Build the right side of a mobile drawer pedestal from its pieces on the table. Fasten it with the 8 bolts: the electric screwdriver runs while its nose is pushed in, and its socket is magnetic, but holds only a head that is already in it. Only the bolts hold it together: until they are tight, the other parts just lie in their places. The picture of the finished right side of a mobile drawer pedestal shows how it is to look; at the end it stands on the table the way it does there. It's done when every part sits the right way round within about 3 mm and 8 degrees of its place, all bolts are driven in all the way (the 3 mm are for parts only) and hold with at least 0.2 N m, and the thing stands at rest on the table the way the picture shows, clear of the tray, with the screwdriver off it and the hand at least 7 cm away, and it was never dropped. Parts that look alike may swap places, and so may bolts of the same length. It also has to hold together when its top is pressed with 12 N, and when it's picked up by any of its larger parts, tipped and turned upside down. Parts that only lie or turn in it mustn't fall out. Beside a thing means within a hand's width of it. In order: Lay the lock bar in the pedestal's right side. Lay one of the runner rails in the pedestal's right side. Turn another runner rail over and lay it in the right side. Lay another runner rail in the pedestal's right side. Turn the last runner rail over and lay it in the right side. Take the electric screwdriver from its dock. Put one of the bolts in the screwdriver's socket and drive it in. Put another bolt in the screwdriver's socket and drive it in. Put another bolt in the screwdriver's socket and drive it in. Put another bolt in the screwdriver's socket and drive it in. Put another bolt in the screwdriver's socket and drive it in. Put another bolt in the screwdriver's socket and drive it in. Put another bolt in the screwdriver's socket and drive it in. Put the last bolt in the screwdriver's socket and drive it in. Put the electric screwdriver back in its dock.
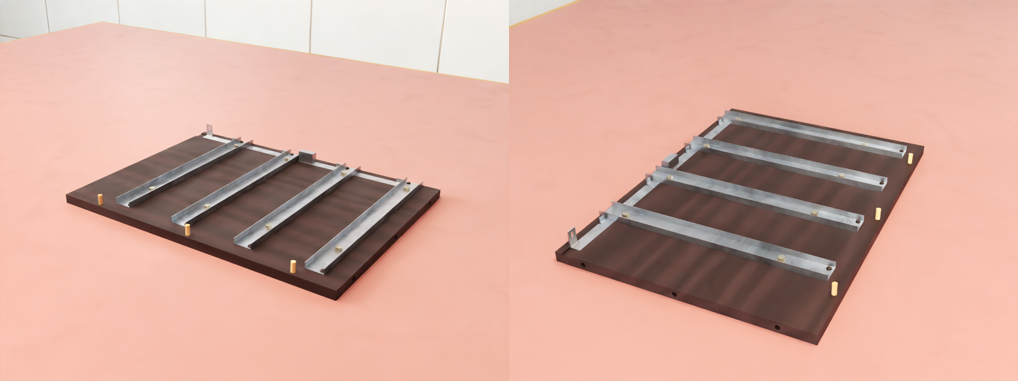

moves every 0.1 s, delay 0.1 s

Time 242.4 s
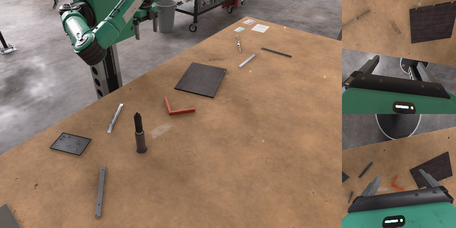C541 R467625544500600500566500575110e417610477 L548616626500600500434500425110e540602709

R498499500 L498499500
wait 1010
L501500501500501500460
L507505507500503500460
L514512513500506500460
L523519520500509499460
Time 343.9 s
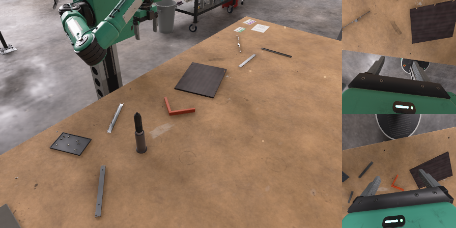C541 R467625544500600500566500575110e417610477 L552619629500600500431500428062e539603712

L530524525500512499460
L533527527500513500478
L533527526500513500500
L533528526500513499500
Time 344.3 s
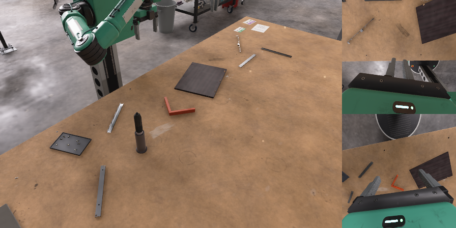C541 R467625544500600500566500575110e417610477 L566631640499600500418499442020e533608721

L533528527500513499500
L534528528500513499500
L534528528500513499500
L533529528500512499500
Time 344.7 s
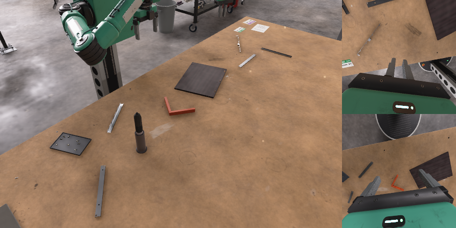C541 R467625544500600500566500575110e417610477 L582644652500600500408499460020e529610726

L532529527500512499500
L532530527500513499500
L532530527500513500500
L532531526500513500500
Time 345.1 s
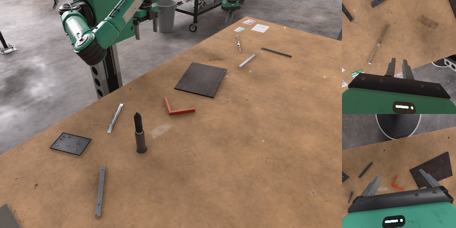C541 R467625544500600500566500575110e417610477 L598659666499600499402499480020e528612727

L532531525500513499500
L531532525500513499500
L530533525500513499500e510502488
L530534524500513499500
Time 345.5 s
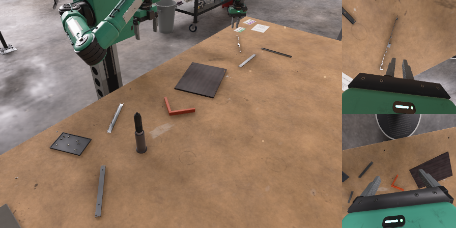C541 R467625544500600500566500575110e417610477 L611672676499600499400499498020e531613724

L528535522500512499500
L524538518500509499500
L519535513500506499500
L510528507500504499500
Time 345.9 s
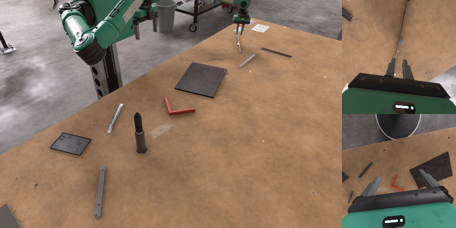C541 R467625544500600500566500575110e417610477 L622689684499600499401499512020e536617717

L503518502e505503493
L499507499
L499499499
hold
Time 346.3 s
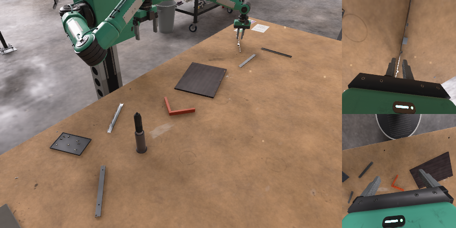C541 R467625544500600500566500575110e417610477 L623694685499600499401499514020e537618716

hold
R499500500
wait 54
L499502500
L499505501501500499500
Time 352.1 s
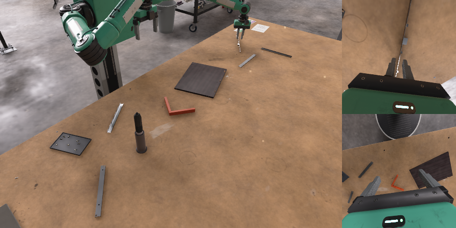C541 R467625544500600500566500575110e417611477 L623694685499600499401500514020e537618716

L499507501
L498507501
L498506500
L499505500
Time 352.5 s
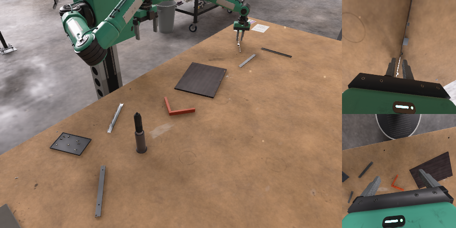C541 R468625544500600500566500575110e417611477 L623698685500600500401500514020e537619715

L499503500
L499502501
hold
L498499500
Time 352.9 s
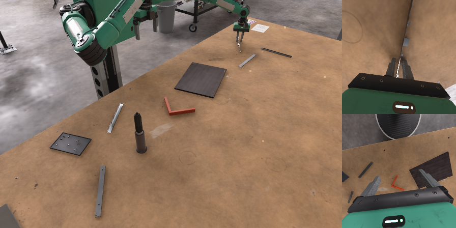C541 R467625544500600500566500575110e417611477 L623700685500600500401500514020e537619715

L498499499500500500480
hold
L499498500
hold
hold
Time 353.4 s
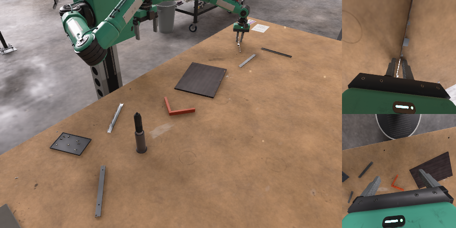C541 R468625544500600500566500575110e417611477 L623700685500600500401500514020e537619715

hold
hold
hold
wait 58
L499493500
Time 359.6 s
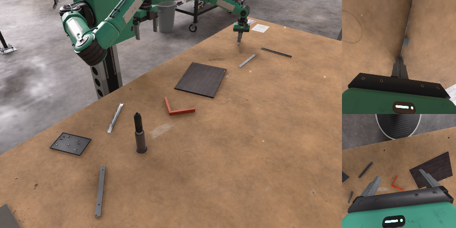C541 R467625544500600500566500575110e417611477 L623700685500600500401500514000e537619715

L499484500
L498475500
L498468500
L499469500
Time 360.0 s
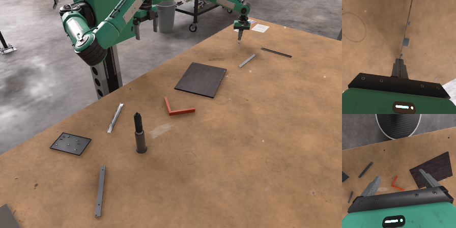C541 R468625544500600500566500575110e417611477 L623692685500600500401500514000e536617717

L499475500
L499485500
hold
hold
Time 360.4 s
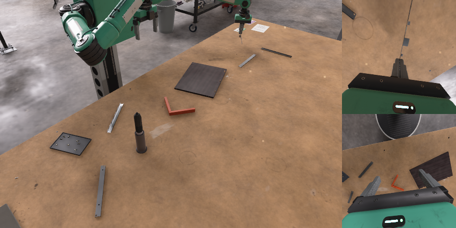C541 R467625544500600500566500575110e417611477 L623684685500600500401500514000e536616718

hold
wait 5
B500501500
B500507500
B501516500
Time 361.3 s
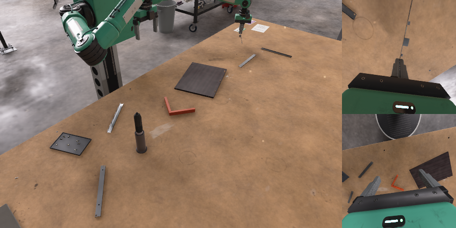C541 R468625544500600500566500575110e418611478 L623684685500600500401500514000e536616718

B501526500
B501535500
B502543499
B502549499
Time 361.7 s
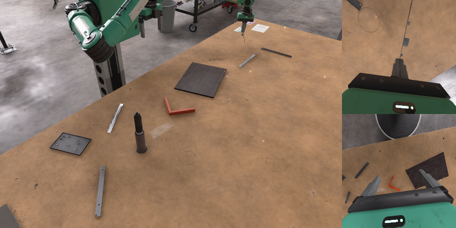C541 R476625553500600500566500575110e428611489 L632684695500600500401500514000e547616729

B502555500
B503560500
B503564500
B503566500
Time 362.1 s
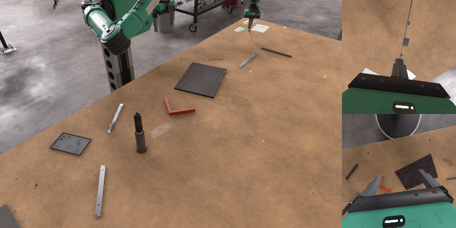C541 R493625571500600500566500575110e446611507 L649684712500600500401500514000e564616747

B503567499
B502566499
L498497499500500499500 B502564500
B502560500
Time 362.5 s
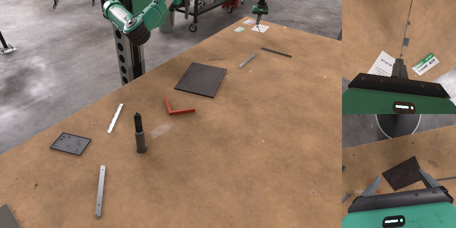C541 R514625592499600500566500575110e465611528 L669684733500600500401500514000e584616768

B503556500
B502549499
B502543499
B501535500
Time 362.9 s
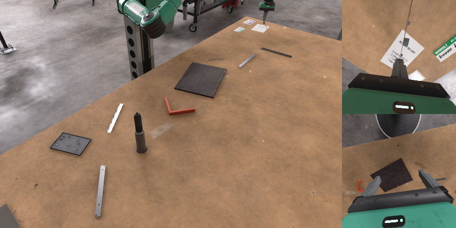C541 R530625609499600500566501575110e480611544 L686684750500600500401500514000e600616784

B501526500
B501516500
B501507500
hold
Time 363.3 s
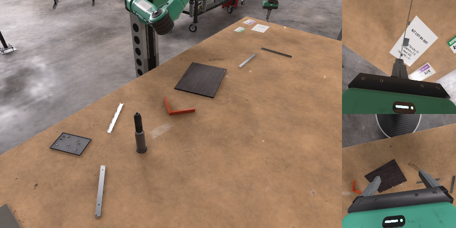C541 R537625617499600500566501575110e485611550 L692684757500600500401500514000e605616790

hold
hold
hold
hold
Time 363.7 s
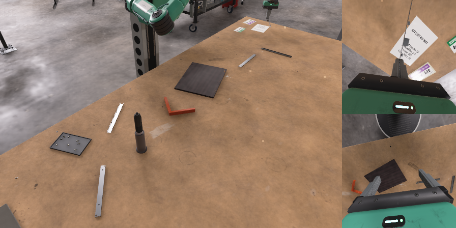C541 R536625616500600500566500575110e486611550 L692684757501600500401501514000e605616790

hold
hold
hold
hold
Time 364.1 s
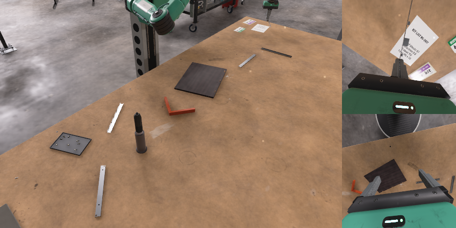C541 R536625616500600500566500575110e486611550 L692684757501600500401501514000e605616790

hold
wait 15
R502499501500500499460 L496497497499499500500
R511499502501499497460e501491501 L491495489498498502500
R522499504502497494460e499481501 L484492480496496504500
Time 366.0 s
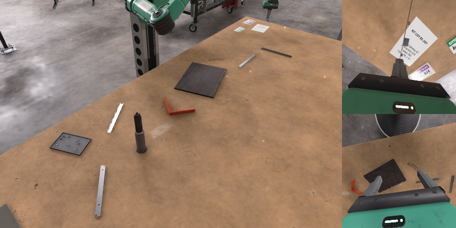C541 R540625617502600501565498576071e486609550 L690683754498600498401499512000e605616790

R534499505502496492460e501473502 L478488470494494506500e500499500
R543498506503496490464e506474506 L473484463492492507500
R548498507503496489500 L471484459492492508500
R550499508503495488500 L469484458492492509500
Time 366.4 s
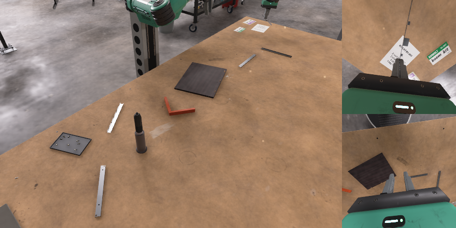C541 R557625619514599505560488579027e489600552 L680678740490599488401490503000e604616792

R551499508503495488500 L470483457491491508500
R551500509503495488500e521507512 L469483458491491508500
R550500510504495488500 L468482458491491509500
R550500509504495488500e522515515 L468483457491492509500
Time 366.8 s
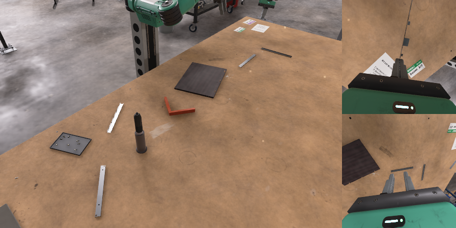C541 R580625623530595511551474582027e498603558 L667671721481595474403478491000e603614793

R550502509503495488500 L469484456491492508500e502501498
R550502510503495488500e522517517 L470483456491491508500
R550502510503495487500 L470481456490491509500e503497496
R548506510503496488500 L470483457491492509500
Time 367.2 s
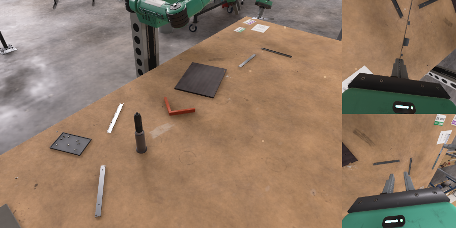C541 R602627627544588518539463584027e507609565 L654664702473587459408464483000e603615792

R544506510503496489500 L470482456491492508500
R536510509503496490500 L470484457491491508500
R525509507502497492500 L471482457491491508500
R513507505502498495500 L470482457491491508500
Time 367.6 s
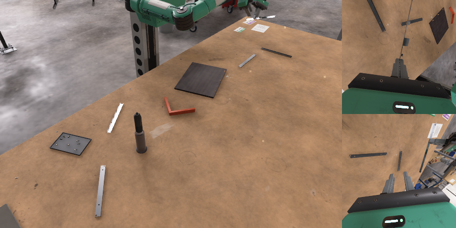C541 R619630630554581524529455585027e513615570 L641657684470578445416451477000e605615791

R504503502 L470483458491491509500
L470484457491491509500e506500491
L471483456490492508500
L471483456490492508500
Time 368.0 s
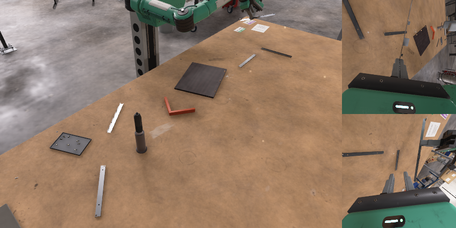C541 R620631631555579526527454584027e513616571 L627650663468564430428436474000e607615787

L471485456491491508500e509502485
Re502503502 L473486457491491508500
L475487460492492507500e510503482
Re502503502 L479490465493493506500
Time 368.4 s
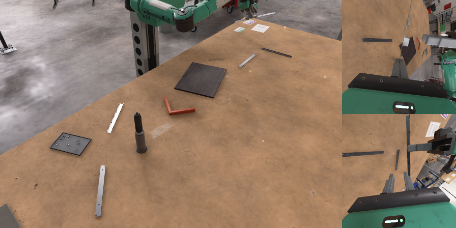C541 R620632631555579526527454584027e513616571 L617645647470553421438426473000e611617781

L484492473494494505500e508499486
L489498484496496503500
L496496493
L497499498499500500500
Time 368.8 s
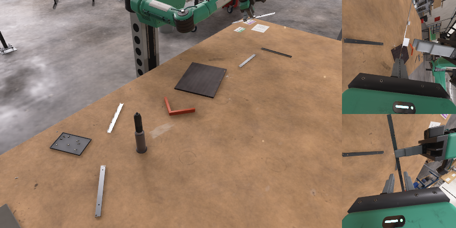C541 R620631631556579526527454584027e514617571 L613643639473547416444421474000e613617777

hold
hold
R499499500 L499499500
hold
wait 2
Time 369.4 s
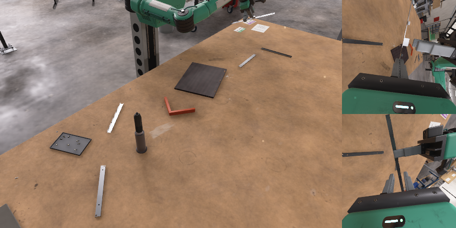C541 R620631631555579526527454584027e514617571 L613643639473546416444421475000e613617777

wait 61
R499500500
R501503501
R503506502499501499500
R504506502
R504505503
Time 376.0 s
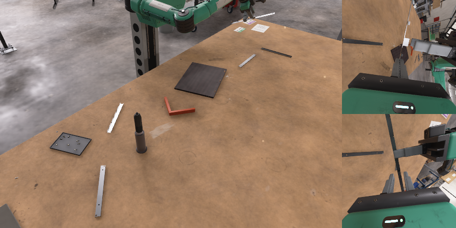C541 R622633631556579524528454584027e515618572 L613643639473546416444421475000e613617777

R503505502500500500500
R502504502
R501502501
R500500500
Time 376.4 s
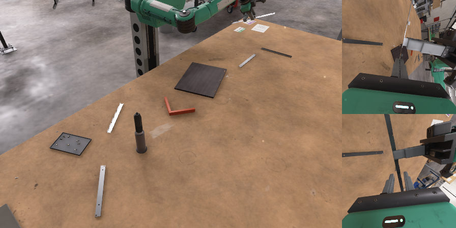C541 R623636632556579524528454584027e516619573 L613643639473546416444421475000e613617777

hold
hold
R499499500500500500473
hold
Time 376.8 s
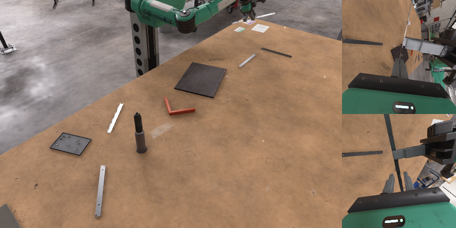C541 R624636632556579524528454584024e516619574 L613643639473546416444421475000e613617777

R498499500
hold
hold
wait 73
L499499500500500500518
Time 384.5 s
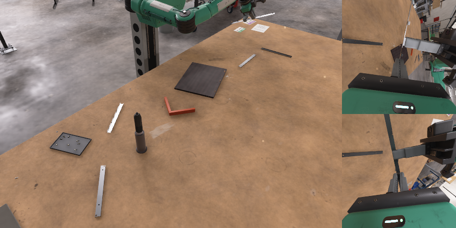C541 R624636632556579524528454584006e516619574 L613643639473546416444421475000e613617777

hold
hold
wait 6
L498498501
L499497504
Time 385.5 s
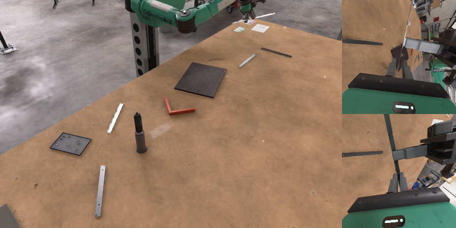C541 R624636632556579524528454584006e516619574 L613643639473546416444421475018e613617777

L502493510
L505492517502500499500
L510495524505500498500
R497497499 L515500527509500497500
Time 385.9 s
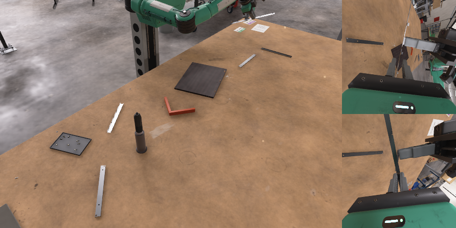C541 R624636632556579524528454584006e516619574 L616641646473550417443423472018e610616782

R493492497 L518506528514500496500
R487489493499499500500 L519511527517500495500
R478494488499498500500 L520513526518500494500
R470502485498495501500e480503480 L520514526518500494500
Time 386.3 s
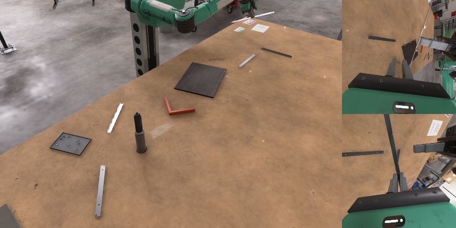C541 R619633630556579524527455585006e512618570 L625646658478569431438435456018e609613784

R463509480496489502500 L521515526518500494500
R460512478494485503500 L522516526518500494500
R460514479493484503500 L522516526518500494500
R461514479492483503500 L522516526518500494500
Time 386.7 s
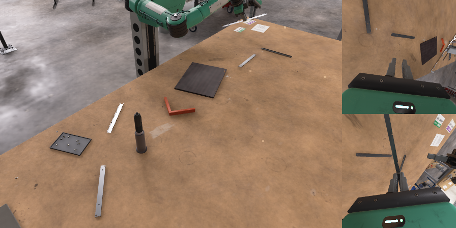C541 R604638622549583527513462591006e500621559 L634652668484584449433452443018e610612783

R461514479492482503500 L522516525518500494500e506495489
R461515479493482503500 L522516525519500494500
R461516478493483503500 L521516525518500494500
R462517478492483503500 L521516524518500494500
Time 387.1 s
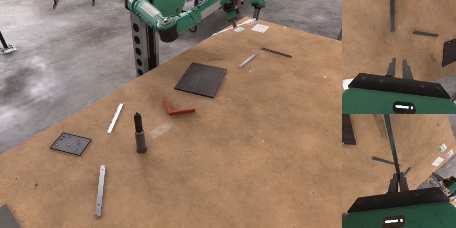C541 R588644613539587529490473596006e487623552 L644659679491596473430475433018e612610779

R462517479492483504500 L519515523517500495500
R462517479492483504500 L516512520515500495500
R463517478493483503500 L511508514511500496500
R463518478493483503500 L506504507507500497500e504496492
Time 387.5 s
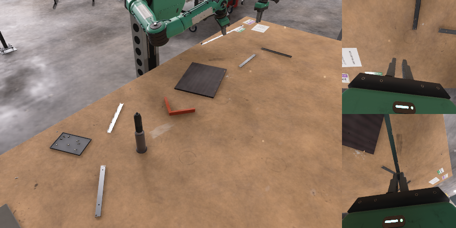C541 R572652603527592527467483593006e475625546 L652665689498600496429496429018e614611775

R462519478493483503500 L502501503
R462518478492483503500
R463518479492484503500
R464518479493484503500
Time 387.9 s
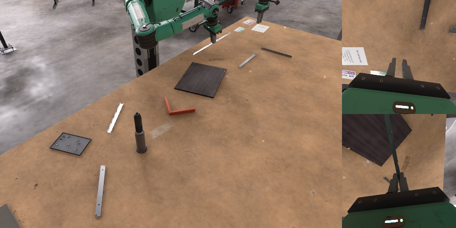C541 R554661592516596521442492581006e462626543 L653666690500600500429500429018e614610775

R464520478493483503500
R464521478492483503500
R464521478492483503500
R465521478493483503500
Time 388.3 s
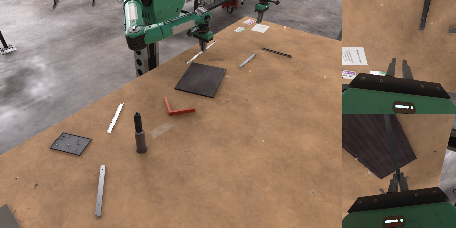C541 R540670584508599514425496566006e449628541 L653666690500600500429500429018e614610775

R466522479493484502500
R467524480493484502500
R468527480493485503500
R472530482494488502500
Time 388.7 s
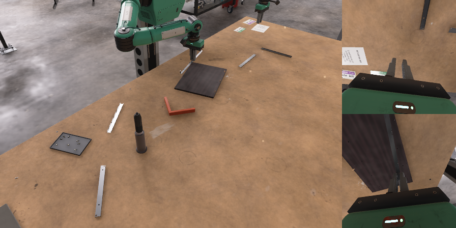C541 R526680575502600505411499546006e436629541 L653666690500600500429500429018e614610775

R482528488497494501500
R490525494499498501500e494506499
R496520498499499500500 Le501501497
R499512500
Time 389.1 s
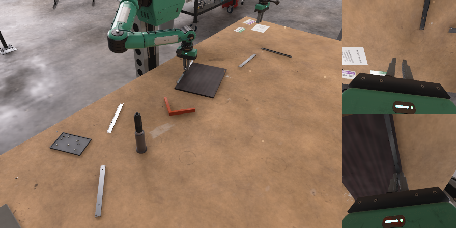C541 R519693570500600501407499538006e431631541 L653667690500600500429500429018e614611775

R500505501
hold
hold
hold
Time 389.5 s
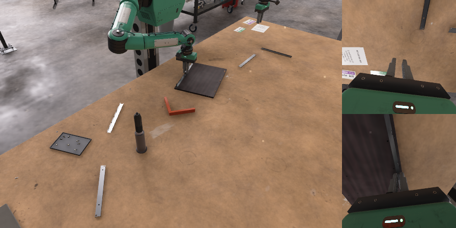C541 R519695570500600501407500538006e431631542 L653666690500600500429500429018e614610775

hold
R499499500
hold
hold
R499499500
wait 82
R500501500
R500503500500501501500
R500503500
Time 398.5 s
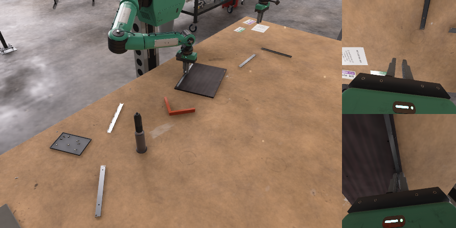C541 R519696570499600501408499538006e431632542 L653666690500600500429500429018e614610775

R499502500
R499502500
hold
R498501501
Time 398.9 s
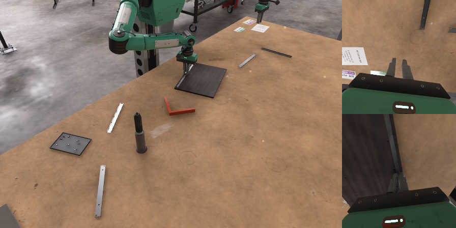C541 R520697570499600501408499538006e432632542 L653666690500600500429500429018e614610775

hold
R497501501
hold
hold
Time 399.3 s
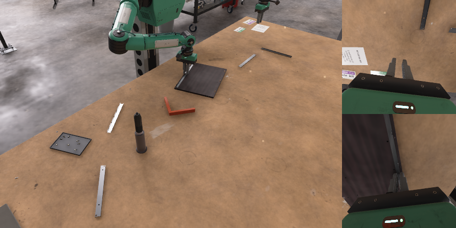C541 R519697570499600501408499538006e431632542 L653666690500600500429500429018e614610775

R499501501
hold
R499501500
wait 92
R499501500500500500515
R499501500500500500503
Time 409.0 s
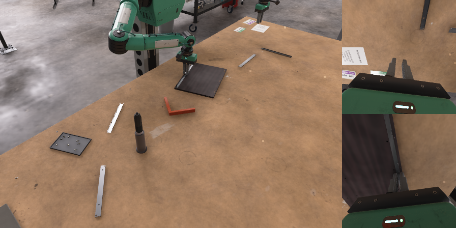C541 R519697570499600501408499538006e431632542 L653666690500600500429500429018e614610775

R499501500500500500510
hold
hold
hold
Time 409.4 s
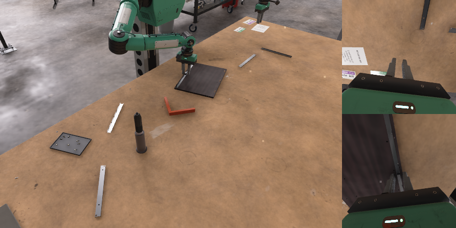C541 R519697570499600501408499538022e431632542 L653666690500600500429500429018e614610775

hold
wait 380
R499498501 L499499500500500500520
R499491500 L497499496500503500500
R498482499500500500515 L495500489500507500500
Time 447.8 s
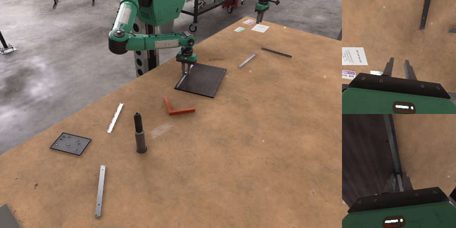C541 R519696570499600501408499538022e431632542 L653666689500600500428500431038e614610774

R493476493 L492501481500512500500
R486473486500499500500 L490503474500516500500
R476476476500498500500 L487503470500518500500
R469481468500498500500 L486503469500518500500
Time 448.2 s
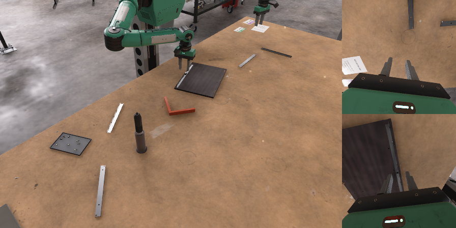C541 R513685564499600501407499537037e423626542 L649668679500600500414500448038e617610766

R464486464500497500500 L486504468500519500500
R463489463500497500500 L487505468500519500500e508500471
R463491462500497500500 L488505468500519500500
R463493461499497500500 L488505468499519500500
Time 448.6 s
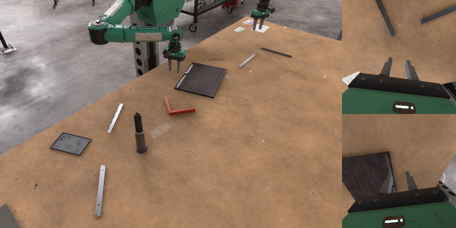C541 R498680547499600501406499533037e405618546 L644670664500600501403500475038e621611754

R464496462500497500500 L487506468499519500500
R465495463500497500500e472496512 L488506469500518499500
R464496463499496500500 L488507469500519499500e504501469
R463497462499496500500 L488507469500519500500
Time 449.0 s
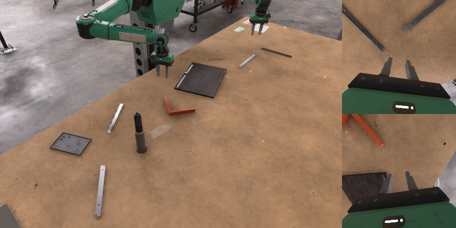C541 R482679531499600501404499528037e392616552 L638674650500600501400500504038e623613742

R463497462500497500500 L488507469500519500500
R464499463500497500500 L488510470499519500500
R465501464499497500500 L489511470499518500500
R464501463499497500500 L489512470500519500500
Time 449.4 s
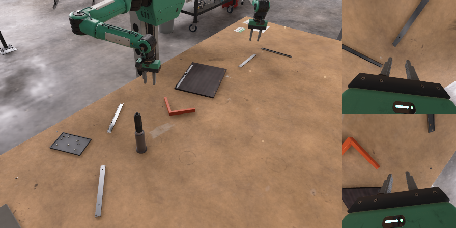C541 R466679514500600501403499523037e384613557 L633678636500600500405500532038e623615728

R464502463499497500500 L489512471500519500500
R464503464499497500500 L489514472500518500500e496505469
R464503465500497500500 L490519474499517500500
R464504464500497500500 L491522477499516500500
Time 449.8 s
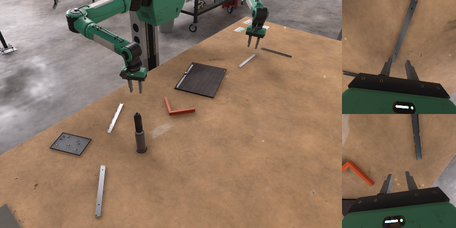C541 R450681497500600501402500518037e381611559 L629685623500600501418500557038e621618715

R464506464499497500500 L494523485500511500500
R465509464499497500500 L498520494
R467513466499497500500 L500513500
R472518471 L500504501499500500500
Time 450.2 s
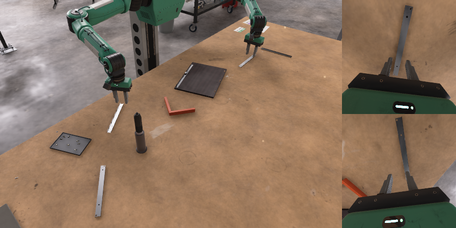C541 R434685481500600501401500514037e383613557 L627693619500600501424499565038e620622710

R482520482499499500500
R492519492
R498512499
hold
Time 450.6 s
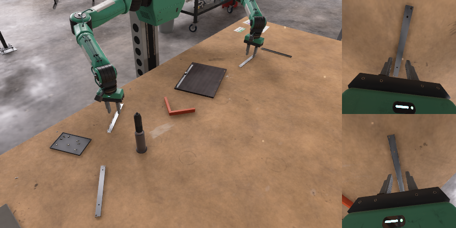C541 R429694476501600501401500513037e385615556 L627694619500600500424500565038e620622710

hold
hold
R500499501
hold
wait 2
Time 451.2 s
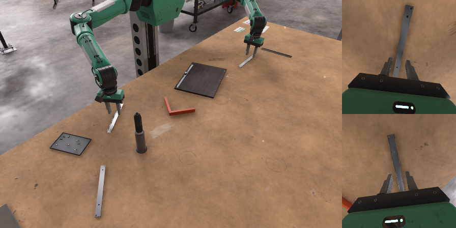C541 R429694476500600500401500513037e385615556 L627693619500600500424500565038e620622710

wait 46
R500500501
R500504501
R501507501500500501500
R501508501
R500507501
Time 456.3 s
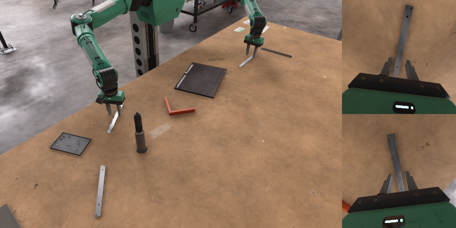C541 R429697476499600501401499513037e387617555 L627694619500600500424500565038e620622710

R500505501
R501503501
R501502500
R500501500
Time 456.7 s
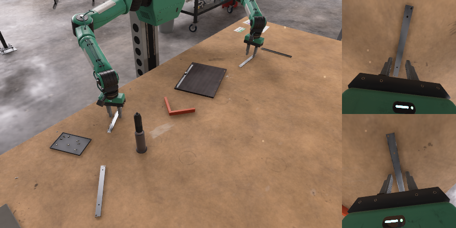C541 R429699475500600500401499513037e387617555 L627693619500600500424500565038e620622710

hold
hold
R499498502500500500463
hold
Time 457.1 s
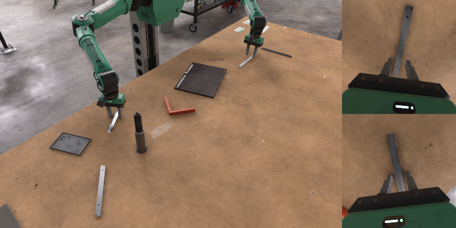C541 R429699475500600501401499513029e387617554 L627693619500600500424500565038e620622710

hold
R500499501
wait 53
R500495501
R499486501
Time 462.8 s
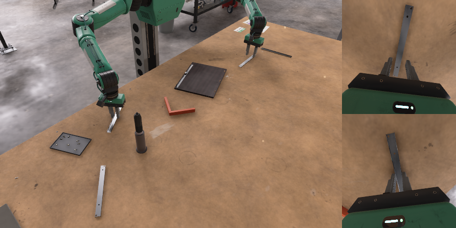C541 R429699475499600501401499513017e387617555 L627693619500600500424500565038e620622710

R502477503499499500500
R510471508499497500500
R521471515500495500500
R532476522501490500500
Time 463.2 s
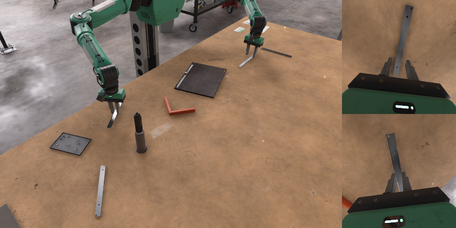C541 R432690477499600500400500510017e385614556 L627693619500600500424500565038e620622711

R540482526501485500500
R543486528500483500500
R544488530500483500500
R545490530501483499500
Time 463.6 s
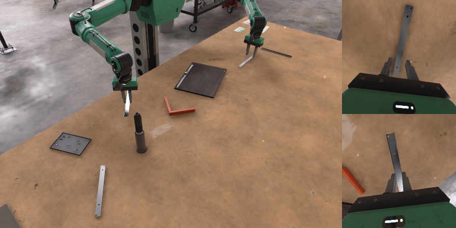C541 R450683488499600500401499487017e386615555 L627694619500600500424500565038e620622710

R545492529501483499500
R545494528500484500500
R545495529500484500500e521505489
R545495530501483499500
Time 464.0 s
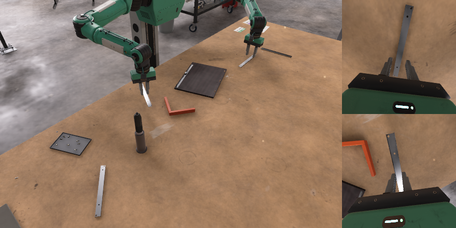C541 R470680500499600500407499463017e393617551 L627693619500600500424500565038e620622710

R545496530501482499500
R544498529500483500500
R545499528500483500500
R545500529500483499500e534508488
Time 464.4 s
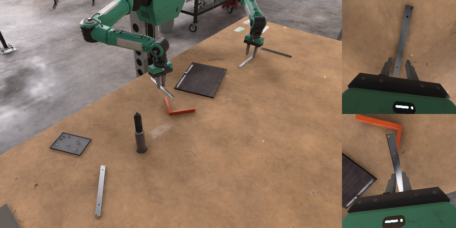C541 R489679513500600501420500440017e405621546 L627694619500600500424500565038e620622710

R545500529500483499500
R544501530500483500500
R544503530500483500500
R544505529500484499500
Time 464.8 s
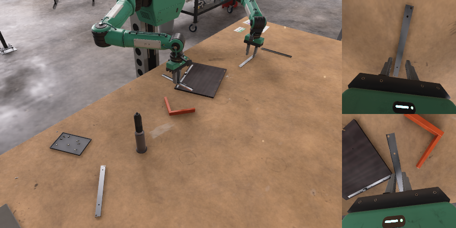C541 R509680525500600501439500421017e420625542 L627693619500600500424500565038e620623710

R544508528500484499500
R542513527500486500500
R536517524500489500500
R523520516500493499500e525509501
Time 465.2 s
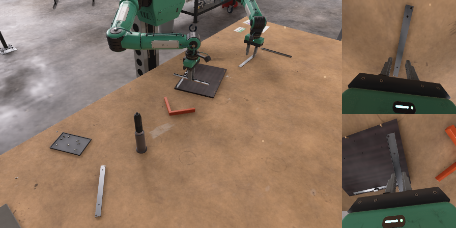C541 R528685537500600501458501409017e437630541 L627694619500600500424500565038e620623710

R510521508
R502519504
R500514502500500500500
hold
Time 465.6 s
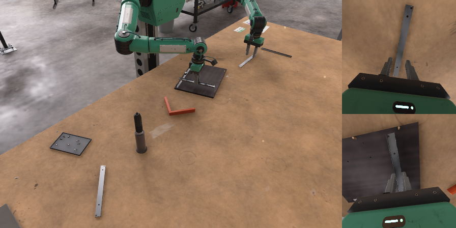C541 R533694540500600501462501408017e440633542 L627693619500600500424500565038e620623711

hold
R499499501
hold
L499499501
hold
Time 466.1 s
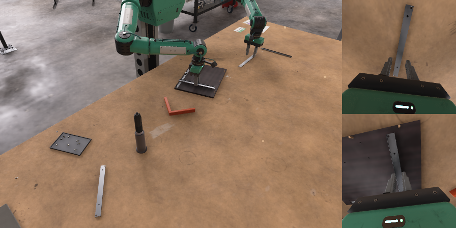C541 R533695540500600501462501408017e440633542 L627693619500600500424500565038e620623711

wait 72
R500500501
R500501501
R500503501
R499503500
R499502501
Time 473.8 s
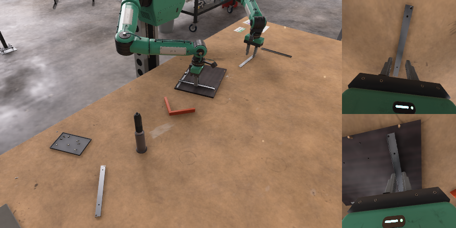C541 R533696540500600501462501408017e440634542 L627693619500600500424500565038e620623711

R499502501
hold
hold
hold
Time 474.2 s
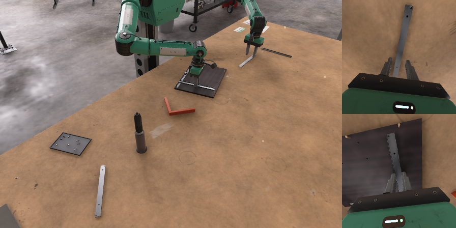C541 R533697540500600501462501408017e440634542 L627693619500600500424500565038e620623711

hold
hold
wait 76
R499500501500500500508
hold
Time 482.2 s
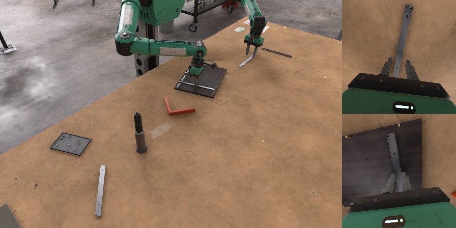C541 R533697540500600501462501408017e440634542 L627693619500600500424500565038e620623711

R499500501500500500515
hold
R500499501500500500488
hold
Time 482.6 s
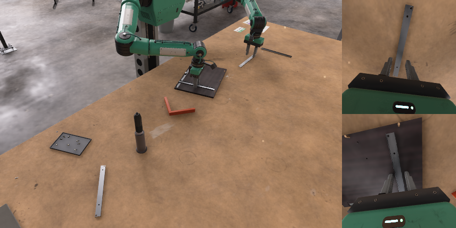C541 R533697540500600501462501408032e440634542 L627694619500600500424500565038e620623711

hold
hold
R500499500499500500512
hold
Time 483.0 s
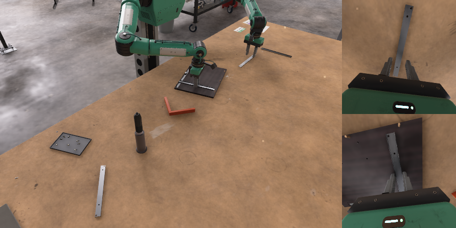C541 R533697540500600501462501408030e440634542 L627693619500600500424500565038e620623711

R499499501500500500500
hold
hold
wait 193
R500495501 L500501501
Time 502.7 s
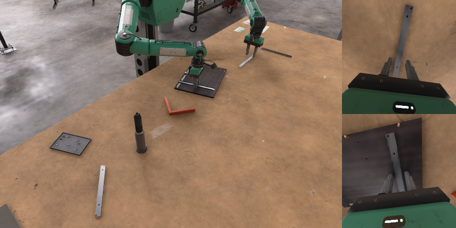C541 R533697540500600501462501408032e440634542 L627693619500600500424500565038e620623711

R500487501 L500504501
R500480501 L499507501
R500474501 L499509501
R500474501 L500508501500500499500
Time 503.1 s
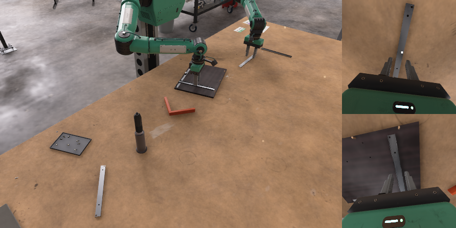C541 R533690540500600501462501408032e439632541 L627697619500600500424500565038e619624710

R500479501499500500500 L500506501
R499486501 L500505501
L500503501
L500501501
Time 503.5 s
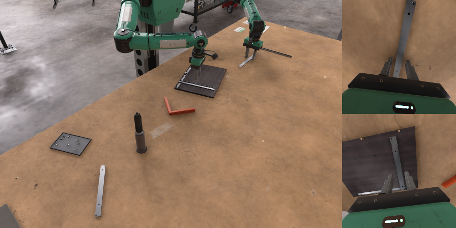C541 R533684540500600500462500408032e439629541 L627699619501600500424500565038e619625710

L499500501499500500462
R500499501
hold
hold
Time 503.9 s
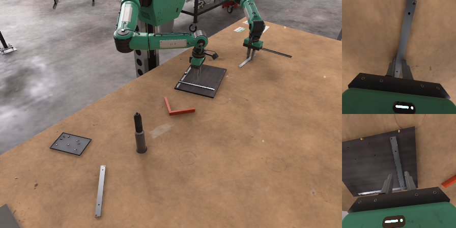C541 R533684540500600500462500408032e440629541 L627699619501600500424501565018e619626710

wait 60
R501498502501501500504 L500496500
R504494505504502499500 L500488501
R509490509507503498500 L499479500499501500500
R515484514511505497500 L498474499496503501500
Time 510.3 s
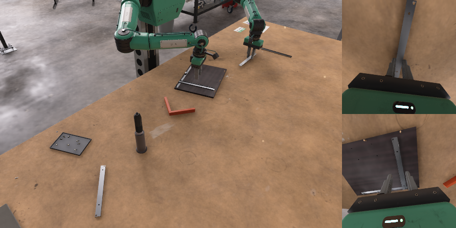C541 R535682541501600506459506409036e441630541 L627695619501600499424501566018e620624711

R520480519514507496500 L498473497492504502500e503490511
R522477521516507495500 L498476495488505502500
R523476521516507495500 L496478493485507503500
R524476520516508495500 L495479493483508503500
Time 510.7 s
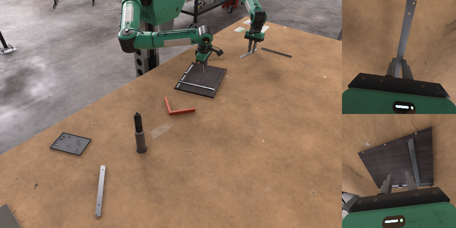C541 R546671551511595531450532419036e447630541 L626683616496598480431512571018e621621718

R525475521517508495500 L495478493483508503500
R524475521517508495500e515503502 L495478492484508503500
R524475521516508494500 L495478491484507503500
R524475521516507494500 L494478491484507503500
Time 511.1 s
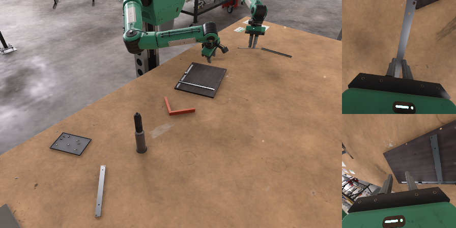C541 R556662558522585549445552434036e452632542 L624675612489591460438525574018e622623727

R525475521516507495500 L494478491484508503500
R525475521517508495500 L493478491483508504500
R525475521517508495500 L493479491483508504500e499508510
R525475520516508495500e514507505 L493478491484508503500
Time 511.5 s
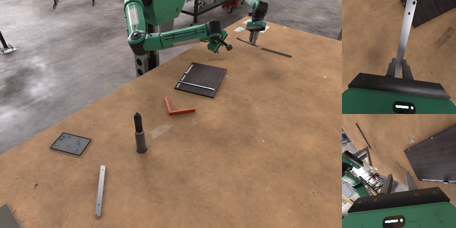C541 R567651567534568565443570456036e458636544 L621666608478578441445540573018e622626733

R525474520516508494500 L492478491484507503500
R524475520517507494500 L492478491483507503500
R524477520517507495500 L492478491484508503500
R525476520516508495500e514511507 L492478491484508503500
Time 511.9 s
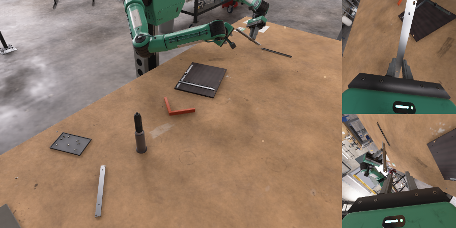C541 R579641576546547575446582482036e464640547 L618657604468561427451555568018e621631736

R525476520516508495500 L491478491484508503500
R524476520517508494500 L491478491483507503500
R524478519517508494500 L491478491483507503500
R523481519515507495500e514515510 L491479491484508503500
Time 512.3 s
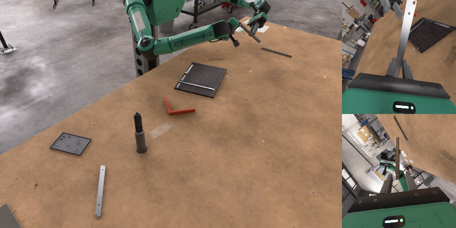C541 R590631584558524578452587509036e469646551 L615647600456540419455569558018e618640734

R520485517513506496500 L491479491484508503500
R514490513511505497500 L491479490484508503500
R508494509507504497500 L490479490484507503500e491518481
R503497504 L489480490484507504500
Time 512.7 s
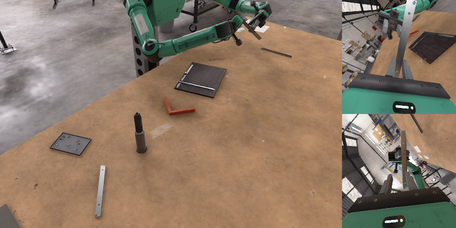C541 R597627590565509575458587527036e473651554 L611638595445518418458579545018e615648728

L489481491484507503500
R499500501500500500500 L489484492485507503500
L490486493486506503500
L492491494490505502500
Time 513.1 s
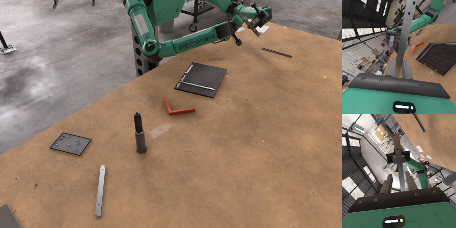C541 R597627590565508575458587527036e473651554 L607632592437497423458586531018e610657719

L494494496494503501500
L496497499497501500500
hold
hold
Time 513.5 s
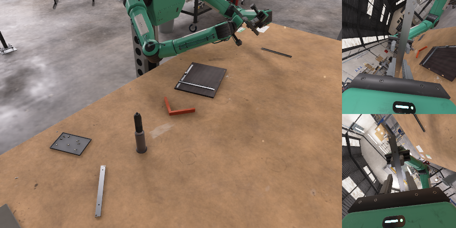C541 R597626590565508575458587527036e473651554 L606631591435492425458587527018e608658716

hold
hold
hold
hold
hold
hold
hold
hold
hold
hold
L499499500
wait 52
R500499501
R502499504
R504500507501500499500
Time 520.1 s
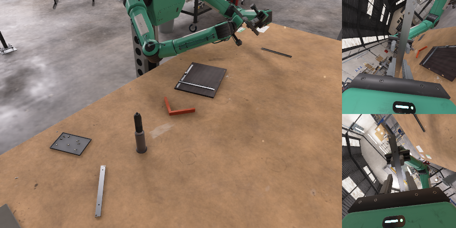C541 R598626590565508575458587527036e474651555 L606631590435492425458587527018e608658716

R505500508
R505500508
R504499507500501499500
R503499506
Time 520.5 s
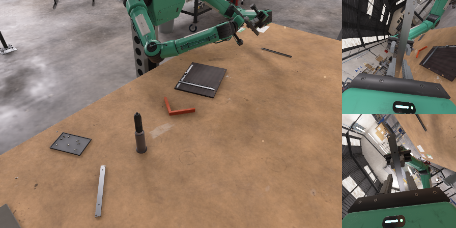C541 R600627593566507575459587528036e476653556 L606631590435492425458587527018e608658716

R502500504 L499499501
R501500503
hold
hold
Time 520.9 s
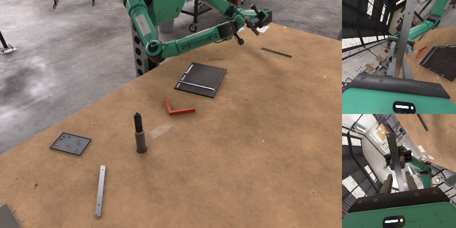C541 R601627595566506575460587528036e477653557 L606631590435492425458587527018e608658716

R499499500500500500463
hold
R499499501
hold
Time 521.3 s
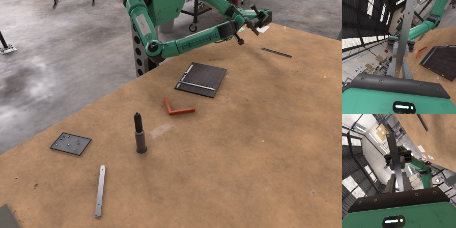C541 R602627595566506575460587528017e477653557 L606631590435492425458587527018e608658716

hold
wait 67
L499499500500500500518
hold
hold
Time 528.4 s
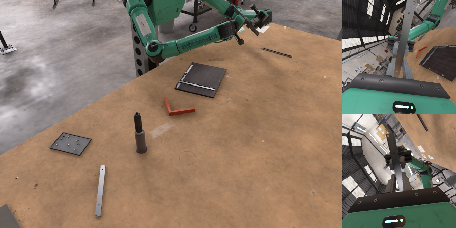C541 R601627595566506575460587528017e477653557 L606631590435492425458587527036e608658716

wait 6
L500499501
R497499498 L502499504e502497501
R491499492 L506500510
R485501487498499500500e489498494 L512502516501499501505
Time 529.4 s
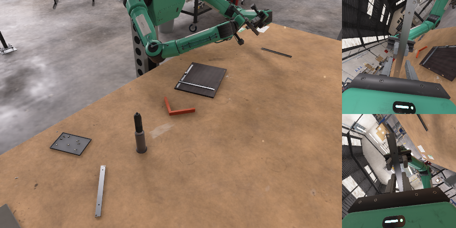C541 R601627594566506575460587528017e475653556 L607631591435492425458587527036e609658718

R478509484494497501500 L518505518503497503500
R474515484490495503500 L522507518506493504500
R474518486486493505500 L521508515509490506497e505495525
R475518488484492505500 L518508512511488508500
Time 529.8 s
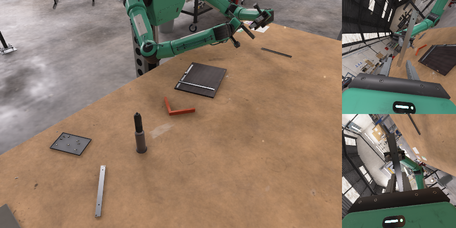C541 R590633586560520577454588513017e468650552 L617634599443495418450581530039e611657728

R476518488483493505500e490481489 L517508510511487509500
R476518487484493505500 L517509509511487508500
R475519487484492505500 L517509509511488508500
R475520488484492506500 L516509509511488508500
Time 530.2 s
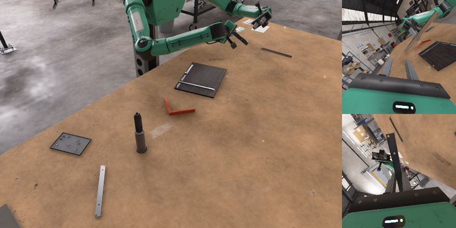C541 R579642581550543576448584486017e463643548 L625638603460503409434568532038e613653739

R476519488483492506500 L516509509512487508500
R476520488483492505500 L517510510512487508500e508478519
R476520488484493505500e492487494 L517510510511487508500
R476521487484493505500 L517511510511487508500
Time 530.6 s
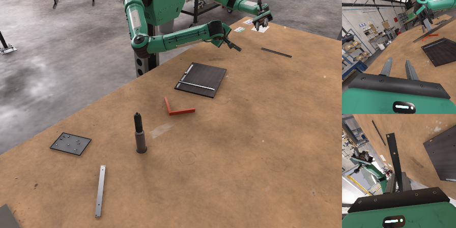C541 R571650576538562568445575463017e458638545 L631643607475514404422556529038e616644748

R477520487483492505500 L517510510511487508500
R477521487483492505500 L517511511512488509500
R478521487483493505500 L516511510512488509500
R477521487484493505500 L515511510512487508500e507467504
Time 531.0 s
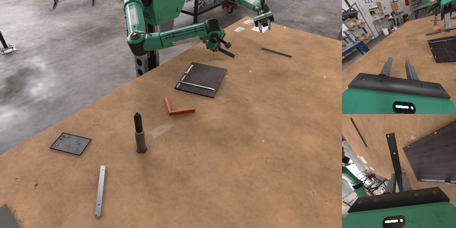C541 R560661569525582552445556438017e454634543 L640648611492530405410538520038e618633753

R478521487484493505500 L515511511512487508500
R478521487484492505500 L516511511511487508500
R479522487483492506500e495492498 L516512511511487508500
R480523487483493506500 L515512511512487509500
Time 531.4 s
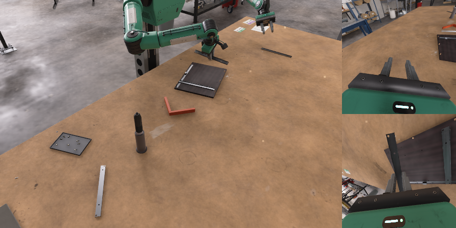C541 R550671563512594532450534420017e451631542 L647654616506546411403525507038e620620755

R480523488484493505500 L515512511512487509500
R481524488484493505500 L515512511512487508500
R483525488484493505500 L514512511512487508500
R485526490486493504500 L514512511512487509500
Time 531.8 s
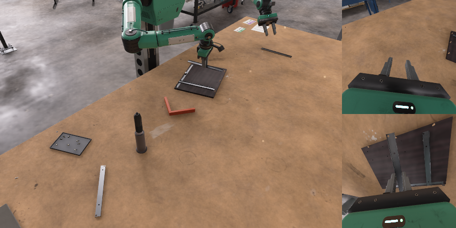C541 R543680559504599512456512411017e448631542 L654659620514560422401514493038e621614752

R489527493491496503500 L514512512512487509500
R493526496495498501500 L513512511511488508500e503491486
R497521499e501507501 L513513511511488508500
R499515501 L513512512512487508500
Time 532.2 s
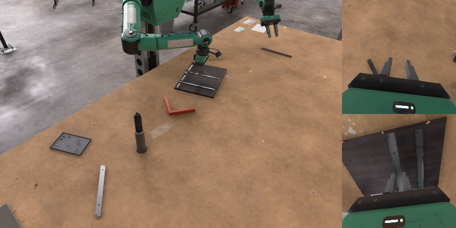C541 R539692556499600500462500408017e447634542 L660665625518575436403503476038e622611747

R500506501500500500500 L513512512512487508500
L512513512511487508500
L511513512511487508500
L511513512512487509500
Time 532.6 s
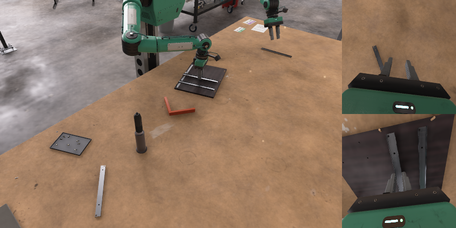C541 R539695556499600500462500408017e448634542 L666671630519587454410497457038e623609741

L511513511512487509500
L511513511511488508500
L510513511511488508500
L510513511512487508500
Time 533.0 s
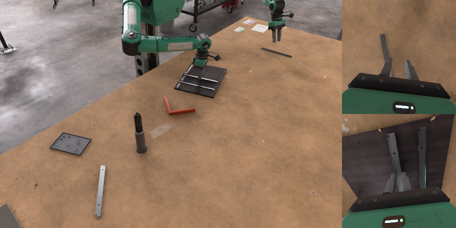C541 R540695556499600500462500408017e448634542 L672678635513596476422495438038e623610731

L509514511512487508500
L508516511511488508500
L509519511511489507500e496509465
Re502500501 L508521509509490506500
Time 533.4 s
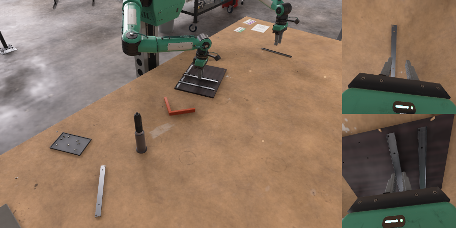C541 R540695556499600500462500408017e448635542 L676686640503600495435498424038e622612718

L505519505505494503500
L501516503502498501500
L499511503
hold
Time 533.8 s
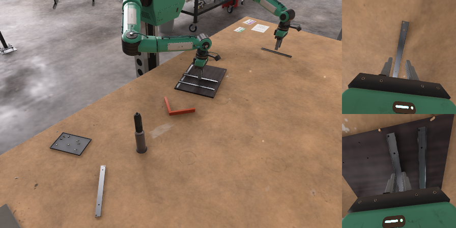C541 R539695556499600500462500408017e447634542 L678693641500600500439500420038e621615712

hold
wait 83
R499500501
R500502502
R500503502
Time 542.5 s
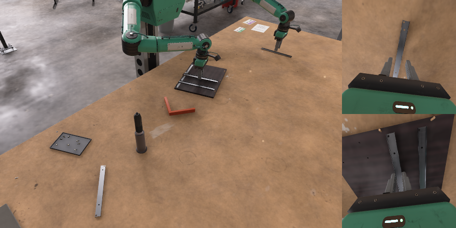C541 R539695556499600500462500408017e448634542 L678693641500600500439500421038e621615712

R500503502
R500502501
R499502500
hold
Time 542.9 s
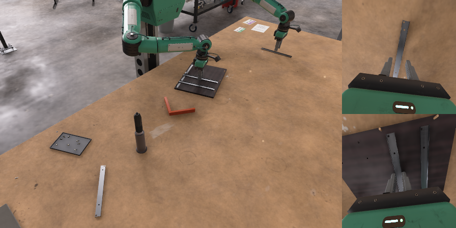C541 R540697556500600500462500408017e448635543 L678693641500600500439500421038e621615712

hold
hold
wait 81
R499500501500500500508
hold
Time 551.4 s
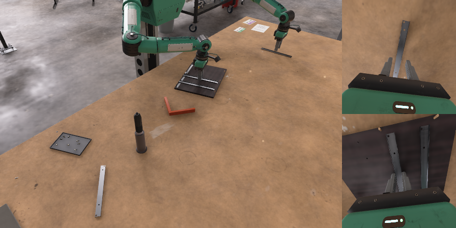C541 R540697556500600500462500408017e448635543 L678693641500600500439500421038e621615712

R499500501500500500515
hold
R500499500500500500488 L499499501
hold
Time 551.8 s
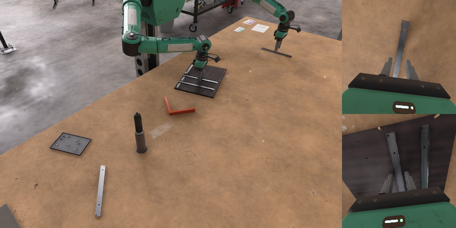C541 R540697556499600500462500408031e448635543 L678693641500600500439500421038e621615712

hold
hold
R499499501500500499512
hold
hold
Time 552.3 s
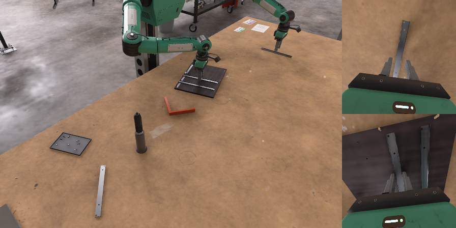C541 R540697557500600500462500408032e447635543 L678693641500600500439500421038e621615712

hold
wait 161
R500496500 L499500501
R499488500 L499504501
R498479501 L499507500
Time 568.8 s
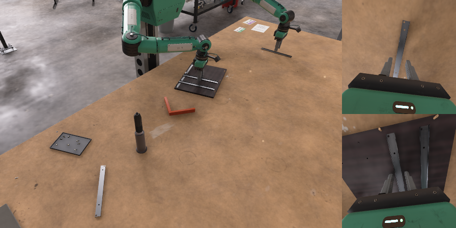C541 R540695556500600500462500408032e447634542 L678694641500600500439500420038e621616712

R493471501 L498508500
R485469502 L498507501
R471474503 L499506501
R459482505 L499505501
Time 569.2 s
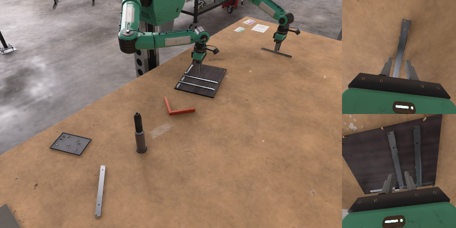C541 R533683557500600500462500408032e441629541 L678698641500600500439500420038e620618711

R453492505500500501500 L499503501
R452499505 L499502501500499500462
R455503506
R462505505
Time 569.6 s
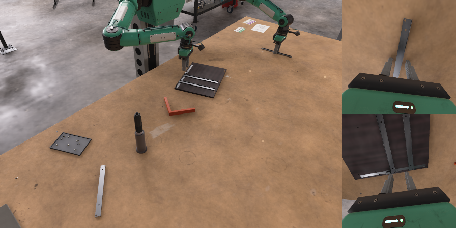C541 R513682559500600500462500408032e421627542 L678700641500600500440500420018e620619711

R471505504
R482503503
R491502502
hold
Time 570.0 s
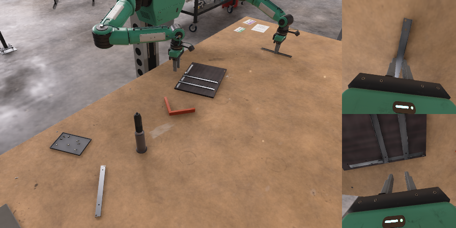C541 R504684560500600500462500408032e413625544 L678700641500600500440500420017e620619711

R500499501499500500500
hold
hold
hold
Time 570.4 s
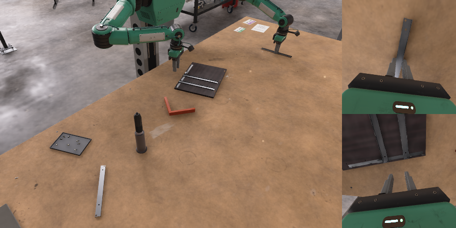C541 R504684560500600499462499408032e413625544 L678700641500600500440500420017e620619711

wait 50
L499492501
L499483500
L494476498500502500500
L484473495501505500500
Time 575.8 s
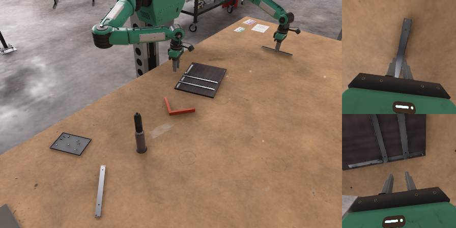C541 R504684560500600499462499408032e413625544 L677694640500600500439500421017e621616712

L476475491500510500500
L471481489500515500500
L471487489500517500500
L473490489500518500500
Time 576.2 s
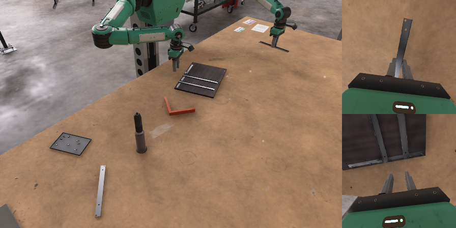C541 R504684560500600499462499408032e413625544 L664685635501600500422501437017e622611717

L474492490500519501500
L474493490500519501500e500495498
L473494490500518500500
L473494491499518500500
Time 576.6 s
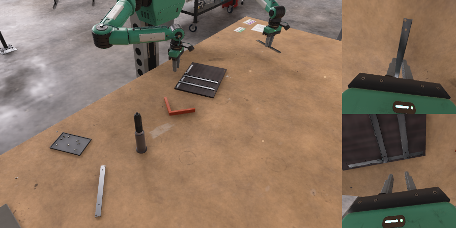C541 R504684560500600499462499408032e413625544 L653682630501600500408501462017e622609717

L473495491499518500500
L474495490500518500500
L474496489500518500500
L474496490500519500500e499496492
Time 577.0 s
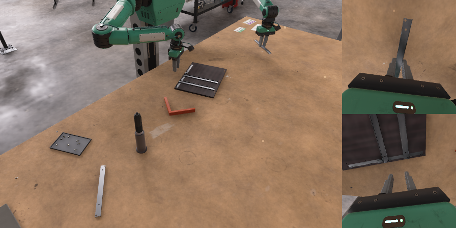C541 R504684560500600499462499408032e413625544 L641681626501600499401501489017e622608716

L474496490500519500500
L474497490500518500500
L473499491500518500500
L474497490499518500500
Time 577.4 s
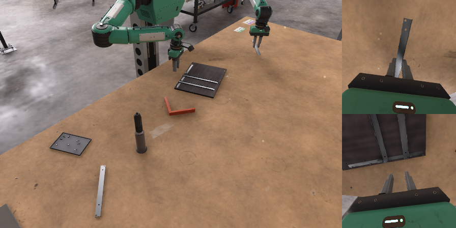C541 R504684560500600499462499408032e413624544 L631680622501600499401501514017e621607714

L474497490499518500500
L473498490500518500500e497498488
L473498490500519500500
L474497490500518500500
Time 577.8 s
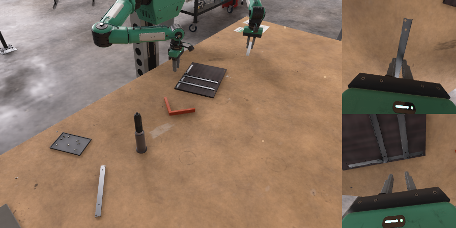C541 R504684560500600499462499408032e413623544 L620679617501600498409501541017e620606710

L473498490500518500500
L474498490500518500500
L474499490499519500500
L474499490499518500500e495499485
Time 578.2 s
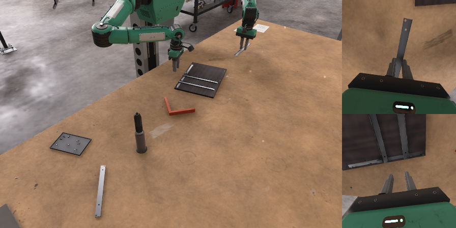C541 R504684560500600499462499408032e413624544 L608679612500600498424502565017e619607704

Re502504499 L474499491500518500500
L473499490500518500500e494500483
Re502507498 L473501490500518500500
L474498490499518500500e494498483
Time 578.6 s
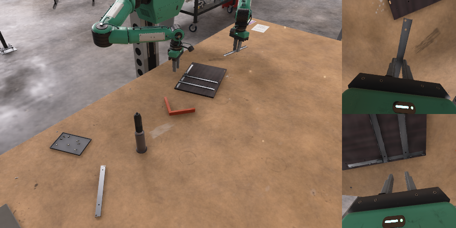C541 R504683560500600499462499408032e413623544 L597679607500600498444502583017e617606698

L474501492500519500500
L474498490499519500500
L473502490500518500500
L473501490500518500500
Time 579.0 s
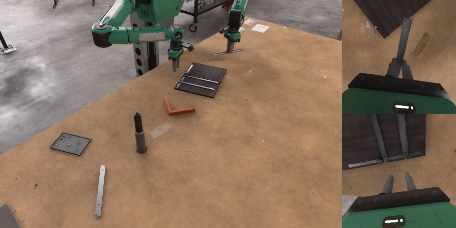C541 R504684560500600499462499408032e413624544 L584680602500600498474502596017e614607691

L474501490499518500500
L475501491499518500500
L474502491500518500500
L474503490500518500500e489501480
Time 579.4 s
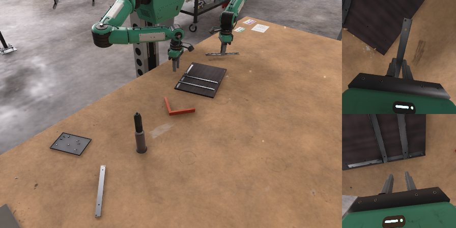C541 R504684560500600499462499408032e413624544 L574681598499600498498502600017e610608683

L475504490499518500500
L474504491499519500500
L471507490499518500500
L468513488500517500500
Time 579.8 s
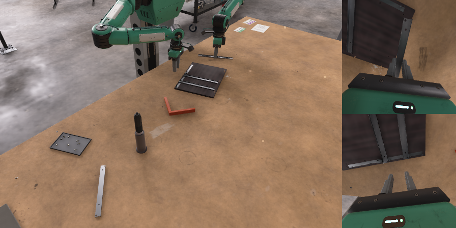C541 R504684560500600499462499408032e413625544 L562683593498600498525503597017e605610675

L472517489500513500500
L481520494499507500500
L491519498499503500500e493510492
L497517501
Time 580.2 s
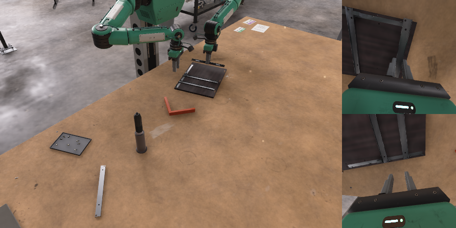C541 R504684560500600499462499408032e413625544 L553693589498600498538503592017e600615669

L500511502
hold
hold
hold
L500499501
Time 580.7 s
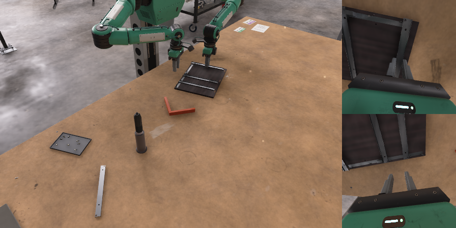C541 R504684560500600499462499408032e413625544 L553695590498600498538503592017e600616669

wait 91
L500499501
L501501501500500499500
L501503501
L500503501
L499503501
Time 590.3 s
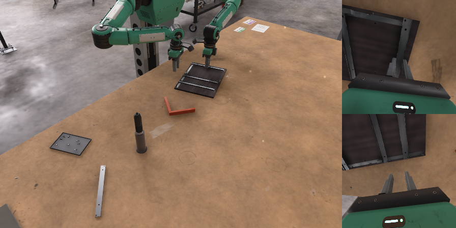C541 R504684560500600499462499408032e413625544 L553696590499600498538502592017e599617668

L499502501
L500502501
hold
L500501501
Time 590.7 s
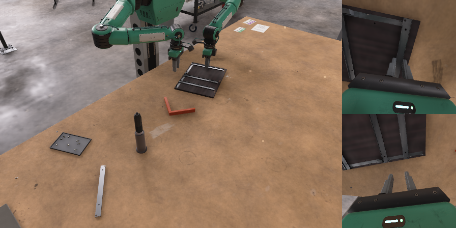C541 R504684560500600499462499408032e413625544 L553697590499600498538502592017e599618668

hold
hold
L500501501500500500500
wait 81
L500500501
hold
L500499501
hold
L500499502
L500500502
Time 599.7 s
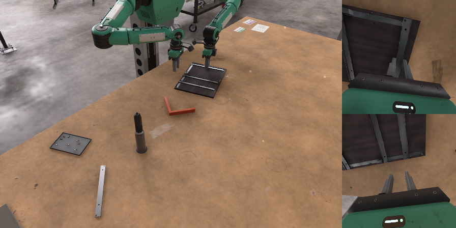C541 R504684560500600499462499408032e413625544 L553697590499600498538502592017e599618668

L500500501
hold
hold
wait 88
L500499501500500500508
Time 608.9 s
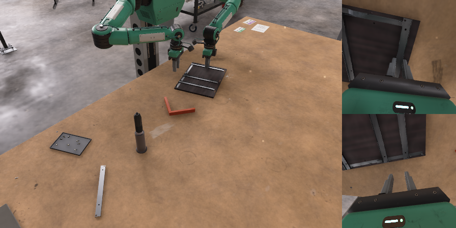C541 R504684560500600499462499408032e413625544 L553697590499600498538502592017e599618668

hold
L500499501500500500515
hold
L500499501500500500488
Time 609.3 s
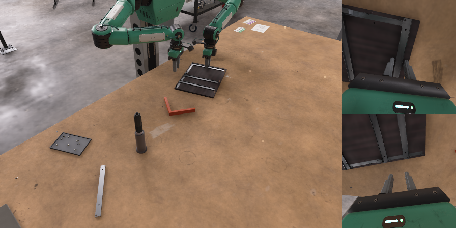C541 R504684560500600499462499408032e413625544 L553697590499600498538502592033e599618668

hold
hold
hold
L499499501500500500512
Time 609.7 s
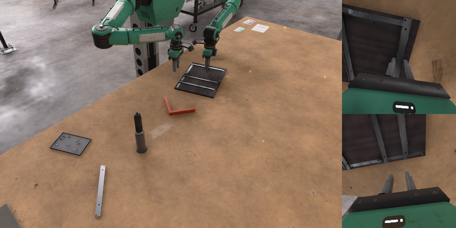C541 R504684560500600499462499408032e413625544 L553697590499600499538502592021e599618668

hold
hold
hold
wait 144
L500494501
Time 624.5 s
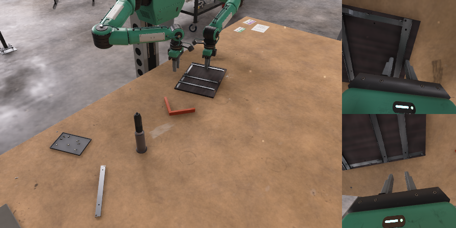C541 R504684560500600499462499408032e413625544 L553697590499600499538502592033e599618668

L500486501
L500478502
L500473502
L500475502501500499500
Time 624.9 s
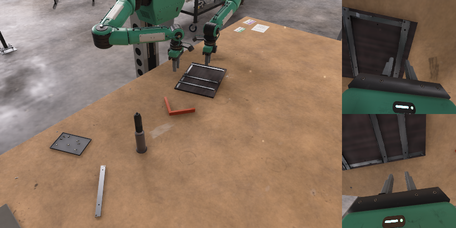C541 R504684560500600499462499408032e413625544 L553689590499600498538502592033e600614669

L501480501e498487497
Re501501500 L500488501501500500500
hold
hold
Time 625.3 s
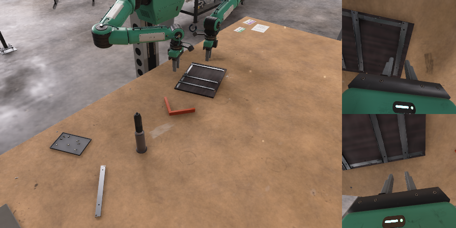C541 R504684560500600499462499408032e413626544 L553684590500600500538500592033e600611669

hold
L500499501
hold
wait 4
R500495501 L500495501e499494498
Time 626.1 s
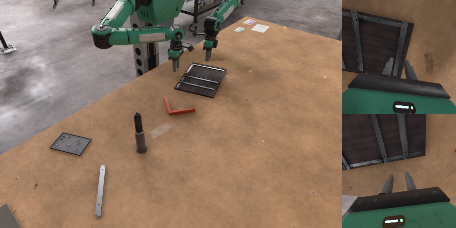C541 R504684560500600499462499408032e413625544 L553684590500600500538500592033e600610668

R500488501e501489500 L500488501
R499480501e501478500 L500480502
R500474501e501473500 L499474502e499478499
R500471502e502472500 L499472502e499475499
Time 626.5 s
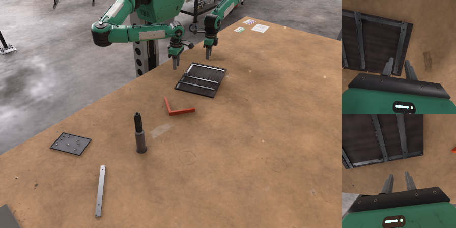C541 R504678560500600499462499408032e413618544 L553677590500600500538500592033e600602668

R500469501e502470501 L500469501e499471498
R500469501e501470501 L500468501e499471499
R500470502e501472502 L500470501e499473499
R500474502e501475502 L500474501e499476499
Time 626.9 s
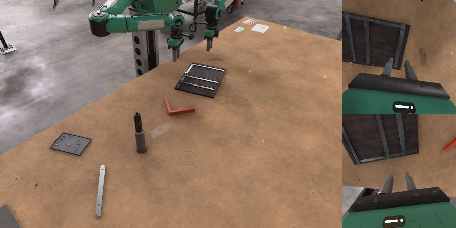C541 R504664560500600499462499408032e413605544 L553664590500600500538500592033e600589668

R500480502e501481503 L500480502
R500487501e501488503 L500487502
Le499498499
Re501499501
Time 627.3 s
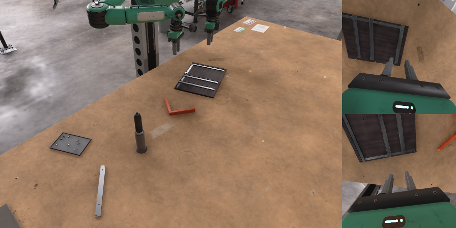C541 R504657560500600499462499408032e413600544 L553657590500600500538500592033e600582668

Le499504499
Re501496501
Le499504499
Re501497501
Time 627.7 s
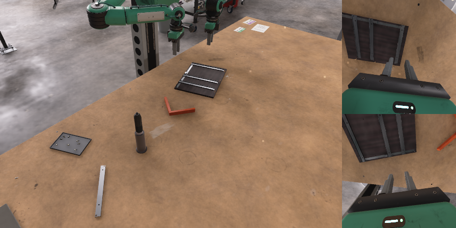C541 R504657560500600499462499408032e413600544 L553657590500600500538500592033e600582668

Le499505499
Re502496501
Le499505499
hold
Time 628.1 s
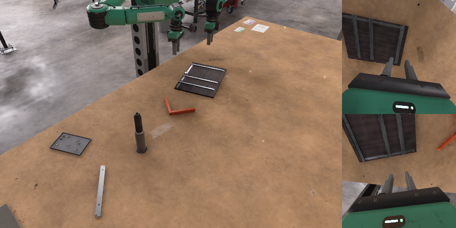C541 R504657560500600499462499408032e413599544 L553657590500600500538500592033e600582668

B500499500
B500495500
B500489500
B500483500
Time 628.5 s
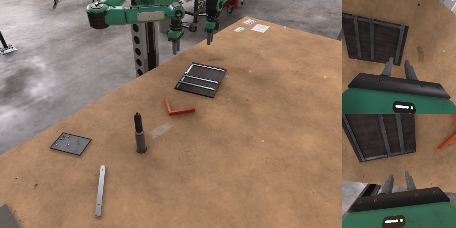C541 R504657559500600499462499408032e411600542 L553657589500600500538500592033e598583667

B500477500
B500472500
B500468500
B500463500
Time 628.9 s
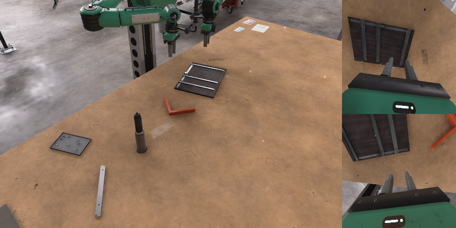C541 R496657551500600499462499408032e403600533 L545657581500600500538500592033e590583658

B500458500
B500453500
B500449500
B500446501
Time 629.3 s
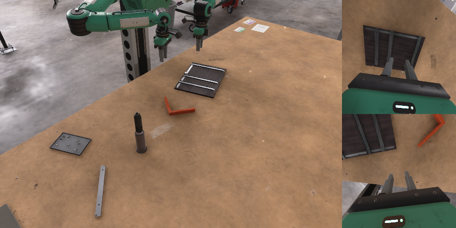C541 R484657537500600499462499408032e390600518 L533657566500600500538500592033e577583643

B500442500
L500499501 B500439500
B500437500
B500434500
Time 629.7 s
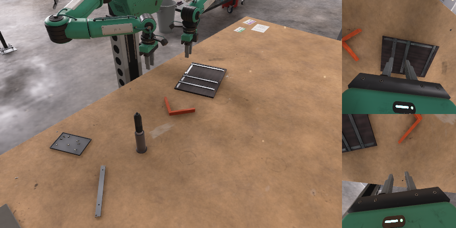C541 R467657517500600499462499408032e373600498 L516657547500600500538500592033e559583623

B500431500
B500430500
B500430500
B500429501
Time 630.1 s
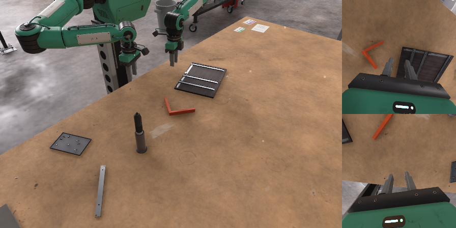C541 R446657495500600499462499408032e353600475 L496657524500600500538500592033e539583600

B500428501
B500429500
B500430500
B500431500
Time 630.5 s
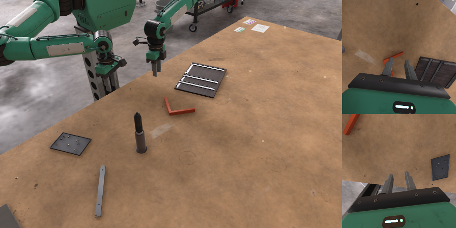C541 R426657471500600499462499408032e332600452 L475657501500600500538500592033e519583577

B500433500
B500435500
B500437500
B500439500
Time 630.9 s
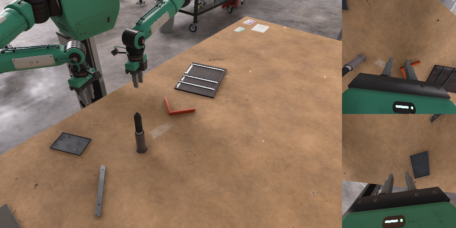C541 R407657449500600499462499408032e313600430 L456657479500600500538500593033e500583555

B500443500
B500447500
B500451500
B500454500
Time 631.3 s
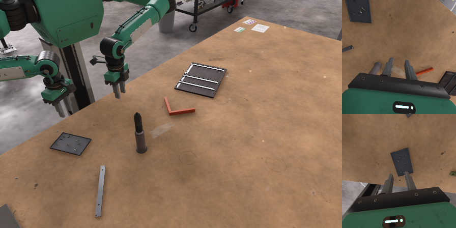C541 R390657431500600499462499408032e298600412 L440657460500600500538500592033e484583537

B500459501
B500464500
B500469500
B500475500
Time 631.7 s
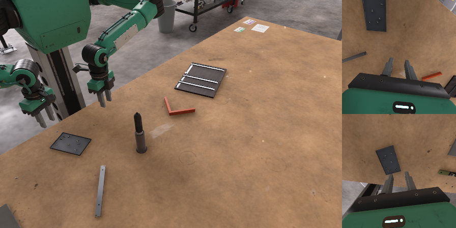C541 R378657416500600499462499408032e287600400 L427657446500600500538500593033e473583525

B500480500
B500485500
B500490500
hold
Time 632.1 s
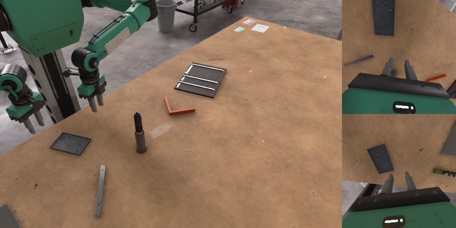C541 R374657412500600499462499408032e283600395 L423657441500600500538500593033e469583520

hold
hold
hold
hold
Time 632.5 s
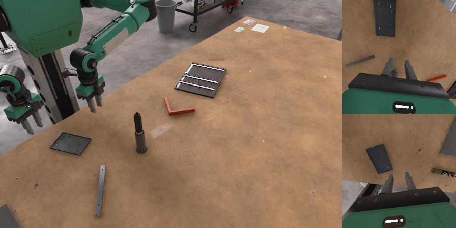C541 R374657411500600499462499408032e282600394 L423657441500600500538500593033e469583520

hold
hold
hold
hold
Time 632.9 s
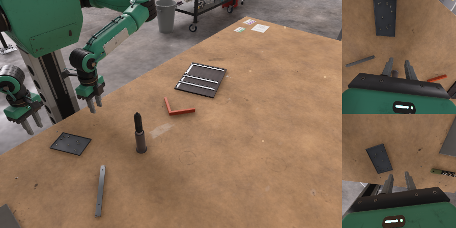C541 R374657411500600499462499408032e282600395 L423657441500600500538500593033e469583520

hold
hold
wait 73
R500499501500500500505
R505500499500503500500
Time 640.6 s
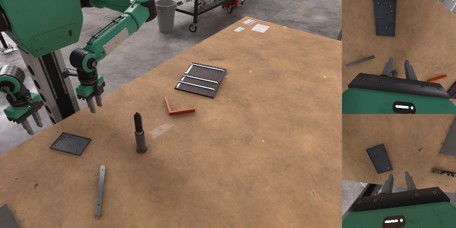C541 R374657411500600499461499408037e282600395 L423657441500600500538500593033e469583520

R511502496500506500500
R519505492500510500500
R527508489499513500500
R532510486499515500500
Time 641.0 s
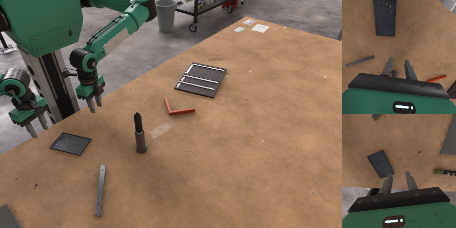C541 R382660407499600499449499414037e290603393 L423657441500600500538500593033e469583520

R534511485500517499500
R534512485500518499500
R535512485500517500500
R535513485499517500500
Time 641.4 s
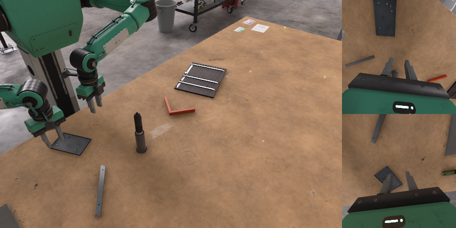C541 R397666400499600500429500430037e304608392 L423657441500600500538500593033e469583520

R534514485499517499500
R533514485499517499500e534507503
R533515485499517500500
R534517486499517499500
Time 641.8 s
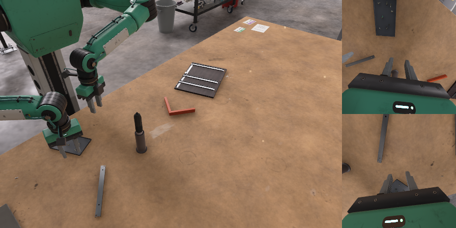C541 R414673392499600500411499454037e319612394 L423657441500600500538500593033e469583520

R533518486500517499500
R531520486500517500500
R530522488499517500500
R525525490499516499500
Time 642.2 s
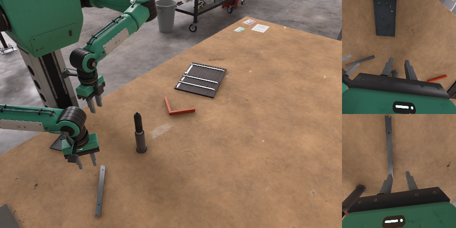C541 R426682386499600501403499475037e334617398 L423657441500600500538500593033e469583520

R520527491499513499500
R512524494499508499500
R505519499
R501510501
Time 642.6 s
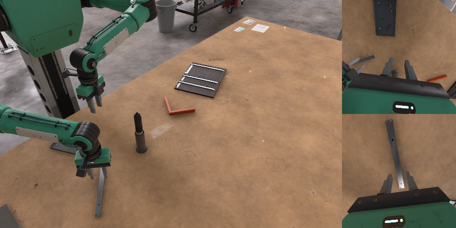C541 R432693384500600500401500488037e341622402 L423657441500600500538500593033e469583520

hold
R500499501
hold
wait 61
R499501501
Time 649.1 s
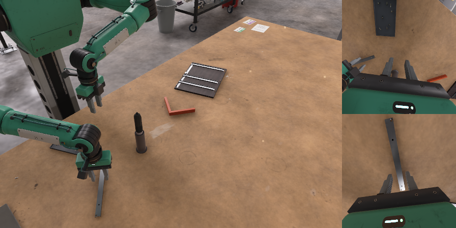C541 R432694383500600500401500488037e342622402 L423657441500600500538500593033e469583520

R499505501
R499508501
R499508501
R500507501
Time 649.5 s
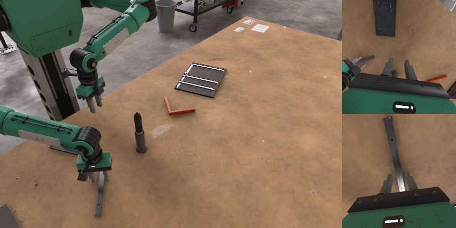C541 R432697383500600500401500488037e342624403 L423657441500600500538500593033e469583520

R500505502
R500503502
R500502502
R500501501
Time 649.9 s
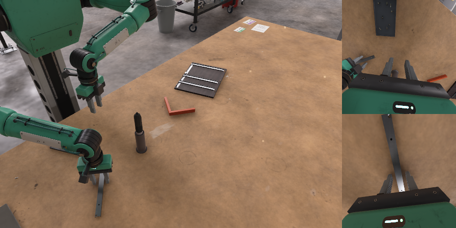C541 R432699383500600500401500488037e342625403 L423657441500600500538500593033e469583520

hold
hold
R500498502500501500462
hold
hold
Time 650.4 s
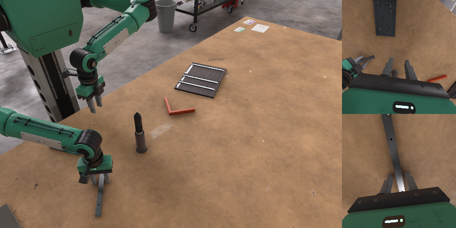C541 R432700383500600500401500489017e342625404 L423657441500600500538500593033e469583520

hold
hold
R499499501
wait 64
R500499501
hold
hold
hold
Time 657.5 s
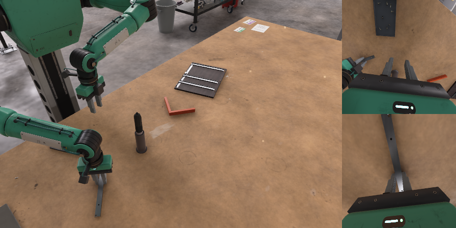C541 R432700383500600500401500488017e342625404 L423657441500600500538500593033e469583520

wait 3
R500495501 L500499502499500501504
R500486501e503492497 L500497502498499504500
R499476503501500499500 L500495503496497507500
R498467508504500497500 L501493505494496510500
R496464514508501495500 L501492507493496513500
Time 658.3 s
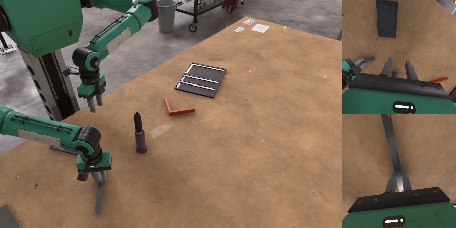C541 R432693384501600501401502488017e339621401 L423656441492600496535507593037e473585525

R495465519512502492500 L501490507492495514500
R494469522514502490500 L501490507491495515500
R494471523515502489500 L501489507491495515500
R494472524516503489500 L502489507492495515500e514517530
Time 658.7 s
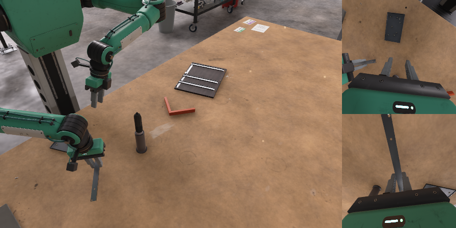C541 R429678392514597518402516492017e328620398 L423652444472594483525525594037e481592538

R493472525516503489500 L502488507492496515500
R492472526515502489500e475503498 L501487507491496515500
R492472526515502489500 L502488507491495516500
R493472527516502489500 L502487507491495516500
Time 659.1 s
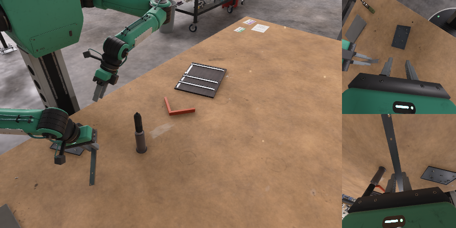C541 R427666402531587538406533502017e316622397 L424647446453583469511541591037e486600551

R493473527516502489500 L503487506492495515500
R493473526515503489500 L502487506492495515500
R492473526515503489500 L502486506491495515500e502521525
R492472527515502488500e479509505 L502486507491495515500
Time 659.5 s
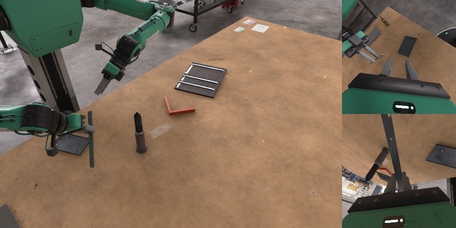C541 R423653415548567556414548516017e305626398 L426641449438563453491553584037e487609563

R492472528515502488500 L502485506491495515500
R492473527515502489500 L502486506492495515500
R492474527515502489500 L502486506492495515500
R493473526515502489500 L501485504491495515500
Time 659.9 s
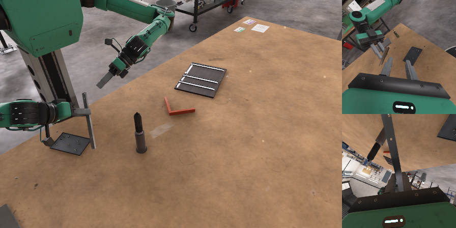C541 R420643425558547566422556529017e295630401 L427635451431544443474558577037e486619574

R493473526516502489500e484513509 L499484503491495515500
R493474527516502489500 L497485501491496515500
R493475527515502488500 L494488497492496514500
R494476526514503489500 L493492495493496512500
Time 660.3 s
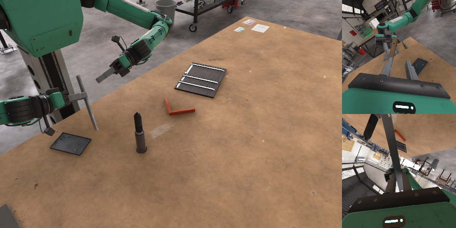C541 R417632436567521572433559545017e288636406 L426629451428520434456560567037e481631579

R496477525514503490500 L494495496495497509500e490518499
R498481523512502491500 L497497498497498506500
R501487517509501493500
R502492511506500495500
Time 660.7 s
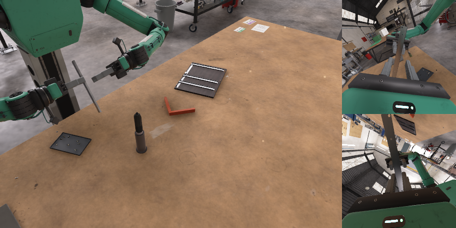C541 R416623446571497571444558559017e286644412 L424627449429507430446558561037e478636579

hold
hold
hold
hold
hold
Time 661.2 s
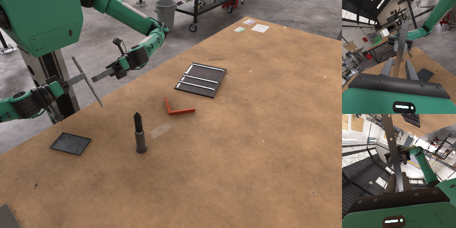C541 R417622448571492570446558561017e287646413 L424627449429507430446558561037e478636579

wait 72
L498500499
L495500496
L492500494499499500500
L492500494
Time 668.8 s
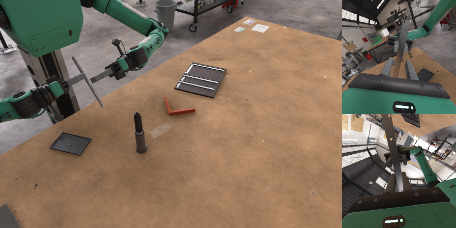C541 R417622448571492570446558561017e287646413 L422628447429507430446558560037e478637577

L493500496500499500500
L495499496
L495499497
L496499498
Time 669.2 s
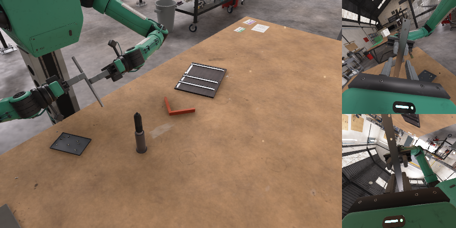C541 R417622448571492570446558561017e287646413 L420628445430507429445558560037e477637574

hold
hold
L500499501500500500463
hold
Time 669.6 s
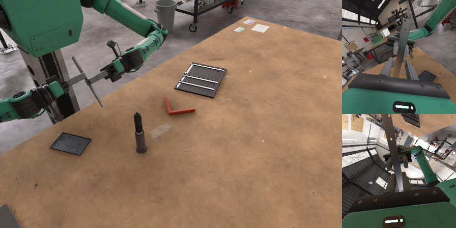C541 R417622448571492570446558561017e287646413 L420628445430507429445558560031e477637574

hold
hold
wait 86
R500499502500500500518
hold
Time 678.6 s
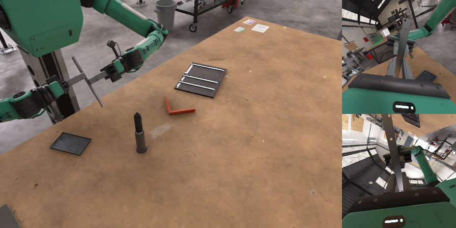C541 R417622448571492570446558561018e287646413 L420628445430507429445558560017e477637574

hold
R499499501
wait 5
R499499501
R498499499 L501499503
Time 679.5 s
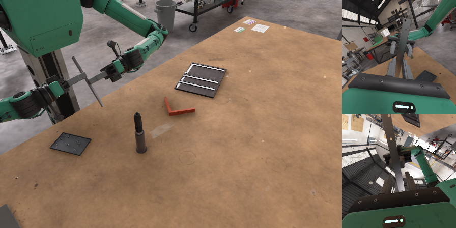C541 R416622448571492570446558561035e287646413 L420628445430507429445558560017e477637574

R493500494e494496498 L507499509
R487502489 L514499516e503498517
R485506488497500502500 L522504525501501498500
R486512490494500505500 L530509533502501496500
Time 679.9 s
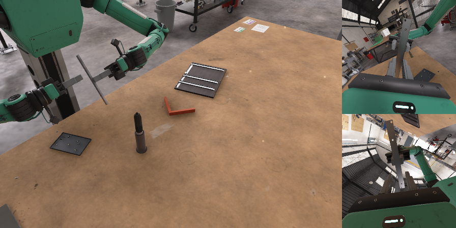C541 R412623443571494571445558560035e282643412 L426629451430509429446558561017e479636581

R490517493491500509500 L534511537504502493500e506488535
R492521496489500511500 L534512538506504490500
R493523497487500512500 L535513539507505488500e508477530
R493524498487500513500 L535514539507505488500
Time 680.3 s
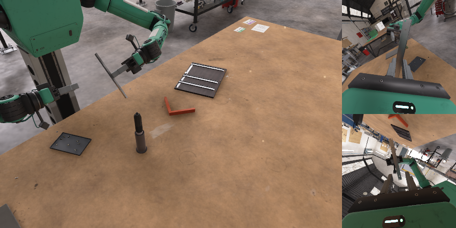C541 R408634440570520569435557549035e277634408 L443635469429526435459560569017e482629596

R494524499487500514500 L536515539507505487500e505478526
R494525500487500513500 L536516539507505487500
R494525499486500513500 L537515539507505487500
R494525499486500513500 L536516539507504487500e502481520
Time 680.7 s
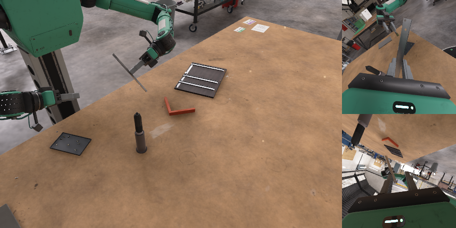C541 R406644440564543564425552540035e278626404 L458641484431543442474559576017e483620608

R495524499487500513500 L536516539508504488500
R495524499487500513500e513492492 L536516539508505488500
R495524499486500513500 L537516539507505487500
R495523500486500513500 L536516539507504487500
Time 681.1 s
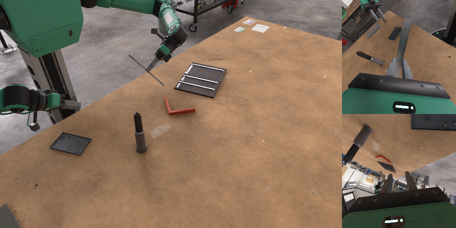C541 R404655439553567552415544530035e282623401 L474649501437562452490554583017e482613617

R494522500487500513500 L536516538508504487500e499486512
R494523499487500513500 L536516538508504487500
R494523498487500513500 L537516538507504487500
R494523499486500513500 L537516539507505487500
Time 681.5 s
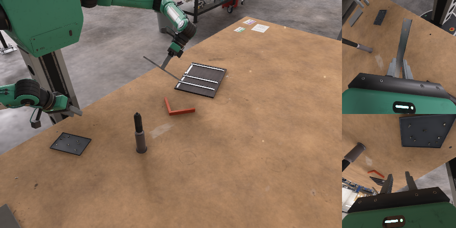C541 R401666438536586535407529522035e290623399 L493657520450579465506544589017e481608623

R494522499486500513500 L536516539508505487500
R494522499487500514500 L536517539508504487500e498492507
R494521498487500514500 L536517538507504487500
R494521499487500513500 L536516538507504487500
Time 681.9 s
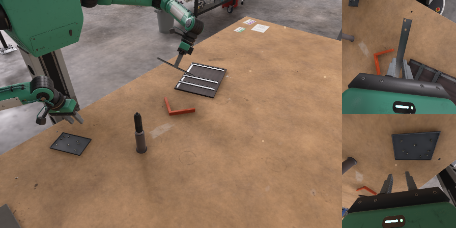C541 R399675438519596519403515518035e301625398 L507664534462589475518533592017e480605628

R494520499487500512500 L537517539508504488500
R494517499488500511500 L537518538508504487500
R496512499491500509500 L537518537507505487500
R497507499494500506500 L536518537507505487500
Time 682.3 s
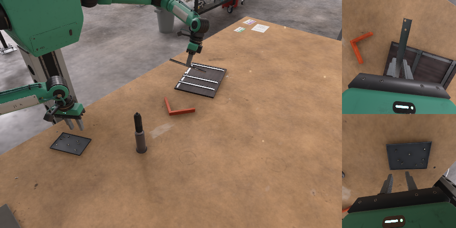C541 R398683437502600502401501517035e311628399 L526673553480597489531517594017e478604631

L536519537507504487500e500498502
L536521537507504487500
L534522534506503489500
L530525531504502492500
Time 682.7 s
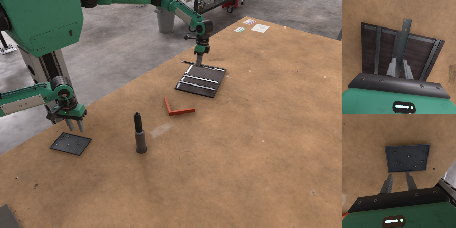C541 R397684437500600500401500517035e312629399 L540682567495600498537504593017e478604632

L521525521503502495500
L511524511501501497500
L503520504
L500515501
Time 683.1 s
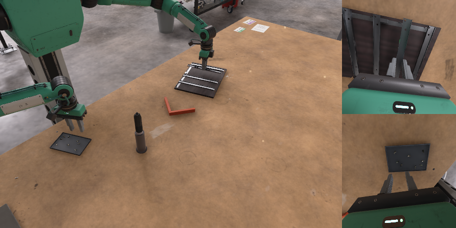C541 R397684437500600500401500517035e312629399 L547692574500600501539500592017e478608630

L499508499
hold
hold
hold
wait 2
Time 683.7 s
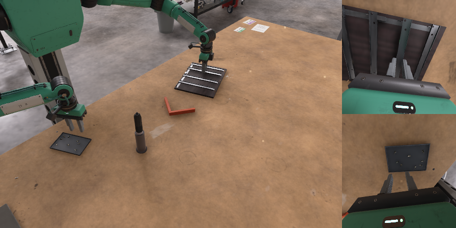C541 R397684437500600500401500517035e312629399 L547695573500600500539500592017e478609629

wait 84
L498499500
L498501499
L497503499
L498503499
L499502500
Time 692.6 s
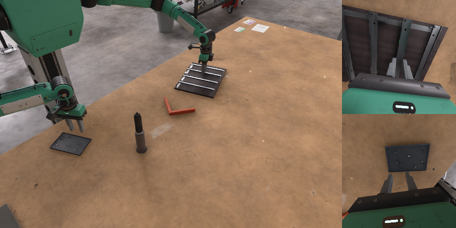C541 R397684437500600500401500517035e312629399 L546696573500600500539500592017e478609629

L499501500
L499501500
hold
hold
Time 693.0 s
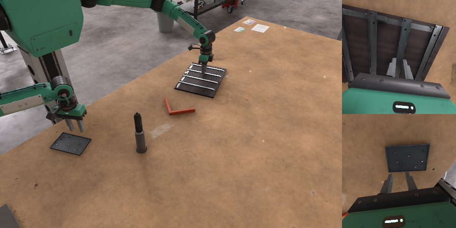C541 R397684437500600500401500517035e312629399 L546697573500600500538500592017e478610628

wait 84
L499499501500500500508
hold
L499499501500500500515
L499499500500500499503
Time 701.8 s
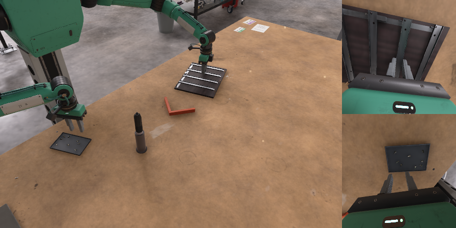C541 R397684437500600500401500517035e312629399 L546697573500600500538500592033e478610629

hold
L498499500500500500500
L498499500500500500512
hold
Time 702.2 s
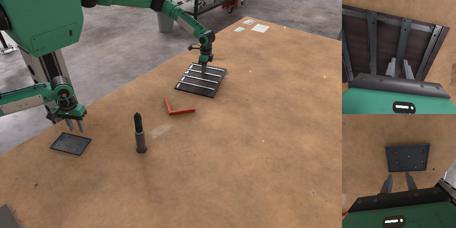C541 R397684437500600500401500516035e312629399 L546697573500600500538500592031e478610629

hold
hold
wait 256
L499493500
L500484501
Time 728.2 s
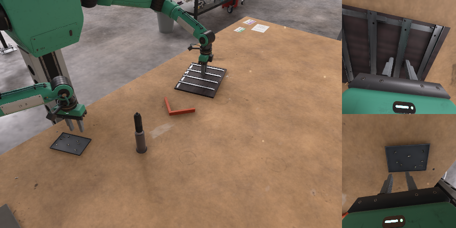C541 R397684437500600500401500517035e312629399 L546697573500600500538500592033e478610629

L498476496500499500523
L492471487500498500500
L486470476500494500500e504491497
L481472467500489500500
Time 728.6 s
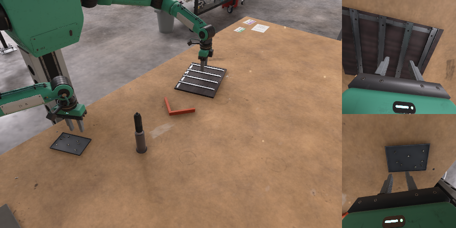C541 R397684437500600500401500517035e312629399 L544685568500600500534500594056e478606630

L478475461500486500500
L478479461500483500500
L478481461500481501500
L478482461500481501500
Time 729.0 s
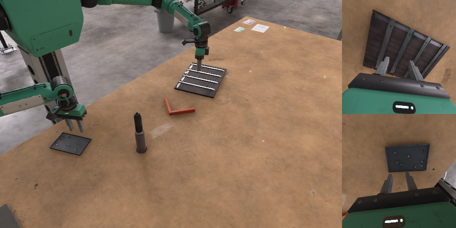C541 R397684437500600500401500517035e312629399 L534676551500600500510500600056e481605626

L478482461500482500500
L477482460500482500500e509501478
L476483460500481500500
L477484461500481500500
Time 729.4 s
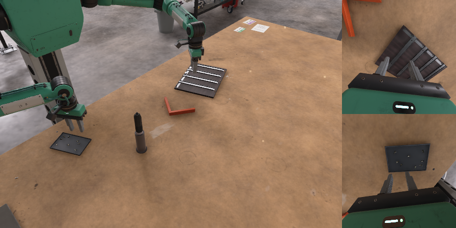C541 R397684437500600500401500516035e312629399 L525669534500600500482500598056e484606617

L478485460500482500500
L478486459500482500500
L478486459500481500500
L477486460500481500500e507502466
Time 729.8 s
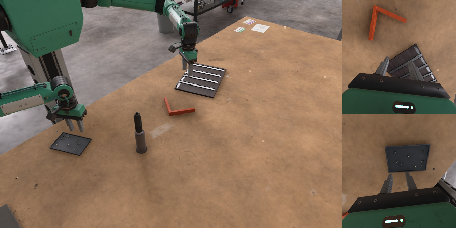C541 R397684437500600500401500516035e312629399 L514662514500600500451500587056e487608605

L477487460500482500500
L477487459499482500500
L477487459499481500500
L477487460500481500500
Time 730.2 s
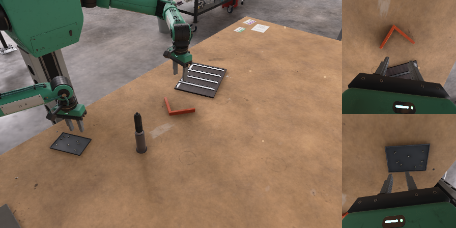C541 R397684437500600500401500517035e312629399 L506657498500600500431500573056e489609590

L477488460500481500500
L477489459500482500500e499499458
L477489459500482500500
L477489459500481500500
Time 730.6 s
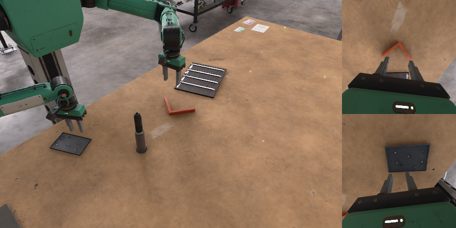C541 R397684437500600500401500516035e312629399 L496653480500600500414500551056e489609572

L478489460499481500500
L478489459499482500500
L478490459500482500500
L477490460500482500500
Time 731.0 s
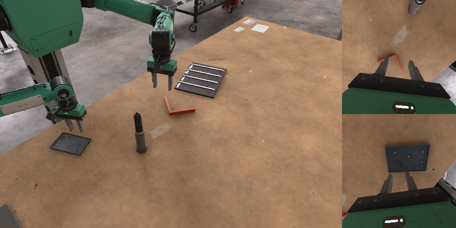C541 R397684437500600500401500517035e312629399 L486649461500600500403500524056e484609553

L477491460499482499500e485494458
L477491460499481499500
L477492460500481500500
L477494460500482500500
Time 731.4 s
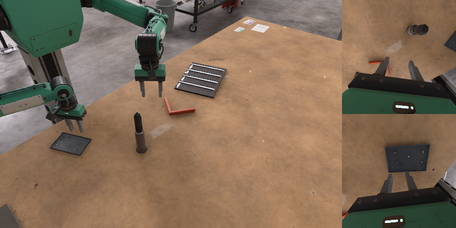C541 R397684437500600500401500517035e312629399 L476645443500600500400500496056e477607535

L478495461499482500500
L480497464499483500500
L483500472499486500500
L489503482499490499500
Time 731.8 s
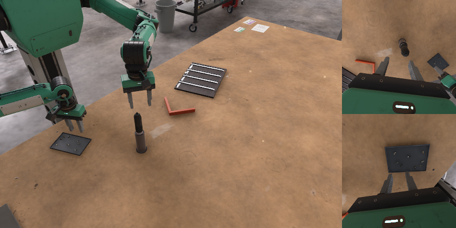C541 R397684437500600500401500516035e312629399 L467645426500600500405500469056e466605520

L495504491499494499500
L498502498
hold
hold
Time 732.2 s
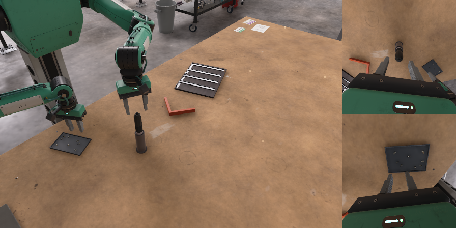C541 R397684437500600500401500516035e312629399 L466646424500600500406500466056e464605517

hold
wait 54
L500500502
L500507502
L500515501e497504498
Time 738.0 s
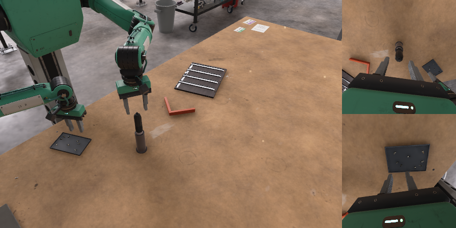C541 R397684437500600500401500516035e312629399 L466646425501600499406500466056e464606517

L499523501
L499528502500500500500
L499530503
L499529502
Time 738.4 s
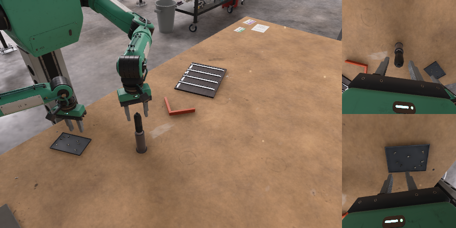C541 R397684437500600500401500516035e312628399 L466657425500600500406500466056e463611518

L500524502500500500500
L500518502
L499509502
hold
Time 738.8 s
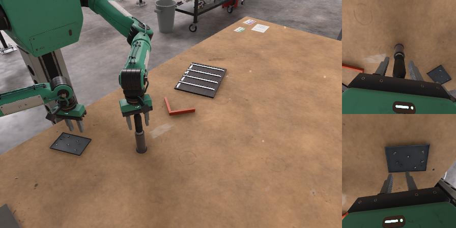C541 R397684437500600500401500516035e312628399 L466667425500600500406500466056e462615518

hold
L500499501500500501460
L500499501500500501460
L500499501500500500460
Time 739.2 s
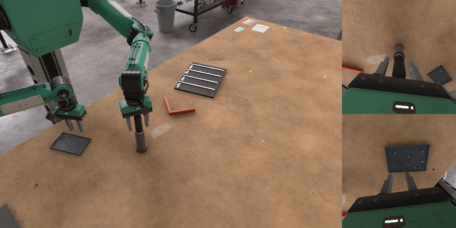C541 R397684437500600500401500516035e312628399 L466668425500600500406500466044e461615518

L499498502500500500467
hold
hold
hold
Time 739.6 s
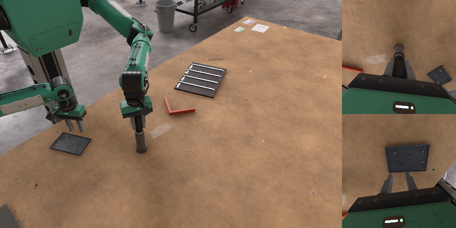C541 R397684437500600500401500516035e312628399 L466668425500600500406500466027e461615518

hold
hold
L499498502500500500500
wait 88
R500499502499500500474
R499499501499497500500 L499490502
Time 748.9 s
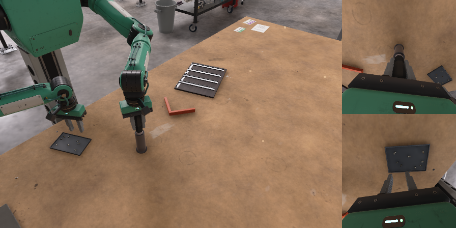C541 R397684437500600500401500517023e312628399 L466668425500600500406500466027e462615518

R497499500500493500500 L499480502
R495498499500489500500 L500467501e504483497
R494498498500485500500 L500460501
R493499498500483500500 L500457501
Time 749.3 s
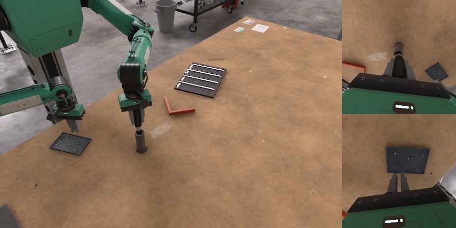C541 R395684436500600500400500500009e310627398 L466656425500600500406500466027e464609518

R492499497500482500500 L500458502
R491499498500482500500 L500463502
R491499498499482500500 L500470504
R492501497499482500500 L504477513
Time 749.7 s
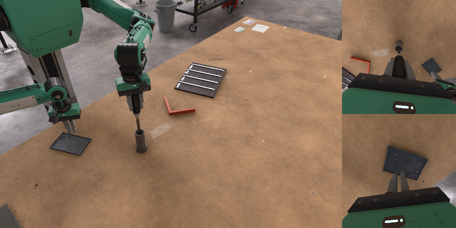C541 R392684434500600500404500473009e307624397 L466640425500600500406500466027e465602517

R492502498500482500500 L508484526e517497520
R492501498500482500500 L512489538
R492501498500482500500 L514491547e529496540
R492502498500482500500 L515493550e530488546
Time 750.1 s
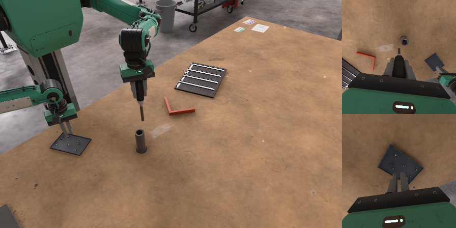C541 R388685433500600500417500445009e303622396 L471635442500600500406500466027e475601531

R492503497500482500500 L515494549e527486546
R493504497499482500500 L515496549
R494506498499482500500 L516497549
R494506499500482500500 L517496549e516495546
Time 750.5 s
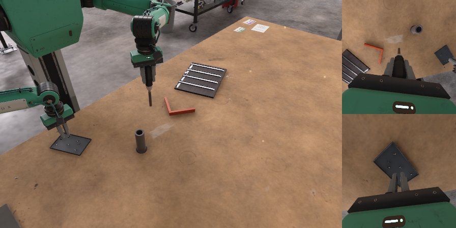C541 R385687431500600500433500426009e300620396 L477633460500600500406500466027e486599551

R494507499500482500500 L517498550e514487548
R495506499500482500500 L516497550
R496508500500483500500 L515497550
R497509500500485500500 L516498549
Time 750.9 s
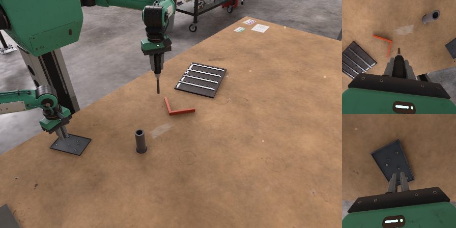C541 R383691431500600500455500411009e298619396 L485633482500600500406500466027e491596573

R498508500500487500500 L516497548e503497545
R498510500499491500500e503503499 L514498546
R499510501 L513498542
R500506501500499500500 L510497532
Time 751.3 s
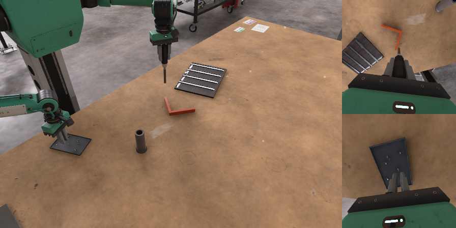C541 R383695431500600499468499405009e299620396 L492632501500600500406500466027e491595593

L507498522
L503498511
hold
hold
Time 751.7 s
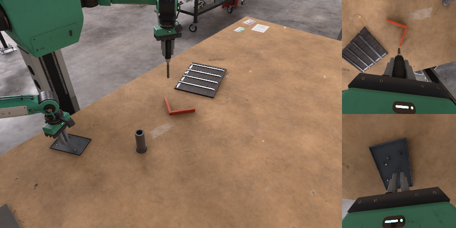C541 R383696431500600500468500405009e299620396 L494632507500600500406500466027e491595599

hold
hold
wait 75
R499501500
R499503500
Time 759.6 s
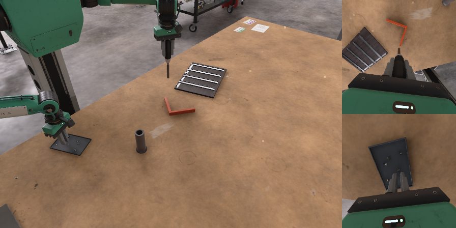C541 R383696431500600500468500405009e299620396 L494632507500600501406500466027e491595599

R499504501500499499500
R499505501
R500505500
R500504500
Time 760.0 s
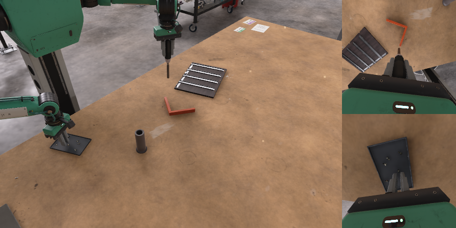C541 R383698431500600500469500405009e299621397 L494632507500600501406500466027e491595599

R500503500
hold
R499500500500500500503
R499500500500500500503
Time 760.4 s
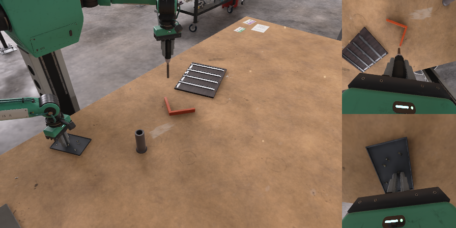C541 R383699431500600500469500405012e299622397 L494632507500600501406500466027e491595599

R499500501500500500496
hold
hold
hold
R499500501500499500493
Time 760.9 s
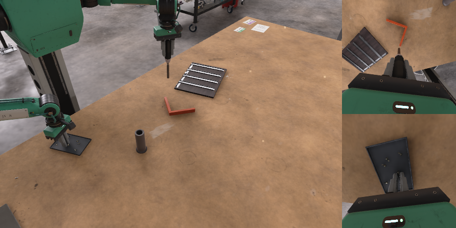C541 R383699431500600500469500405006e299622397 L494632507500600501406500466027e491595599

hold
hold
hold
hold
hold
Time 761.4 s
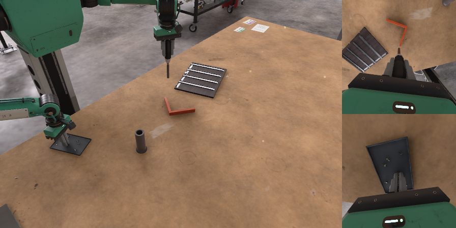C541 R383699431500600500470500405001e299622397 L494632507500600501406500466027e491595599

hold
hold
hold
hold
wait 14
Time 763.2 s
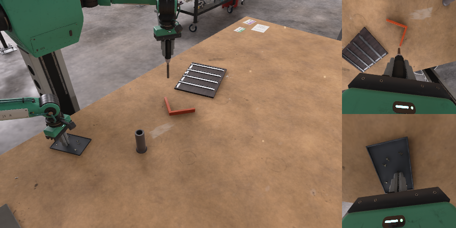C541 R383699431500600500470500405001e299622397 L494632507500600501406500466027e491595599

hold
hold
hold
hold
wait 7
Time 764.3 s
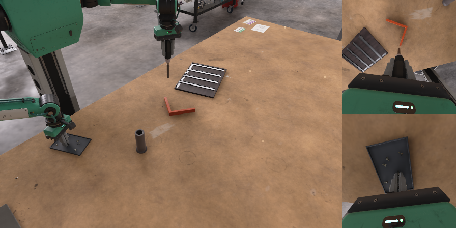C541 R383699431500600500470500405001e299622397 L494632507500600501406500466027e491595599

hold
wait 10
R500499500
R500491500 L498499497500500502500
R502482502500500499500 L496500493499500504500
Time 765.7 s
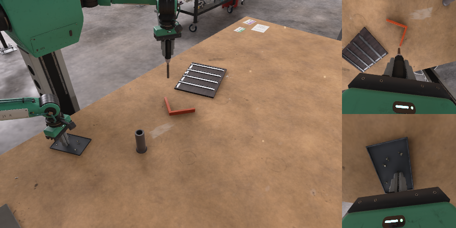C541 R383698431500600500470500405001e299621396 L494632507499600501406499466027e491595598

R514478510498499496500 L492501488498500507500
R527480519496497493500 L489502484498500509500
R538484526494496490500 L488504480498500511500
R544488529493495487500 L487505477498500512500
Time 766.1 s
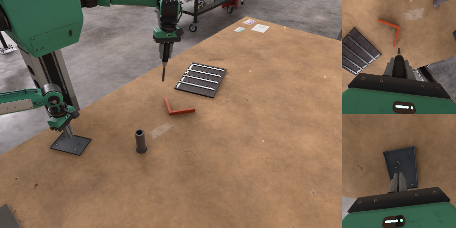C541 R394690437510599495473498404001e307622396 L490634500485599498407485466027e491597592

R546491531492495486500 L485506475498500513500
R546493531492495486500 L484507475498500513500
R546494531492494485500 L484509476497500513500
R546494530492494485500 L484510476497500513500
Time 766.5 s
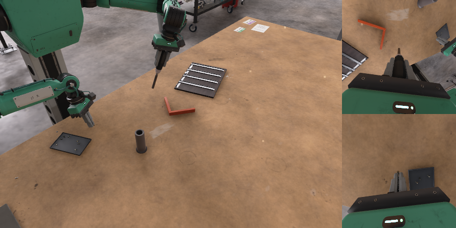C541 R417686452534593483481490402001e326629401 L482639487463593495413464467027e491603582

R546495531493495486500 L483510476498500513500e497512477
R545495530493495486500 L482512476498500512500
R543495528492495486500 L483514478498500512500
R540494526493495487500 L484515480498499511500
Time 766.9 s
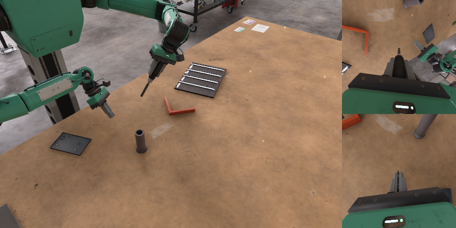C541 R437685465553581477485482403001e343635409 L475645477446584493422447468027e489609573

R531494520495496490500 L484515484498499509500
R520494512496497493500 L484514489499500505500
R509496505498498496500 L487511494499500502500
L490508497
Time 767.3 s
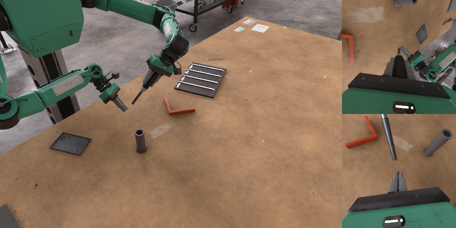C541 R445683470561575475487479403001e351637414 L470651473440580491426441469027e487615569

L495503499
hold
R499499500
hold
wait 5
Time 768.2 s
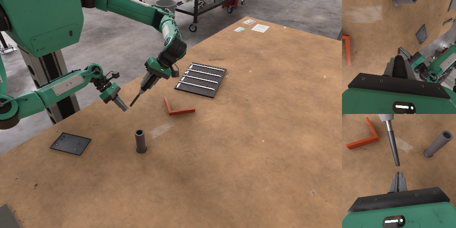C541 R445683470561575475487479403001e351637413 L469652472441580491426441469027e487616569

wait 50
L497499501
L495501502
L494503503
L494503502
L495501501
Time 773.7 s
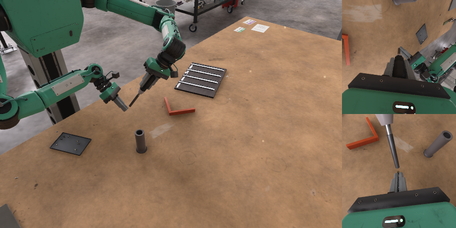C541 R445683470561575475487479403001e351637413 L468653473441580491426441469027e486617570

L496500500
L497501500
hold
L498500500
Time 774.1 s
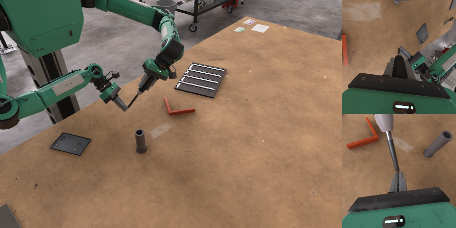C541 R445683469561575475487479403001e351637413 L466654473440580491426441469027e486617570

hold
L498499501499503500500
L498499501496506500500
L499499501494508499500
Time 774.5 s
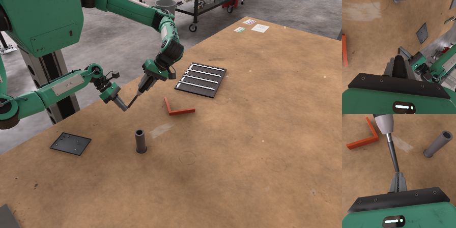C541 R445683470561575475487479403001e351637413 L466655473440580492425440472027e486618570

L498499500493509499500e500499498
L498498500493509499500
L499499499493509499500
L499499500493509499500
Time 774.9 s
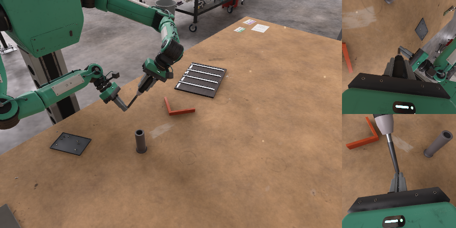C541 R445683469561576475487479403001e351637413 L466655473440580491421440491027e486618570

L499500501493509499500
L499499501494509499500
L499499501494509499500
L498499501494509498500
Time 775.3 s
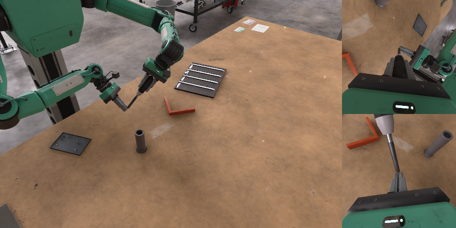C541 R445683470561576475487479403001e351637413 L466655473440580491420440506027e486619570

L498499501494509498500
L498499501494509499500
L499499500494509499500
R499498500 L499499501494510499500
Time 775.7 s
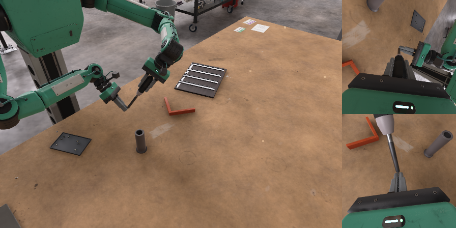C541 R445683470561576475487479403001e351637413 L466655473440580491421443522027e485620570

L499499501494510498500
L498499501494509498500
L498499501494509498500
L498499501494509499500
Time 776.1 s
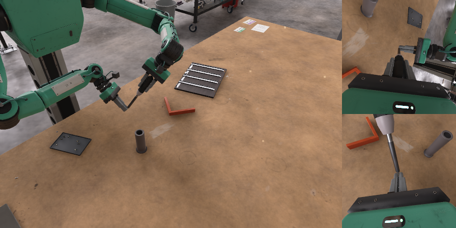C541 R445683470561576476487479403001e351637413 L466655473441580491424448539027e485620570

L499499500494509499500
L499499500494510498500
L498500500494510498500
L498500501494509499500
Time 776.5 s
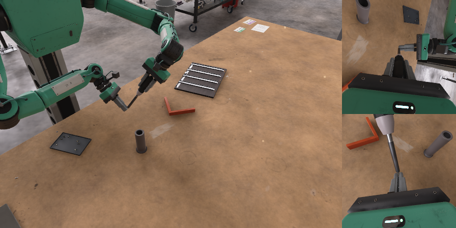C541 R445683470561576475487479403001e351637413 L466655473441580491431455556027e485621570

L498499502494509499500e500498498
L498499501494509498500
L498499500494509498500
L498500500494510499500
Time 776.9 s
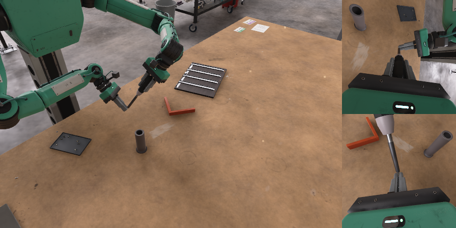C541 R445683470561576475487479403001e351636413 L466655473441580490437462568027e485621570

L499499501494510499500
L498499501494509498500
L498499501494509498500
L498499501496507499500
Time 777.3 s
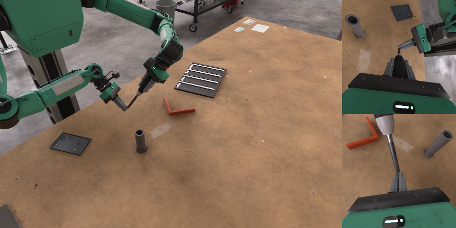C541 R445683470561576476487479403001e351636413 L466655473441580490447470579027e484622570

hold
L499499501500501500500
hold
hold
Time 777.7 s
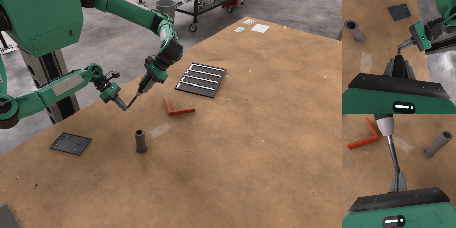C541 R445683470561575476487479403001e351636413 L466655473441580490450473582027e484622570

hold
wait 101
R499500500500500500514
R499499500500500500508
R499498501
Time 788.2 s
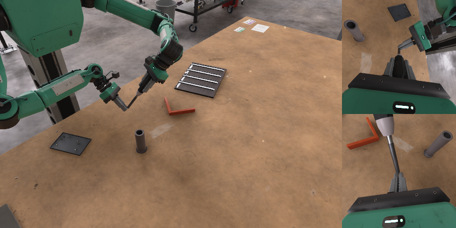C541 R445683470561576476487479403016e351636413 L466655473441580491450473582027e484622570

hold
hold
hold
hold
R493498500
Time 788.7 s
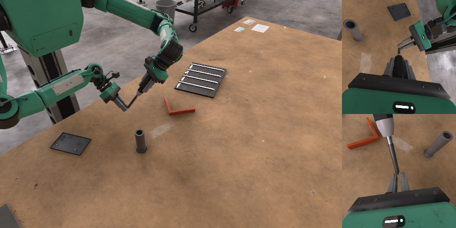C541 R445682470561576476487479403009e351636413 L466655473441580491450472582027e484622570

R485496500500501499500
R482495496502506499500
R482496491504510500500
R484499488505514500500 L503495503
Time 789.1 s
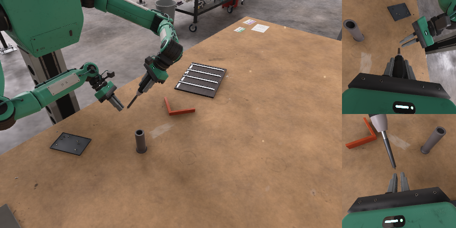C541 R439681468559576473479482404009e346637412 L466655473441580491450473582027e484622570

R486500487506516500500 L510490508500500499500
R488499488507517500500 L517489519500500497500
R487499488507518500500 L522490530501500495500
R487499488506518499500 L525491538502500492500e507486531
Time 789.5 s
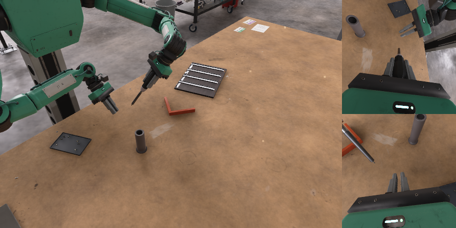C541 R433681461551579466452493412009e342641412 L474651483446584492449475582027e486619577

R488500488506518499500 L526491543502500489500
R488500487507518500500 L527493546502500488500
R487500488507517500500 L527494547502500488500
R488500488507517499500 L527496547503500488500
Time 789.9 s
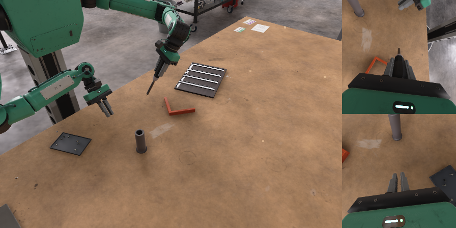C541 R427681456541583462431502428009e338645413 L487649503462592494444483581027e488613594

R488500488506518499500 L526497547503500488500e497485538
R488500488506518500500 L525499546502501488500
R487501488507517500500 L526501547502501488500
R487501487507517500500 L526503548503500488500
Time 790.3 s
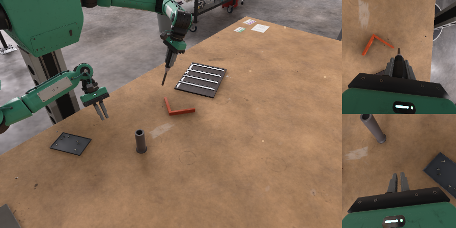C541 R422682451532587461414508449009e334648415 L499650524480598497442490581027e486607612

R488500487507518500500e491510505 L526505547503500487500
R488500488506518499500 L525509546502500487500
R488501488506517499500 L522512545502500488500
R489501488507517500500 L518515536502500492500
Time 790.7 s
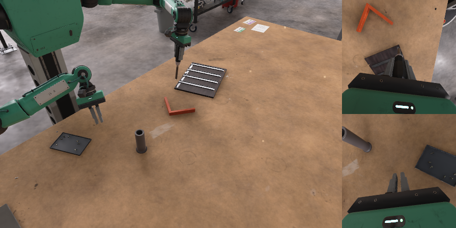C541 R418682446523590463405513472009e329651416 L509654541497600500441498581027e480602629

R488501488507518500500 L513519524501500496500
R488501488507517499500 L507518512501500498500
R488502488507517499500 L502514504
R488502489506517500500 L499508500
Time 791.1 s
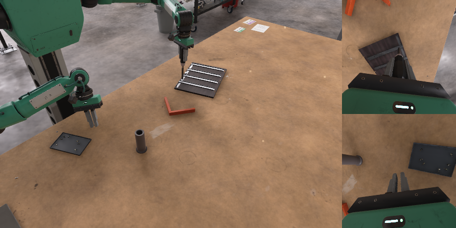C541 R414683441515594468401515499009e325654418 L513662548501600502441499581027e477603633

R488502490506518500500 L498502500
R489501489507518500500
R489502489507517499500e492502500
R489503489507517499500e492493491
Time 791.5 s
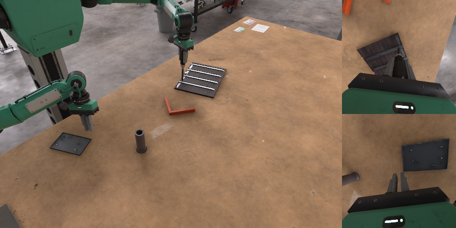C541 R408685436506597476406514530009e321656419 L513664548501600502441499581027e477603634

R489503489507517500500e492485485 Le501497499
R489502489507517500500e492482484
R488503490507518500500e490486488
R489504490507517499500
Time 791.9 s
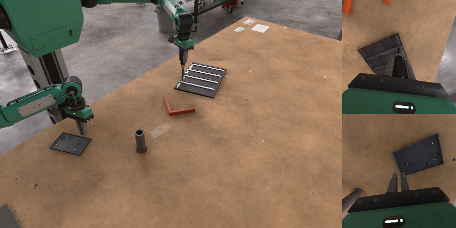C541 R404686431501599485417510556009e316650413 L513663548501600502441499581027e477602634

R490504490507517499500
R490505490507517500500
R491506491507517500500
R492509491506516499500
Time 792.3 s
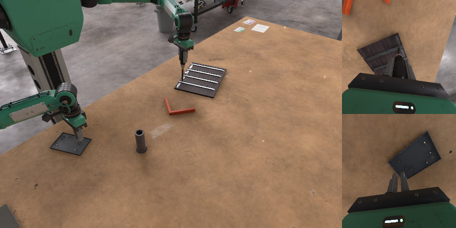C541 R401688427500600495432504574009e311651414 L513663548501600502441499581027e477602634

R491512491505514499500
R493514494504510500500
R496516497502505500500
R498511499
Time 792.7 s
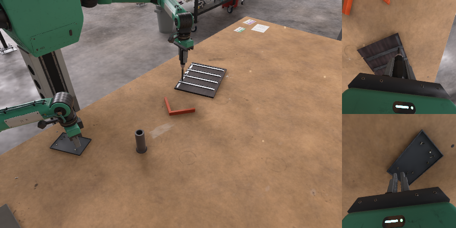C541 R398695425500600501445499583009e307653416 L513663548501600502441499581027e477602634

hold
hold
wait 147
R499500500
R499502500 L498499499
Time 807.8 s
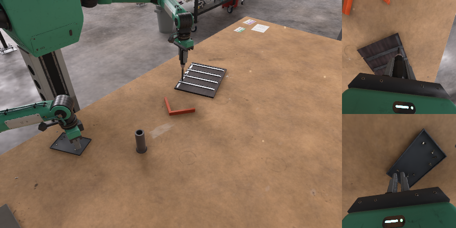C541 R398696425500600500444500583009e306654416 L513663548501600502441499581027e477602634

R499504500 L498500498
R499505500
R499505500 L499500499
R499504500 L499500500
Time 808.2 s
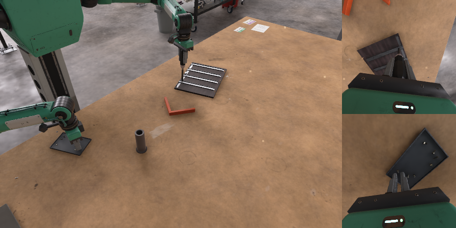C541 R398698425500600500445499583009e306654417 L513664548501600502441499581027e478602633

R499503499500500499503 L499500500
R499502499500500499503 L499500501
R499500500500500500494
R499500500 L499500500
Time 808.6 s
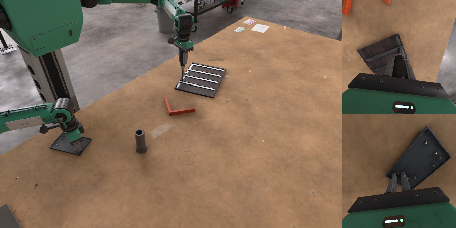C541 R398699424500600500445500583003e306654417 L513665548501600502441499581027e478602633

R499500500500500500495 L499500500
L499500500
hold
hold
hold
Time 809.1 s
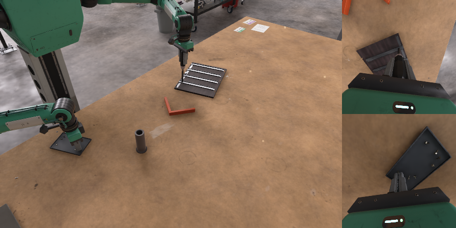C541 R398699424500600500445500583001e306654417 L513666548500600502441499581027e478603633

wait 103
R499499500
R499496500 L499498500
R499493500 L498498500
R499492500
R499494500
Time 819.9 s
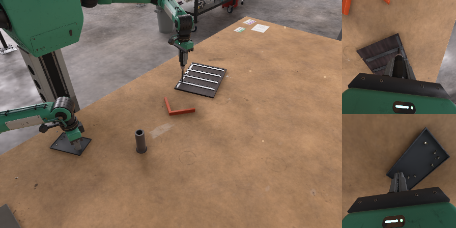C541 R398697424500600500445500583001e306654416 L513666548501600502441499581027e478603633

R499496500 L499499500
hold
hold
R499500500
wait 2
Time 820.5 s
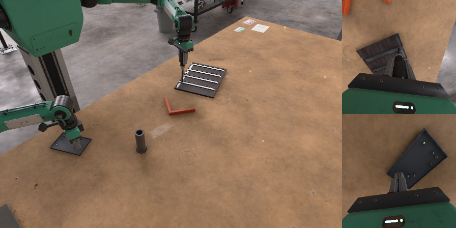C541 R398696424500600500445500583001e306654416 L513666548501600502441499581027e478603633

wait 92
L499500499
L499501499
L499502500
L499503500499500499500
L499504500
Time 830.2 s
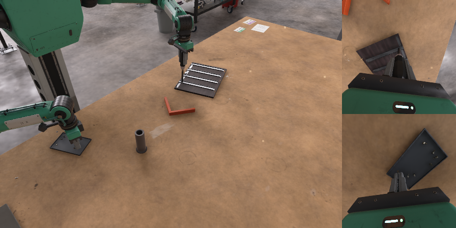C541 R398696424500600500445500583001e306654416 L513666548500600502441499581027e478603633

L499504500
hold
L500503500
hold
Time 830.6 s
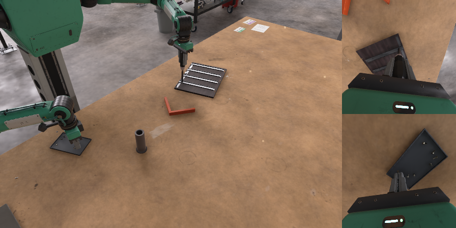C541 R398696424500600500445500583001e306654416 L513667548501600502441499581027e478603633

hold
L499503500
hold
hold
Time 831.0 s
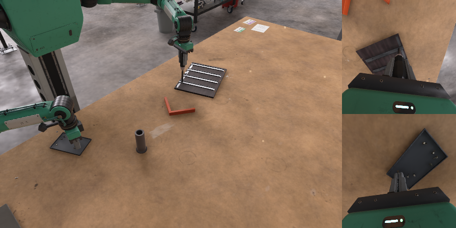C541 R398696424500600500445500583001e306654416 L513667548501600502441499581027e478603633

L500503500
hold
hold
hold
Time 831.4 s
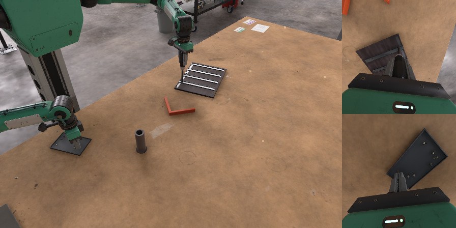C541 R398696424500600500445500583001e306654416 L513667548501600502441499581027e478603633

L499503500
hold
L500503500
L500503500
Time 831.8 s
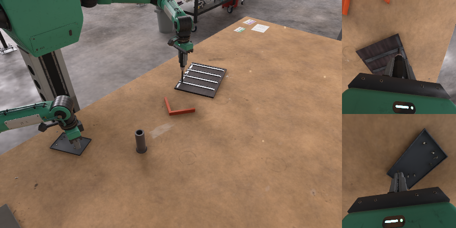C541 R398696424500600500445500583001e306654416 L513667548501600502441499581027e478603633

hold
hold
hold
L499503500
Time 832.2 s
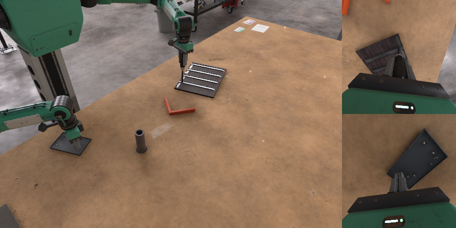C541 R398696424500600500445500583001e306654416 L513667548501600502441499581027e478603633

hold
hold
hold
hold
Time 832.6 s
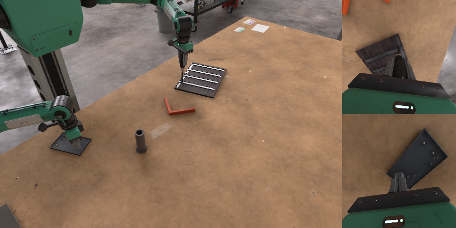C541 R398696424500600500445500583001e306654416 L513667548501600502441499581027e478603633

hold
hold
L500503500
hold
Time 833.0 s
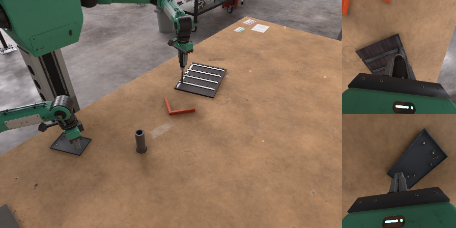C541 R398696424500600500445500583001e306654416 L513667548501600501441499581027e477603633

hold
hold
hold
hold
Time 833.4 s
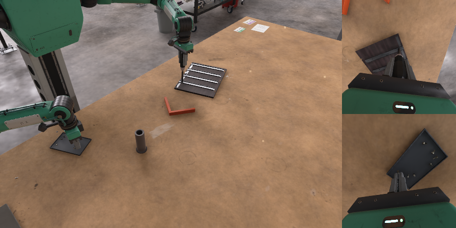C541 R398696424500600500445500583001e306654416 L513667548501600501441499581027e477603633

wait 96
R500496501499499500500 L500502500500500501500
R501490501498497500500 L503500499501500503500
R503487502496494500500 L505499498502500505500
R505488503494490500500 L506499497503500506500
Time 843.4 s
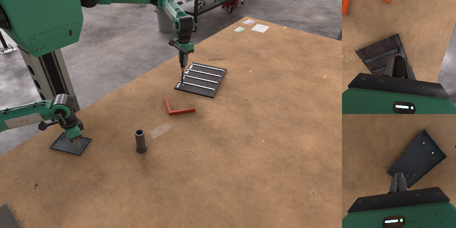C541 R399694425500600498442502581001e308653415 L514667547497600503441496581027e479604630

R507491504491487500500 L507500497503500507500
R508493504490485500500 L508501497504500509500
R508494505490484500500 L510502496505500511500
R509495505490484500500 L511503495506500513500
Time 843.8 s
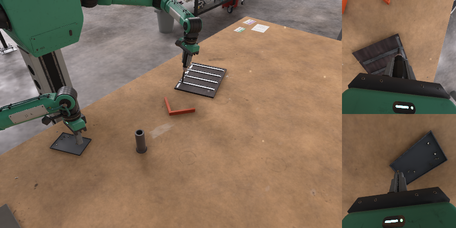C541 R402690426502599485427511567001e313650413 L518667546484598508443484580027e482607621

R509496504490485500500 L510503495505500512500
R510496505490485500500 L508502496504500510500
R510496506490484499500 L505497497503500506500
R509497506491484499500 L502488497
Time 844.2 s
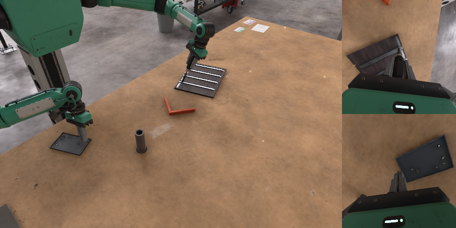C541 R407689428507595471413520545001e317648412 L523668544468593515446469578027e486609610

R509497505491485500500 L497480491500501501500
R510497506490485500500 L490478481
R511498506490484499500 L482482471499502500500
R511498506490484500500 L475483464498505500500e505498480
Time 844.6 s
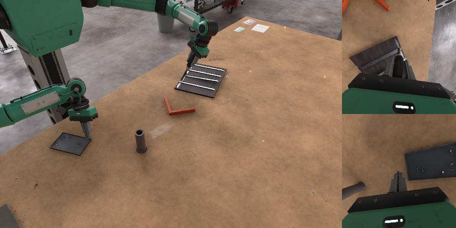C541 R412688431515590460405525520001e321647411 L521661538467593515448468579027e487608606

R510497505490484500500 L471484460498506501500e507491477
R511497506490484499500 L470485459498506501500
R511498507490484499500 L470486458497506500500e505498472
R512497507490485500500 L470487458497506500500e505494470
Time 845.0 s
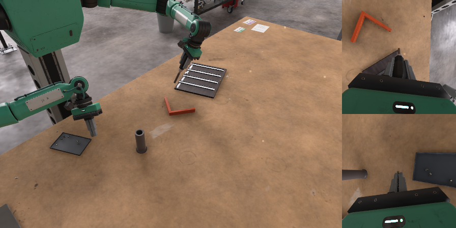C541 R418687433526583451404526492001e325645410 L509655520467593515455470584027e489606596

R511497507490485500500 L470487458497506501500e505490469
R511497507490484499500 L470487458497505501500
R511497507490484499500 L469487458497506500500
R511497507490484500500 L470489459498506500500e499499463
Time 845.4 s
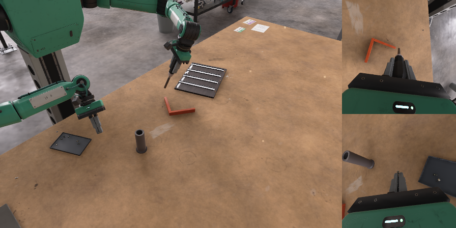C541 R423686436539575447409523466001e329643409 L496650502468594514463474589027e491604583

R511498508491484500500 L470490459498506501500
R511498508491485500500 L470490459497506501500
R511498508490485500500 L469490459497506500500
R511498508490484500500 L469490459497506500500e493497460
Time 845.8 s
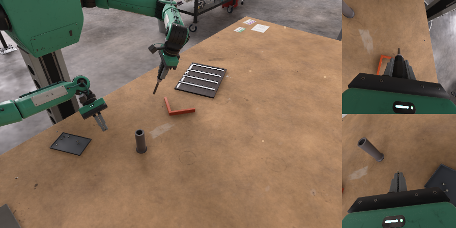C541 R429685440552566447421514440001e331640408 L481646481469594514473477594027e489604566

R511498508490484499500 L469491458497506500500
R510497508490484499500 L469492458497505500500
R510497508490485500500 L469493459497506501500
R510496507491486500500 L469493459497506501500e485496459
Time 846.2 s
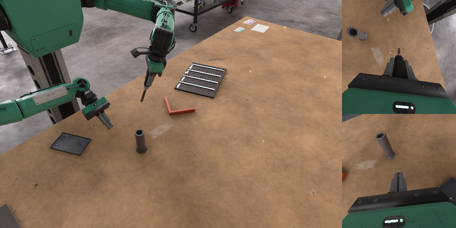C541 R434685443564559451436505423001e333636406 L470644465470594513480480596027e484603548

R508496506493487500500 L469494459497506500500
R505495504494490500500e502490496 L469495460497506500500
R502496502496494500500 L470497463497504500500
L474502471498502500500
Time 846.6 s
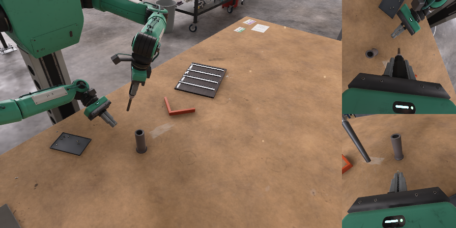C541 R437683445572554456450496413001e334633405 L455642445470595512490484598027e476600531

L480506481499502500500
L487509492
L493509500
hold
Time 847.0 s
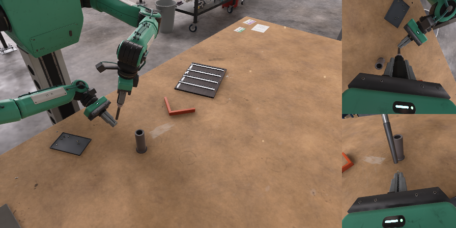C541 R437683445572554456451496413001e334633405 L448645439470595512492485599027e472603526

hold
hold
hold
hold
hold
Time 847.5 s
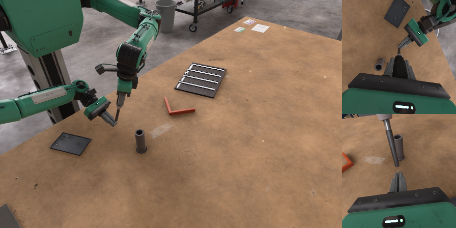C541 R437683445572554456451496413001e334633404 L448646440470595512492485599027e472603526

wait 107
L500499501
L499501501
L498504502
L498505503
L499504503
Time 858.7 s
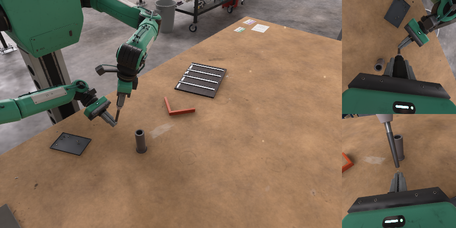C541 R437683445572554456451496413001e334633404 L448648440470595512492485599027e472604526

R500498502 L498502502
L498501502
L499501501
L499501501
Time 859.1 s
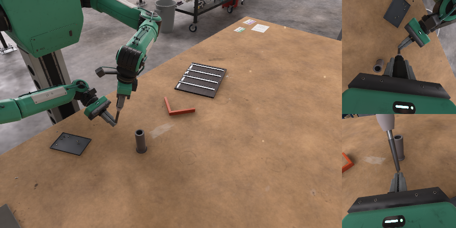C541 R437683445572554456451496413001e334633405 L448649440470595512492485599027e472605527

hold
L499499501500499500500
L499499501501495500500
L500500502502492499500
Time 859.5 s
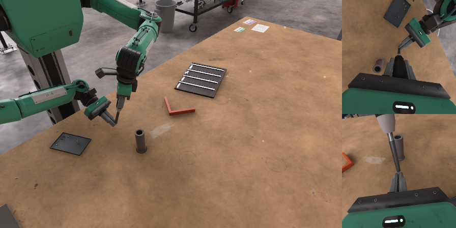C541 R437683445572554456451496413001e334633405 L447650440470595511488484598027e472605527

L500500502503490499500
L499499502504489499500
L498499502504489499500e499497498
L498499501503490499500
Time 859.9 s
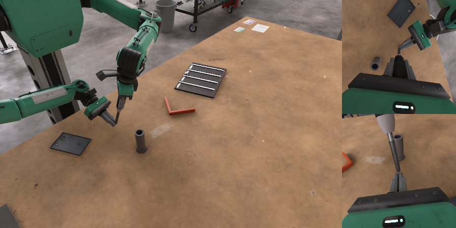C541 R437683445572555456451496413001e334633405 L447650440470595512475480595027e472605527

L499499501503490499500
L499500501503489499500
L500500501503489499500
L500500501503489499500
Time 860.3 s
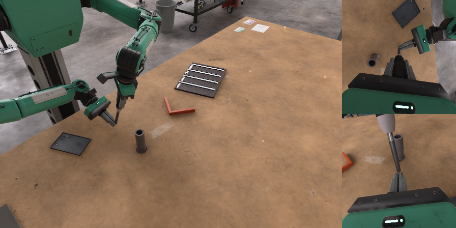C541 R437683445572555456451496413001e334633405 L447650440470595511459477588027e472605527

L499500502503490499500
L498500502503490499500
L499500502504489499500
R500498500 L499500501504489499500
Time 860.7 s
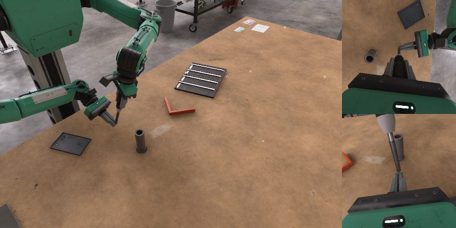C541 R437683445572555457451496413001e334633405 L447650440470595511445474579027e472605527

L499500501504490499500
L499499501503490499500
L499499502503489499500
L499500502504489499500
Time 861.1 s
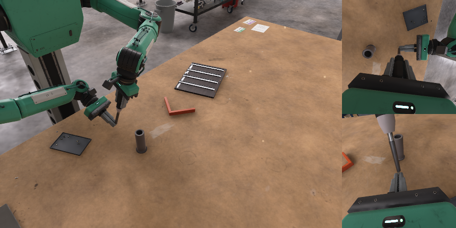C541 R437683445572555457451496413001e334633405 L447650440470595511431470566027e472605527

L499500502504490499500e499497498
L499499501503490499500
L499499501503489499500
L499499501503489499500
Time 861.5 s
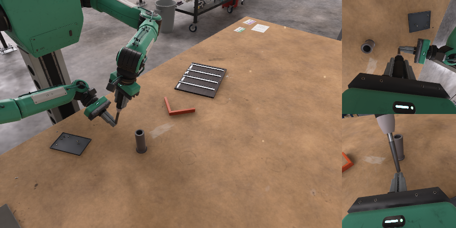C541 R437683445572554456451496413001e334633405 L447650440470595511422469554027e472604527

L499499501503490499500
L500499502504490499500
L499500502504489498500
L499500502503489498500
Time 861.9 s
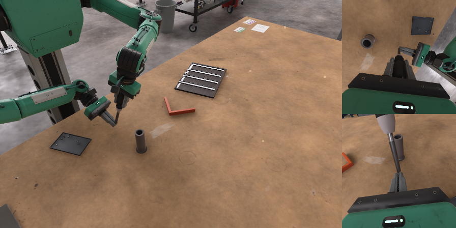C541 R437683445572555456451496413001e334633405 L447650440470595512413468537027e472604527

L499500501503490499500
L499500501503490499500
L499500501503489499500
L499500501503489499500
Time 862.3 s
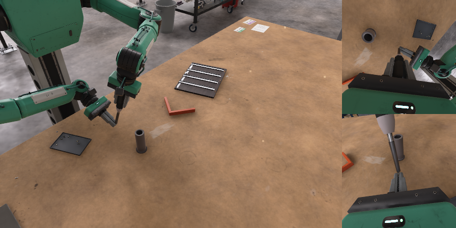C541 R437683445572555456451496413001e334633405 L447650440470595512408468521027e472604527

hold
hold
L499500502500500500500
hold
hold
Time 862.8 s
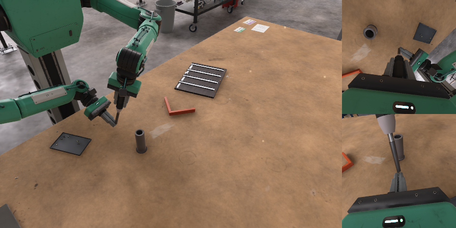C541 R437683445572555457451496413001e334633405 L447650440470595512406469515027e472604527

hold
hold
hold
hold
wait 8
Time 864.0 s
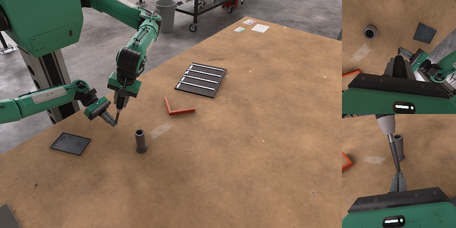C541 R437683445572555457451496413001e334633405 L447651440470595511406468515027e472604527

hold
hold
hold
hold
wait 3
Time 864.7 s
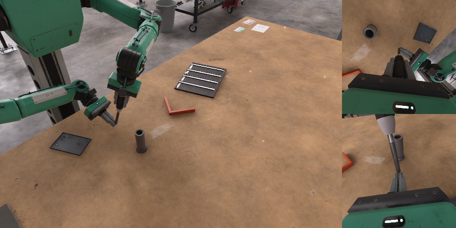C541 R437683445572554456451496413001e334633405 L447651440470595512406468515027e472604527

hold
hold
hold
hold
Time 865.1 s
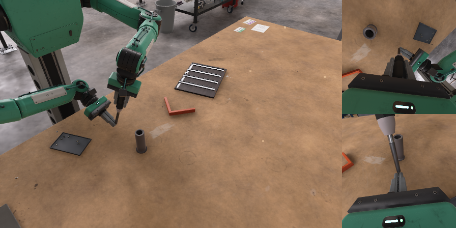C541 R437683445572554456451496413001e334633405 L447651440470595512406468515027e472604527

hold
hold
hold
hold
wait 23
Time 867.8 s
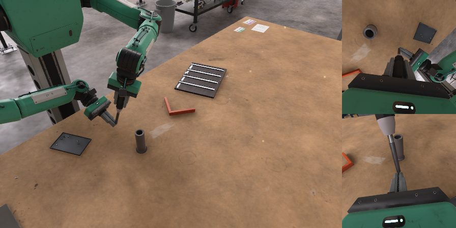C541 R437683445572554456451496413001e334633405 L447651440470595512406468515027e472604527

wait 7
L500497501
L501495501
L501494501
hold
hold
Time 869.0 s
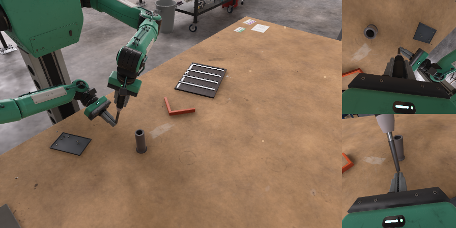C541 R437683445572554456451496413001e334633405 L448649440470595512406468515027e472604527

L499498501
hold
L499499502
L499500502
L499500502
L499500501499503500500
L500500502497507501500
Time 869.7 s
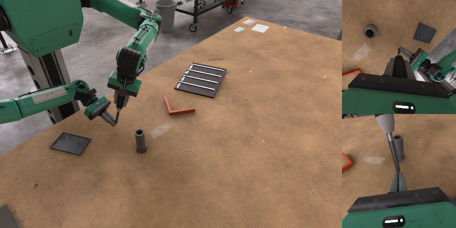C541 R437683445572554456451496413001e334633405 L447650440470595512406469516027e472604527

L499499502497510501500
L499498501497511501500e499497498
L498498500497511501500
L499498500496510502500
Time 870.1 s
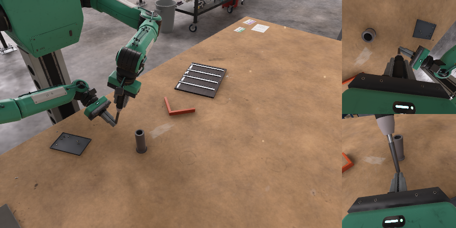C541 R437683445572554456451496413001e334633404 L447650440471595512411468533027e472604527

L500499501496510502500
L501499502497510501500
L500499502497511501500
L499498502496511501500
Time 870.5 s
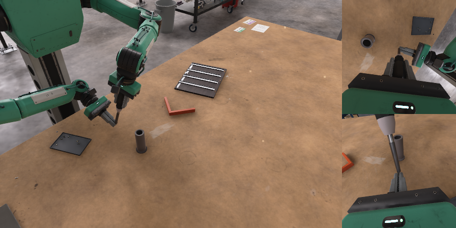C541 R437683445572554456451496413001e334633404 L447650440470595512419468549027e472604527

L499498502496510501500
L499498501497510501500
L499499501497511502500
L499498501497511502500
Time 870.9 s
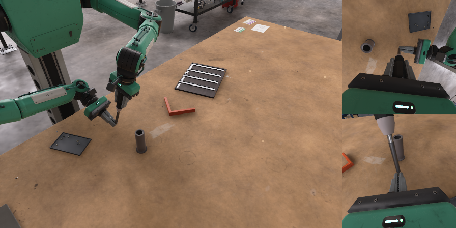C541 R437683445572554456451496413001e334633404 L447650440470595512428470563027e472605527

L500498501496510501500
L500498501496510501500
L500498502497511501500
L499498502497511501500e499497498
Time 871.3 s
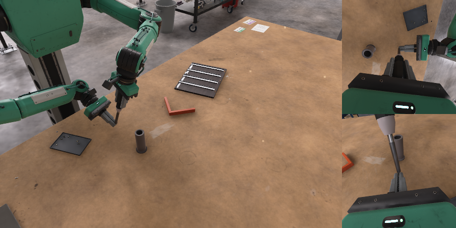C541 R437683445572554456451496413001e334633404 L447650440470595511438472573027e472605527

L499498501496510501500
L500499501496510501500
L500499501497511502500
L499498501497511502500
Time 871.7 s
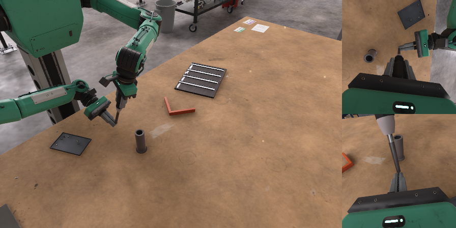C541 R437683445572554456451496413001e334633404 L447650440470595512454475585027e472605527

L499498501496510501500
L500498502496510501500
L500498502497511501500
L499499501497511501500
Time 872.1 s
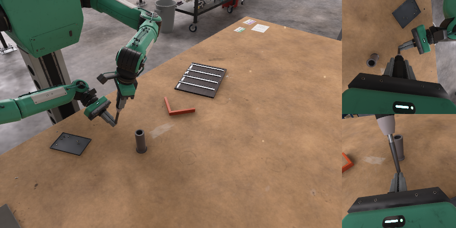C541 R437683445572554456451496413001e334633404 L447650441470595511467478592027e472605527

L499499501497510501500
L499499501496510502500
L499499502496511502500
L500499502497511501500
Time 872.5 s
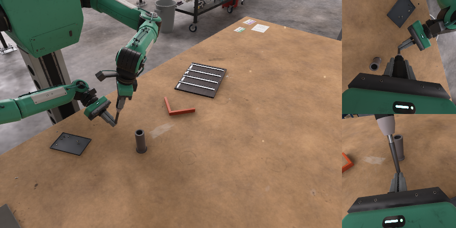C541 R437683445572554456451496413001e334633404 L447650440470595511482483597027e472606527

L500499502498507501500
hold
hold
L499498501
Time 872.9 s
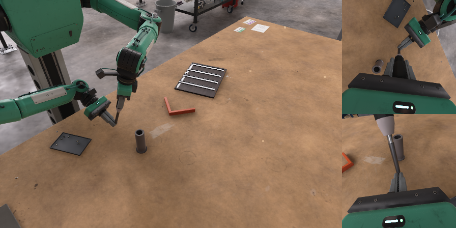C541 R437683445572554456451496413001e334633404 L447651441470595512491485598027e472606527

hold
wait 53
L500497501
L501496501
L501496501
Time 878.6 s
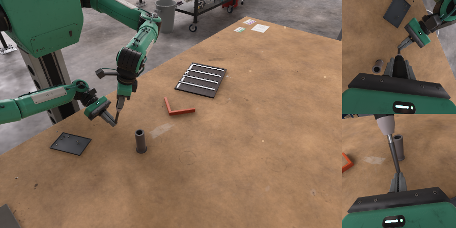C541 R437683445572554456451496413001e334633404 L447650440470595512491485598027e472606527

L500496501e500495498
L500497501
hold
L500500501
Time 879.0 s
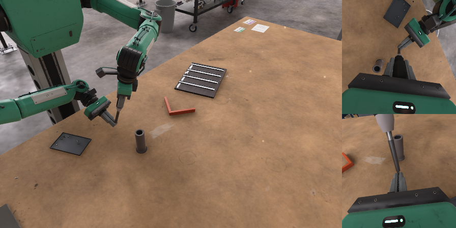C541 R437683445572554456451496413001e334633404 L448649440470595512491485598027e472605527

L499500501
L498500501
L498500501
L499500502501497499500
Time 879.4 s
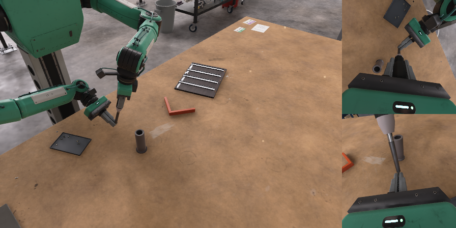C541 R437683445572554456451496413001e334633404 L447650440470595512491485598027e472605527

L500499501502492499500
L501498501503490499500
L500498502503490499500
L498499502503489498500
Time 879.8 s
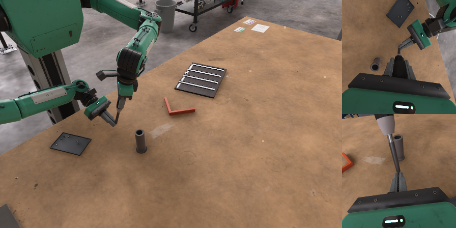C541 R437683445572554456451496413001e334633404 L447650440470595511478481596027e472605527

L498499502503489498500
L499499501504490499500
L500499500504490499500
L500499500503489499500
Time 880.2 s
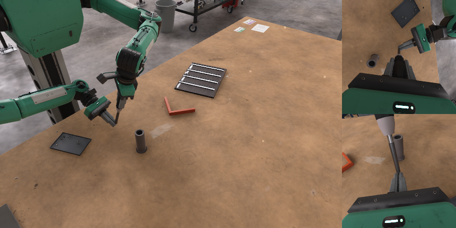C541 R437683445572554456451496413001e334633404 L447651440470595512462477589027e472605527

L500499502503489499500
L500498502503490499500
L499498502503490499500
L499499501503489499500
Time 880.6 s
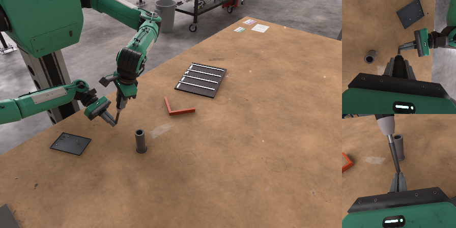C541 R437683445572554456451496413001e334633404 L447651440470595511448474581027e472605527

L499499501503489499500
L499499501504490499500e499496498
L500499501504490499500
L500499501503489498500
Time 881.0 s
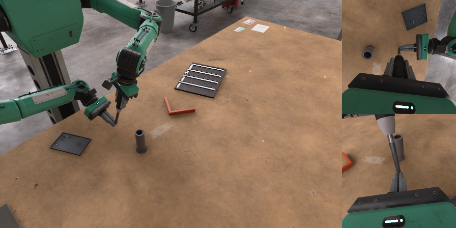C541 R437683445572554456451496413001e334633404 L447651440470595512433470568027e472604527

L499498502503489498500
L499499502503490499500
L499499502503490499500
L499499501504489499500
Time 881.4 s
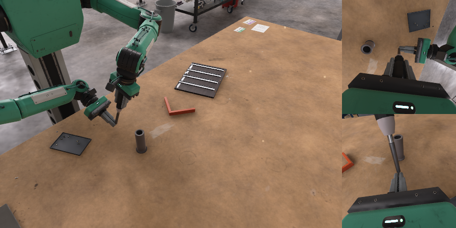C541 R437683445572554456451496413001e334633404 L447651440470595511422469555027e472604527

L500499501504489499500
L500499501503490499500
L500499501503490499500
L499499502503489499500
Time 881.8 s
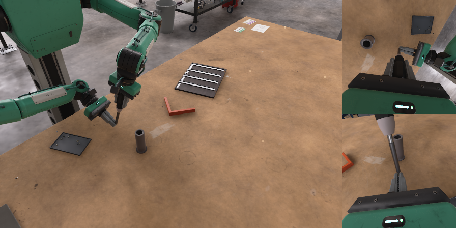C541 R437683445572554456451496413001e334633404 L447651440470595512414468540027e472605527

L499499502503489498500
L499499501503490498500
L499499501503490499500
L499499501503489499500
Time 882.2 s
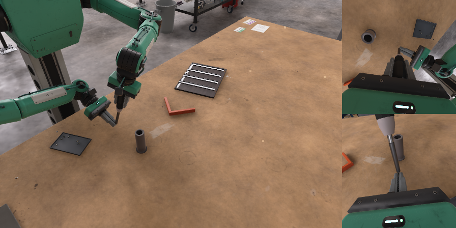C541 R437683445572554456451496413001e334633404 L447651440470595511409468526027e472605527

L499499502503489499500
L499499502502493500500
L500499501501498500500
hold
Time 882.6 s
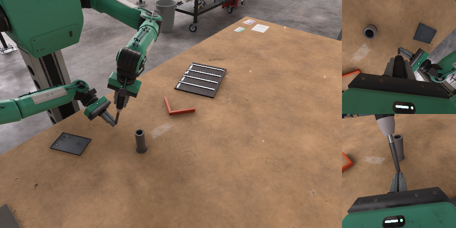C541 R437683445572554456451496413001e334633404 L447651440470595511406468515027e472605527

L499499501
hold
hold
hold
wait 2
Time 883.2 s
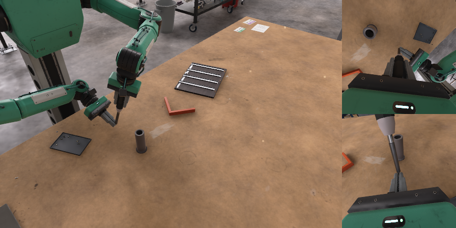C541 R437683445572554456451496413001e334633404 L447651440470595512406469515027e472605527

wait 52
L500498502
L501496501
L501495501
hold
L499497501
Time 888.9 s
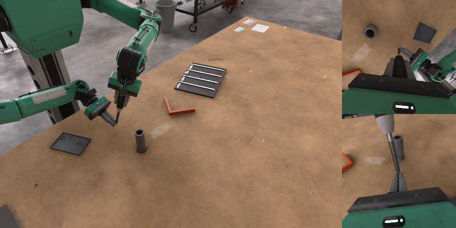C541 R437683445572554456451496413001e334633404 L448650440470595512406469515027e472604527

hold
L499498502
L499500502
hold
L499500501e499497498
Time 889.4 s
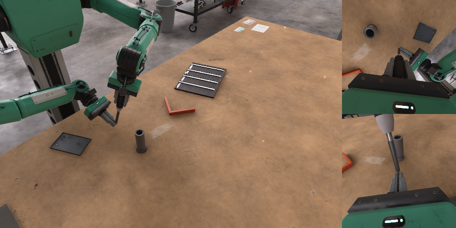C541 R437683445572554456451496413001e334633404 L448650441470595512406469515027e472604527

L499499501499502500500
L499499502498507501500
L499499502497510502500
L499498501497511501500
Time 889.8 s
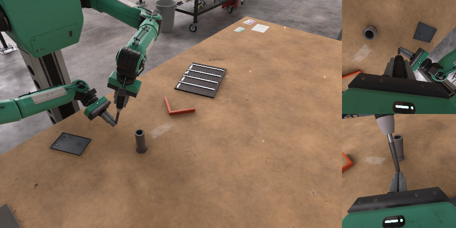C541 R437683445572554456451496413001e334633404 L447650441470595512408468522027e472604527

L499498501496511501500
L499499501496510501500
L500499501497510501500
L500499501497511501500
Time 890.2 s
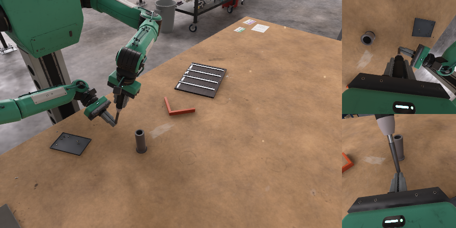C541 R437683445572554456451496413001e334633404 L447651440470595511413468538027e472604527

L500499501496511501500
L500499502496510502500
L499498502497510502500
L499498502497511501500
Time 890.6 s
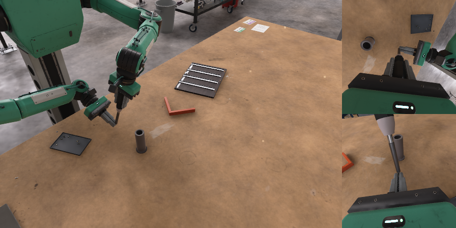C541 R437683445572554456451496413001e334633404 L447651441470595511422469554027e472605527

L499498501496511501500
L499499500496510501500
L500499501497510501500
L500499502497511501500e499497498
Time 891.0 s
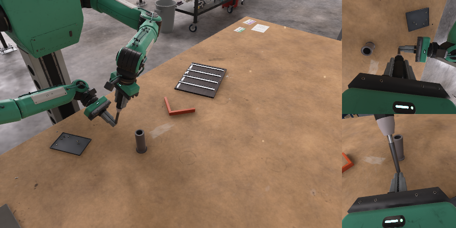C541 R437683445572554456451496413001e334633404 L447651440470595511432471567027e472605527

L499499502496511502500
L499498501496510502500
L499498501497510501500
L499498501497510501500
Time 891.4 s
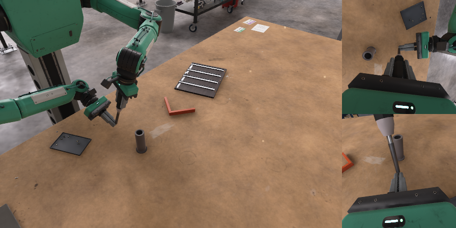C541 R437683445572554456450496413001e334633404 L447651441470595512446473580027e472605527

L499498501496510502500
L499498501496511502500
L499499501496511502500
L500499501497510501500
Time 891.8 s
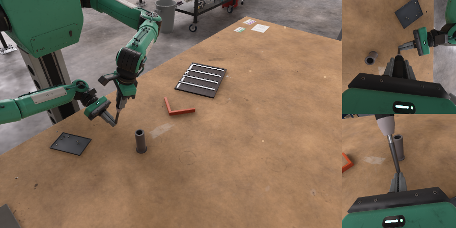C541 R437683445572554456451496413001e334633404 L447650440470595511459476588027e472605527

L500499502497510501500
L499499502496511501500
L499499501496511501500
L499499501497510502500
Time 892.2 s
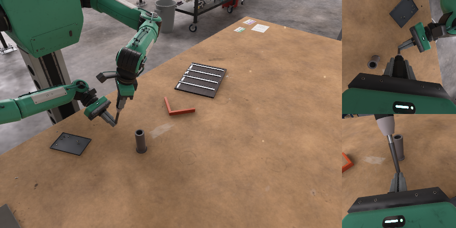C541 R437683445572554456451496413001e334633404 L447651441470595511474481595027e472606527

L499499501497510502500
L499499502496511501500
L499499502497508501500
Le499497499
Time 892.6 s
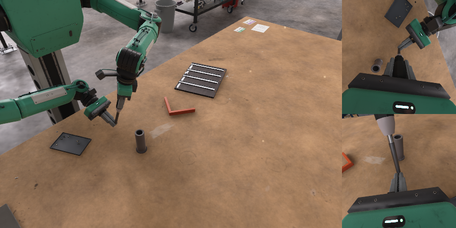C541 R437683445572554456451496413001e334633404 L447651441470595511490485598027e472606527

hold
hold
hold
hold
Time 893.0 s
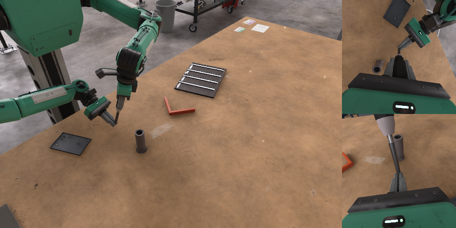C541 R437683445572554456451496413001e334632405 L447651441470595511491485599027e472605527

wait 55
L500498501
L501496501
L501495501
hold
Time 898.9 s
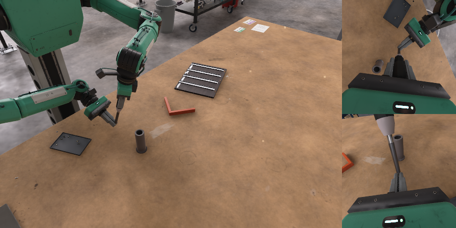C541 R437683445572554456451496413001e334632405 L447650441470595511491485598027e472605527

L500497501
hold
hold
L499499501
L499500501
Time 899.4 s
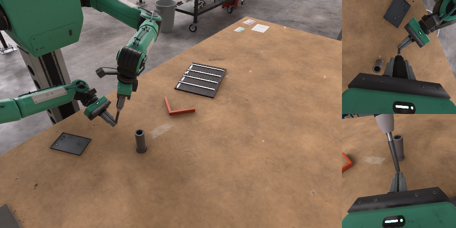C541 R437683445572554456451496413001e334632405 L448650440470595511491485598027e472605527

L499501501
L500500501501498499500
L500500501502494499500
L500499501503490499500
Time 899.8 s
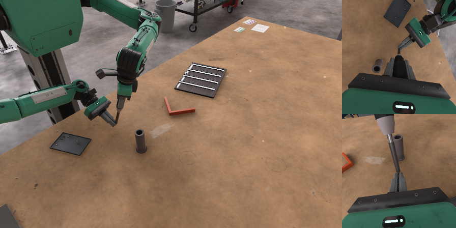C541 R437683445572554456451496413001e334632405 L447650440470595512487484598027e472605527

L499499502503489499500
L499498502503490499500
L498498502503490499500
L499498501503489499500
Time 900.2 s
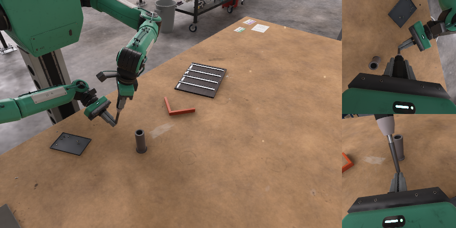C541 R437683445572554456451496413001e334632405 L447650441470595511471479593027e472605527

L500499500504489498500
L500499500504489499500
L500499501503490499500
L500499502503490499500
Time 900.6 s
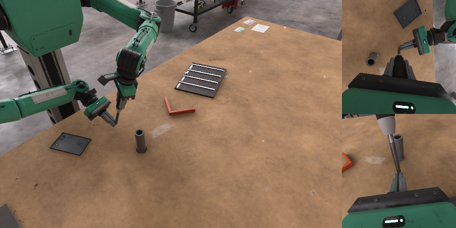C541 R437683445572554456451496413001e334632405 L447651440470595512454475585027e472605527

L499499502503489498500
L499499502503489498500
L499499501503490499500e500497498
L499499501504490499500
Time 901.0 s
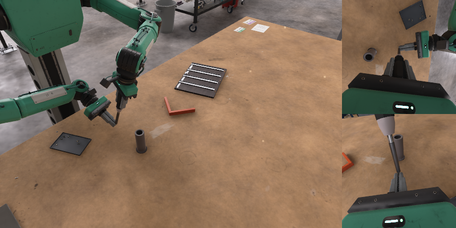C541 R437683445572554456451496413001e334633405 L447651440470595511442473576027e472605527

L500499501504489499500
L500498502503489499500
L499498502503490499500
L499499502503490499500
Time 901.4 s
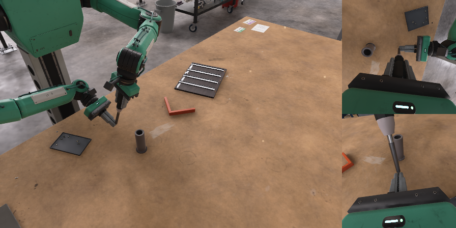C541 R437683445572554456451496413001e334633405 L447651440470595512430470564027e472605527

L499499501503489499500
L499499501503489499500
L499499501504490499500
L499499501504490499500
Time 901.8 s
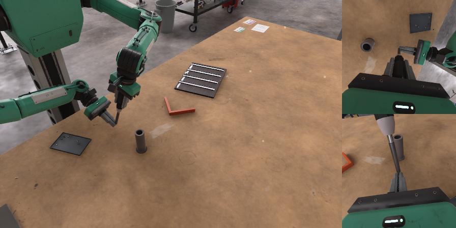C541 R437683445572554456451496413001e334633405 L447651440470595512420468550027e472605527

L500499502503489499500
L500499502503489498500
L499499502503490498500
L498499501503490499500
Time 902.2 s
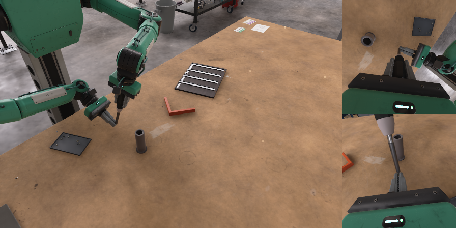C541 R437683445572554456451496413001e334633405 L447651440471595511411468533027e472605527

L499499501503489499500e499497498
L499499501504489499500
L500500502503490499500
L499501502502492499500
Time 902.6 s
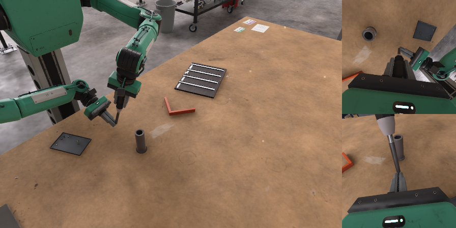C541 R437683445572555457451496413001e334632405 L447651440470595512407468519027e472604527

hold
L499499501
hold
hold
hold
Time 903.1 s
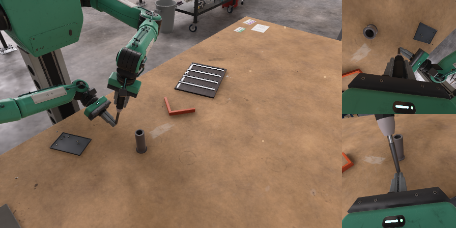C541 R437683445572554456451496413001e334632405 L447651440470595511406469515027e472604527

hold
hold
hold
hold
hold
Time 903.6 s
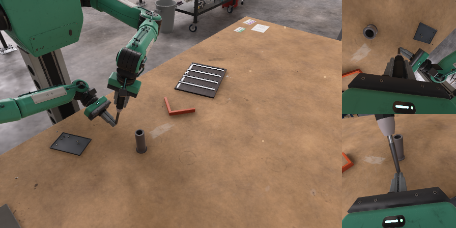C541 R437683445572554456451496413001e334632405 L447651440470595511406469515027e472604527

hold
hold
hold
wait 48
L500496501
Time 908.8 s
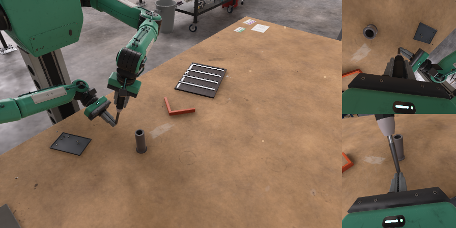C541 R437683445572554456451496413001e334632405 L447651440470595511406469515027e472604527

L501494501
L501495501
hold
hold
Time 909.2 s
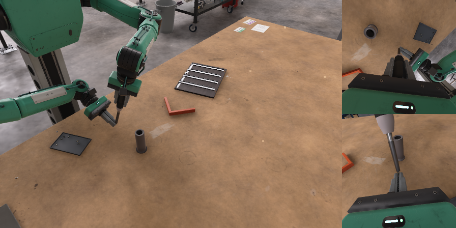C541 R437683445572554456451496413001e334632405 L448650440470595511406469515027e472604527

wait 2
L499499502
L499500502
L499500501500501500500
L499499501499505501500
L499499502497509501500
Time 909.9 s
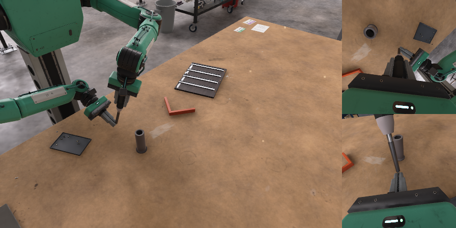C541 R437683445572554456451496413001e334632405 L448650440470595512407468519027e472604527

L499499502496511501500
L499498501496511502500
L499498501497510502500
L499499501497510501500
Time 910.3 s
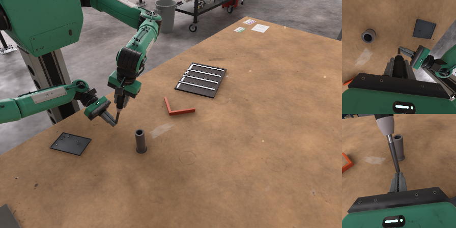C541 R437683445572554456451496413001e334632405 L447650441470595511411468533027e472605527

L500499501497511501500
L500499501496511501500
L499499502496510501500
L499498502497510501500
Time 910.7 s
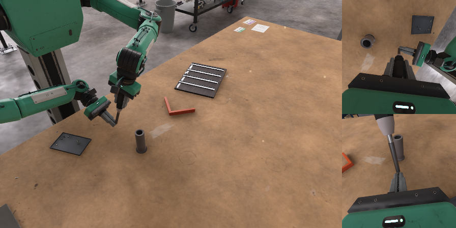C541 R437683445572554456451496413001e334632405 L447651440470595511419469549027e472605527

L499498501497511501500
L499498501496511502500e500498498
L500499501496510502500
L501498501497510501500
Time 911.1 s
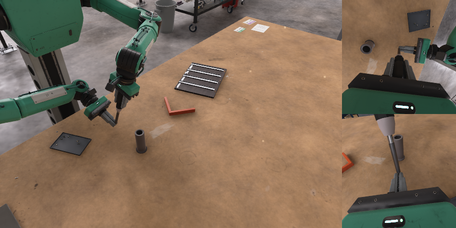C541 R437683445572554456451496413001e334633405 L447651441470595511428470563027e472605527

L500498501497511501500
L499498502496511501500
L499498502496510501500
L499498501497510501500
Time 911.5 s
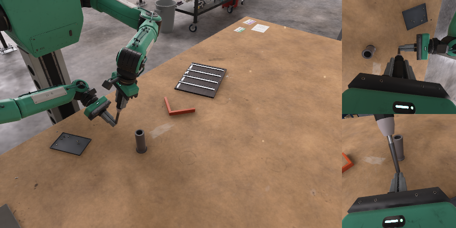C541 R437683445572554456451496413001e334633405 L447651441470595511440472575027e472605527

L499499501497511502500
R499499501 L499499501497511502500
L500499501496510501500
L500498501496510501500
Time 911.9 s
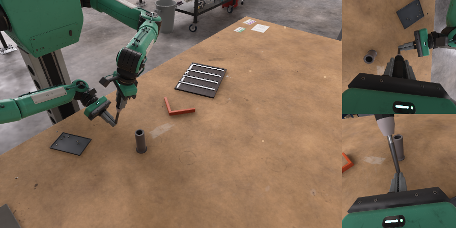C541 R437683445572554456451496413001e334633405 L447651441470595512454475585027e472605527

L500498502497511501500
L499498502497511501500
L499499501496510501500
L499499501496510501500
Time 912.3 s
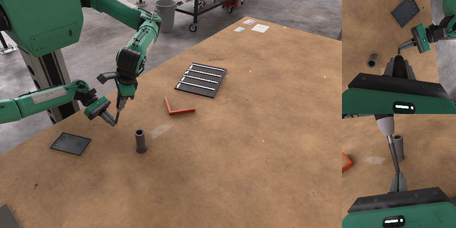C541 R437683445572554456451496413001e334633405 L447651441470595512469479593027e472606527

L500499501497510502500e499498498
L500499501497511502500
L500499501496511501500
L499499502497509501500
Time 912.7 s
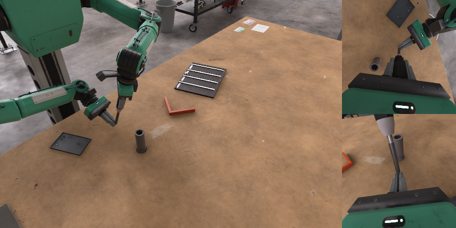C541 R437683445572554456451496413001e334633405 L447651441470595512487484598027e472605527

L499499502498505501500
hold
hold
hold
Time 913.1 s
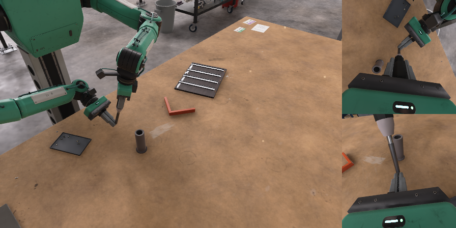C541 R437683445572554456451496413001e334633405 L447651441470595512491485599027e472606527

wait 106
R500499501500500499514
R500499501500500499508
hold
R499499501
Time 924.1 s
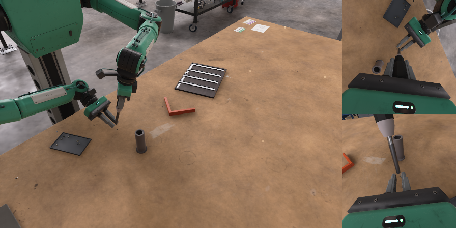C541 R437683445572554456450496413009e334633405 L447651441470595511491485599027e472606527

hold
hold
R498499501
R491499504500501501500
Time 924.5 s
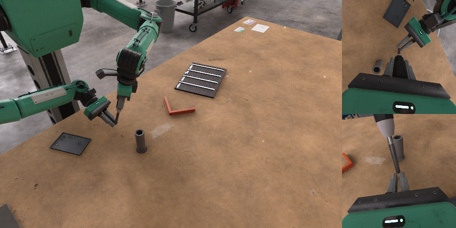C541 R437683445572554456450496413009e333633404 L447651441470595511491485599027e472606527

R485499507501502501500
R483499504504505501500
R483500500507508502504 L500497501
R484500498509511504500 L504493502
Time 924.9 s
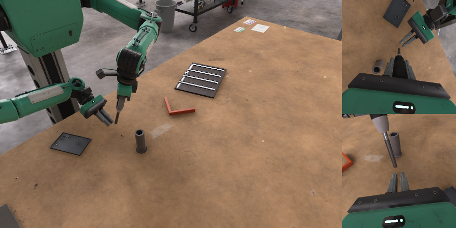C541 R429683446566559454443501418013e330634404 L447651441470595511491485599027e472606527

R484500497511513504500 L509489506
R484500496511514504500 L518490514500500499500
R484500496511514505500 L526493522
R484499497511514505500 L532495530499500498500e517496528
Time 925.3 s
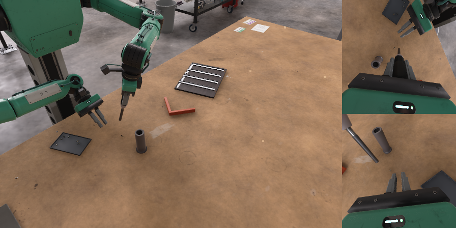C541 R423684444554570453428509431013e328636405 L455648446471595511491485599027e476604532

R484500497511514504500 L536496534499500497500
R484500496511514504500 L536496536499500497500
R484500495511514505500 L535498536499500497500
R484500495511514505500 L536498536498500496500e515496536
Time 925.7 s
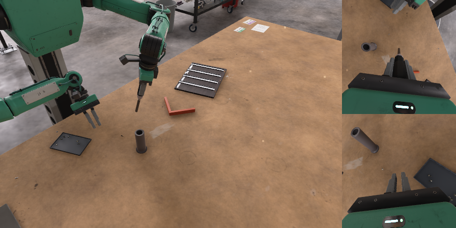C541 R416684442539581456415514450013e324637405 L471647461475596509490488599027e484603548

R483501496511514504500 L536498537499500496500
R483501497511514504500 L536498537499500496500
R484501496511514504500 L535499536499500496500
R484502496511514504500 L536500536499500497500
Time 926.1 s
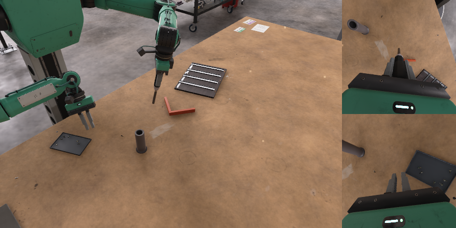C541 R409684440526590464405516472013e320639405 L487647476481598507490491599027e489602565

R484502496511513504500 L536500536499500497500e505495532
R485502496511513504500 L536501536499500496500
R485503497511514505500 L536501536499500496500
R486505498511514505500 L535502536499500496500
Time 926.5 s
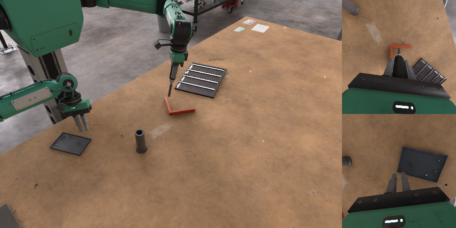C541 R402686438513596476401512494013e315639405 L503648492486599505489493599027e491600580

R486505497511514504500 L536502536498500496500
R486506497511514504500 L535503535498500496500
R487508498511513504500 L534503535499500496500e499496523
R490510499510512504500 L535503535499500496500
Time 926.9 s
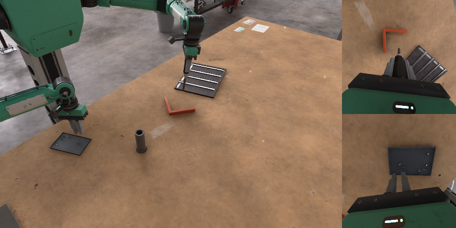C541 R396690437503600493402504519013e309640406 L522650509493600503489496599027e491600593

R492512499508510503500 L535503536499500496500
R495514500505506502500 L535506536499500496500
R497514499502503501500 L534507535499500496500
R498508500501501500500 L533508534499500497500
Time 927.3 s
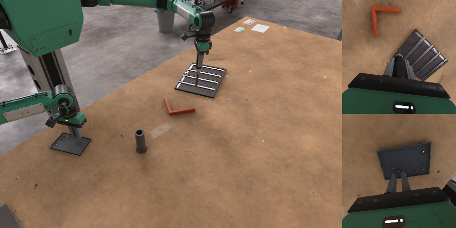C541 R395695437499600499404500527013e307642407 L536653523497600501489499599027e489599603

L531511532499500497500e498500511
R499499500 L524514524
L515514515
L506514506500500499500
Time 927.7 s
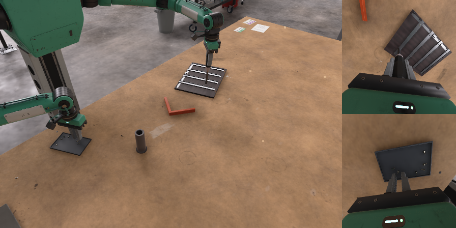C541 R395696437500600500404500527013e307643407 L547660533499600500489500599027e488600606

L501512501
L498505500
hold
hold
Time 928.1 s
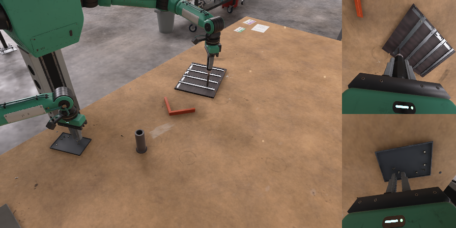C541 R395696437500600500404500527013e307643407 L547664534500600500489500599027e488602606

hold
hold
hold
hold
hold
L499498500
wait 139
R499500500
R499502500
R499504500500499500500 L499499500
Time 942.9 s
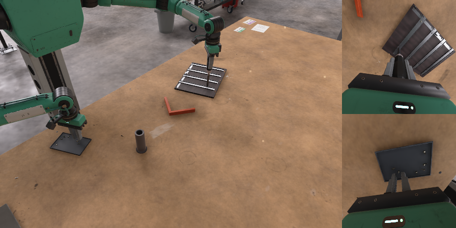C541 R395696437500600500404500527013e307643407 L547664534500600500489500599027e488602606

R499504500500498500500 L499500500
R499504500
R498505500500499499500 L499499500
R498505500501499499486 L499500500
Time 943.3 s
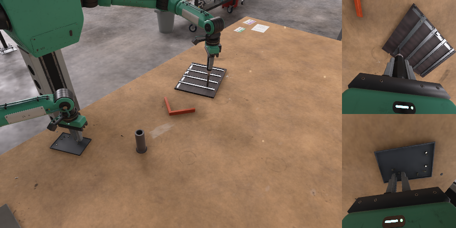C541 R395698437499600500403500526013e306643408 L548664534500600500489500599027e488602606

hold
L499500500
hold
L498500500
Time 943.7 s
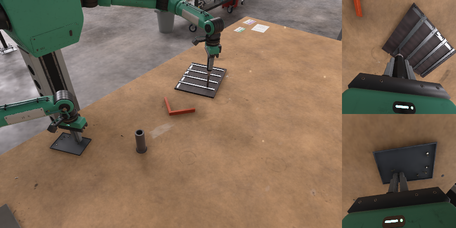C541 R395699437500600501403500525006e306643408 L548665534500600500489500599027e488603606

hold
L498499500
R497498500
R494497499 L499498500
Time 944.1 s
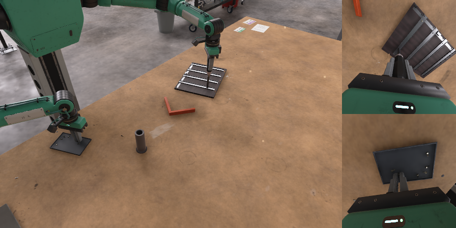C541 R395699437500600501403500525006e306643408 L548666534500600500489500599027e488603606

R491498498
R489500499500500500514
R492500499500500500507
hold
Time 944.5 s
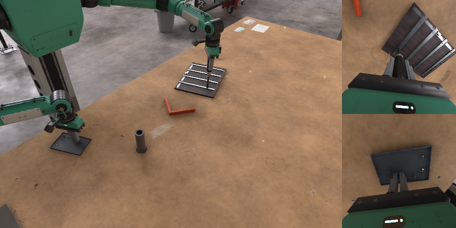C541 R391699436500600500403500525019e302642407 L548666534500600500489500599027e488603606

R499500500
hold
hold
hold
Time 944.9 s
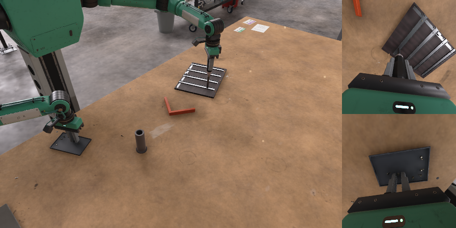C541 R391699436500600500403500525013e302642407 L548666534500600500489500599027e488603606

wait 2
R499496500
R499492500
R499491500
R499493500
R499495500
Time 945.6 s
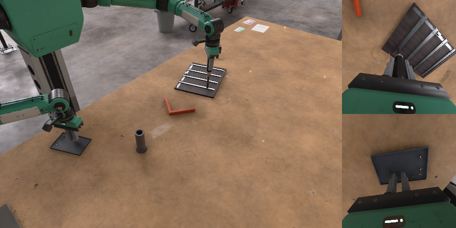C541 R391696436500600500403500525013e303641406 L548666534500600500489500599027e488603606

hold
hold
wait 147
L498499500
hold
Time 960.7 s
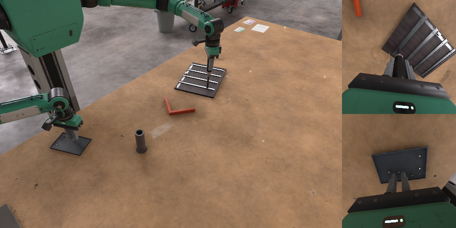C541 R391696436500600500403500525013e303641406 L548666534500600500489500599027e488603606

hold
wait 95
L499500500
L499501500
L498502500
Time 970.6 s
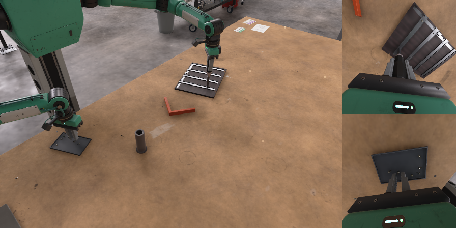C541 R391696436500600500403500525013e303641406 L548667534500600500489500599027e488603606

hold
L498502501
L499502501
hold
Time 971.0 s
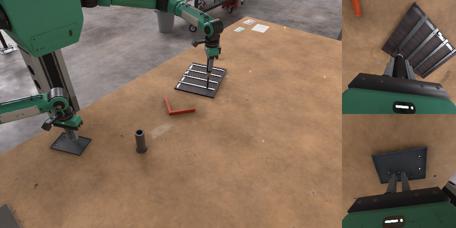C541 R391696436500600500403500525013e303641406 L548667534500600500489500599027e488603606

hold
hold
L498502500
hold
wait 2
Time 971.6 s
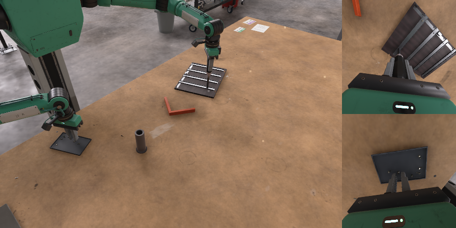C541 R391696436500600500403500525013e303641406 L548667534500600500489500599027e488603606

L499503501
hold
hold
hold
hold
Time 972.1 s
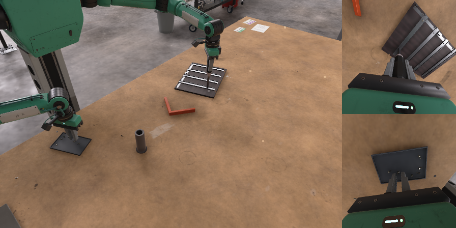C541 R391696436500600501403500525013e303641406 L548667534500600500489500599027e488603606

hold
hold
hold
L498503501
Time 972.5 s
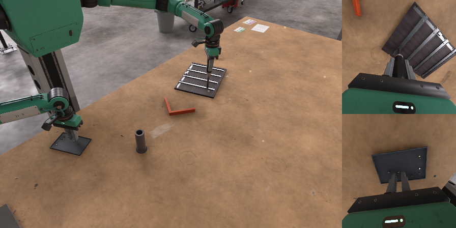C541 R391696436500600501403500525013e303641406 L548667534500600500489500599027e488603606

hold
hold
hold
L499503501
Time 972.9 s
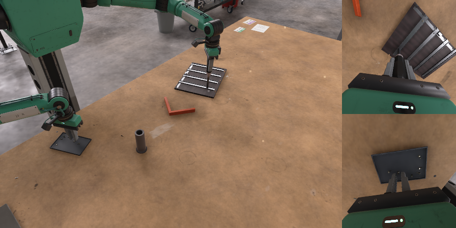C541 R391696436500600500403500525013e303641406 L547667534500600500489500599027e488603606

hold
hold
hold
hold
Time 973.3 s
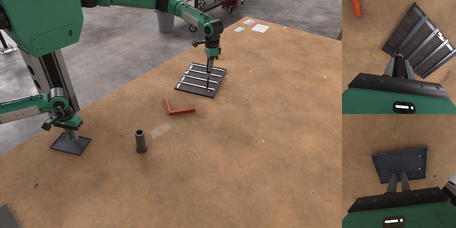C541 R391696436500600500403500525013e303641406 L547667534500600500489500599027e488603605

hold
hold
hold
L499503501
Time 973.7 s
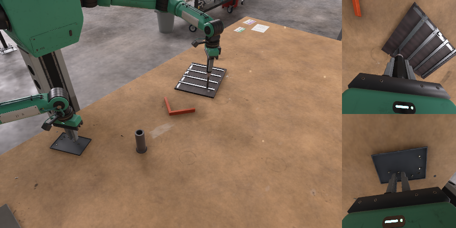C541 R391696436500600501403500525013e303641406 L547667534500600500489500599027e488603605

hold
hold
hold
hold
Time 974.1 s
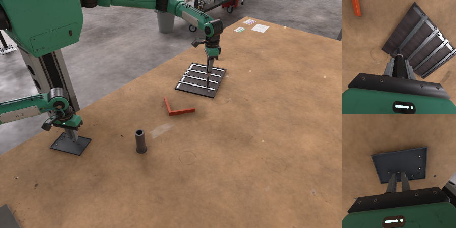C541 R391696436500600501403500525013e303641406 L547667534500600500489500599027e488604605

hold
hold
hold
hold
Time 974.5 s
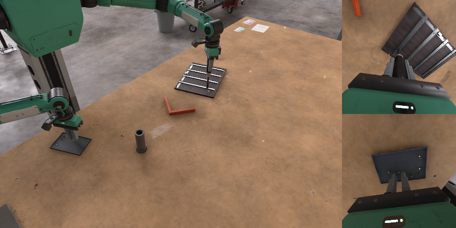C541 R391696436500600501403500525013e303641406 L548667534500600500489500599027e488603605

hold
hold
hold
hold
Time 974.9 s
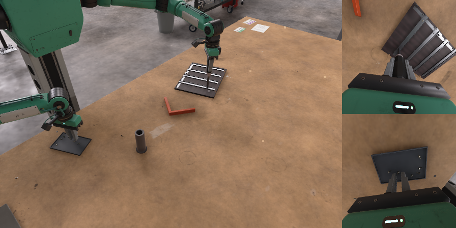C541 R391696436500600501403500525013e303641406 L548667534500600500489500599027e488603605

hold
hold
hold
hold
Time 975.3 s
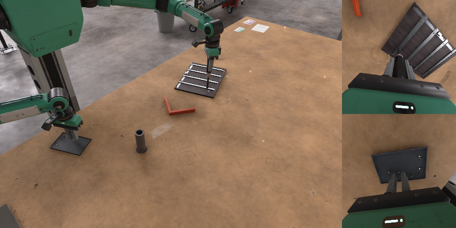C541 R391696436500600500403500525013e303641406 L548667534500600500489500599027e488603605

hold
hold
hold
hold
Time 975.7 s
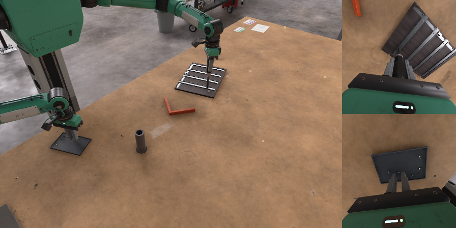C541 R391696436500600500403500525013e303641406 L548667534500600500489500599027e488603605

hold
L499504501
L499503501
hold
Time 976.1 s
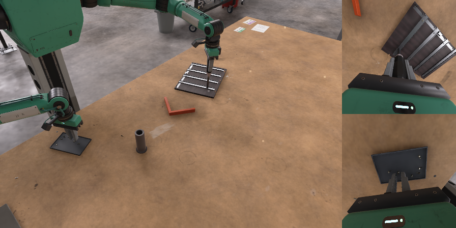C541 R391696436500600501403500525013e303641406 L548667534500600500489500599027e488604606

hold
hold
hold
hold
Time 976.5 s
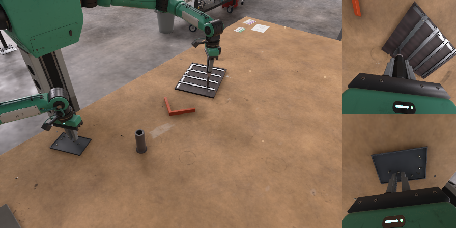C541 R391696436500600500403500525013e303641406 L548667534500600500489500599027e488604605

hold
hold
hold
hold
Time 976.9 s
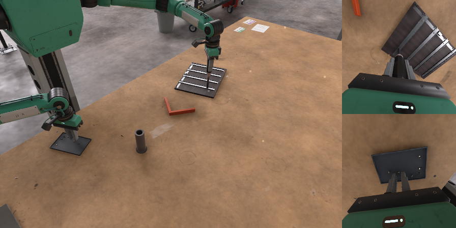C541 R391696436500600500403500525013e303641406 L548667534500600500489500599027e488604605

hold
hold
hold
hold
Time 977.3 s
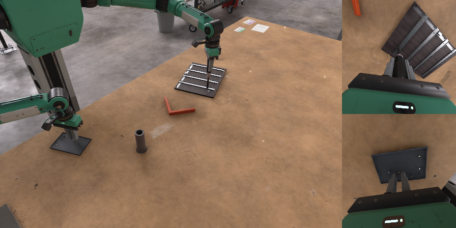C541 R391696436500600500403500525013e303641406 L548667534501600500489500599027e488604605

hold
hold
hold
hold
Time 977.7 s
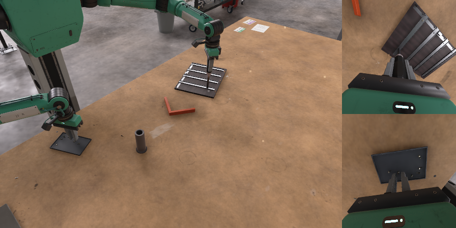C541 R391696436500600500403500525013e303641406 L548667534500600500489500599027e488604605

hold
hold
hold
hold
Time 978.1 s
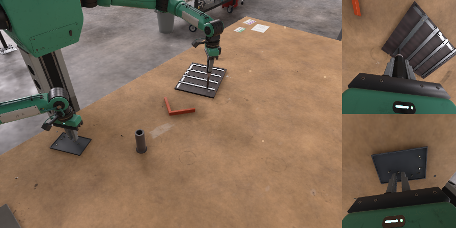C541 R391696436500600500403500525013e303641406 L548667534501600500489500599027e488604605

hold
hold
hold
hold
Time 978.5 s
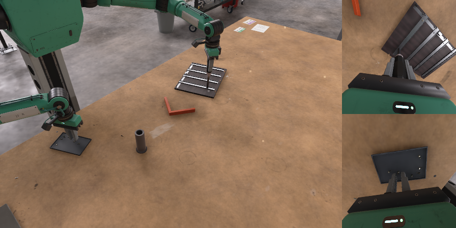C541 R391696436500600500403500525013e303641406 L548667534501600500489500599027e488604605

hold
hold
hold
hold
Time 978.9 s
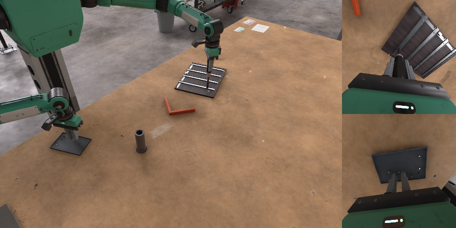C541 R391696436500600500403500525013e303641406 L548667534501600500489500599027e488604605

hold
hold
hold
hold
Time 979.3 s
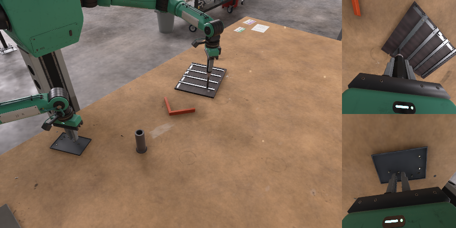C541 R391696436500600500403500525013e303641406 L548667534501600500489500599027e488604605

hold
hold
hold
hold
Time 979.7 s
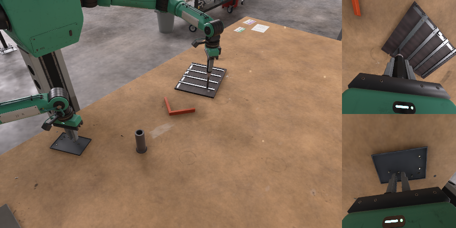C541 R391696436500600500403500525013e303641406 L548667534501600500489500599027e488604605

hold
hold
hold
hold
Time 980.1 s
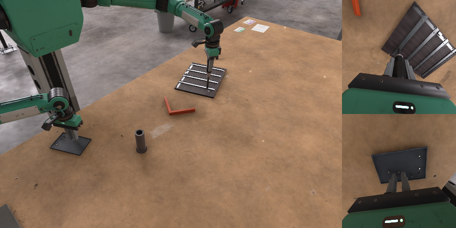C541 R391696436500600500403500525013e303641406 L548667534501600501489500599027e488604605

hold
hold
hold
hold
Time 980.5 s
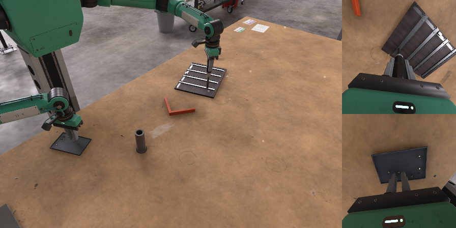C541 R391696436500600500403500525013e303641406 L548667534501600500489500599027e488604605

hold
hold
hold
hold
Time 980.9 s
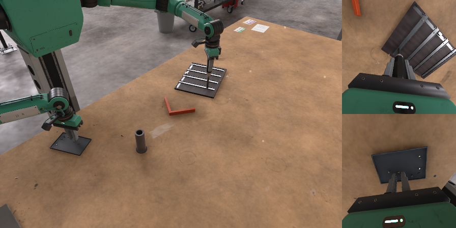C541 R391696436500600500403500525013e303641406 L548667534501600500489500599027e488604605

hold
hold
hold
hold
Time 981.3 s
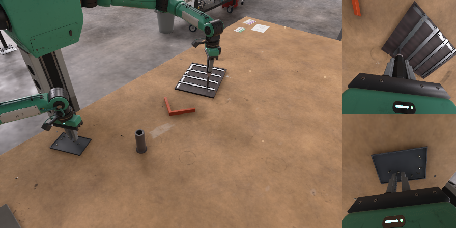C541 R391696436500600500403500525013e303641406 L548667534500600500489500599027e488604606

hold
hold
hold
L498503501
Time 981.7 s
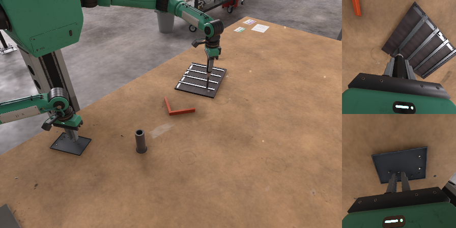C541 R391696436500600501403500525013e303641406 L548667534500600500489500599027e488604605

hold
hold
hold
L499502500
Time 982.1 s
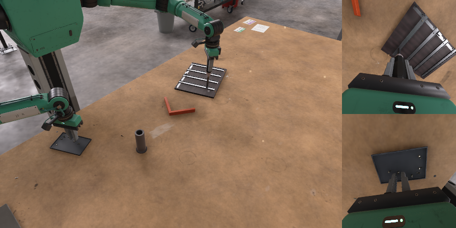C541 R391696436500600500403500525013e303641406 L548667534500600500489500599027e488604605

hold
hold
hold
L498504501
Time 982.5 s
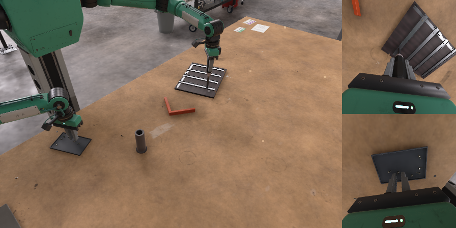C541 R391696436500600500403500525013e303641406 L548667534501600500489500599027e488604605

hold
hold
hold
L499503500
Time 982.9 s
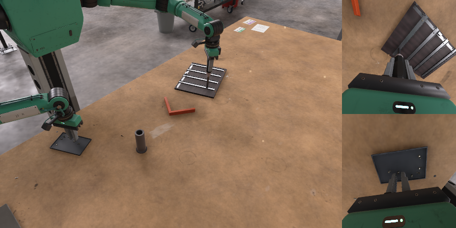C541 R391696436500600500403500525013e303641406 L548668534501600500489500599027e488604606

hold
hold
hold
hold
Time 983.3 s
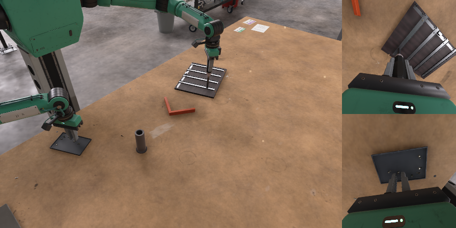C541 R391696436500600500403500525013e303641406 L548668534501600500489500599027e488604605

hold
hold
hold
hold
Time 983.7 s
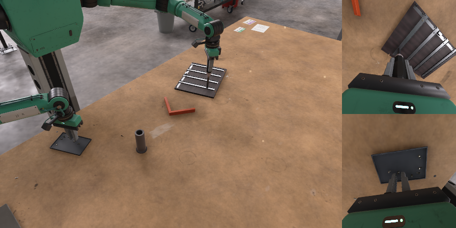C541 R391696436500600500403500525013e303641406 L548668534501600500489500599027e488604605

hold
hold
hold
hold
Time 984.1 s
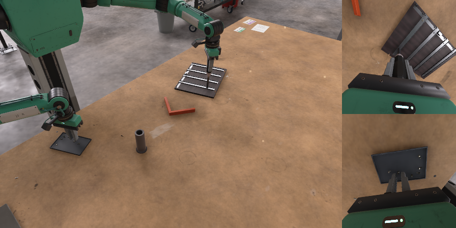C541 R391696436500600500403500525013e303641406 L548668534501600500489500599027e488604605

hold
hold
hold
hold
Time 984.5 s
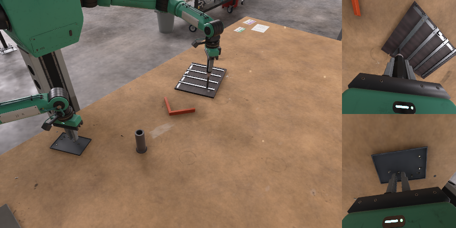C541 R391696436500600500403500525013e303641406 L548668534501600500489500599027e488604605

hold
hold
hold
hold
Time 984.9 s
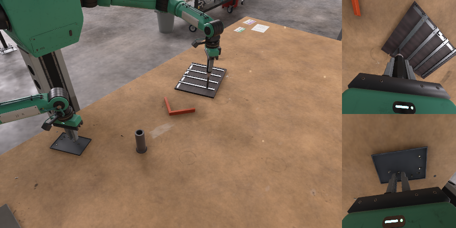C541 R391696436500600500403500525013e303641406 L548668534501600500489500599027e488604605

hold
hold
hold
hold
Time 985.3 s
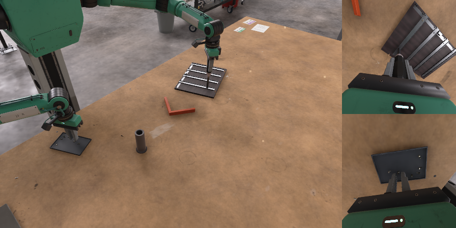C541 R391696436500600500403500525013e303641406 L548668534500600500489500599027e488604605

hold
hold
hold
hold
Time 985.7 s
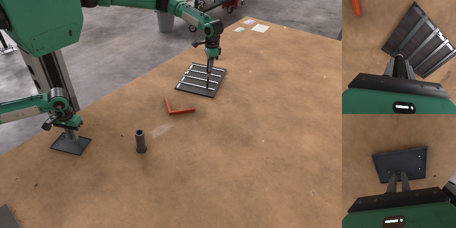C541 R391696436500600500403500525013e303641406 L548668534501600500489500599027e488604605

hold
hold
hold
hold
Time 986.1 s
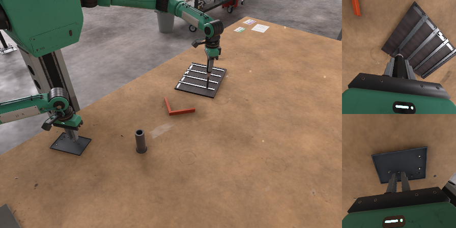C541 R391696436500600500403500525013e303641406 L548668534500600500489500599028e488604605

hold
hold
hold
hold
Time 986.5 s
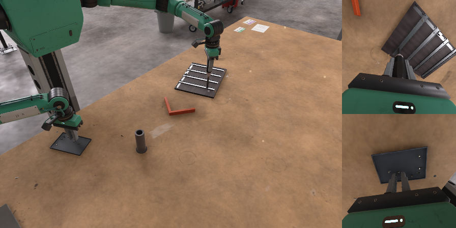C541 R391696436500600500403500525013e303641406 L548668534501600500489500599028e488604605

hold
hold
hold
hold
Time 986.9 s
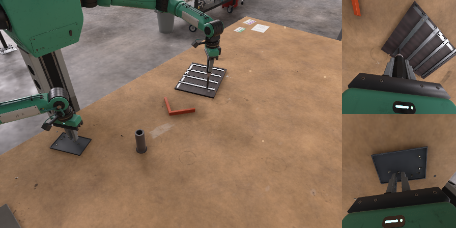C541 R391696436500600500403500525013e303641406 L548668534501600500489500599027e488604605

hold
hold
hold
hold
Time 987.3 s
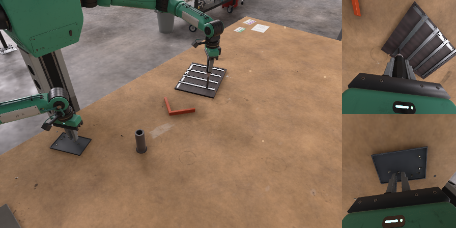C541 R391696436500600500403500525013e303641406 L548668534500600500489500599028e488604605

hold
hold
hold
hold
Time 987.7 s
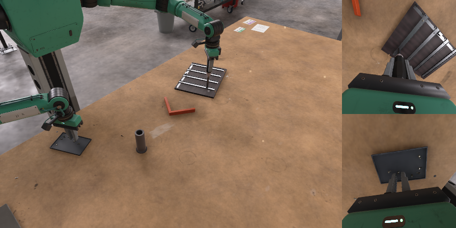C541 R391696436500600500403500525013e303641406 L548668534500600500489500599028e488604605

hold
hold
hold
hold
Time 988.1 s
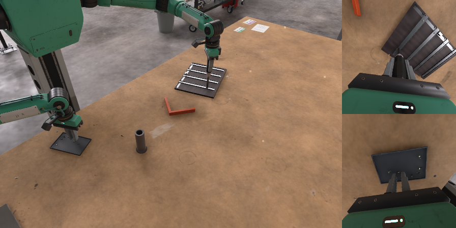C541 R391696436500600500403500525013e303641406 L548668534501600500489500599028e488604605

hold
hold
hold
hold
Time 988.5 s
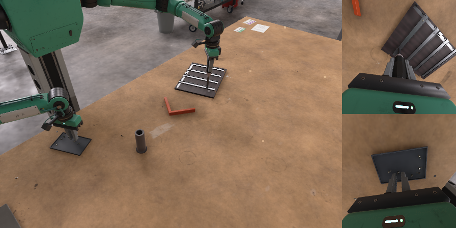C541 R391696436500600500403500525013e303641406 L548668534500600500489500599028e488604605

hold
hold
hold
hold
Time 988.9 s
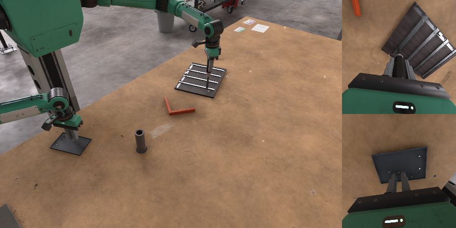C541 R391696436500600500403500525013e303641406 L548668534500600500489500599028e488604605

hold
hold
hold
hold
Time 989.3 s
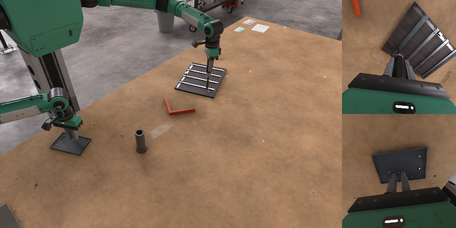C541 R391696436500600500403500525013e303641406 L548668534500600500489500599028e488604605

hold
hold
hold
hold
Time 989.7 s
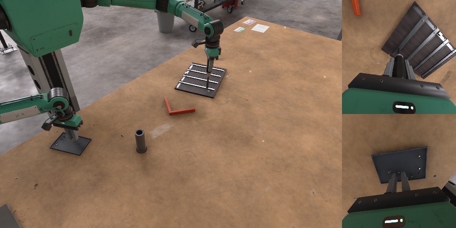C541 R391696436500600500403500525013e303641406 L548668534500600500489500599028e488604605

hold
hold
hold
hold
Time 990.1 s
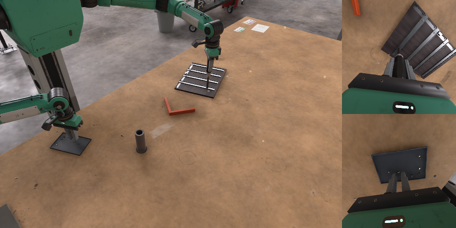C541 R391696436500600500403500525013e303641406 L548668534501600500489500599028e488604605

hold
hold
hold
hold
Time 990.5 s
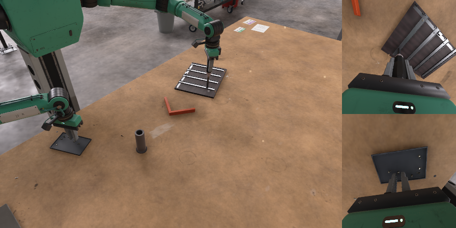C541 R391696436500600500403500525013e303641406 L548668534501600500489500599028e488604605

hold
hold
hold
hold
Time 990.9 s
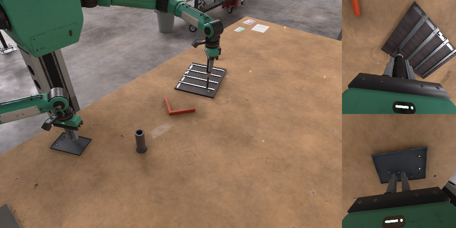C541 R391696436500600500403500525013e303641406 L548668534501600500489500599028e488604605

hold
hold
hold
hold
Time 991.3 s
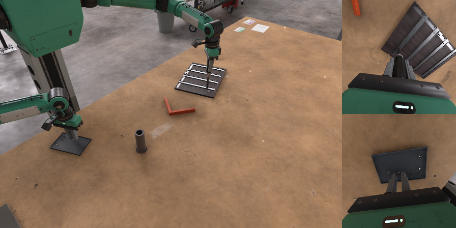C541 R391696436500600500403500525013e303641406 L548668534501600500489500599028e488604605

hold
hold
hold
hold
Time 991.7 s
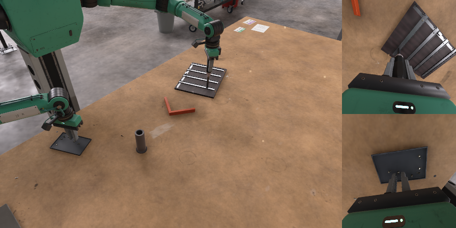C541 R391696436500600501403500525013e303641406 L548668534501600500489500599027e488604605

hold
hold
hold
hold
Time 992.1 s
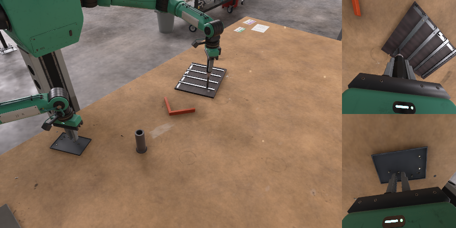C541 R391696436500600500403500525013e303641406 L548668534500600500489500599027e488604605

hold
hold
hold
hold
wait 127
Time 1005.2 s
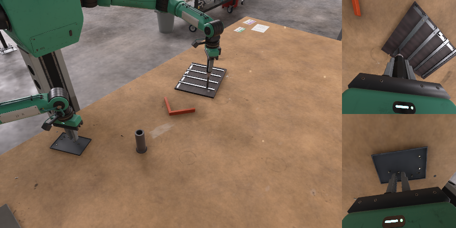C541 R391696436500600500403500525013e303641406 L548668534500600500489500599027e488604605

hold
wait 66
R499499500500500500496
R499498501500502500500 L499496501
R500497501500506500500 L499489501
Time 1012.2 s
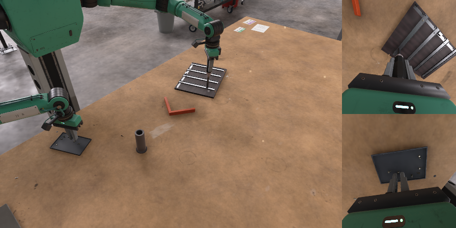C541 R391695436500600501403500526008e303641406 L548667534500600500489500599027e488604605

R501495502500511500500 L499486501500500499500
R501492502499515500500 L499484501
R501494502499516500500 L495481500
R501499503500514500500 L491476499e501490501
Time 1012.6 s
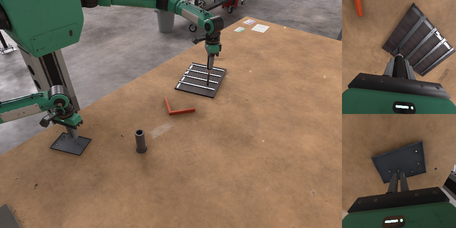C541 R392693437500600500411500545008e304643407 L547661534501600500489500599027e488601607

R500505502500509500500 L484470497
R499509501500504500500 L478465495
R499507500 L472463493
L469462492
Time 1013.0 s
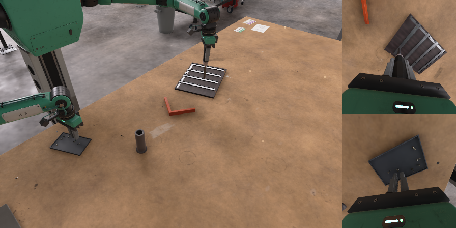C541 R392696437500600500415500553008e304644409 L537645531502600500489500599027e488597611

L470465492
L472468493
L478475494
L484483496e501493498
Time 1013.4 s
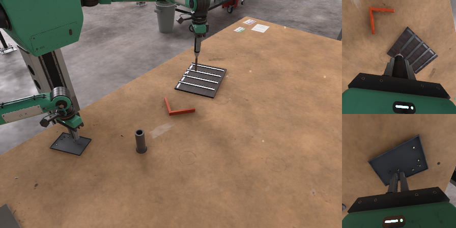C541 R392696437500600500415500552008e304644409 L527634529502600500489500599027e487593613

Re502501498 L491491498
L496495500e501498498
hold
hold
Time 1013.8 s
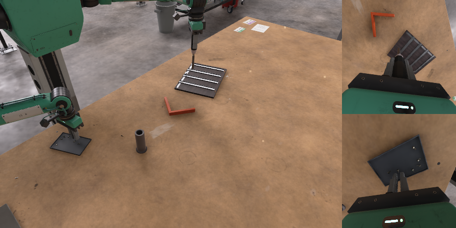C541 R393696437500600500415500552008e304644408 L525632528501600500489500599027e487592613

hold
hold
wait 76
R499501500500501500500
R499503500
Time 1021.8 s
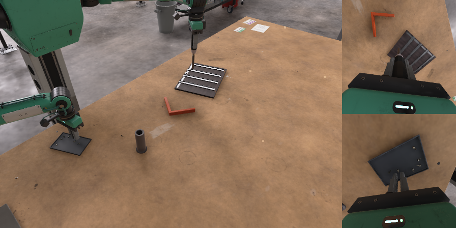C541 R392696437500600500415500553008e304644408 L525633528501600500489500599027e487592613

R499505500
R499505500500501499500
R499504500
R498504500
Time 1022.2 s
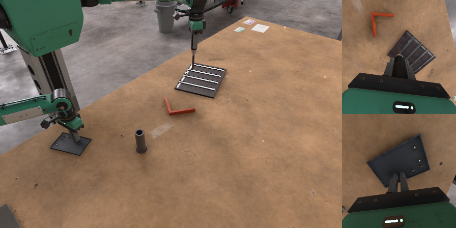C541 R393698437500600500416500554008e304645409 L525633528501600500489500599027e487592613

R499503500
R499501500
hold
R499500500500501500503
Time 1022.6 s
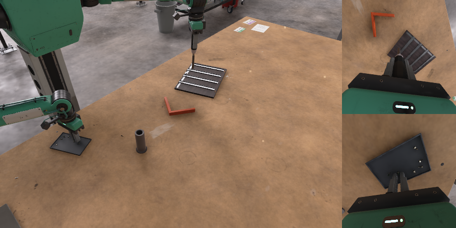C541 R392699437500600500416500554008e303645409 L525633528501600500489500599027e487592613

R499500500500501500503
R499500501500500500497
R499500501500500500495
hold
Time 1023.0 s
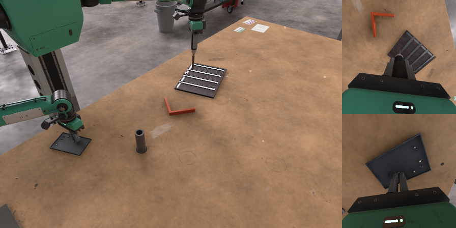C541 R392699437500600500416500555002e304645409 L525632528501600500489500599027e487592613

hold
R499500500500500500495
hold
hold
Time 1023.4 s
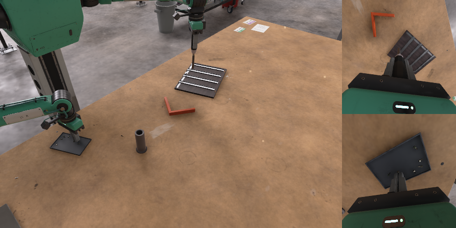C541 R393699437500600500416500555001e304645409 L525633528501600500489500599027e487592613

hold
hold
hold
hold
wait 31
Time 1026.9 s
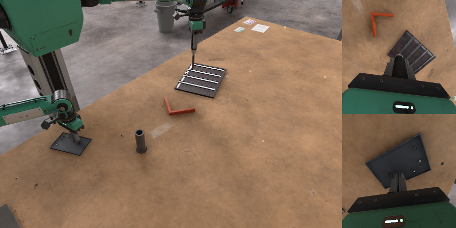C541 R393699437500600500416500555001e304645409 L525633528501600500489500599027e487592613

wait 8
R499498500 L498498499
R499491500 L495497496501499500500
R500482501499499499500 L491496492501498501500
R505479503497495499500 L487495487501497501500
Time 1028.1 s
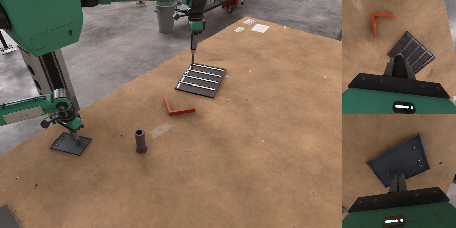C541 R393696437500600499416501554001e304644408 L524632527500600501488499599027e488592611

R512481506494491498500 L484495482502496501500
R515484507491489498500 L480495478502496501500
R517487506489487497500 L477494475502495501500
R517489507488486497500 L476493475502495502500
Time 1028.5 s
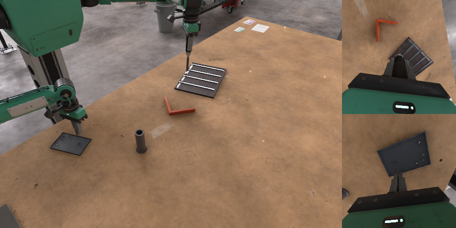C541 R399689440504599487408509539001e313643408 L516631518499600504481496598027e490592603

R517489508489486497500 L475493474502495502500e505497474
R518489508489486497500e525498500 L475494474502495502500
R518490507489486497500 L476494474502495502500
R519490508489486497500 L476494475502494502500e503492473
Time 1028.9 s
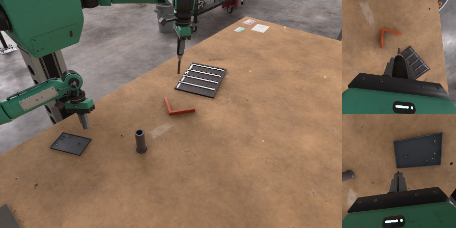C541 R408684443513595472403518516001e323642408 L506628506495600507474492596027e491590593

R519492508489486497500e523496502 L476496475502494501500
R519491508488486497500 L477494474502495501500
R519491509488486497500 L476494474502495502500e500491471
R518493509489486497500e520494502 L475496474502495502500e499488471
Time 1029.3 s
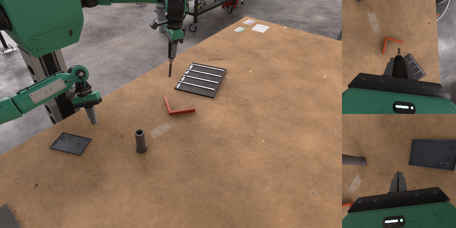C541 R416681447524588460403522492001e333639409 L496627495492599510466488593027e492587581

R520491509489486497500 L475494473502495501500
R519491510489486497500 L475494474502494501500
R520490510489486497500 L476493474502494502500e496495470
R519492511489485497500 L476495475502495502500e495487471
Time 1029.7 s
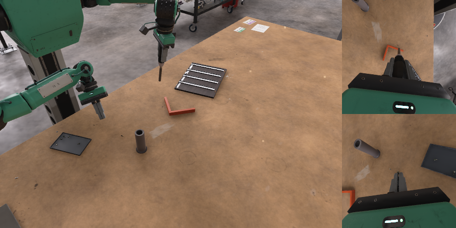C541 R426677451537580452408522467001e342637409 L485625483489599512458484589027e491583569

R519491511489485497500 L475496474502495502500e494486470
R519491511489486497500 L475496475502495502500
R520491510489486497500 L475498475502494502500
R520491511489486497500 L476498475502494501500
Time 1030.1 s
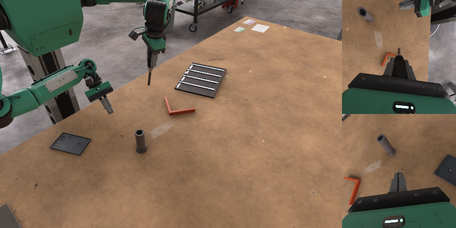C541 R436673455552568449421517442001e350632411 L474625470484598515451479584027e488580556

R520491511489486497500 L476497475502495501500
R520491511489486497500 L474498476502495502500e489498471
R519490510489486497500 L474499476502495502500
R517490510490487497500 L476500478501496501500
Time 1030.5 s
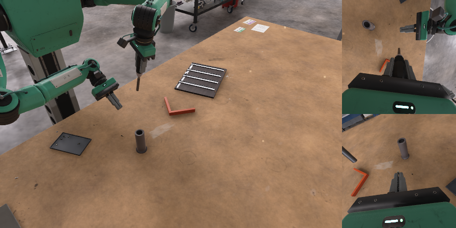C541 R445670460566557451435509424001e356628411 L463625459481597517445475580027e483579544

R515491509491488497500 L479501482500497501500
R511492506493491498500 L484505489
R506494504495494499500 L488507495500499500500
R502496502 L493508499
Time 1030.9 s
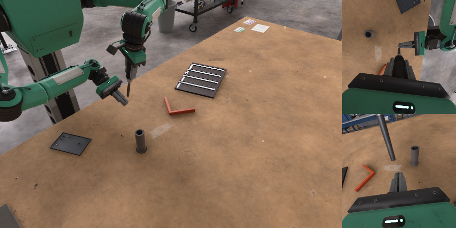C541 R449667462572551453444503417001e359624411 L457627455480596517443475578027e481581538

R500498502499499500500 L496506501
R500499501500499500500 L498503502
hold
hold
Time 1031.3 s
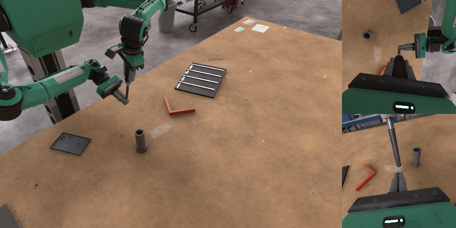C541 R450667462573551454446503416001e359623411 L456629455480597517443475578027e481582538

hold
hold
hold
hold
hold
hold
hold
hold
hold
hold
hold
R499499501
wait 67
L500500501
L500504503
L500506504
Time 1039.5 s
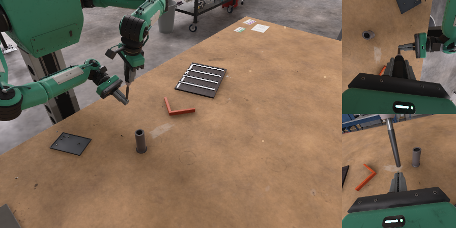C541 R449667462573551454446503416001e359623411 L457631456480597517443475578027e481583539

L501506504
L500504503
L499503502
L499501501
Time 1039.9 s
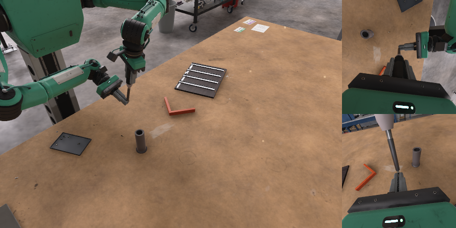C541 R450667462573551454446503416001e359623411 L457633457480597517443475578027e482585540

L499500501
L498500501
Le499498498
L499499501501498500500
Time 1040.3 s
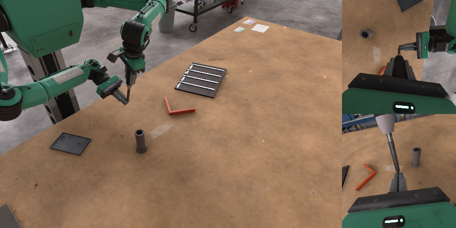C541 R450667462573551454446503416001e359623411 L457634457480596517443474578027e482584540

L500499501502494499500
L499500501502491498500
L499499502502490498500
L498498502502490499500
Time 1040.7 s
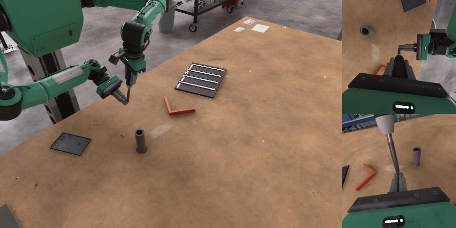C541 R449667462573551454446503416001e359623411 L457634457480596517434474570027e482584540

L498498501502491499500
L498499500502491498500
L499500500503490498500
L500499500503490499500
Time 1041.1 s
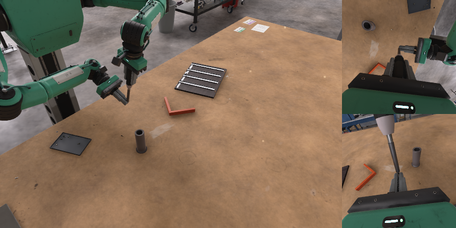C541 R449667462573551454446503416001e359623411 L457634457480596517424474559027e482584540

L500499501502491499500
L499498502502491498500e500496499
Re500499500 L498498502502490498500
L498498501502490498500e499498498
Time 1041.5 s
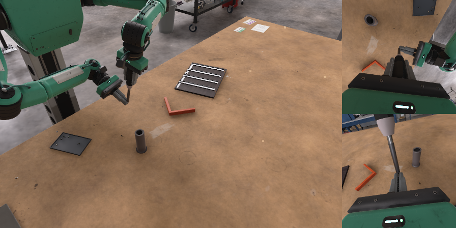C541 R449667462573551454446503416001e359622411 L456635457480596517414474544027e482583540

L499499500503491499500
L500496500502491499500
R498500501 L498500501502490498500
L499498501502490498500
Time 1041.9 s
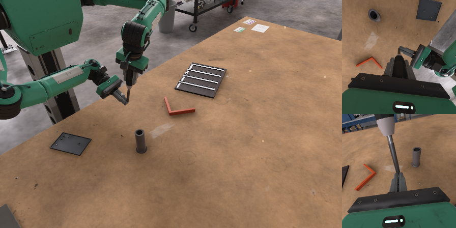C541 R449667462573551454446503416001e359622411 L457635457479596517408475530027e482582540

L499498501502490498500
L499499501502490498500
L499499501502491498500
L499499501502493499500
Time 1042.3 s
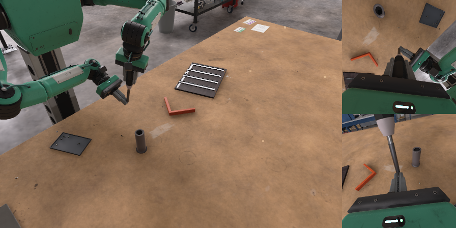C541 R449667462573551454446503416001e359622411 L457635457479596517404476518027e482582540

hold
hold
hold
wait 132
R500499500500500500514
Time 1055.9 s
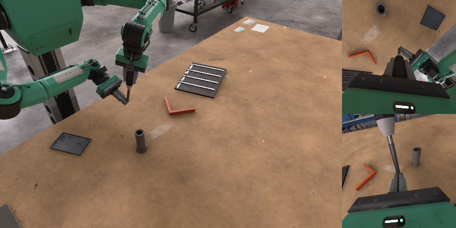C541 R449667462573551454446503416001e359622411 L457635457479596517404476515027e482582540

R499499500500500500508
hold
R499499501
hold
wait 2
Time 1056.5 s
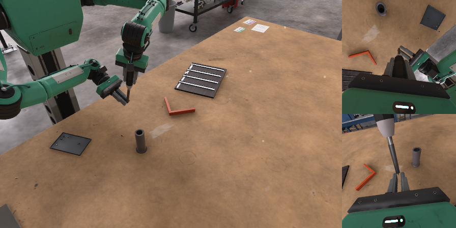C541 R449667462573551454446503416009e359622411 L456635457479596518404476515027e482582540

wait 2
R494499503
R486500506
R478503501500498503500
R473506493501495508500
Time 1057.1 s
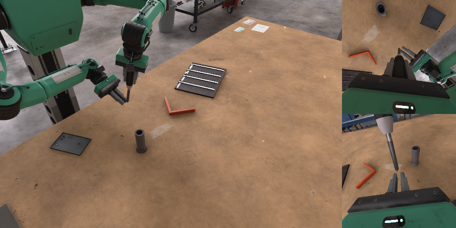C541 R443668463572554456448501415009e357622410 L457635457479596518404476515027e482582540

R472507487502492512500 L502495501
R472508485503491515500 L506490502
R473509484503491516500 L515491510499499499500
R473509484503490516500 L524496520
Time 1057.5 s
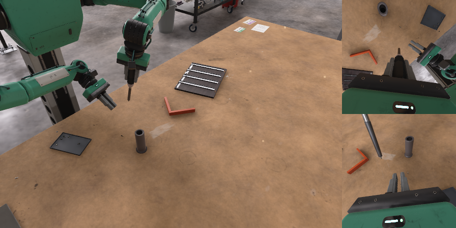C541 R432671456565568466458495409009e345615401 L460632458480596517404477514027e483581542

R473509484503490516500 L533501529499500499500
R473509484504490516500 L538504534498501498500e513500535
R473510484504490516500 L540505535498500497500
R473510483503490516500 L539505536498500497500
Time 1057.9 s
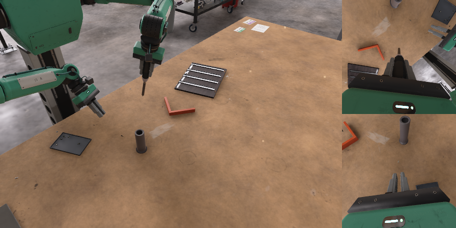C541 R421676449551584480474492404009e333603395 L476634472482597514403480515027e488581557

R473511483503490516500 L539507536498500497500
R474509482503490516500 L540505535498500497500
R473511483503490516500 L539506536498500497500e505501535
R473512483503490516500 L538507536498500497500
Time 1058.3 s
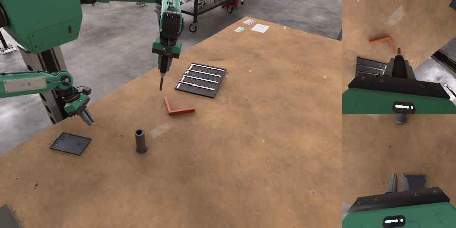C541 R409681441532594490492492401009e325595392 L494638487487598511402485516027e491583574

R473513483503490516500 L539508536498500496500
R473514482503490516500 L540510536498500496500
R476517483502491515500 L539510535497500497500e499503528
R479520485502492514500e503505500 L538510535498500497500
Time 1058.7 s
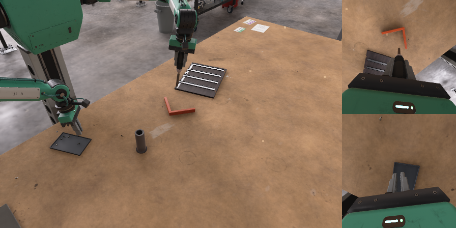C541 R398688434510600498508497400009e322590391 L512642502491599507402490516027e492585589

R485522490502494510500 L538511536498500497500e498503524
R491521496 L537513536498500497500
R498511498 L538510534497500496500
L536513535498500496500
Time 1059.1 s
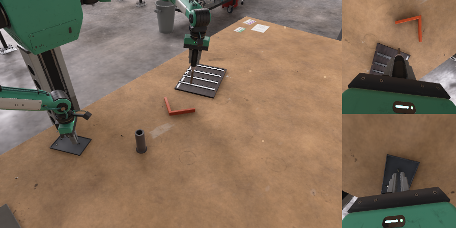C541 R394696431501600500513500401009e323595391 L529648518496600504402495517027e491587600

L535515534498500497500
L535517532498500497500
R499500500500500501500 L529520527e499506505
Re504500500 L521520519499500498500
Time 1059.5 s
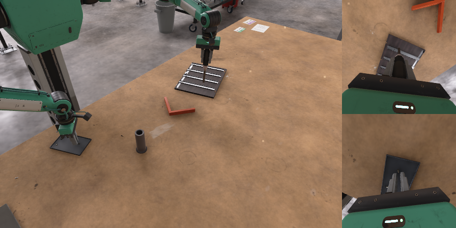C541 R394697431500600500513500401009e323595391 L545658532499600501401499517027e489589606

L512517510
L503514504
L498510501
hold
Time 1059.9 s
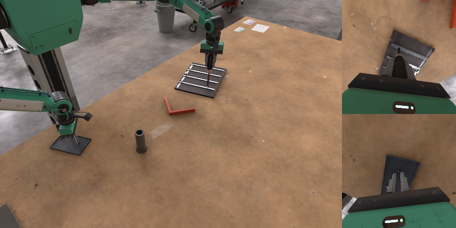C541 R394696431500600500513500401009e324595391 L548664534500600500401500517027e489591606

L498498499
hold
L498498500
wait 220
R498500501
R498503501500501499500 L498499500
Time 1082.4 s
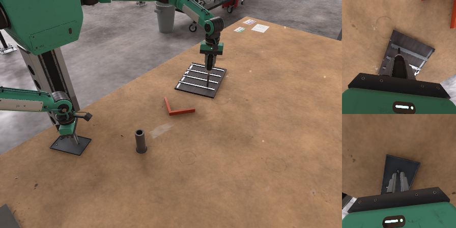C541 R394696431500600500513500401009e324595391 L547664534500600500401500517027e489591606

R499505500500502499500 L498500500
R499505500500502500500 L499500500
R499504500 L499500500
R499504500500501500503 L499500500
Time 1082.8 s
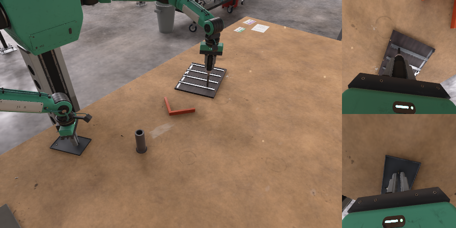C541 R394699431500600500511500401009e324596392 L548665534500600500401500517027e489592605

R499502501500501500503 L498500500
R499500501500501500494
L499499500
R499500500500500500487 L499500500
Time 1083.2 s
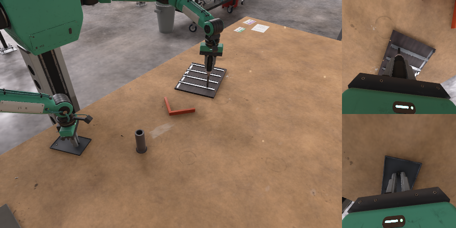C541 R394699431500600500509500400012e324597392 L547666534501600500401500517027e489592605

hold
L499499500
hold
hold
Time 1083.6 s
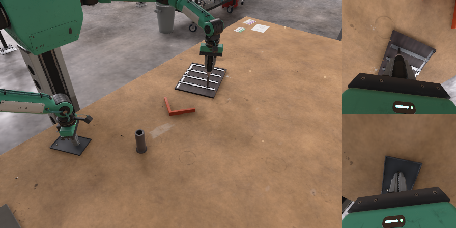C541 R394699431500600500510500400001e324597392 L547666534500600500401500517027e489592605

hold
hold
hold
hold
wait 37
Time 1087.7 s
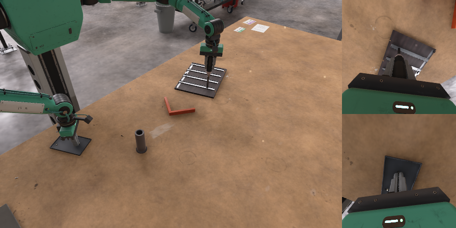C541 R394699431500600500510500400001e324597392 L547666534500600500401500517027e489592605

hold
hold
hold
hold
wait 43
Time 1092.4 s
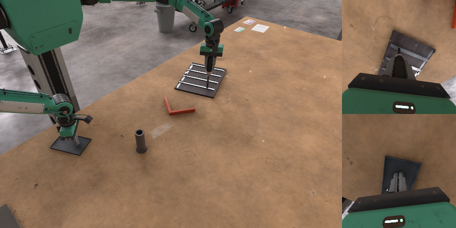C541 R394699431500600500510500400001e324597392 L547666534500600500401500517027e489592605

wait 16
R499498500 L499499500
R499495500
R499493500 L498501501
R499493500 L498502501
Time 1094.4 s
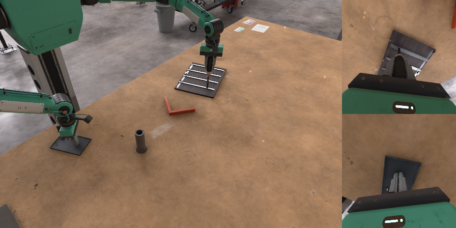C541 R394698431500600500510500400001e324596391 L547666534500600501401500517027e489592605

R499495500 L499504501
R499497500 L499505500
L499505500
hold
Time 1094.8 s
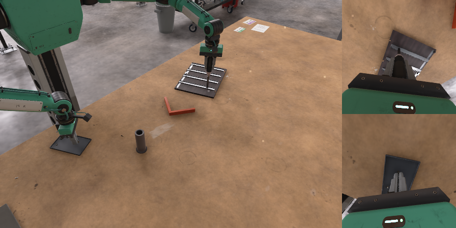C541 R394696431500600500510500400001e323595391 L547667534500600500401500517027e489593605

L499504501
hold
hold
hold
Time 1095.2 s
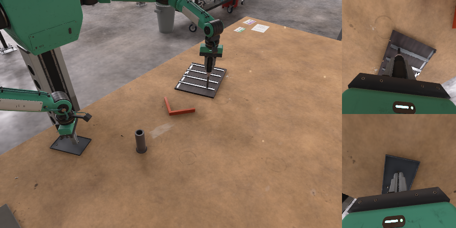C541 R394696431500600500510500400001e323595391 L547667534500600500401500517027e489593605

hold
hold
hold
hold
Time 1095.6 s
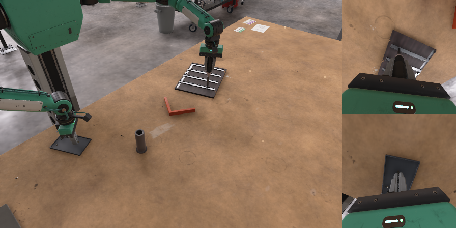C541 R394696431500600500510500400001e323595391 L547667534500600500401500517027e489593605

L499504501
hold
hold
hold
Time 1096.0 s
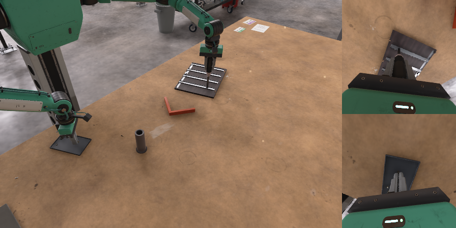C541 R394696431500600500510500400001e323595391 L547668534500600500401500517027e489593605

hold
L499504501
hold
hold
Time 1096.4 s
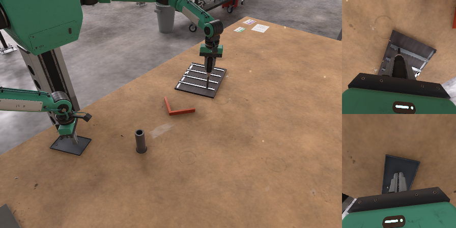C541 R394696431500600500510500400001e323595391 L547668534500600500401500517027e489593605

hold
hold
L499504501
hold
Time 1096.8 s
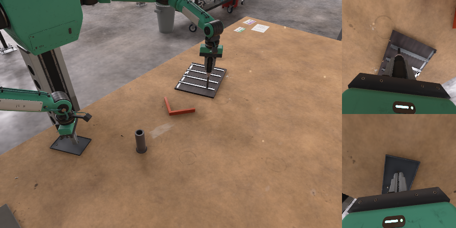C541 R394696431500600500510500400001e323595391 L547668534500600500401500517027e489593605

hold
hold
hold
hold
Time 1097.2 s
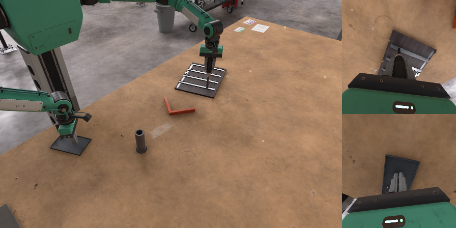C541 R394696431500600500510500400001e323595391 L547668534500600500401500516027e489593605

hold
hold
hold
hold
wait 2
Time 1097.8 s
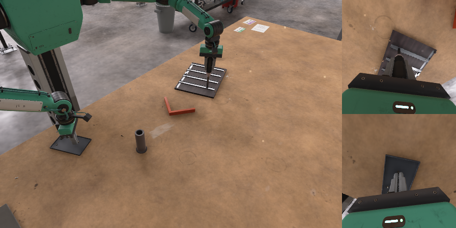C541 R394696431500600500510500400001e323595391 L547668534500600500401500517027e489593605

hold
hold
hold
hold
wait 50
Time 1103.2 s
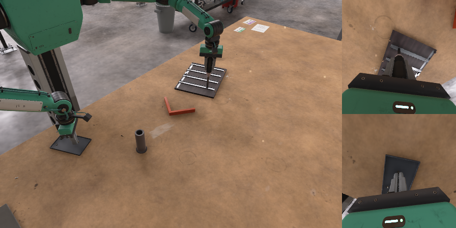C541 R394696431500600500510500400001e323595391 L547668534500600500401500517027e489593605

hold
hold
hold
hold
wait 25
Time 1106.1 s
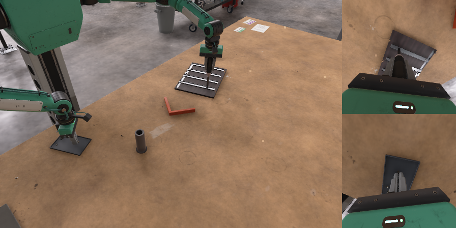C541 R394696431500600500510500400001e323595391 L547668534500600500401500517027e489593605

hold
hold
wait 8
R500498501
R502492505500500499500 L497502503498500498500
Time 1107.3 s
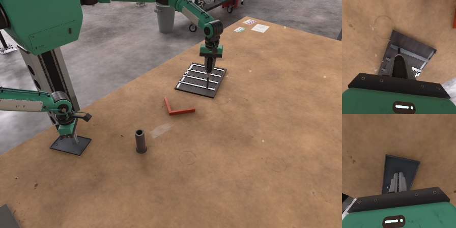C541 R394696431500600500510500400001e323595391 L547668534500600500401500517027e489593605

R505486511500500498500 L496500505496500496500
R512485524500502495500 L495499506494500496500
R519487536500503491500 L495500507493500495500
R523492543501503489500 L493501508492500493500
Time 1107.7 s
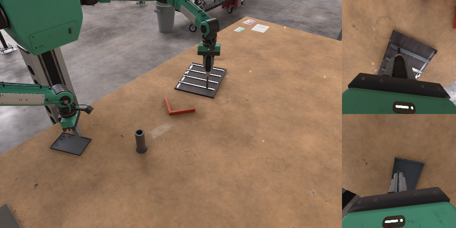C541 R399691441508600499507499400001e327595392 L546668536506599492402508516027e487593614

R525495546501503487500e526513507 L492502510490500492500
R525497546501504487500 L491503511488500491500
R525498546501504487500 L491503511488500491500
R525499546502503487500 L492500508491500492500
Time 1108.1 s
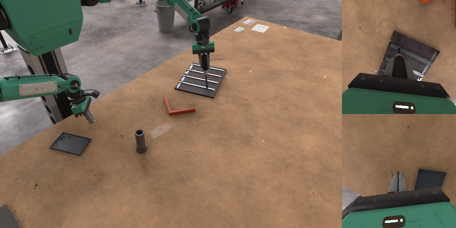C541 R411689461526597500501499400001e339602396 L542669541519595476403522514027e481593629

R524499545502503487500 L494498505494500495500
R525499545501503487500 L493489502
R524500546501504487500 L489479499
R524500546501504486500 L478475494501500503500
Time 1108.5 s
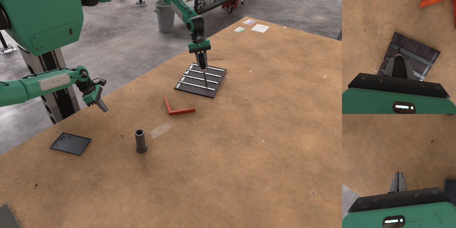C541 R422689481544590500496501400001e352615404 L539665542523593471405527512027e478592635

R524499545501503486500 L466478487503501507500
R524499541501503487500 L459479479505503511500e509494486
R523498537501503489500 L455480474507504515500
R518497528501503491500 L454482472508503516500
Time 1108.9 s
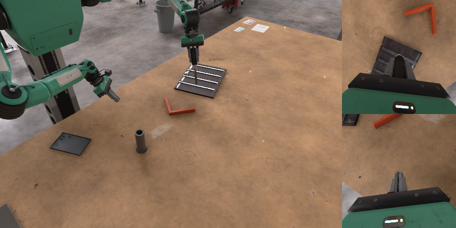C541 R433689499560580498492504400001e363628417 L523656534507597478402511517027e480590631

R513496518500502493500 L452485471507503516500
R505497509 L451488471507504516500
L451490471507504517500
L451493471508503517500e513501462
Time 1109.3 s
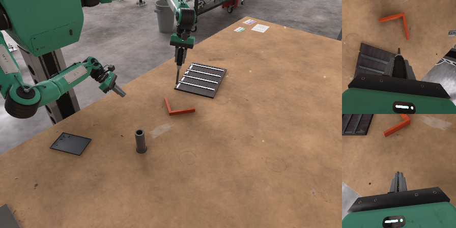C541 R437688504564576497490504401001e367631421 L503651522483598489403485522027e486590618

L451496471508503517500
R499500500 L452497471507503516500
L451499472507503516500e508508460
L451501472507504516500
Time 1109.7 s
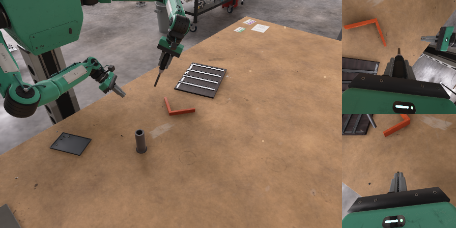C541 R437688504564577497490504401001e366630422 L482651510459591501411459523026e490592601

L453503473506503515500
L456506479505502511500
L462507485503501507500e501509477
L472509492501501504500
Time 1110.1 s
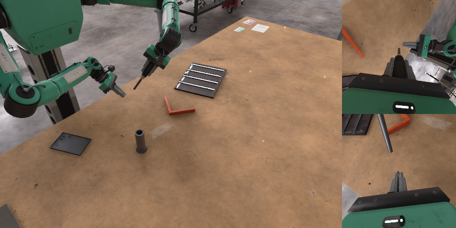C541 R437688504564577497490505401001e367630421 L463654500444582510421443522027e491597588

L483509498
L491505501
hold
L499499500
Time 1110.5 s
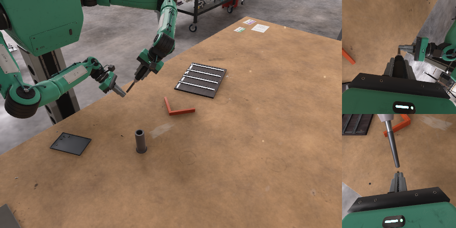C541 R437688504564577497490504401001e367630421 L459657500443581510422442522027e491599587

hold
hold
hold
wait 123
L498500501498502500500
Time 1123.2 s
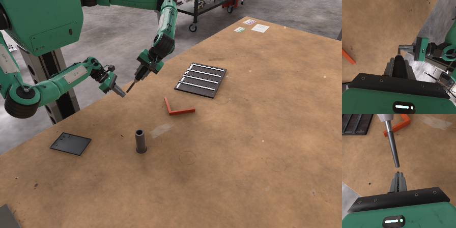C541 R437688504564577497490504401001e367631421 L459657500443581510422442522027e491599587

L497501501496505501500
L496502502495508501500
L496503502494509501500
L496503501495507501500
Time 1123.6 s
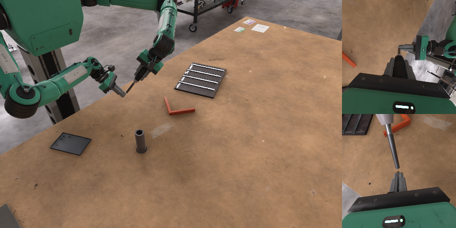C541 R437688504564577497490504401001e367630421 L458658501443581510425443533027e491600587

L497501501497505500500
L497500501
L497500500
L498501500
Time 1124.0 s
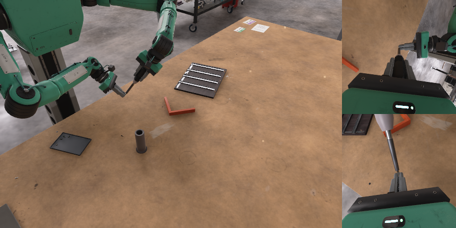C541 R437688504564577497490504401001e367630421 L457660501443582511427444540027e491601587

L498501500
hold
L498499500500499500500
L498499501502496500500
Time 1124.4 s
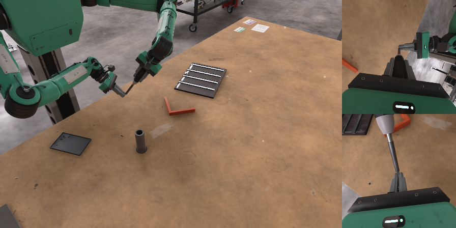C541 R437688504564577497490504401001e367630421 L457660501443582510427444539027e491601588

L498499501505493500500
L498498500506492499500
L498498499506492499500
L498498499506492499500e501495496
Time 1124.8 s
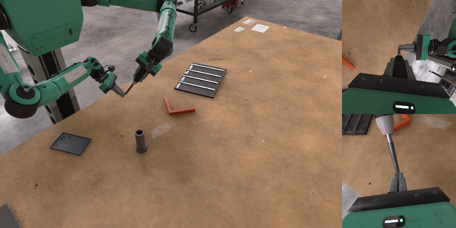C541 R437688504564577497490504401001e367631421 L457660501443581510423443528027e491601587

L498499499506492499500
L498499500506492499500
L499500501506491499500
L499499501506491499500
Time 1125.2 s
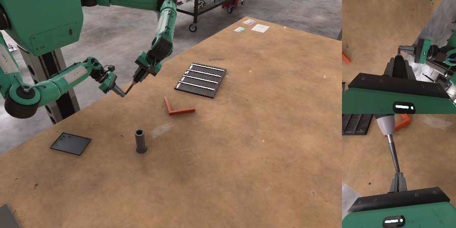C541 R437688504564577497490505401001e367631421 L457661501443581510419442510027e491600587

L498499501506492499500
L498499500506492499500
L498499500505493499500
L498499500503496499500
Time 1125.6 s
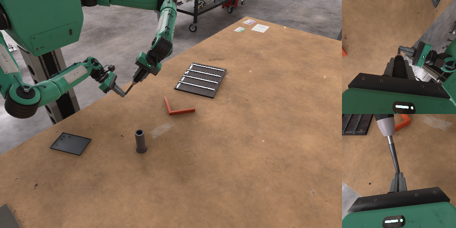C541 R437688504564577497490505401001e367631421 L457661501443581510418443495027e491599587

hold
hold
hold
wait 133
R499499500500500500514
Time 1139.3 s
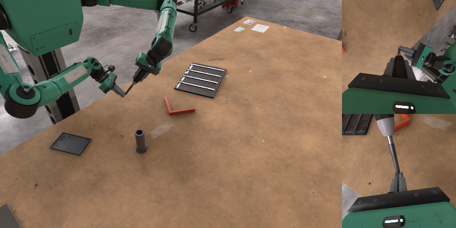C541 R437688504564577497490505401001e367631421 L456661501443581510418443494027e491599587

R499499500500500500508
hold
hold
hold
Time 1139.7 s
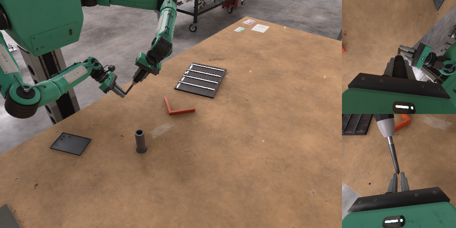C541 R437688504564577497490504401009e367630421 L456661501443581510418443494027e491599587

hold
L499498500
hold
R495498500
R489496499
R488495491
R494494477501501499500
R501494465502502500500 L501496501
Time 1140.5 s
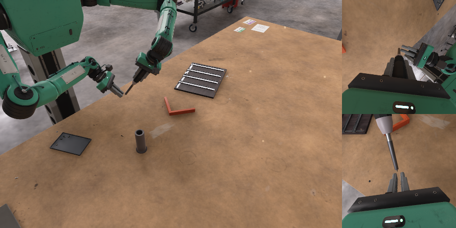C541 R434687501564577497490505401009e363629417 L457661501443581510418443494027e491599587

R506494458502502500500 L507492502
R508495461504502500500 L515489509500500499500
R507496470506504500500 L524488520500500496500
R505498479509507501500 L532488530499500493500e499486528
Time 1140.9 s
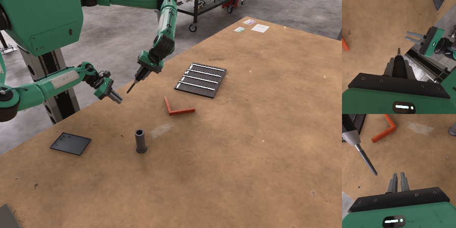C541 R437685483564577499485511402009e353623408 L463657506445583510416445494027e491597592

R504499486512509501500 L535489536498500490500
R503499489514510502500 L536490538498500489500
R501499491514511502500 L536491538499500489500e493488535
R501499492514512503500 L536492539499500488500
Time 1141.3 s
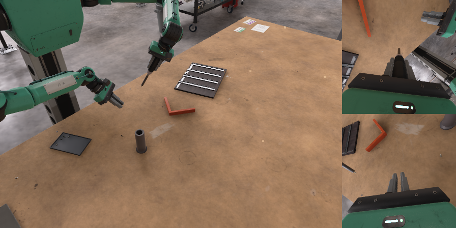C541 R439685478562578505473527408009e346624405 L478654520457590507410457496027e489591609

R501499493515512503500 L537494540499500488500
R500500494514512504500 L537495540498500488500
R499500494514512504500 L536497539498500488500e487493532
R500499494514512504500 L536499539499500488500
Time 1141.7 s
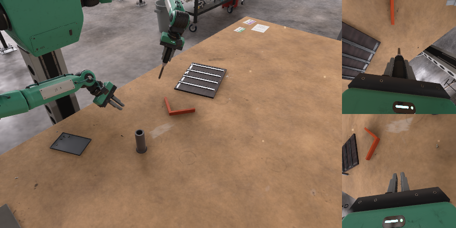C541 R440685475559580511453546425009e341627404 L497652539476597504403476496027e483588626

R500500494513512505500 L535502540499500488500
R500500494512513506500 L535504540498500488500
R500499494512513506500 L534506540498500488500
R500499495513513506500 L530511535499500490500
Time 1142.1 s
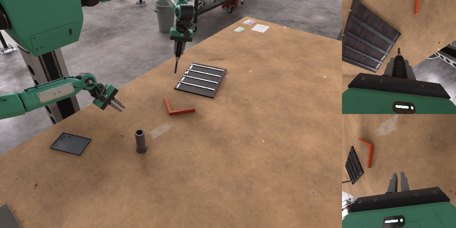C541 R440685473555582515437553443009e339628404 L511654554492600502400492497027e475587639

R499499495512513507500 L523515525499500494500
R500500493511513507500 L514517515500500497500
R500500493511513507500 L505516506e501500498
R500499494511513508500 L499511501
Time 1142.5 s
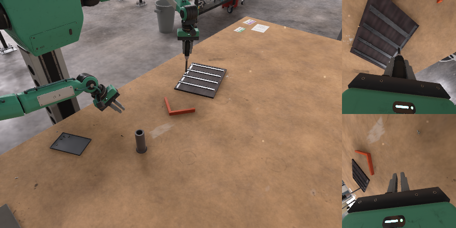C541 R440685470550584520423554467009e337629405 L520662564500600501400500497027e473588642

R499500494510514508500 L498504500
R499501495510514508500
R500500494509514508500
R500499493508514508500 L499497499
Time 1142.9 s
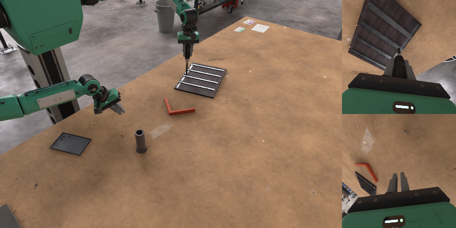C541 R441686468544586524412547493009e337631406 L520664565500600501400500497027e473588642

R499500494508514509500
R500500494508515509500
R500500494508515509500
R499500494507515509500
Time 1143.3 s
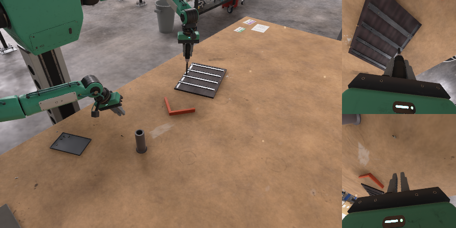C541 R441686465538589525408534518009e338632407 L520664564500600501400500497027e473588642

R499499494506515509500
R500499493505515509500
R500500493505516509500
R499500494505516509500
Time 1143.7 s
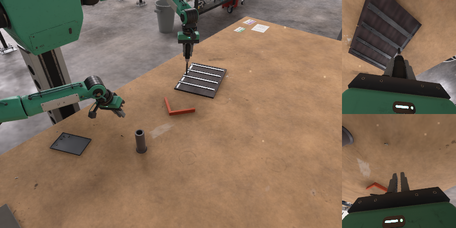C541 R442686462531591526411519542009e340633408 L520664564500600501400500497027e473588642

R499500494504516509500
R500500493504516509500
R500500493503516509500
R500500493503516508500
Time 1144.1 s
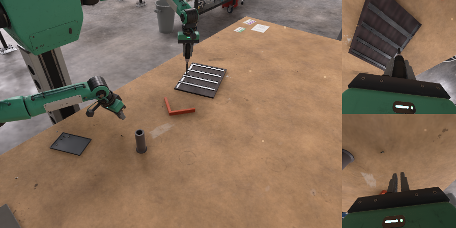C541 R442687459524594525423503564009e343633409 L520664564500600501400500497027e473588642

R500500493502517508500
R499500493502517508500
R499500493501517508500
R499501493500517508500
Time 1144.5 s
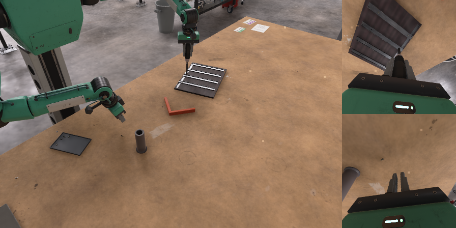C541 R442687456519596523442492581009e345633411 L520664564500600501400500497027e473588642

R500501493500517508500
R500501493500517507500
R500501493500517507500
R500501492499518507500
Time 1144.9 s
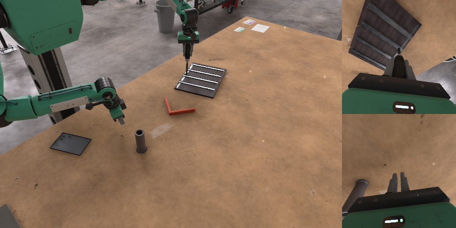C541 R442688453513597519466486593009e348634412 L520664564500600501400500497027e473588642

R500500493499518506500e509498501
R500500494498518506500
R500501493498518506500
R500501493498518505500
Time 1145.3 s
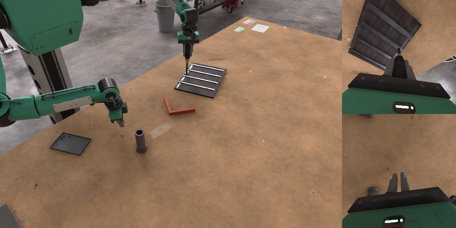C541 R443688450507599514495486599009e351633413 L520664564500600501400500497027e473589642

R499502493497518504500
R499502493497518504500
R500502493497518504500
R501503492496518503500
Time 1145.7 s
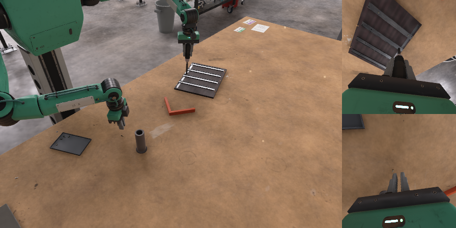C541 R443690447503600509523491597009e353634414 L520664564500600501400500497027e473589642

R500504492496518503500
R500505492496517502500
R500507492496515502500
R500510494497511501500
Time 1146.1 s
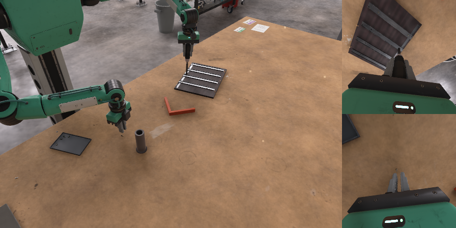C541 R444692443501600502548498588009e354636416 L520664564500600501400500497027e473589642

R500512497499506500500
R499510498499503500500
hold
R498500500
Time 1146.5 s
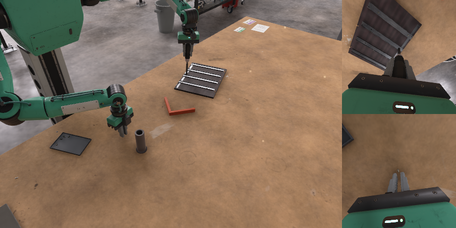C541 R444697442500600500556501583009e355637418 L520664564500600501400500497027e473589642

hold
hold
hold
hold
hold
R499499500
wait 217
R499500500
R499502500 L498499500
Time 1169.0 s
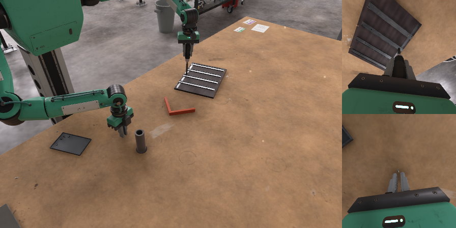C541 R444697442500600500556501583009e355637418 L520664564500600501400500497027e473589642

R499504500 L498500499
R499505500501500499500 L498500500
R499505500 L499500500
R499504500 L499500500
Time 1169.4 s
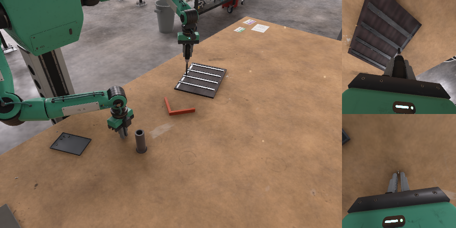C541 R445699442500600500556499583009e354638418 L520665564500600501400500497027e473589642

R499503500500499500503
R499502500500499500503 L498500500e502497498
R499500500500500500494 L498500500
L499500499
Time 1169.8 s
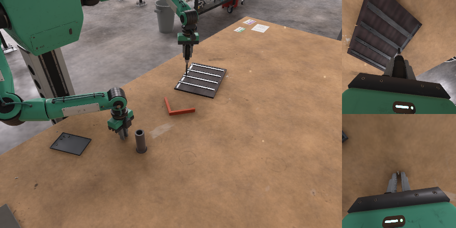C541 R445700442500600500555500583004e354638419 L520666564500600501400500497027e474588642

R499500500500500499495 L499500500
L499500500
hold
hold
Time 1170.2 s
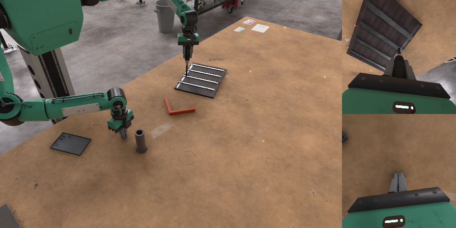C541 R445700442500600500555500583001e354639418 L520666564500600501400500497027e474588641

hold
hold
hold
hold
hold
hold
hold
R499500500500500500500
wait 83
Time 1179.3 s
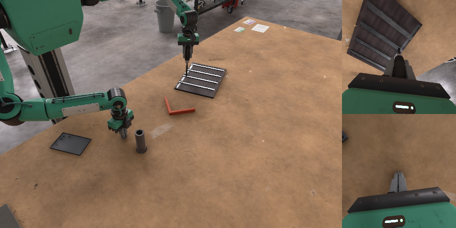C541 R445700442500600500555500583001e354639418 L520666564500600501400500497027e474588641

hold
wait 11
L499499500
R499497500
R499494500e502495498 L499500500
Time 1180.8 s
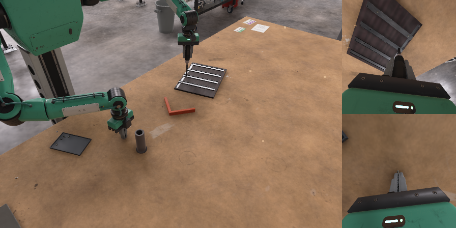C541 R445700442500600500555500583001e354638418 L520666564499600501400500497027e474588641

R499492500 L499502500
R499493500 L499503500
R499496500 L499504500
L499504500
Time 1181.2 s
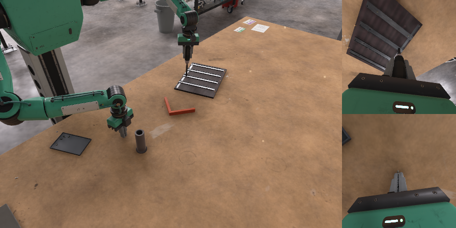C541 R445697442501600500555500583001e355637417 L520667564499600501400499497027e474588641

R499499500 L499504501
hold
hold
hold
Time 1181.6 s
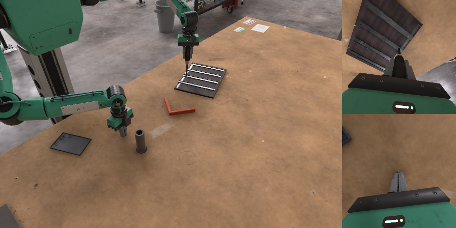C541 R445697442501600500555500583001e354637417 L520667564499600501400499497027e474588641

hold
hold
L499503500
hold
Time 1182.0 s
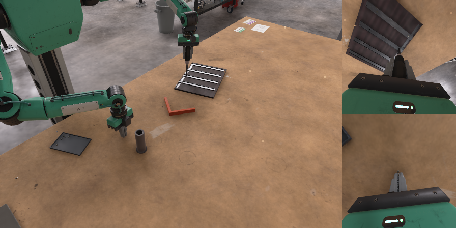C541 R445697442501600500555500583001e355637417 L520667564499600501400499497027e474588641

hold
L498503501
hold
hold
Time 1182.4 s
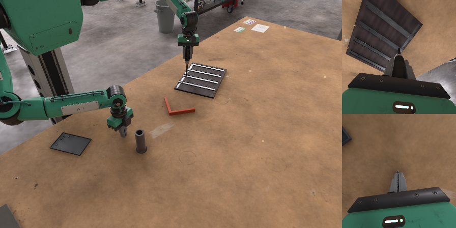C541 R445697442501600500555500583001e355637417 L520668564500600501400500497027e474588641

L499503501
hold
hold
L498503500
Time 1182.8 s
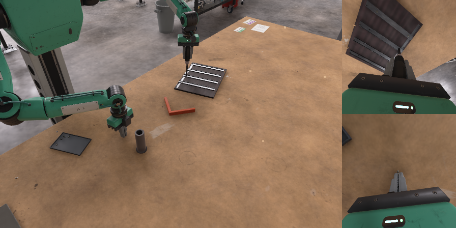C541 R445697442501600500555500583001e355637417 L520668564499600501400499497027e474588641

L498503500500500499500
hold
L499503501
hold
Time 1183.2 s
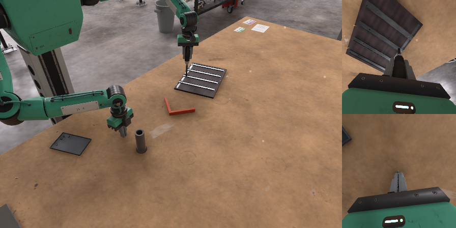C541 R445697442501600500555500583001e355637417 L520668564500600501400500497027e474588641

L499503500
L499503500
hold
hold
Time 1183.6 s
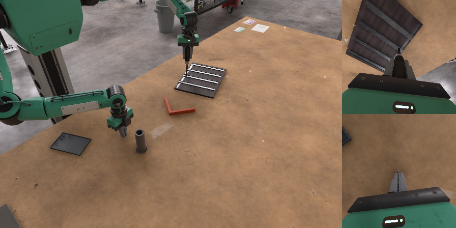C541 R445697442501600500555500583001e355637417 L520668564500600501400500497027e474588641

L499503500
hold
hold
hold
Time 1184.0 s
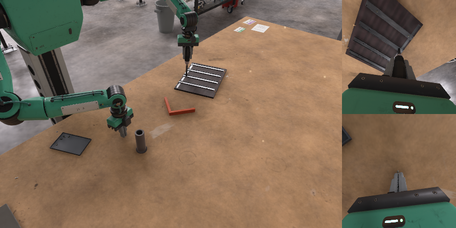C541 R445697442501600500555500583001e355637417 L520668564500600501400500497027e474589641

hold
hold
hold
hold
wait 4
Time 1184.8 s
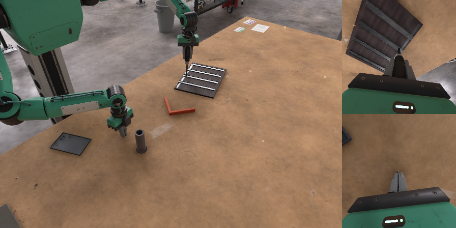C541 R445697442501600500555500583001e355637417 L520668564500600501400500497027e474589641

hold
hold
hold
hold
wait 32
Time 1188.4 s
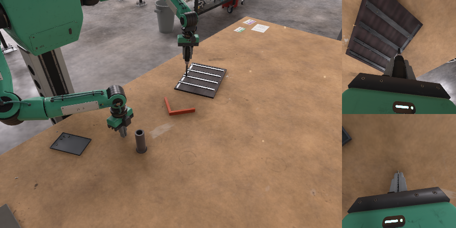C541 R445697442501600500555500583001e355637417 L520668564500600501400500497027e474589641

hold
hold
hold
hold
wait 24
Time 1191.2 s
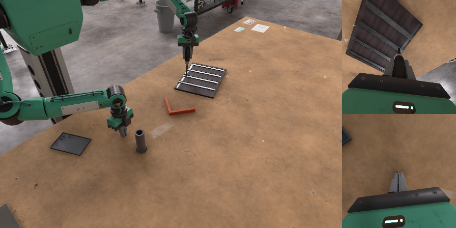C541 R445697442501600500555500583001e355637417 L520668564500600501400500497027e474589641

hold
hold
hold
hold
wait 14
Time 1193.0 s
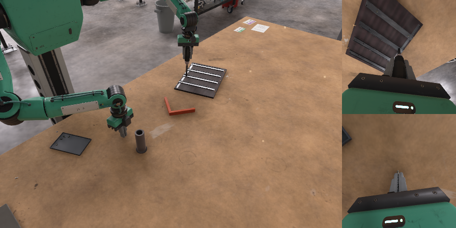C541 R445697442501600500555500583001e355637417 L520668564500600501400500497027e474589641

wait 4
R500497500 L499502501499500499500
R501490502501502501500 L497501503497500498500
R504484504502505502500 L496499504495500496500
R507484508504510503500 L495498506494500495500
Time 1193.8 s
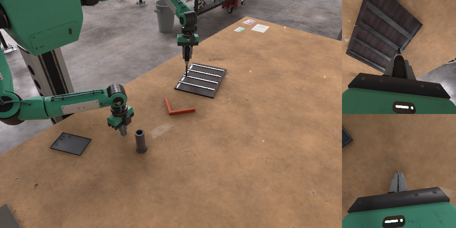C541 R446694443499600502558499581001e356636418 L519668565502600497400502497027e472588644

R510488511505514504500 L494499507493500494500
R513491512506515505500 L492501508491500492500
R514492513506516505500 L491502509489500491500
R514494513506517505500 L491502510488500490500
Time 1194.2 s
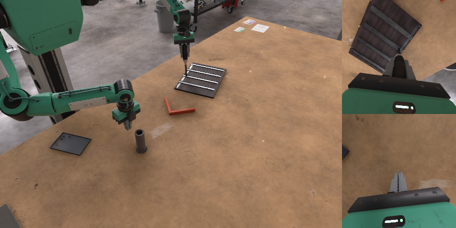C541 R451689448493599511575498566001e364636423 L516668569512598484401512496027e463586654

R515495514506517504500 L491502510489500491500
R515496514506516504500 L493499508492500493500
R516496514506516504500 L494495504495500496500
R516496514506517505500 L495485500
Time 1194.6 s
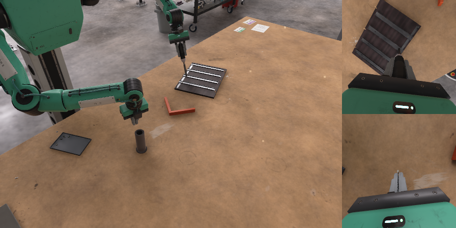C541 R459688454490597523590498544001e371636430 L514669573522594472402521494027e455584662

R516496514506517505500 L493477492498498501500
R515496514507516504500 L490476480496495505500
R516497514506516504500e517494515 L489480469495493509500
R517498514506517504500 L490483464495491513500
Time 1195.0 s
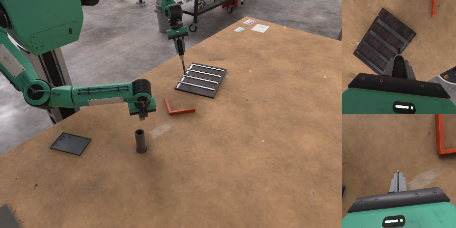C541 R466687461490593535598503520001e378634437 L510660565517594469402513486027e456585660

R517498515506517504500 L491485464494490514500
R515497515507516505500 L490488464493490514500
R515496514506516505500 L489490464493489514500
R514496513505515504500 L489491465494489514500
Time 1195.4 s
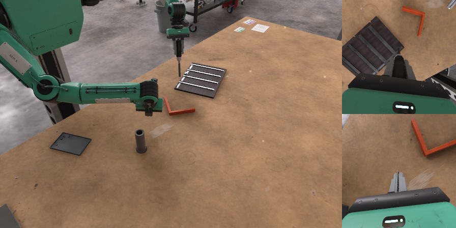C541 R475686468494588547599511493001e384633444 L506654547500592461406487469027e465586652

R511497512505514503500 L490492465494490514500
R507496509504511502500 L490494464493490514500e518502479
R503497506503507502500 L489495464493489514500
L488495464493489514500
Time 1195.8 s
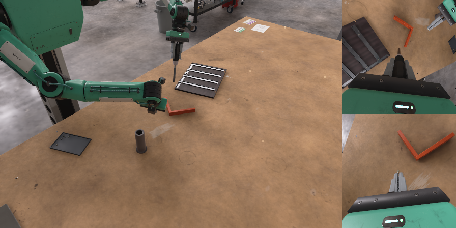C541 R478685471497586552597515480001e386632447 L502653533489587452416466458027e472588644

R499498501 L487498465493489514500
L486499464493490514500
L486500464494490514500
L486501465494489514500e512505479
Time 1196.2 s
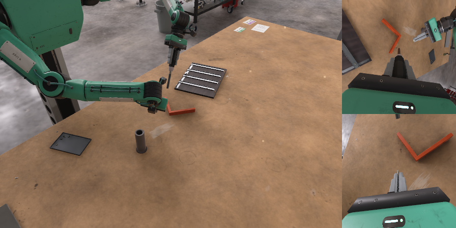C541 R479685471497585552597515480001e387632447 L497653517479579442433445450027e478591635

L485502465493490513500
L484504465494491511500
L485507467496493508500
L488508475498497504500
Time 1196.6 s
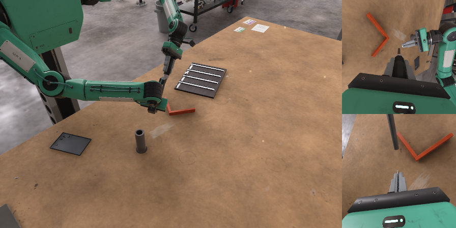C541 R479685471497585552597515480001e387632448 L491655502474570433451431447027e482594626

L492508485499499502500
L496504494
hold
hold
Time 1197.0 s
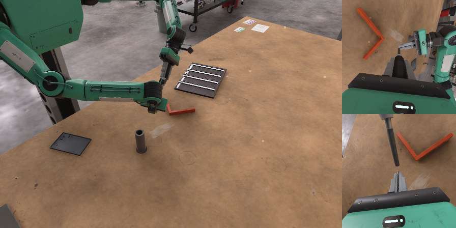C541 R479685471497585552597515480001e387632448 L489658498474569432453430447027e483596623

hold
hold
hold
R498499500
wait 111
R494501496499499499500
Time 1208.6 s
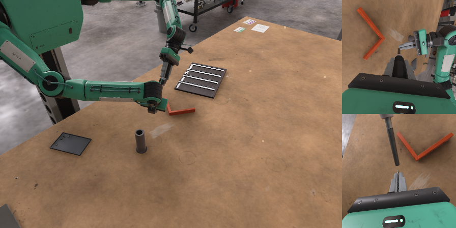C541 R479685471497585552597515480001e386632448 L489658498474569432453430447027e483596623

R490504492497498499500
R485504489493496499500
R480501490490493498500
R476499491487492497500
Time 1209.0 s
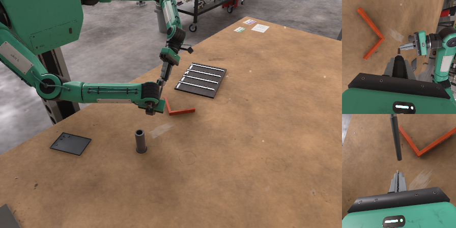C541 R473686467496590543598511485001e381635442 L489658498474569432453430447027e483596623

R475499491486491497500
R475499491486491497500
R475501492487491497500
R476505493486491497500
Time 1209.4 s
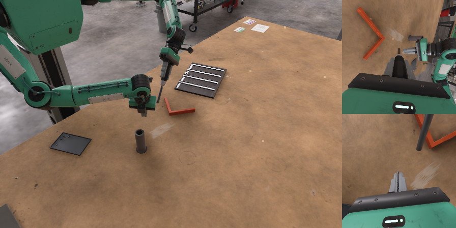C541 R462687463497597522600504497001e372638434 L489658498474569432453430447027e483596623

R477508493486491497500
R483511494488492497500e490500490
R489514495489493498500
R494516497493495499500
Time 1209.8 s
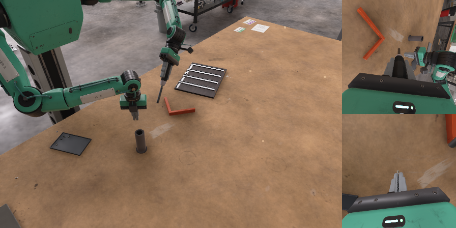C541 R455692461499600503600500508001e367639430 L489658498474569432453430447027e483596623

R496516499497498499500
R498509499
hold
hold
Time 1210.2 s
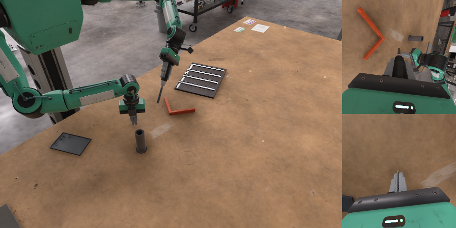C541 R455697460500600500599500510001e366641430 L489658498474569432453430447027e483596623

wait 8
R499500500
hold
hold
hold
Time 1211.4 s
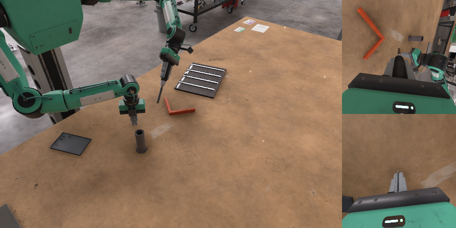C541 R455697460500600500599500510001e366641431 L489658498474569432453430447027e483596623

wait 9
R498500500
R498502500
R499504500
R499505500
R499504500
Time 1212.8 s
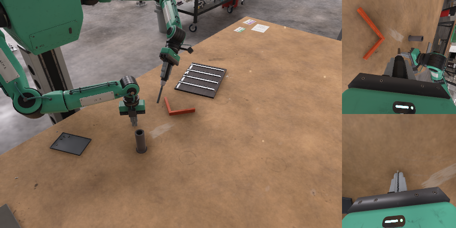C541 R455699460500600500599500510001e366642431 L489658498474569432453430447027e483596623

R499504500
hold
R499501500499500500514
R499500500499500500505
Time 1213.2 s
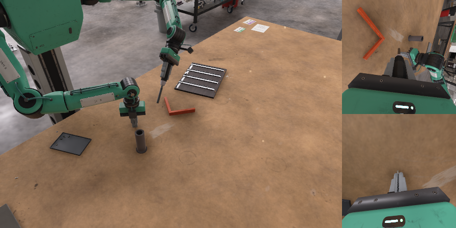C541 R455700460500600500599500510004e366642432 L489658498474569432453430447027e483596623

R500500500500500499505
hold
hold
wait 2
R499498500
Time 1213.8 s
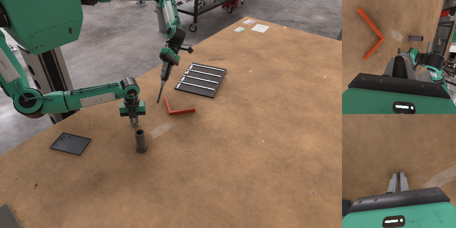C541 R455700460500600500599500510008e366642432 L489658498474569432453430447027e483596623

R499495501
R499493501
R498492501
R498494501
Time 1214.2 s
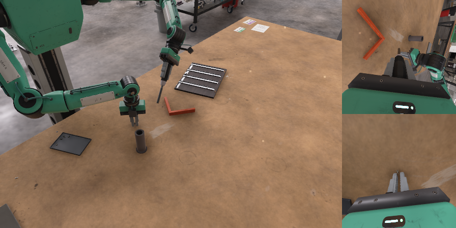C541 R455698461501600500599500510008e366642431 L489658498474569432453430447027e483596623

hold
hold
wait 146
R499501500
R498504500
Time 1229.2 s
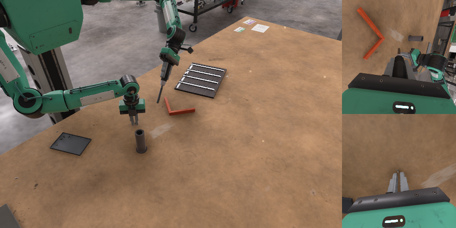C541 R455698461501600500599500510008e366642431 L489658498474569432453430447027e483596623

R498506500
R498506500
hold
R499501500500501501500
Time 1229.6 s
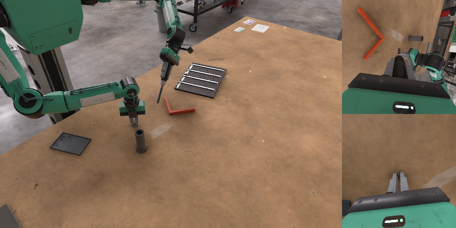C541 R455700461500600500599500510008e366642432 L489658498474569432453430447027e483596623

R499501500500501501503
R499501500500500500503
hold
hold
R499501500500500500496
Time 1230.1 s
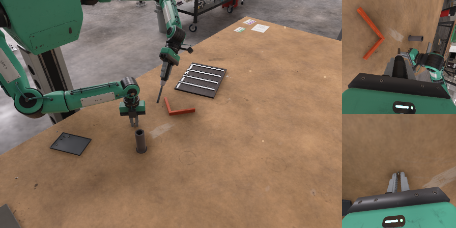C541 R455700461500600500600500510010e366642432 L489658498474569432453430447027e483596623

hold
hold
R498501500500500500495
hold
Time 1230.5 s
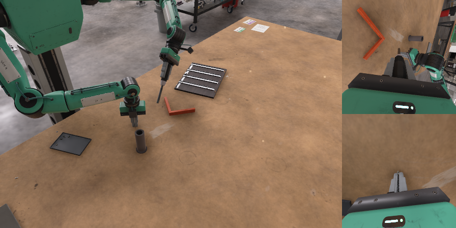C541 R455700461500600500600500510002e366642432 L489658498474569432453430447027e483596623

hold
hold
hold
R498501500500500500500
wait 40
R498495500 L499496501
R498485500 L499492502500500499500
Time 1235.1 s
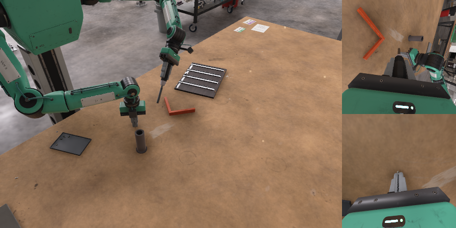C541 R455699461500600500600500510001e366642432 L489658498474569432453430447027e483596623

R502475502504503499500 L499487503501500499500
R508470506509506499500e507492498 L500483504
R514469509512508499500 L501478505502500499500
R519469512514510499500 L502475507502500499500
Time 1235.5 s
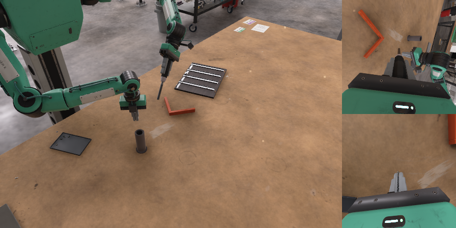C541 R459688463501599511600498502001e368639431 L490651500475571434452431445027e483593625

R522470515515511498500 L503472508502500499500
R524471515515511498500 L502471508502500499500
R524472515515511498500 L501471507502500499500
R525474515515511497500 L501474505502500499500
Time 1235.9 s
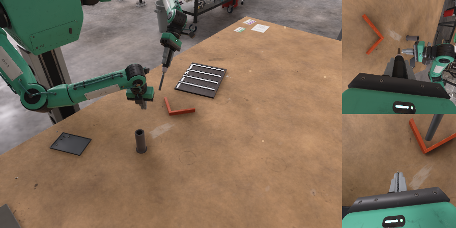C541 R471674471508593535598498482001e374638436 L492638503476573436451434443027e481589628

R525476515515511497500 L501477503502500499500e501490499
R524477515514511498500 L500482502502500499500
R519480513511509498500 L498489499
R511485510508506499500 L497497495
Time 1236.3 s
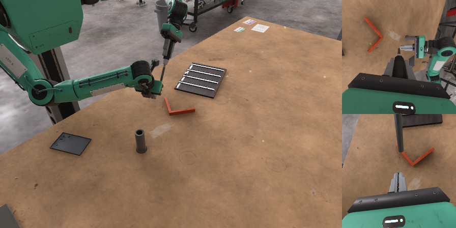C541 R481665476517585550595500468001e379636442 L492633504477575438450436441027e482586628

R505490506505504499500 L496502493
L496505493
R499499500501500499500 L497503496
L498500499
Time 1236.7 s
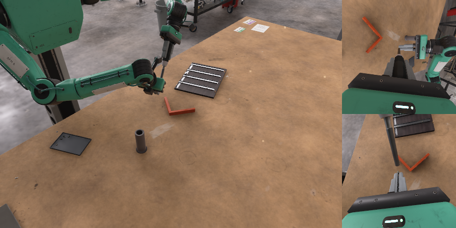C541 R482664477519583553594500466001e380636442 L491635501477575438450436441027e483587626

hold
L498498500
hold
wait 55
L498499499501497502500
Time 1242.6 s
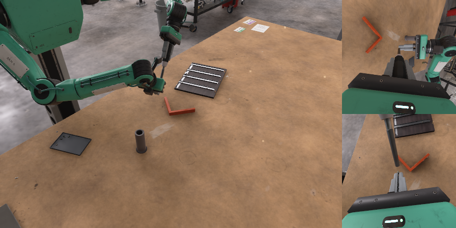C541 R482664477519583553594500466001e380636442 L491635501477575438450436441027e483587626

L497501498502494504500
L496503497502492506500
L495504497503491508500
L496503498503492507500
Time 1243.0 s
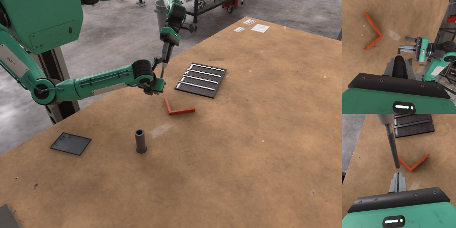C541 R482664477519583553594500466001e380636442 L490637500477575439465435433027e483587625

R498498500 L497501498502494505500
L497500498
L498500499
L498500499
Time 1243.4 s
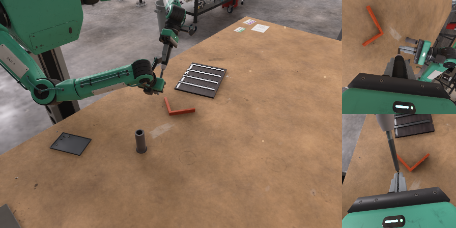C541 R482664477519583553594500466001e380636442 L490638499477575439470434431027e483587624

L498500499
L498500499
L498499499
L498499499499502497500
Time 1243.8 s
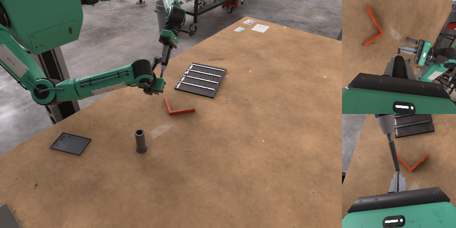C541 R482664477519583553594500466001e380636442 L490638499477575439470434431027e484588624

L498499500498506495500
R499498501500500500500 L498499500497508494500
L498498499497508494500
L498498499498507493500
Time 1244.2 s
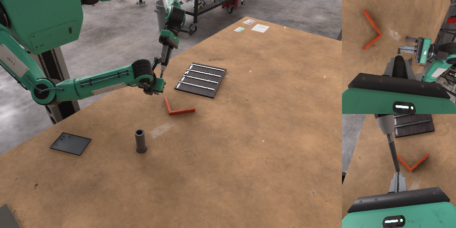C541 R482664478518583553594501466001e380636443 L490638499477575438456435438027e483588624

R498498500 L499499499498507493500
L499500500497508494500
L499500500497508493500
L499499500498507493500
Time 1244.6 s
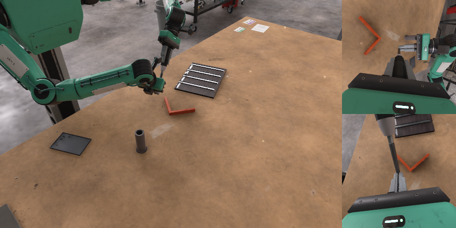C541 R482664478519583553594500466001e380636442 L490638499477575438443438447027e483589624

L498499500498507493500
L498499500498507493500
L499499500498507493500
L499499500499505496500
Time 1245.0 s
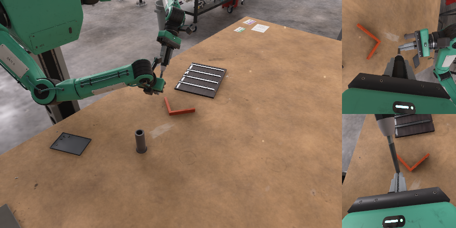C541 R482664477519583553594500466001e380636442 L489639499477575438432442456027e483589624

Le502497496
Re502497498
hold
hold
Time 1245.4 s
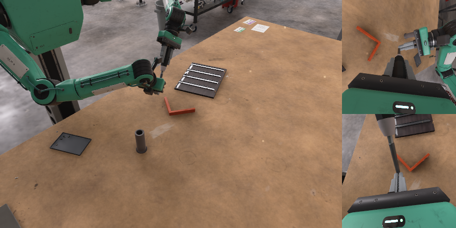C541 R482664477519583553594500466001e380636442 L489639498477575438432442456027e484588624

hold
hold
hold
hold
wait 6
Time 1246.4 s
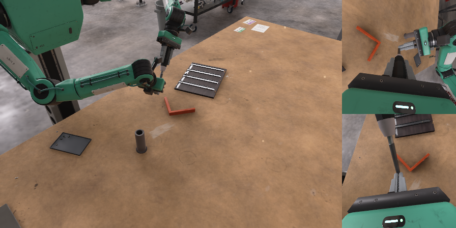C541 R482664477519583553594501466001e380636442 L489639498477575438432442456027e484588624

hold
hold
hold
hold
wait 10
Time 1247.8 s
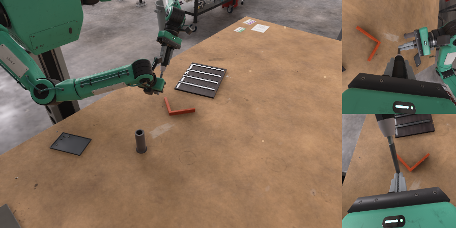C541 R482664477519583553594501466001e380636442 L489639498476575438432442456027e484588624

L499498500
hold
hold
hold
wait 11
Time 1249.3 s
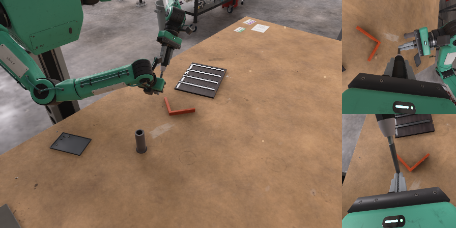C541 R482664477519583553594501466001e380636442 L490639498476575438432442456027e484588623

hold
hold
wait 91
R499499500500500500515
R499499500500500500508
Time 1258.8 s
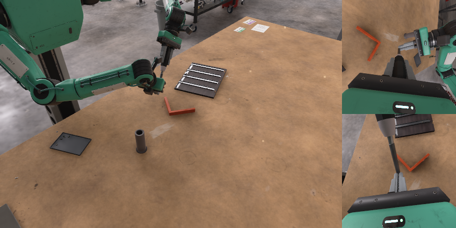C541 R482664477519583553594501466001e380636442 L490639498476575438432442456027e484588623

L498498500500500499500
L498498500
hold
hold
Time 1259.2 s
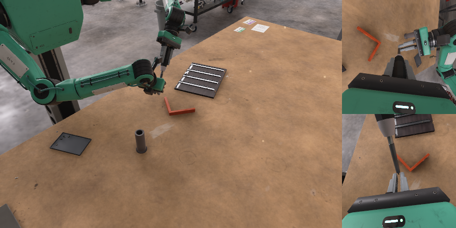C541 R482664477518583553594501466008e380636442 L490639498477575438431443456027e484588624

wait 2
R498498499 L499498501
R495496493 L502495506
R490495487500499499505 L507492512501500500500
R482497486498496496500 L516493519503500499500
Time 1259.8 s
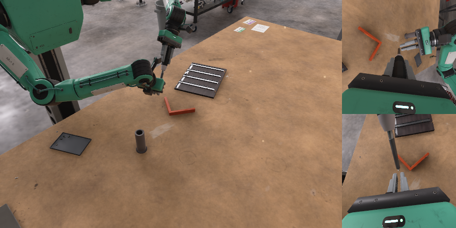C541 R480663475518583553594500467011e378636440 L491638501477576439431443455027e483588625

R476500486497493493500 L525497525506500498500
R475502487496490490500 L533500530509500496500
R477502489494488489500 L538501533512500495500
R480503491493487488500 L540503533513500495500
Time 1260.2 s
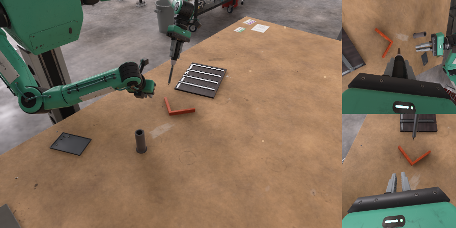C541 R469663469524584549597483483013e368641433 L508638515482585451428454448027e481587628

R482502491493486488500 L540505533514500495500e503494493
R481503492493486489503e482504487 L540508532514500494500
R481501492493487490500 L540511532514500494500e505496489
R481503492492487490495e484506487 L541513532514500494500
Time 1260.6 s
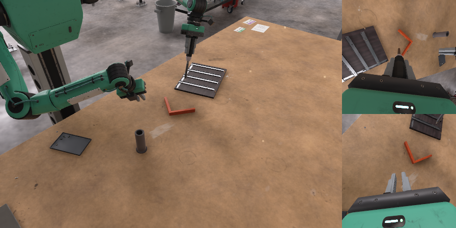C541 R463665466527585546595468503016e358643427 L524642528488594468425470441027e483586626

R483500491492486490500 L541511530514500494500e507495485
R481504492492486491500 L539517531515499494500
R482500491491486491500 L539514529514500494500
R481504492491486492500 L536520528513500495500
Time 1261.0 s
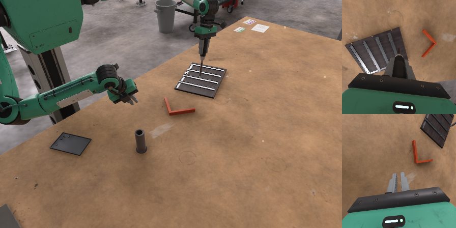C541 R455666462531586540586456528010e350644422 L542649541495599488424489436027e485585620

R482503493491486492500 L533523525512500495500
R482503493491486492500 L525525519508500496500
R481503492490486492500 L514523512504500498500e504506487
R481503492490486493500 L506519507
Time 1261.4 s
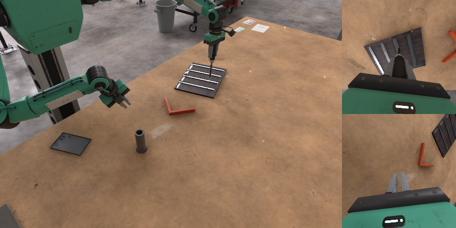C541 R448668458534588534571453551010e342643417 L554660550500600500424500435027e487587614

R481503492490485494500 L501513502501500499500
R481503492490485494500 L498507500
R481503492490485495500
R481503493490485496500
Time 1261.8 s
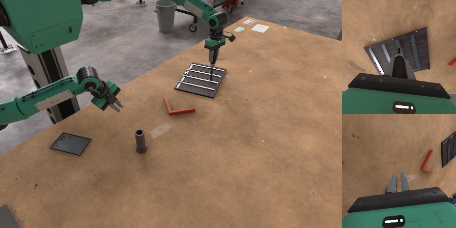C541 R439670455534590528551458575010e334642413 L554664550500600501424501435027e487589613

R482503492490485496500 L499497500
R481503492490485496500
R480504493490485496500
R480504492490484497500
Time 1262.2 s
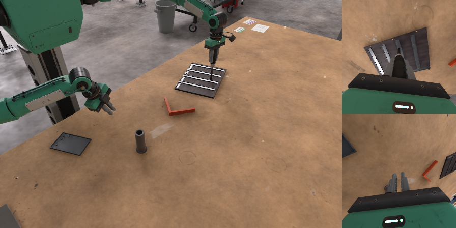C541 R432671452534591522532467589010e327639409 L554664550500600501424501435027e487589613

R481504492490484498500
R481503492491484498500
R481503493491484498500
R481503492490484499500
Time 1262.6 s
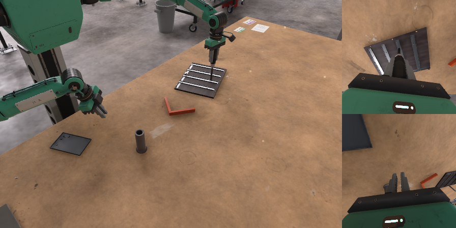C541 R423674448532593516505482598010e320635406 L554664550500600501424501435027e487589613

R481503492490484500500
R481504493491484500500
R481504492492483500500
R480504492492483501500
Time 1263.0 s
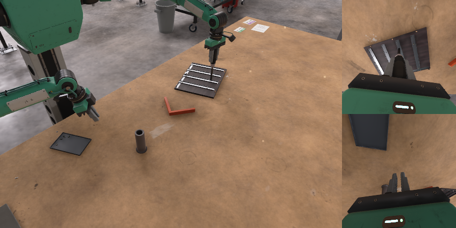C541 R415676444528595511479495598010e315632403 L554664550500600501424501435027e487589613

R480504492492483501500
R480505493492483501500
R480505493493483502500
R481505492493483503500
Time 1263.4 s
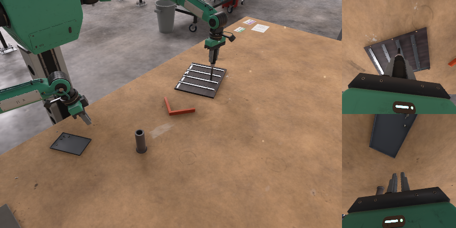C541 R408678442524597507458504590010e309628400 L554664550500600501424501435027e487589613

R481504492493483502500
R481504493494483502500
R480505494494482503500
R480505493494482504500
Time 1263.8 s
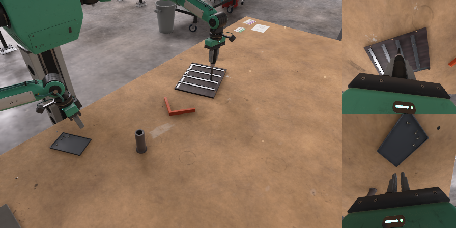C541 R399680438518598503432511573010e304624399 L554664550500600501424501435027e487589613

R481505493495483504500
R481505493496483503500
R480506493496482504500
R480505493497482504500
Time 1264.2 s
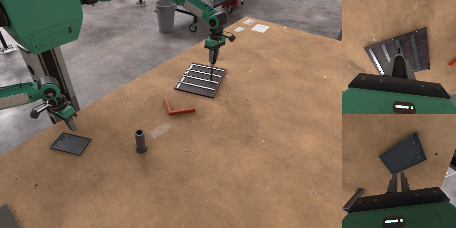C541 R392683436513599501416511554010e300621398 L554664550500600501424501435027e487589613

R481505494497482504500
R482506494498482504500
R481507494498482504500
R480508494498482504500
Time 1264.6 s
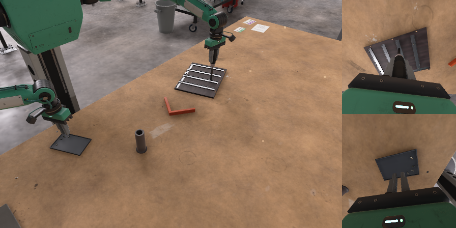C541 R383686432506600500403506525010e295618397 L554664550500600501424501435027e487589613

R479509493499482504500
R477513493500483504500
R477517493500486504500
R483518495500491502500
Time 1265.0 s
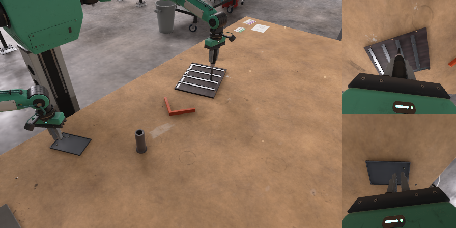C541 R375691430500600500400500503010e290616397 L554664550501600501424501435027e487589613

R492516497500496501500
R497510499
hold
hold
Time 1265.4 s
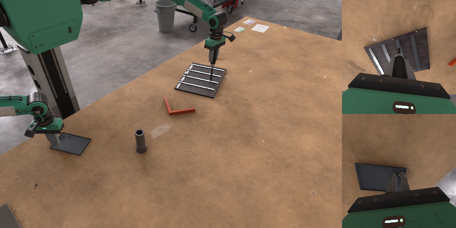C541 R373696429499600500400499500010e289617398 L554664550500600501424501435027e487589613

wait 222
R499501500 L498498499
R499505500 L498499499
R499507500500500499500 L498500499
R499507500e503501498 L498500500
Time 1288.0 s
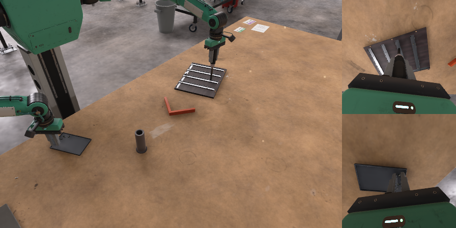C541 R373698429499600500400499500010e289617398 L554664550501600501424501435027e487589613

R499505500500500499489 L498500500e501500497
hold
L499498500
L498501501
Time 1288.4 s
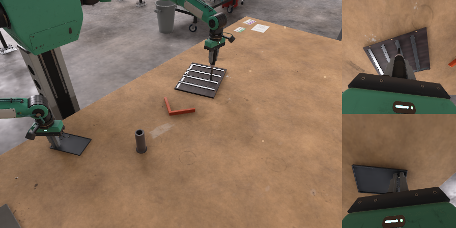C541 R373699429501600500400501500006e289617398 L554665550501600501424501435027e488589613

hold
L499500500
R499499500 L499500500
R501498499
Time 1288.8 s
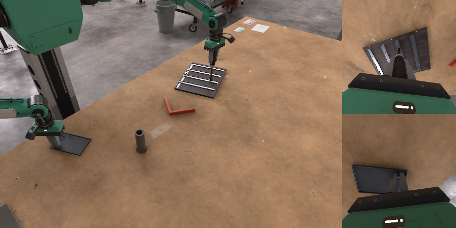C541 R373699429501600500400501500006e289617398 L554666550500600501424501435027e488589612

R504497499 L499499500
R506499499
R505501500499500500515
R502501500499500500505
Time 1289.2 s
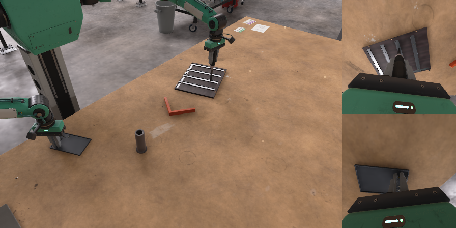C541 R375699428500600500400500500016e291618398 L554666550500600501424501435027e488589612

R500500500500500500500
R499499500
hold
hold
hold
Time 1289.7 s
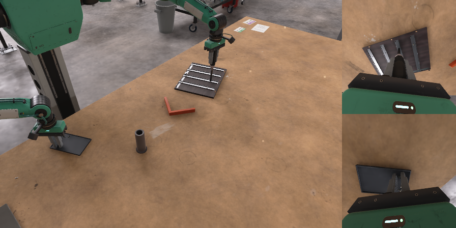C541 R376699428500600500400500500011e292618398 L554666550500600501424501435027e488589612

hold
R499497501
R499493501500498500500
R499491502500495500500
R498493505500491500500
R498496507500488500500
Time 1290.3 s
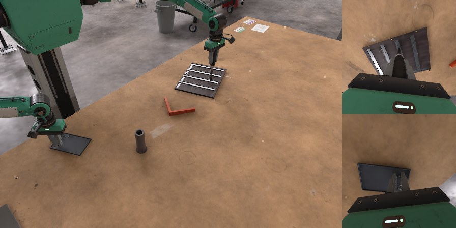C541 R375697429500600500400500495011e291617397 L554666550500600501424501435027e488589612

R498498508500487500500
R498499507500489500500
R498499505500492500500
R498499503500495500500
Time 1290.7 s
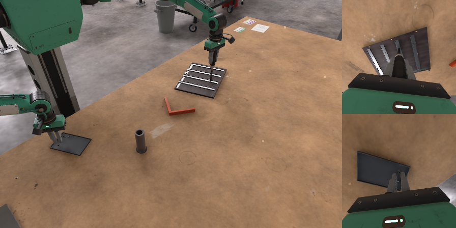C541 R375696432500600500403500477011e292616397 L554666550500600501424501435027e488589612

hold
R499500500
hold
hold
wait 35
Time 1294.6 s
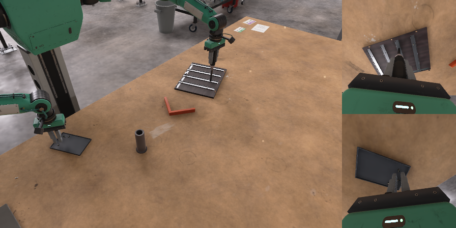C541 R375696432500600500403500475011e292616397 L554666550500600501424501435027e488589612

hold
hold
hold
hold
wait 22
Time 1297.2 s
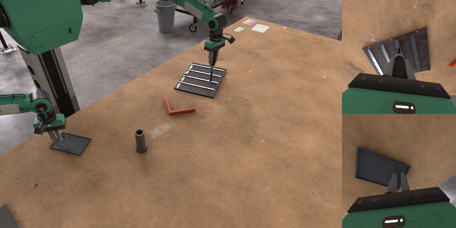C541 R375696432500600500403500475011e292616397 L554666550500600501424501435027e488589612

hold
hold
hold
hold
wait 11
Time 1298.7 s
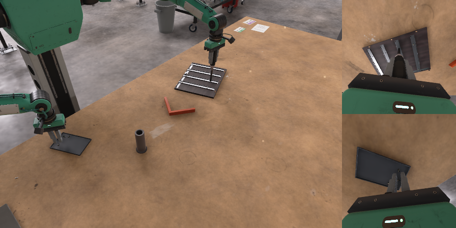C541 R375696432500600500403500475011e292616397 L554666550500600501424501435027e488589612

hold
hold
hold
hold
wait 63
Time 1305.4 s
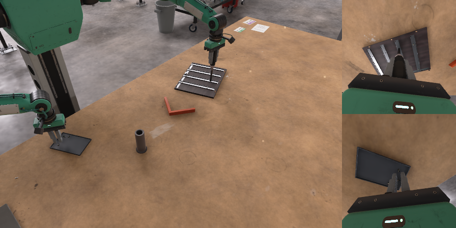C541 R375696432500600500403500475011e292616397 L554666550500600501424501435027e488589612

R499500500500500500503
R499502500
R499504500500501500496 L499500500
R499505500 L499502500
R499505500500501500500 L499503500
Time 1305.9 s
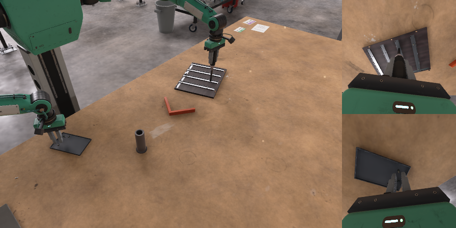C541 R375697432500600500403500475009e292617397 L554666550500600501424501435027e488590612

R499504500500502500500 L499504501
R499503500 L499505501
R499502500
hold
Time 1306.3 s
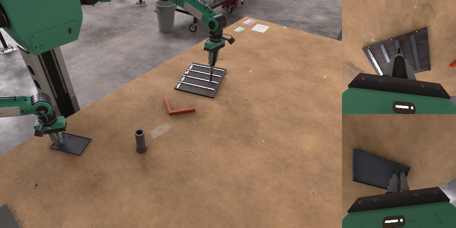C541 R374699432500600500403500477009e292618397 L554667550501600501424501435027e488590612

R499500500500500500503
R499500500500500500503
R499500500500500500495
hold
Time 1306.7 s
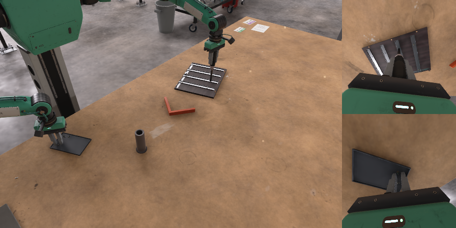C541 R374699432500600500403500477012e292618397 L554667550501600501424501435027e488590612

hold
hold
hold
hold
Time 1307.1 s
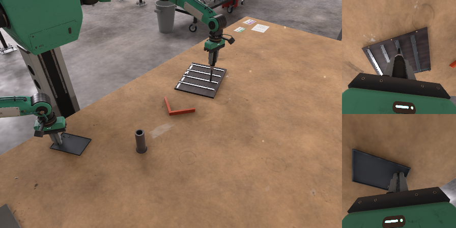C541 R374699432500600500403500477005e292618397 L554667550500600501424501435027e488590612

R499500500500500500495
hold
L499503500
R500500501
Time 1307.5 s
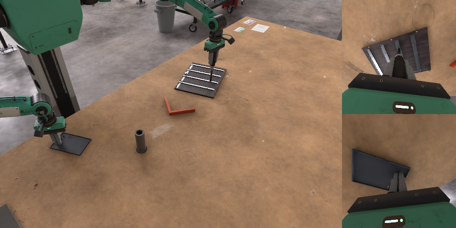C541 R374699432500600500403500477001e292618397 L554667550500600501424501435027e488590612

hold
hold
L499503501
hold
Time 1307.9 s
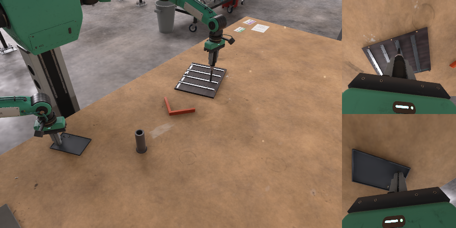C541 R374699432500600500403500477001e292618397 L554667550500600501424501435027e488590612

L498503500
L498503500
hold
L499503501
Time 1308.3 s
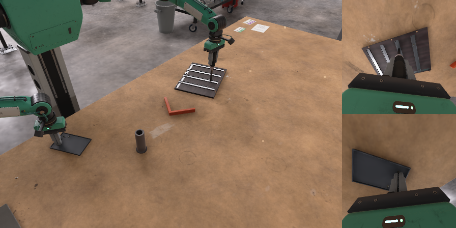C541 R374699432500600500403500477001e292618397 L554668550501600501424502435027e488590612

hold
hold
L499503500
hold
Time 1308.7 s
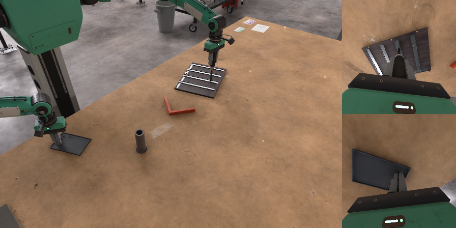C541 R374699432500600500403500477001e292618397 L554668550501600501424501435027e488590612

hold
hold
L499504501
hold
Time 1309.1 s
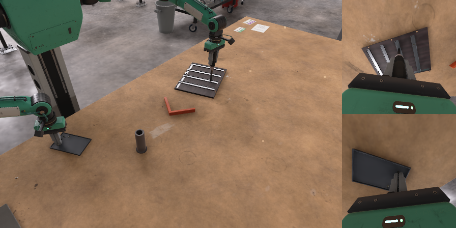C541 R374699432500600500403500477001e292618397 L554668550501600501424501435027e488590612

hold
hold
hold
hold
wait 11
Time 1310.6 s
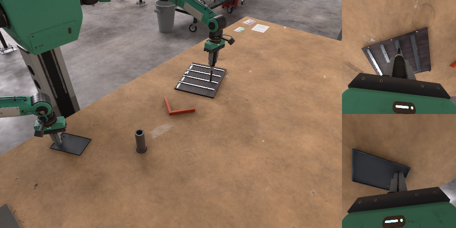C541 R374699432500600500403500477001e292618397 L554668550501600501424501435027e488590612

hold
hold
hold
hold
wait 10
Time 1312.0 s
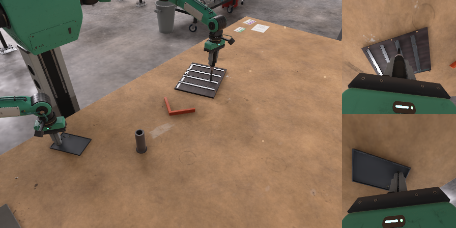C541 R374699432500600500403500477001e292618397 L554668550501600501424501435027e488590612

hold
hold
hold
hold
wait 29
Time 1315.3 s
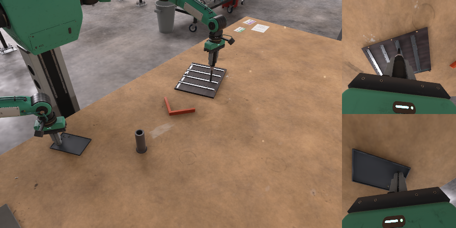C541 R374699432500600500403500477001e292618397 L554668550501600501424501435027e488590612

hold
hold
hold
hold
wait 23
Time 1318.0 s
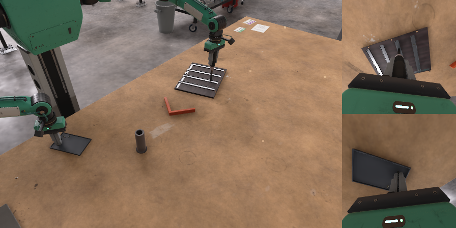C541 R374699432500600500403500477001e292618397 L554668550501600501424501435027e488590612

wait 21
R499499500
R500493500
R502485502
R510480509499498499500 L497502502498500498500
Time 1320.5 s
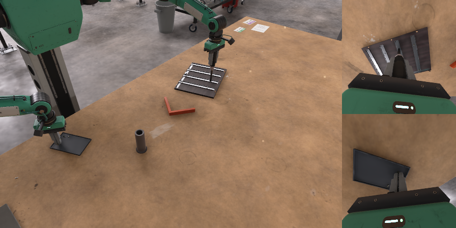C541 R375696432500600500403500477001e292617397 L554668550501600501424501435027e488590612

R520480518498495498500 L496500504496500497500
R529483526496491496500 L495499506494500496500
R534486530494487494500 L495500507494501495500
R536488531493485493500 L493501508492501494500
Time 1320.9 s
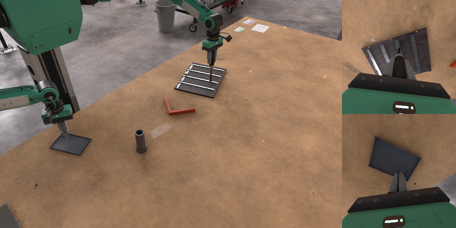C541 R386689442506600495407504465001e305620397 L552667552506600493424500435027e485590621

R537489531493484493500 L492502510490500492500
R536490531492483493500 L490502510489500491500
R536491531492484492500 L490503510489500491500
R536491532493484492500e546504510 L492502509491500492500
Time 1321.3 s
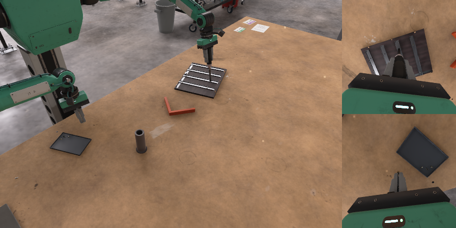C541 R403685456519597486419507442001e325624400 L549668557519596477424500436026e478590635

R536491531493484493500 L493499506493500495500
R536491531493484493500 L493490503
R536491532493484492500 L491479500
R535491532493484492500 L482469494500498504500
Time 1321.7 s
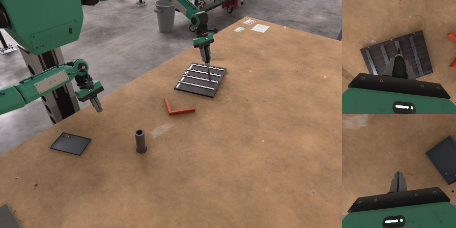C541 R422681472535592482439507421001e345625406 L545664558522593472424499435027e474589641

R536491532493483492500 L473465486501496510500
R537491532493483492500 L469466480502495514500e508492489
R537492532493484493500 L468468476503494516500
R536493532493484493500 L467471475503493518500
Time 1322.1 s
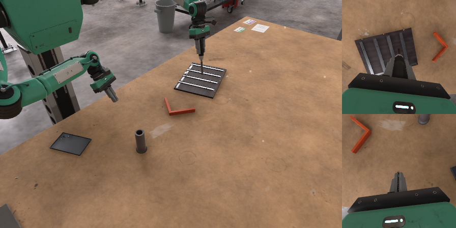C541 R436677484547586482458504409001e362623415 L534651551507597476430487430027e475585639

R536493533493484492500 L465473475502493518500
R535492533493484492500 L465474475502494518500
R534491533493484493500 L464477475503494518500e512495479
R535491533493483493500e528492523 L464479475503494518500
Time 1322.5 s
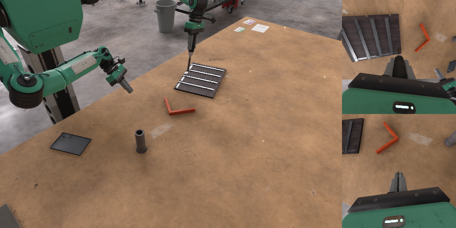C541 R453675499560579486482496402001e376619425 L520641540483596479443473422027e480584632

R536491533494483492500 L464482476503493518500e510497480
R534492532494485493500e523493523 L464486477502493518500
R531490530494486493500 L463487476502494517500e508498482
R523493523495488494500e516495516 L464494479502495515500
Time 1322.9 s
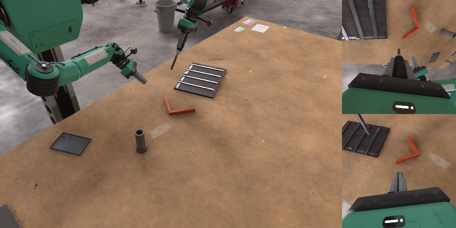C541 R470670514571570494506486401001e387615436 L503634529458589480461463416027e483584624

R516492514497491496500 L466495480501496511500e505499489
R506497506 L473504486501497506500
R501496502500499499500 L483506491500499502500
L490507497
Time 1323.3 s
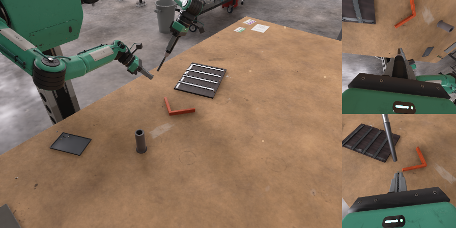C541 R473670517573568497512483402001e389613438 L493637524452585480467461414027e485585622

R499499500
hold
L499498500
hold
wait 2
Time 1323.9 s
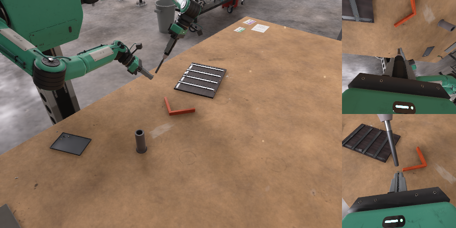C541 R473670517573568497511484402001e389613438 L493637524452585480467461414027e484585622

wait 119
L498499500500499501500
L497500499501498501500
L496501499502496501500
L494501499503495501500
L494502500503496501500
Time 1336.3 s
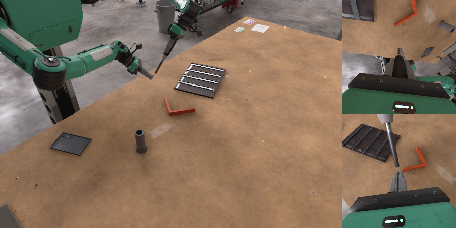C541 R473670517573568497511484402001e389613438 L492638524452585480472463411027e484585622

L495501499502497500500
L496500499501497500500
L497500500
L497501500
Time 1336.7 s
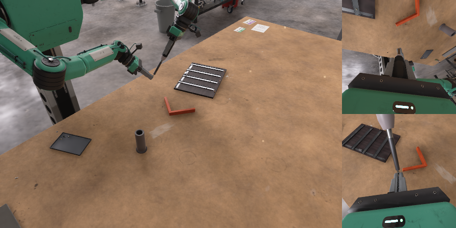C541 R473670517573568497511484402001e389613438 L491639524452585480476465410027e484585622

hold
L497500499
hold
L498499500500501500500
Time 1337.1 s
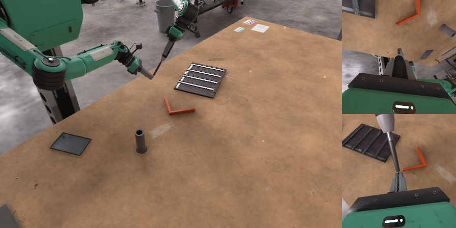C541 R473670517573568497511484402001e389613438 L490640523452585480476465410027e484586622

L498499501498505499500
L498499500495508498500
L498499500495509498500
L498498499495509498500
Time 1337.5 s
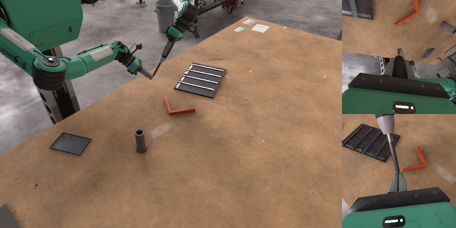C541 R473670517573568497511484402001e389613438 L490641523452585480468461414027e484586622

L499499499495509498500
L499499500495508499500
R499498500 L499499501495508498500
L498499501495509498500
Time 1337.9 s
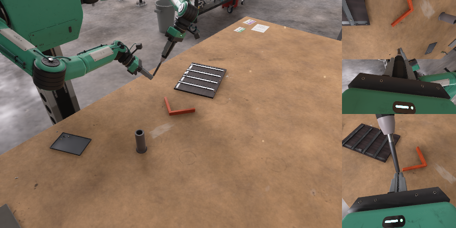C541 R473670517573568497511484402001e389613438 L490641523451585480456456422027e484587622

L497499500495509498500
L497499500495509498500
L498499500495509498500
L498499500496507498500
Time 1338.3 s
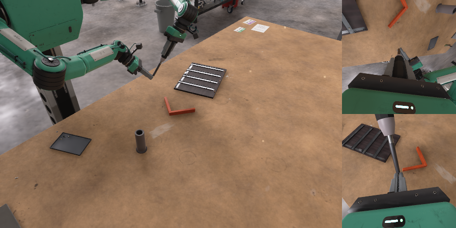C541 R473670517573568497511484402001e389613438 L490641523452585479444452432027e484588622

hold
L498498500500501500500
hold
hold
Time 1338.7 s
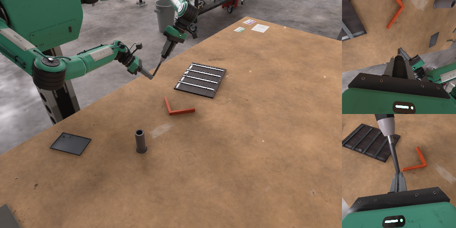C541 R473669517573568497512484402001e389613438 L490641523452585479441451436027e484588622

hold
hold
hold
hold
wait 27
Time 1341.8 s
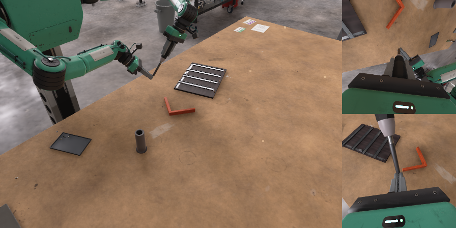C541 R473669517573568497512484402001e389613438 L490641523452585479441451436027e484588622

hold
hold
hold
hold
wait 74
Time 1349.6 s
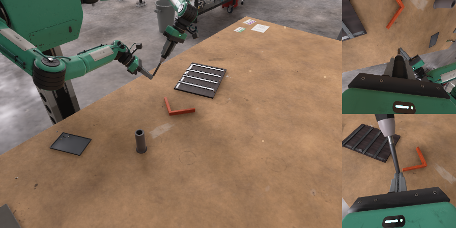C541 R473669517573568497511484402001e389613438 L490641523452585479441451436027e484588622

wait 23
R499500500500500500515
R498499500500500500508
hold
hold
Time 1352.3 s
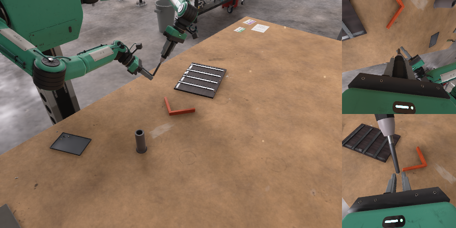C541 R473669517573568497512484402008e389613438 L490641523451585480441451436027e484588622

hold
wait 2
R492498499 L502495503
R483497496500500500505 L507491507
R475498488501504501500 L513492516501500497500
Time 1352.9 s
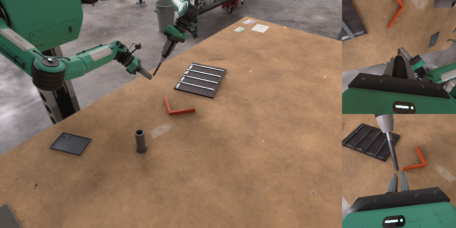C541 R469669515573569497511484402013e388613436 L492639526452585480441451436027e484587623

R470500479503508502500 L519496526502500494500e494493513
R468503475506512504497e481510480 L523499536503500492500
R469504474507515505500 L524502541504500489500e489494522
R471505474507517506500 L525506544505500488500
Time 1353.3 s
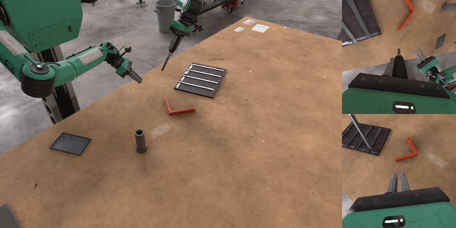C541 R457671506568573491496491400010e380616428 L501640539462591483436461434027e480585632

R472503475507517505500 L525506544505500488500
R471506475507517505500 L523511544505500488500
R471504475507517506500e480514485 L524512543505500488500
R471504475507517506500 L524514542505500488500
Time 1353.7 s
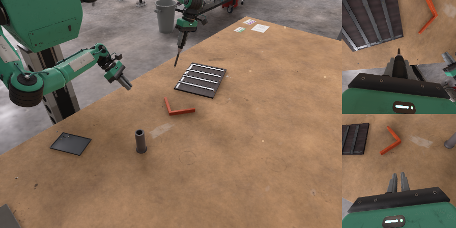C541 R445672495558579483470501404010e371621422 L513645558479597490430478432027e473584642

R472505475507516506500 L523516541506500488500
R472504475507516505500 L522519540505500488500
R472505475507517505500 L520523538504500489500
R471505476507517506500 L515523529503500492500
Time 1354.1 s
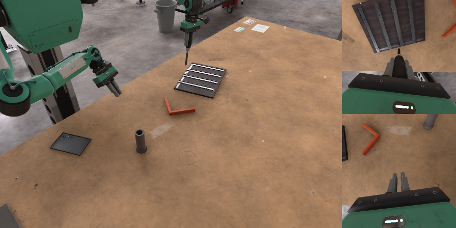C541 R433675484547586479447508415010e360626415 L523654576497600497428496431027e467585650

R472505475507517506500 L509522518502500496500
R472506475507517505500 L504519508501500498500
R472506475507517505500 L500515502
R471506476508516505500 L498507500
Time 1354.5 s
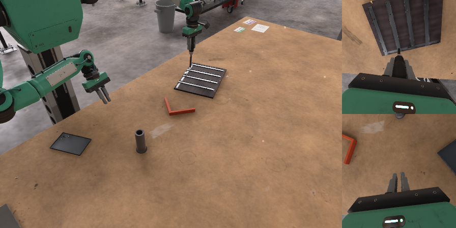C541 R420678473534592479427511433010e347629410 L526663581501600499427500431027e467585650

R472506476508516505500 L499501500
R471506477507516506500
R471506477507516506500
R471506477507517505500
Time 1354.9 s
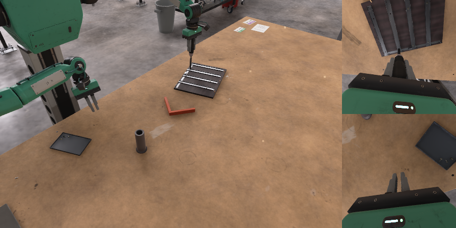C541 R408680463521596483412511454010e333630405 L526664581501600499428500431027e467585650

R472507477507517505500
R472508478507516506500
R472508478507516506500
R473509479507517505500
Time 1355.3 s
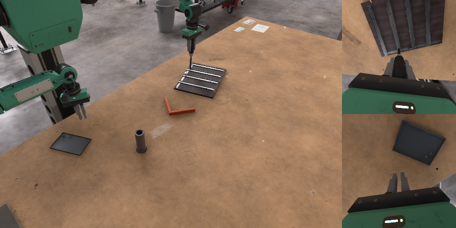C541 R396684453509599490402507479010e317629402 L526664581501600499428500431027e467585650

R473511479507517505500
R473515477507514505500
R473519476506512504500
R480520483504508503500
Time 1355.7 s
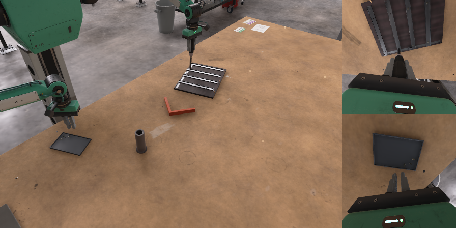C541 R385691443501600499400501502010e302627401 L526664581501600499428500431027e467585650

R490518493
R497511498500501500500 L499498500
hold
hold
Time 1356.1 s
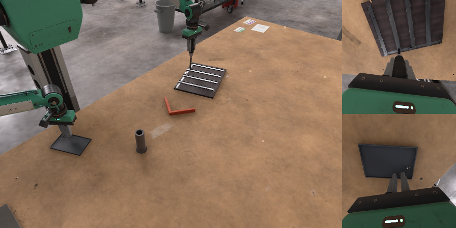C541 R382696441500600500400500505010e299628401 L526664581501600499428500431027e467585650

hold
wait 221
R499500500
R499502500500501500500 L498499500
R499504500500503500500
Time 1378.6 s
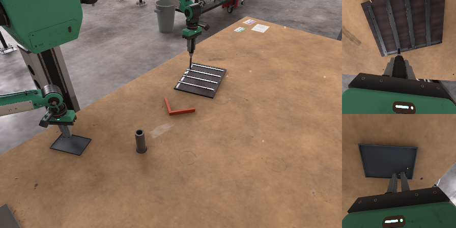C541 R383696441500600500400500506010e299628401 L526664581501600499428500431027e467585650

R499505500500503500500 L499499500
R499505500500503500500 L499499500
R498505500500503500500 L498500500
R499504501500503500489 L498500500
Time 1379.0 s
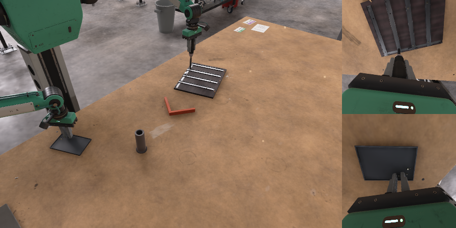C541 R383699441500600500401500511010e299629402 L526665581501600499428500431027e467586650

L499500500
L499500499
R498502500 L499500499
L499500499
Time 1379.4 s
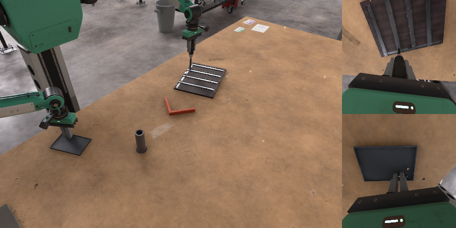C541 R383699442499600500401500512006e300630402 L526666581501600499428500431027e467586650

hold
R498501499 L498499500
R499500497
R500499493
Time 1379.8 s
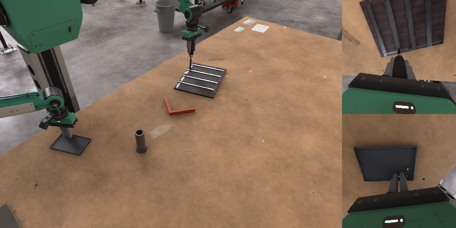C541 R383699441499600500401499512006e299629402 L526666581501600499428500431027e467586650

R501499489
R501501488500500499514
R500501492500500499505
hold
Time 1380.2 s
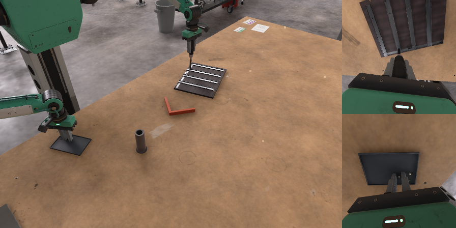C541 R383699437500600500401500512015e298628402 L526666581501600499428500431027e467586650

hold
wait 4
R499498500
R499494502
R499490504
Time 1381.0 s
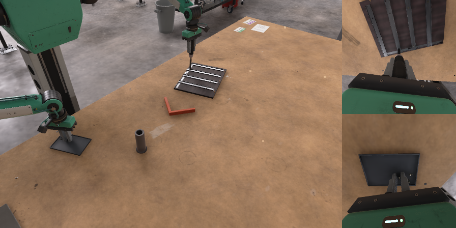C541 R383699437500600500401500512011e298628402 L526666581501600499428500431027e467586650

R500491507
R500495509
hold
R499500502
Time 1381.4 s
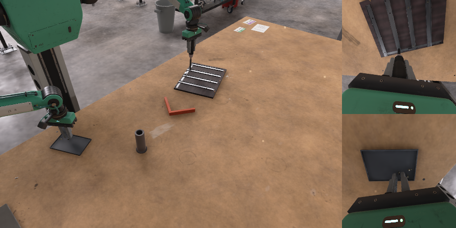C541 R384696440500600500401500512011e300628402 L526666581501600499428500431027e467586650

hold
hold
hold
hold
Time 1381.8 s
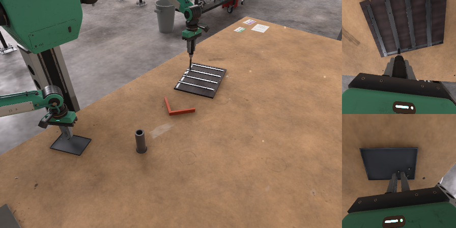C541 R384696440500600500401500512011e300628402 L526666581501600499428500431027e467586650

hold
hold
hold
hold
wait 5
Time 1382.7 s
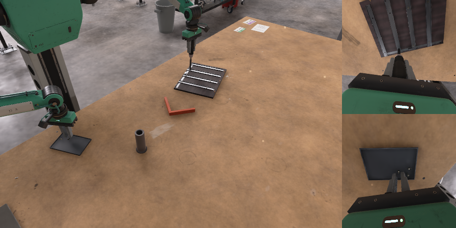C541 R384696440500600500401500512011e300628402 L526666581501600499428500431027e467586650

hold
hold
hold
hold
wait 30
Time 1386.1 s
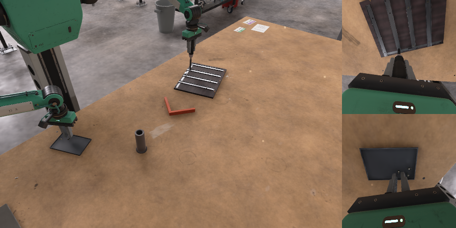C541 R384696440500600500401500512011e300628402 L526666581501600499428500431027e467586650

hold
hold
hold
hold
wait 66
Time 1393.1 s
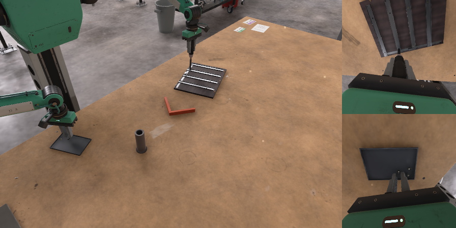C541 R384696440500600500401500512011e300628402 L526666581501600499428500431027e467586650

hold
hold
hold
hold
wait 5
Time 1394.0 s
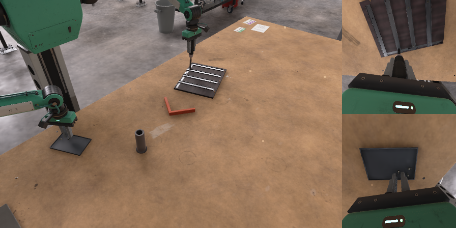C541 R384696440500600500401500512011e300628402 L526666581501600499428500431027e467586650

hold
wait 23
R499500500500501500503 L499499500
R499502501
R499504502500501500495 L499500500
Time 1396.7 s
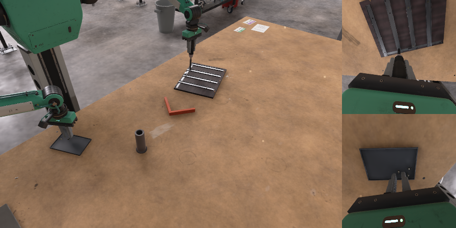C541 R384696440500600500401500513014e300629402 L526666581501600499428500431027e467586650

R499505502 L499502500
R499505501 L499503500
R499505501500501500500 L499504500
R500503501 L499505500
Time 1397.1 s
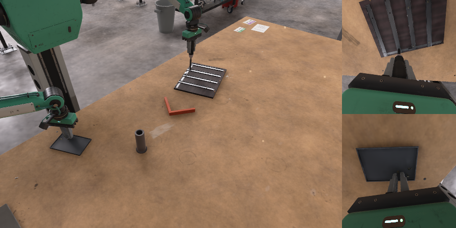C541 R383699441500600500401500514008e300630402 L526667581501600499428500431027e467586649

R500501501
hold
R499500501500500500503
R499500500500500500503
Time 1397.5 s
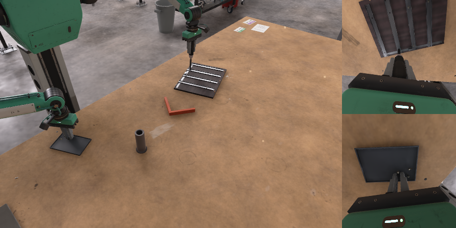C541 R383699441500600500401500514011e300630403 L526667581501600499428500431027e468586649

R500500500500500500503
R500500500500500500497
R500500500500500500495
hold
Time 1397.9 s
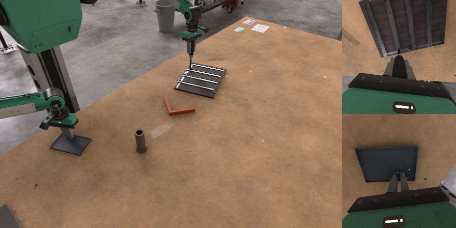C541 R384699441500600500401500514003e300630403 L526667581501600499428500431027e468586649

R499500500500500500495
hold
hold
hold
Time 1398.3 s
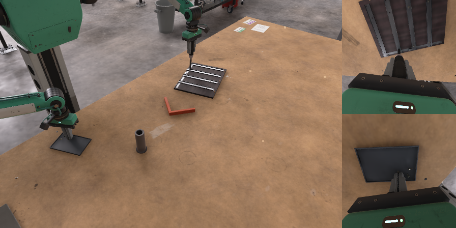C541 R384699441500600500401500514001e300630403 L526667581501600499428500431027e468586649

L499503501
hold
hold
hold
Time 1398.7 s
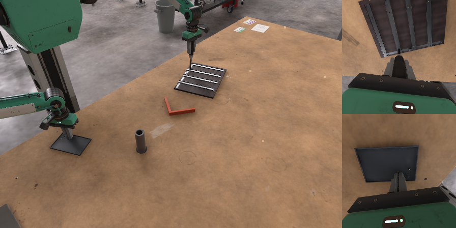C541 R384699441500600500401500514001e300630402 L526667581501600499428500431027e467586649

hold
L499503500
hold
hold
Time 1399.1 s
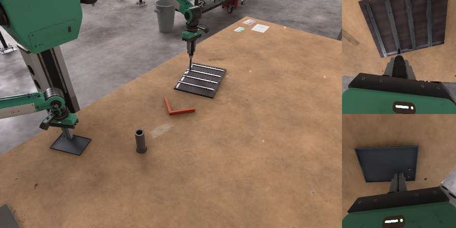C541 R384699441500600500401500514001e300630403 L526668581501600499428500431027e468586649

hold
hold
L499503500
Le502497498
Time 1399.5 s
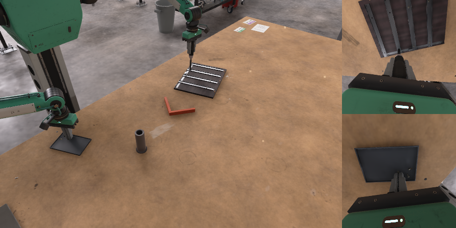C541 R384699441500600500401500514001e300630402 L526668581501600499428500430027e468586649

hold
hold
hold
L499503500
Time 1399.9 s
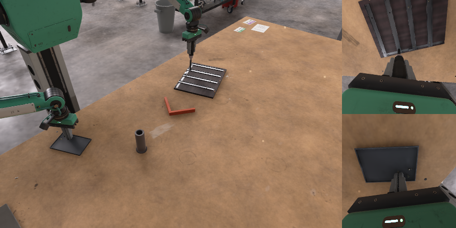C541 R384699441500600500401500514001e300629403 L526668581501600499428500431027e468585649

hold
hold
hold
hold
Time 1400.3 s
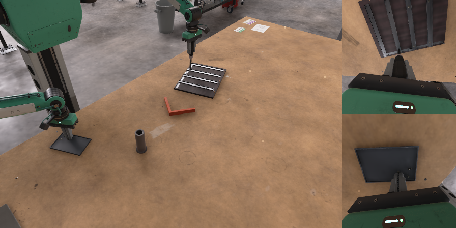C541 R384699441500600500401500514001e300629403 L526668581501600499428500431027e468585649

hold
hold
hold
hold
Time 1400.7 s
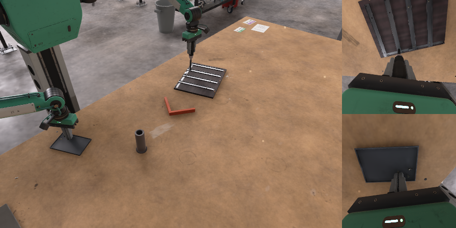C541 R384699441500600500401500514001e300629403 L526668581501600499428500431027e468585649

hold
hold
hold
hold
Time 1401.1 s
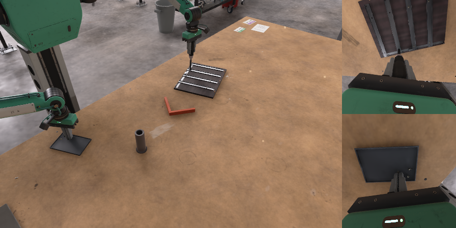C541 R384699441500600500401500514001e300629403 L526668581501600499428500431027e468585649

hold
hold
hold
hold
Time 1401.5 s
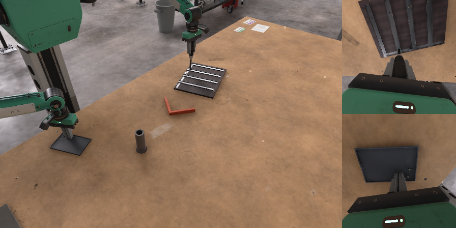C541 R384699441500600500401500514001e300629403 L526668581501600499428500431027e468585649

hold
hold
hold
hold
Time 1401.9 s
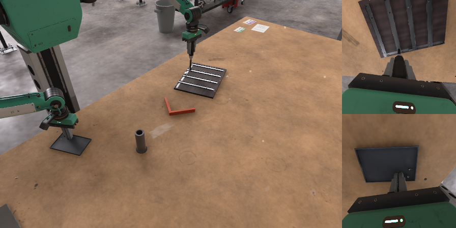C541 R384699441500600500401500514001e300629403 L526668581501600499428500431027e468585649

hold
hold
hold
hold
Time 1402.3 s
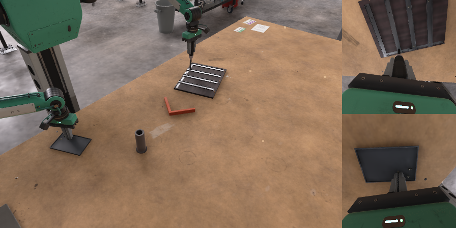C541 R384699441500600500401500514001e300629403 L526668581501600499428500431027e468585649

hold
hold
hold
hold
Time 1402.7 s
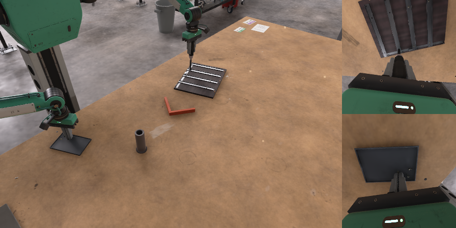C541 R384699441500600500401500514001e300629403 L526668581501600499428500431027e468585649

hold
hold
hold
hold
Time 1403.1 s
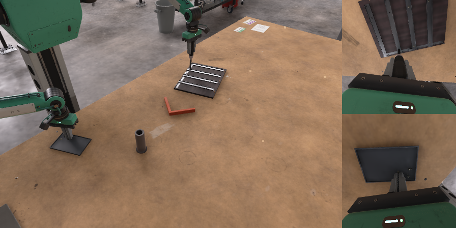C541 R384699441500600500401500514001e300629403 L526668581501600499428500431027e468585649

hold
hold
hold
hold
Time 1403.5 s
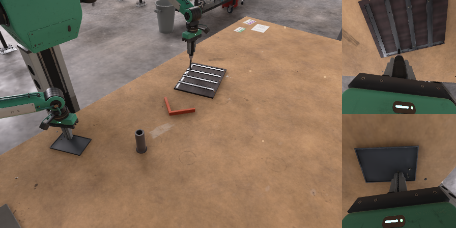C541 R384699441500600500401500514001e300629403 L526668581501600499428500431027e468585649

hold
hold
hold
hold
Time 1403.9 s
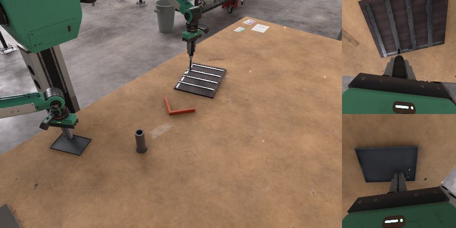C541 R384699441500600500401500514001e300629403 L526668581501600499428500431027e468585649

hold
hold
hold
hold
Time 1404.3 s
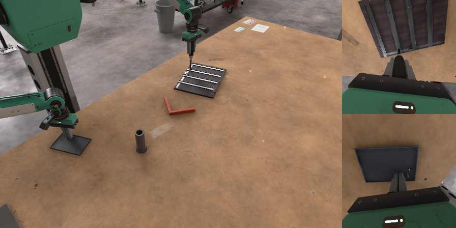C541 R384699441500600500401500514001e300629403 L526668581501600499428500431027e468585649

hold
hold
hold
hold
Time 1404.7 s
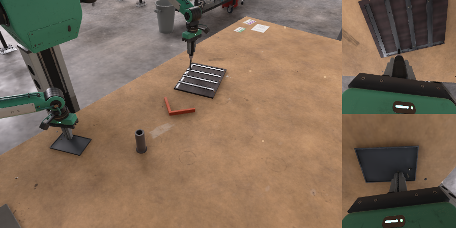C541 R384699441500600500401500514001e300629403 L526668581501600499428500431027e468585649

hold
hold
hold
hold
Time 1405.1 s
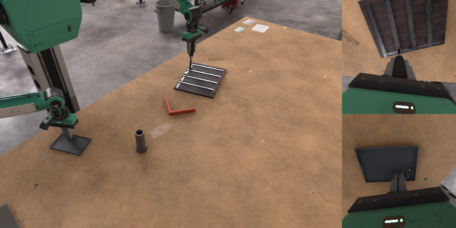C541 R384699441500600500401500514001e300629403 L526668581501600499428500431027e468585649

hold
hold
hold
hold
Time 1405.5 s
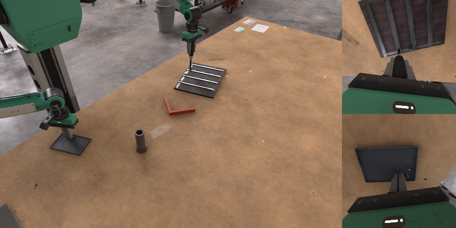C541 R384699441500600500401500514001e300629403 L526668581501600499428500431027e468585649

hold
hold
hold
hold
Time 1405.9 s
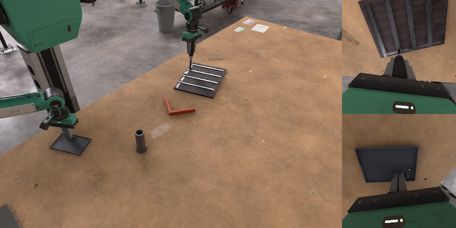C541 R384699441500600500401500514001e300629403 L526668581501600499428500431027e468585649

hold
hold
hold
hold
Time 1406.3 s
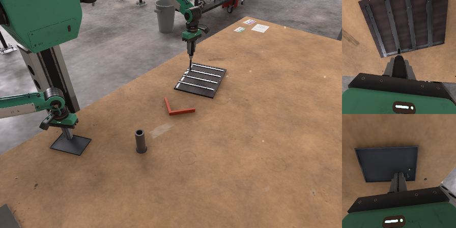C541 R384699441500600500401500514001e300629403 L526668581501600499428500431027e468585649

hold
hold
hold
hold
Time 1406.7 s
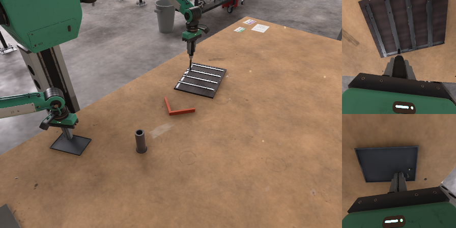C541 R384699441500600500401500514001e300629403 L526668581501600499428500431027e468585649

hold
hold
hold
hold
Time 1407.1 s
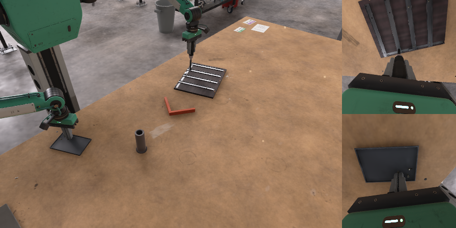C541 R384699441500600500401500514001e300629403 L526668581501600499428500431027e468585649

hold
hold
hold
hold
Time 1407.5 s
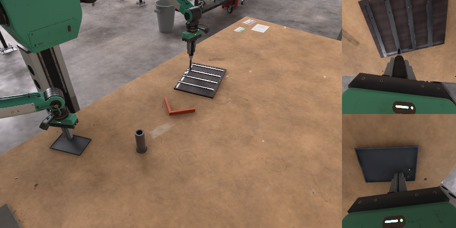C541 R384699441500600500401500514001e300629403 L526668581501600499428500431027e468585649

hold
hold
hold
hold
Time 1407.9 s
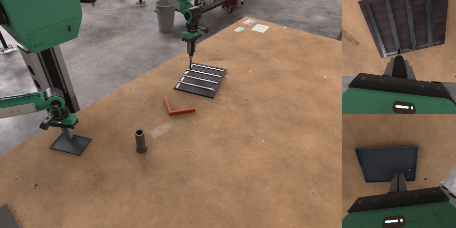C541 R384699441500600500401500514001e300629403 L526668581501600499428500431027e468585649

hold
hold
hold
hold
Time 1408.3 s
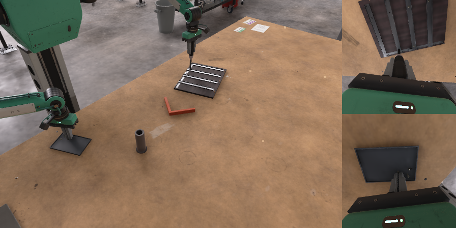C541 R384699441500600500401500514001e300629403 L526668581501600499428500431027e468585649

hold
hold
hold
hold
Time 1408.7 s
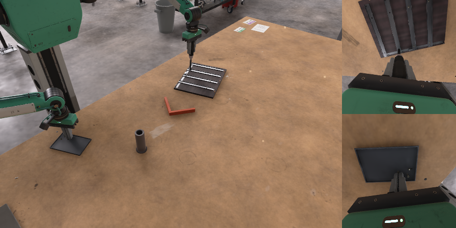C541 R384699441500600500401500514001e300629403 L526668581501600499428500431027e468585649

hold
hold
hold
hold
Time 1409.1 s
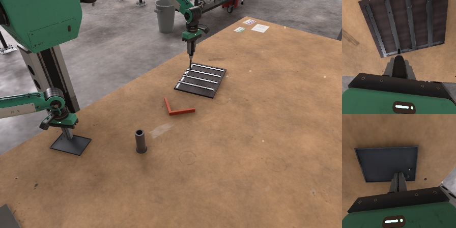C541 R384699441500600500401500514001e300629403 L526668581501600499428500431027e468585649

hold
hold
hold
hold
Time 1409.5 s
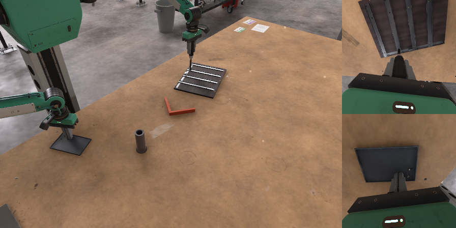C541 R384699441500600500401500514001e300629403 L526668581501600499428500431027e468585649

hold
hold
hold
hold
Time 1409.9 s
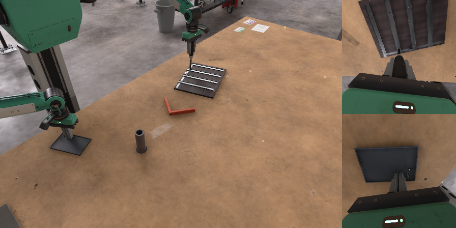C541 R384699441500600500401500514001e300629403 L526668581501600499428500431027e468585649

hold
hold
hold
hold
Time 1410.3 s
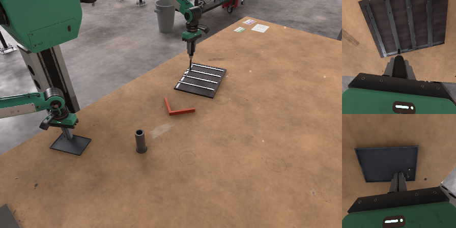C541 R384699441500600500401500514001e300629403 L526668581501600499428500431027e468585649

hold
hold
hold
hold
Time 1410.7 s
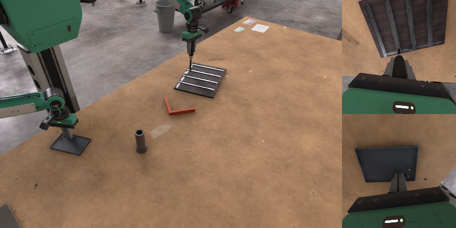C541 R384699441500600500401500514001e300629403 L526668581501600499428500431027e468585649

hold
hold
R500498501
R500490501
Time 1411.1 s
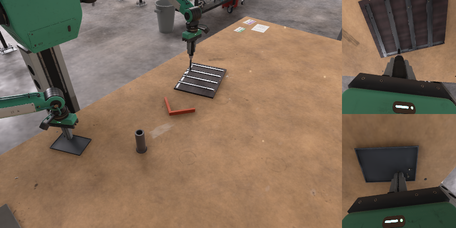C541 R384699441500600500401499514001e300629403 L526668581501600499428500431027e468585649

R503482502500499500500
R512480508498497499500
R521481515495493498500
R526485518493489496500 L501501501499500503500
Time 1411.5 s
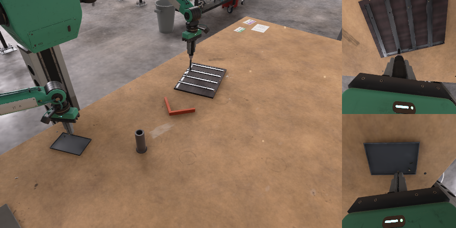C541 R389691445501600497400501509001e307629402 L526668581501600499428500431027e468585649

R528488519491487495500 L504499502499500506500
R528491519491486495500 L506499501499500507500
R528491519491485494500 L507500501499500508500
R528492519490485494500 L508501502499500511500
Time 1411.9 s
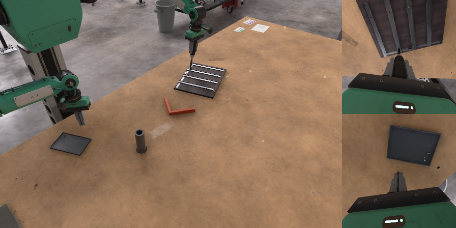C541 R402687453511598485401509487001e322632404 L530667581490599498428491431027e471586645

R528493520490486494500 L510502502498500513500
R528493520491486495500 L511503502498500514500e519506473
R528493520491485494500 L511503502499501514500
R527494520491485494500 L509499501499501511500
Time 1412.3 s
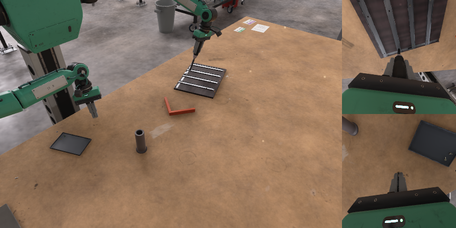C541 R415684462523594474408513464001e338633408 L536668582470595495432474432027e478589635

R528493520490486494500 L505495500499500506500
R528493520491486495500 L501485498500499502500
R528492520491485494500 L497475492500499501500
R527493520491485494500 L489471480500497501500
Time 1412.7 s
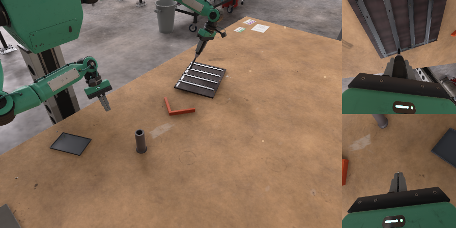C541 R428681470537587468419513443001e352631414 L537663581464593494434470431027e479589632

R528493521490485494500e532490513 L481472469501494500500
R528494521490486495500 L476473462502492500500
R528493521491486495500 L474475460502491501500e503493495
R529493521491485494500 L473476458502490501500
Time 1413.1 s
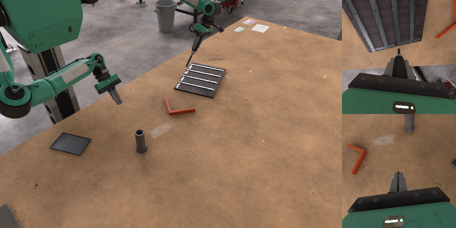C541 R443678481553578465437508423001e365627420 L526651563465593493443472422027e479586632

R529494521491485494500 L472476457502490501500
R528494522491485494500 L471478457502491501500
R528492523491485495500 L471478457501491501500
R528493523491485495500 L471479457501491500500e508494484
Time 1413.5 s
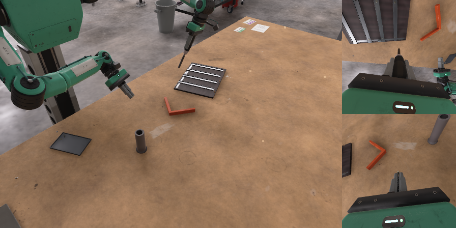C541 R454676489564569467454501411001e375622426 L516643547465593491454474415027e481585628

R527493522491486494500 L471479456502491500500
R526493521491486494500 L470481457502491501500
R526493521491485495500 L469482457502490501500
R526492521491486495500 L470484457502490500500e510495475
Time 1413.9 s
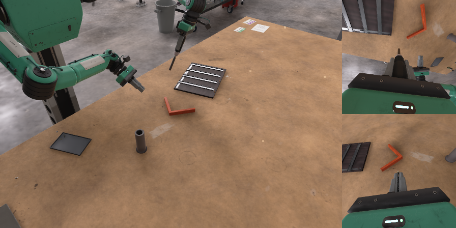C541 R467674499576559474474491404001e383617433 L503636528466593489467477409027e485583620

R522492519492488495500 L470486459501491500500
R515492513495491496500 L472491464501494501500
R508494508497494498500 L476497471501496501500
R503496504498497499500 L483504482e504500486
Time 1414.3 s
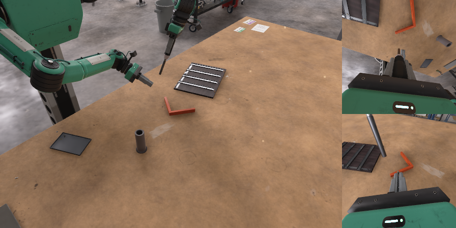C541 R475671505582553480487483402001e388614437 L492632512467594488476479405027e489582609

R500498501 L490508493
L495506499
hold
hold
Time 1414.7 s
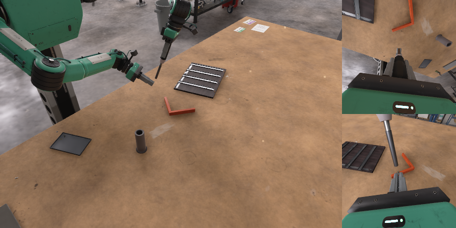C541 R475671505583553480488482402001e388613438 L489635510467593488477479405027e489582608

hold
hold
L499498500
hold
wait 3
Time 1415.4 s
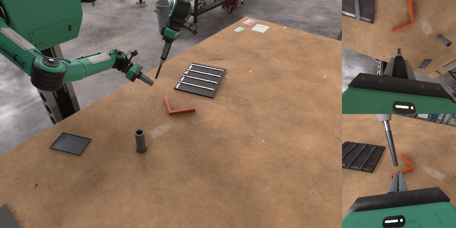C541 R475671505583553480488482402001e388613438 L489635510467593488477479405027e489582608

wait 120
L498499500498503499500
L497500499497507499500
L496501499496510499500
L495502499496512498500
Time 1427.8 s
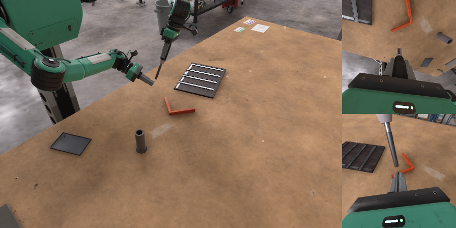C541 R475671505583553480488482402001e388613438 L489636510466593487468476409027e489583608

L495502499496512498500
L495501499496511499500
L497500499497508499500
L498500500498504499500
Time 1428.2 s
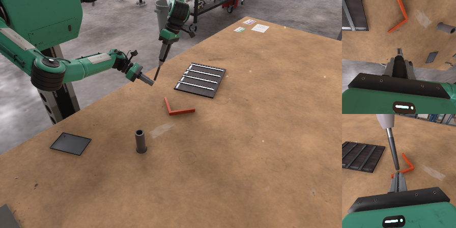C541 R475671505583553480488482402001e388613438 L487638509467593487453472416027e489584608

L498500500499502500500
L497500500
L497500500
L498500500
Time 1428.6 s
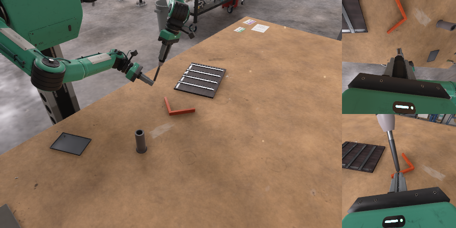C541 R475671505583553480488482402001e388613438 L487638509466593487451471418027e489584608

L498500500
L498500500500498500500
L498499500502495500500
R499498500 L498498500503492501500
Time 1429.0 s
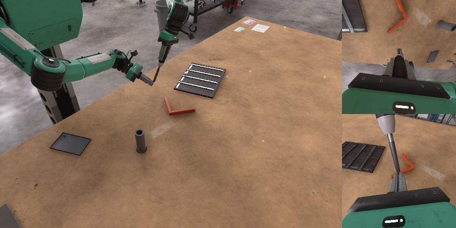C541 R475671505582553480488482402001e388614438 L487639509467593487456472415027e489584608

L498498499504490501500
L498499499504490501500
L499499500503491501500
L499499500503491501500
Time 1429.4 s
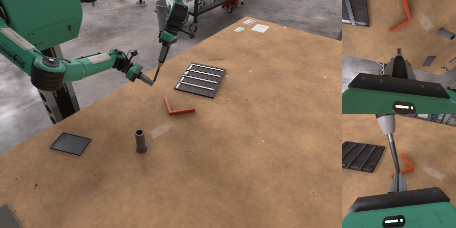C541 R475671505582553480488482402001e388613438 L487639509467593487468476408027e489584608

L499500501503490501500
L498500501504490501500e501497498
L497500500504491501500
L497499499504491501500
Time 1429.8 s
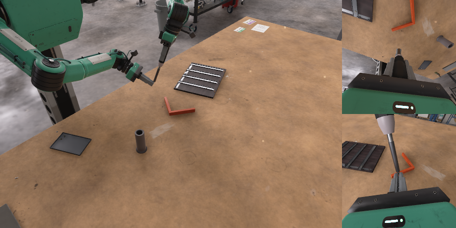C541 R475671505582553480488482402001e388614437 L487639509467594488484482403027e489583608

L498499499503490502500
L498500500503492501500
hold
L498500500500499500500
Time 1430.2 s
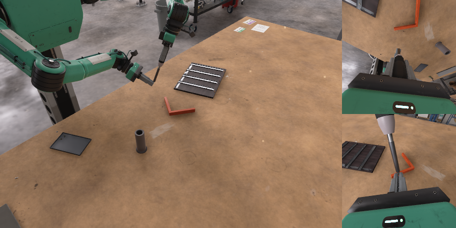C541 R475671505582553480488482402001e389614437 L487639509467594488493485401027e489583608

hold
hold
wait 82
L498500500500499500500
L498499500502495501500
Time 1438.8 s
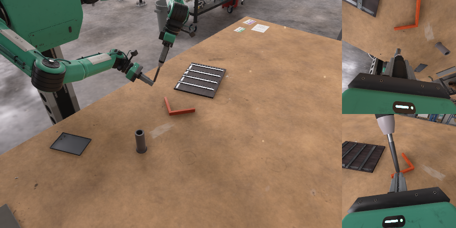C541 R475671505582553480488482402001e389614437 L487639509467594488493485401027e489583608

L497498500504491501500
L497498499504489501500
L498498499504489501500
L499498499504489502500
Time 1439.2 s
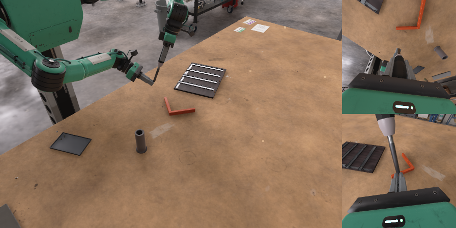C541 R475671505583553480488482402001e389614437 L487639509467594488507490401027e489583608

L499498500504489502500
L499498500504489501500
L499498500504489501500
L498498500504489501500
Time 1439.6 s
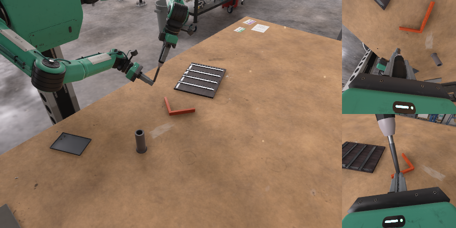C541 R475671505583553480488482402001e389614437 L487639509467594489526497403027e489582607

L498497500504489501500
L499497500504490501500
L499498500504490502500
L499498500504489501500
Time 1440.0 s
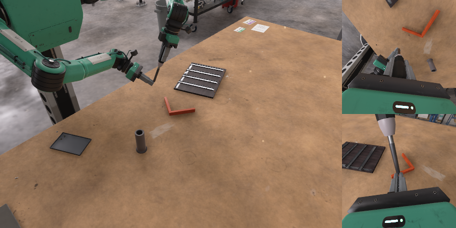C541 R475671505583553480488482402001e389614437 L487639509467594489541504409027e489582607

L499498500504489501500e500496498
L499498501504489501500
L498498501504489501500
L498498500504489501500
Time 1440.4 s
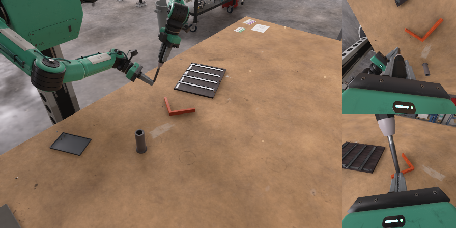C541 R475671505583553480488482402001e388614438 L487639509467594489554509416027e489581607

L499497499505489501500
L499498499504489502500
L499499500504489502500
L499498501504489501500
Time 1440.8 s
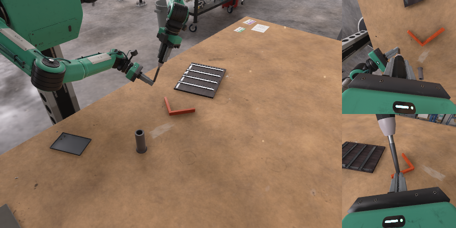C541 R475671505583553480488482402001e388614438 L487639509466594489567516428027e489581606

L498498501504489501500
L498498500504490501500
L498499500504491501500
L498499500503494500500
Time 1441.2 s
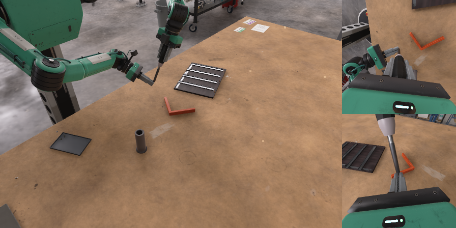C541 R475671505583553480488482402001e388614438 L487639509466594490578522442027e489580606

L498498500501498500500
hold
hold
hold
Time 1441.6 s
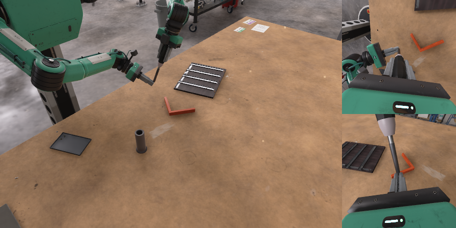C541 R475671505583553480488482402001e388614438 L487639509466594490579522444027e489580606

L499499500
hold
hold
hold
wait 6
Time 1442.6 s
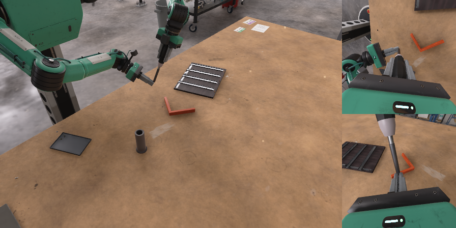C541 R475671505583553480488482402001e388614438 L487640509466594490579522443027e489580606

hold
hold
hold
hold
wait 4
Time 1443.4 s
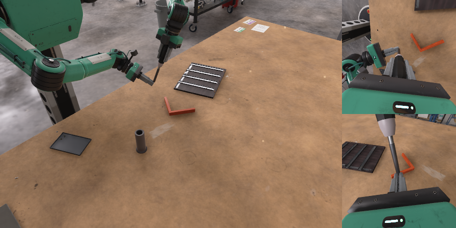C541 R475671505583553480488482402001e388614438 L487640509466593490579522443027e489580606

hold
hold
hold
hold
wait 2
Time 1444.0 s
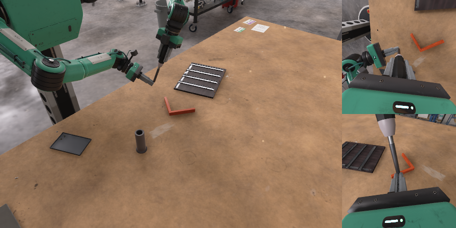C541 R475671505583553480488482402001e388614438 L487640509466593489579522443027e489581606

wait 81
R498499500500500500515
R499499500500500500508
hold
hold
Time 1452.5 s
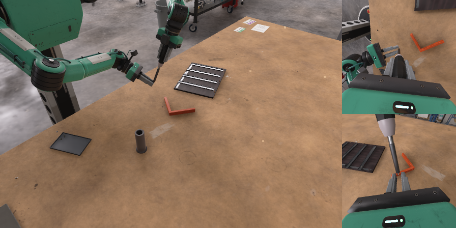C541 R475671505582553480488482402009e388614438 L487640509466594490579522443027e489580606

hold
hold
hold
R494499500 L501495501
R485499500500500500504 L505491504
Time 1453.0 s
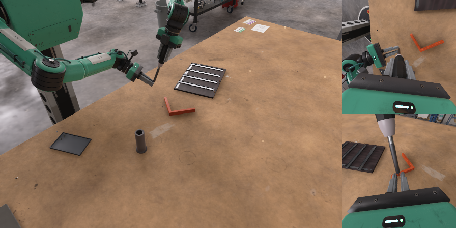C541 R475671505582553480488482402009e388614437 L487640509466594490579522443027e489580606

R476500494501500501500 L514491510500502499500
R468501485501500504500 L523494517500504498500
R462503476502501508497 L532498524500506496500
R457505471504502511500 L537502529500510494500
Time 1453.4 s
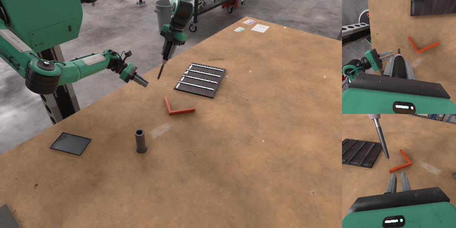C541 R464671501580557481489483402013e382613429 L495637515468594491577521440027e488580610

R454507468504502513500 L540504532500512493500e497499510
R454506467504502514500 L540505532500512493500
R454506466505503515500 L540506532500512493500
R454508467505503515500 L539508532500512493500
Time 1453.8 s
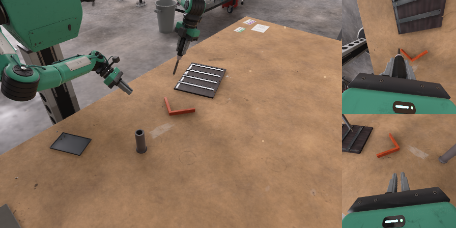C541 R445674487567572483489487401010e368608414 L513640528476597495567513427027e487580616

R454507467504502515500 L540508533500512493500
R454506467504502515500 L539508533500512493500e498500506
R453507467505502515500 L538509533500512493500
R452508467505502514500 L537510533500512492500
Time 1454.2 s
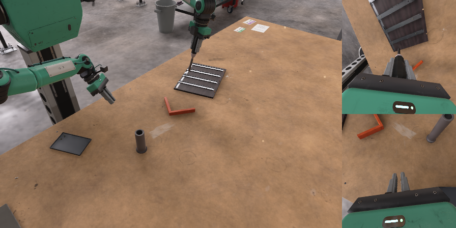C541 R425677473549586486488491401010e352601402 L531644543485599499554507416027e485581620

R452508467504502514500 L536512532500512492500
R453508468504502515500 L536513532501511493500
R454509468505502515500 L536516532501511493500
R455510468505502515500 L535519531500511493500e501505498
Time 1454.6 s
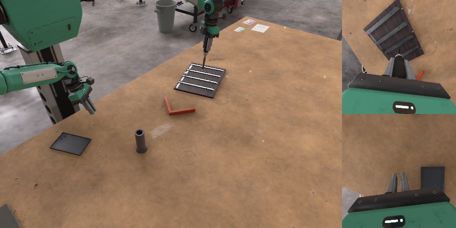C541 R405681459529595492486495401010e334594394 L548650557495600501539503408027e484583622

R455510468504502515500 L528520525500508495500
R455512467504503515500 L519520517500505497500
R459516470504502513500 L509518508
R463519472503501510500 L503515503
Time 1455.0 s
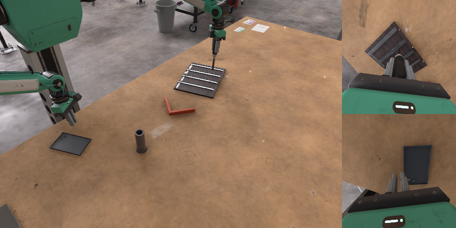C541 R386687445508600498483499401010e317590391 L559660567501600501529500404027e485586621

R473520480502501506500 L499509500
R486519491 L498502499
R495513498
hold
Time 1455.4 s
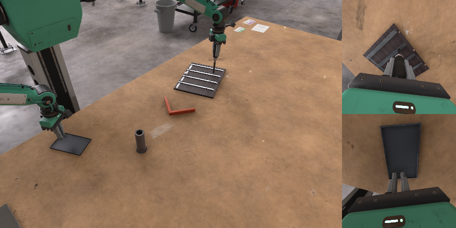C541 R376695438500600501482501402010e312592391 L560664567502600501529500404027e485587620

R499500499
hold
hold
hold
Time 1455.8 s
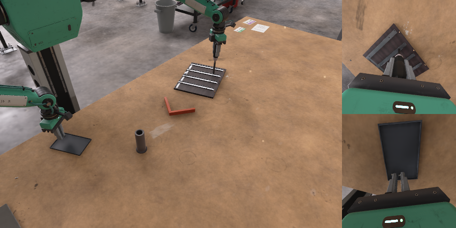C541 R376696438500600500482500402010e312592391 L560664567502600501529500404027e485587620

hold
hold
hold
hold
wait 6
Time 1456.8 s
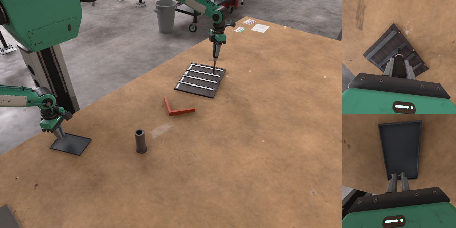C541 R376696438500600500482500402010e312592391 L560664567502600501529500404027e485587620

hold
hold
hold
hold
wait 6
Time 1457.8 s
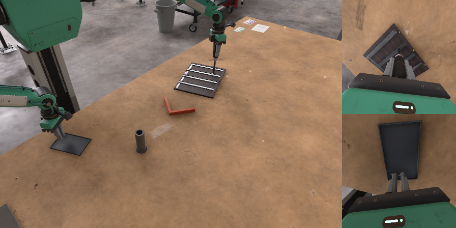C541 R376696438500600500482500402010e312592391 L560664567502600501529500404027e485587620

hold
hold
hold
hold
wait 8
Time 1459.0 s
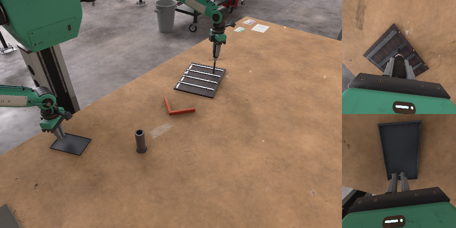C541 R376696438500600500482500402010e312592391 L560664567502600501529500404027e485587620

hold
hold
hold
hold
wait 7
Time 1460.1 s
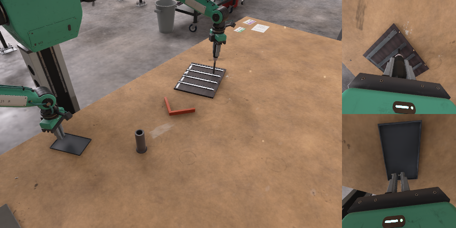C541 R376696438500600500482500402010e312592391 L560664567502600501529500404027e485587620

hold
hold
hold
hold
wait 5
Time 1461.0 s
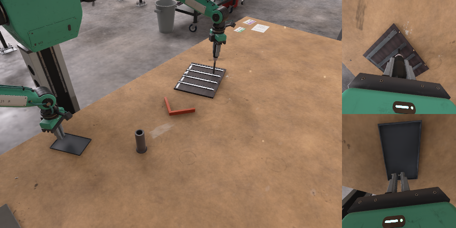C541 R376696438500600500482500402010e312592391 L560664567502600501529500404027e485587620

hold
hold
hold
hold
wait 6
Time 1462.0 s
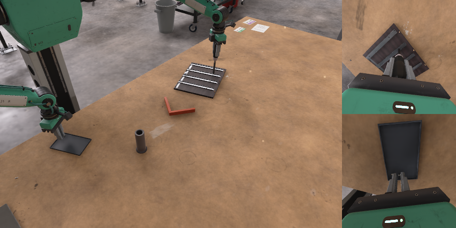C541 R376696438500600500482500402010e312592391 L560664567502600501529500404027e485587620

hold
hold
hold
hold
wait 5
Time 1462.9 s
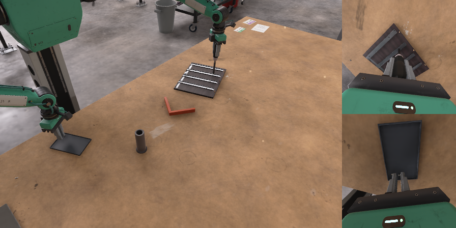C541 R376696438500600500482500402010e312592391 L560664567502600501529500404027e485587620

hold
hold
hold
hold
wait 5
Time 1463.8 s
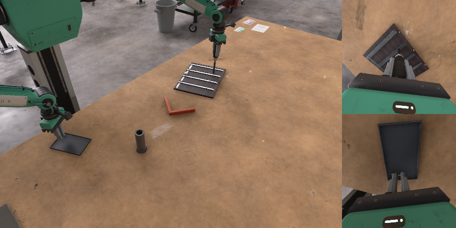C541 R376696438500600500482500402010e312592391 L560664567502600501529500404027e485587620

hold
hold
hold
hold
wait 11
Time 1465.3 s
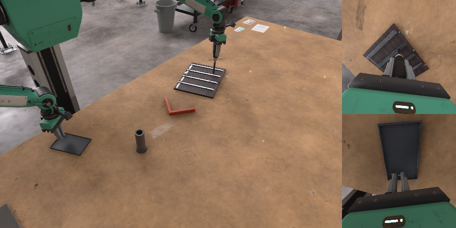C541 R376696438500600500482500402010e312592391 L560664567502600501529500404027e485587620

hold
hold
hold
hold
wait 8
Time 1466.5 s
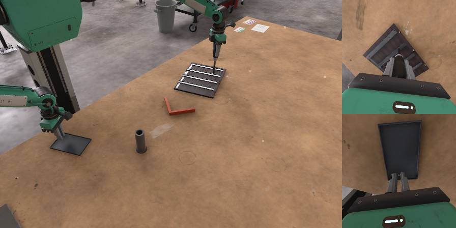C541 R376696438500600500482500402010e312592391 L560664567502600501529500404027e485587620

hold
hold
hold
hold
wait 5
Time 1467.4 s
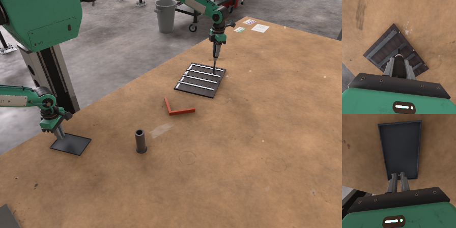C541 R376696438500600500482500402010e312592391 L560664567502600501529500404027e485587620

hold
hold
hold
hold
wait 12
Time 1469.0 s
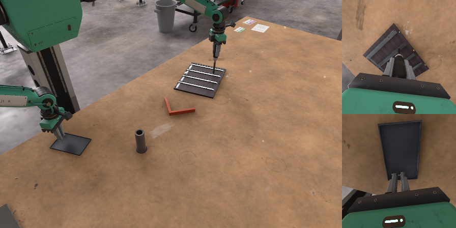C541 R376696438500600500482500402010e312592391 L560664567502600501529500404027e485587620

hold
hold
hold
hold
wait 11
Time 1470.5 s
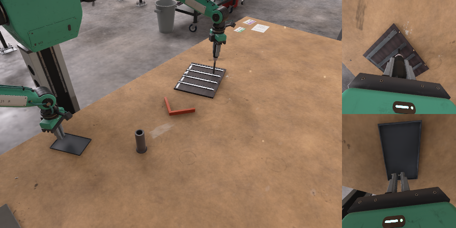C541 R376696438500600500482500402010e312592391 L560664567502600501529500404027e485587620

hold
hold
hold
hold
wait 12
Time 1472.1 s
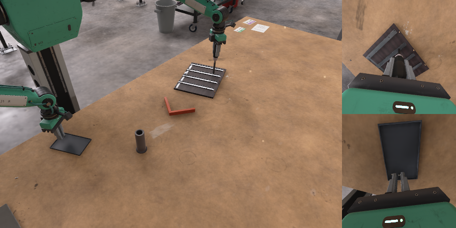C541 R376696438500600500482500402010e312592391 L560664567502600501529500404027e485587620

hold
hold
hold
hold
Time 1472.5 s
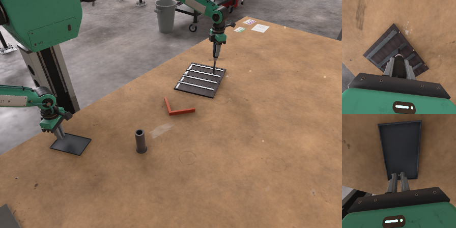C541 R376696438500600500482500402010e312592391 L560664567502600501529500404027e485587620

hold
hold
hold
hold
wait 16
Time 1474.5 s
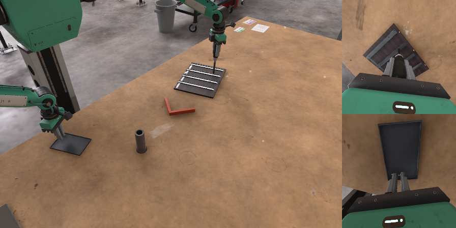C541 R376696438500600500482500402010e312592391 L560664567502600501529500404027e485587620

hold
hold
hold
hold
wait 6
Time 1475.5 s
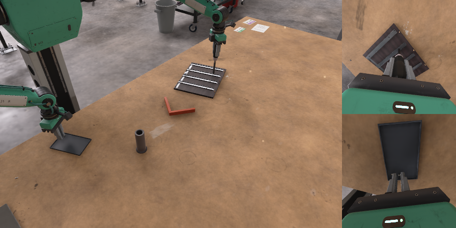C541 R376696438500600500482500402010e312592391 L560664567502600501529500404027e485587620

hold
R499499500500501500503
R499499500500504500500
R499499500500507500500
R499499500500512500500
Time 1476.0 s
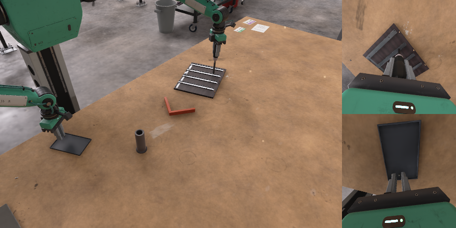C541 R376696438500600500478500402013e312593391 L560664567502600501529500404027e485587620

R499499500500516500500
R498499501500517500500
R498499501500518500500
R499499500500519500500
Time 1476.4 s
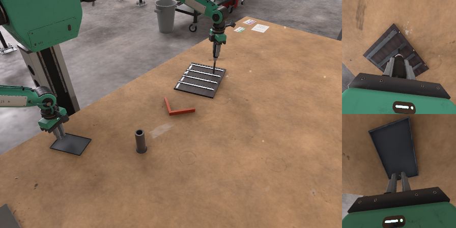C541 R376695438500600500456500410013e310595391 L560664567502600501529500404027e485587620

R499499500500519500500
R499499501500518500500
R499499501500518500500
R499499501500519500500
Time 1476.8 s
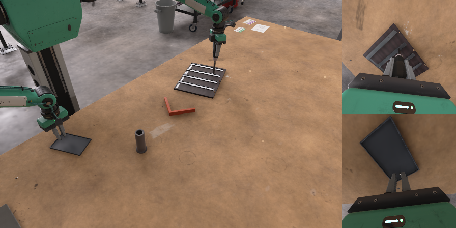C541 R376695438500600500432500426013e309597391 L560664567502600501529500404027e485587620

R498499500500519500500
R499499500500518500500
R499499501500518500500e500502500
R499499501500519500500
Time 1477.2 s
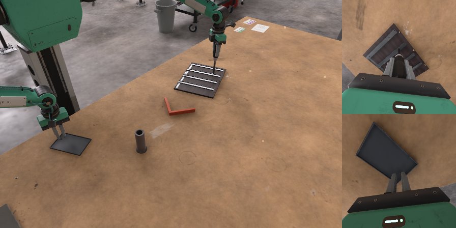C541 R376695439500600500414500448013e308599392 L560664567502600501529500404027e485587620

R499499500500519500500
R499499500500518500500
R499499500500518500500
R499499501500518500500
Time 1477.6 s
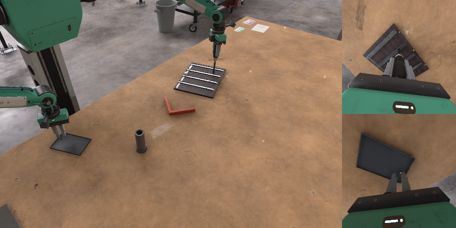C541 R377694439500600500403500475013e306600392 L560664567502600501529500404027e485587620

R499498501500518499500
R499498501500519499500
R499499501500519500500
R499499501500518500500e501501500
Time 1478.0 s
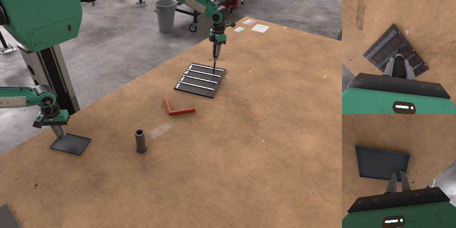C541 R377694439500600500400500503013e305602392 L560664567502600501529500404027e485587620

R499499500500518500500
R499498500500518500500
R499499501500519500500
R499499501500519500500
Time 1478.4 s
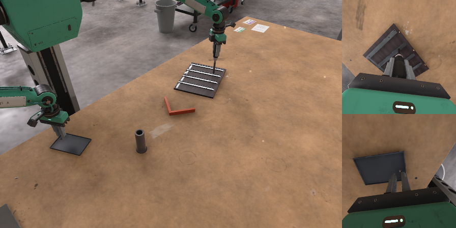C541 R377694439500600500406500535013e304603393 L560664567502600501529500404027e485587620

R498499501501518500500
R499498501500518500500
R499499501500518500500
R499499501500518500500
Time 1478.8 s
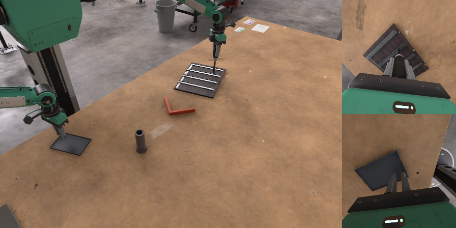C541 R377693440500600500417500556013e303605393 L560664567502600501529500404027e485587620

R499499500500519500500
R498499501500519500500
R498499501500518500500e500501500
R499499501500518500500
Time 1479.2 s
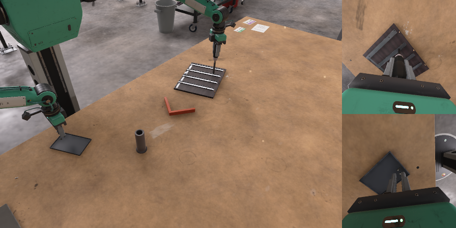C541 R377693440500600501437500578013e302607394 L560664567502600501529500404027e485587620

R500498501500519500500
R499499501500519500500
R499499501500518499500
R499499501500518499500
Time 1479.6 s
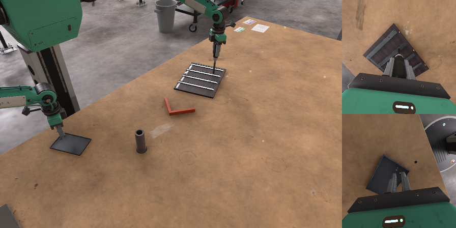C541 R377693441500600500461500592013e301609394 L560664567502600501529500404027e485587620

R499499500500518500500
R499499500500518500500
R499499501500519500500
R499499501500519500500
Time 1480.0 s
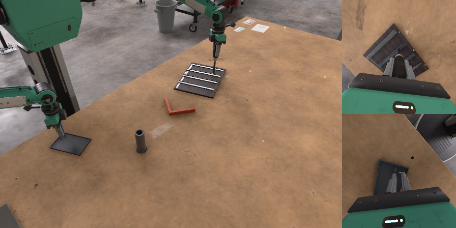C541 R377693441500600500489500599013e300611395 L560664567502600501529500404027e485587620

R499499501500518500500
R499499501500518500500e501501500
R499499501500518500500
R499499501500519500500
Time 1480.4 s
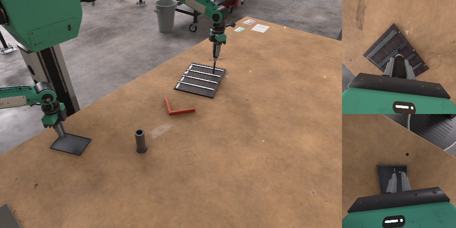C541 R377692441500600500520500598013e300612395 L560664567502600501529500404027e485587620

R499499501500519500500
R499499501500518500500
R499499500500518499500
R499499500500518499500
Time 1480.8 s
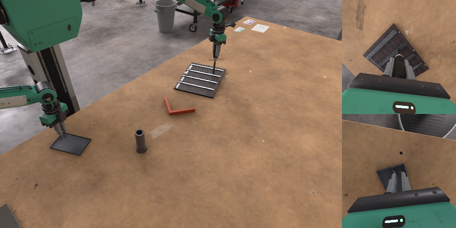C541 R377692442500600500544500590013e299614396 L560664567502600501529500404027e485587620

R499500501500519500500
R499500501500519500500
R499500500500518500500
R499499500500518500500e501501501
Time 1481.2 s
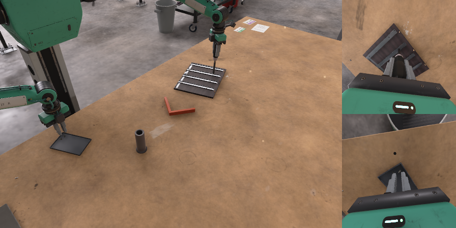C541 R377692442500600500568500573013e298616397 L560664567502600501529500404027e485587620

R499500501500518500500
R499500501500518500500
R498500501500519500500
R499500501500519500500
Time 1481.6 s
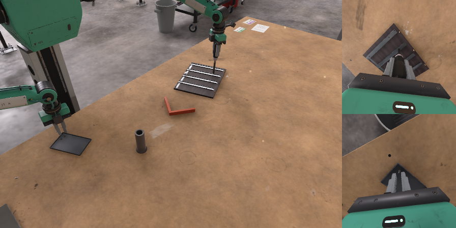C541 R377692442500600500586500552013e298618398 L560664567502600501529500404027e485587620

R499500500500518500500
R499500500500518499500
R498500501500518499500
R498500501500519500500e501503500
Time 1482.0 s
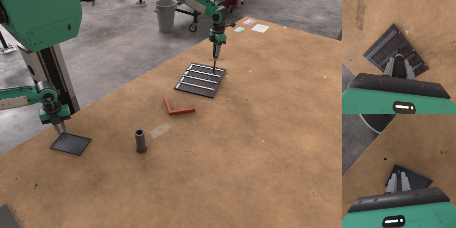C541 R377693443500600500597500526013e297620399 L560664567502600501529500404027e485587620

R499500500500519500500
R499501500500518500500
R499501500500518500500
R499501501500519500500
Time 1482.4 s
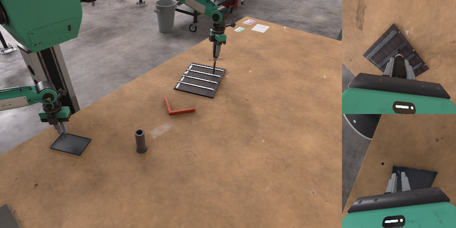C541 R377693443500600500600500494013e296622400 L560664567502600501529500404027e485587620

R499500500500518500500
R499501500500515500500
R499502500500513499500
R499505500500508499500
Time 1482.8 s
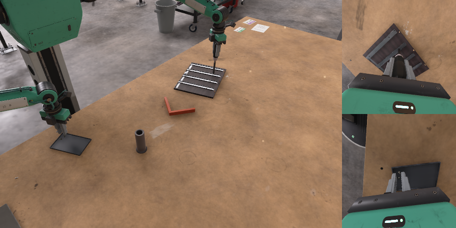C541 R378694443500600500596500472013e296624401 L560664567502600501529500404027e485587620

R498508500500504500500
hold
R499501500
hold
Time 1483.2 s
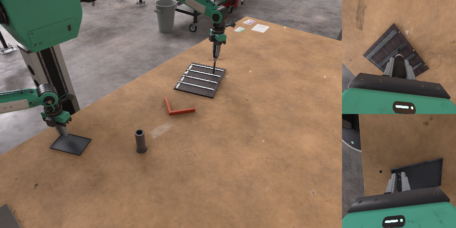C541 R377696443500600500594500466013e295625402 L560664567502600501529500404027e485587620

hold
hold
hold
hold
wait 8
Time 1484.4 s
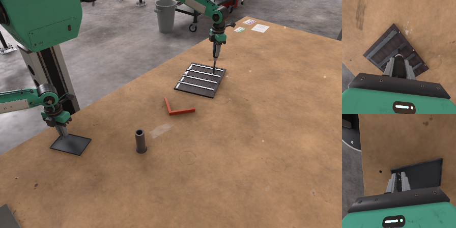C541 R377696443500600500594500466013e295625402 L560664567502600501529500404027e485587620

hold
hold
hold
hold
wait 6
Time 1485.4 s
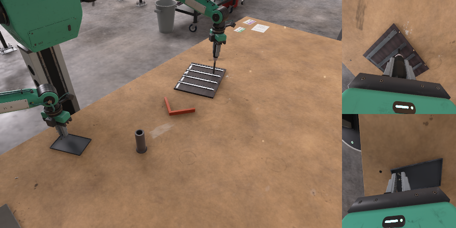C541 R377696443500600500594500466013e295625402 L560664567502600501529500404027e485587620

hold
hold
hold
hold
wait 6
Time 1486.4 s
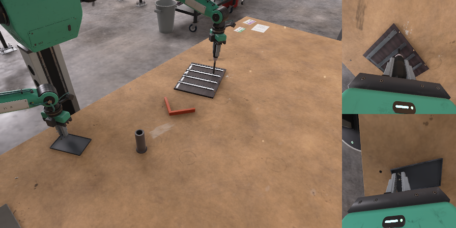C541 R377696443500600500594500466013e295625402 L560664567502600501529500404027e485587620

hold
hold
hold
hold
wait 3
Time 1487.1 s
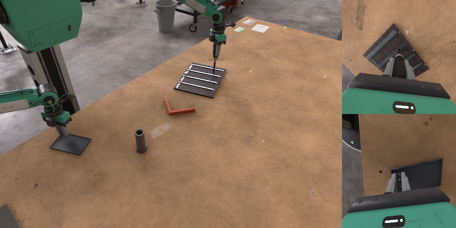C541 R377696443500600500594500466013e295625402 L560664567502600501529500404027e485587620

hold
hold
hold
hold
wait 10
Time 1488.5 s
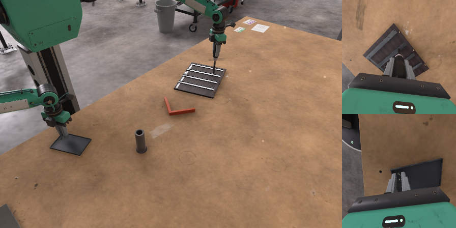C541 R377696443500600500594500466013e295625402 L560664567502600501529500404027e485587620

hold
hold
hold
hold
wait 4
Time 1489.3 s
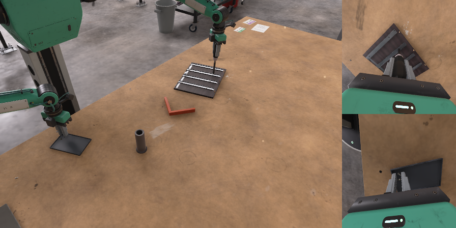C541 R377696443500600500594500466013e295625402 L560664567502600501529500404027e485587620

hold
hold
hold
hold
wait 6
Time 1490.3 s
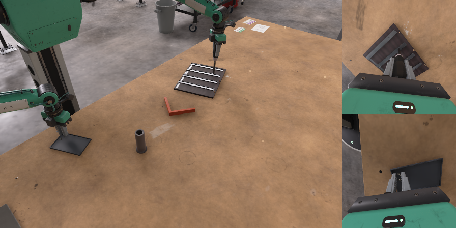C541 R377696443500600500594500466013e295625402 L560664567502600501529500404027e485587620

hold
hold
hold
hold
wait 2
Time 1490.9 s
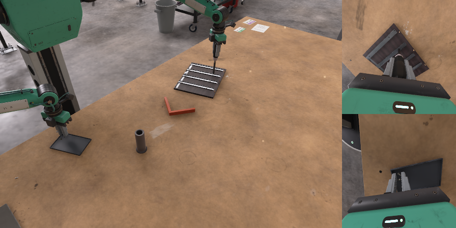C541 R377696443500600500594500466013e295625402 L560664567502600501529500404027e485587620

hold
hold
hold
hold
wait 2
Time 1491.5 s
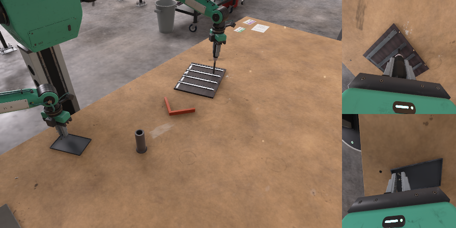C541 R377696443500600500594500466013e295625402 L560664567502600501529500404027e485587620

hold
hold
hold
hold
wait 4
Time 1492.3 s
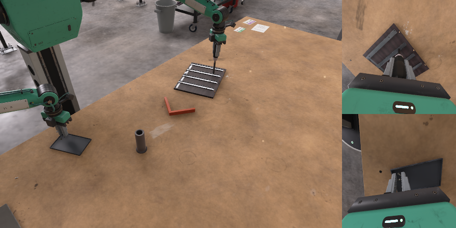C541 R377696443500600500594500466013e295625402 L560664567502600501529500404027e485587620

hold
hold
hold
hold
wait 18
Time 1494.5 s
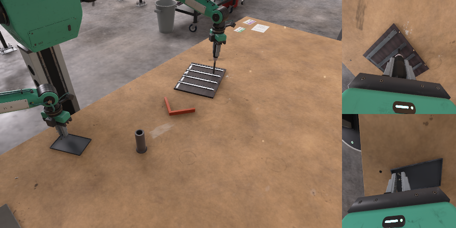C541 R377696443500600500594500466013e295625402 L560664567502600501529500404027e485587620

hold
hold
hold
hold
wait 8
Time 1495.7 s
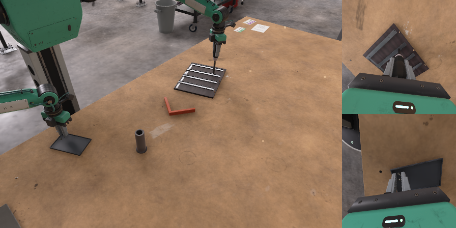C541 R377696443500600500594500466013e295625402 L560664567502600501529500404027e485587620

hold
hold
hold
hold
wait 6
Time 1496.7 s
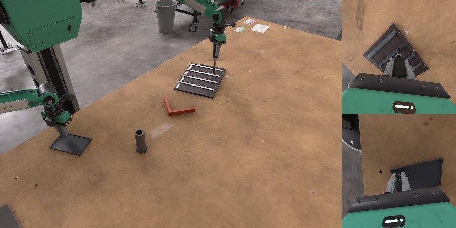C541 R377696443500600500594500466013e295625402 L560664567502600501529500404027e485587620

hold
hold
hold
hold
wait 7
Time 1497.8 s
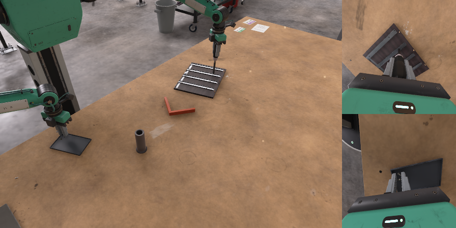C541 R377696443500600500594500466013e295625402 L560664567502600501529500404027e485587620

hold
hold
hold
hold
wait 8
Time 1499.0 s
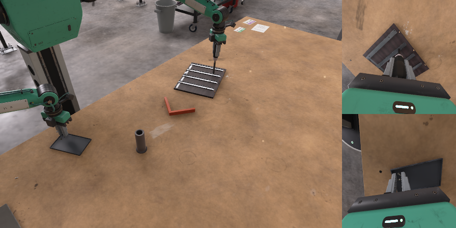C541 R377696443500600500594500466013e295625402 L560664567502600501529500404027e485587620

hold
hold
hold
hold
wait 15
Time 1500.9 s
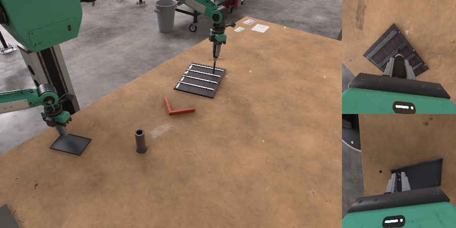C541 R377696443500600500594500466013e295625402 L560664567502600501529500404027e485587620

hold
hold
hold
hold
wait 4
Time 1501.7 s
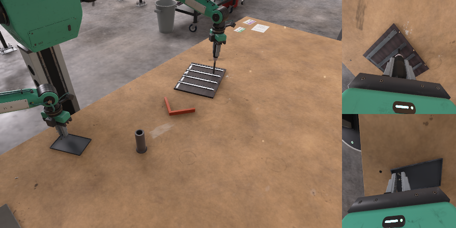C541 R377696443500600500594500466013e295625402 L560664567502600501529500404027e485587620

hold
hold
hold
hold
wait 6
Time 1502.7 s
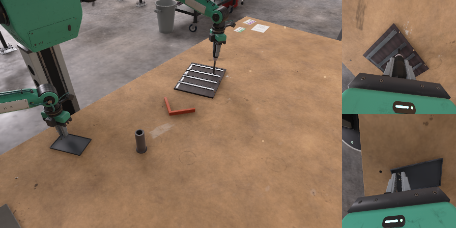C541 R377696443500600500594500466013e295625402 L560664567502600501529500404027e485587620

hold
hold
hold
hold
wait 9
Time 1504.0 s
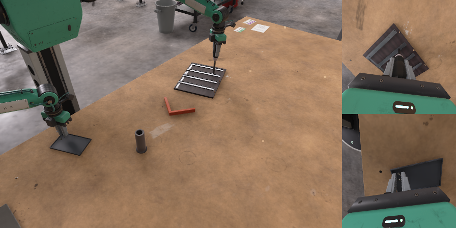C541 R377696443500600500594500466013e295625402 L560664567502600501529500404027e485587620

hold
hold
hold
hold
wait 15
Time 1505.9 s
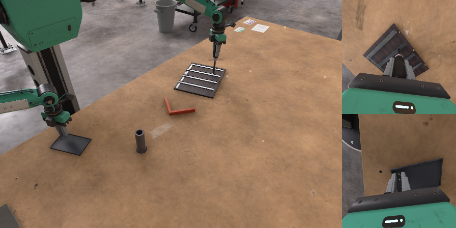C541 R377696443500600500594500466013e295625402 L560664567502600501529500404027e485587620

hold
hold
hold
hold
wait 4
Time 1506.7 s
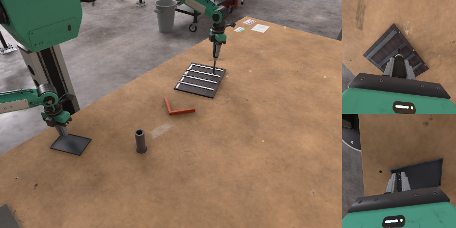C541 R377696443500600500594500466013e295625402 L560664567502600501529500404027e485587620

hold
hold
hold
hold
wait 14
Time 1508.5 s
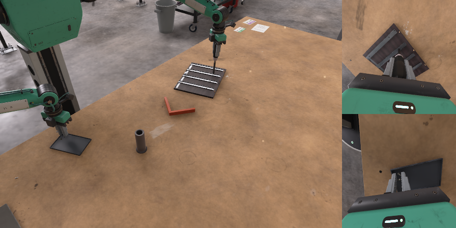C541 R377696443500600500594500466013e295625402 L560664567502600501529500404027e485587620

hold
hold
hold
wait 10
R499501501 L498499499
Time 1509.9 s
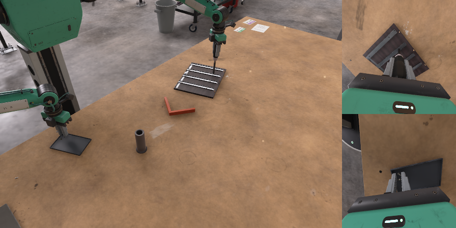C541 R377696443500600500594500466013e295625402 L560664567502600501529500404027e485587620

R499503501
R499505500 L498500499
R499505500500501500500 L499500500
R499505500 L499500500
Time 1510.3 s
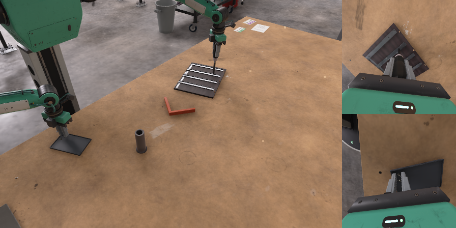C541 R378698443500600500594500466013e296626402 L560665566502600501529500404027e485588620

R499504500500501499500 L498500500
R498503500500500499486 L498500500
R498501500 L499499500
L499499500
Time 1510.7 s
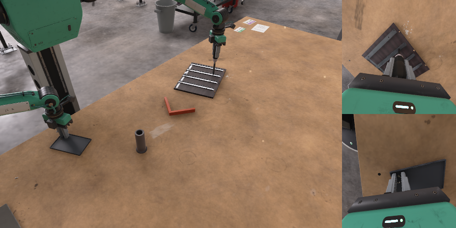C541 R377699443500600500594500465006e295627402 L560666567502600501529500404027e485588619

L499500500
hold
L498498500
R500500500 L498499500
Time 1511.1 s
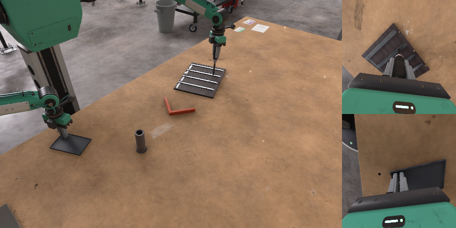C541 R377699443500600500594500465006e295627402 L560666567502600501529500404027e485588619

R501498499e504497498
R504497497
R508497494
R509499494
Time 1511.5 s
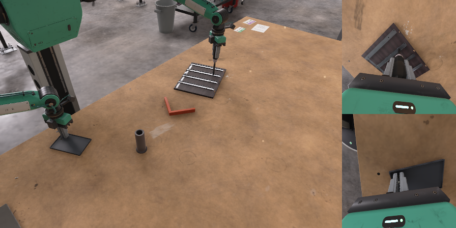C541 R380699442500600500594500465006e297626402 L560666566502600501529500404027e485588619

R507501495
R504501497500500500514
R501500498500500500507
R500500499
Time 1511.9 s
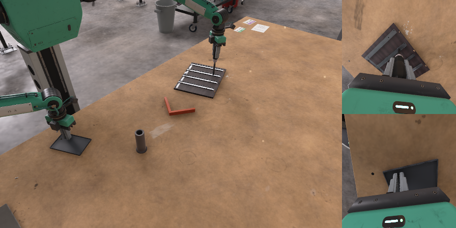C541 R382699440500600500594500465017e299626402 L560666566502600501529500404027e485588619

R499500500
hold
hold
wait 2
R499497500
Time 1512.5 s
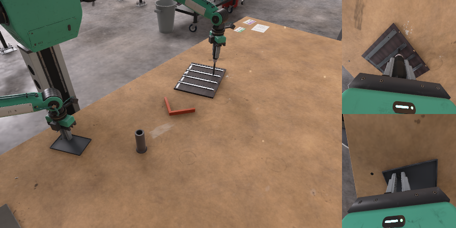C541 R382699440500600500594500466013e299626402 L560666566502600501529500404027e485588619

R499493500500499500500
R499492499500496500500
R499495499500492500500
R499497498500488500500
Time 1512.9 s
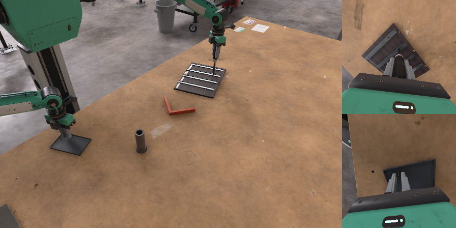C541 R382697440500600500596500471013e299625401 L560666567502600501529500404027e485588619

R500497497500484500500
R500498496500483499500
R499498495500483500500
R499499496500484500500e503492496
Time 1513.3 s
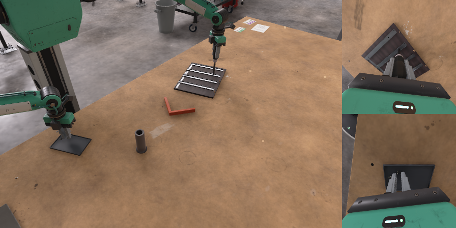C541 R382696438500600500600500499013e299623400 L560666566502600501529500404027e485588619

R499499496500485500500
R499499497500488500500
R499499499500491500500
R499499499500495500500
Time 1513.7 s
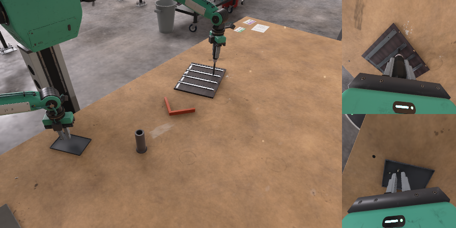C541 R382696437500600500599500515013e300620399 L560666566502600501529500404027e485588619

hold
hold
hold
hold
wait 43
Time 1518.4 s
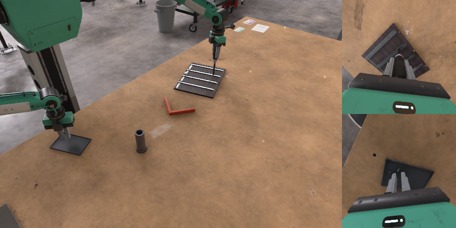C541 R382696437500600500599500516013e300620399 L560666566502600501529500404027e485588619

hold
hold
hold
hold
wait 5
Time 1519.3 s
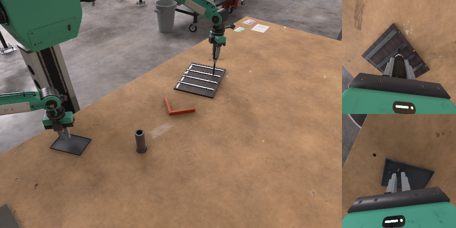C541 R382696437500600500599500516013e300620399 L560666566502600501529500404027e485588619

hold
hold
hold
hold
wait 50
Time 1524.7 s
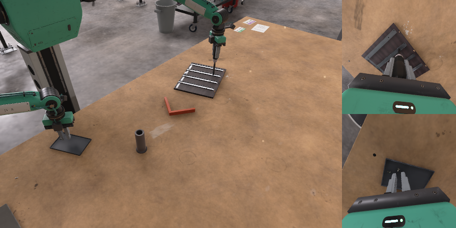C541 R382696437500600500599500516013e300620399 L560666566502600501529500404027e485588619

hold
hold
hold
hold
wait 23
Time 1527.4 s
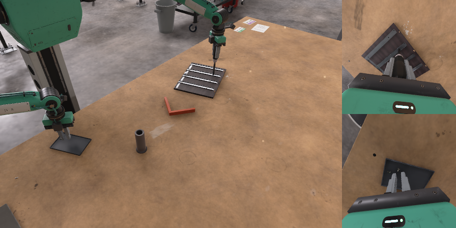C541 R382696437500600500599500516013e300620399 L560666567502600501529500404027e485588619

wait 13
L499500500
L499502500
L498503500
L499504500
L499505500
hold
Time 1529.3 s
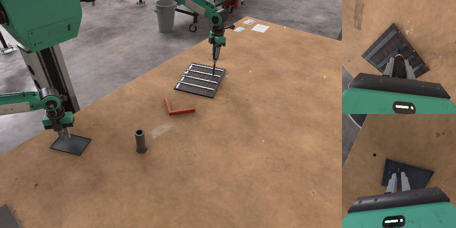C541 R382696437500600500599500516013e300620399 L560667566502600501529500404027e485589619

hold
hold
hold
hold
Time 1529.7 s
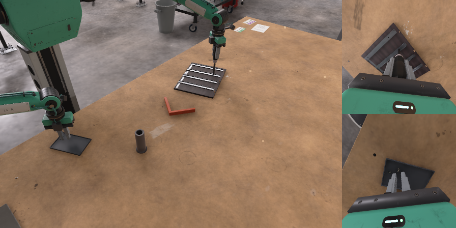C541 R382696437500600500599500516013e300620399 L560667566502600501529500404027e485589619

hold
L498504501
hold
hold
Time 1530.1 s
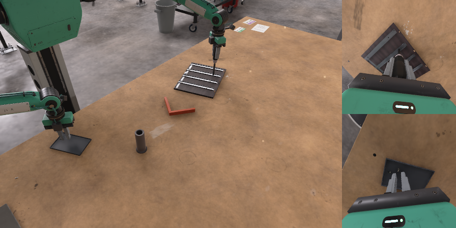C541 R382696437500600500599500516013e300620399 L560667566502600501529500404027e485589619

L499503500
hold
hold
hold
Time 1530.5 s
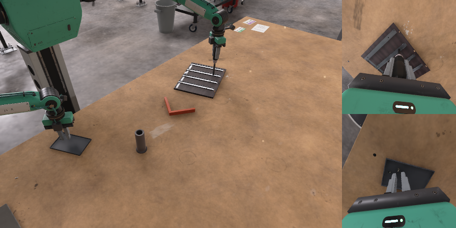C541 R382696437500600500599500516013e300620399 L560667566502600501529500404027e485589619

hold
L499504500
hold
L498503500
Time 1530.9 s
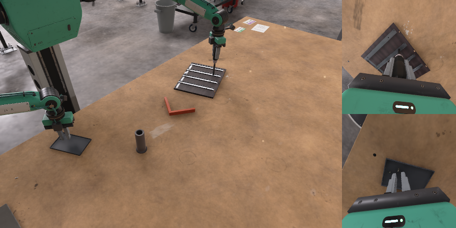C541 R382696437500600500599500516013e300620399 L560668566502600501529500404027e485589618

L498503500
hold
hold
hold
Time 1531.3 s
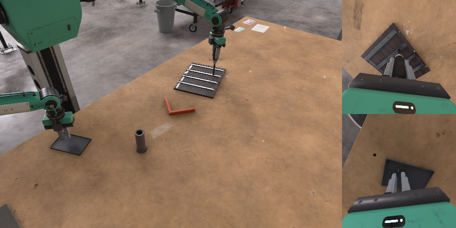C541 R382696437500600500599500516013e300620399 L560668566502600501529500404027e485589619

hold
L499503500
hold
hold
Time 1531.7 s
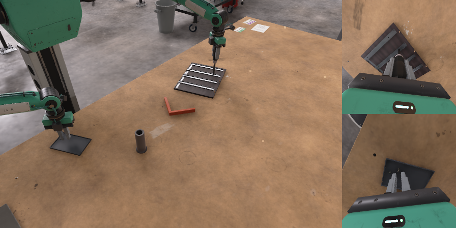C541 R382696437500600500599500516013e300620399 L560668566502600501530500405027e485589618

hold
hold
hold
hold
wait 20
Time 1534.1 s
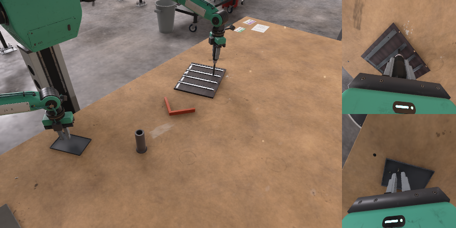C541 R382696437500600500599500516013e300620399 L560668566502600501529500404027e485589618

hold
hold
hold
hold
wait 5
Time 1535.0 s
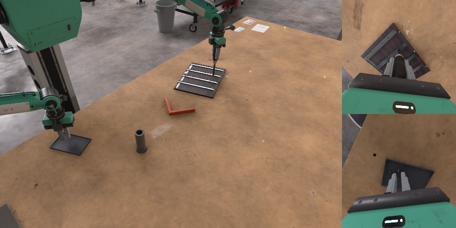C541 R382696437500600500599500516013e300620399 L560668566502600501529500404027e485589618

hold
hold
hold
hold
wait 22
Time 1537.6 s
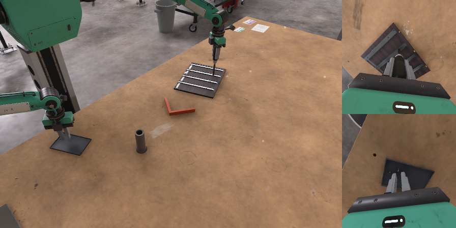C541 R382696437500600500599500516013e300620399 L560668566502600501529500404027e485589618

hold
hold
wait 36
R500500500500500500496
R499499500500502500500
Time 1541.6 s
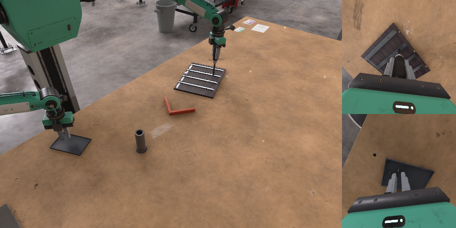C541 R382696437500600500599500516008e300620399 L560668566502600501529500404027e485589618

R499498500500505500500
R498497501500509500500
R498496501500513500500
R498495501500515500500
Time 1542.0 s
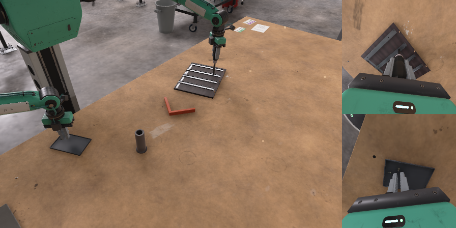C541 R382695437500600500600500500008e299621399 L560668566502600501529500404027e485589618

R498495501500516500500
R497495502500516500500
R497496502500516500500
R499499502500514500500
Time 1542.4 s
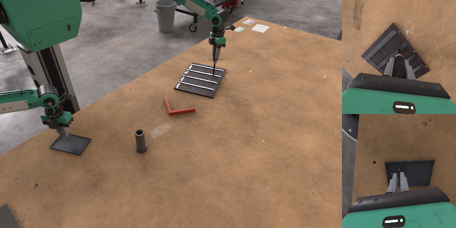C541 R381693437500600500598500479008e297622400 L560668566502600501529500404027e485589618

R499502501500511500500
R499506501500506500500
R499508500500503500500
R499506501
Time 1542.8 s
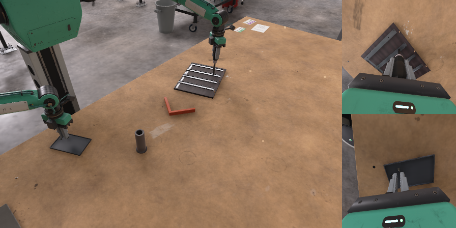C541 R381695438500600500595500468008e297624401 L560668566502600501529500404027e485589618

Re502498499
R500500500
hold
hold
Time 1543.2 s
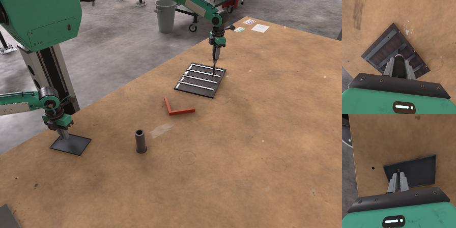C541 R381696438500600500595500468008e297623401 L560668566502600501529500404027e485589618

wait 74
R499500500
R500502500
R500505500
R500505500499500499500
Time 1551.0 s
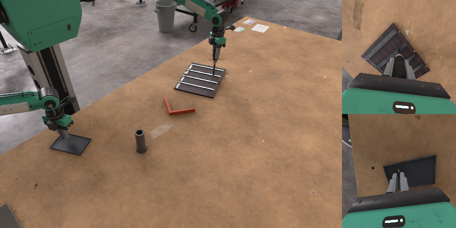C541 R381697438500600500595500468008e298624401 L560668566502600501529500404027e485589618

R500505500
R500505500
R499504500
hold
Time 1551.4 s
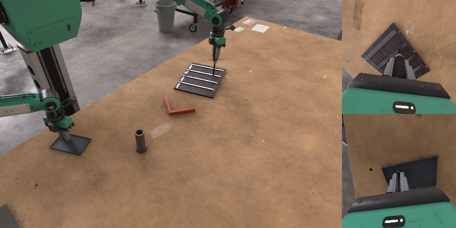C541 R381699437500600499595499468008e297625401 L560668566502600501529500404027e485589618

hold
R499501501500500500503
R499501501500500500503
R499501501500500500496
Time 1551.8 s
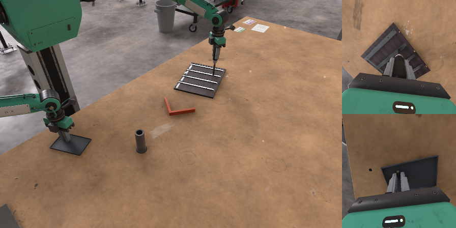C541 R381699437501600499595499467010e297625401 L560668566502600501529500404027e485589618

hold
hold
hold
R500501500500500500495 L499504500
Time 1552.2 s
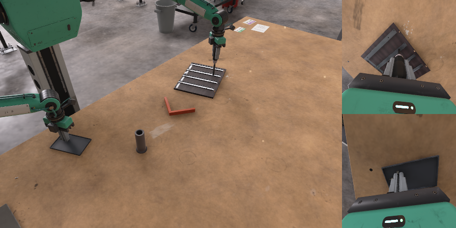C541 R381699438500600499595499468003e297625401 L560668566502600501529500404027e485589618

hold
hold
hold
hold
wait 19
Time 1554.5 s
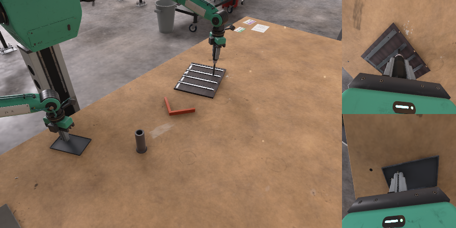C541 R381699438500600499595500468001e297625401 L560668566502600501529500404027e485589618

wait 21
R500499500 L498503501499500499500
R501492500 L497501502498500498500
R502484502 L496499504496500497500
R509482510501500500500 L495499505494500496500
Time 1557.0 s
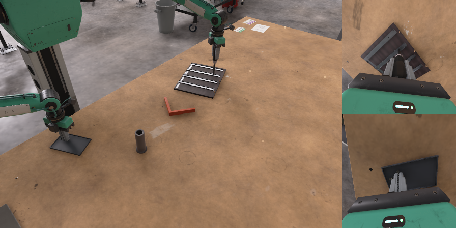C541 R381697438500600499595499468001e298624401 L559668567504600499529498404027e484588622

R519484519503500500500 L494500506493500495500
R529487527504501500500e535510503 L493500507492500493500
R535491533506502500500 L492501509490500492500
R538493536507501499500 L491503510489501491500
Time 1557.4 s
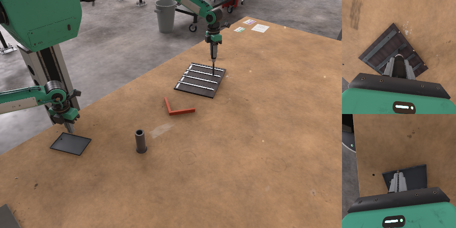C541 R391691447500600504594501467001e311628402 L557667570512599488528485405027e478587634

R538494535507501499500e543514511 L491503510488500491500
R538496535507502499500 L492501508490500493500
R538497535508502499500 L493499505493500495500
R538497535508501499500 L494491502497500497500
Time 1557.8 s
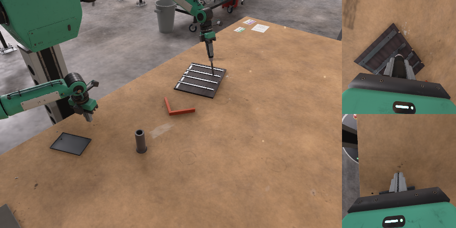C541 R411689464501599516593505464001e329635408 L553669575524593472525467409027e471586645

R537497535507501499500e540509520 L492481500498500499500
R537497535507502499500 L481476495497501502500
R537497535507502499500 L468479490496503505500
R537498535507501499500 L457482485493505509500
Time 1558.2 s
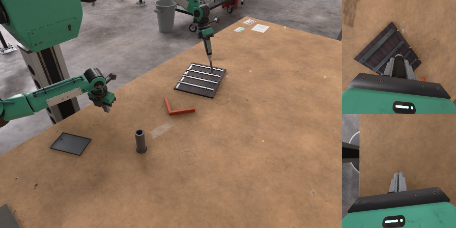C541 R426688478502597526593508463001e346639418 L548662573522592469525464410027e467584650

R537498535507501499500e535505526 L451484482491506512500
R537498535507502499500 L448487480490507513500
R537498535507502498500 L448489478490507513500
R537499535507502498500 L448491476490507513500
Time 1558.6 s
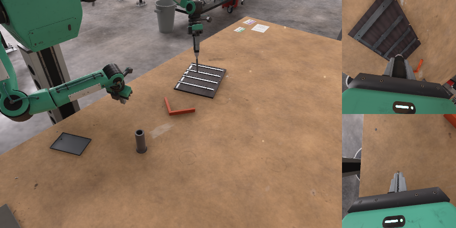C541 R445687495503593537592512462001e361641430 L524656564500589454523456414027e462581655

R536499535507502499500e532500532 L448493476490506513500
R535498534507502499500 L448497475490506513500
R531497531506501499500 L449499474490507513500
R523497523505501499500 L450502473490507513500
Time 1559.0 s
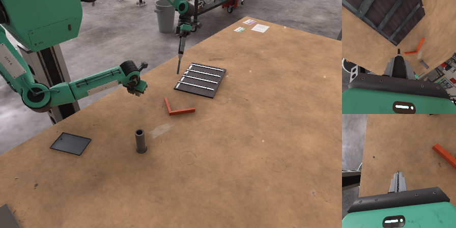C541 R459687509505589546591515462001e374641444 L505655555482581444525449418027e461581656

R514496515504501499500 L451505473491506512500
R506497507 L455506473493505509500
L462506475495503506500
L475508481497502504500
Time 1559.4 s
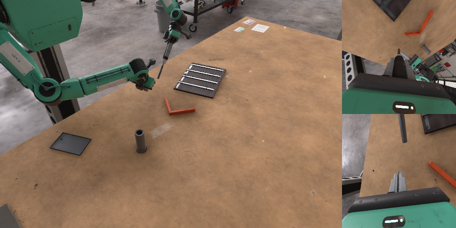C541 R465686515505587550591516462001e377641448 L486657544465570438526444422027e464583654

L486508487
L494505494
L497501498
hold
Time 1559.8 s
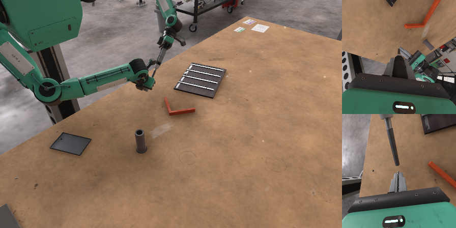C541 R465686514506587550591516462001e377641448 L481660539463568437527443422027e466585651

hold
hold
L499498500
R499499500
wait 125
L498499499
L496500497
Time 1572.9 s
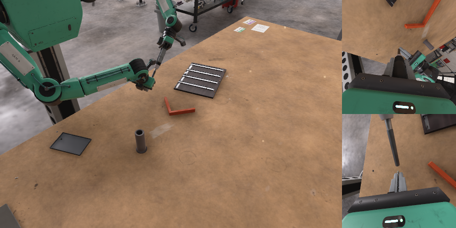C541 R465686514506587550591516462001e377641448 L481660539463568437527443422027e466585651

L494501496
L494501496
L495501496
R499498500 L497501497
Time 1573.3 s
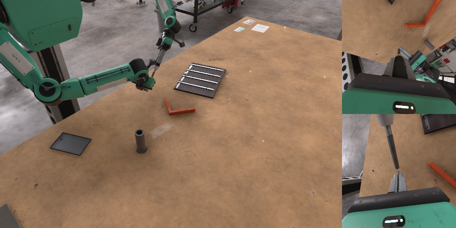C541 R465686514506587550591516462001e377641448 L479662537463568437527443422027e466586650

L498500498e504498496
L498500498
hold
L497500499
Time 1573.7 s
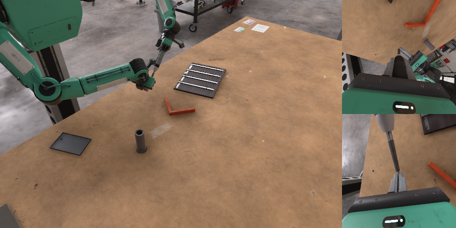C541 R465686514506587550591516462001e377640448 L478662536463568437527443422027e467585649

L497499500500499501500
L497499500502496503500
L498498500504494506500
L498498499504493507500
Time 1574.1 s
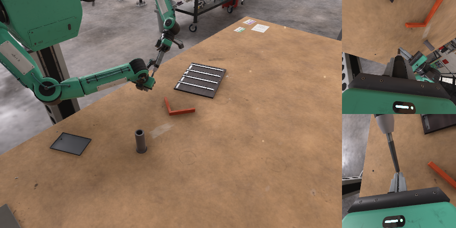C541 R465686514505587549591516462001e377640448 L478663536463568437534447422027e467585650

L499499499504493507500
L499499499504494506500
L499500500504493506500
L498500500504493506500
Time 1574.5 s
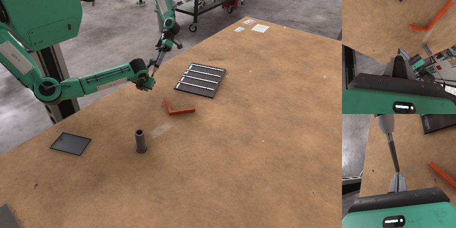C541 R465686514505587549591516462001e377640448 L478663536463568437545454423027e467585649

L498500500504493506500
L498499499504493506500
L498499499504493506500
L498499499504493506500
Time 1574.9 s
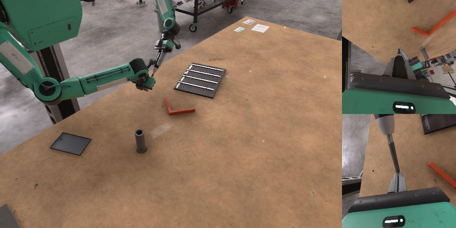C541 R465686514505587549591516462001e377640448 L478663536463568437557464427027e468585649

L498499500503495505500
hold
L499499500501499501500
hold
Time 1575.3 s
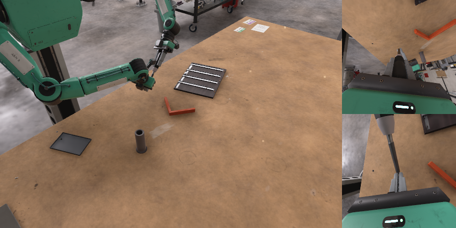C541 R465686514505587549591516462001e377640448 L478663536463568437564470429027e468585649

hold
hold
hold
hold
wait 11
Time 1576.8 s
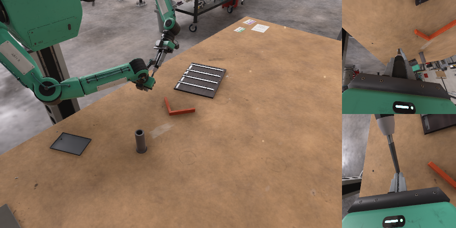C541 R465686514506587550591516462001e377640448 L478663536462568437564470429027e468586649

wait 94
R498499500500500500514
R499499500500500500508
L498498500
hold
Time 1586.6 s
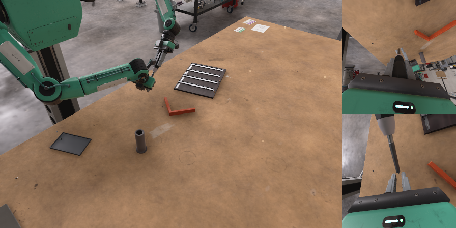C541 R465686514505587550591516462008e377640448 L478663536463569438564471429027e468586649

hold
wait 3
R498499498 L500498501
R496496493 L504494507
R492493487500499499505 L510490515501500499500
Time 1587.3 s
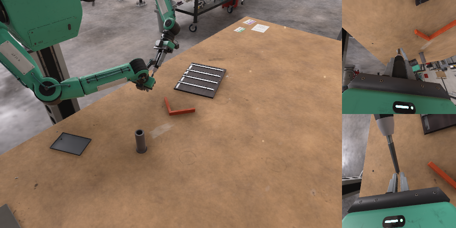C541 R465686514505587550591516462008e376640447 L478663536462569438564471429027e467585650

R487493483499495496500 L519487525504500497500
R482495483498490493500 L526486533508500495500
R482497484497486492497 L532485538512500493500
R485498487497485491500e491498482 L535484540514500491500
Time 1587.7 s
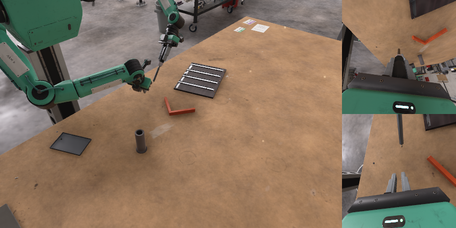C541 R459684507507587548595509471013e370641440 L488658548467576444562473427027e462581655

R487499489497484490500 L536486541515500490500
R488498490497484490500 L536489542516500490500
R488498491497484491500 L537491542517500490500
R488499491497484491500 L538493542517500490500
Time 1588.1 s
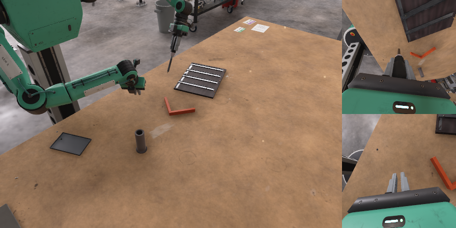C541 R453683502508589545600492498010e366640433 L507653569480592467559484421027e460580658

R489499491497484491500 L538497542516500490500
R489499491496484491500 L537502542517500490500
R488498492496483491500 L536505540517500490500
R488499491497483492500 L534509538515500490500
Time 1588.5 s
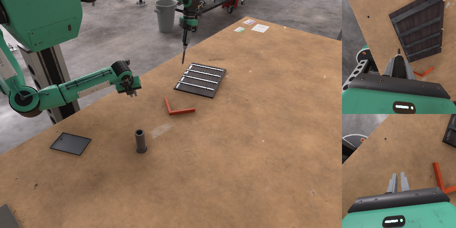C541 R449683498510590543595479523010e362639428 L524654587495599490557495418027e461581656

R489499490497484492500 L527515531511500493500
R489499490496484492500 L518519521506500496500
R488499491496483492500e495492489 L508518510503501498500
R488499491496483492500 L501515503
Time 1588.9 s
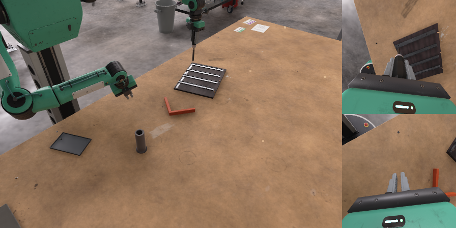C541 R444683494510591540582470548010e359636423 L533661597501600501557500418027e463582655

R488499491496484492500 L499508500
R488499491496483492500
R488499491496483493500
R488499491496483493500
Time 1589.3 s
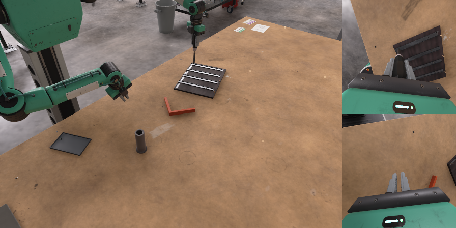C541 R440683490511592538566465566010e355634419 L533664597502600502557500418027e463583654

R488499491496483493500
R488499491496483493500
R488499491496483493500
R488499491496483494500
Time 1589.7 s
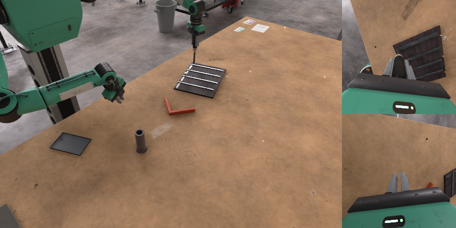C541 R435683486512593535542464583010e351632415 L533664597502600502557500417027e463583654

R488499491496483494500
R488499491495483494500e494490491
R488500491495483494500
R488500491496483494500
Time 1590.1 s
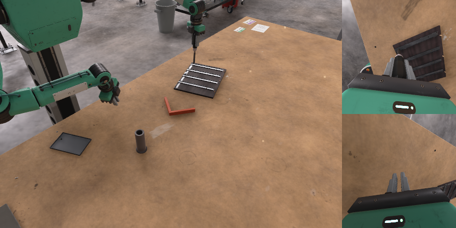C541 R431683482512594531516467593010e347628411 L533664597502600502556500417027e463582654

R488500491496482494500
R488499491496482495500
R488499491496483495500
R488499492496483495500
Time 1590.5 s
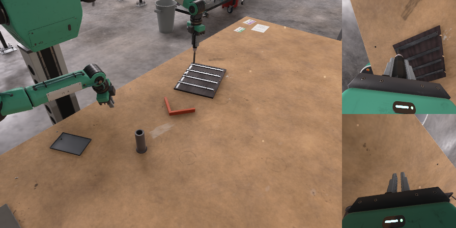C541 R426683478512595529488473595010e344625407 L533664597502600502556500417027e463582654

R488500491495482495500
R489500491495482495500
R488499491496482495500
R488500490496482496500e494490493
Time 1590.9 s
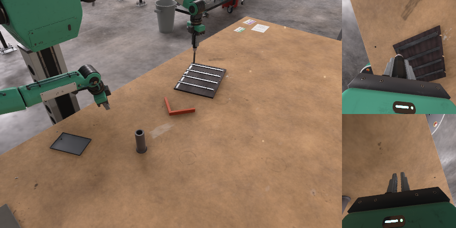C541 R421684475512596525460481590010e340622404 L533664597502600502556500417027e463582654

R488500491496483496500
R488499491496483496500
R488500491496482496500
R488500491496482496500
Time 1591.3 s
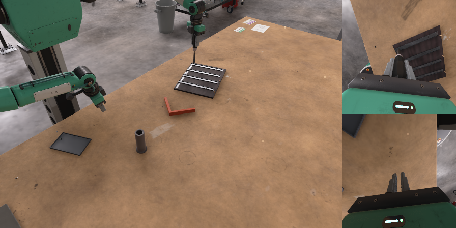C541 R416684471511597523436490577010e336618401 L533664597502600502556500417027e463582654

R488500491496482497500
R488499491496482497500
R488500491496482497500
R488501491496482497500
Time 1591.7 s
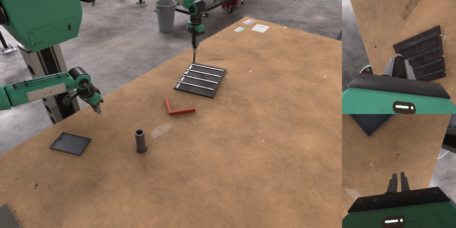C541 R412684467510598520417497556010e333615399 L533664597502600502556500417027e463582654

R488500491496482497500e495489495
R487500491496482497500
R487500491496481497500
R488500491496481498500
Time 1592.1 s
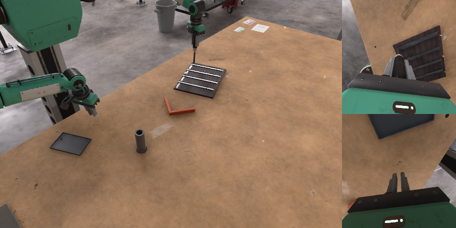C541 R407684463510598516405504531010e329611397 L533664597502600502556500417027e463582654

R488500491496482498500
R488500492496482498500
R488500491496482498500
R488500491497482498500
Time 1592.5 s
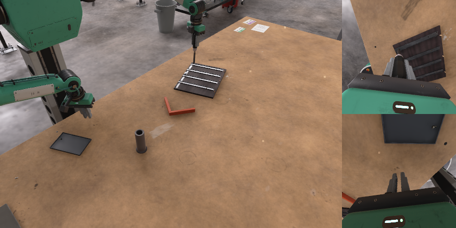C541 R401685458508599512400509499010e326608395 L533664597502600502556500417027e463582654

R488501491497481499500
R487501491496481499500
R488500492497482499500
R488501492497482499500
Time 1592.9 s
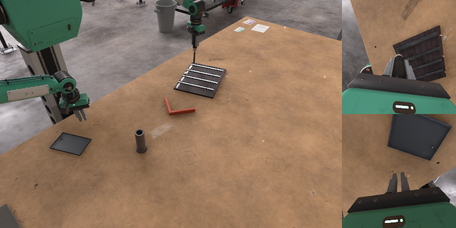C541 R397685455507599510404509474010e322605394 L533664597502600502556500417027e463582654

R488501491497481499500
R488501491497481499500e496490497
R488501491497482500500
R488501491497482500500
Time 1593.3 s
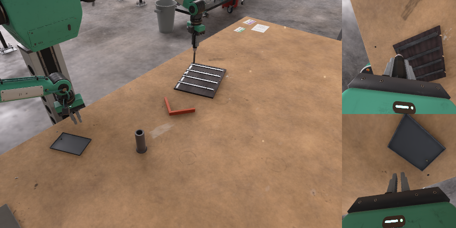C541 R392686451506600507415509448010e320601392 L533664597502600502556500417027e463583654

R488501491497481500500
R488502491497481500500
R488502491497482500500
R488502491498482500500
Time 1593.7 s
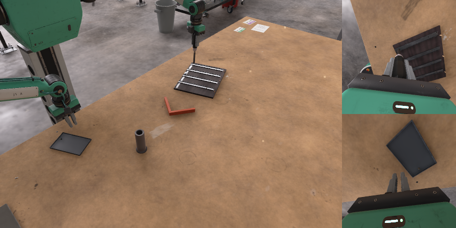C541 R388687447504600504434506425010e316598392 L533664597502600502556500417027e463582654

R488502491498481500500
R487502492498481501500
R486503491498481501500
R485505489498482501500
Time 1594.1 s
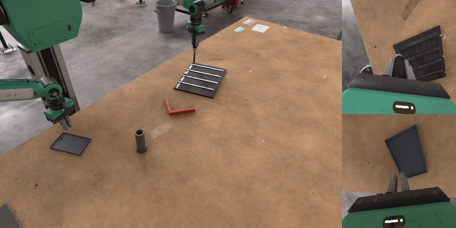C541 R383688444502600502458503409010e313596391 L533664597502600502556500417027e463582654

R484508488498483501500
R483511488498485501500
R488514492499491501500
R493515496500496500500
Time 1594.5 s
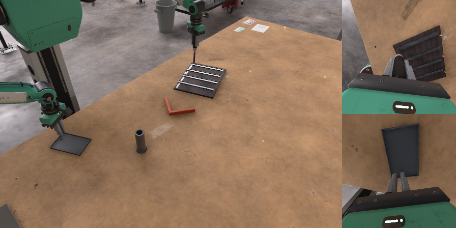C541 R376692439500600500481500402010e308596391 L533664597502600502556500417027e463583654

R497509499
R499503500
R499500500e504497500
hold
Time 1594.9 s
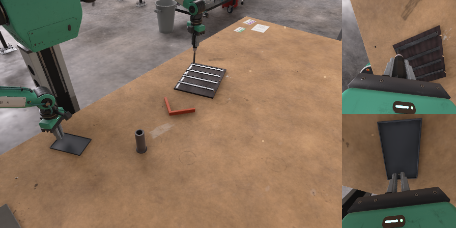C541 R375696438500600500483500402010e309596391 L533664597502600502556500417027e463582654

hold
L498498500
hold
hold
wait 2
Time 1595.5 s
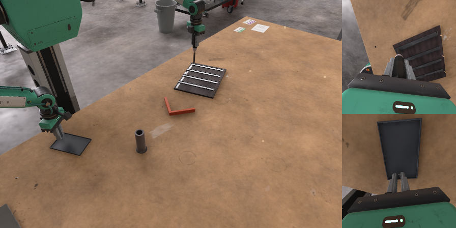C541 R375696438500600500482500402010e309596391 L533664597502600502556500417027e463582654

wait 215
R499502500500501500500 L498499500
R499504500
R498505500500501500500 L498500500
R498505500500501500500
R498505500500501500500 L499500500
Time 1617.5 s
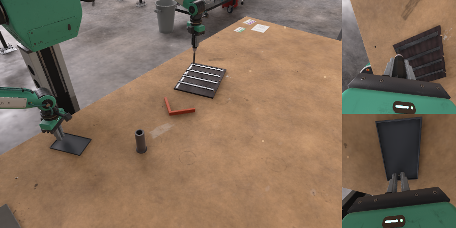C541 R375698438500600500481500402010e309597391 L533665597502600502556500417027e463582654

R499505500500501500489
R499503500 L498500499
hold
L499500500
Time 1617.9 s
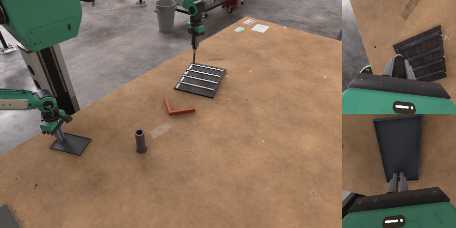C541 R375699438500600500480499402006e310598391 L533666597502600502556500417027e464582654

L499500500
hold
hold
R500500499
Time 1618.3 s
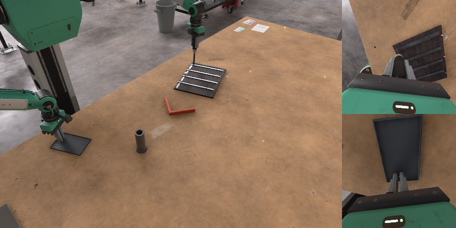C541 R375699438500600500480500402006e310598391 L533666597502600502556500417027e464582654

R503498499
R506498498
R508500498500500500514
R505501498500500500505
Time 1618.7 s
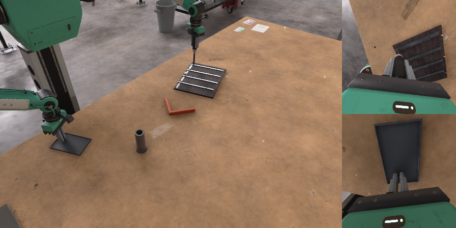C541 R378699437499600500480500402020e312598391 L533666597502600502556500417027e464582654

hold
hold
hold
hold
L499499500
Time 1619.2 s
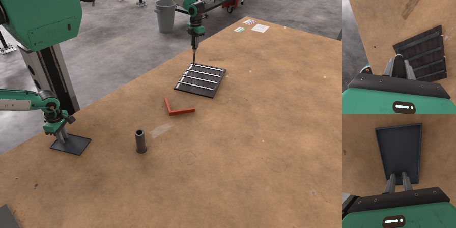C541 R378699437499600500480500402011e312598391 L533666597502600502556500417027e464582654

hold
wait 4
R499499500
R498495501
R496490501
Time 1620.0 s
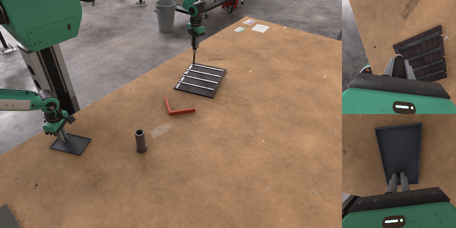C541 R378698437499600500480500402011e312597391 L533666597502600502556500417027e464582653

R492491501
R489495501500501500500
R492498501
hold
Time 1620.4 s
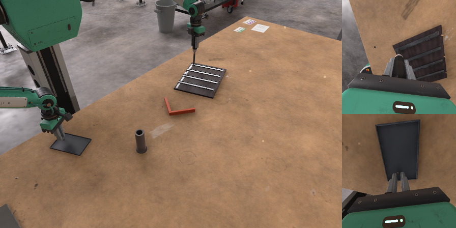C541 R375696438499600500479500402011e309596391 L533666597502600502556500417027e464582653

hold
hold
hold
hold
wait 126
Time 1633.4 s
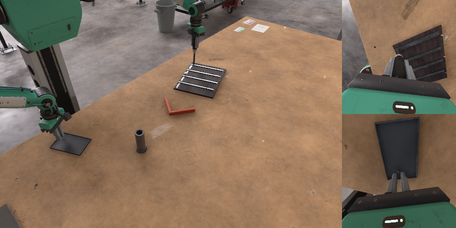C541 R375696438499600500479500402011e309596391 L533666597502600502556500417027e464582653

hold
hold
hold
hold
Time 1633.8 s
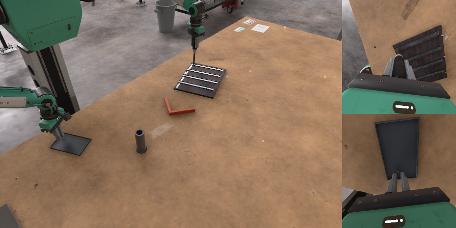C541 R375696438499600500479500402011e309596391 L533666597502600502556500417027e464582653

hold
hold
hold
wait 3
R499500500500500500503
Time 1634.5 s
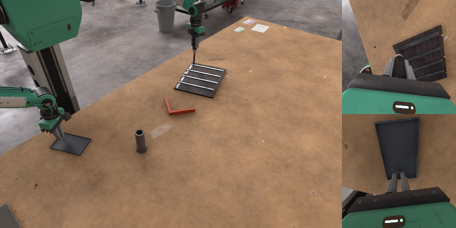C541 R375696438499600500479500402012e309596391 L533666597502600502556500417027e464582653

R498503500
R498505500500500499495 L498500500
R498505500 L498502500
R498505500 L499503500
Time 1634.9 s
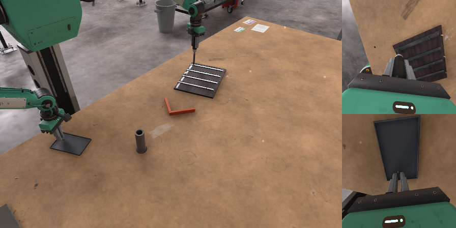C541 R375698438500600500479500402008e309597391 L533666597502600502557500417027e464582654

R499505501501501500500 L499504500
R499504501 L499505500
hold
R499501500
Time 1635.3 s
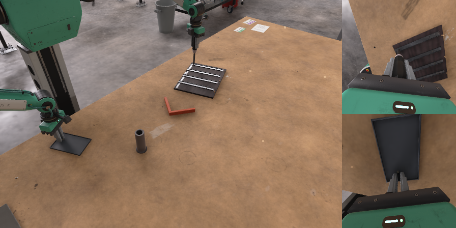C541 R375699438500600500478500402008e309598391 L533667597502600502557500418027e464583653

R499501500500500500503
R499501500500500500503
R499501500500500500495
hold
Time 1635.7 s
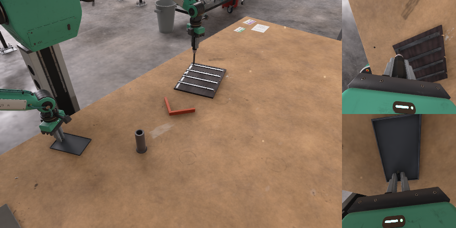C541 R375699438500600500478500402002e309598391 L533667597502600502557500418027e464583653

R499501501500500500495
hold
L498503500
hold
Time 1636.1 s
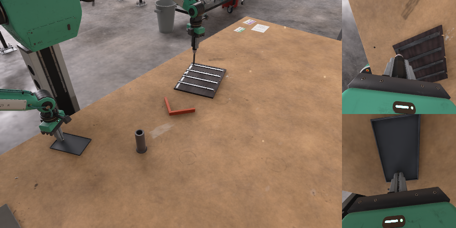C541 R375699438500600500478500402001e309598391 L533667597502600502557500418027e464583653

L499503500
L499503500
hold
hold
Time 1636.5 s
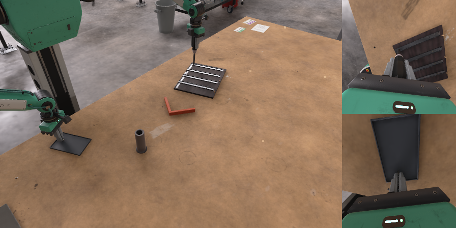C541 R375699438500600500478500402001e309598391 L533667597502600502557501418027e464583653

hold
hold
L499503501
hold
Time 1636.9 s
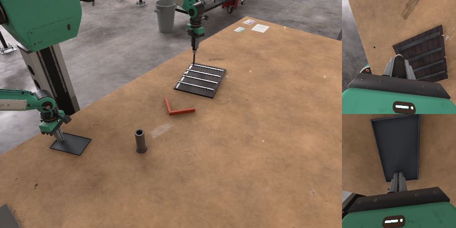C541 R375699438500600500478500402001e309598391 L533667597502600502556500417027e464583653

hold
L499503500
hold
hold
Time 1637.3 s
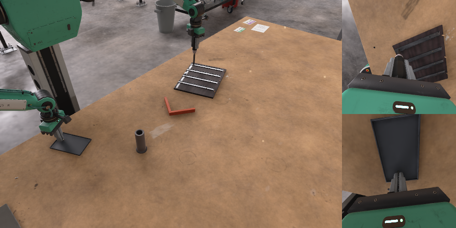C541 R375699438500600500478500402001e309598391 L533668597502600502557501418027e464583653

L499503500
hold
hold
hold
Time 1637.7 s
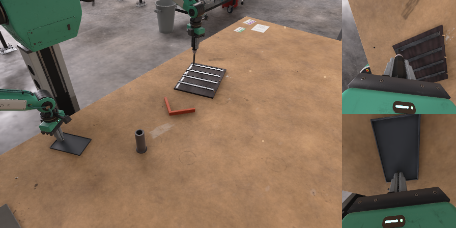C541 R375699438500600500478500402001e309598391 L533668597502600502557500418027e464583653

L498503500
hold
hold
hold
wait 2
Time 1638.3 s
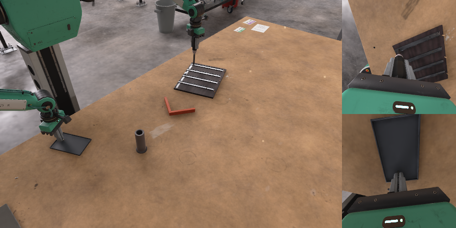C541 R375699438500600500478500402001e309598391 L533668597502600502557500418027e464583653

hold
hold
hold
hold
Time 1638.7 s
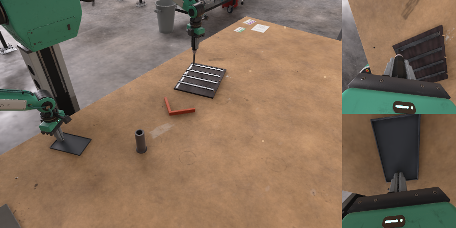C541 R375699438500600500478500402001e309598391 L533668597502600502557500417027e464583653

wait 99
R499498501 L500502500499500501500
R499490501 L502500501499500503500
R504481505500500499500 L504499501499500506500
R513478514500499498500 L505500501499500507500
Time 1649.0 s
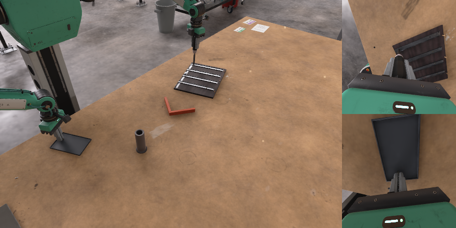C541 R375695439501600500478500402001e308596391 L534667597497600501557502418027e465584652

R523479523499497496500 L507500501499500509500
R531481529498495494500 L509501501499500511500
R536483533497494492500e541502504 L510502501499500513500
R537485534498493491500 L511503502498500514500
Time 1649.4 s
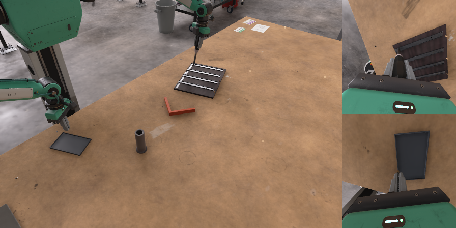C541 R387688449507600498484499401001e322597392 L538667598484599499556509418027e472587644

R537486534498493490500 L510503502498500513500
R537487536498493490500 L508502501499500510500
R536487537497493490500 L505498500499500507500
R536488536497493490500 L503488499
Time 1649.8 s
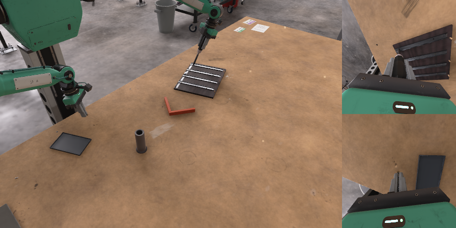C541 R406681466523597495495496400001e341599397 L543669598465594497554517417027e478592633

R536488536498493491500 L497478495499501501500
R536489536498493491500 L487473485497504500500
R536489536498493490500 L479473476495507500500
R537489537498493490500 L472474470491510501500
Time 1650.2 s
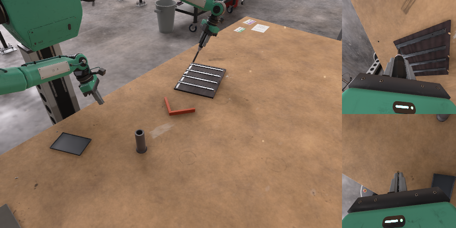C541 R422677482537593495505493400001e359602406 L539659592465593495549514414027e476589637

R538488537498493490500 L468474466489513501500
R538488537498494490500 L467475464488514500500
R537488536497494490500 L466476462487514500500
R537488535497493490500 L466478462488514501500
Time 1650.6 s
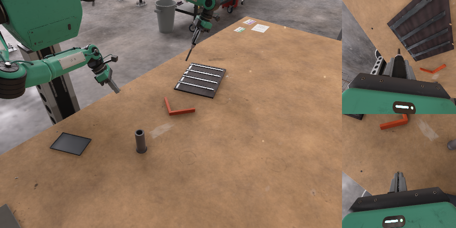C541 R438672496548587496513488401001e375603418 L527650579463592488533500405027e473586643

R537488534498493490500 L466479461488514501500
R535488533498493491500 L466480460487514501500
R529489528498494492500 L465481460487514501500e503498496
R521491520499496494500 L465483461488514500500
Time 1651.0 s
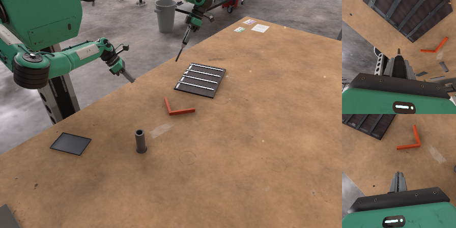C541 R454668511560580498521482404001e386602430 L513642563459589479512483402027e472585643

R512493512499497496500 L465484460488514500500
R505496505 L465485459488515501500
L465485458488515501500
L465487458488514500500e511504484
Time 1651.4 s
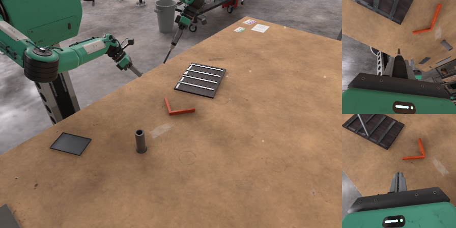C541 R459665516564577499523480405001e388602433 L498636546453585474491466406027e475587639

L467490461489512500500
L470493466492509500500
L475498474495505500500
L481505484497502501500
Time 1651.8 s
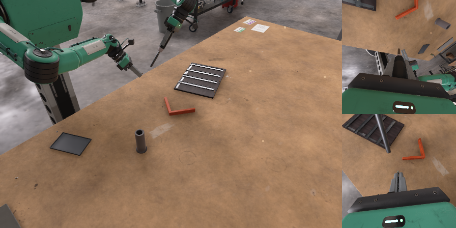C541 R459665516564577499523480405001e389602433 L485633530449581471476454415027e479588633

L488507492
hold
L498500500
hold
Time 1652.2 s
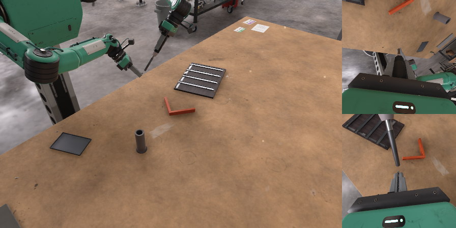C541 R459666516564577499523480405001e389602433 L481635527448580469476452416027e479589632

L498498500
hold
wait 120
L497500500500501499500
L495501500499502499500
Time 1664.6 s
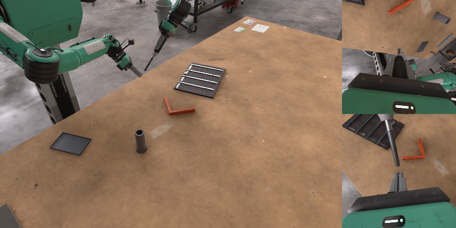C541 R459666516564577499523480405001e389602433 L481635527448580470475452416027e479589632

L493502500498502499500
L493502500498502499500
L495502499499502499500
L496501499
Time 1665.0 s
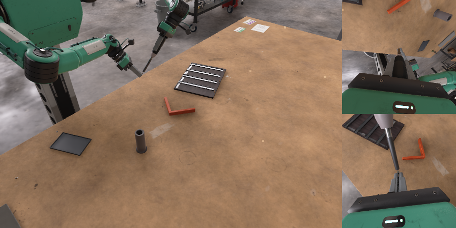C541 R459666516564577499523480405001e389602433 L478637527449580470472451418027e479590632

L497501499
L497500499
hold
R498498500 L497499500
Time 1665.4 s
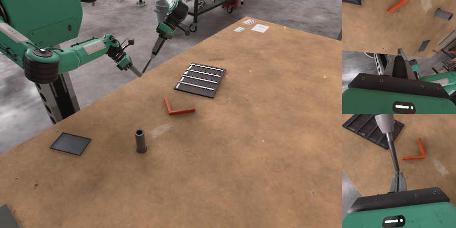C541 R459666516564577499523480405001e389602433 L478638526449580470472451418027e479590632

L498500500501498501500
L498499500503495502500
R499499500 L498499500505493503500
L498498499506492503500
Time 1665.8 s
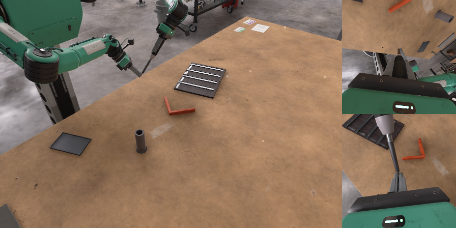C541 R459666516563577499523480405001e389602433 L478638526448580470478454414027e479590632

L498499499505492503500
L499499499505492503500
L499499500506492503500
L498499501506492503500
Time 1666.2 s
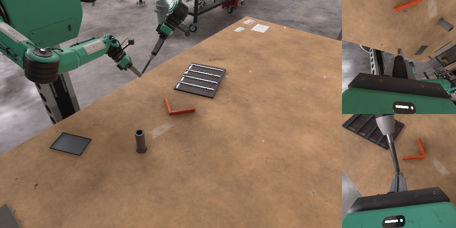C541 R459666516563577499523480405001e389602433 L478638526448580470493462408027e479590631

L498499501505491503500
L497499500505492503500
L498498500506492502500
L499499499506492503500
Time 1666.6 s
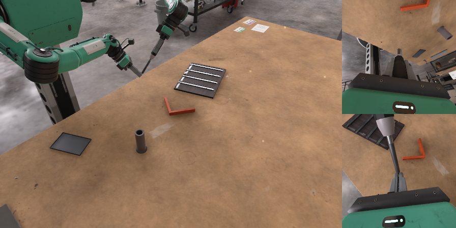C541 R459665516564577499523480405001e389602433 L477638526448580470505468405027e479590632

L499499500504494502500
hold
hold
L499498500501500500500
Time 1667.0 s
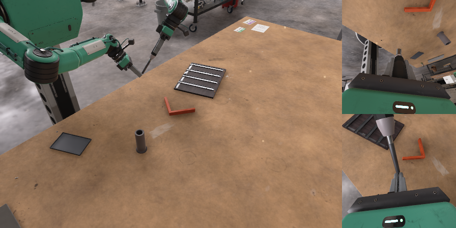C541 R459666516564577499523480405001e389602433 L477639526448580470511471405027e479590632

hold
L499499500
hold
hold
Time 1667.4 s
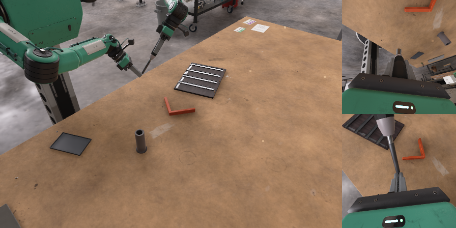C541 R459666516564577499523480405001e389602433 L477639526448580470511472405027e479590631

hold
hold
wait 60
R499499500500500500514
R499499500500500500508
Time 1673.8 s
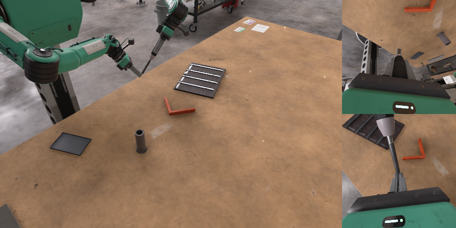C541 R459666516563577499523480405006e389602433 L477639526448580470511472405027e479590631

L498498500
R498499500
hold
hold
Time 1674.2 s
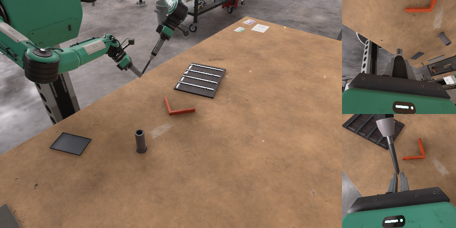C541 R459666516563577499523480405008e389602433 L477639526448580471511472405027e479590631

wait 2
R495498499 L501497502
R488496497 L506493505
R482496494500500503500 L514491509500500499500e499494502
R481497490500500509500 L523494515501500498500
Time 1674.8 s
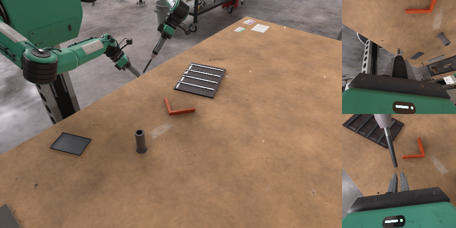C541 R454664514561580499524481405008e387601431 L482636529449581471511472404027e479589632

R481500486500500513540 L532498521502500496500
R481502483500500516540 L539501526504500493500
R481501481500500518540 L542501528505500491500
R480500479500500518526 L542501528505500491500
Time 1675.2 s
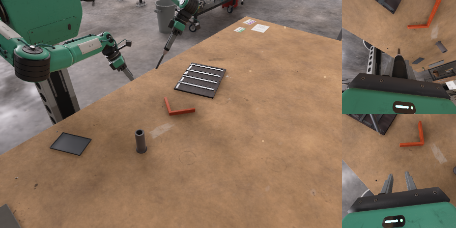C541 R446665506539592499528487405059e385595426 L500638540458587476508477403027e478587635

R479500479500500518500 L542502528505500491500
R480501479500500518500 L543503528505500491500
R482501480500500517500 L543504528505500490500
R483501481500500516500 L543506529505500490500e502496497
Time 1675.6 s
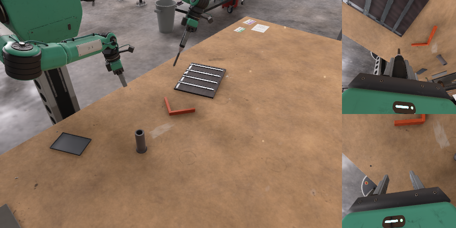C541 R438666497514599500530495405059e381591421 L519640552470594482505483402027e477586635

R485500485500500514500 L542507530506500490500
R490499490500500511500 L543508530506500490500
R494499495500500507500 L543509528505500490500
R497499498 L542510527505500490500
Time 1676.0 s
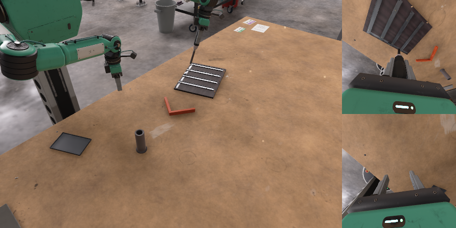C541 R435666494500600500531500405059e380591420 L536644564482598489504489401027e478586634

L541512528506500490500
L540513528506500490500
L540516528505500491500
L539519526504500491500e508504484
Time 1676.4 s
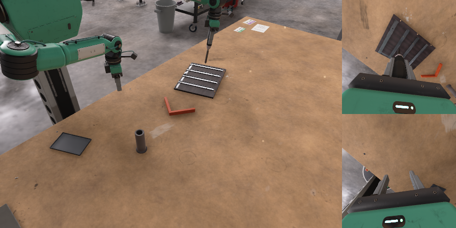C541 R435666493500600500531500405059e380591420 L555651576495600497503497400027e480588630

Re501503500 L534520522504500493500
L524520515503500495500e508508483
L514519508
L505513502
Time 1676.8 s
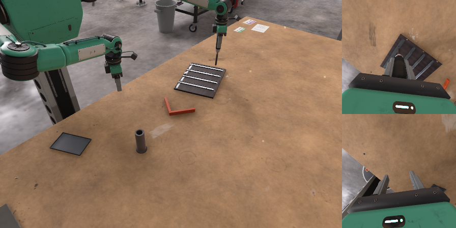C541 R435666493500600500531500405059e380591420 L567661583501600500503500400027e483590624

L498511501
R498499500 L498503500
hold
hold
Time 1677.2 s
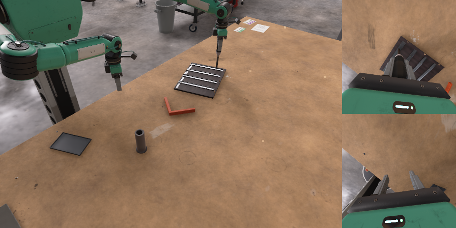C541 R435666493500600500531500405059e380591420 L567664583502600501503501400027e483592624

hold
hold
hold
hold
hold
hold
hold
hold
L498498500
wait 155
L498499499
hold
L498499499
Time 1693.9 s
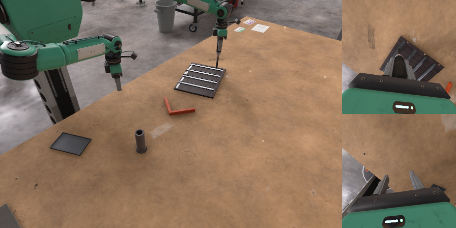C541 R435666493500600500531500405059e380591420 L567664583502600501503501400027e483592624

L498499500
L498500500
L498500500
hold
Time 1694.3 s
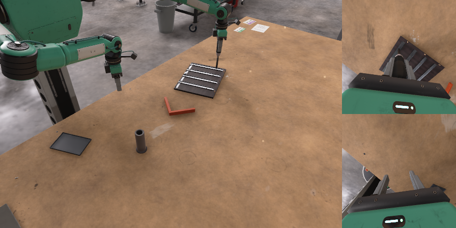C541 R435666493500600500531500405059e380591420 L567665583502600501503501400027e483592624

L498499500
L498500500
hold
hold
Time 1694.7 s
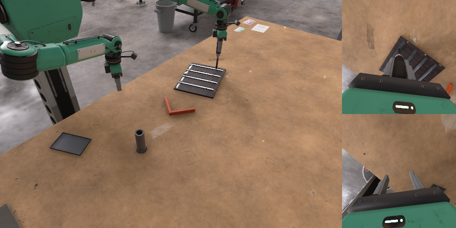C541 R435666493500600500531500405059e380591420 L567666583502600501503501400027e483592624

L499498500
hold
L498498500500500499500
hold
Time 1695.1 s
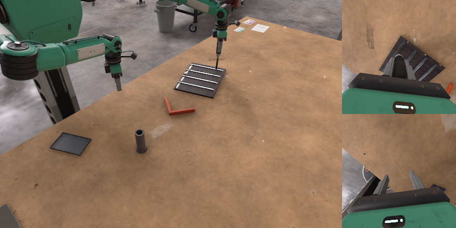C541 R435666493500600500531500405059e380591420 L567666583502600501503501400027e483592624

hold
hold
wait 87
L499499500
L499500499
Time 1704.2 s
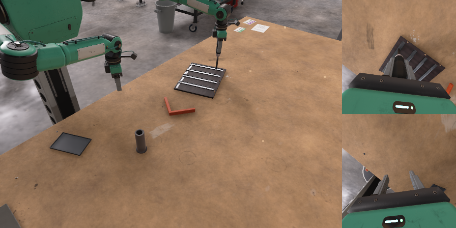C541 R435666493500600500531500405059e380591420 L567666583502600500503500400027e483592624

L499501499
L499503500
L499504500
L499504500
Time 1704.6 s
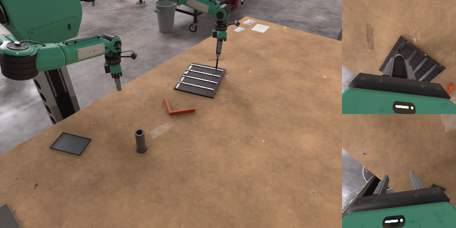C541 R434666493500600500531500405059e380591420 L567667583502600501503501400027e483593623

hold
L499503500
hold
hold
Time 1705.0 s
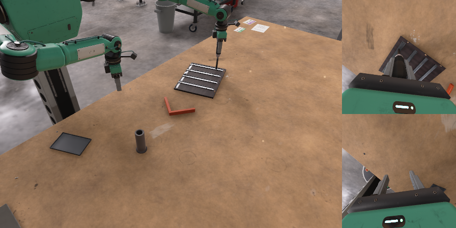C541 R434666493500600500531500405059e380591420 L567667583502600501503501400027e483593623

L499503500
hold
hold
L499503500
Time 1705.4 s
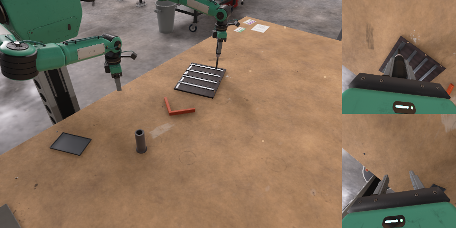C541 R434666493500600500531500405059e380591420 L567667583502600501503501400027e483593623

hold
hold
hold
L498503500
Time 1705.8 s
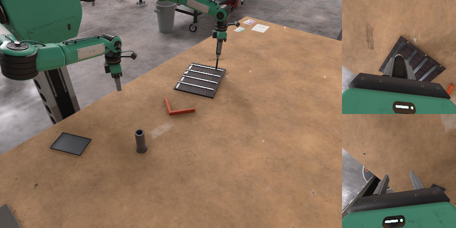C541 R434666493500600500531500405059e381591420 L567667583502600501503501400027e483593623

hold
hold
L499503500
hold
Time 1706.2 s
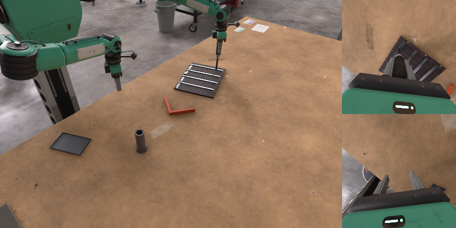C541 R434666493500600500531500405059e381591420 L567667583502600501503501400027e483593623

hold
hold
hold
L498503500
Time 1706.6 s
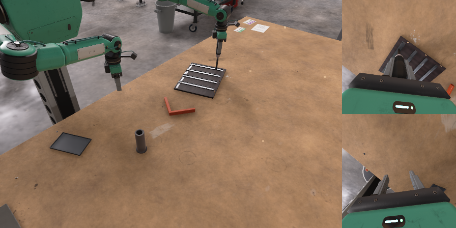C541 R434666493500600500531500405059e381591420 L567667583502600501503501400027e483593623

hold
hold
L499503500
hold
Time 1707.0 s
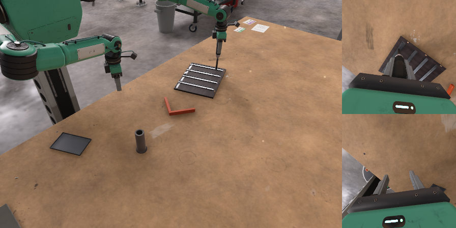C541 R434666493500600500531500405059e380591420 L567668583502600501503501400027e483593623

hold
hold
hold
hold
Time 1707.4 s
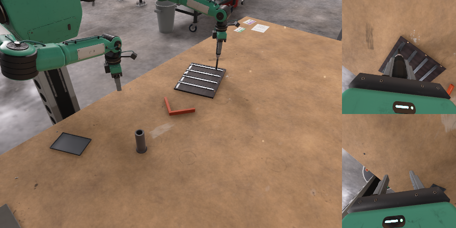C541 R434666493500600500531500405059e380591420 L567668583502600501503501400027e483593623

hold
hold
hold
hold
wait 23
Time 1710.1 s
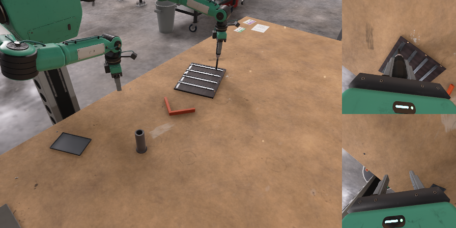C541 R434666493500600500531500405059e380591420 L567668583502600501503501400027e483593623

hold
hold
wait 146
L498502499500500499500
L496500499500500497500
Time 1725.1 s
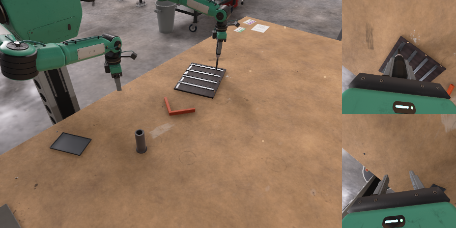C541 R435666493500600500531500405059e381591420 L566668583503600501503501400027e483593623

L493499499501500494500
L492499500501500492500
L491499500501500491500
L489500499501500489500
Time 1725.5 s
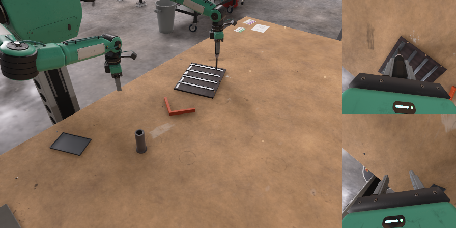C541 R434666493500600500531500405059e380591420 L564667582513599502503502400027e480591630

L487501498502500487500
L485502498502500485500
L485503498502500486500
L488501499501501489500
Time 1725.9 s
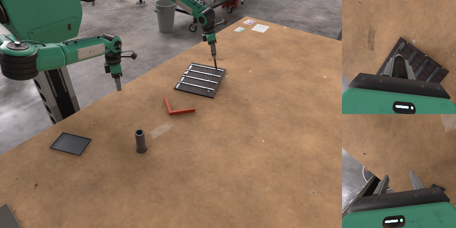C541 R434666493500600500531500405059e380591420 L558668582533594506504504400026e474589640

L491498499500501493500
L492490497500500497500
L490482492
L485479482500501500500
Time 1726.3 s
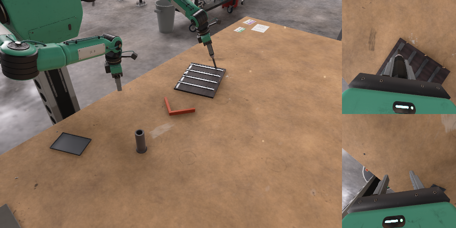C541 R435666494500600500531500405059e380591420 L555665580539592506504504400027e472588643

L480482473500502501500
L476483463500503502500
L474483458500504502500e511500484
L473484456501505503500
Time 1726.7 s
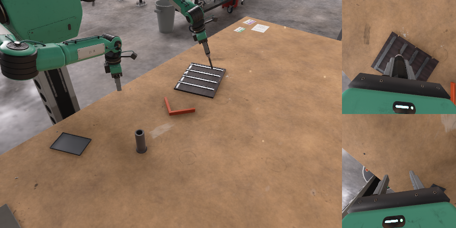C541 R435666493500600500531500405059e380591420 L545658565537593504499505400027e474587640

L472486456501506503500
L472487456501506503500
L473485455500506503500
L473485455500506504500e515501472
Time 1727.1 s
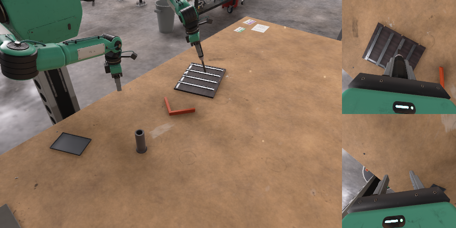C541 R435666493500600500531500405059e380591420 L534653546533594502490506401027e480589630

L473486456501506503500
L473486455501506503500
L473488455500506503500
L474488456500506503500
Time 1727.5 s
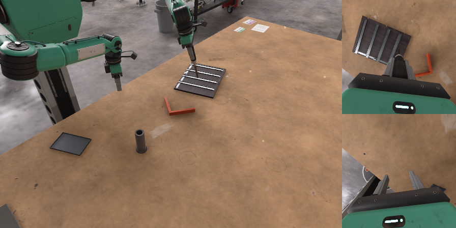C541 R435666493500600500531500405059e380591420 L522648526528596500481506402027e486590617

L473488455501506503500e512500461
L473489455501506503500
L473490455500506503500
L474490456500506503500
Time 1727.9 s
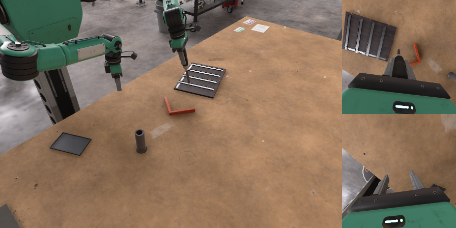C541 R435666493500600500531500405059e381591420 L511644507523597499472506404027e490590600

L473490455500506503500e505499456
L474491455500506503500
L474490454500506503500
L473490454501506503500
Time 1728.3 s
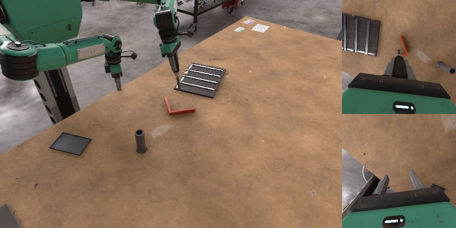C541 R435666493500600500531500405059e381591420 L500640487518598498463505407027e491590581

L473490454501506503500e496497452
L473491455500505503500
L474492455500505503500
L474493455500506503500
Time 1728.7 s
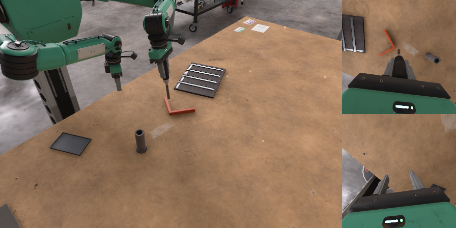C541 R435666493500600500531500405059e381590421 L489637467513599498455504411027e489590561

L474493455500506503500e487496452
L473493455500506503500
L473494454500506503500
L473495454500506503500
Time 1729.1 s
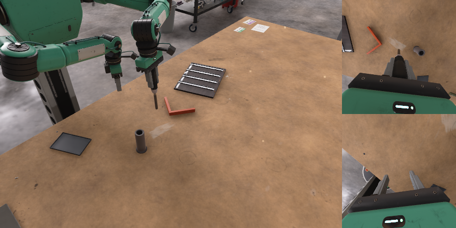C541 R435666493500600500531500405059e381591420 L476635444507600498446502416027e482588541

L474499455500506502500
L475501457500506502500e472497456
L478504464500505502500
L485508476500503502500
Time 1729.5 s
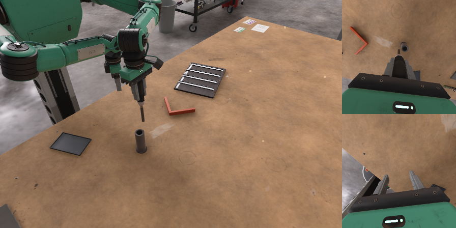C541 R434666493500600500531500405059e381591420 L467636428503600498440501420027e470587522

L492509487500502501500
L498505496
hold
hold
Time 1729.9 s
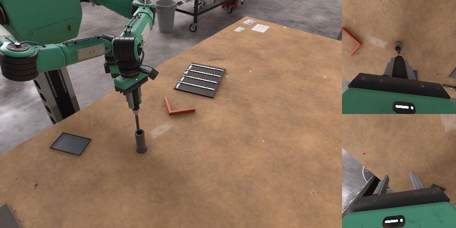C541 R434666493500600500531500405059e381591420 L465639424502600499438500421027e467589519

hold
hold
hold
hold
L499498501
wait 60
L499504501
L499512501499500500500
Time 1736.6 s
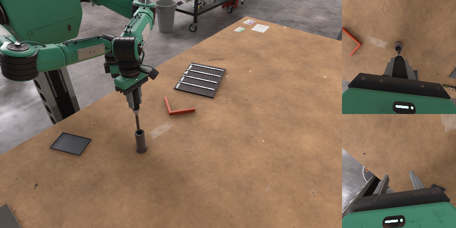C541 R434666493500600500531500405059e381591420 L465639424502600498438500421027e467589519

L499521501
L500527501499500499500
L500529501e496514499
L499529501
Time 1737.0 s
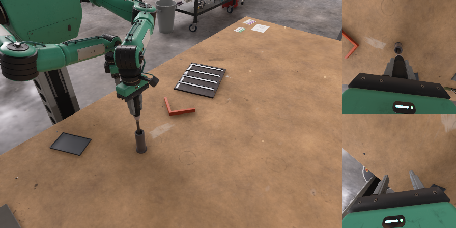C541 R435666493500600500531500405059e381591420 L466650424503600497438500421027e467595519

L499526501
L499522501
L500517501
L499515501
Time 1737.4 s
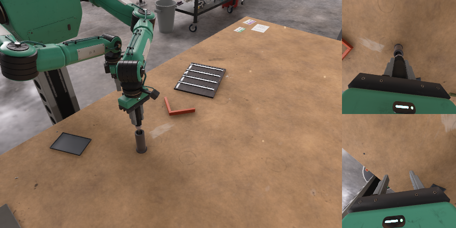C541 R434666493500600500531500405059e381591420 L466662424503600497438500421027e465601519

L498513501
L499510501
L499506501
L499502501
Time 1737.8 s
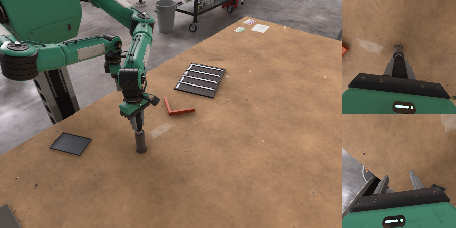C541 R434666493500600500531500405059e381591420 L466667424503600497438500421027e464604519

L499501501
hold
L499500500
hold
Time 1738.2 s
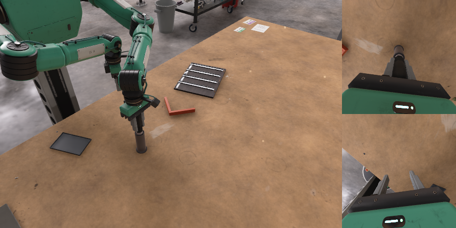C541 R434666493500600500531500405059e381591420 L466668425503600498438500421027e464604519

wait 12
L499500500500500500529
hold
hold
hold
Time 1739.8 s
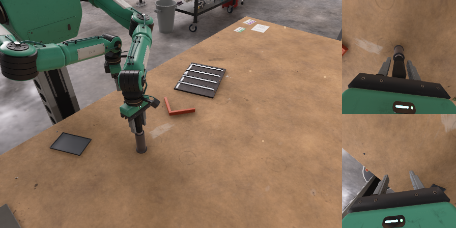C541 R434666493500600500531500405059e381591420 L466668424503600498438500421056e464604519

hold
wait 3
L499498501
hold
L499493501e500495498
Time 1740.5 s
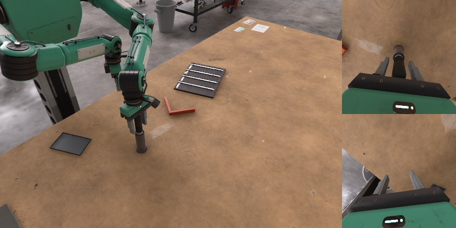C541 R434666493500600500531500405059e381591420 L466668425503600498438500421056e464604519

L499485500
L499475500
L499466501
L499459501
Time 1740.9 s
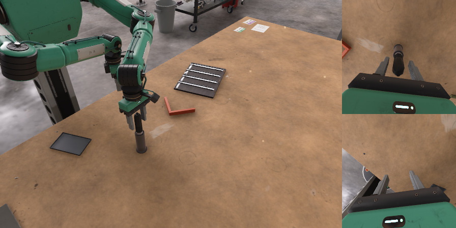C541 R434666493500600500531500405059e381591420 L466658424503600498438500421056e466599519

L499458501e504478498
L499463501
L499471501
L499481501
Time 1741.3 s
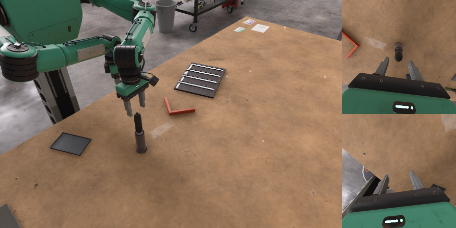C541 R434666493500600500531500405059e381591420 L466643424503600497438500421056e468591519

L499492501
hold
L499499501
hold
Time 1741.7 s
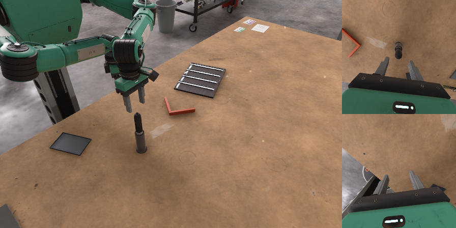C541 R434666493500600500531500405059e381591420 L466641424503600498438500421056e468590519

hold
hold
hold
hold
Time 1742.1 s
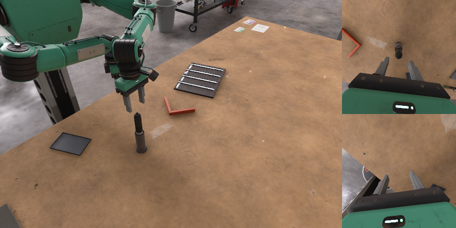C541 R434666493500600500531500405059e381591420 L466641425503600498438500421056e468590519

hold
hold
hold
hold
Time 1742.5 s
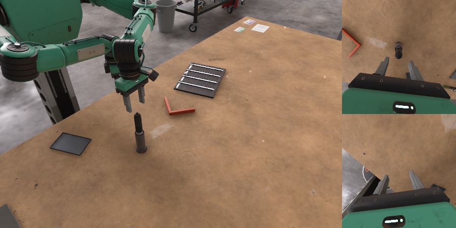C541 R434666493500600500531500405059e381591420 L466641425503600498438500421056e468590519

done
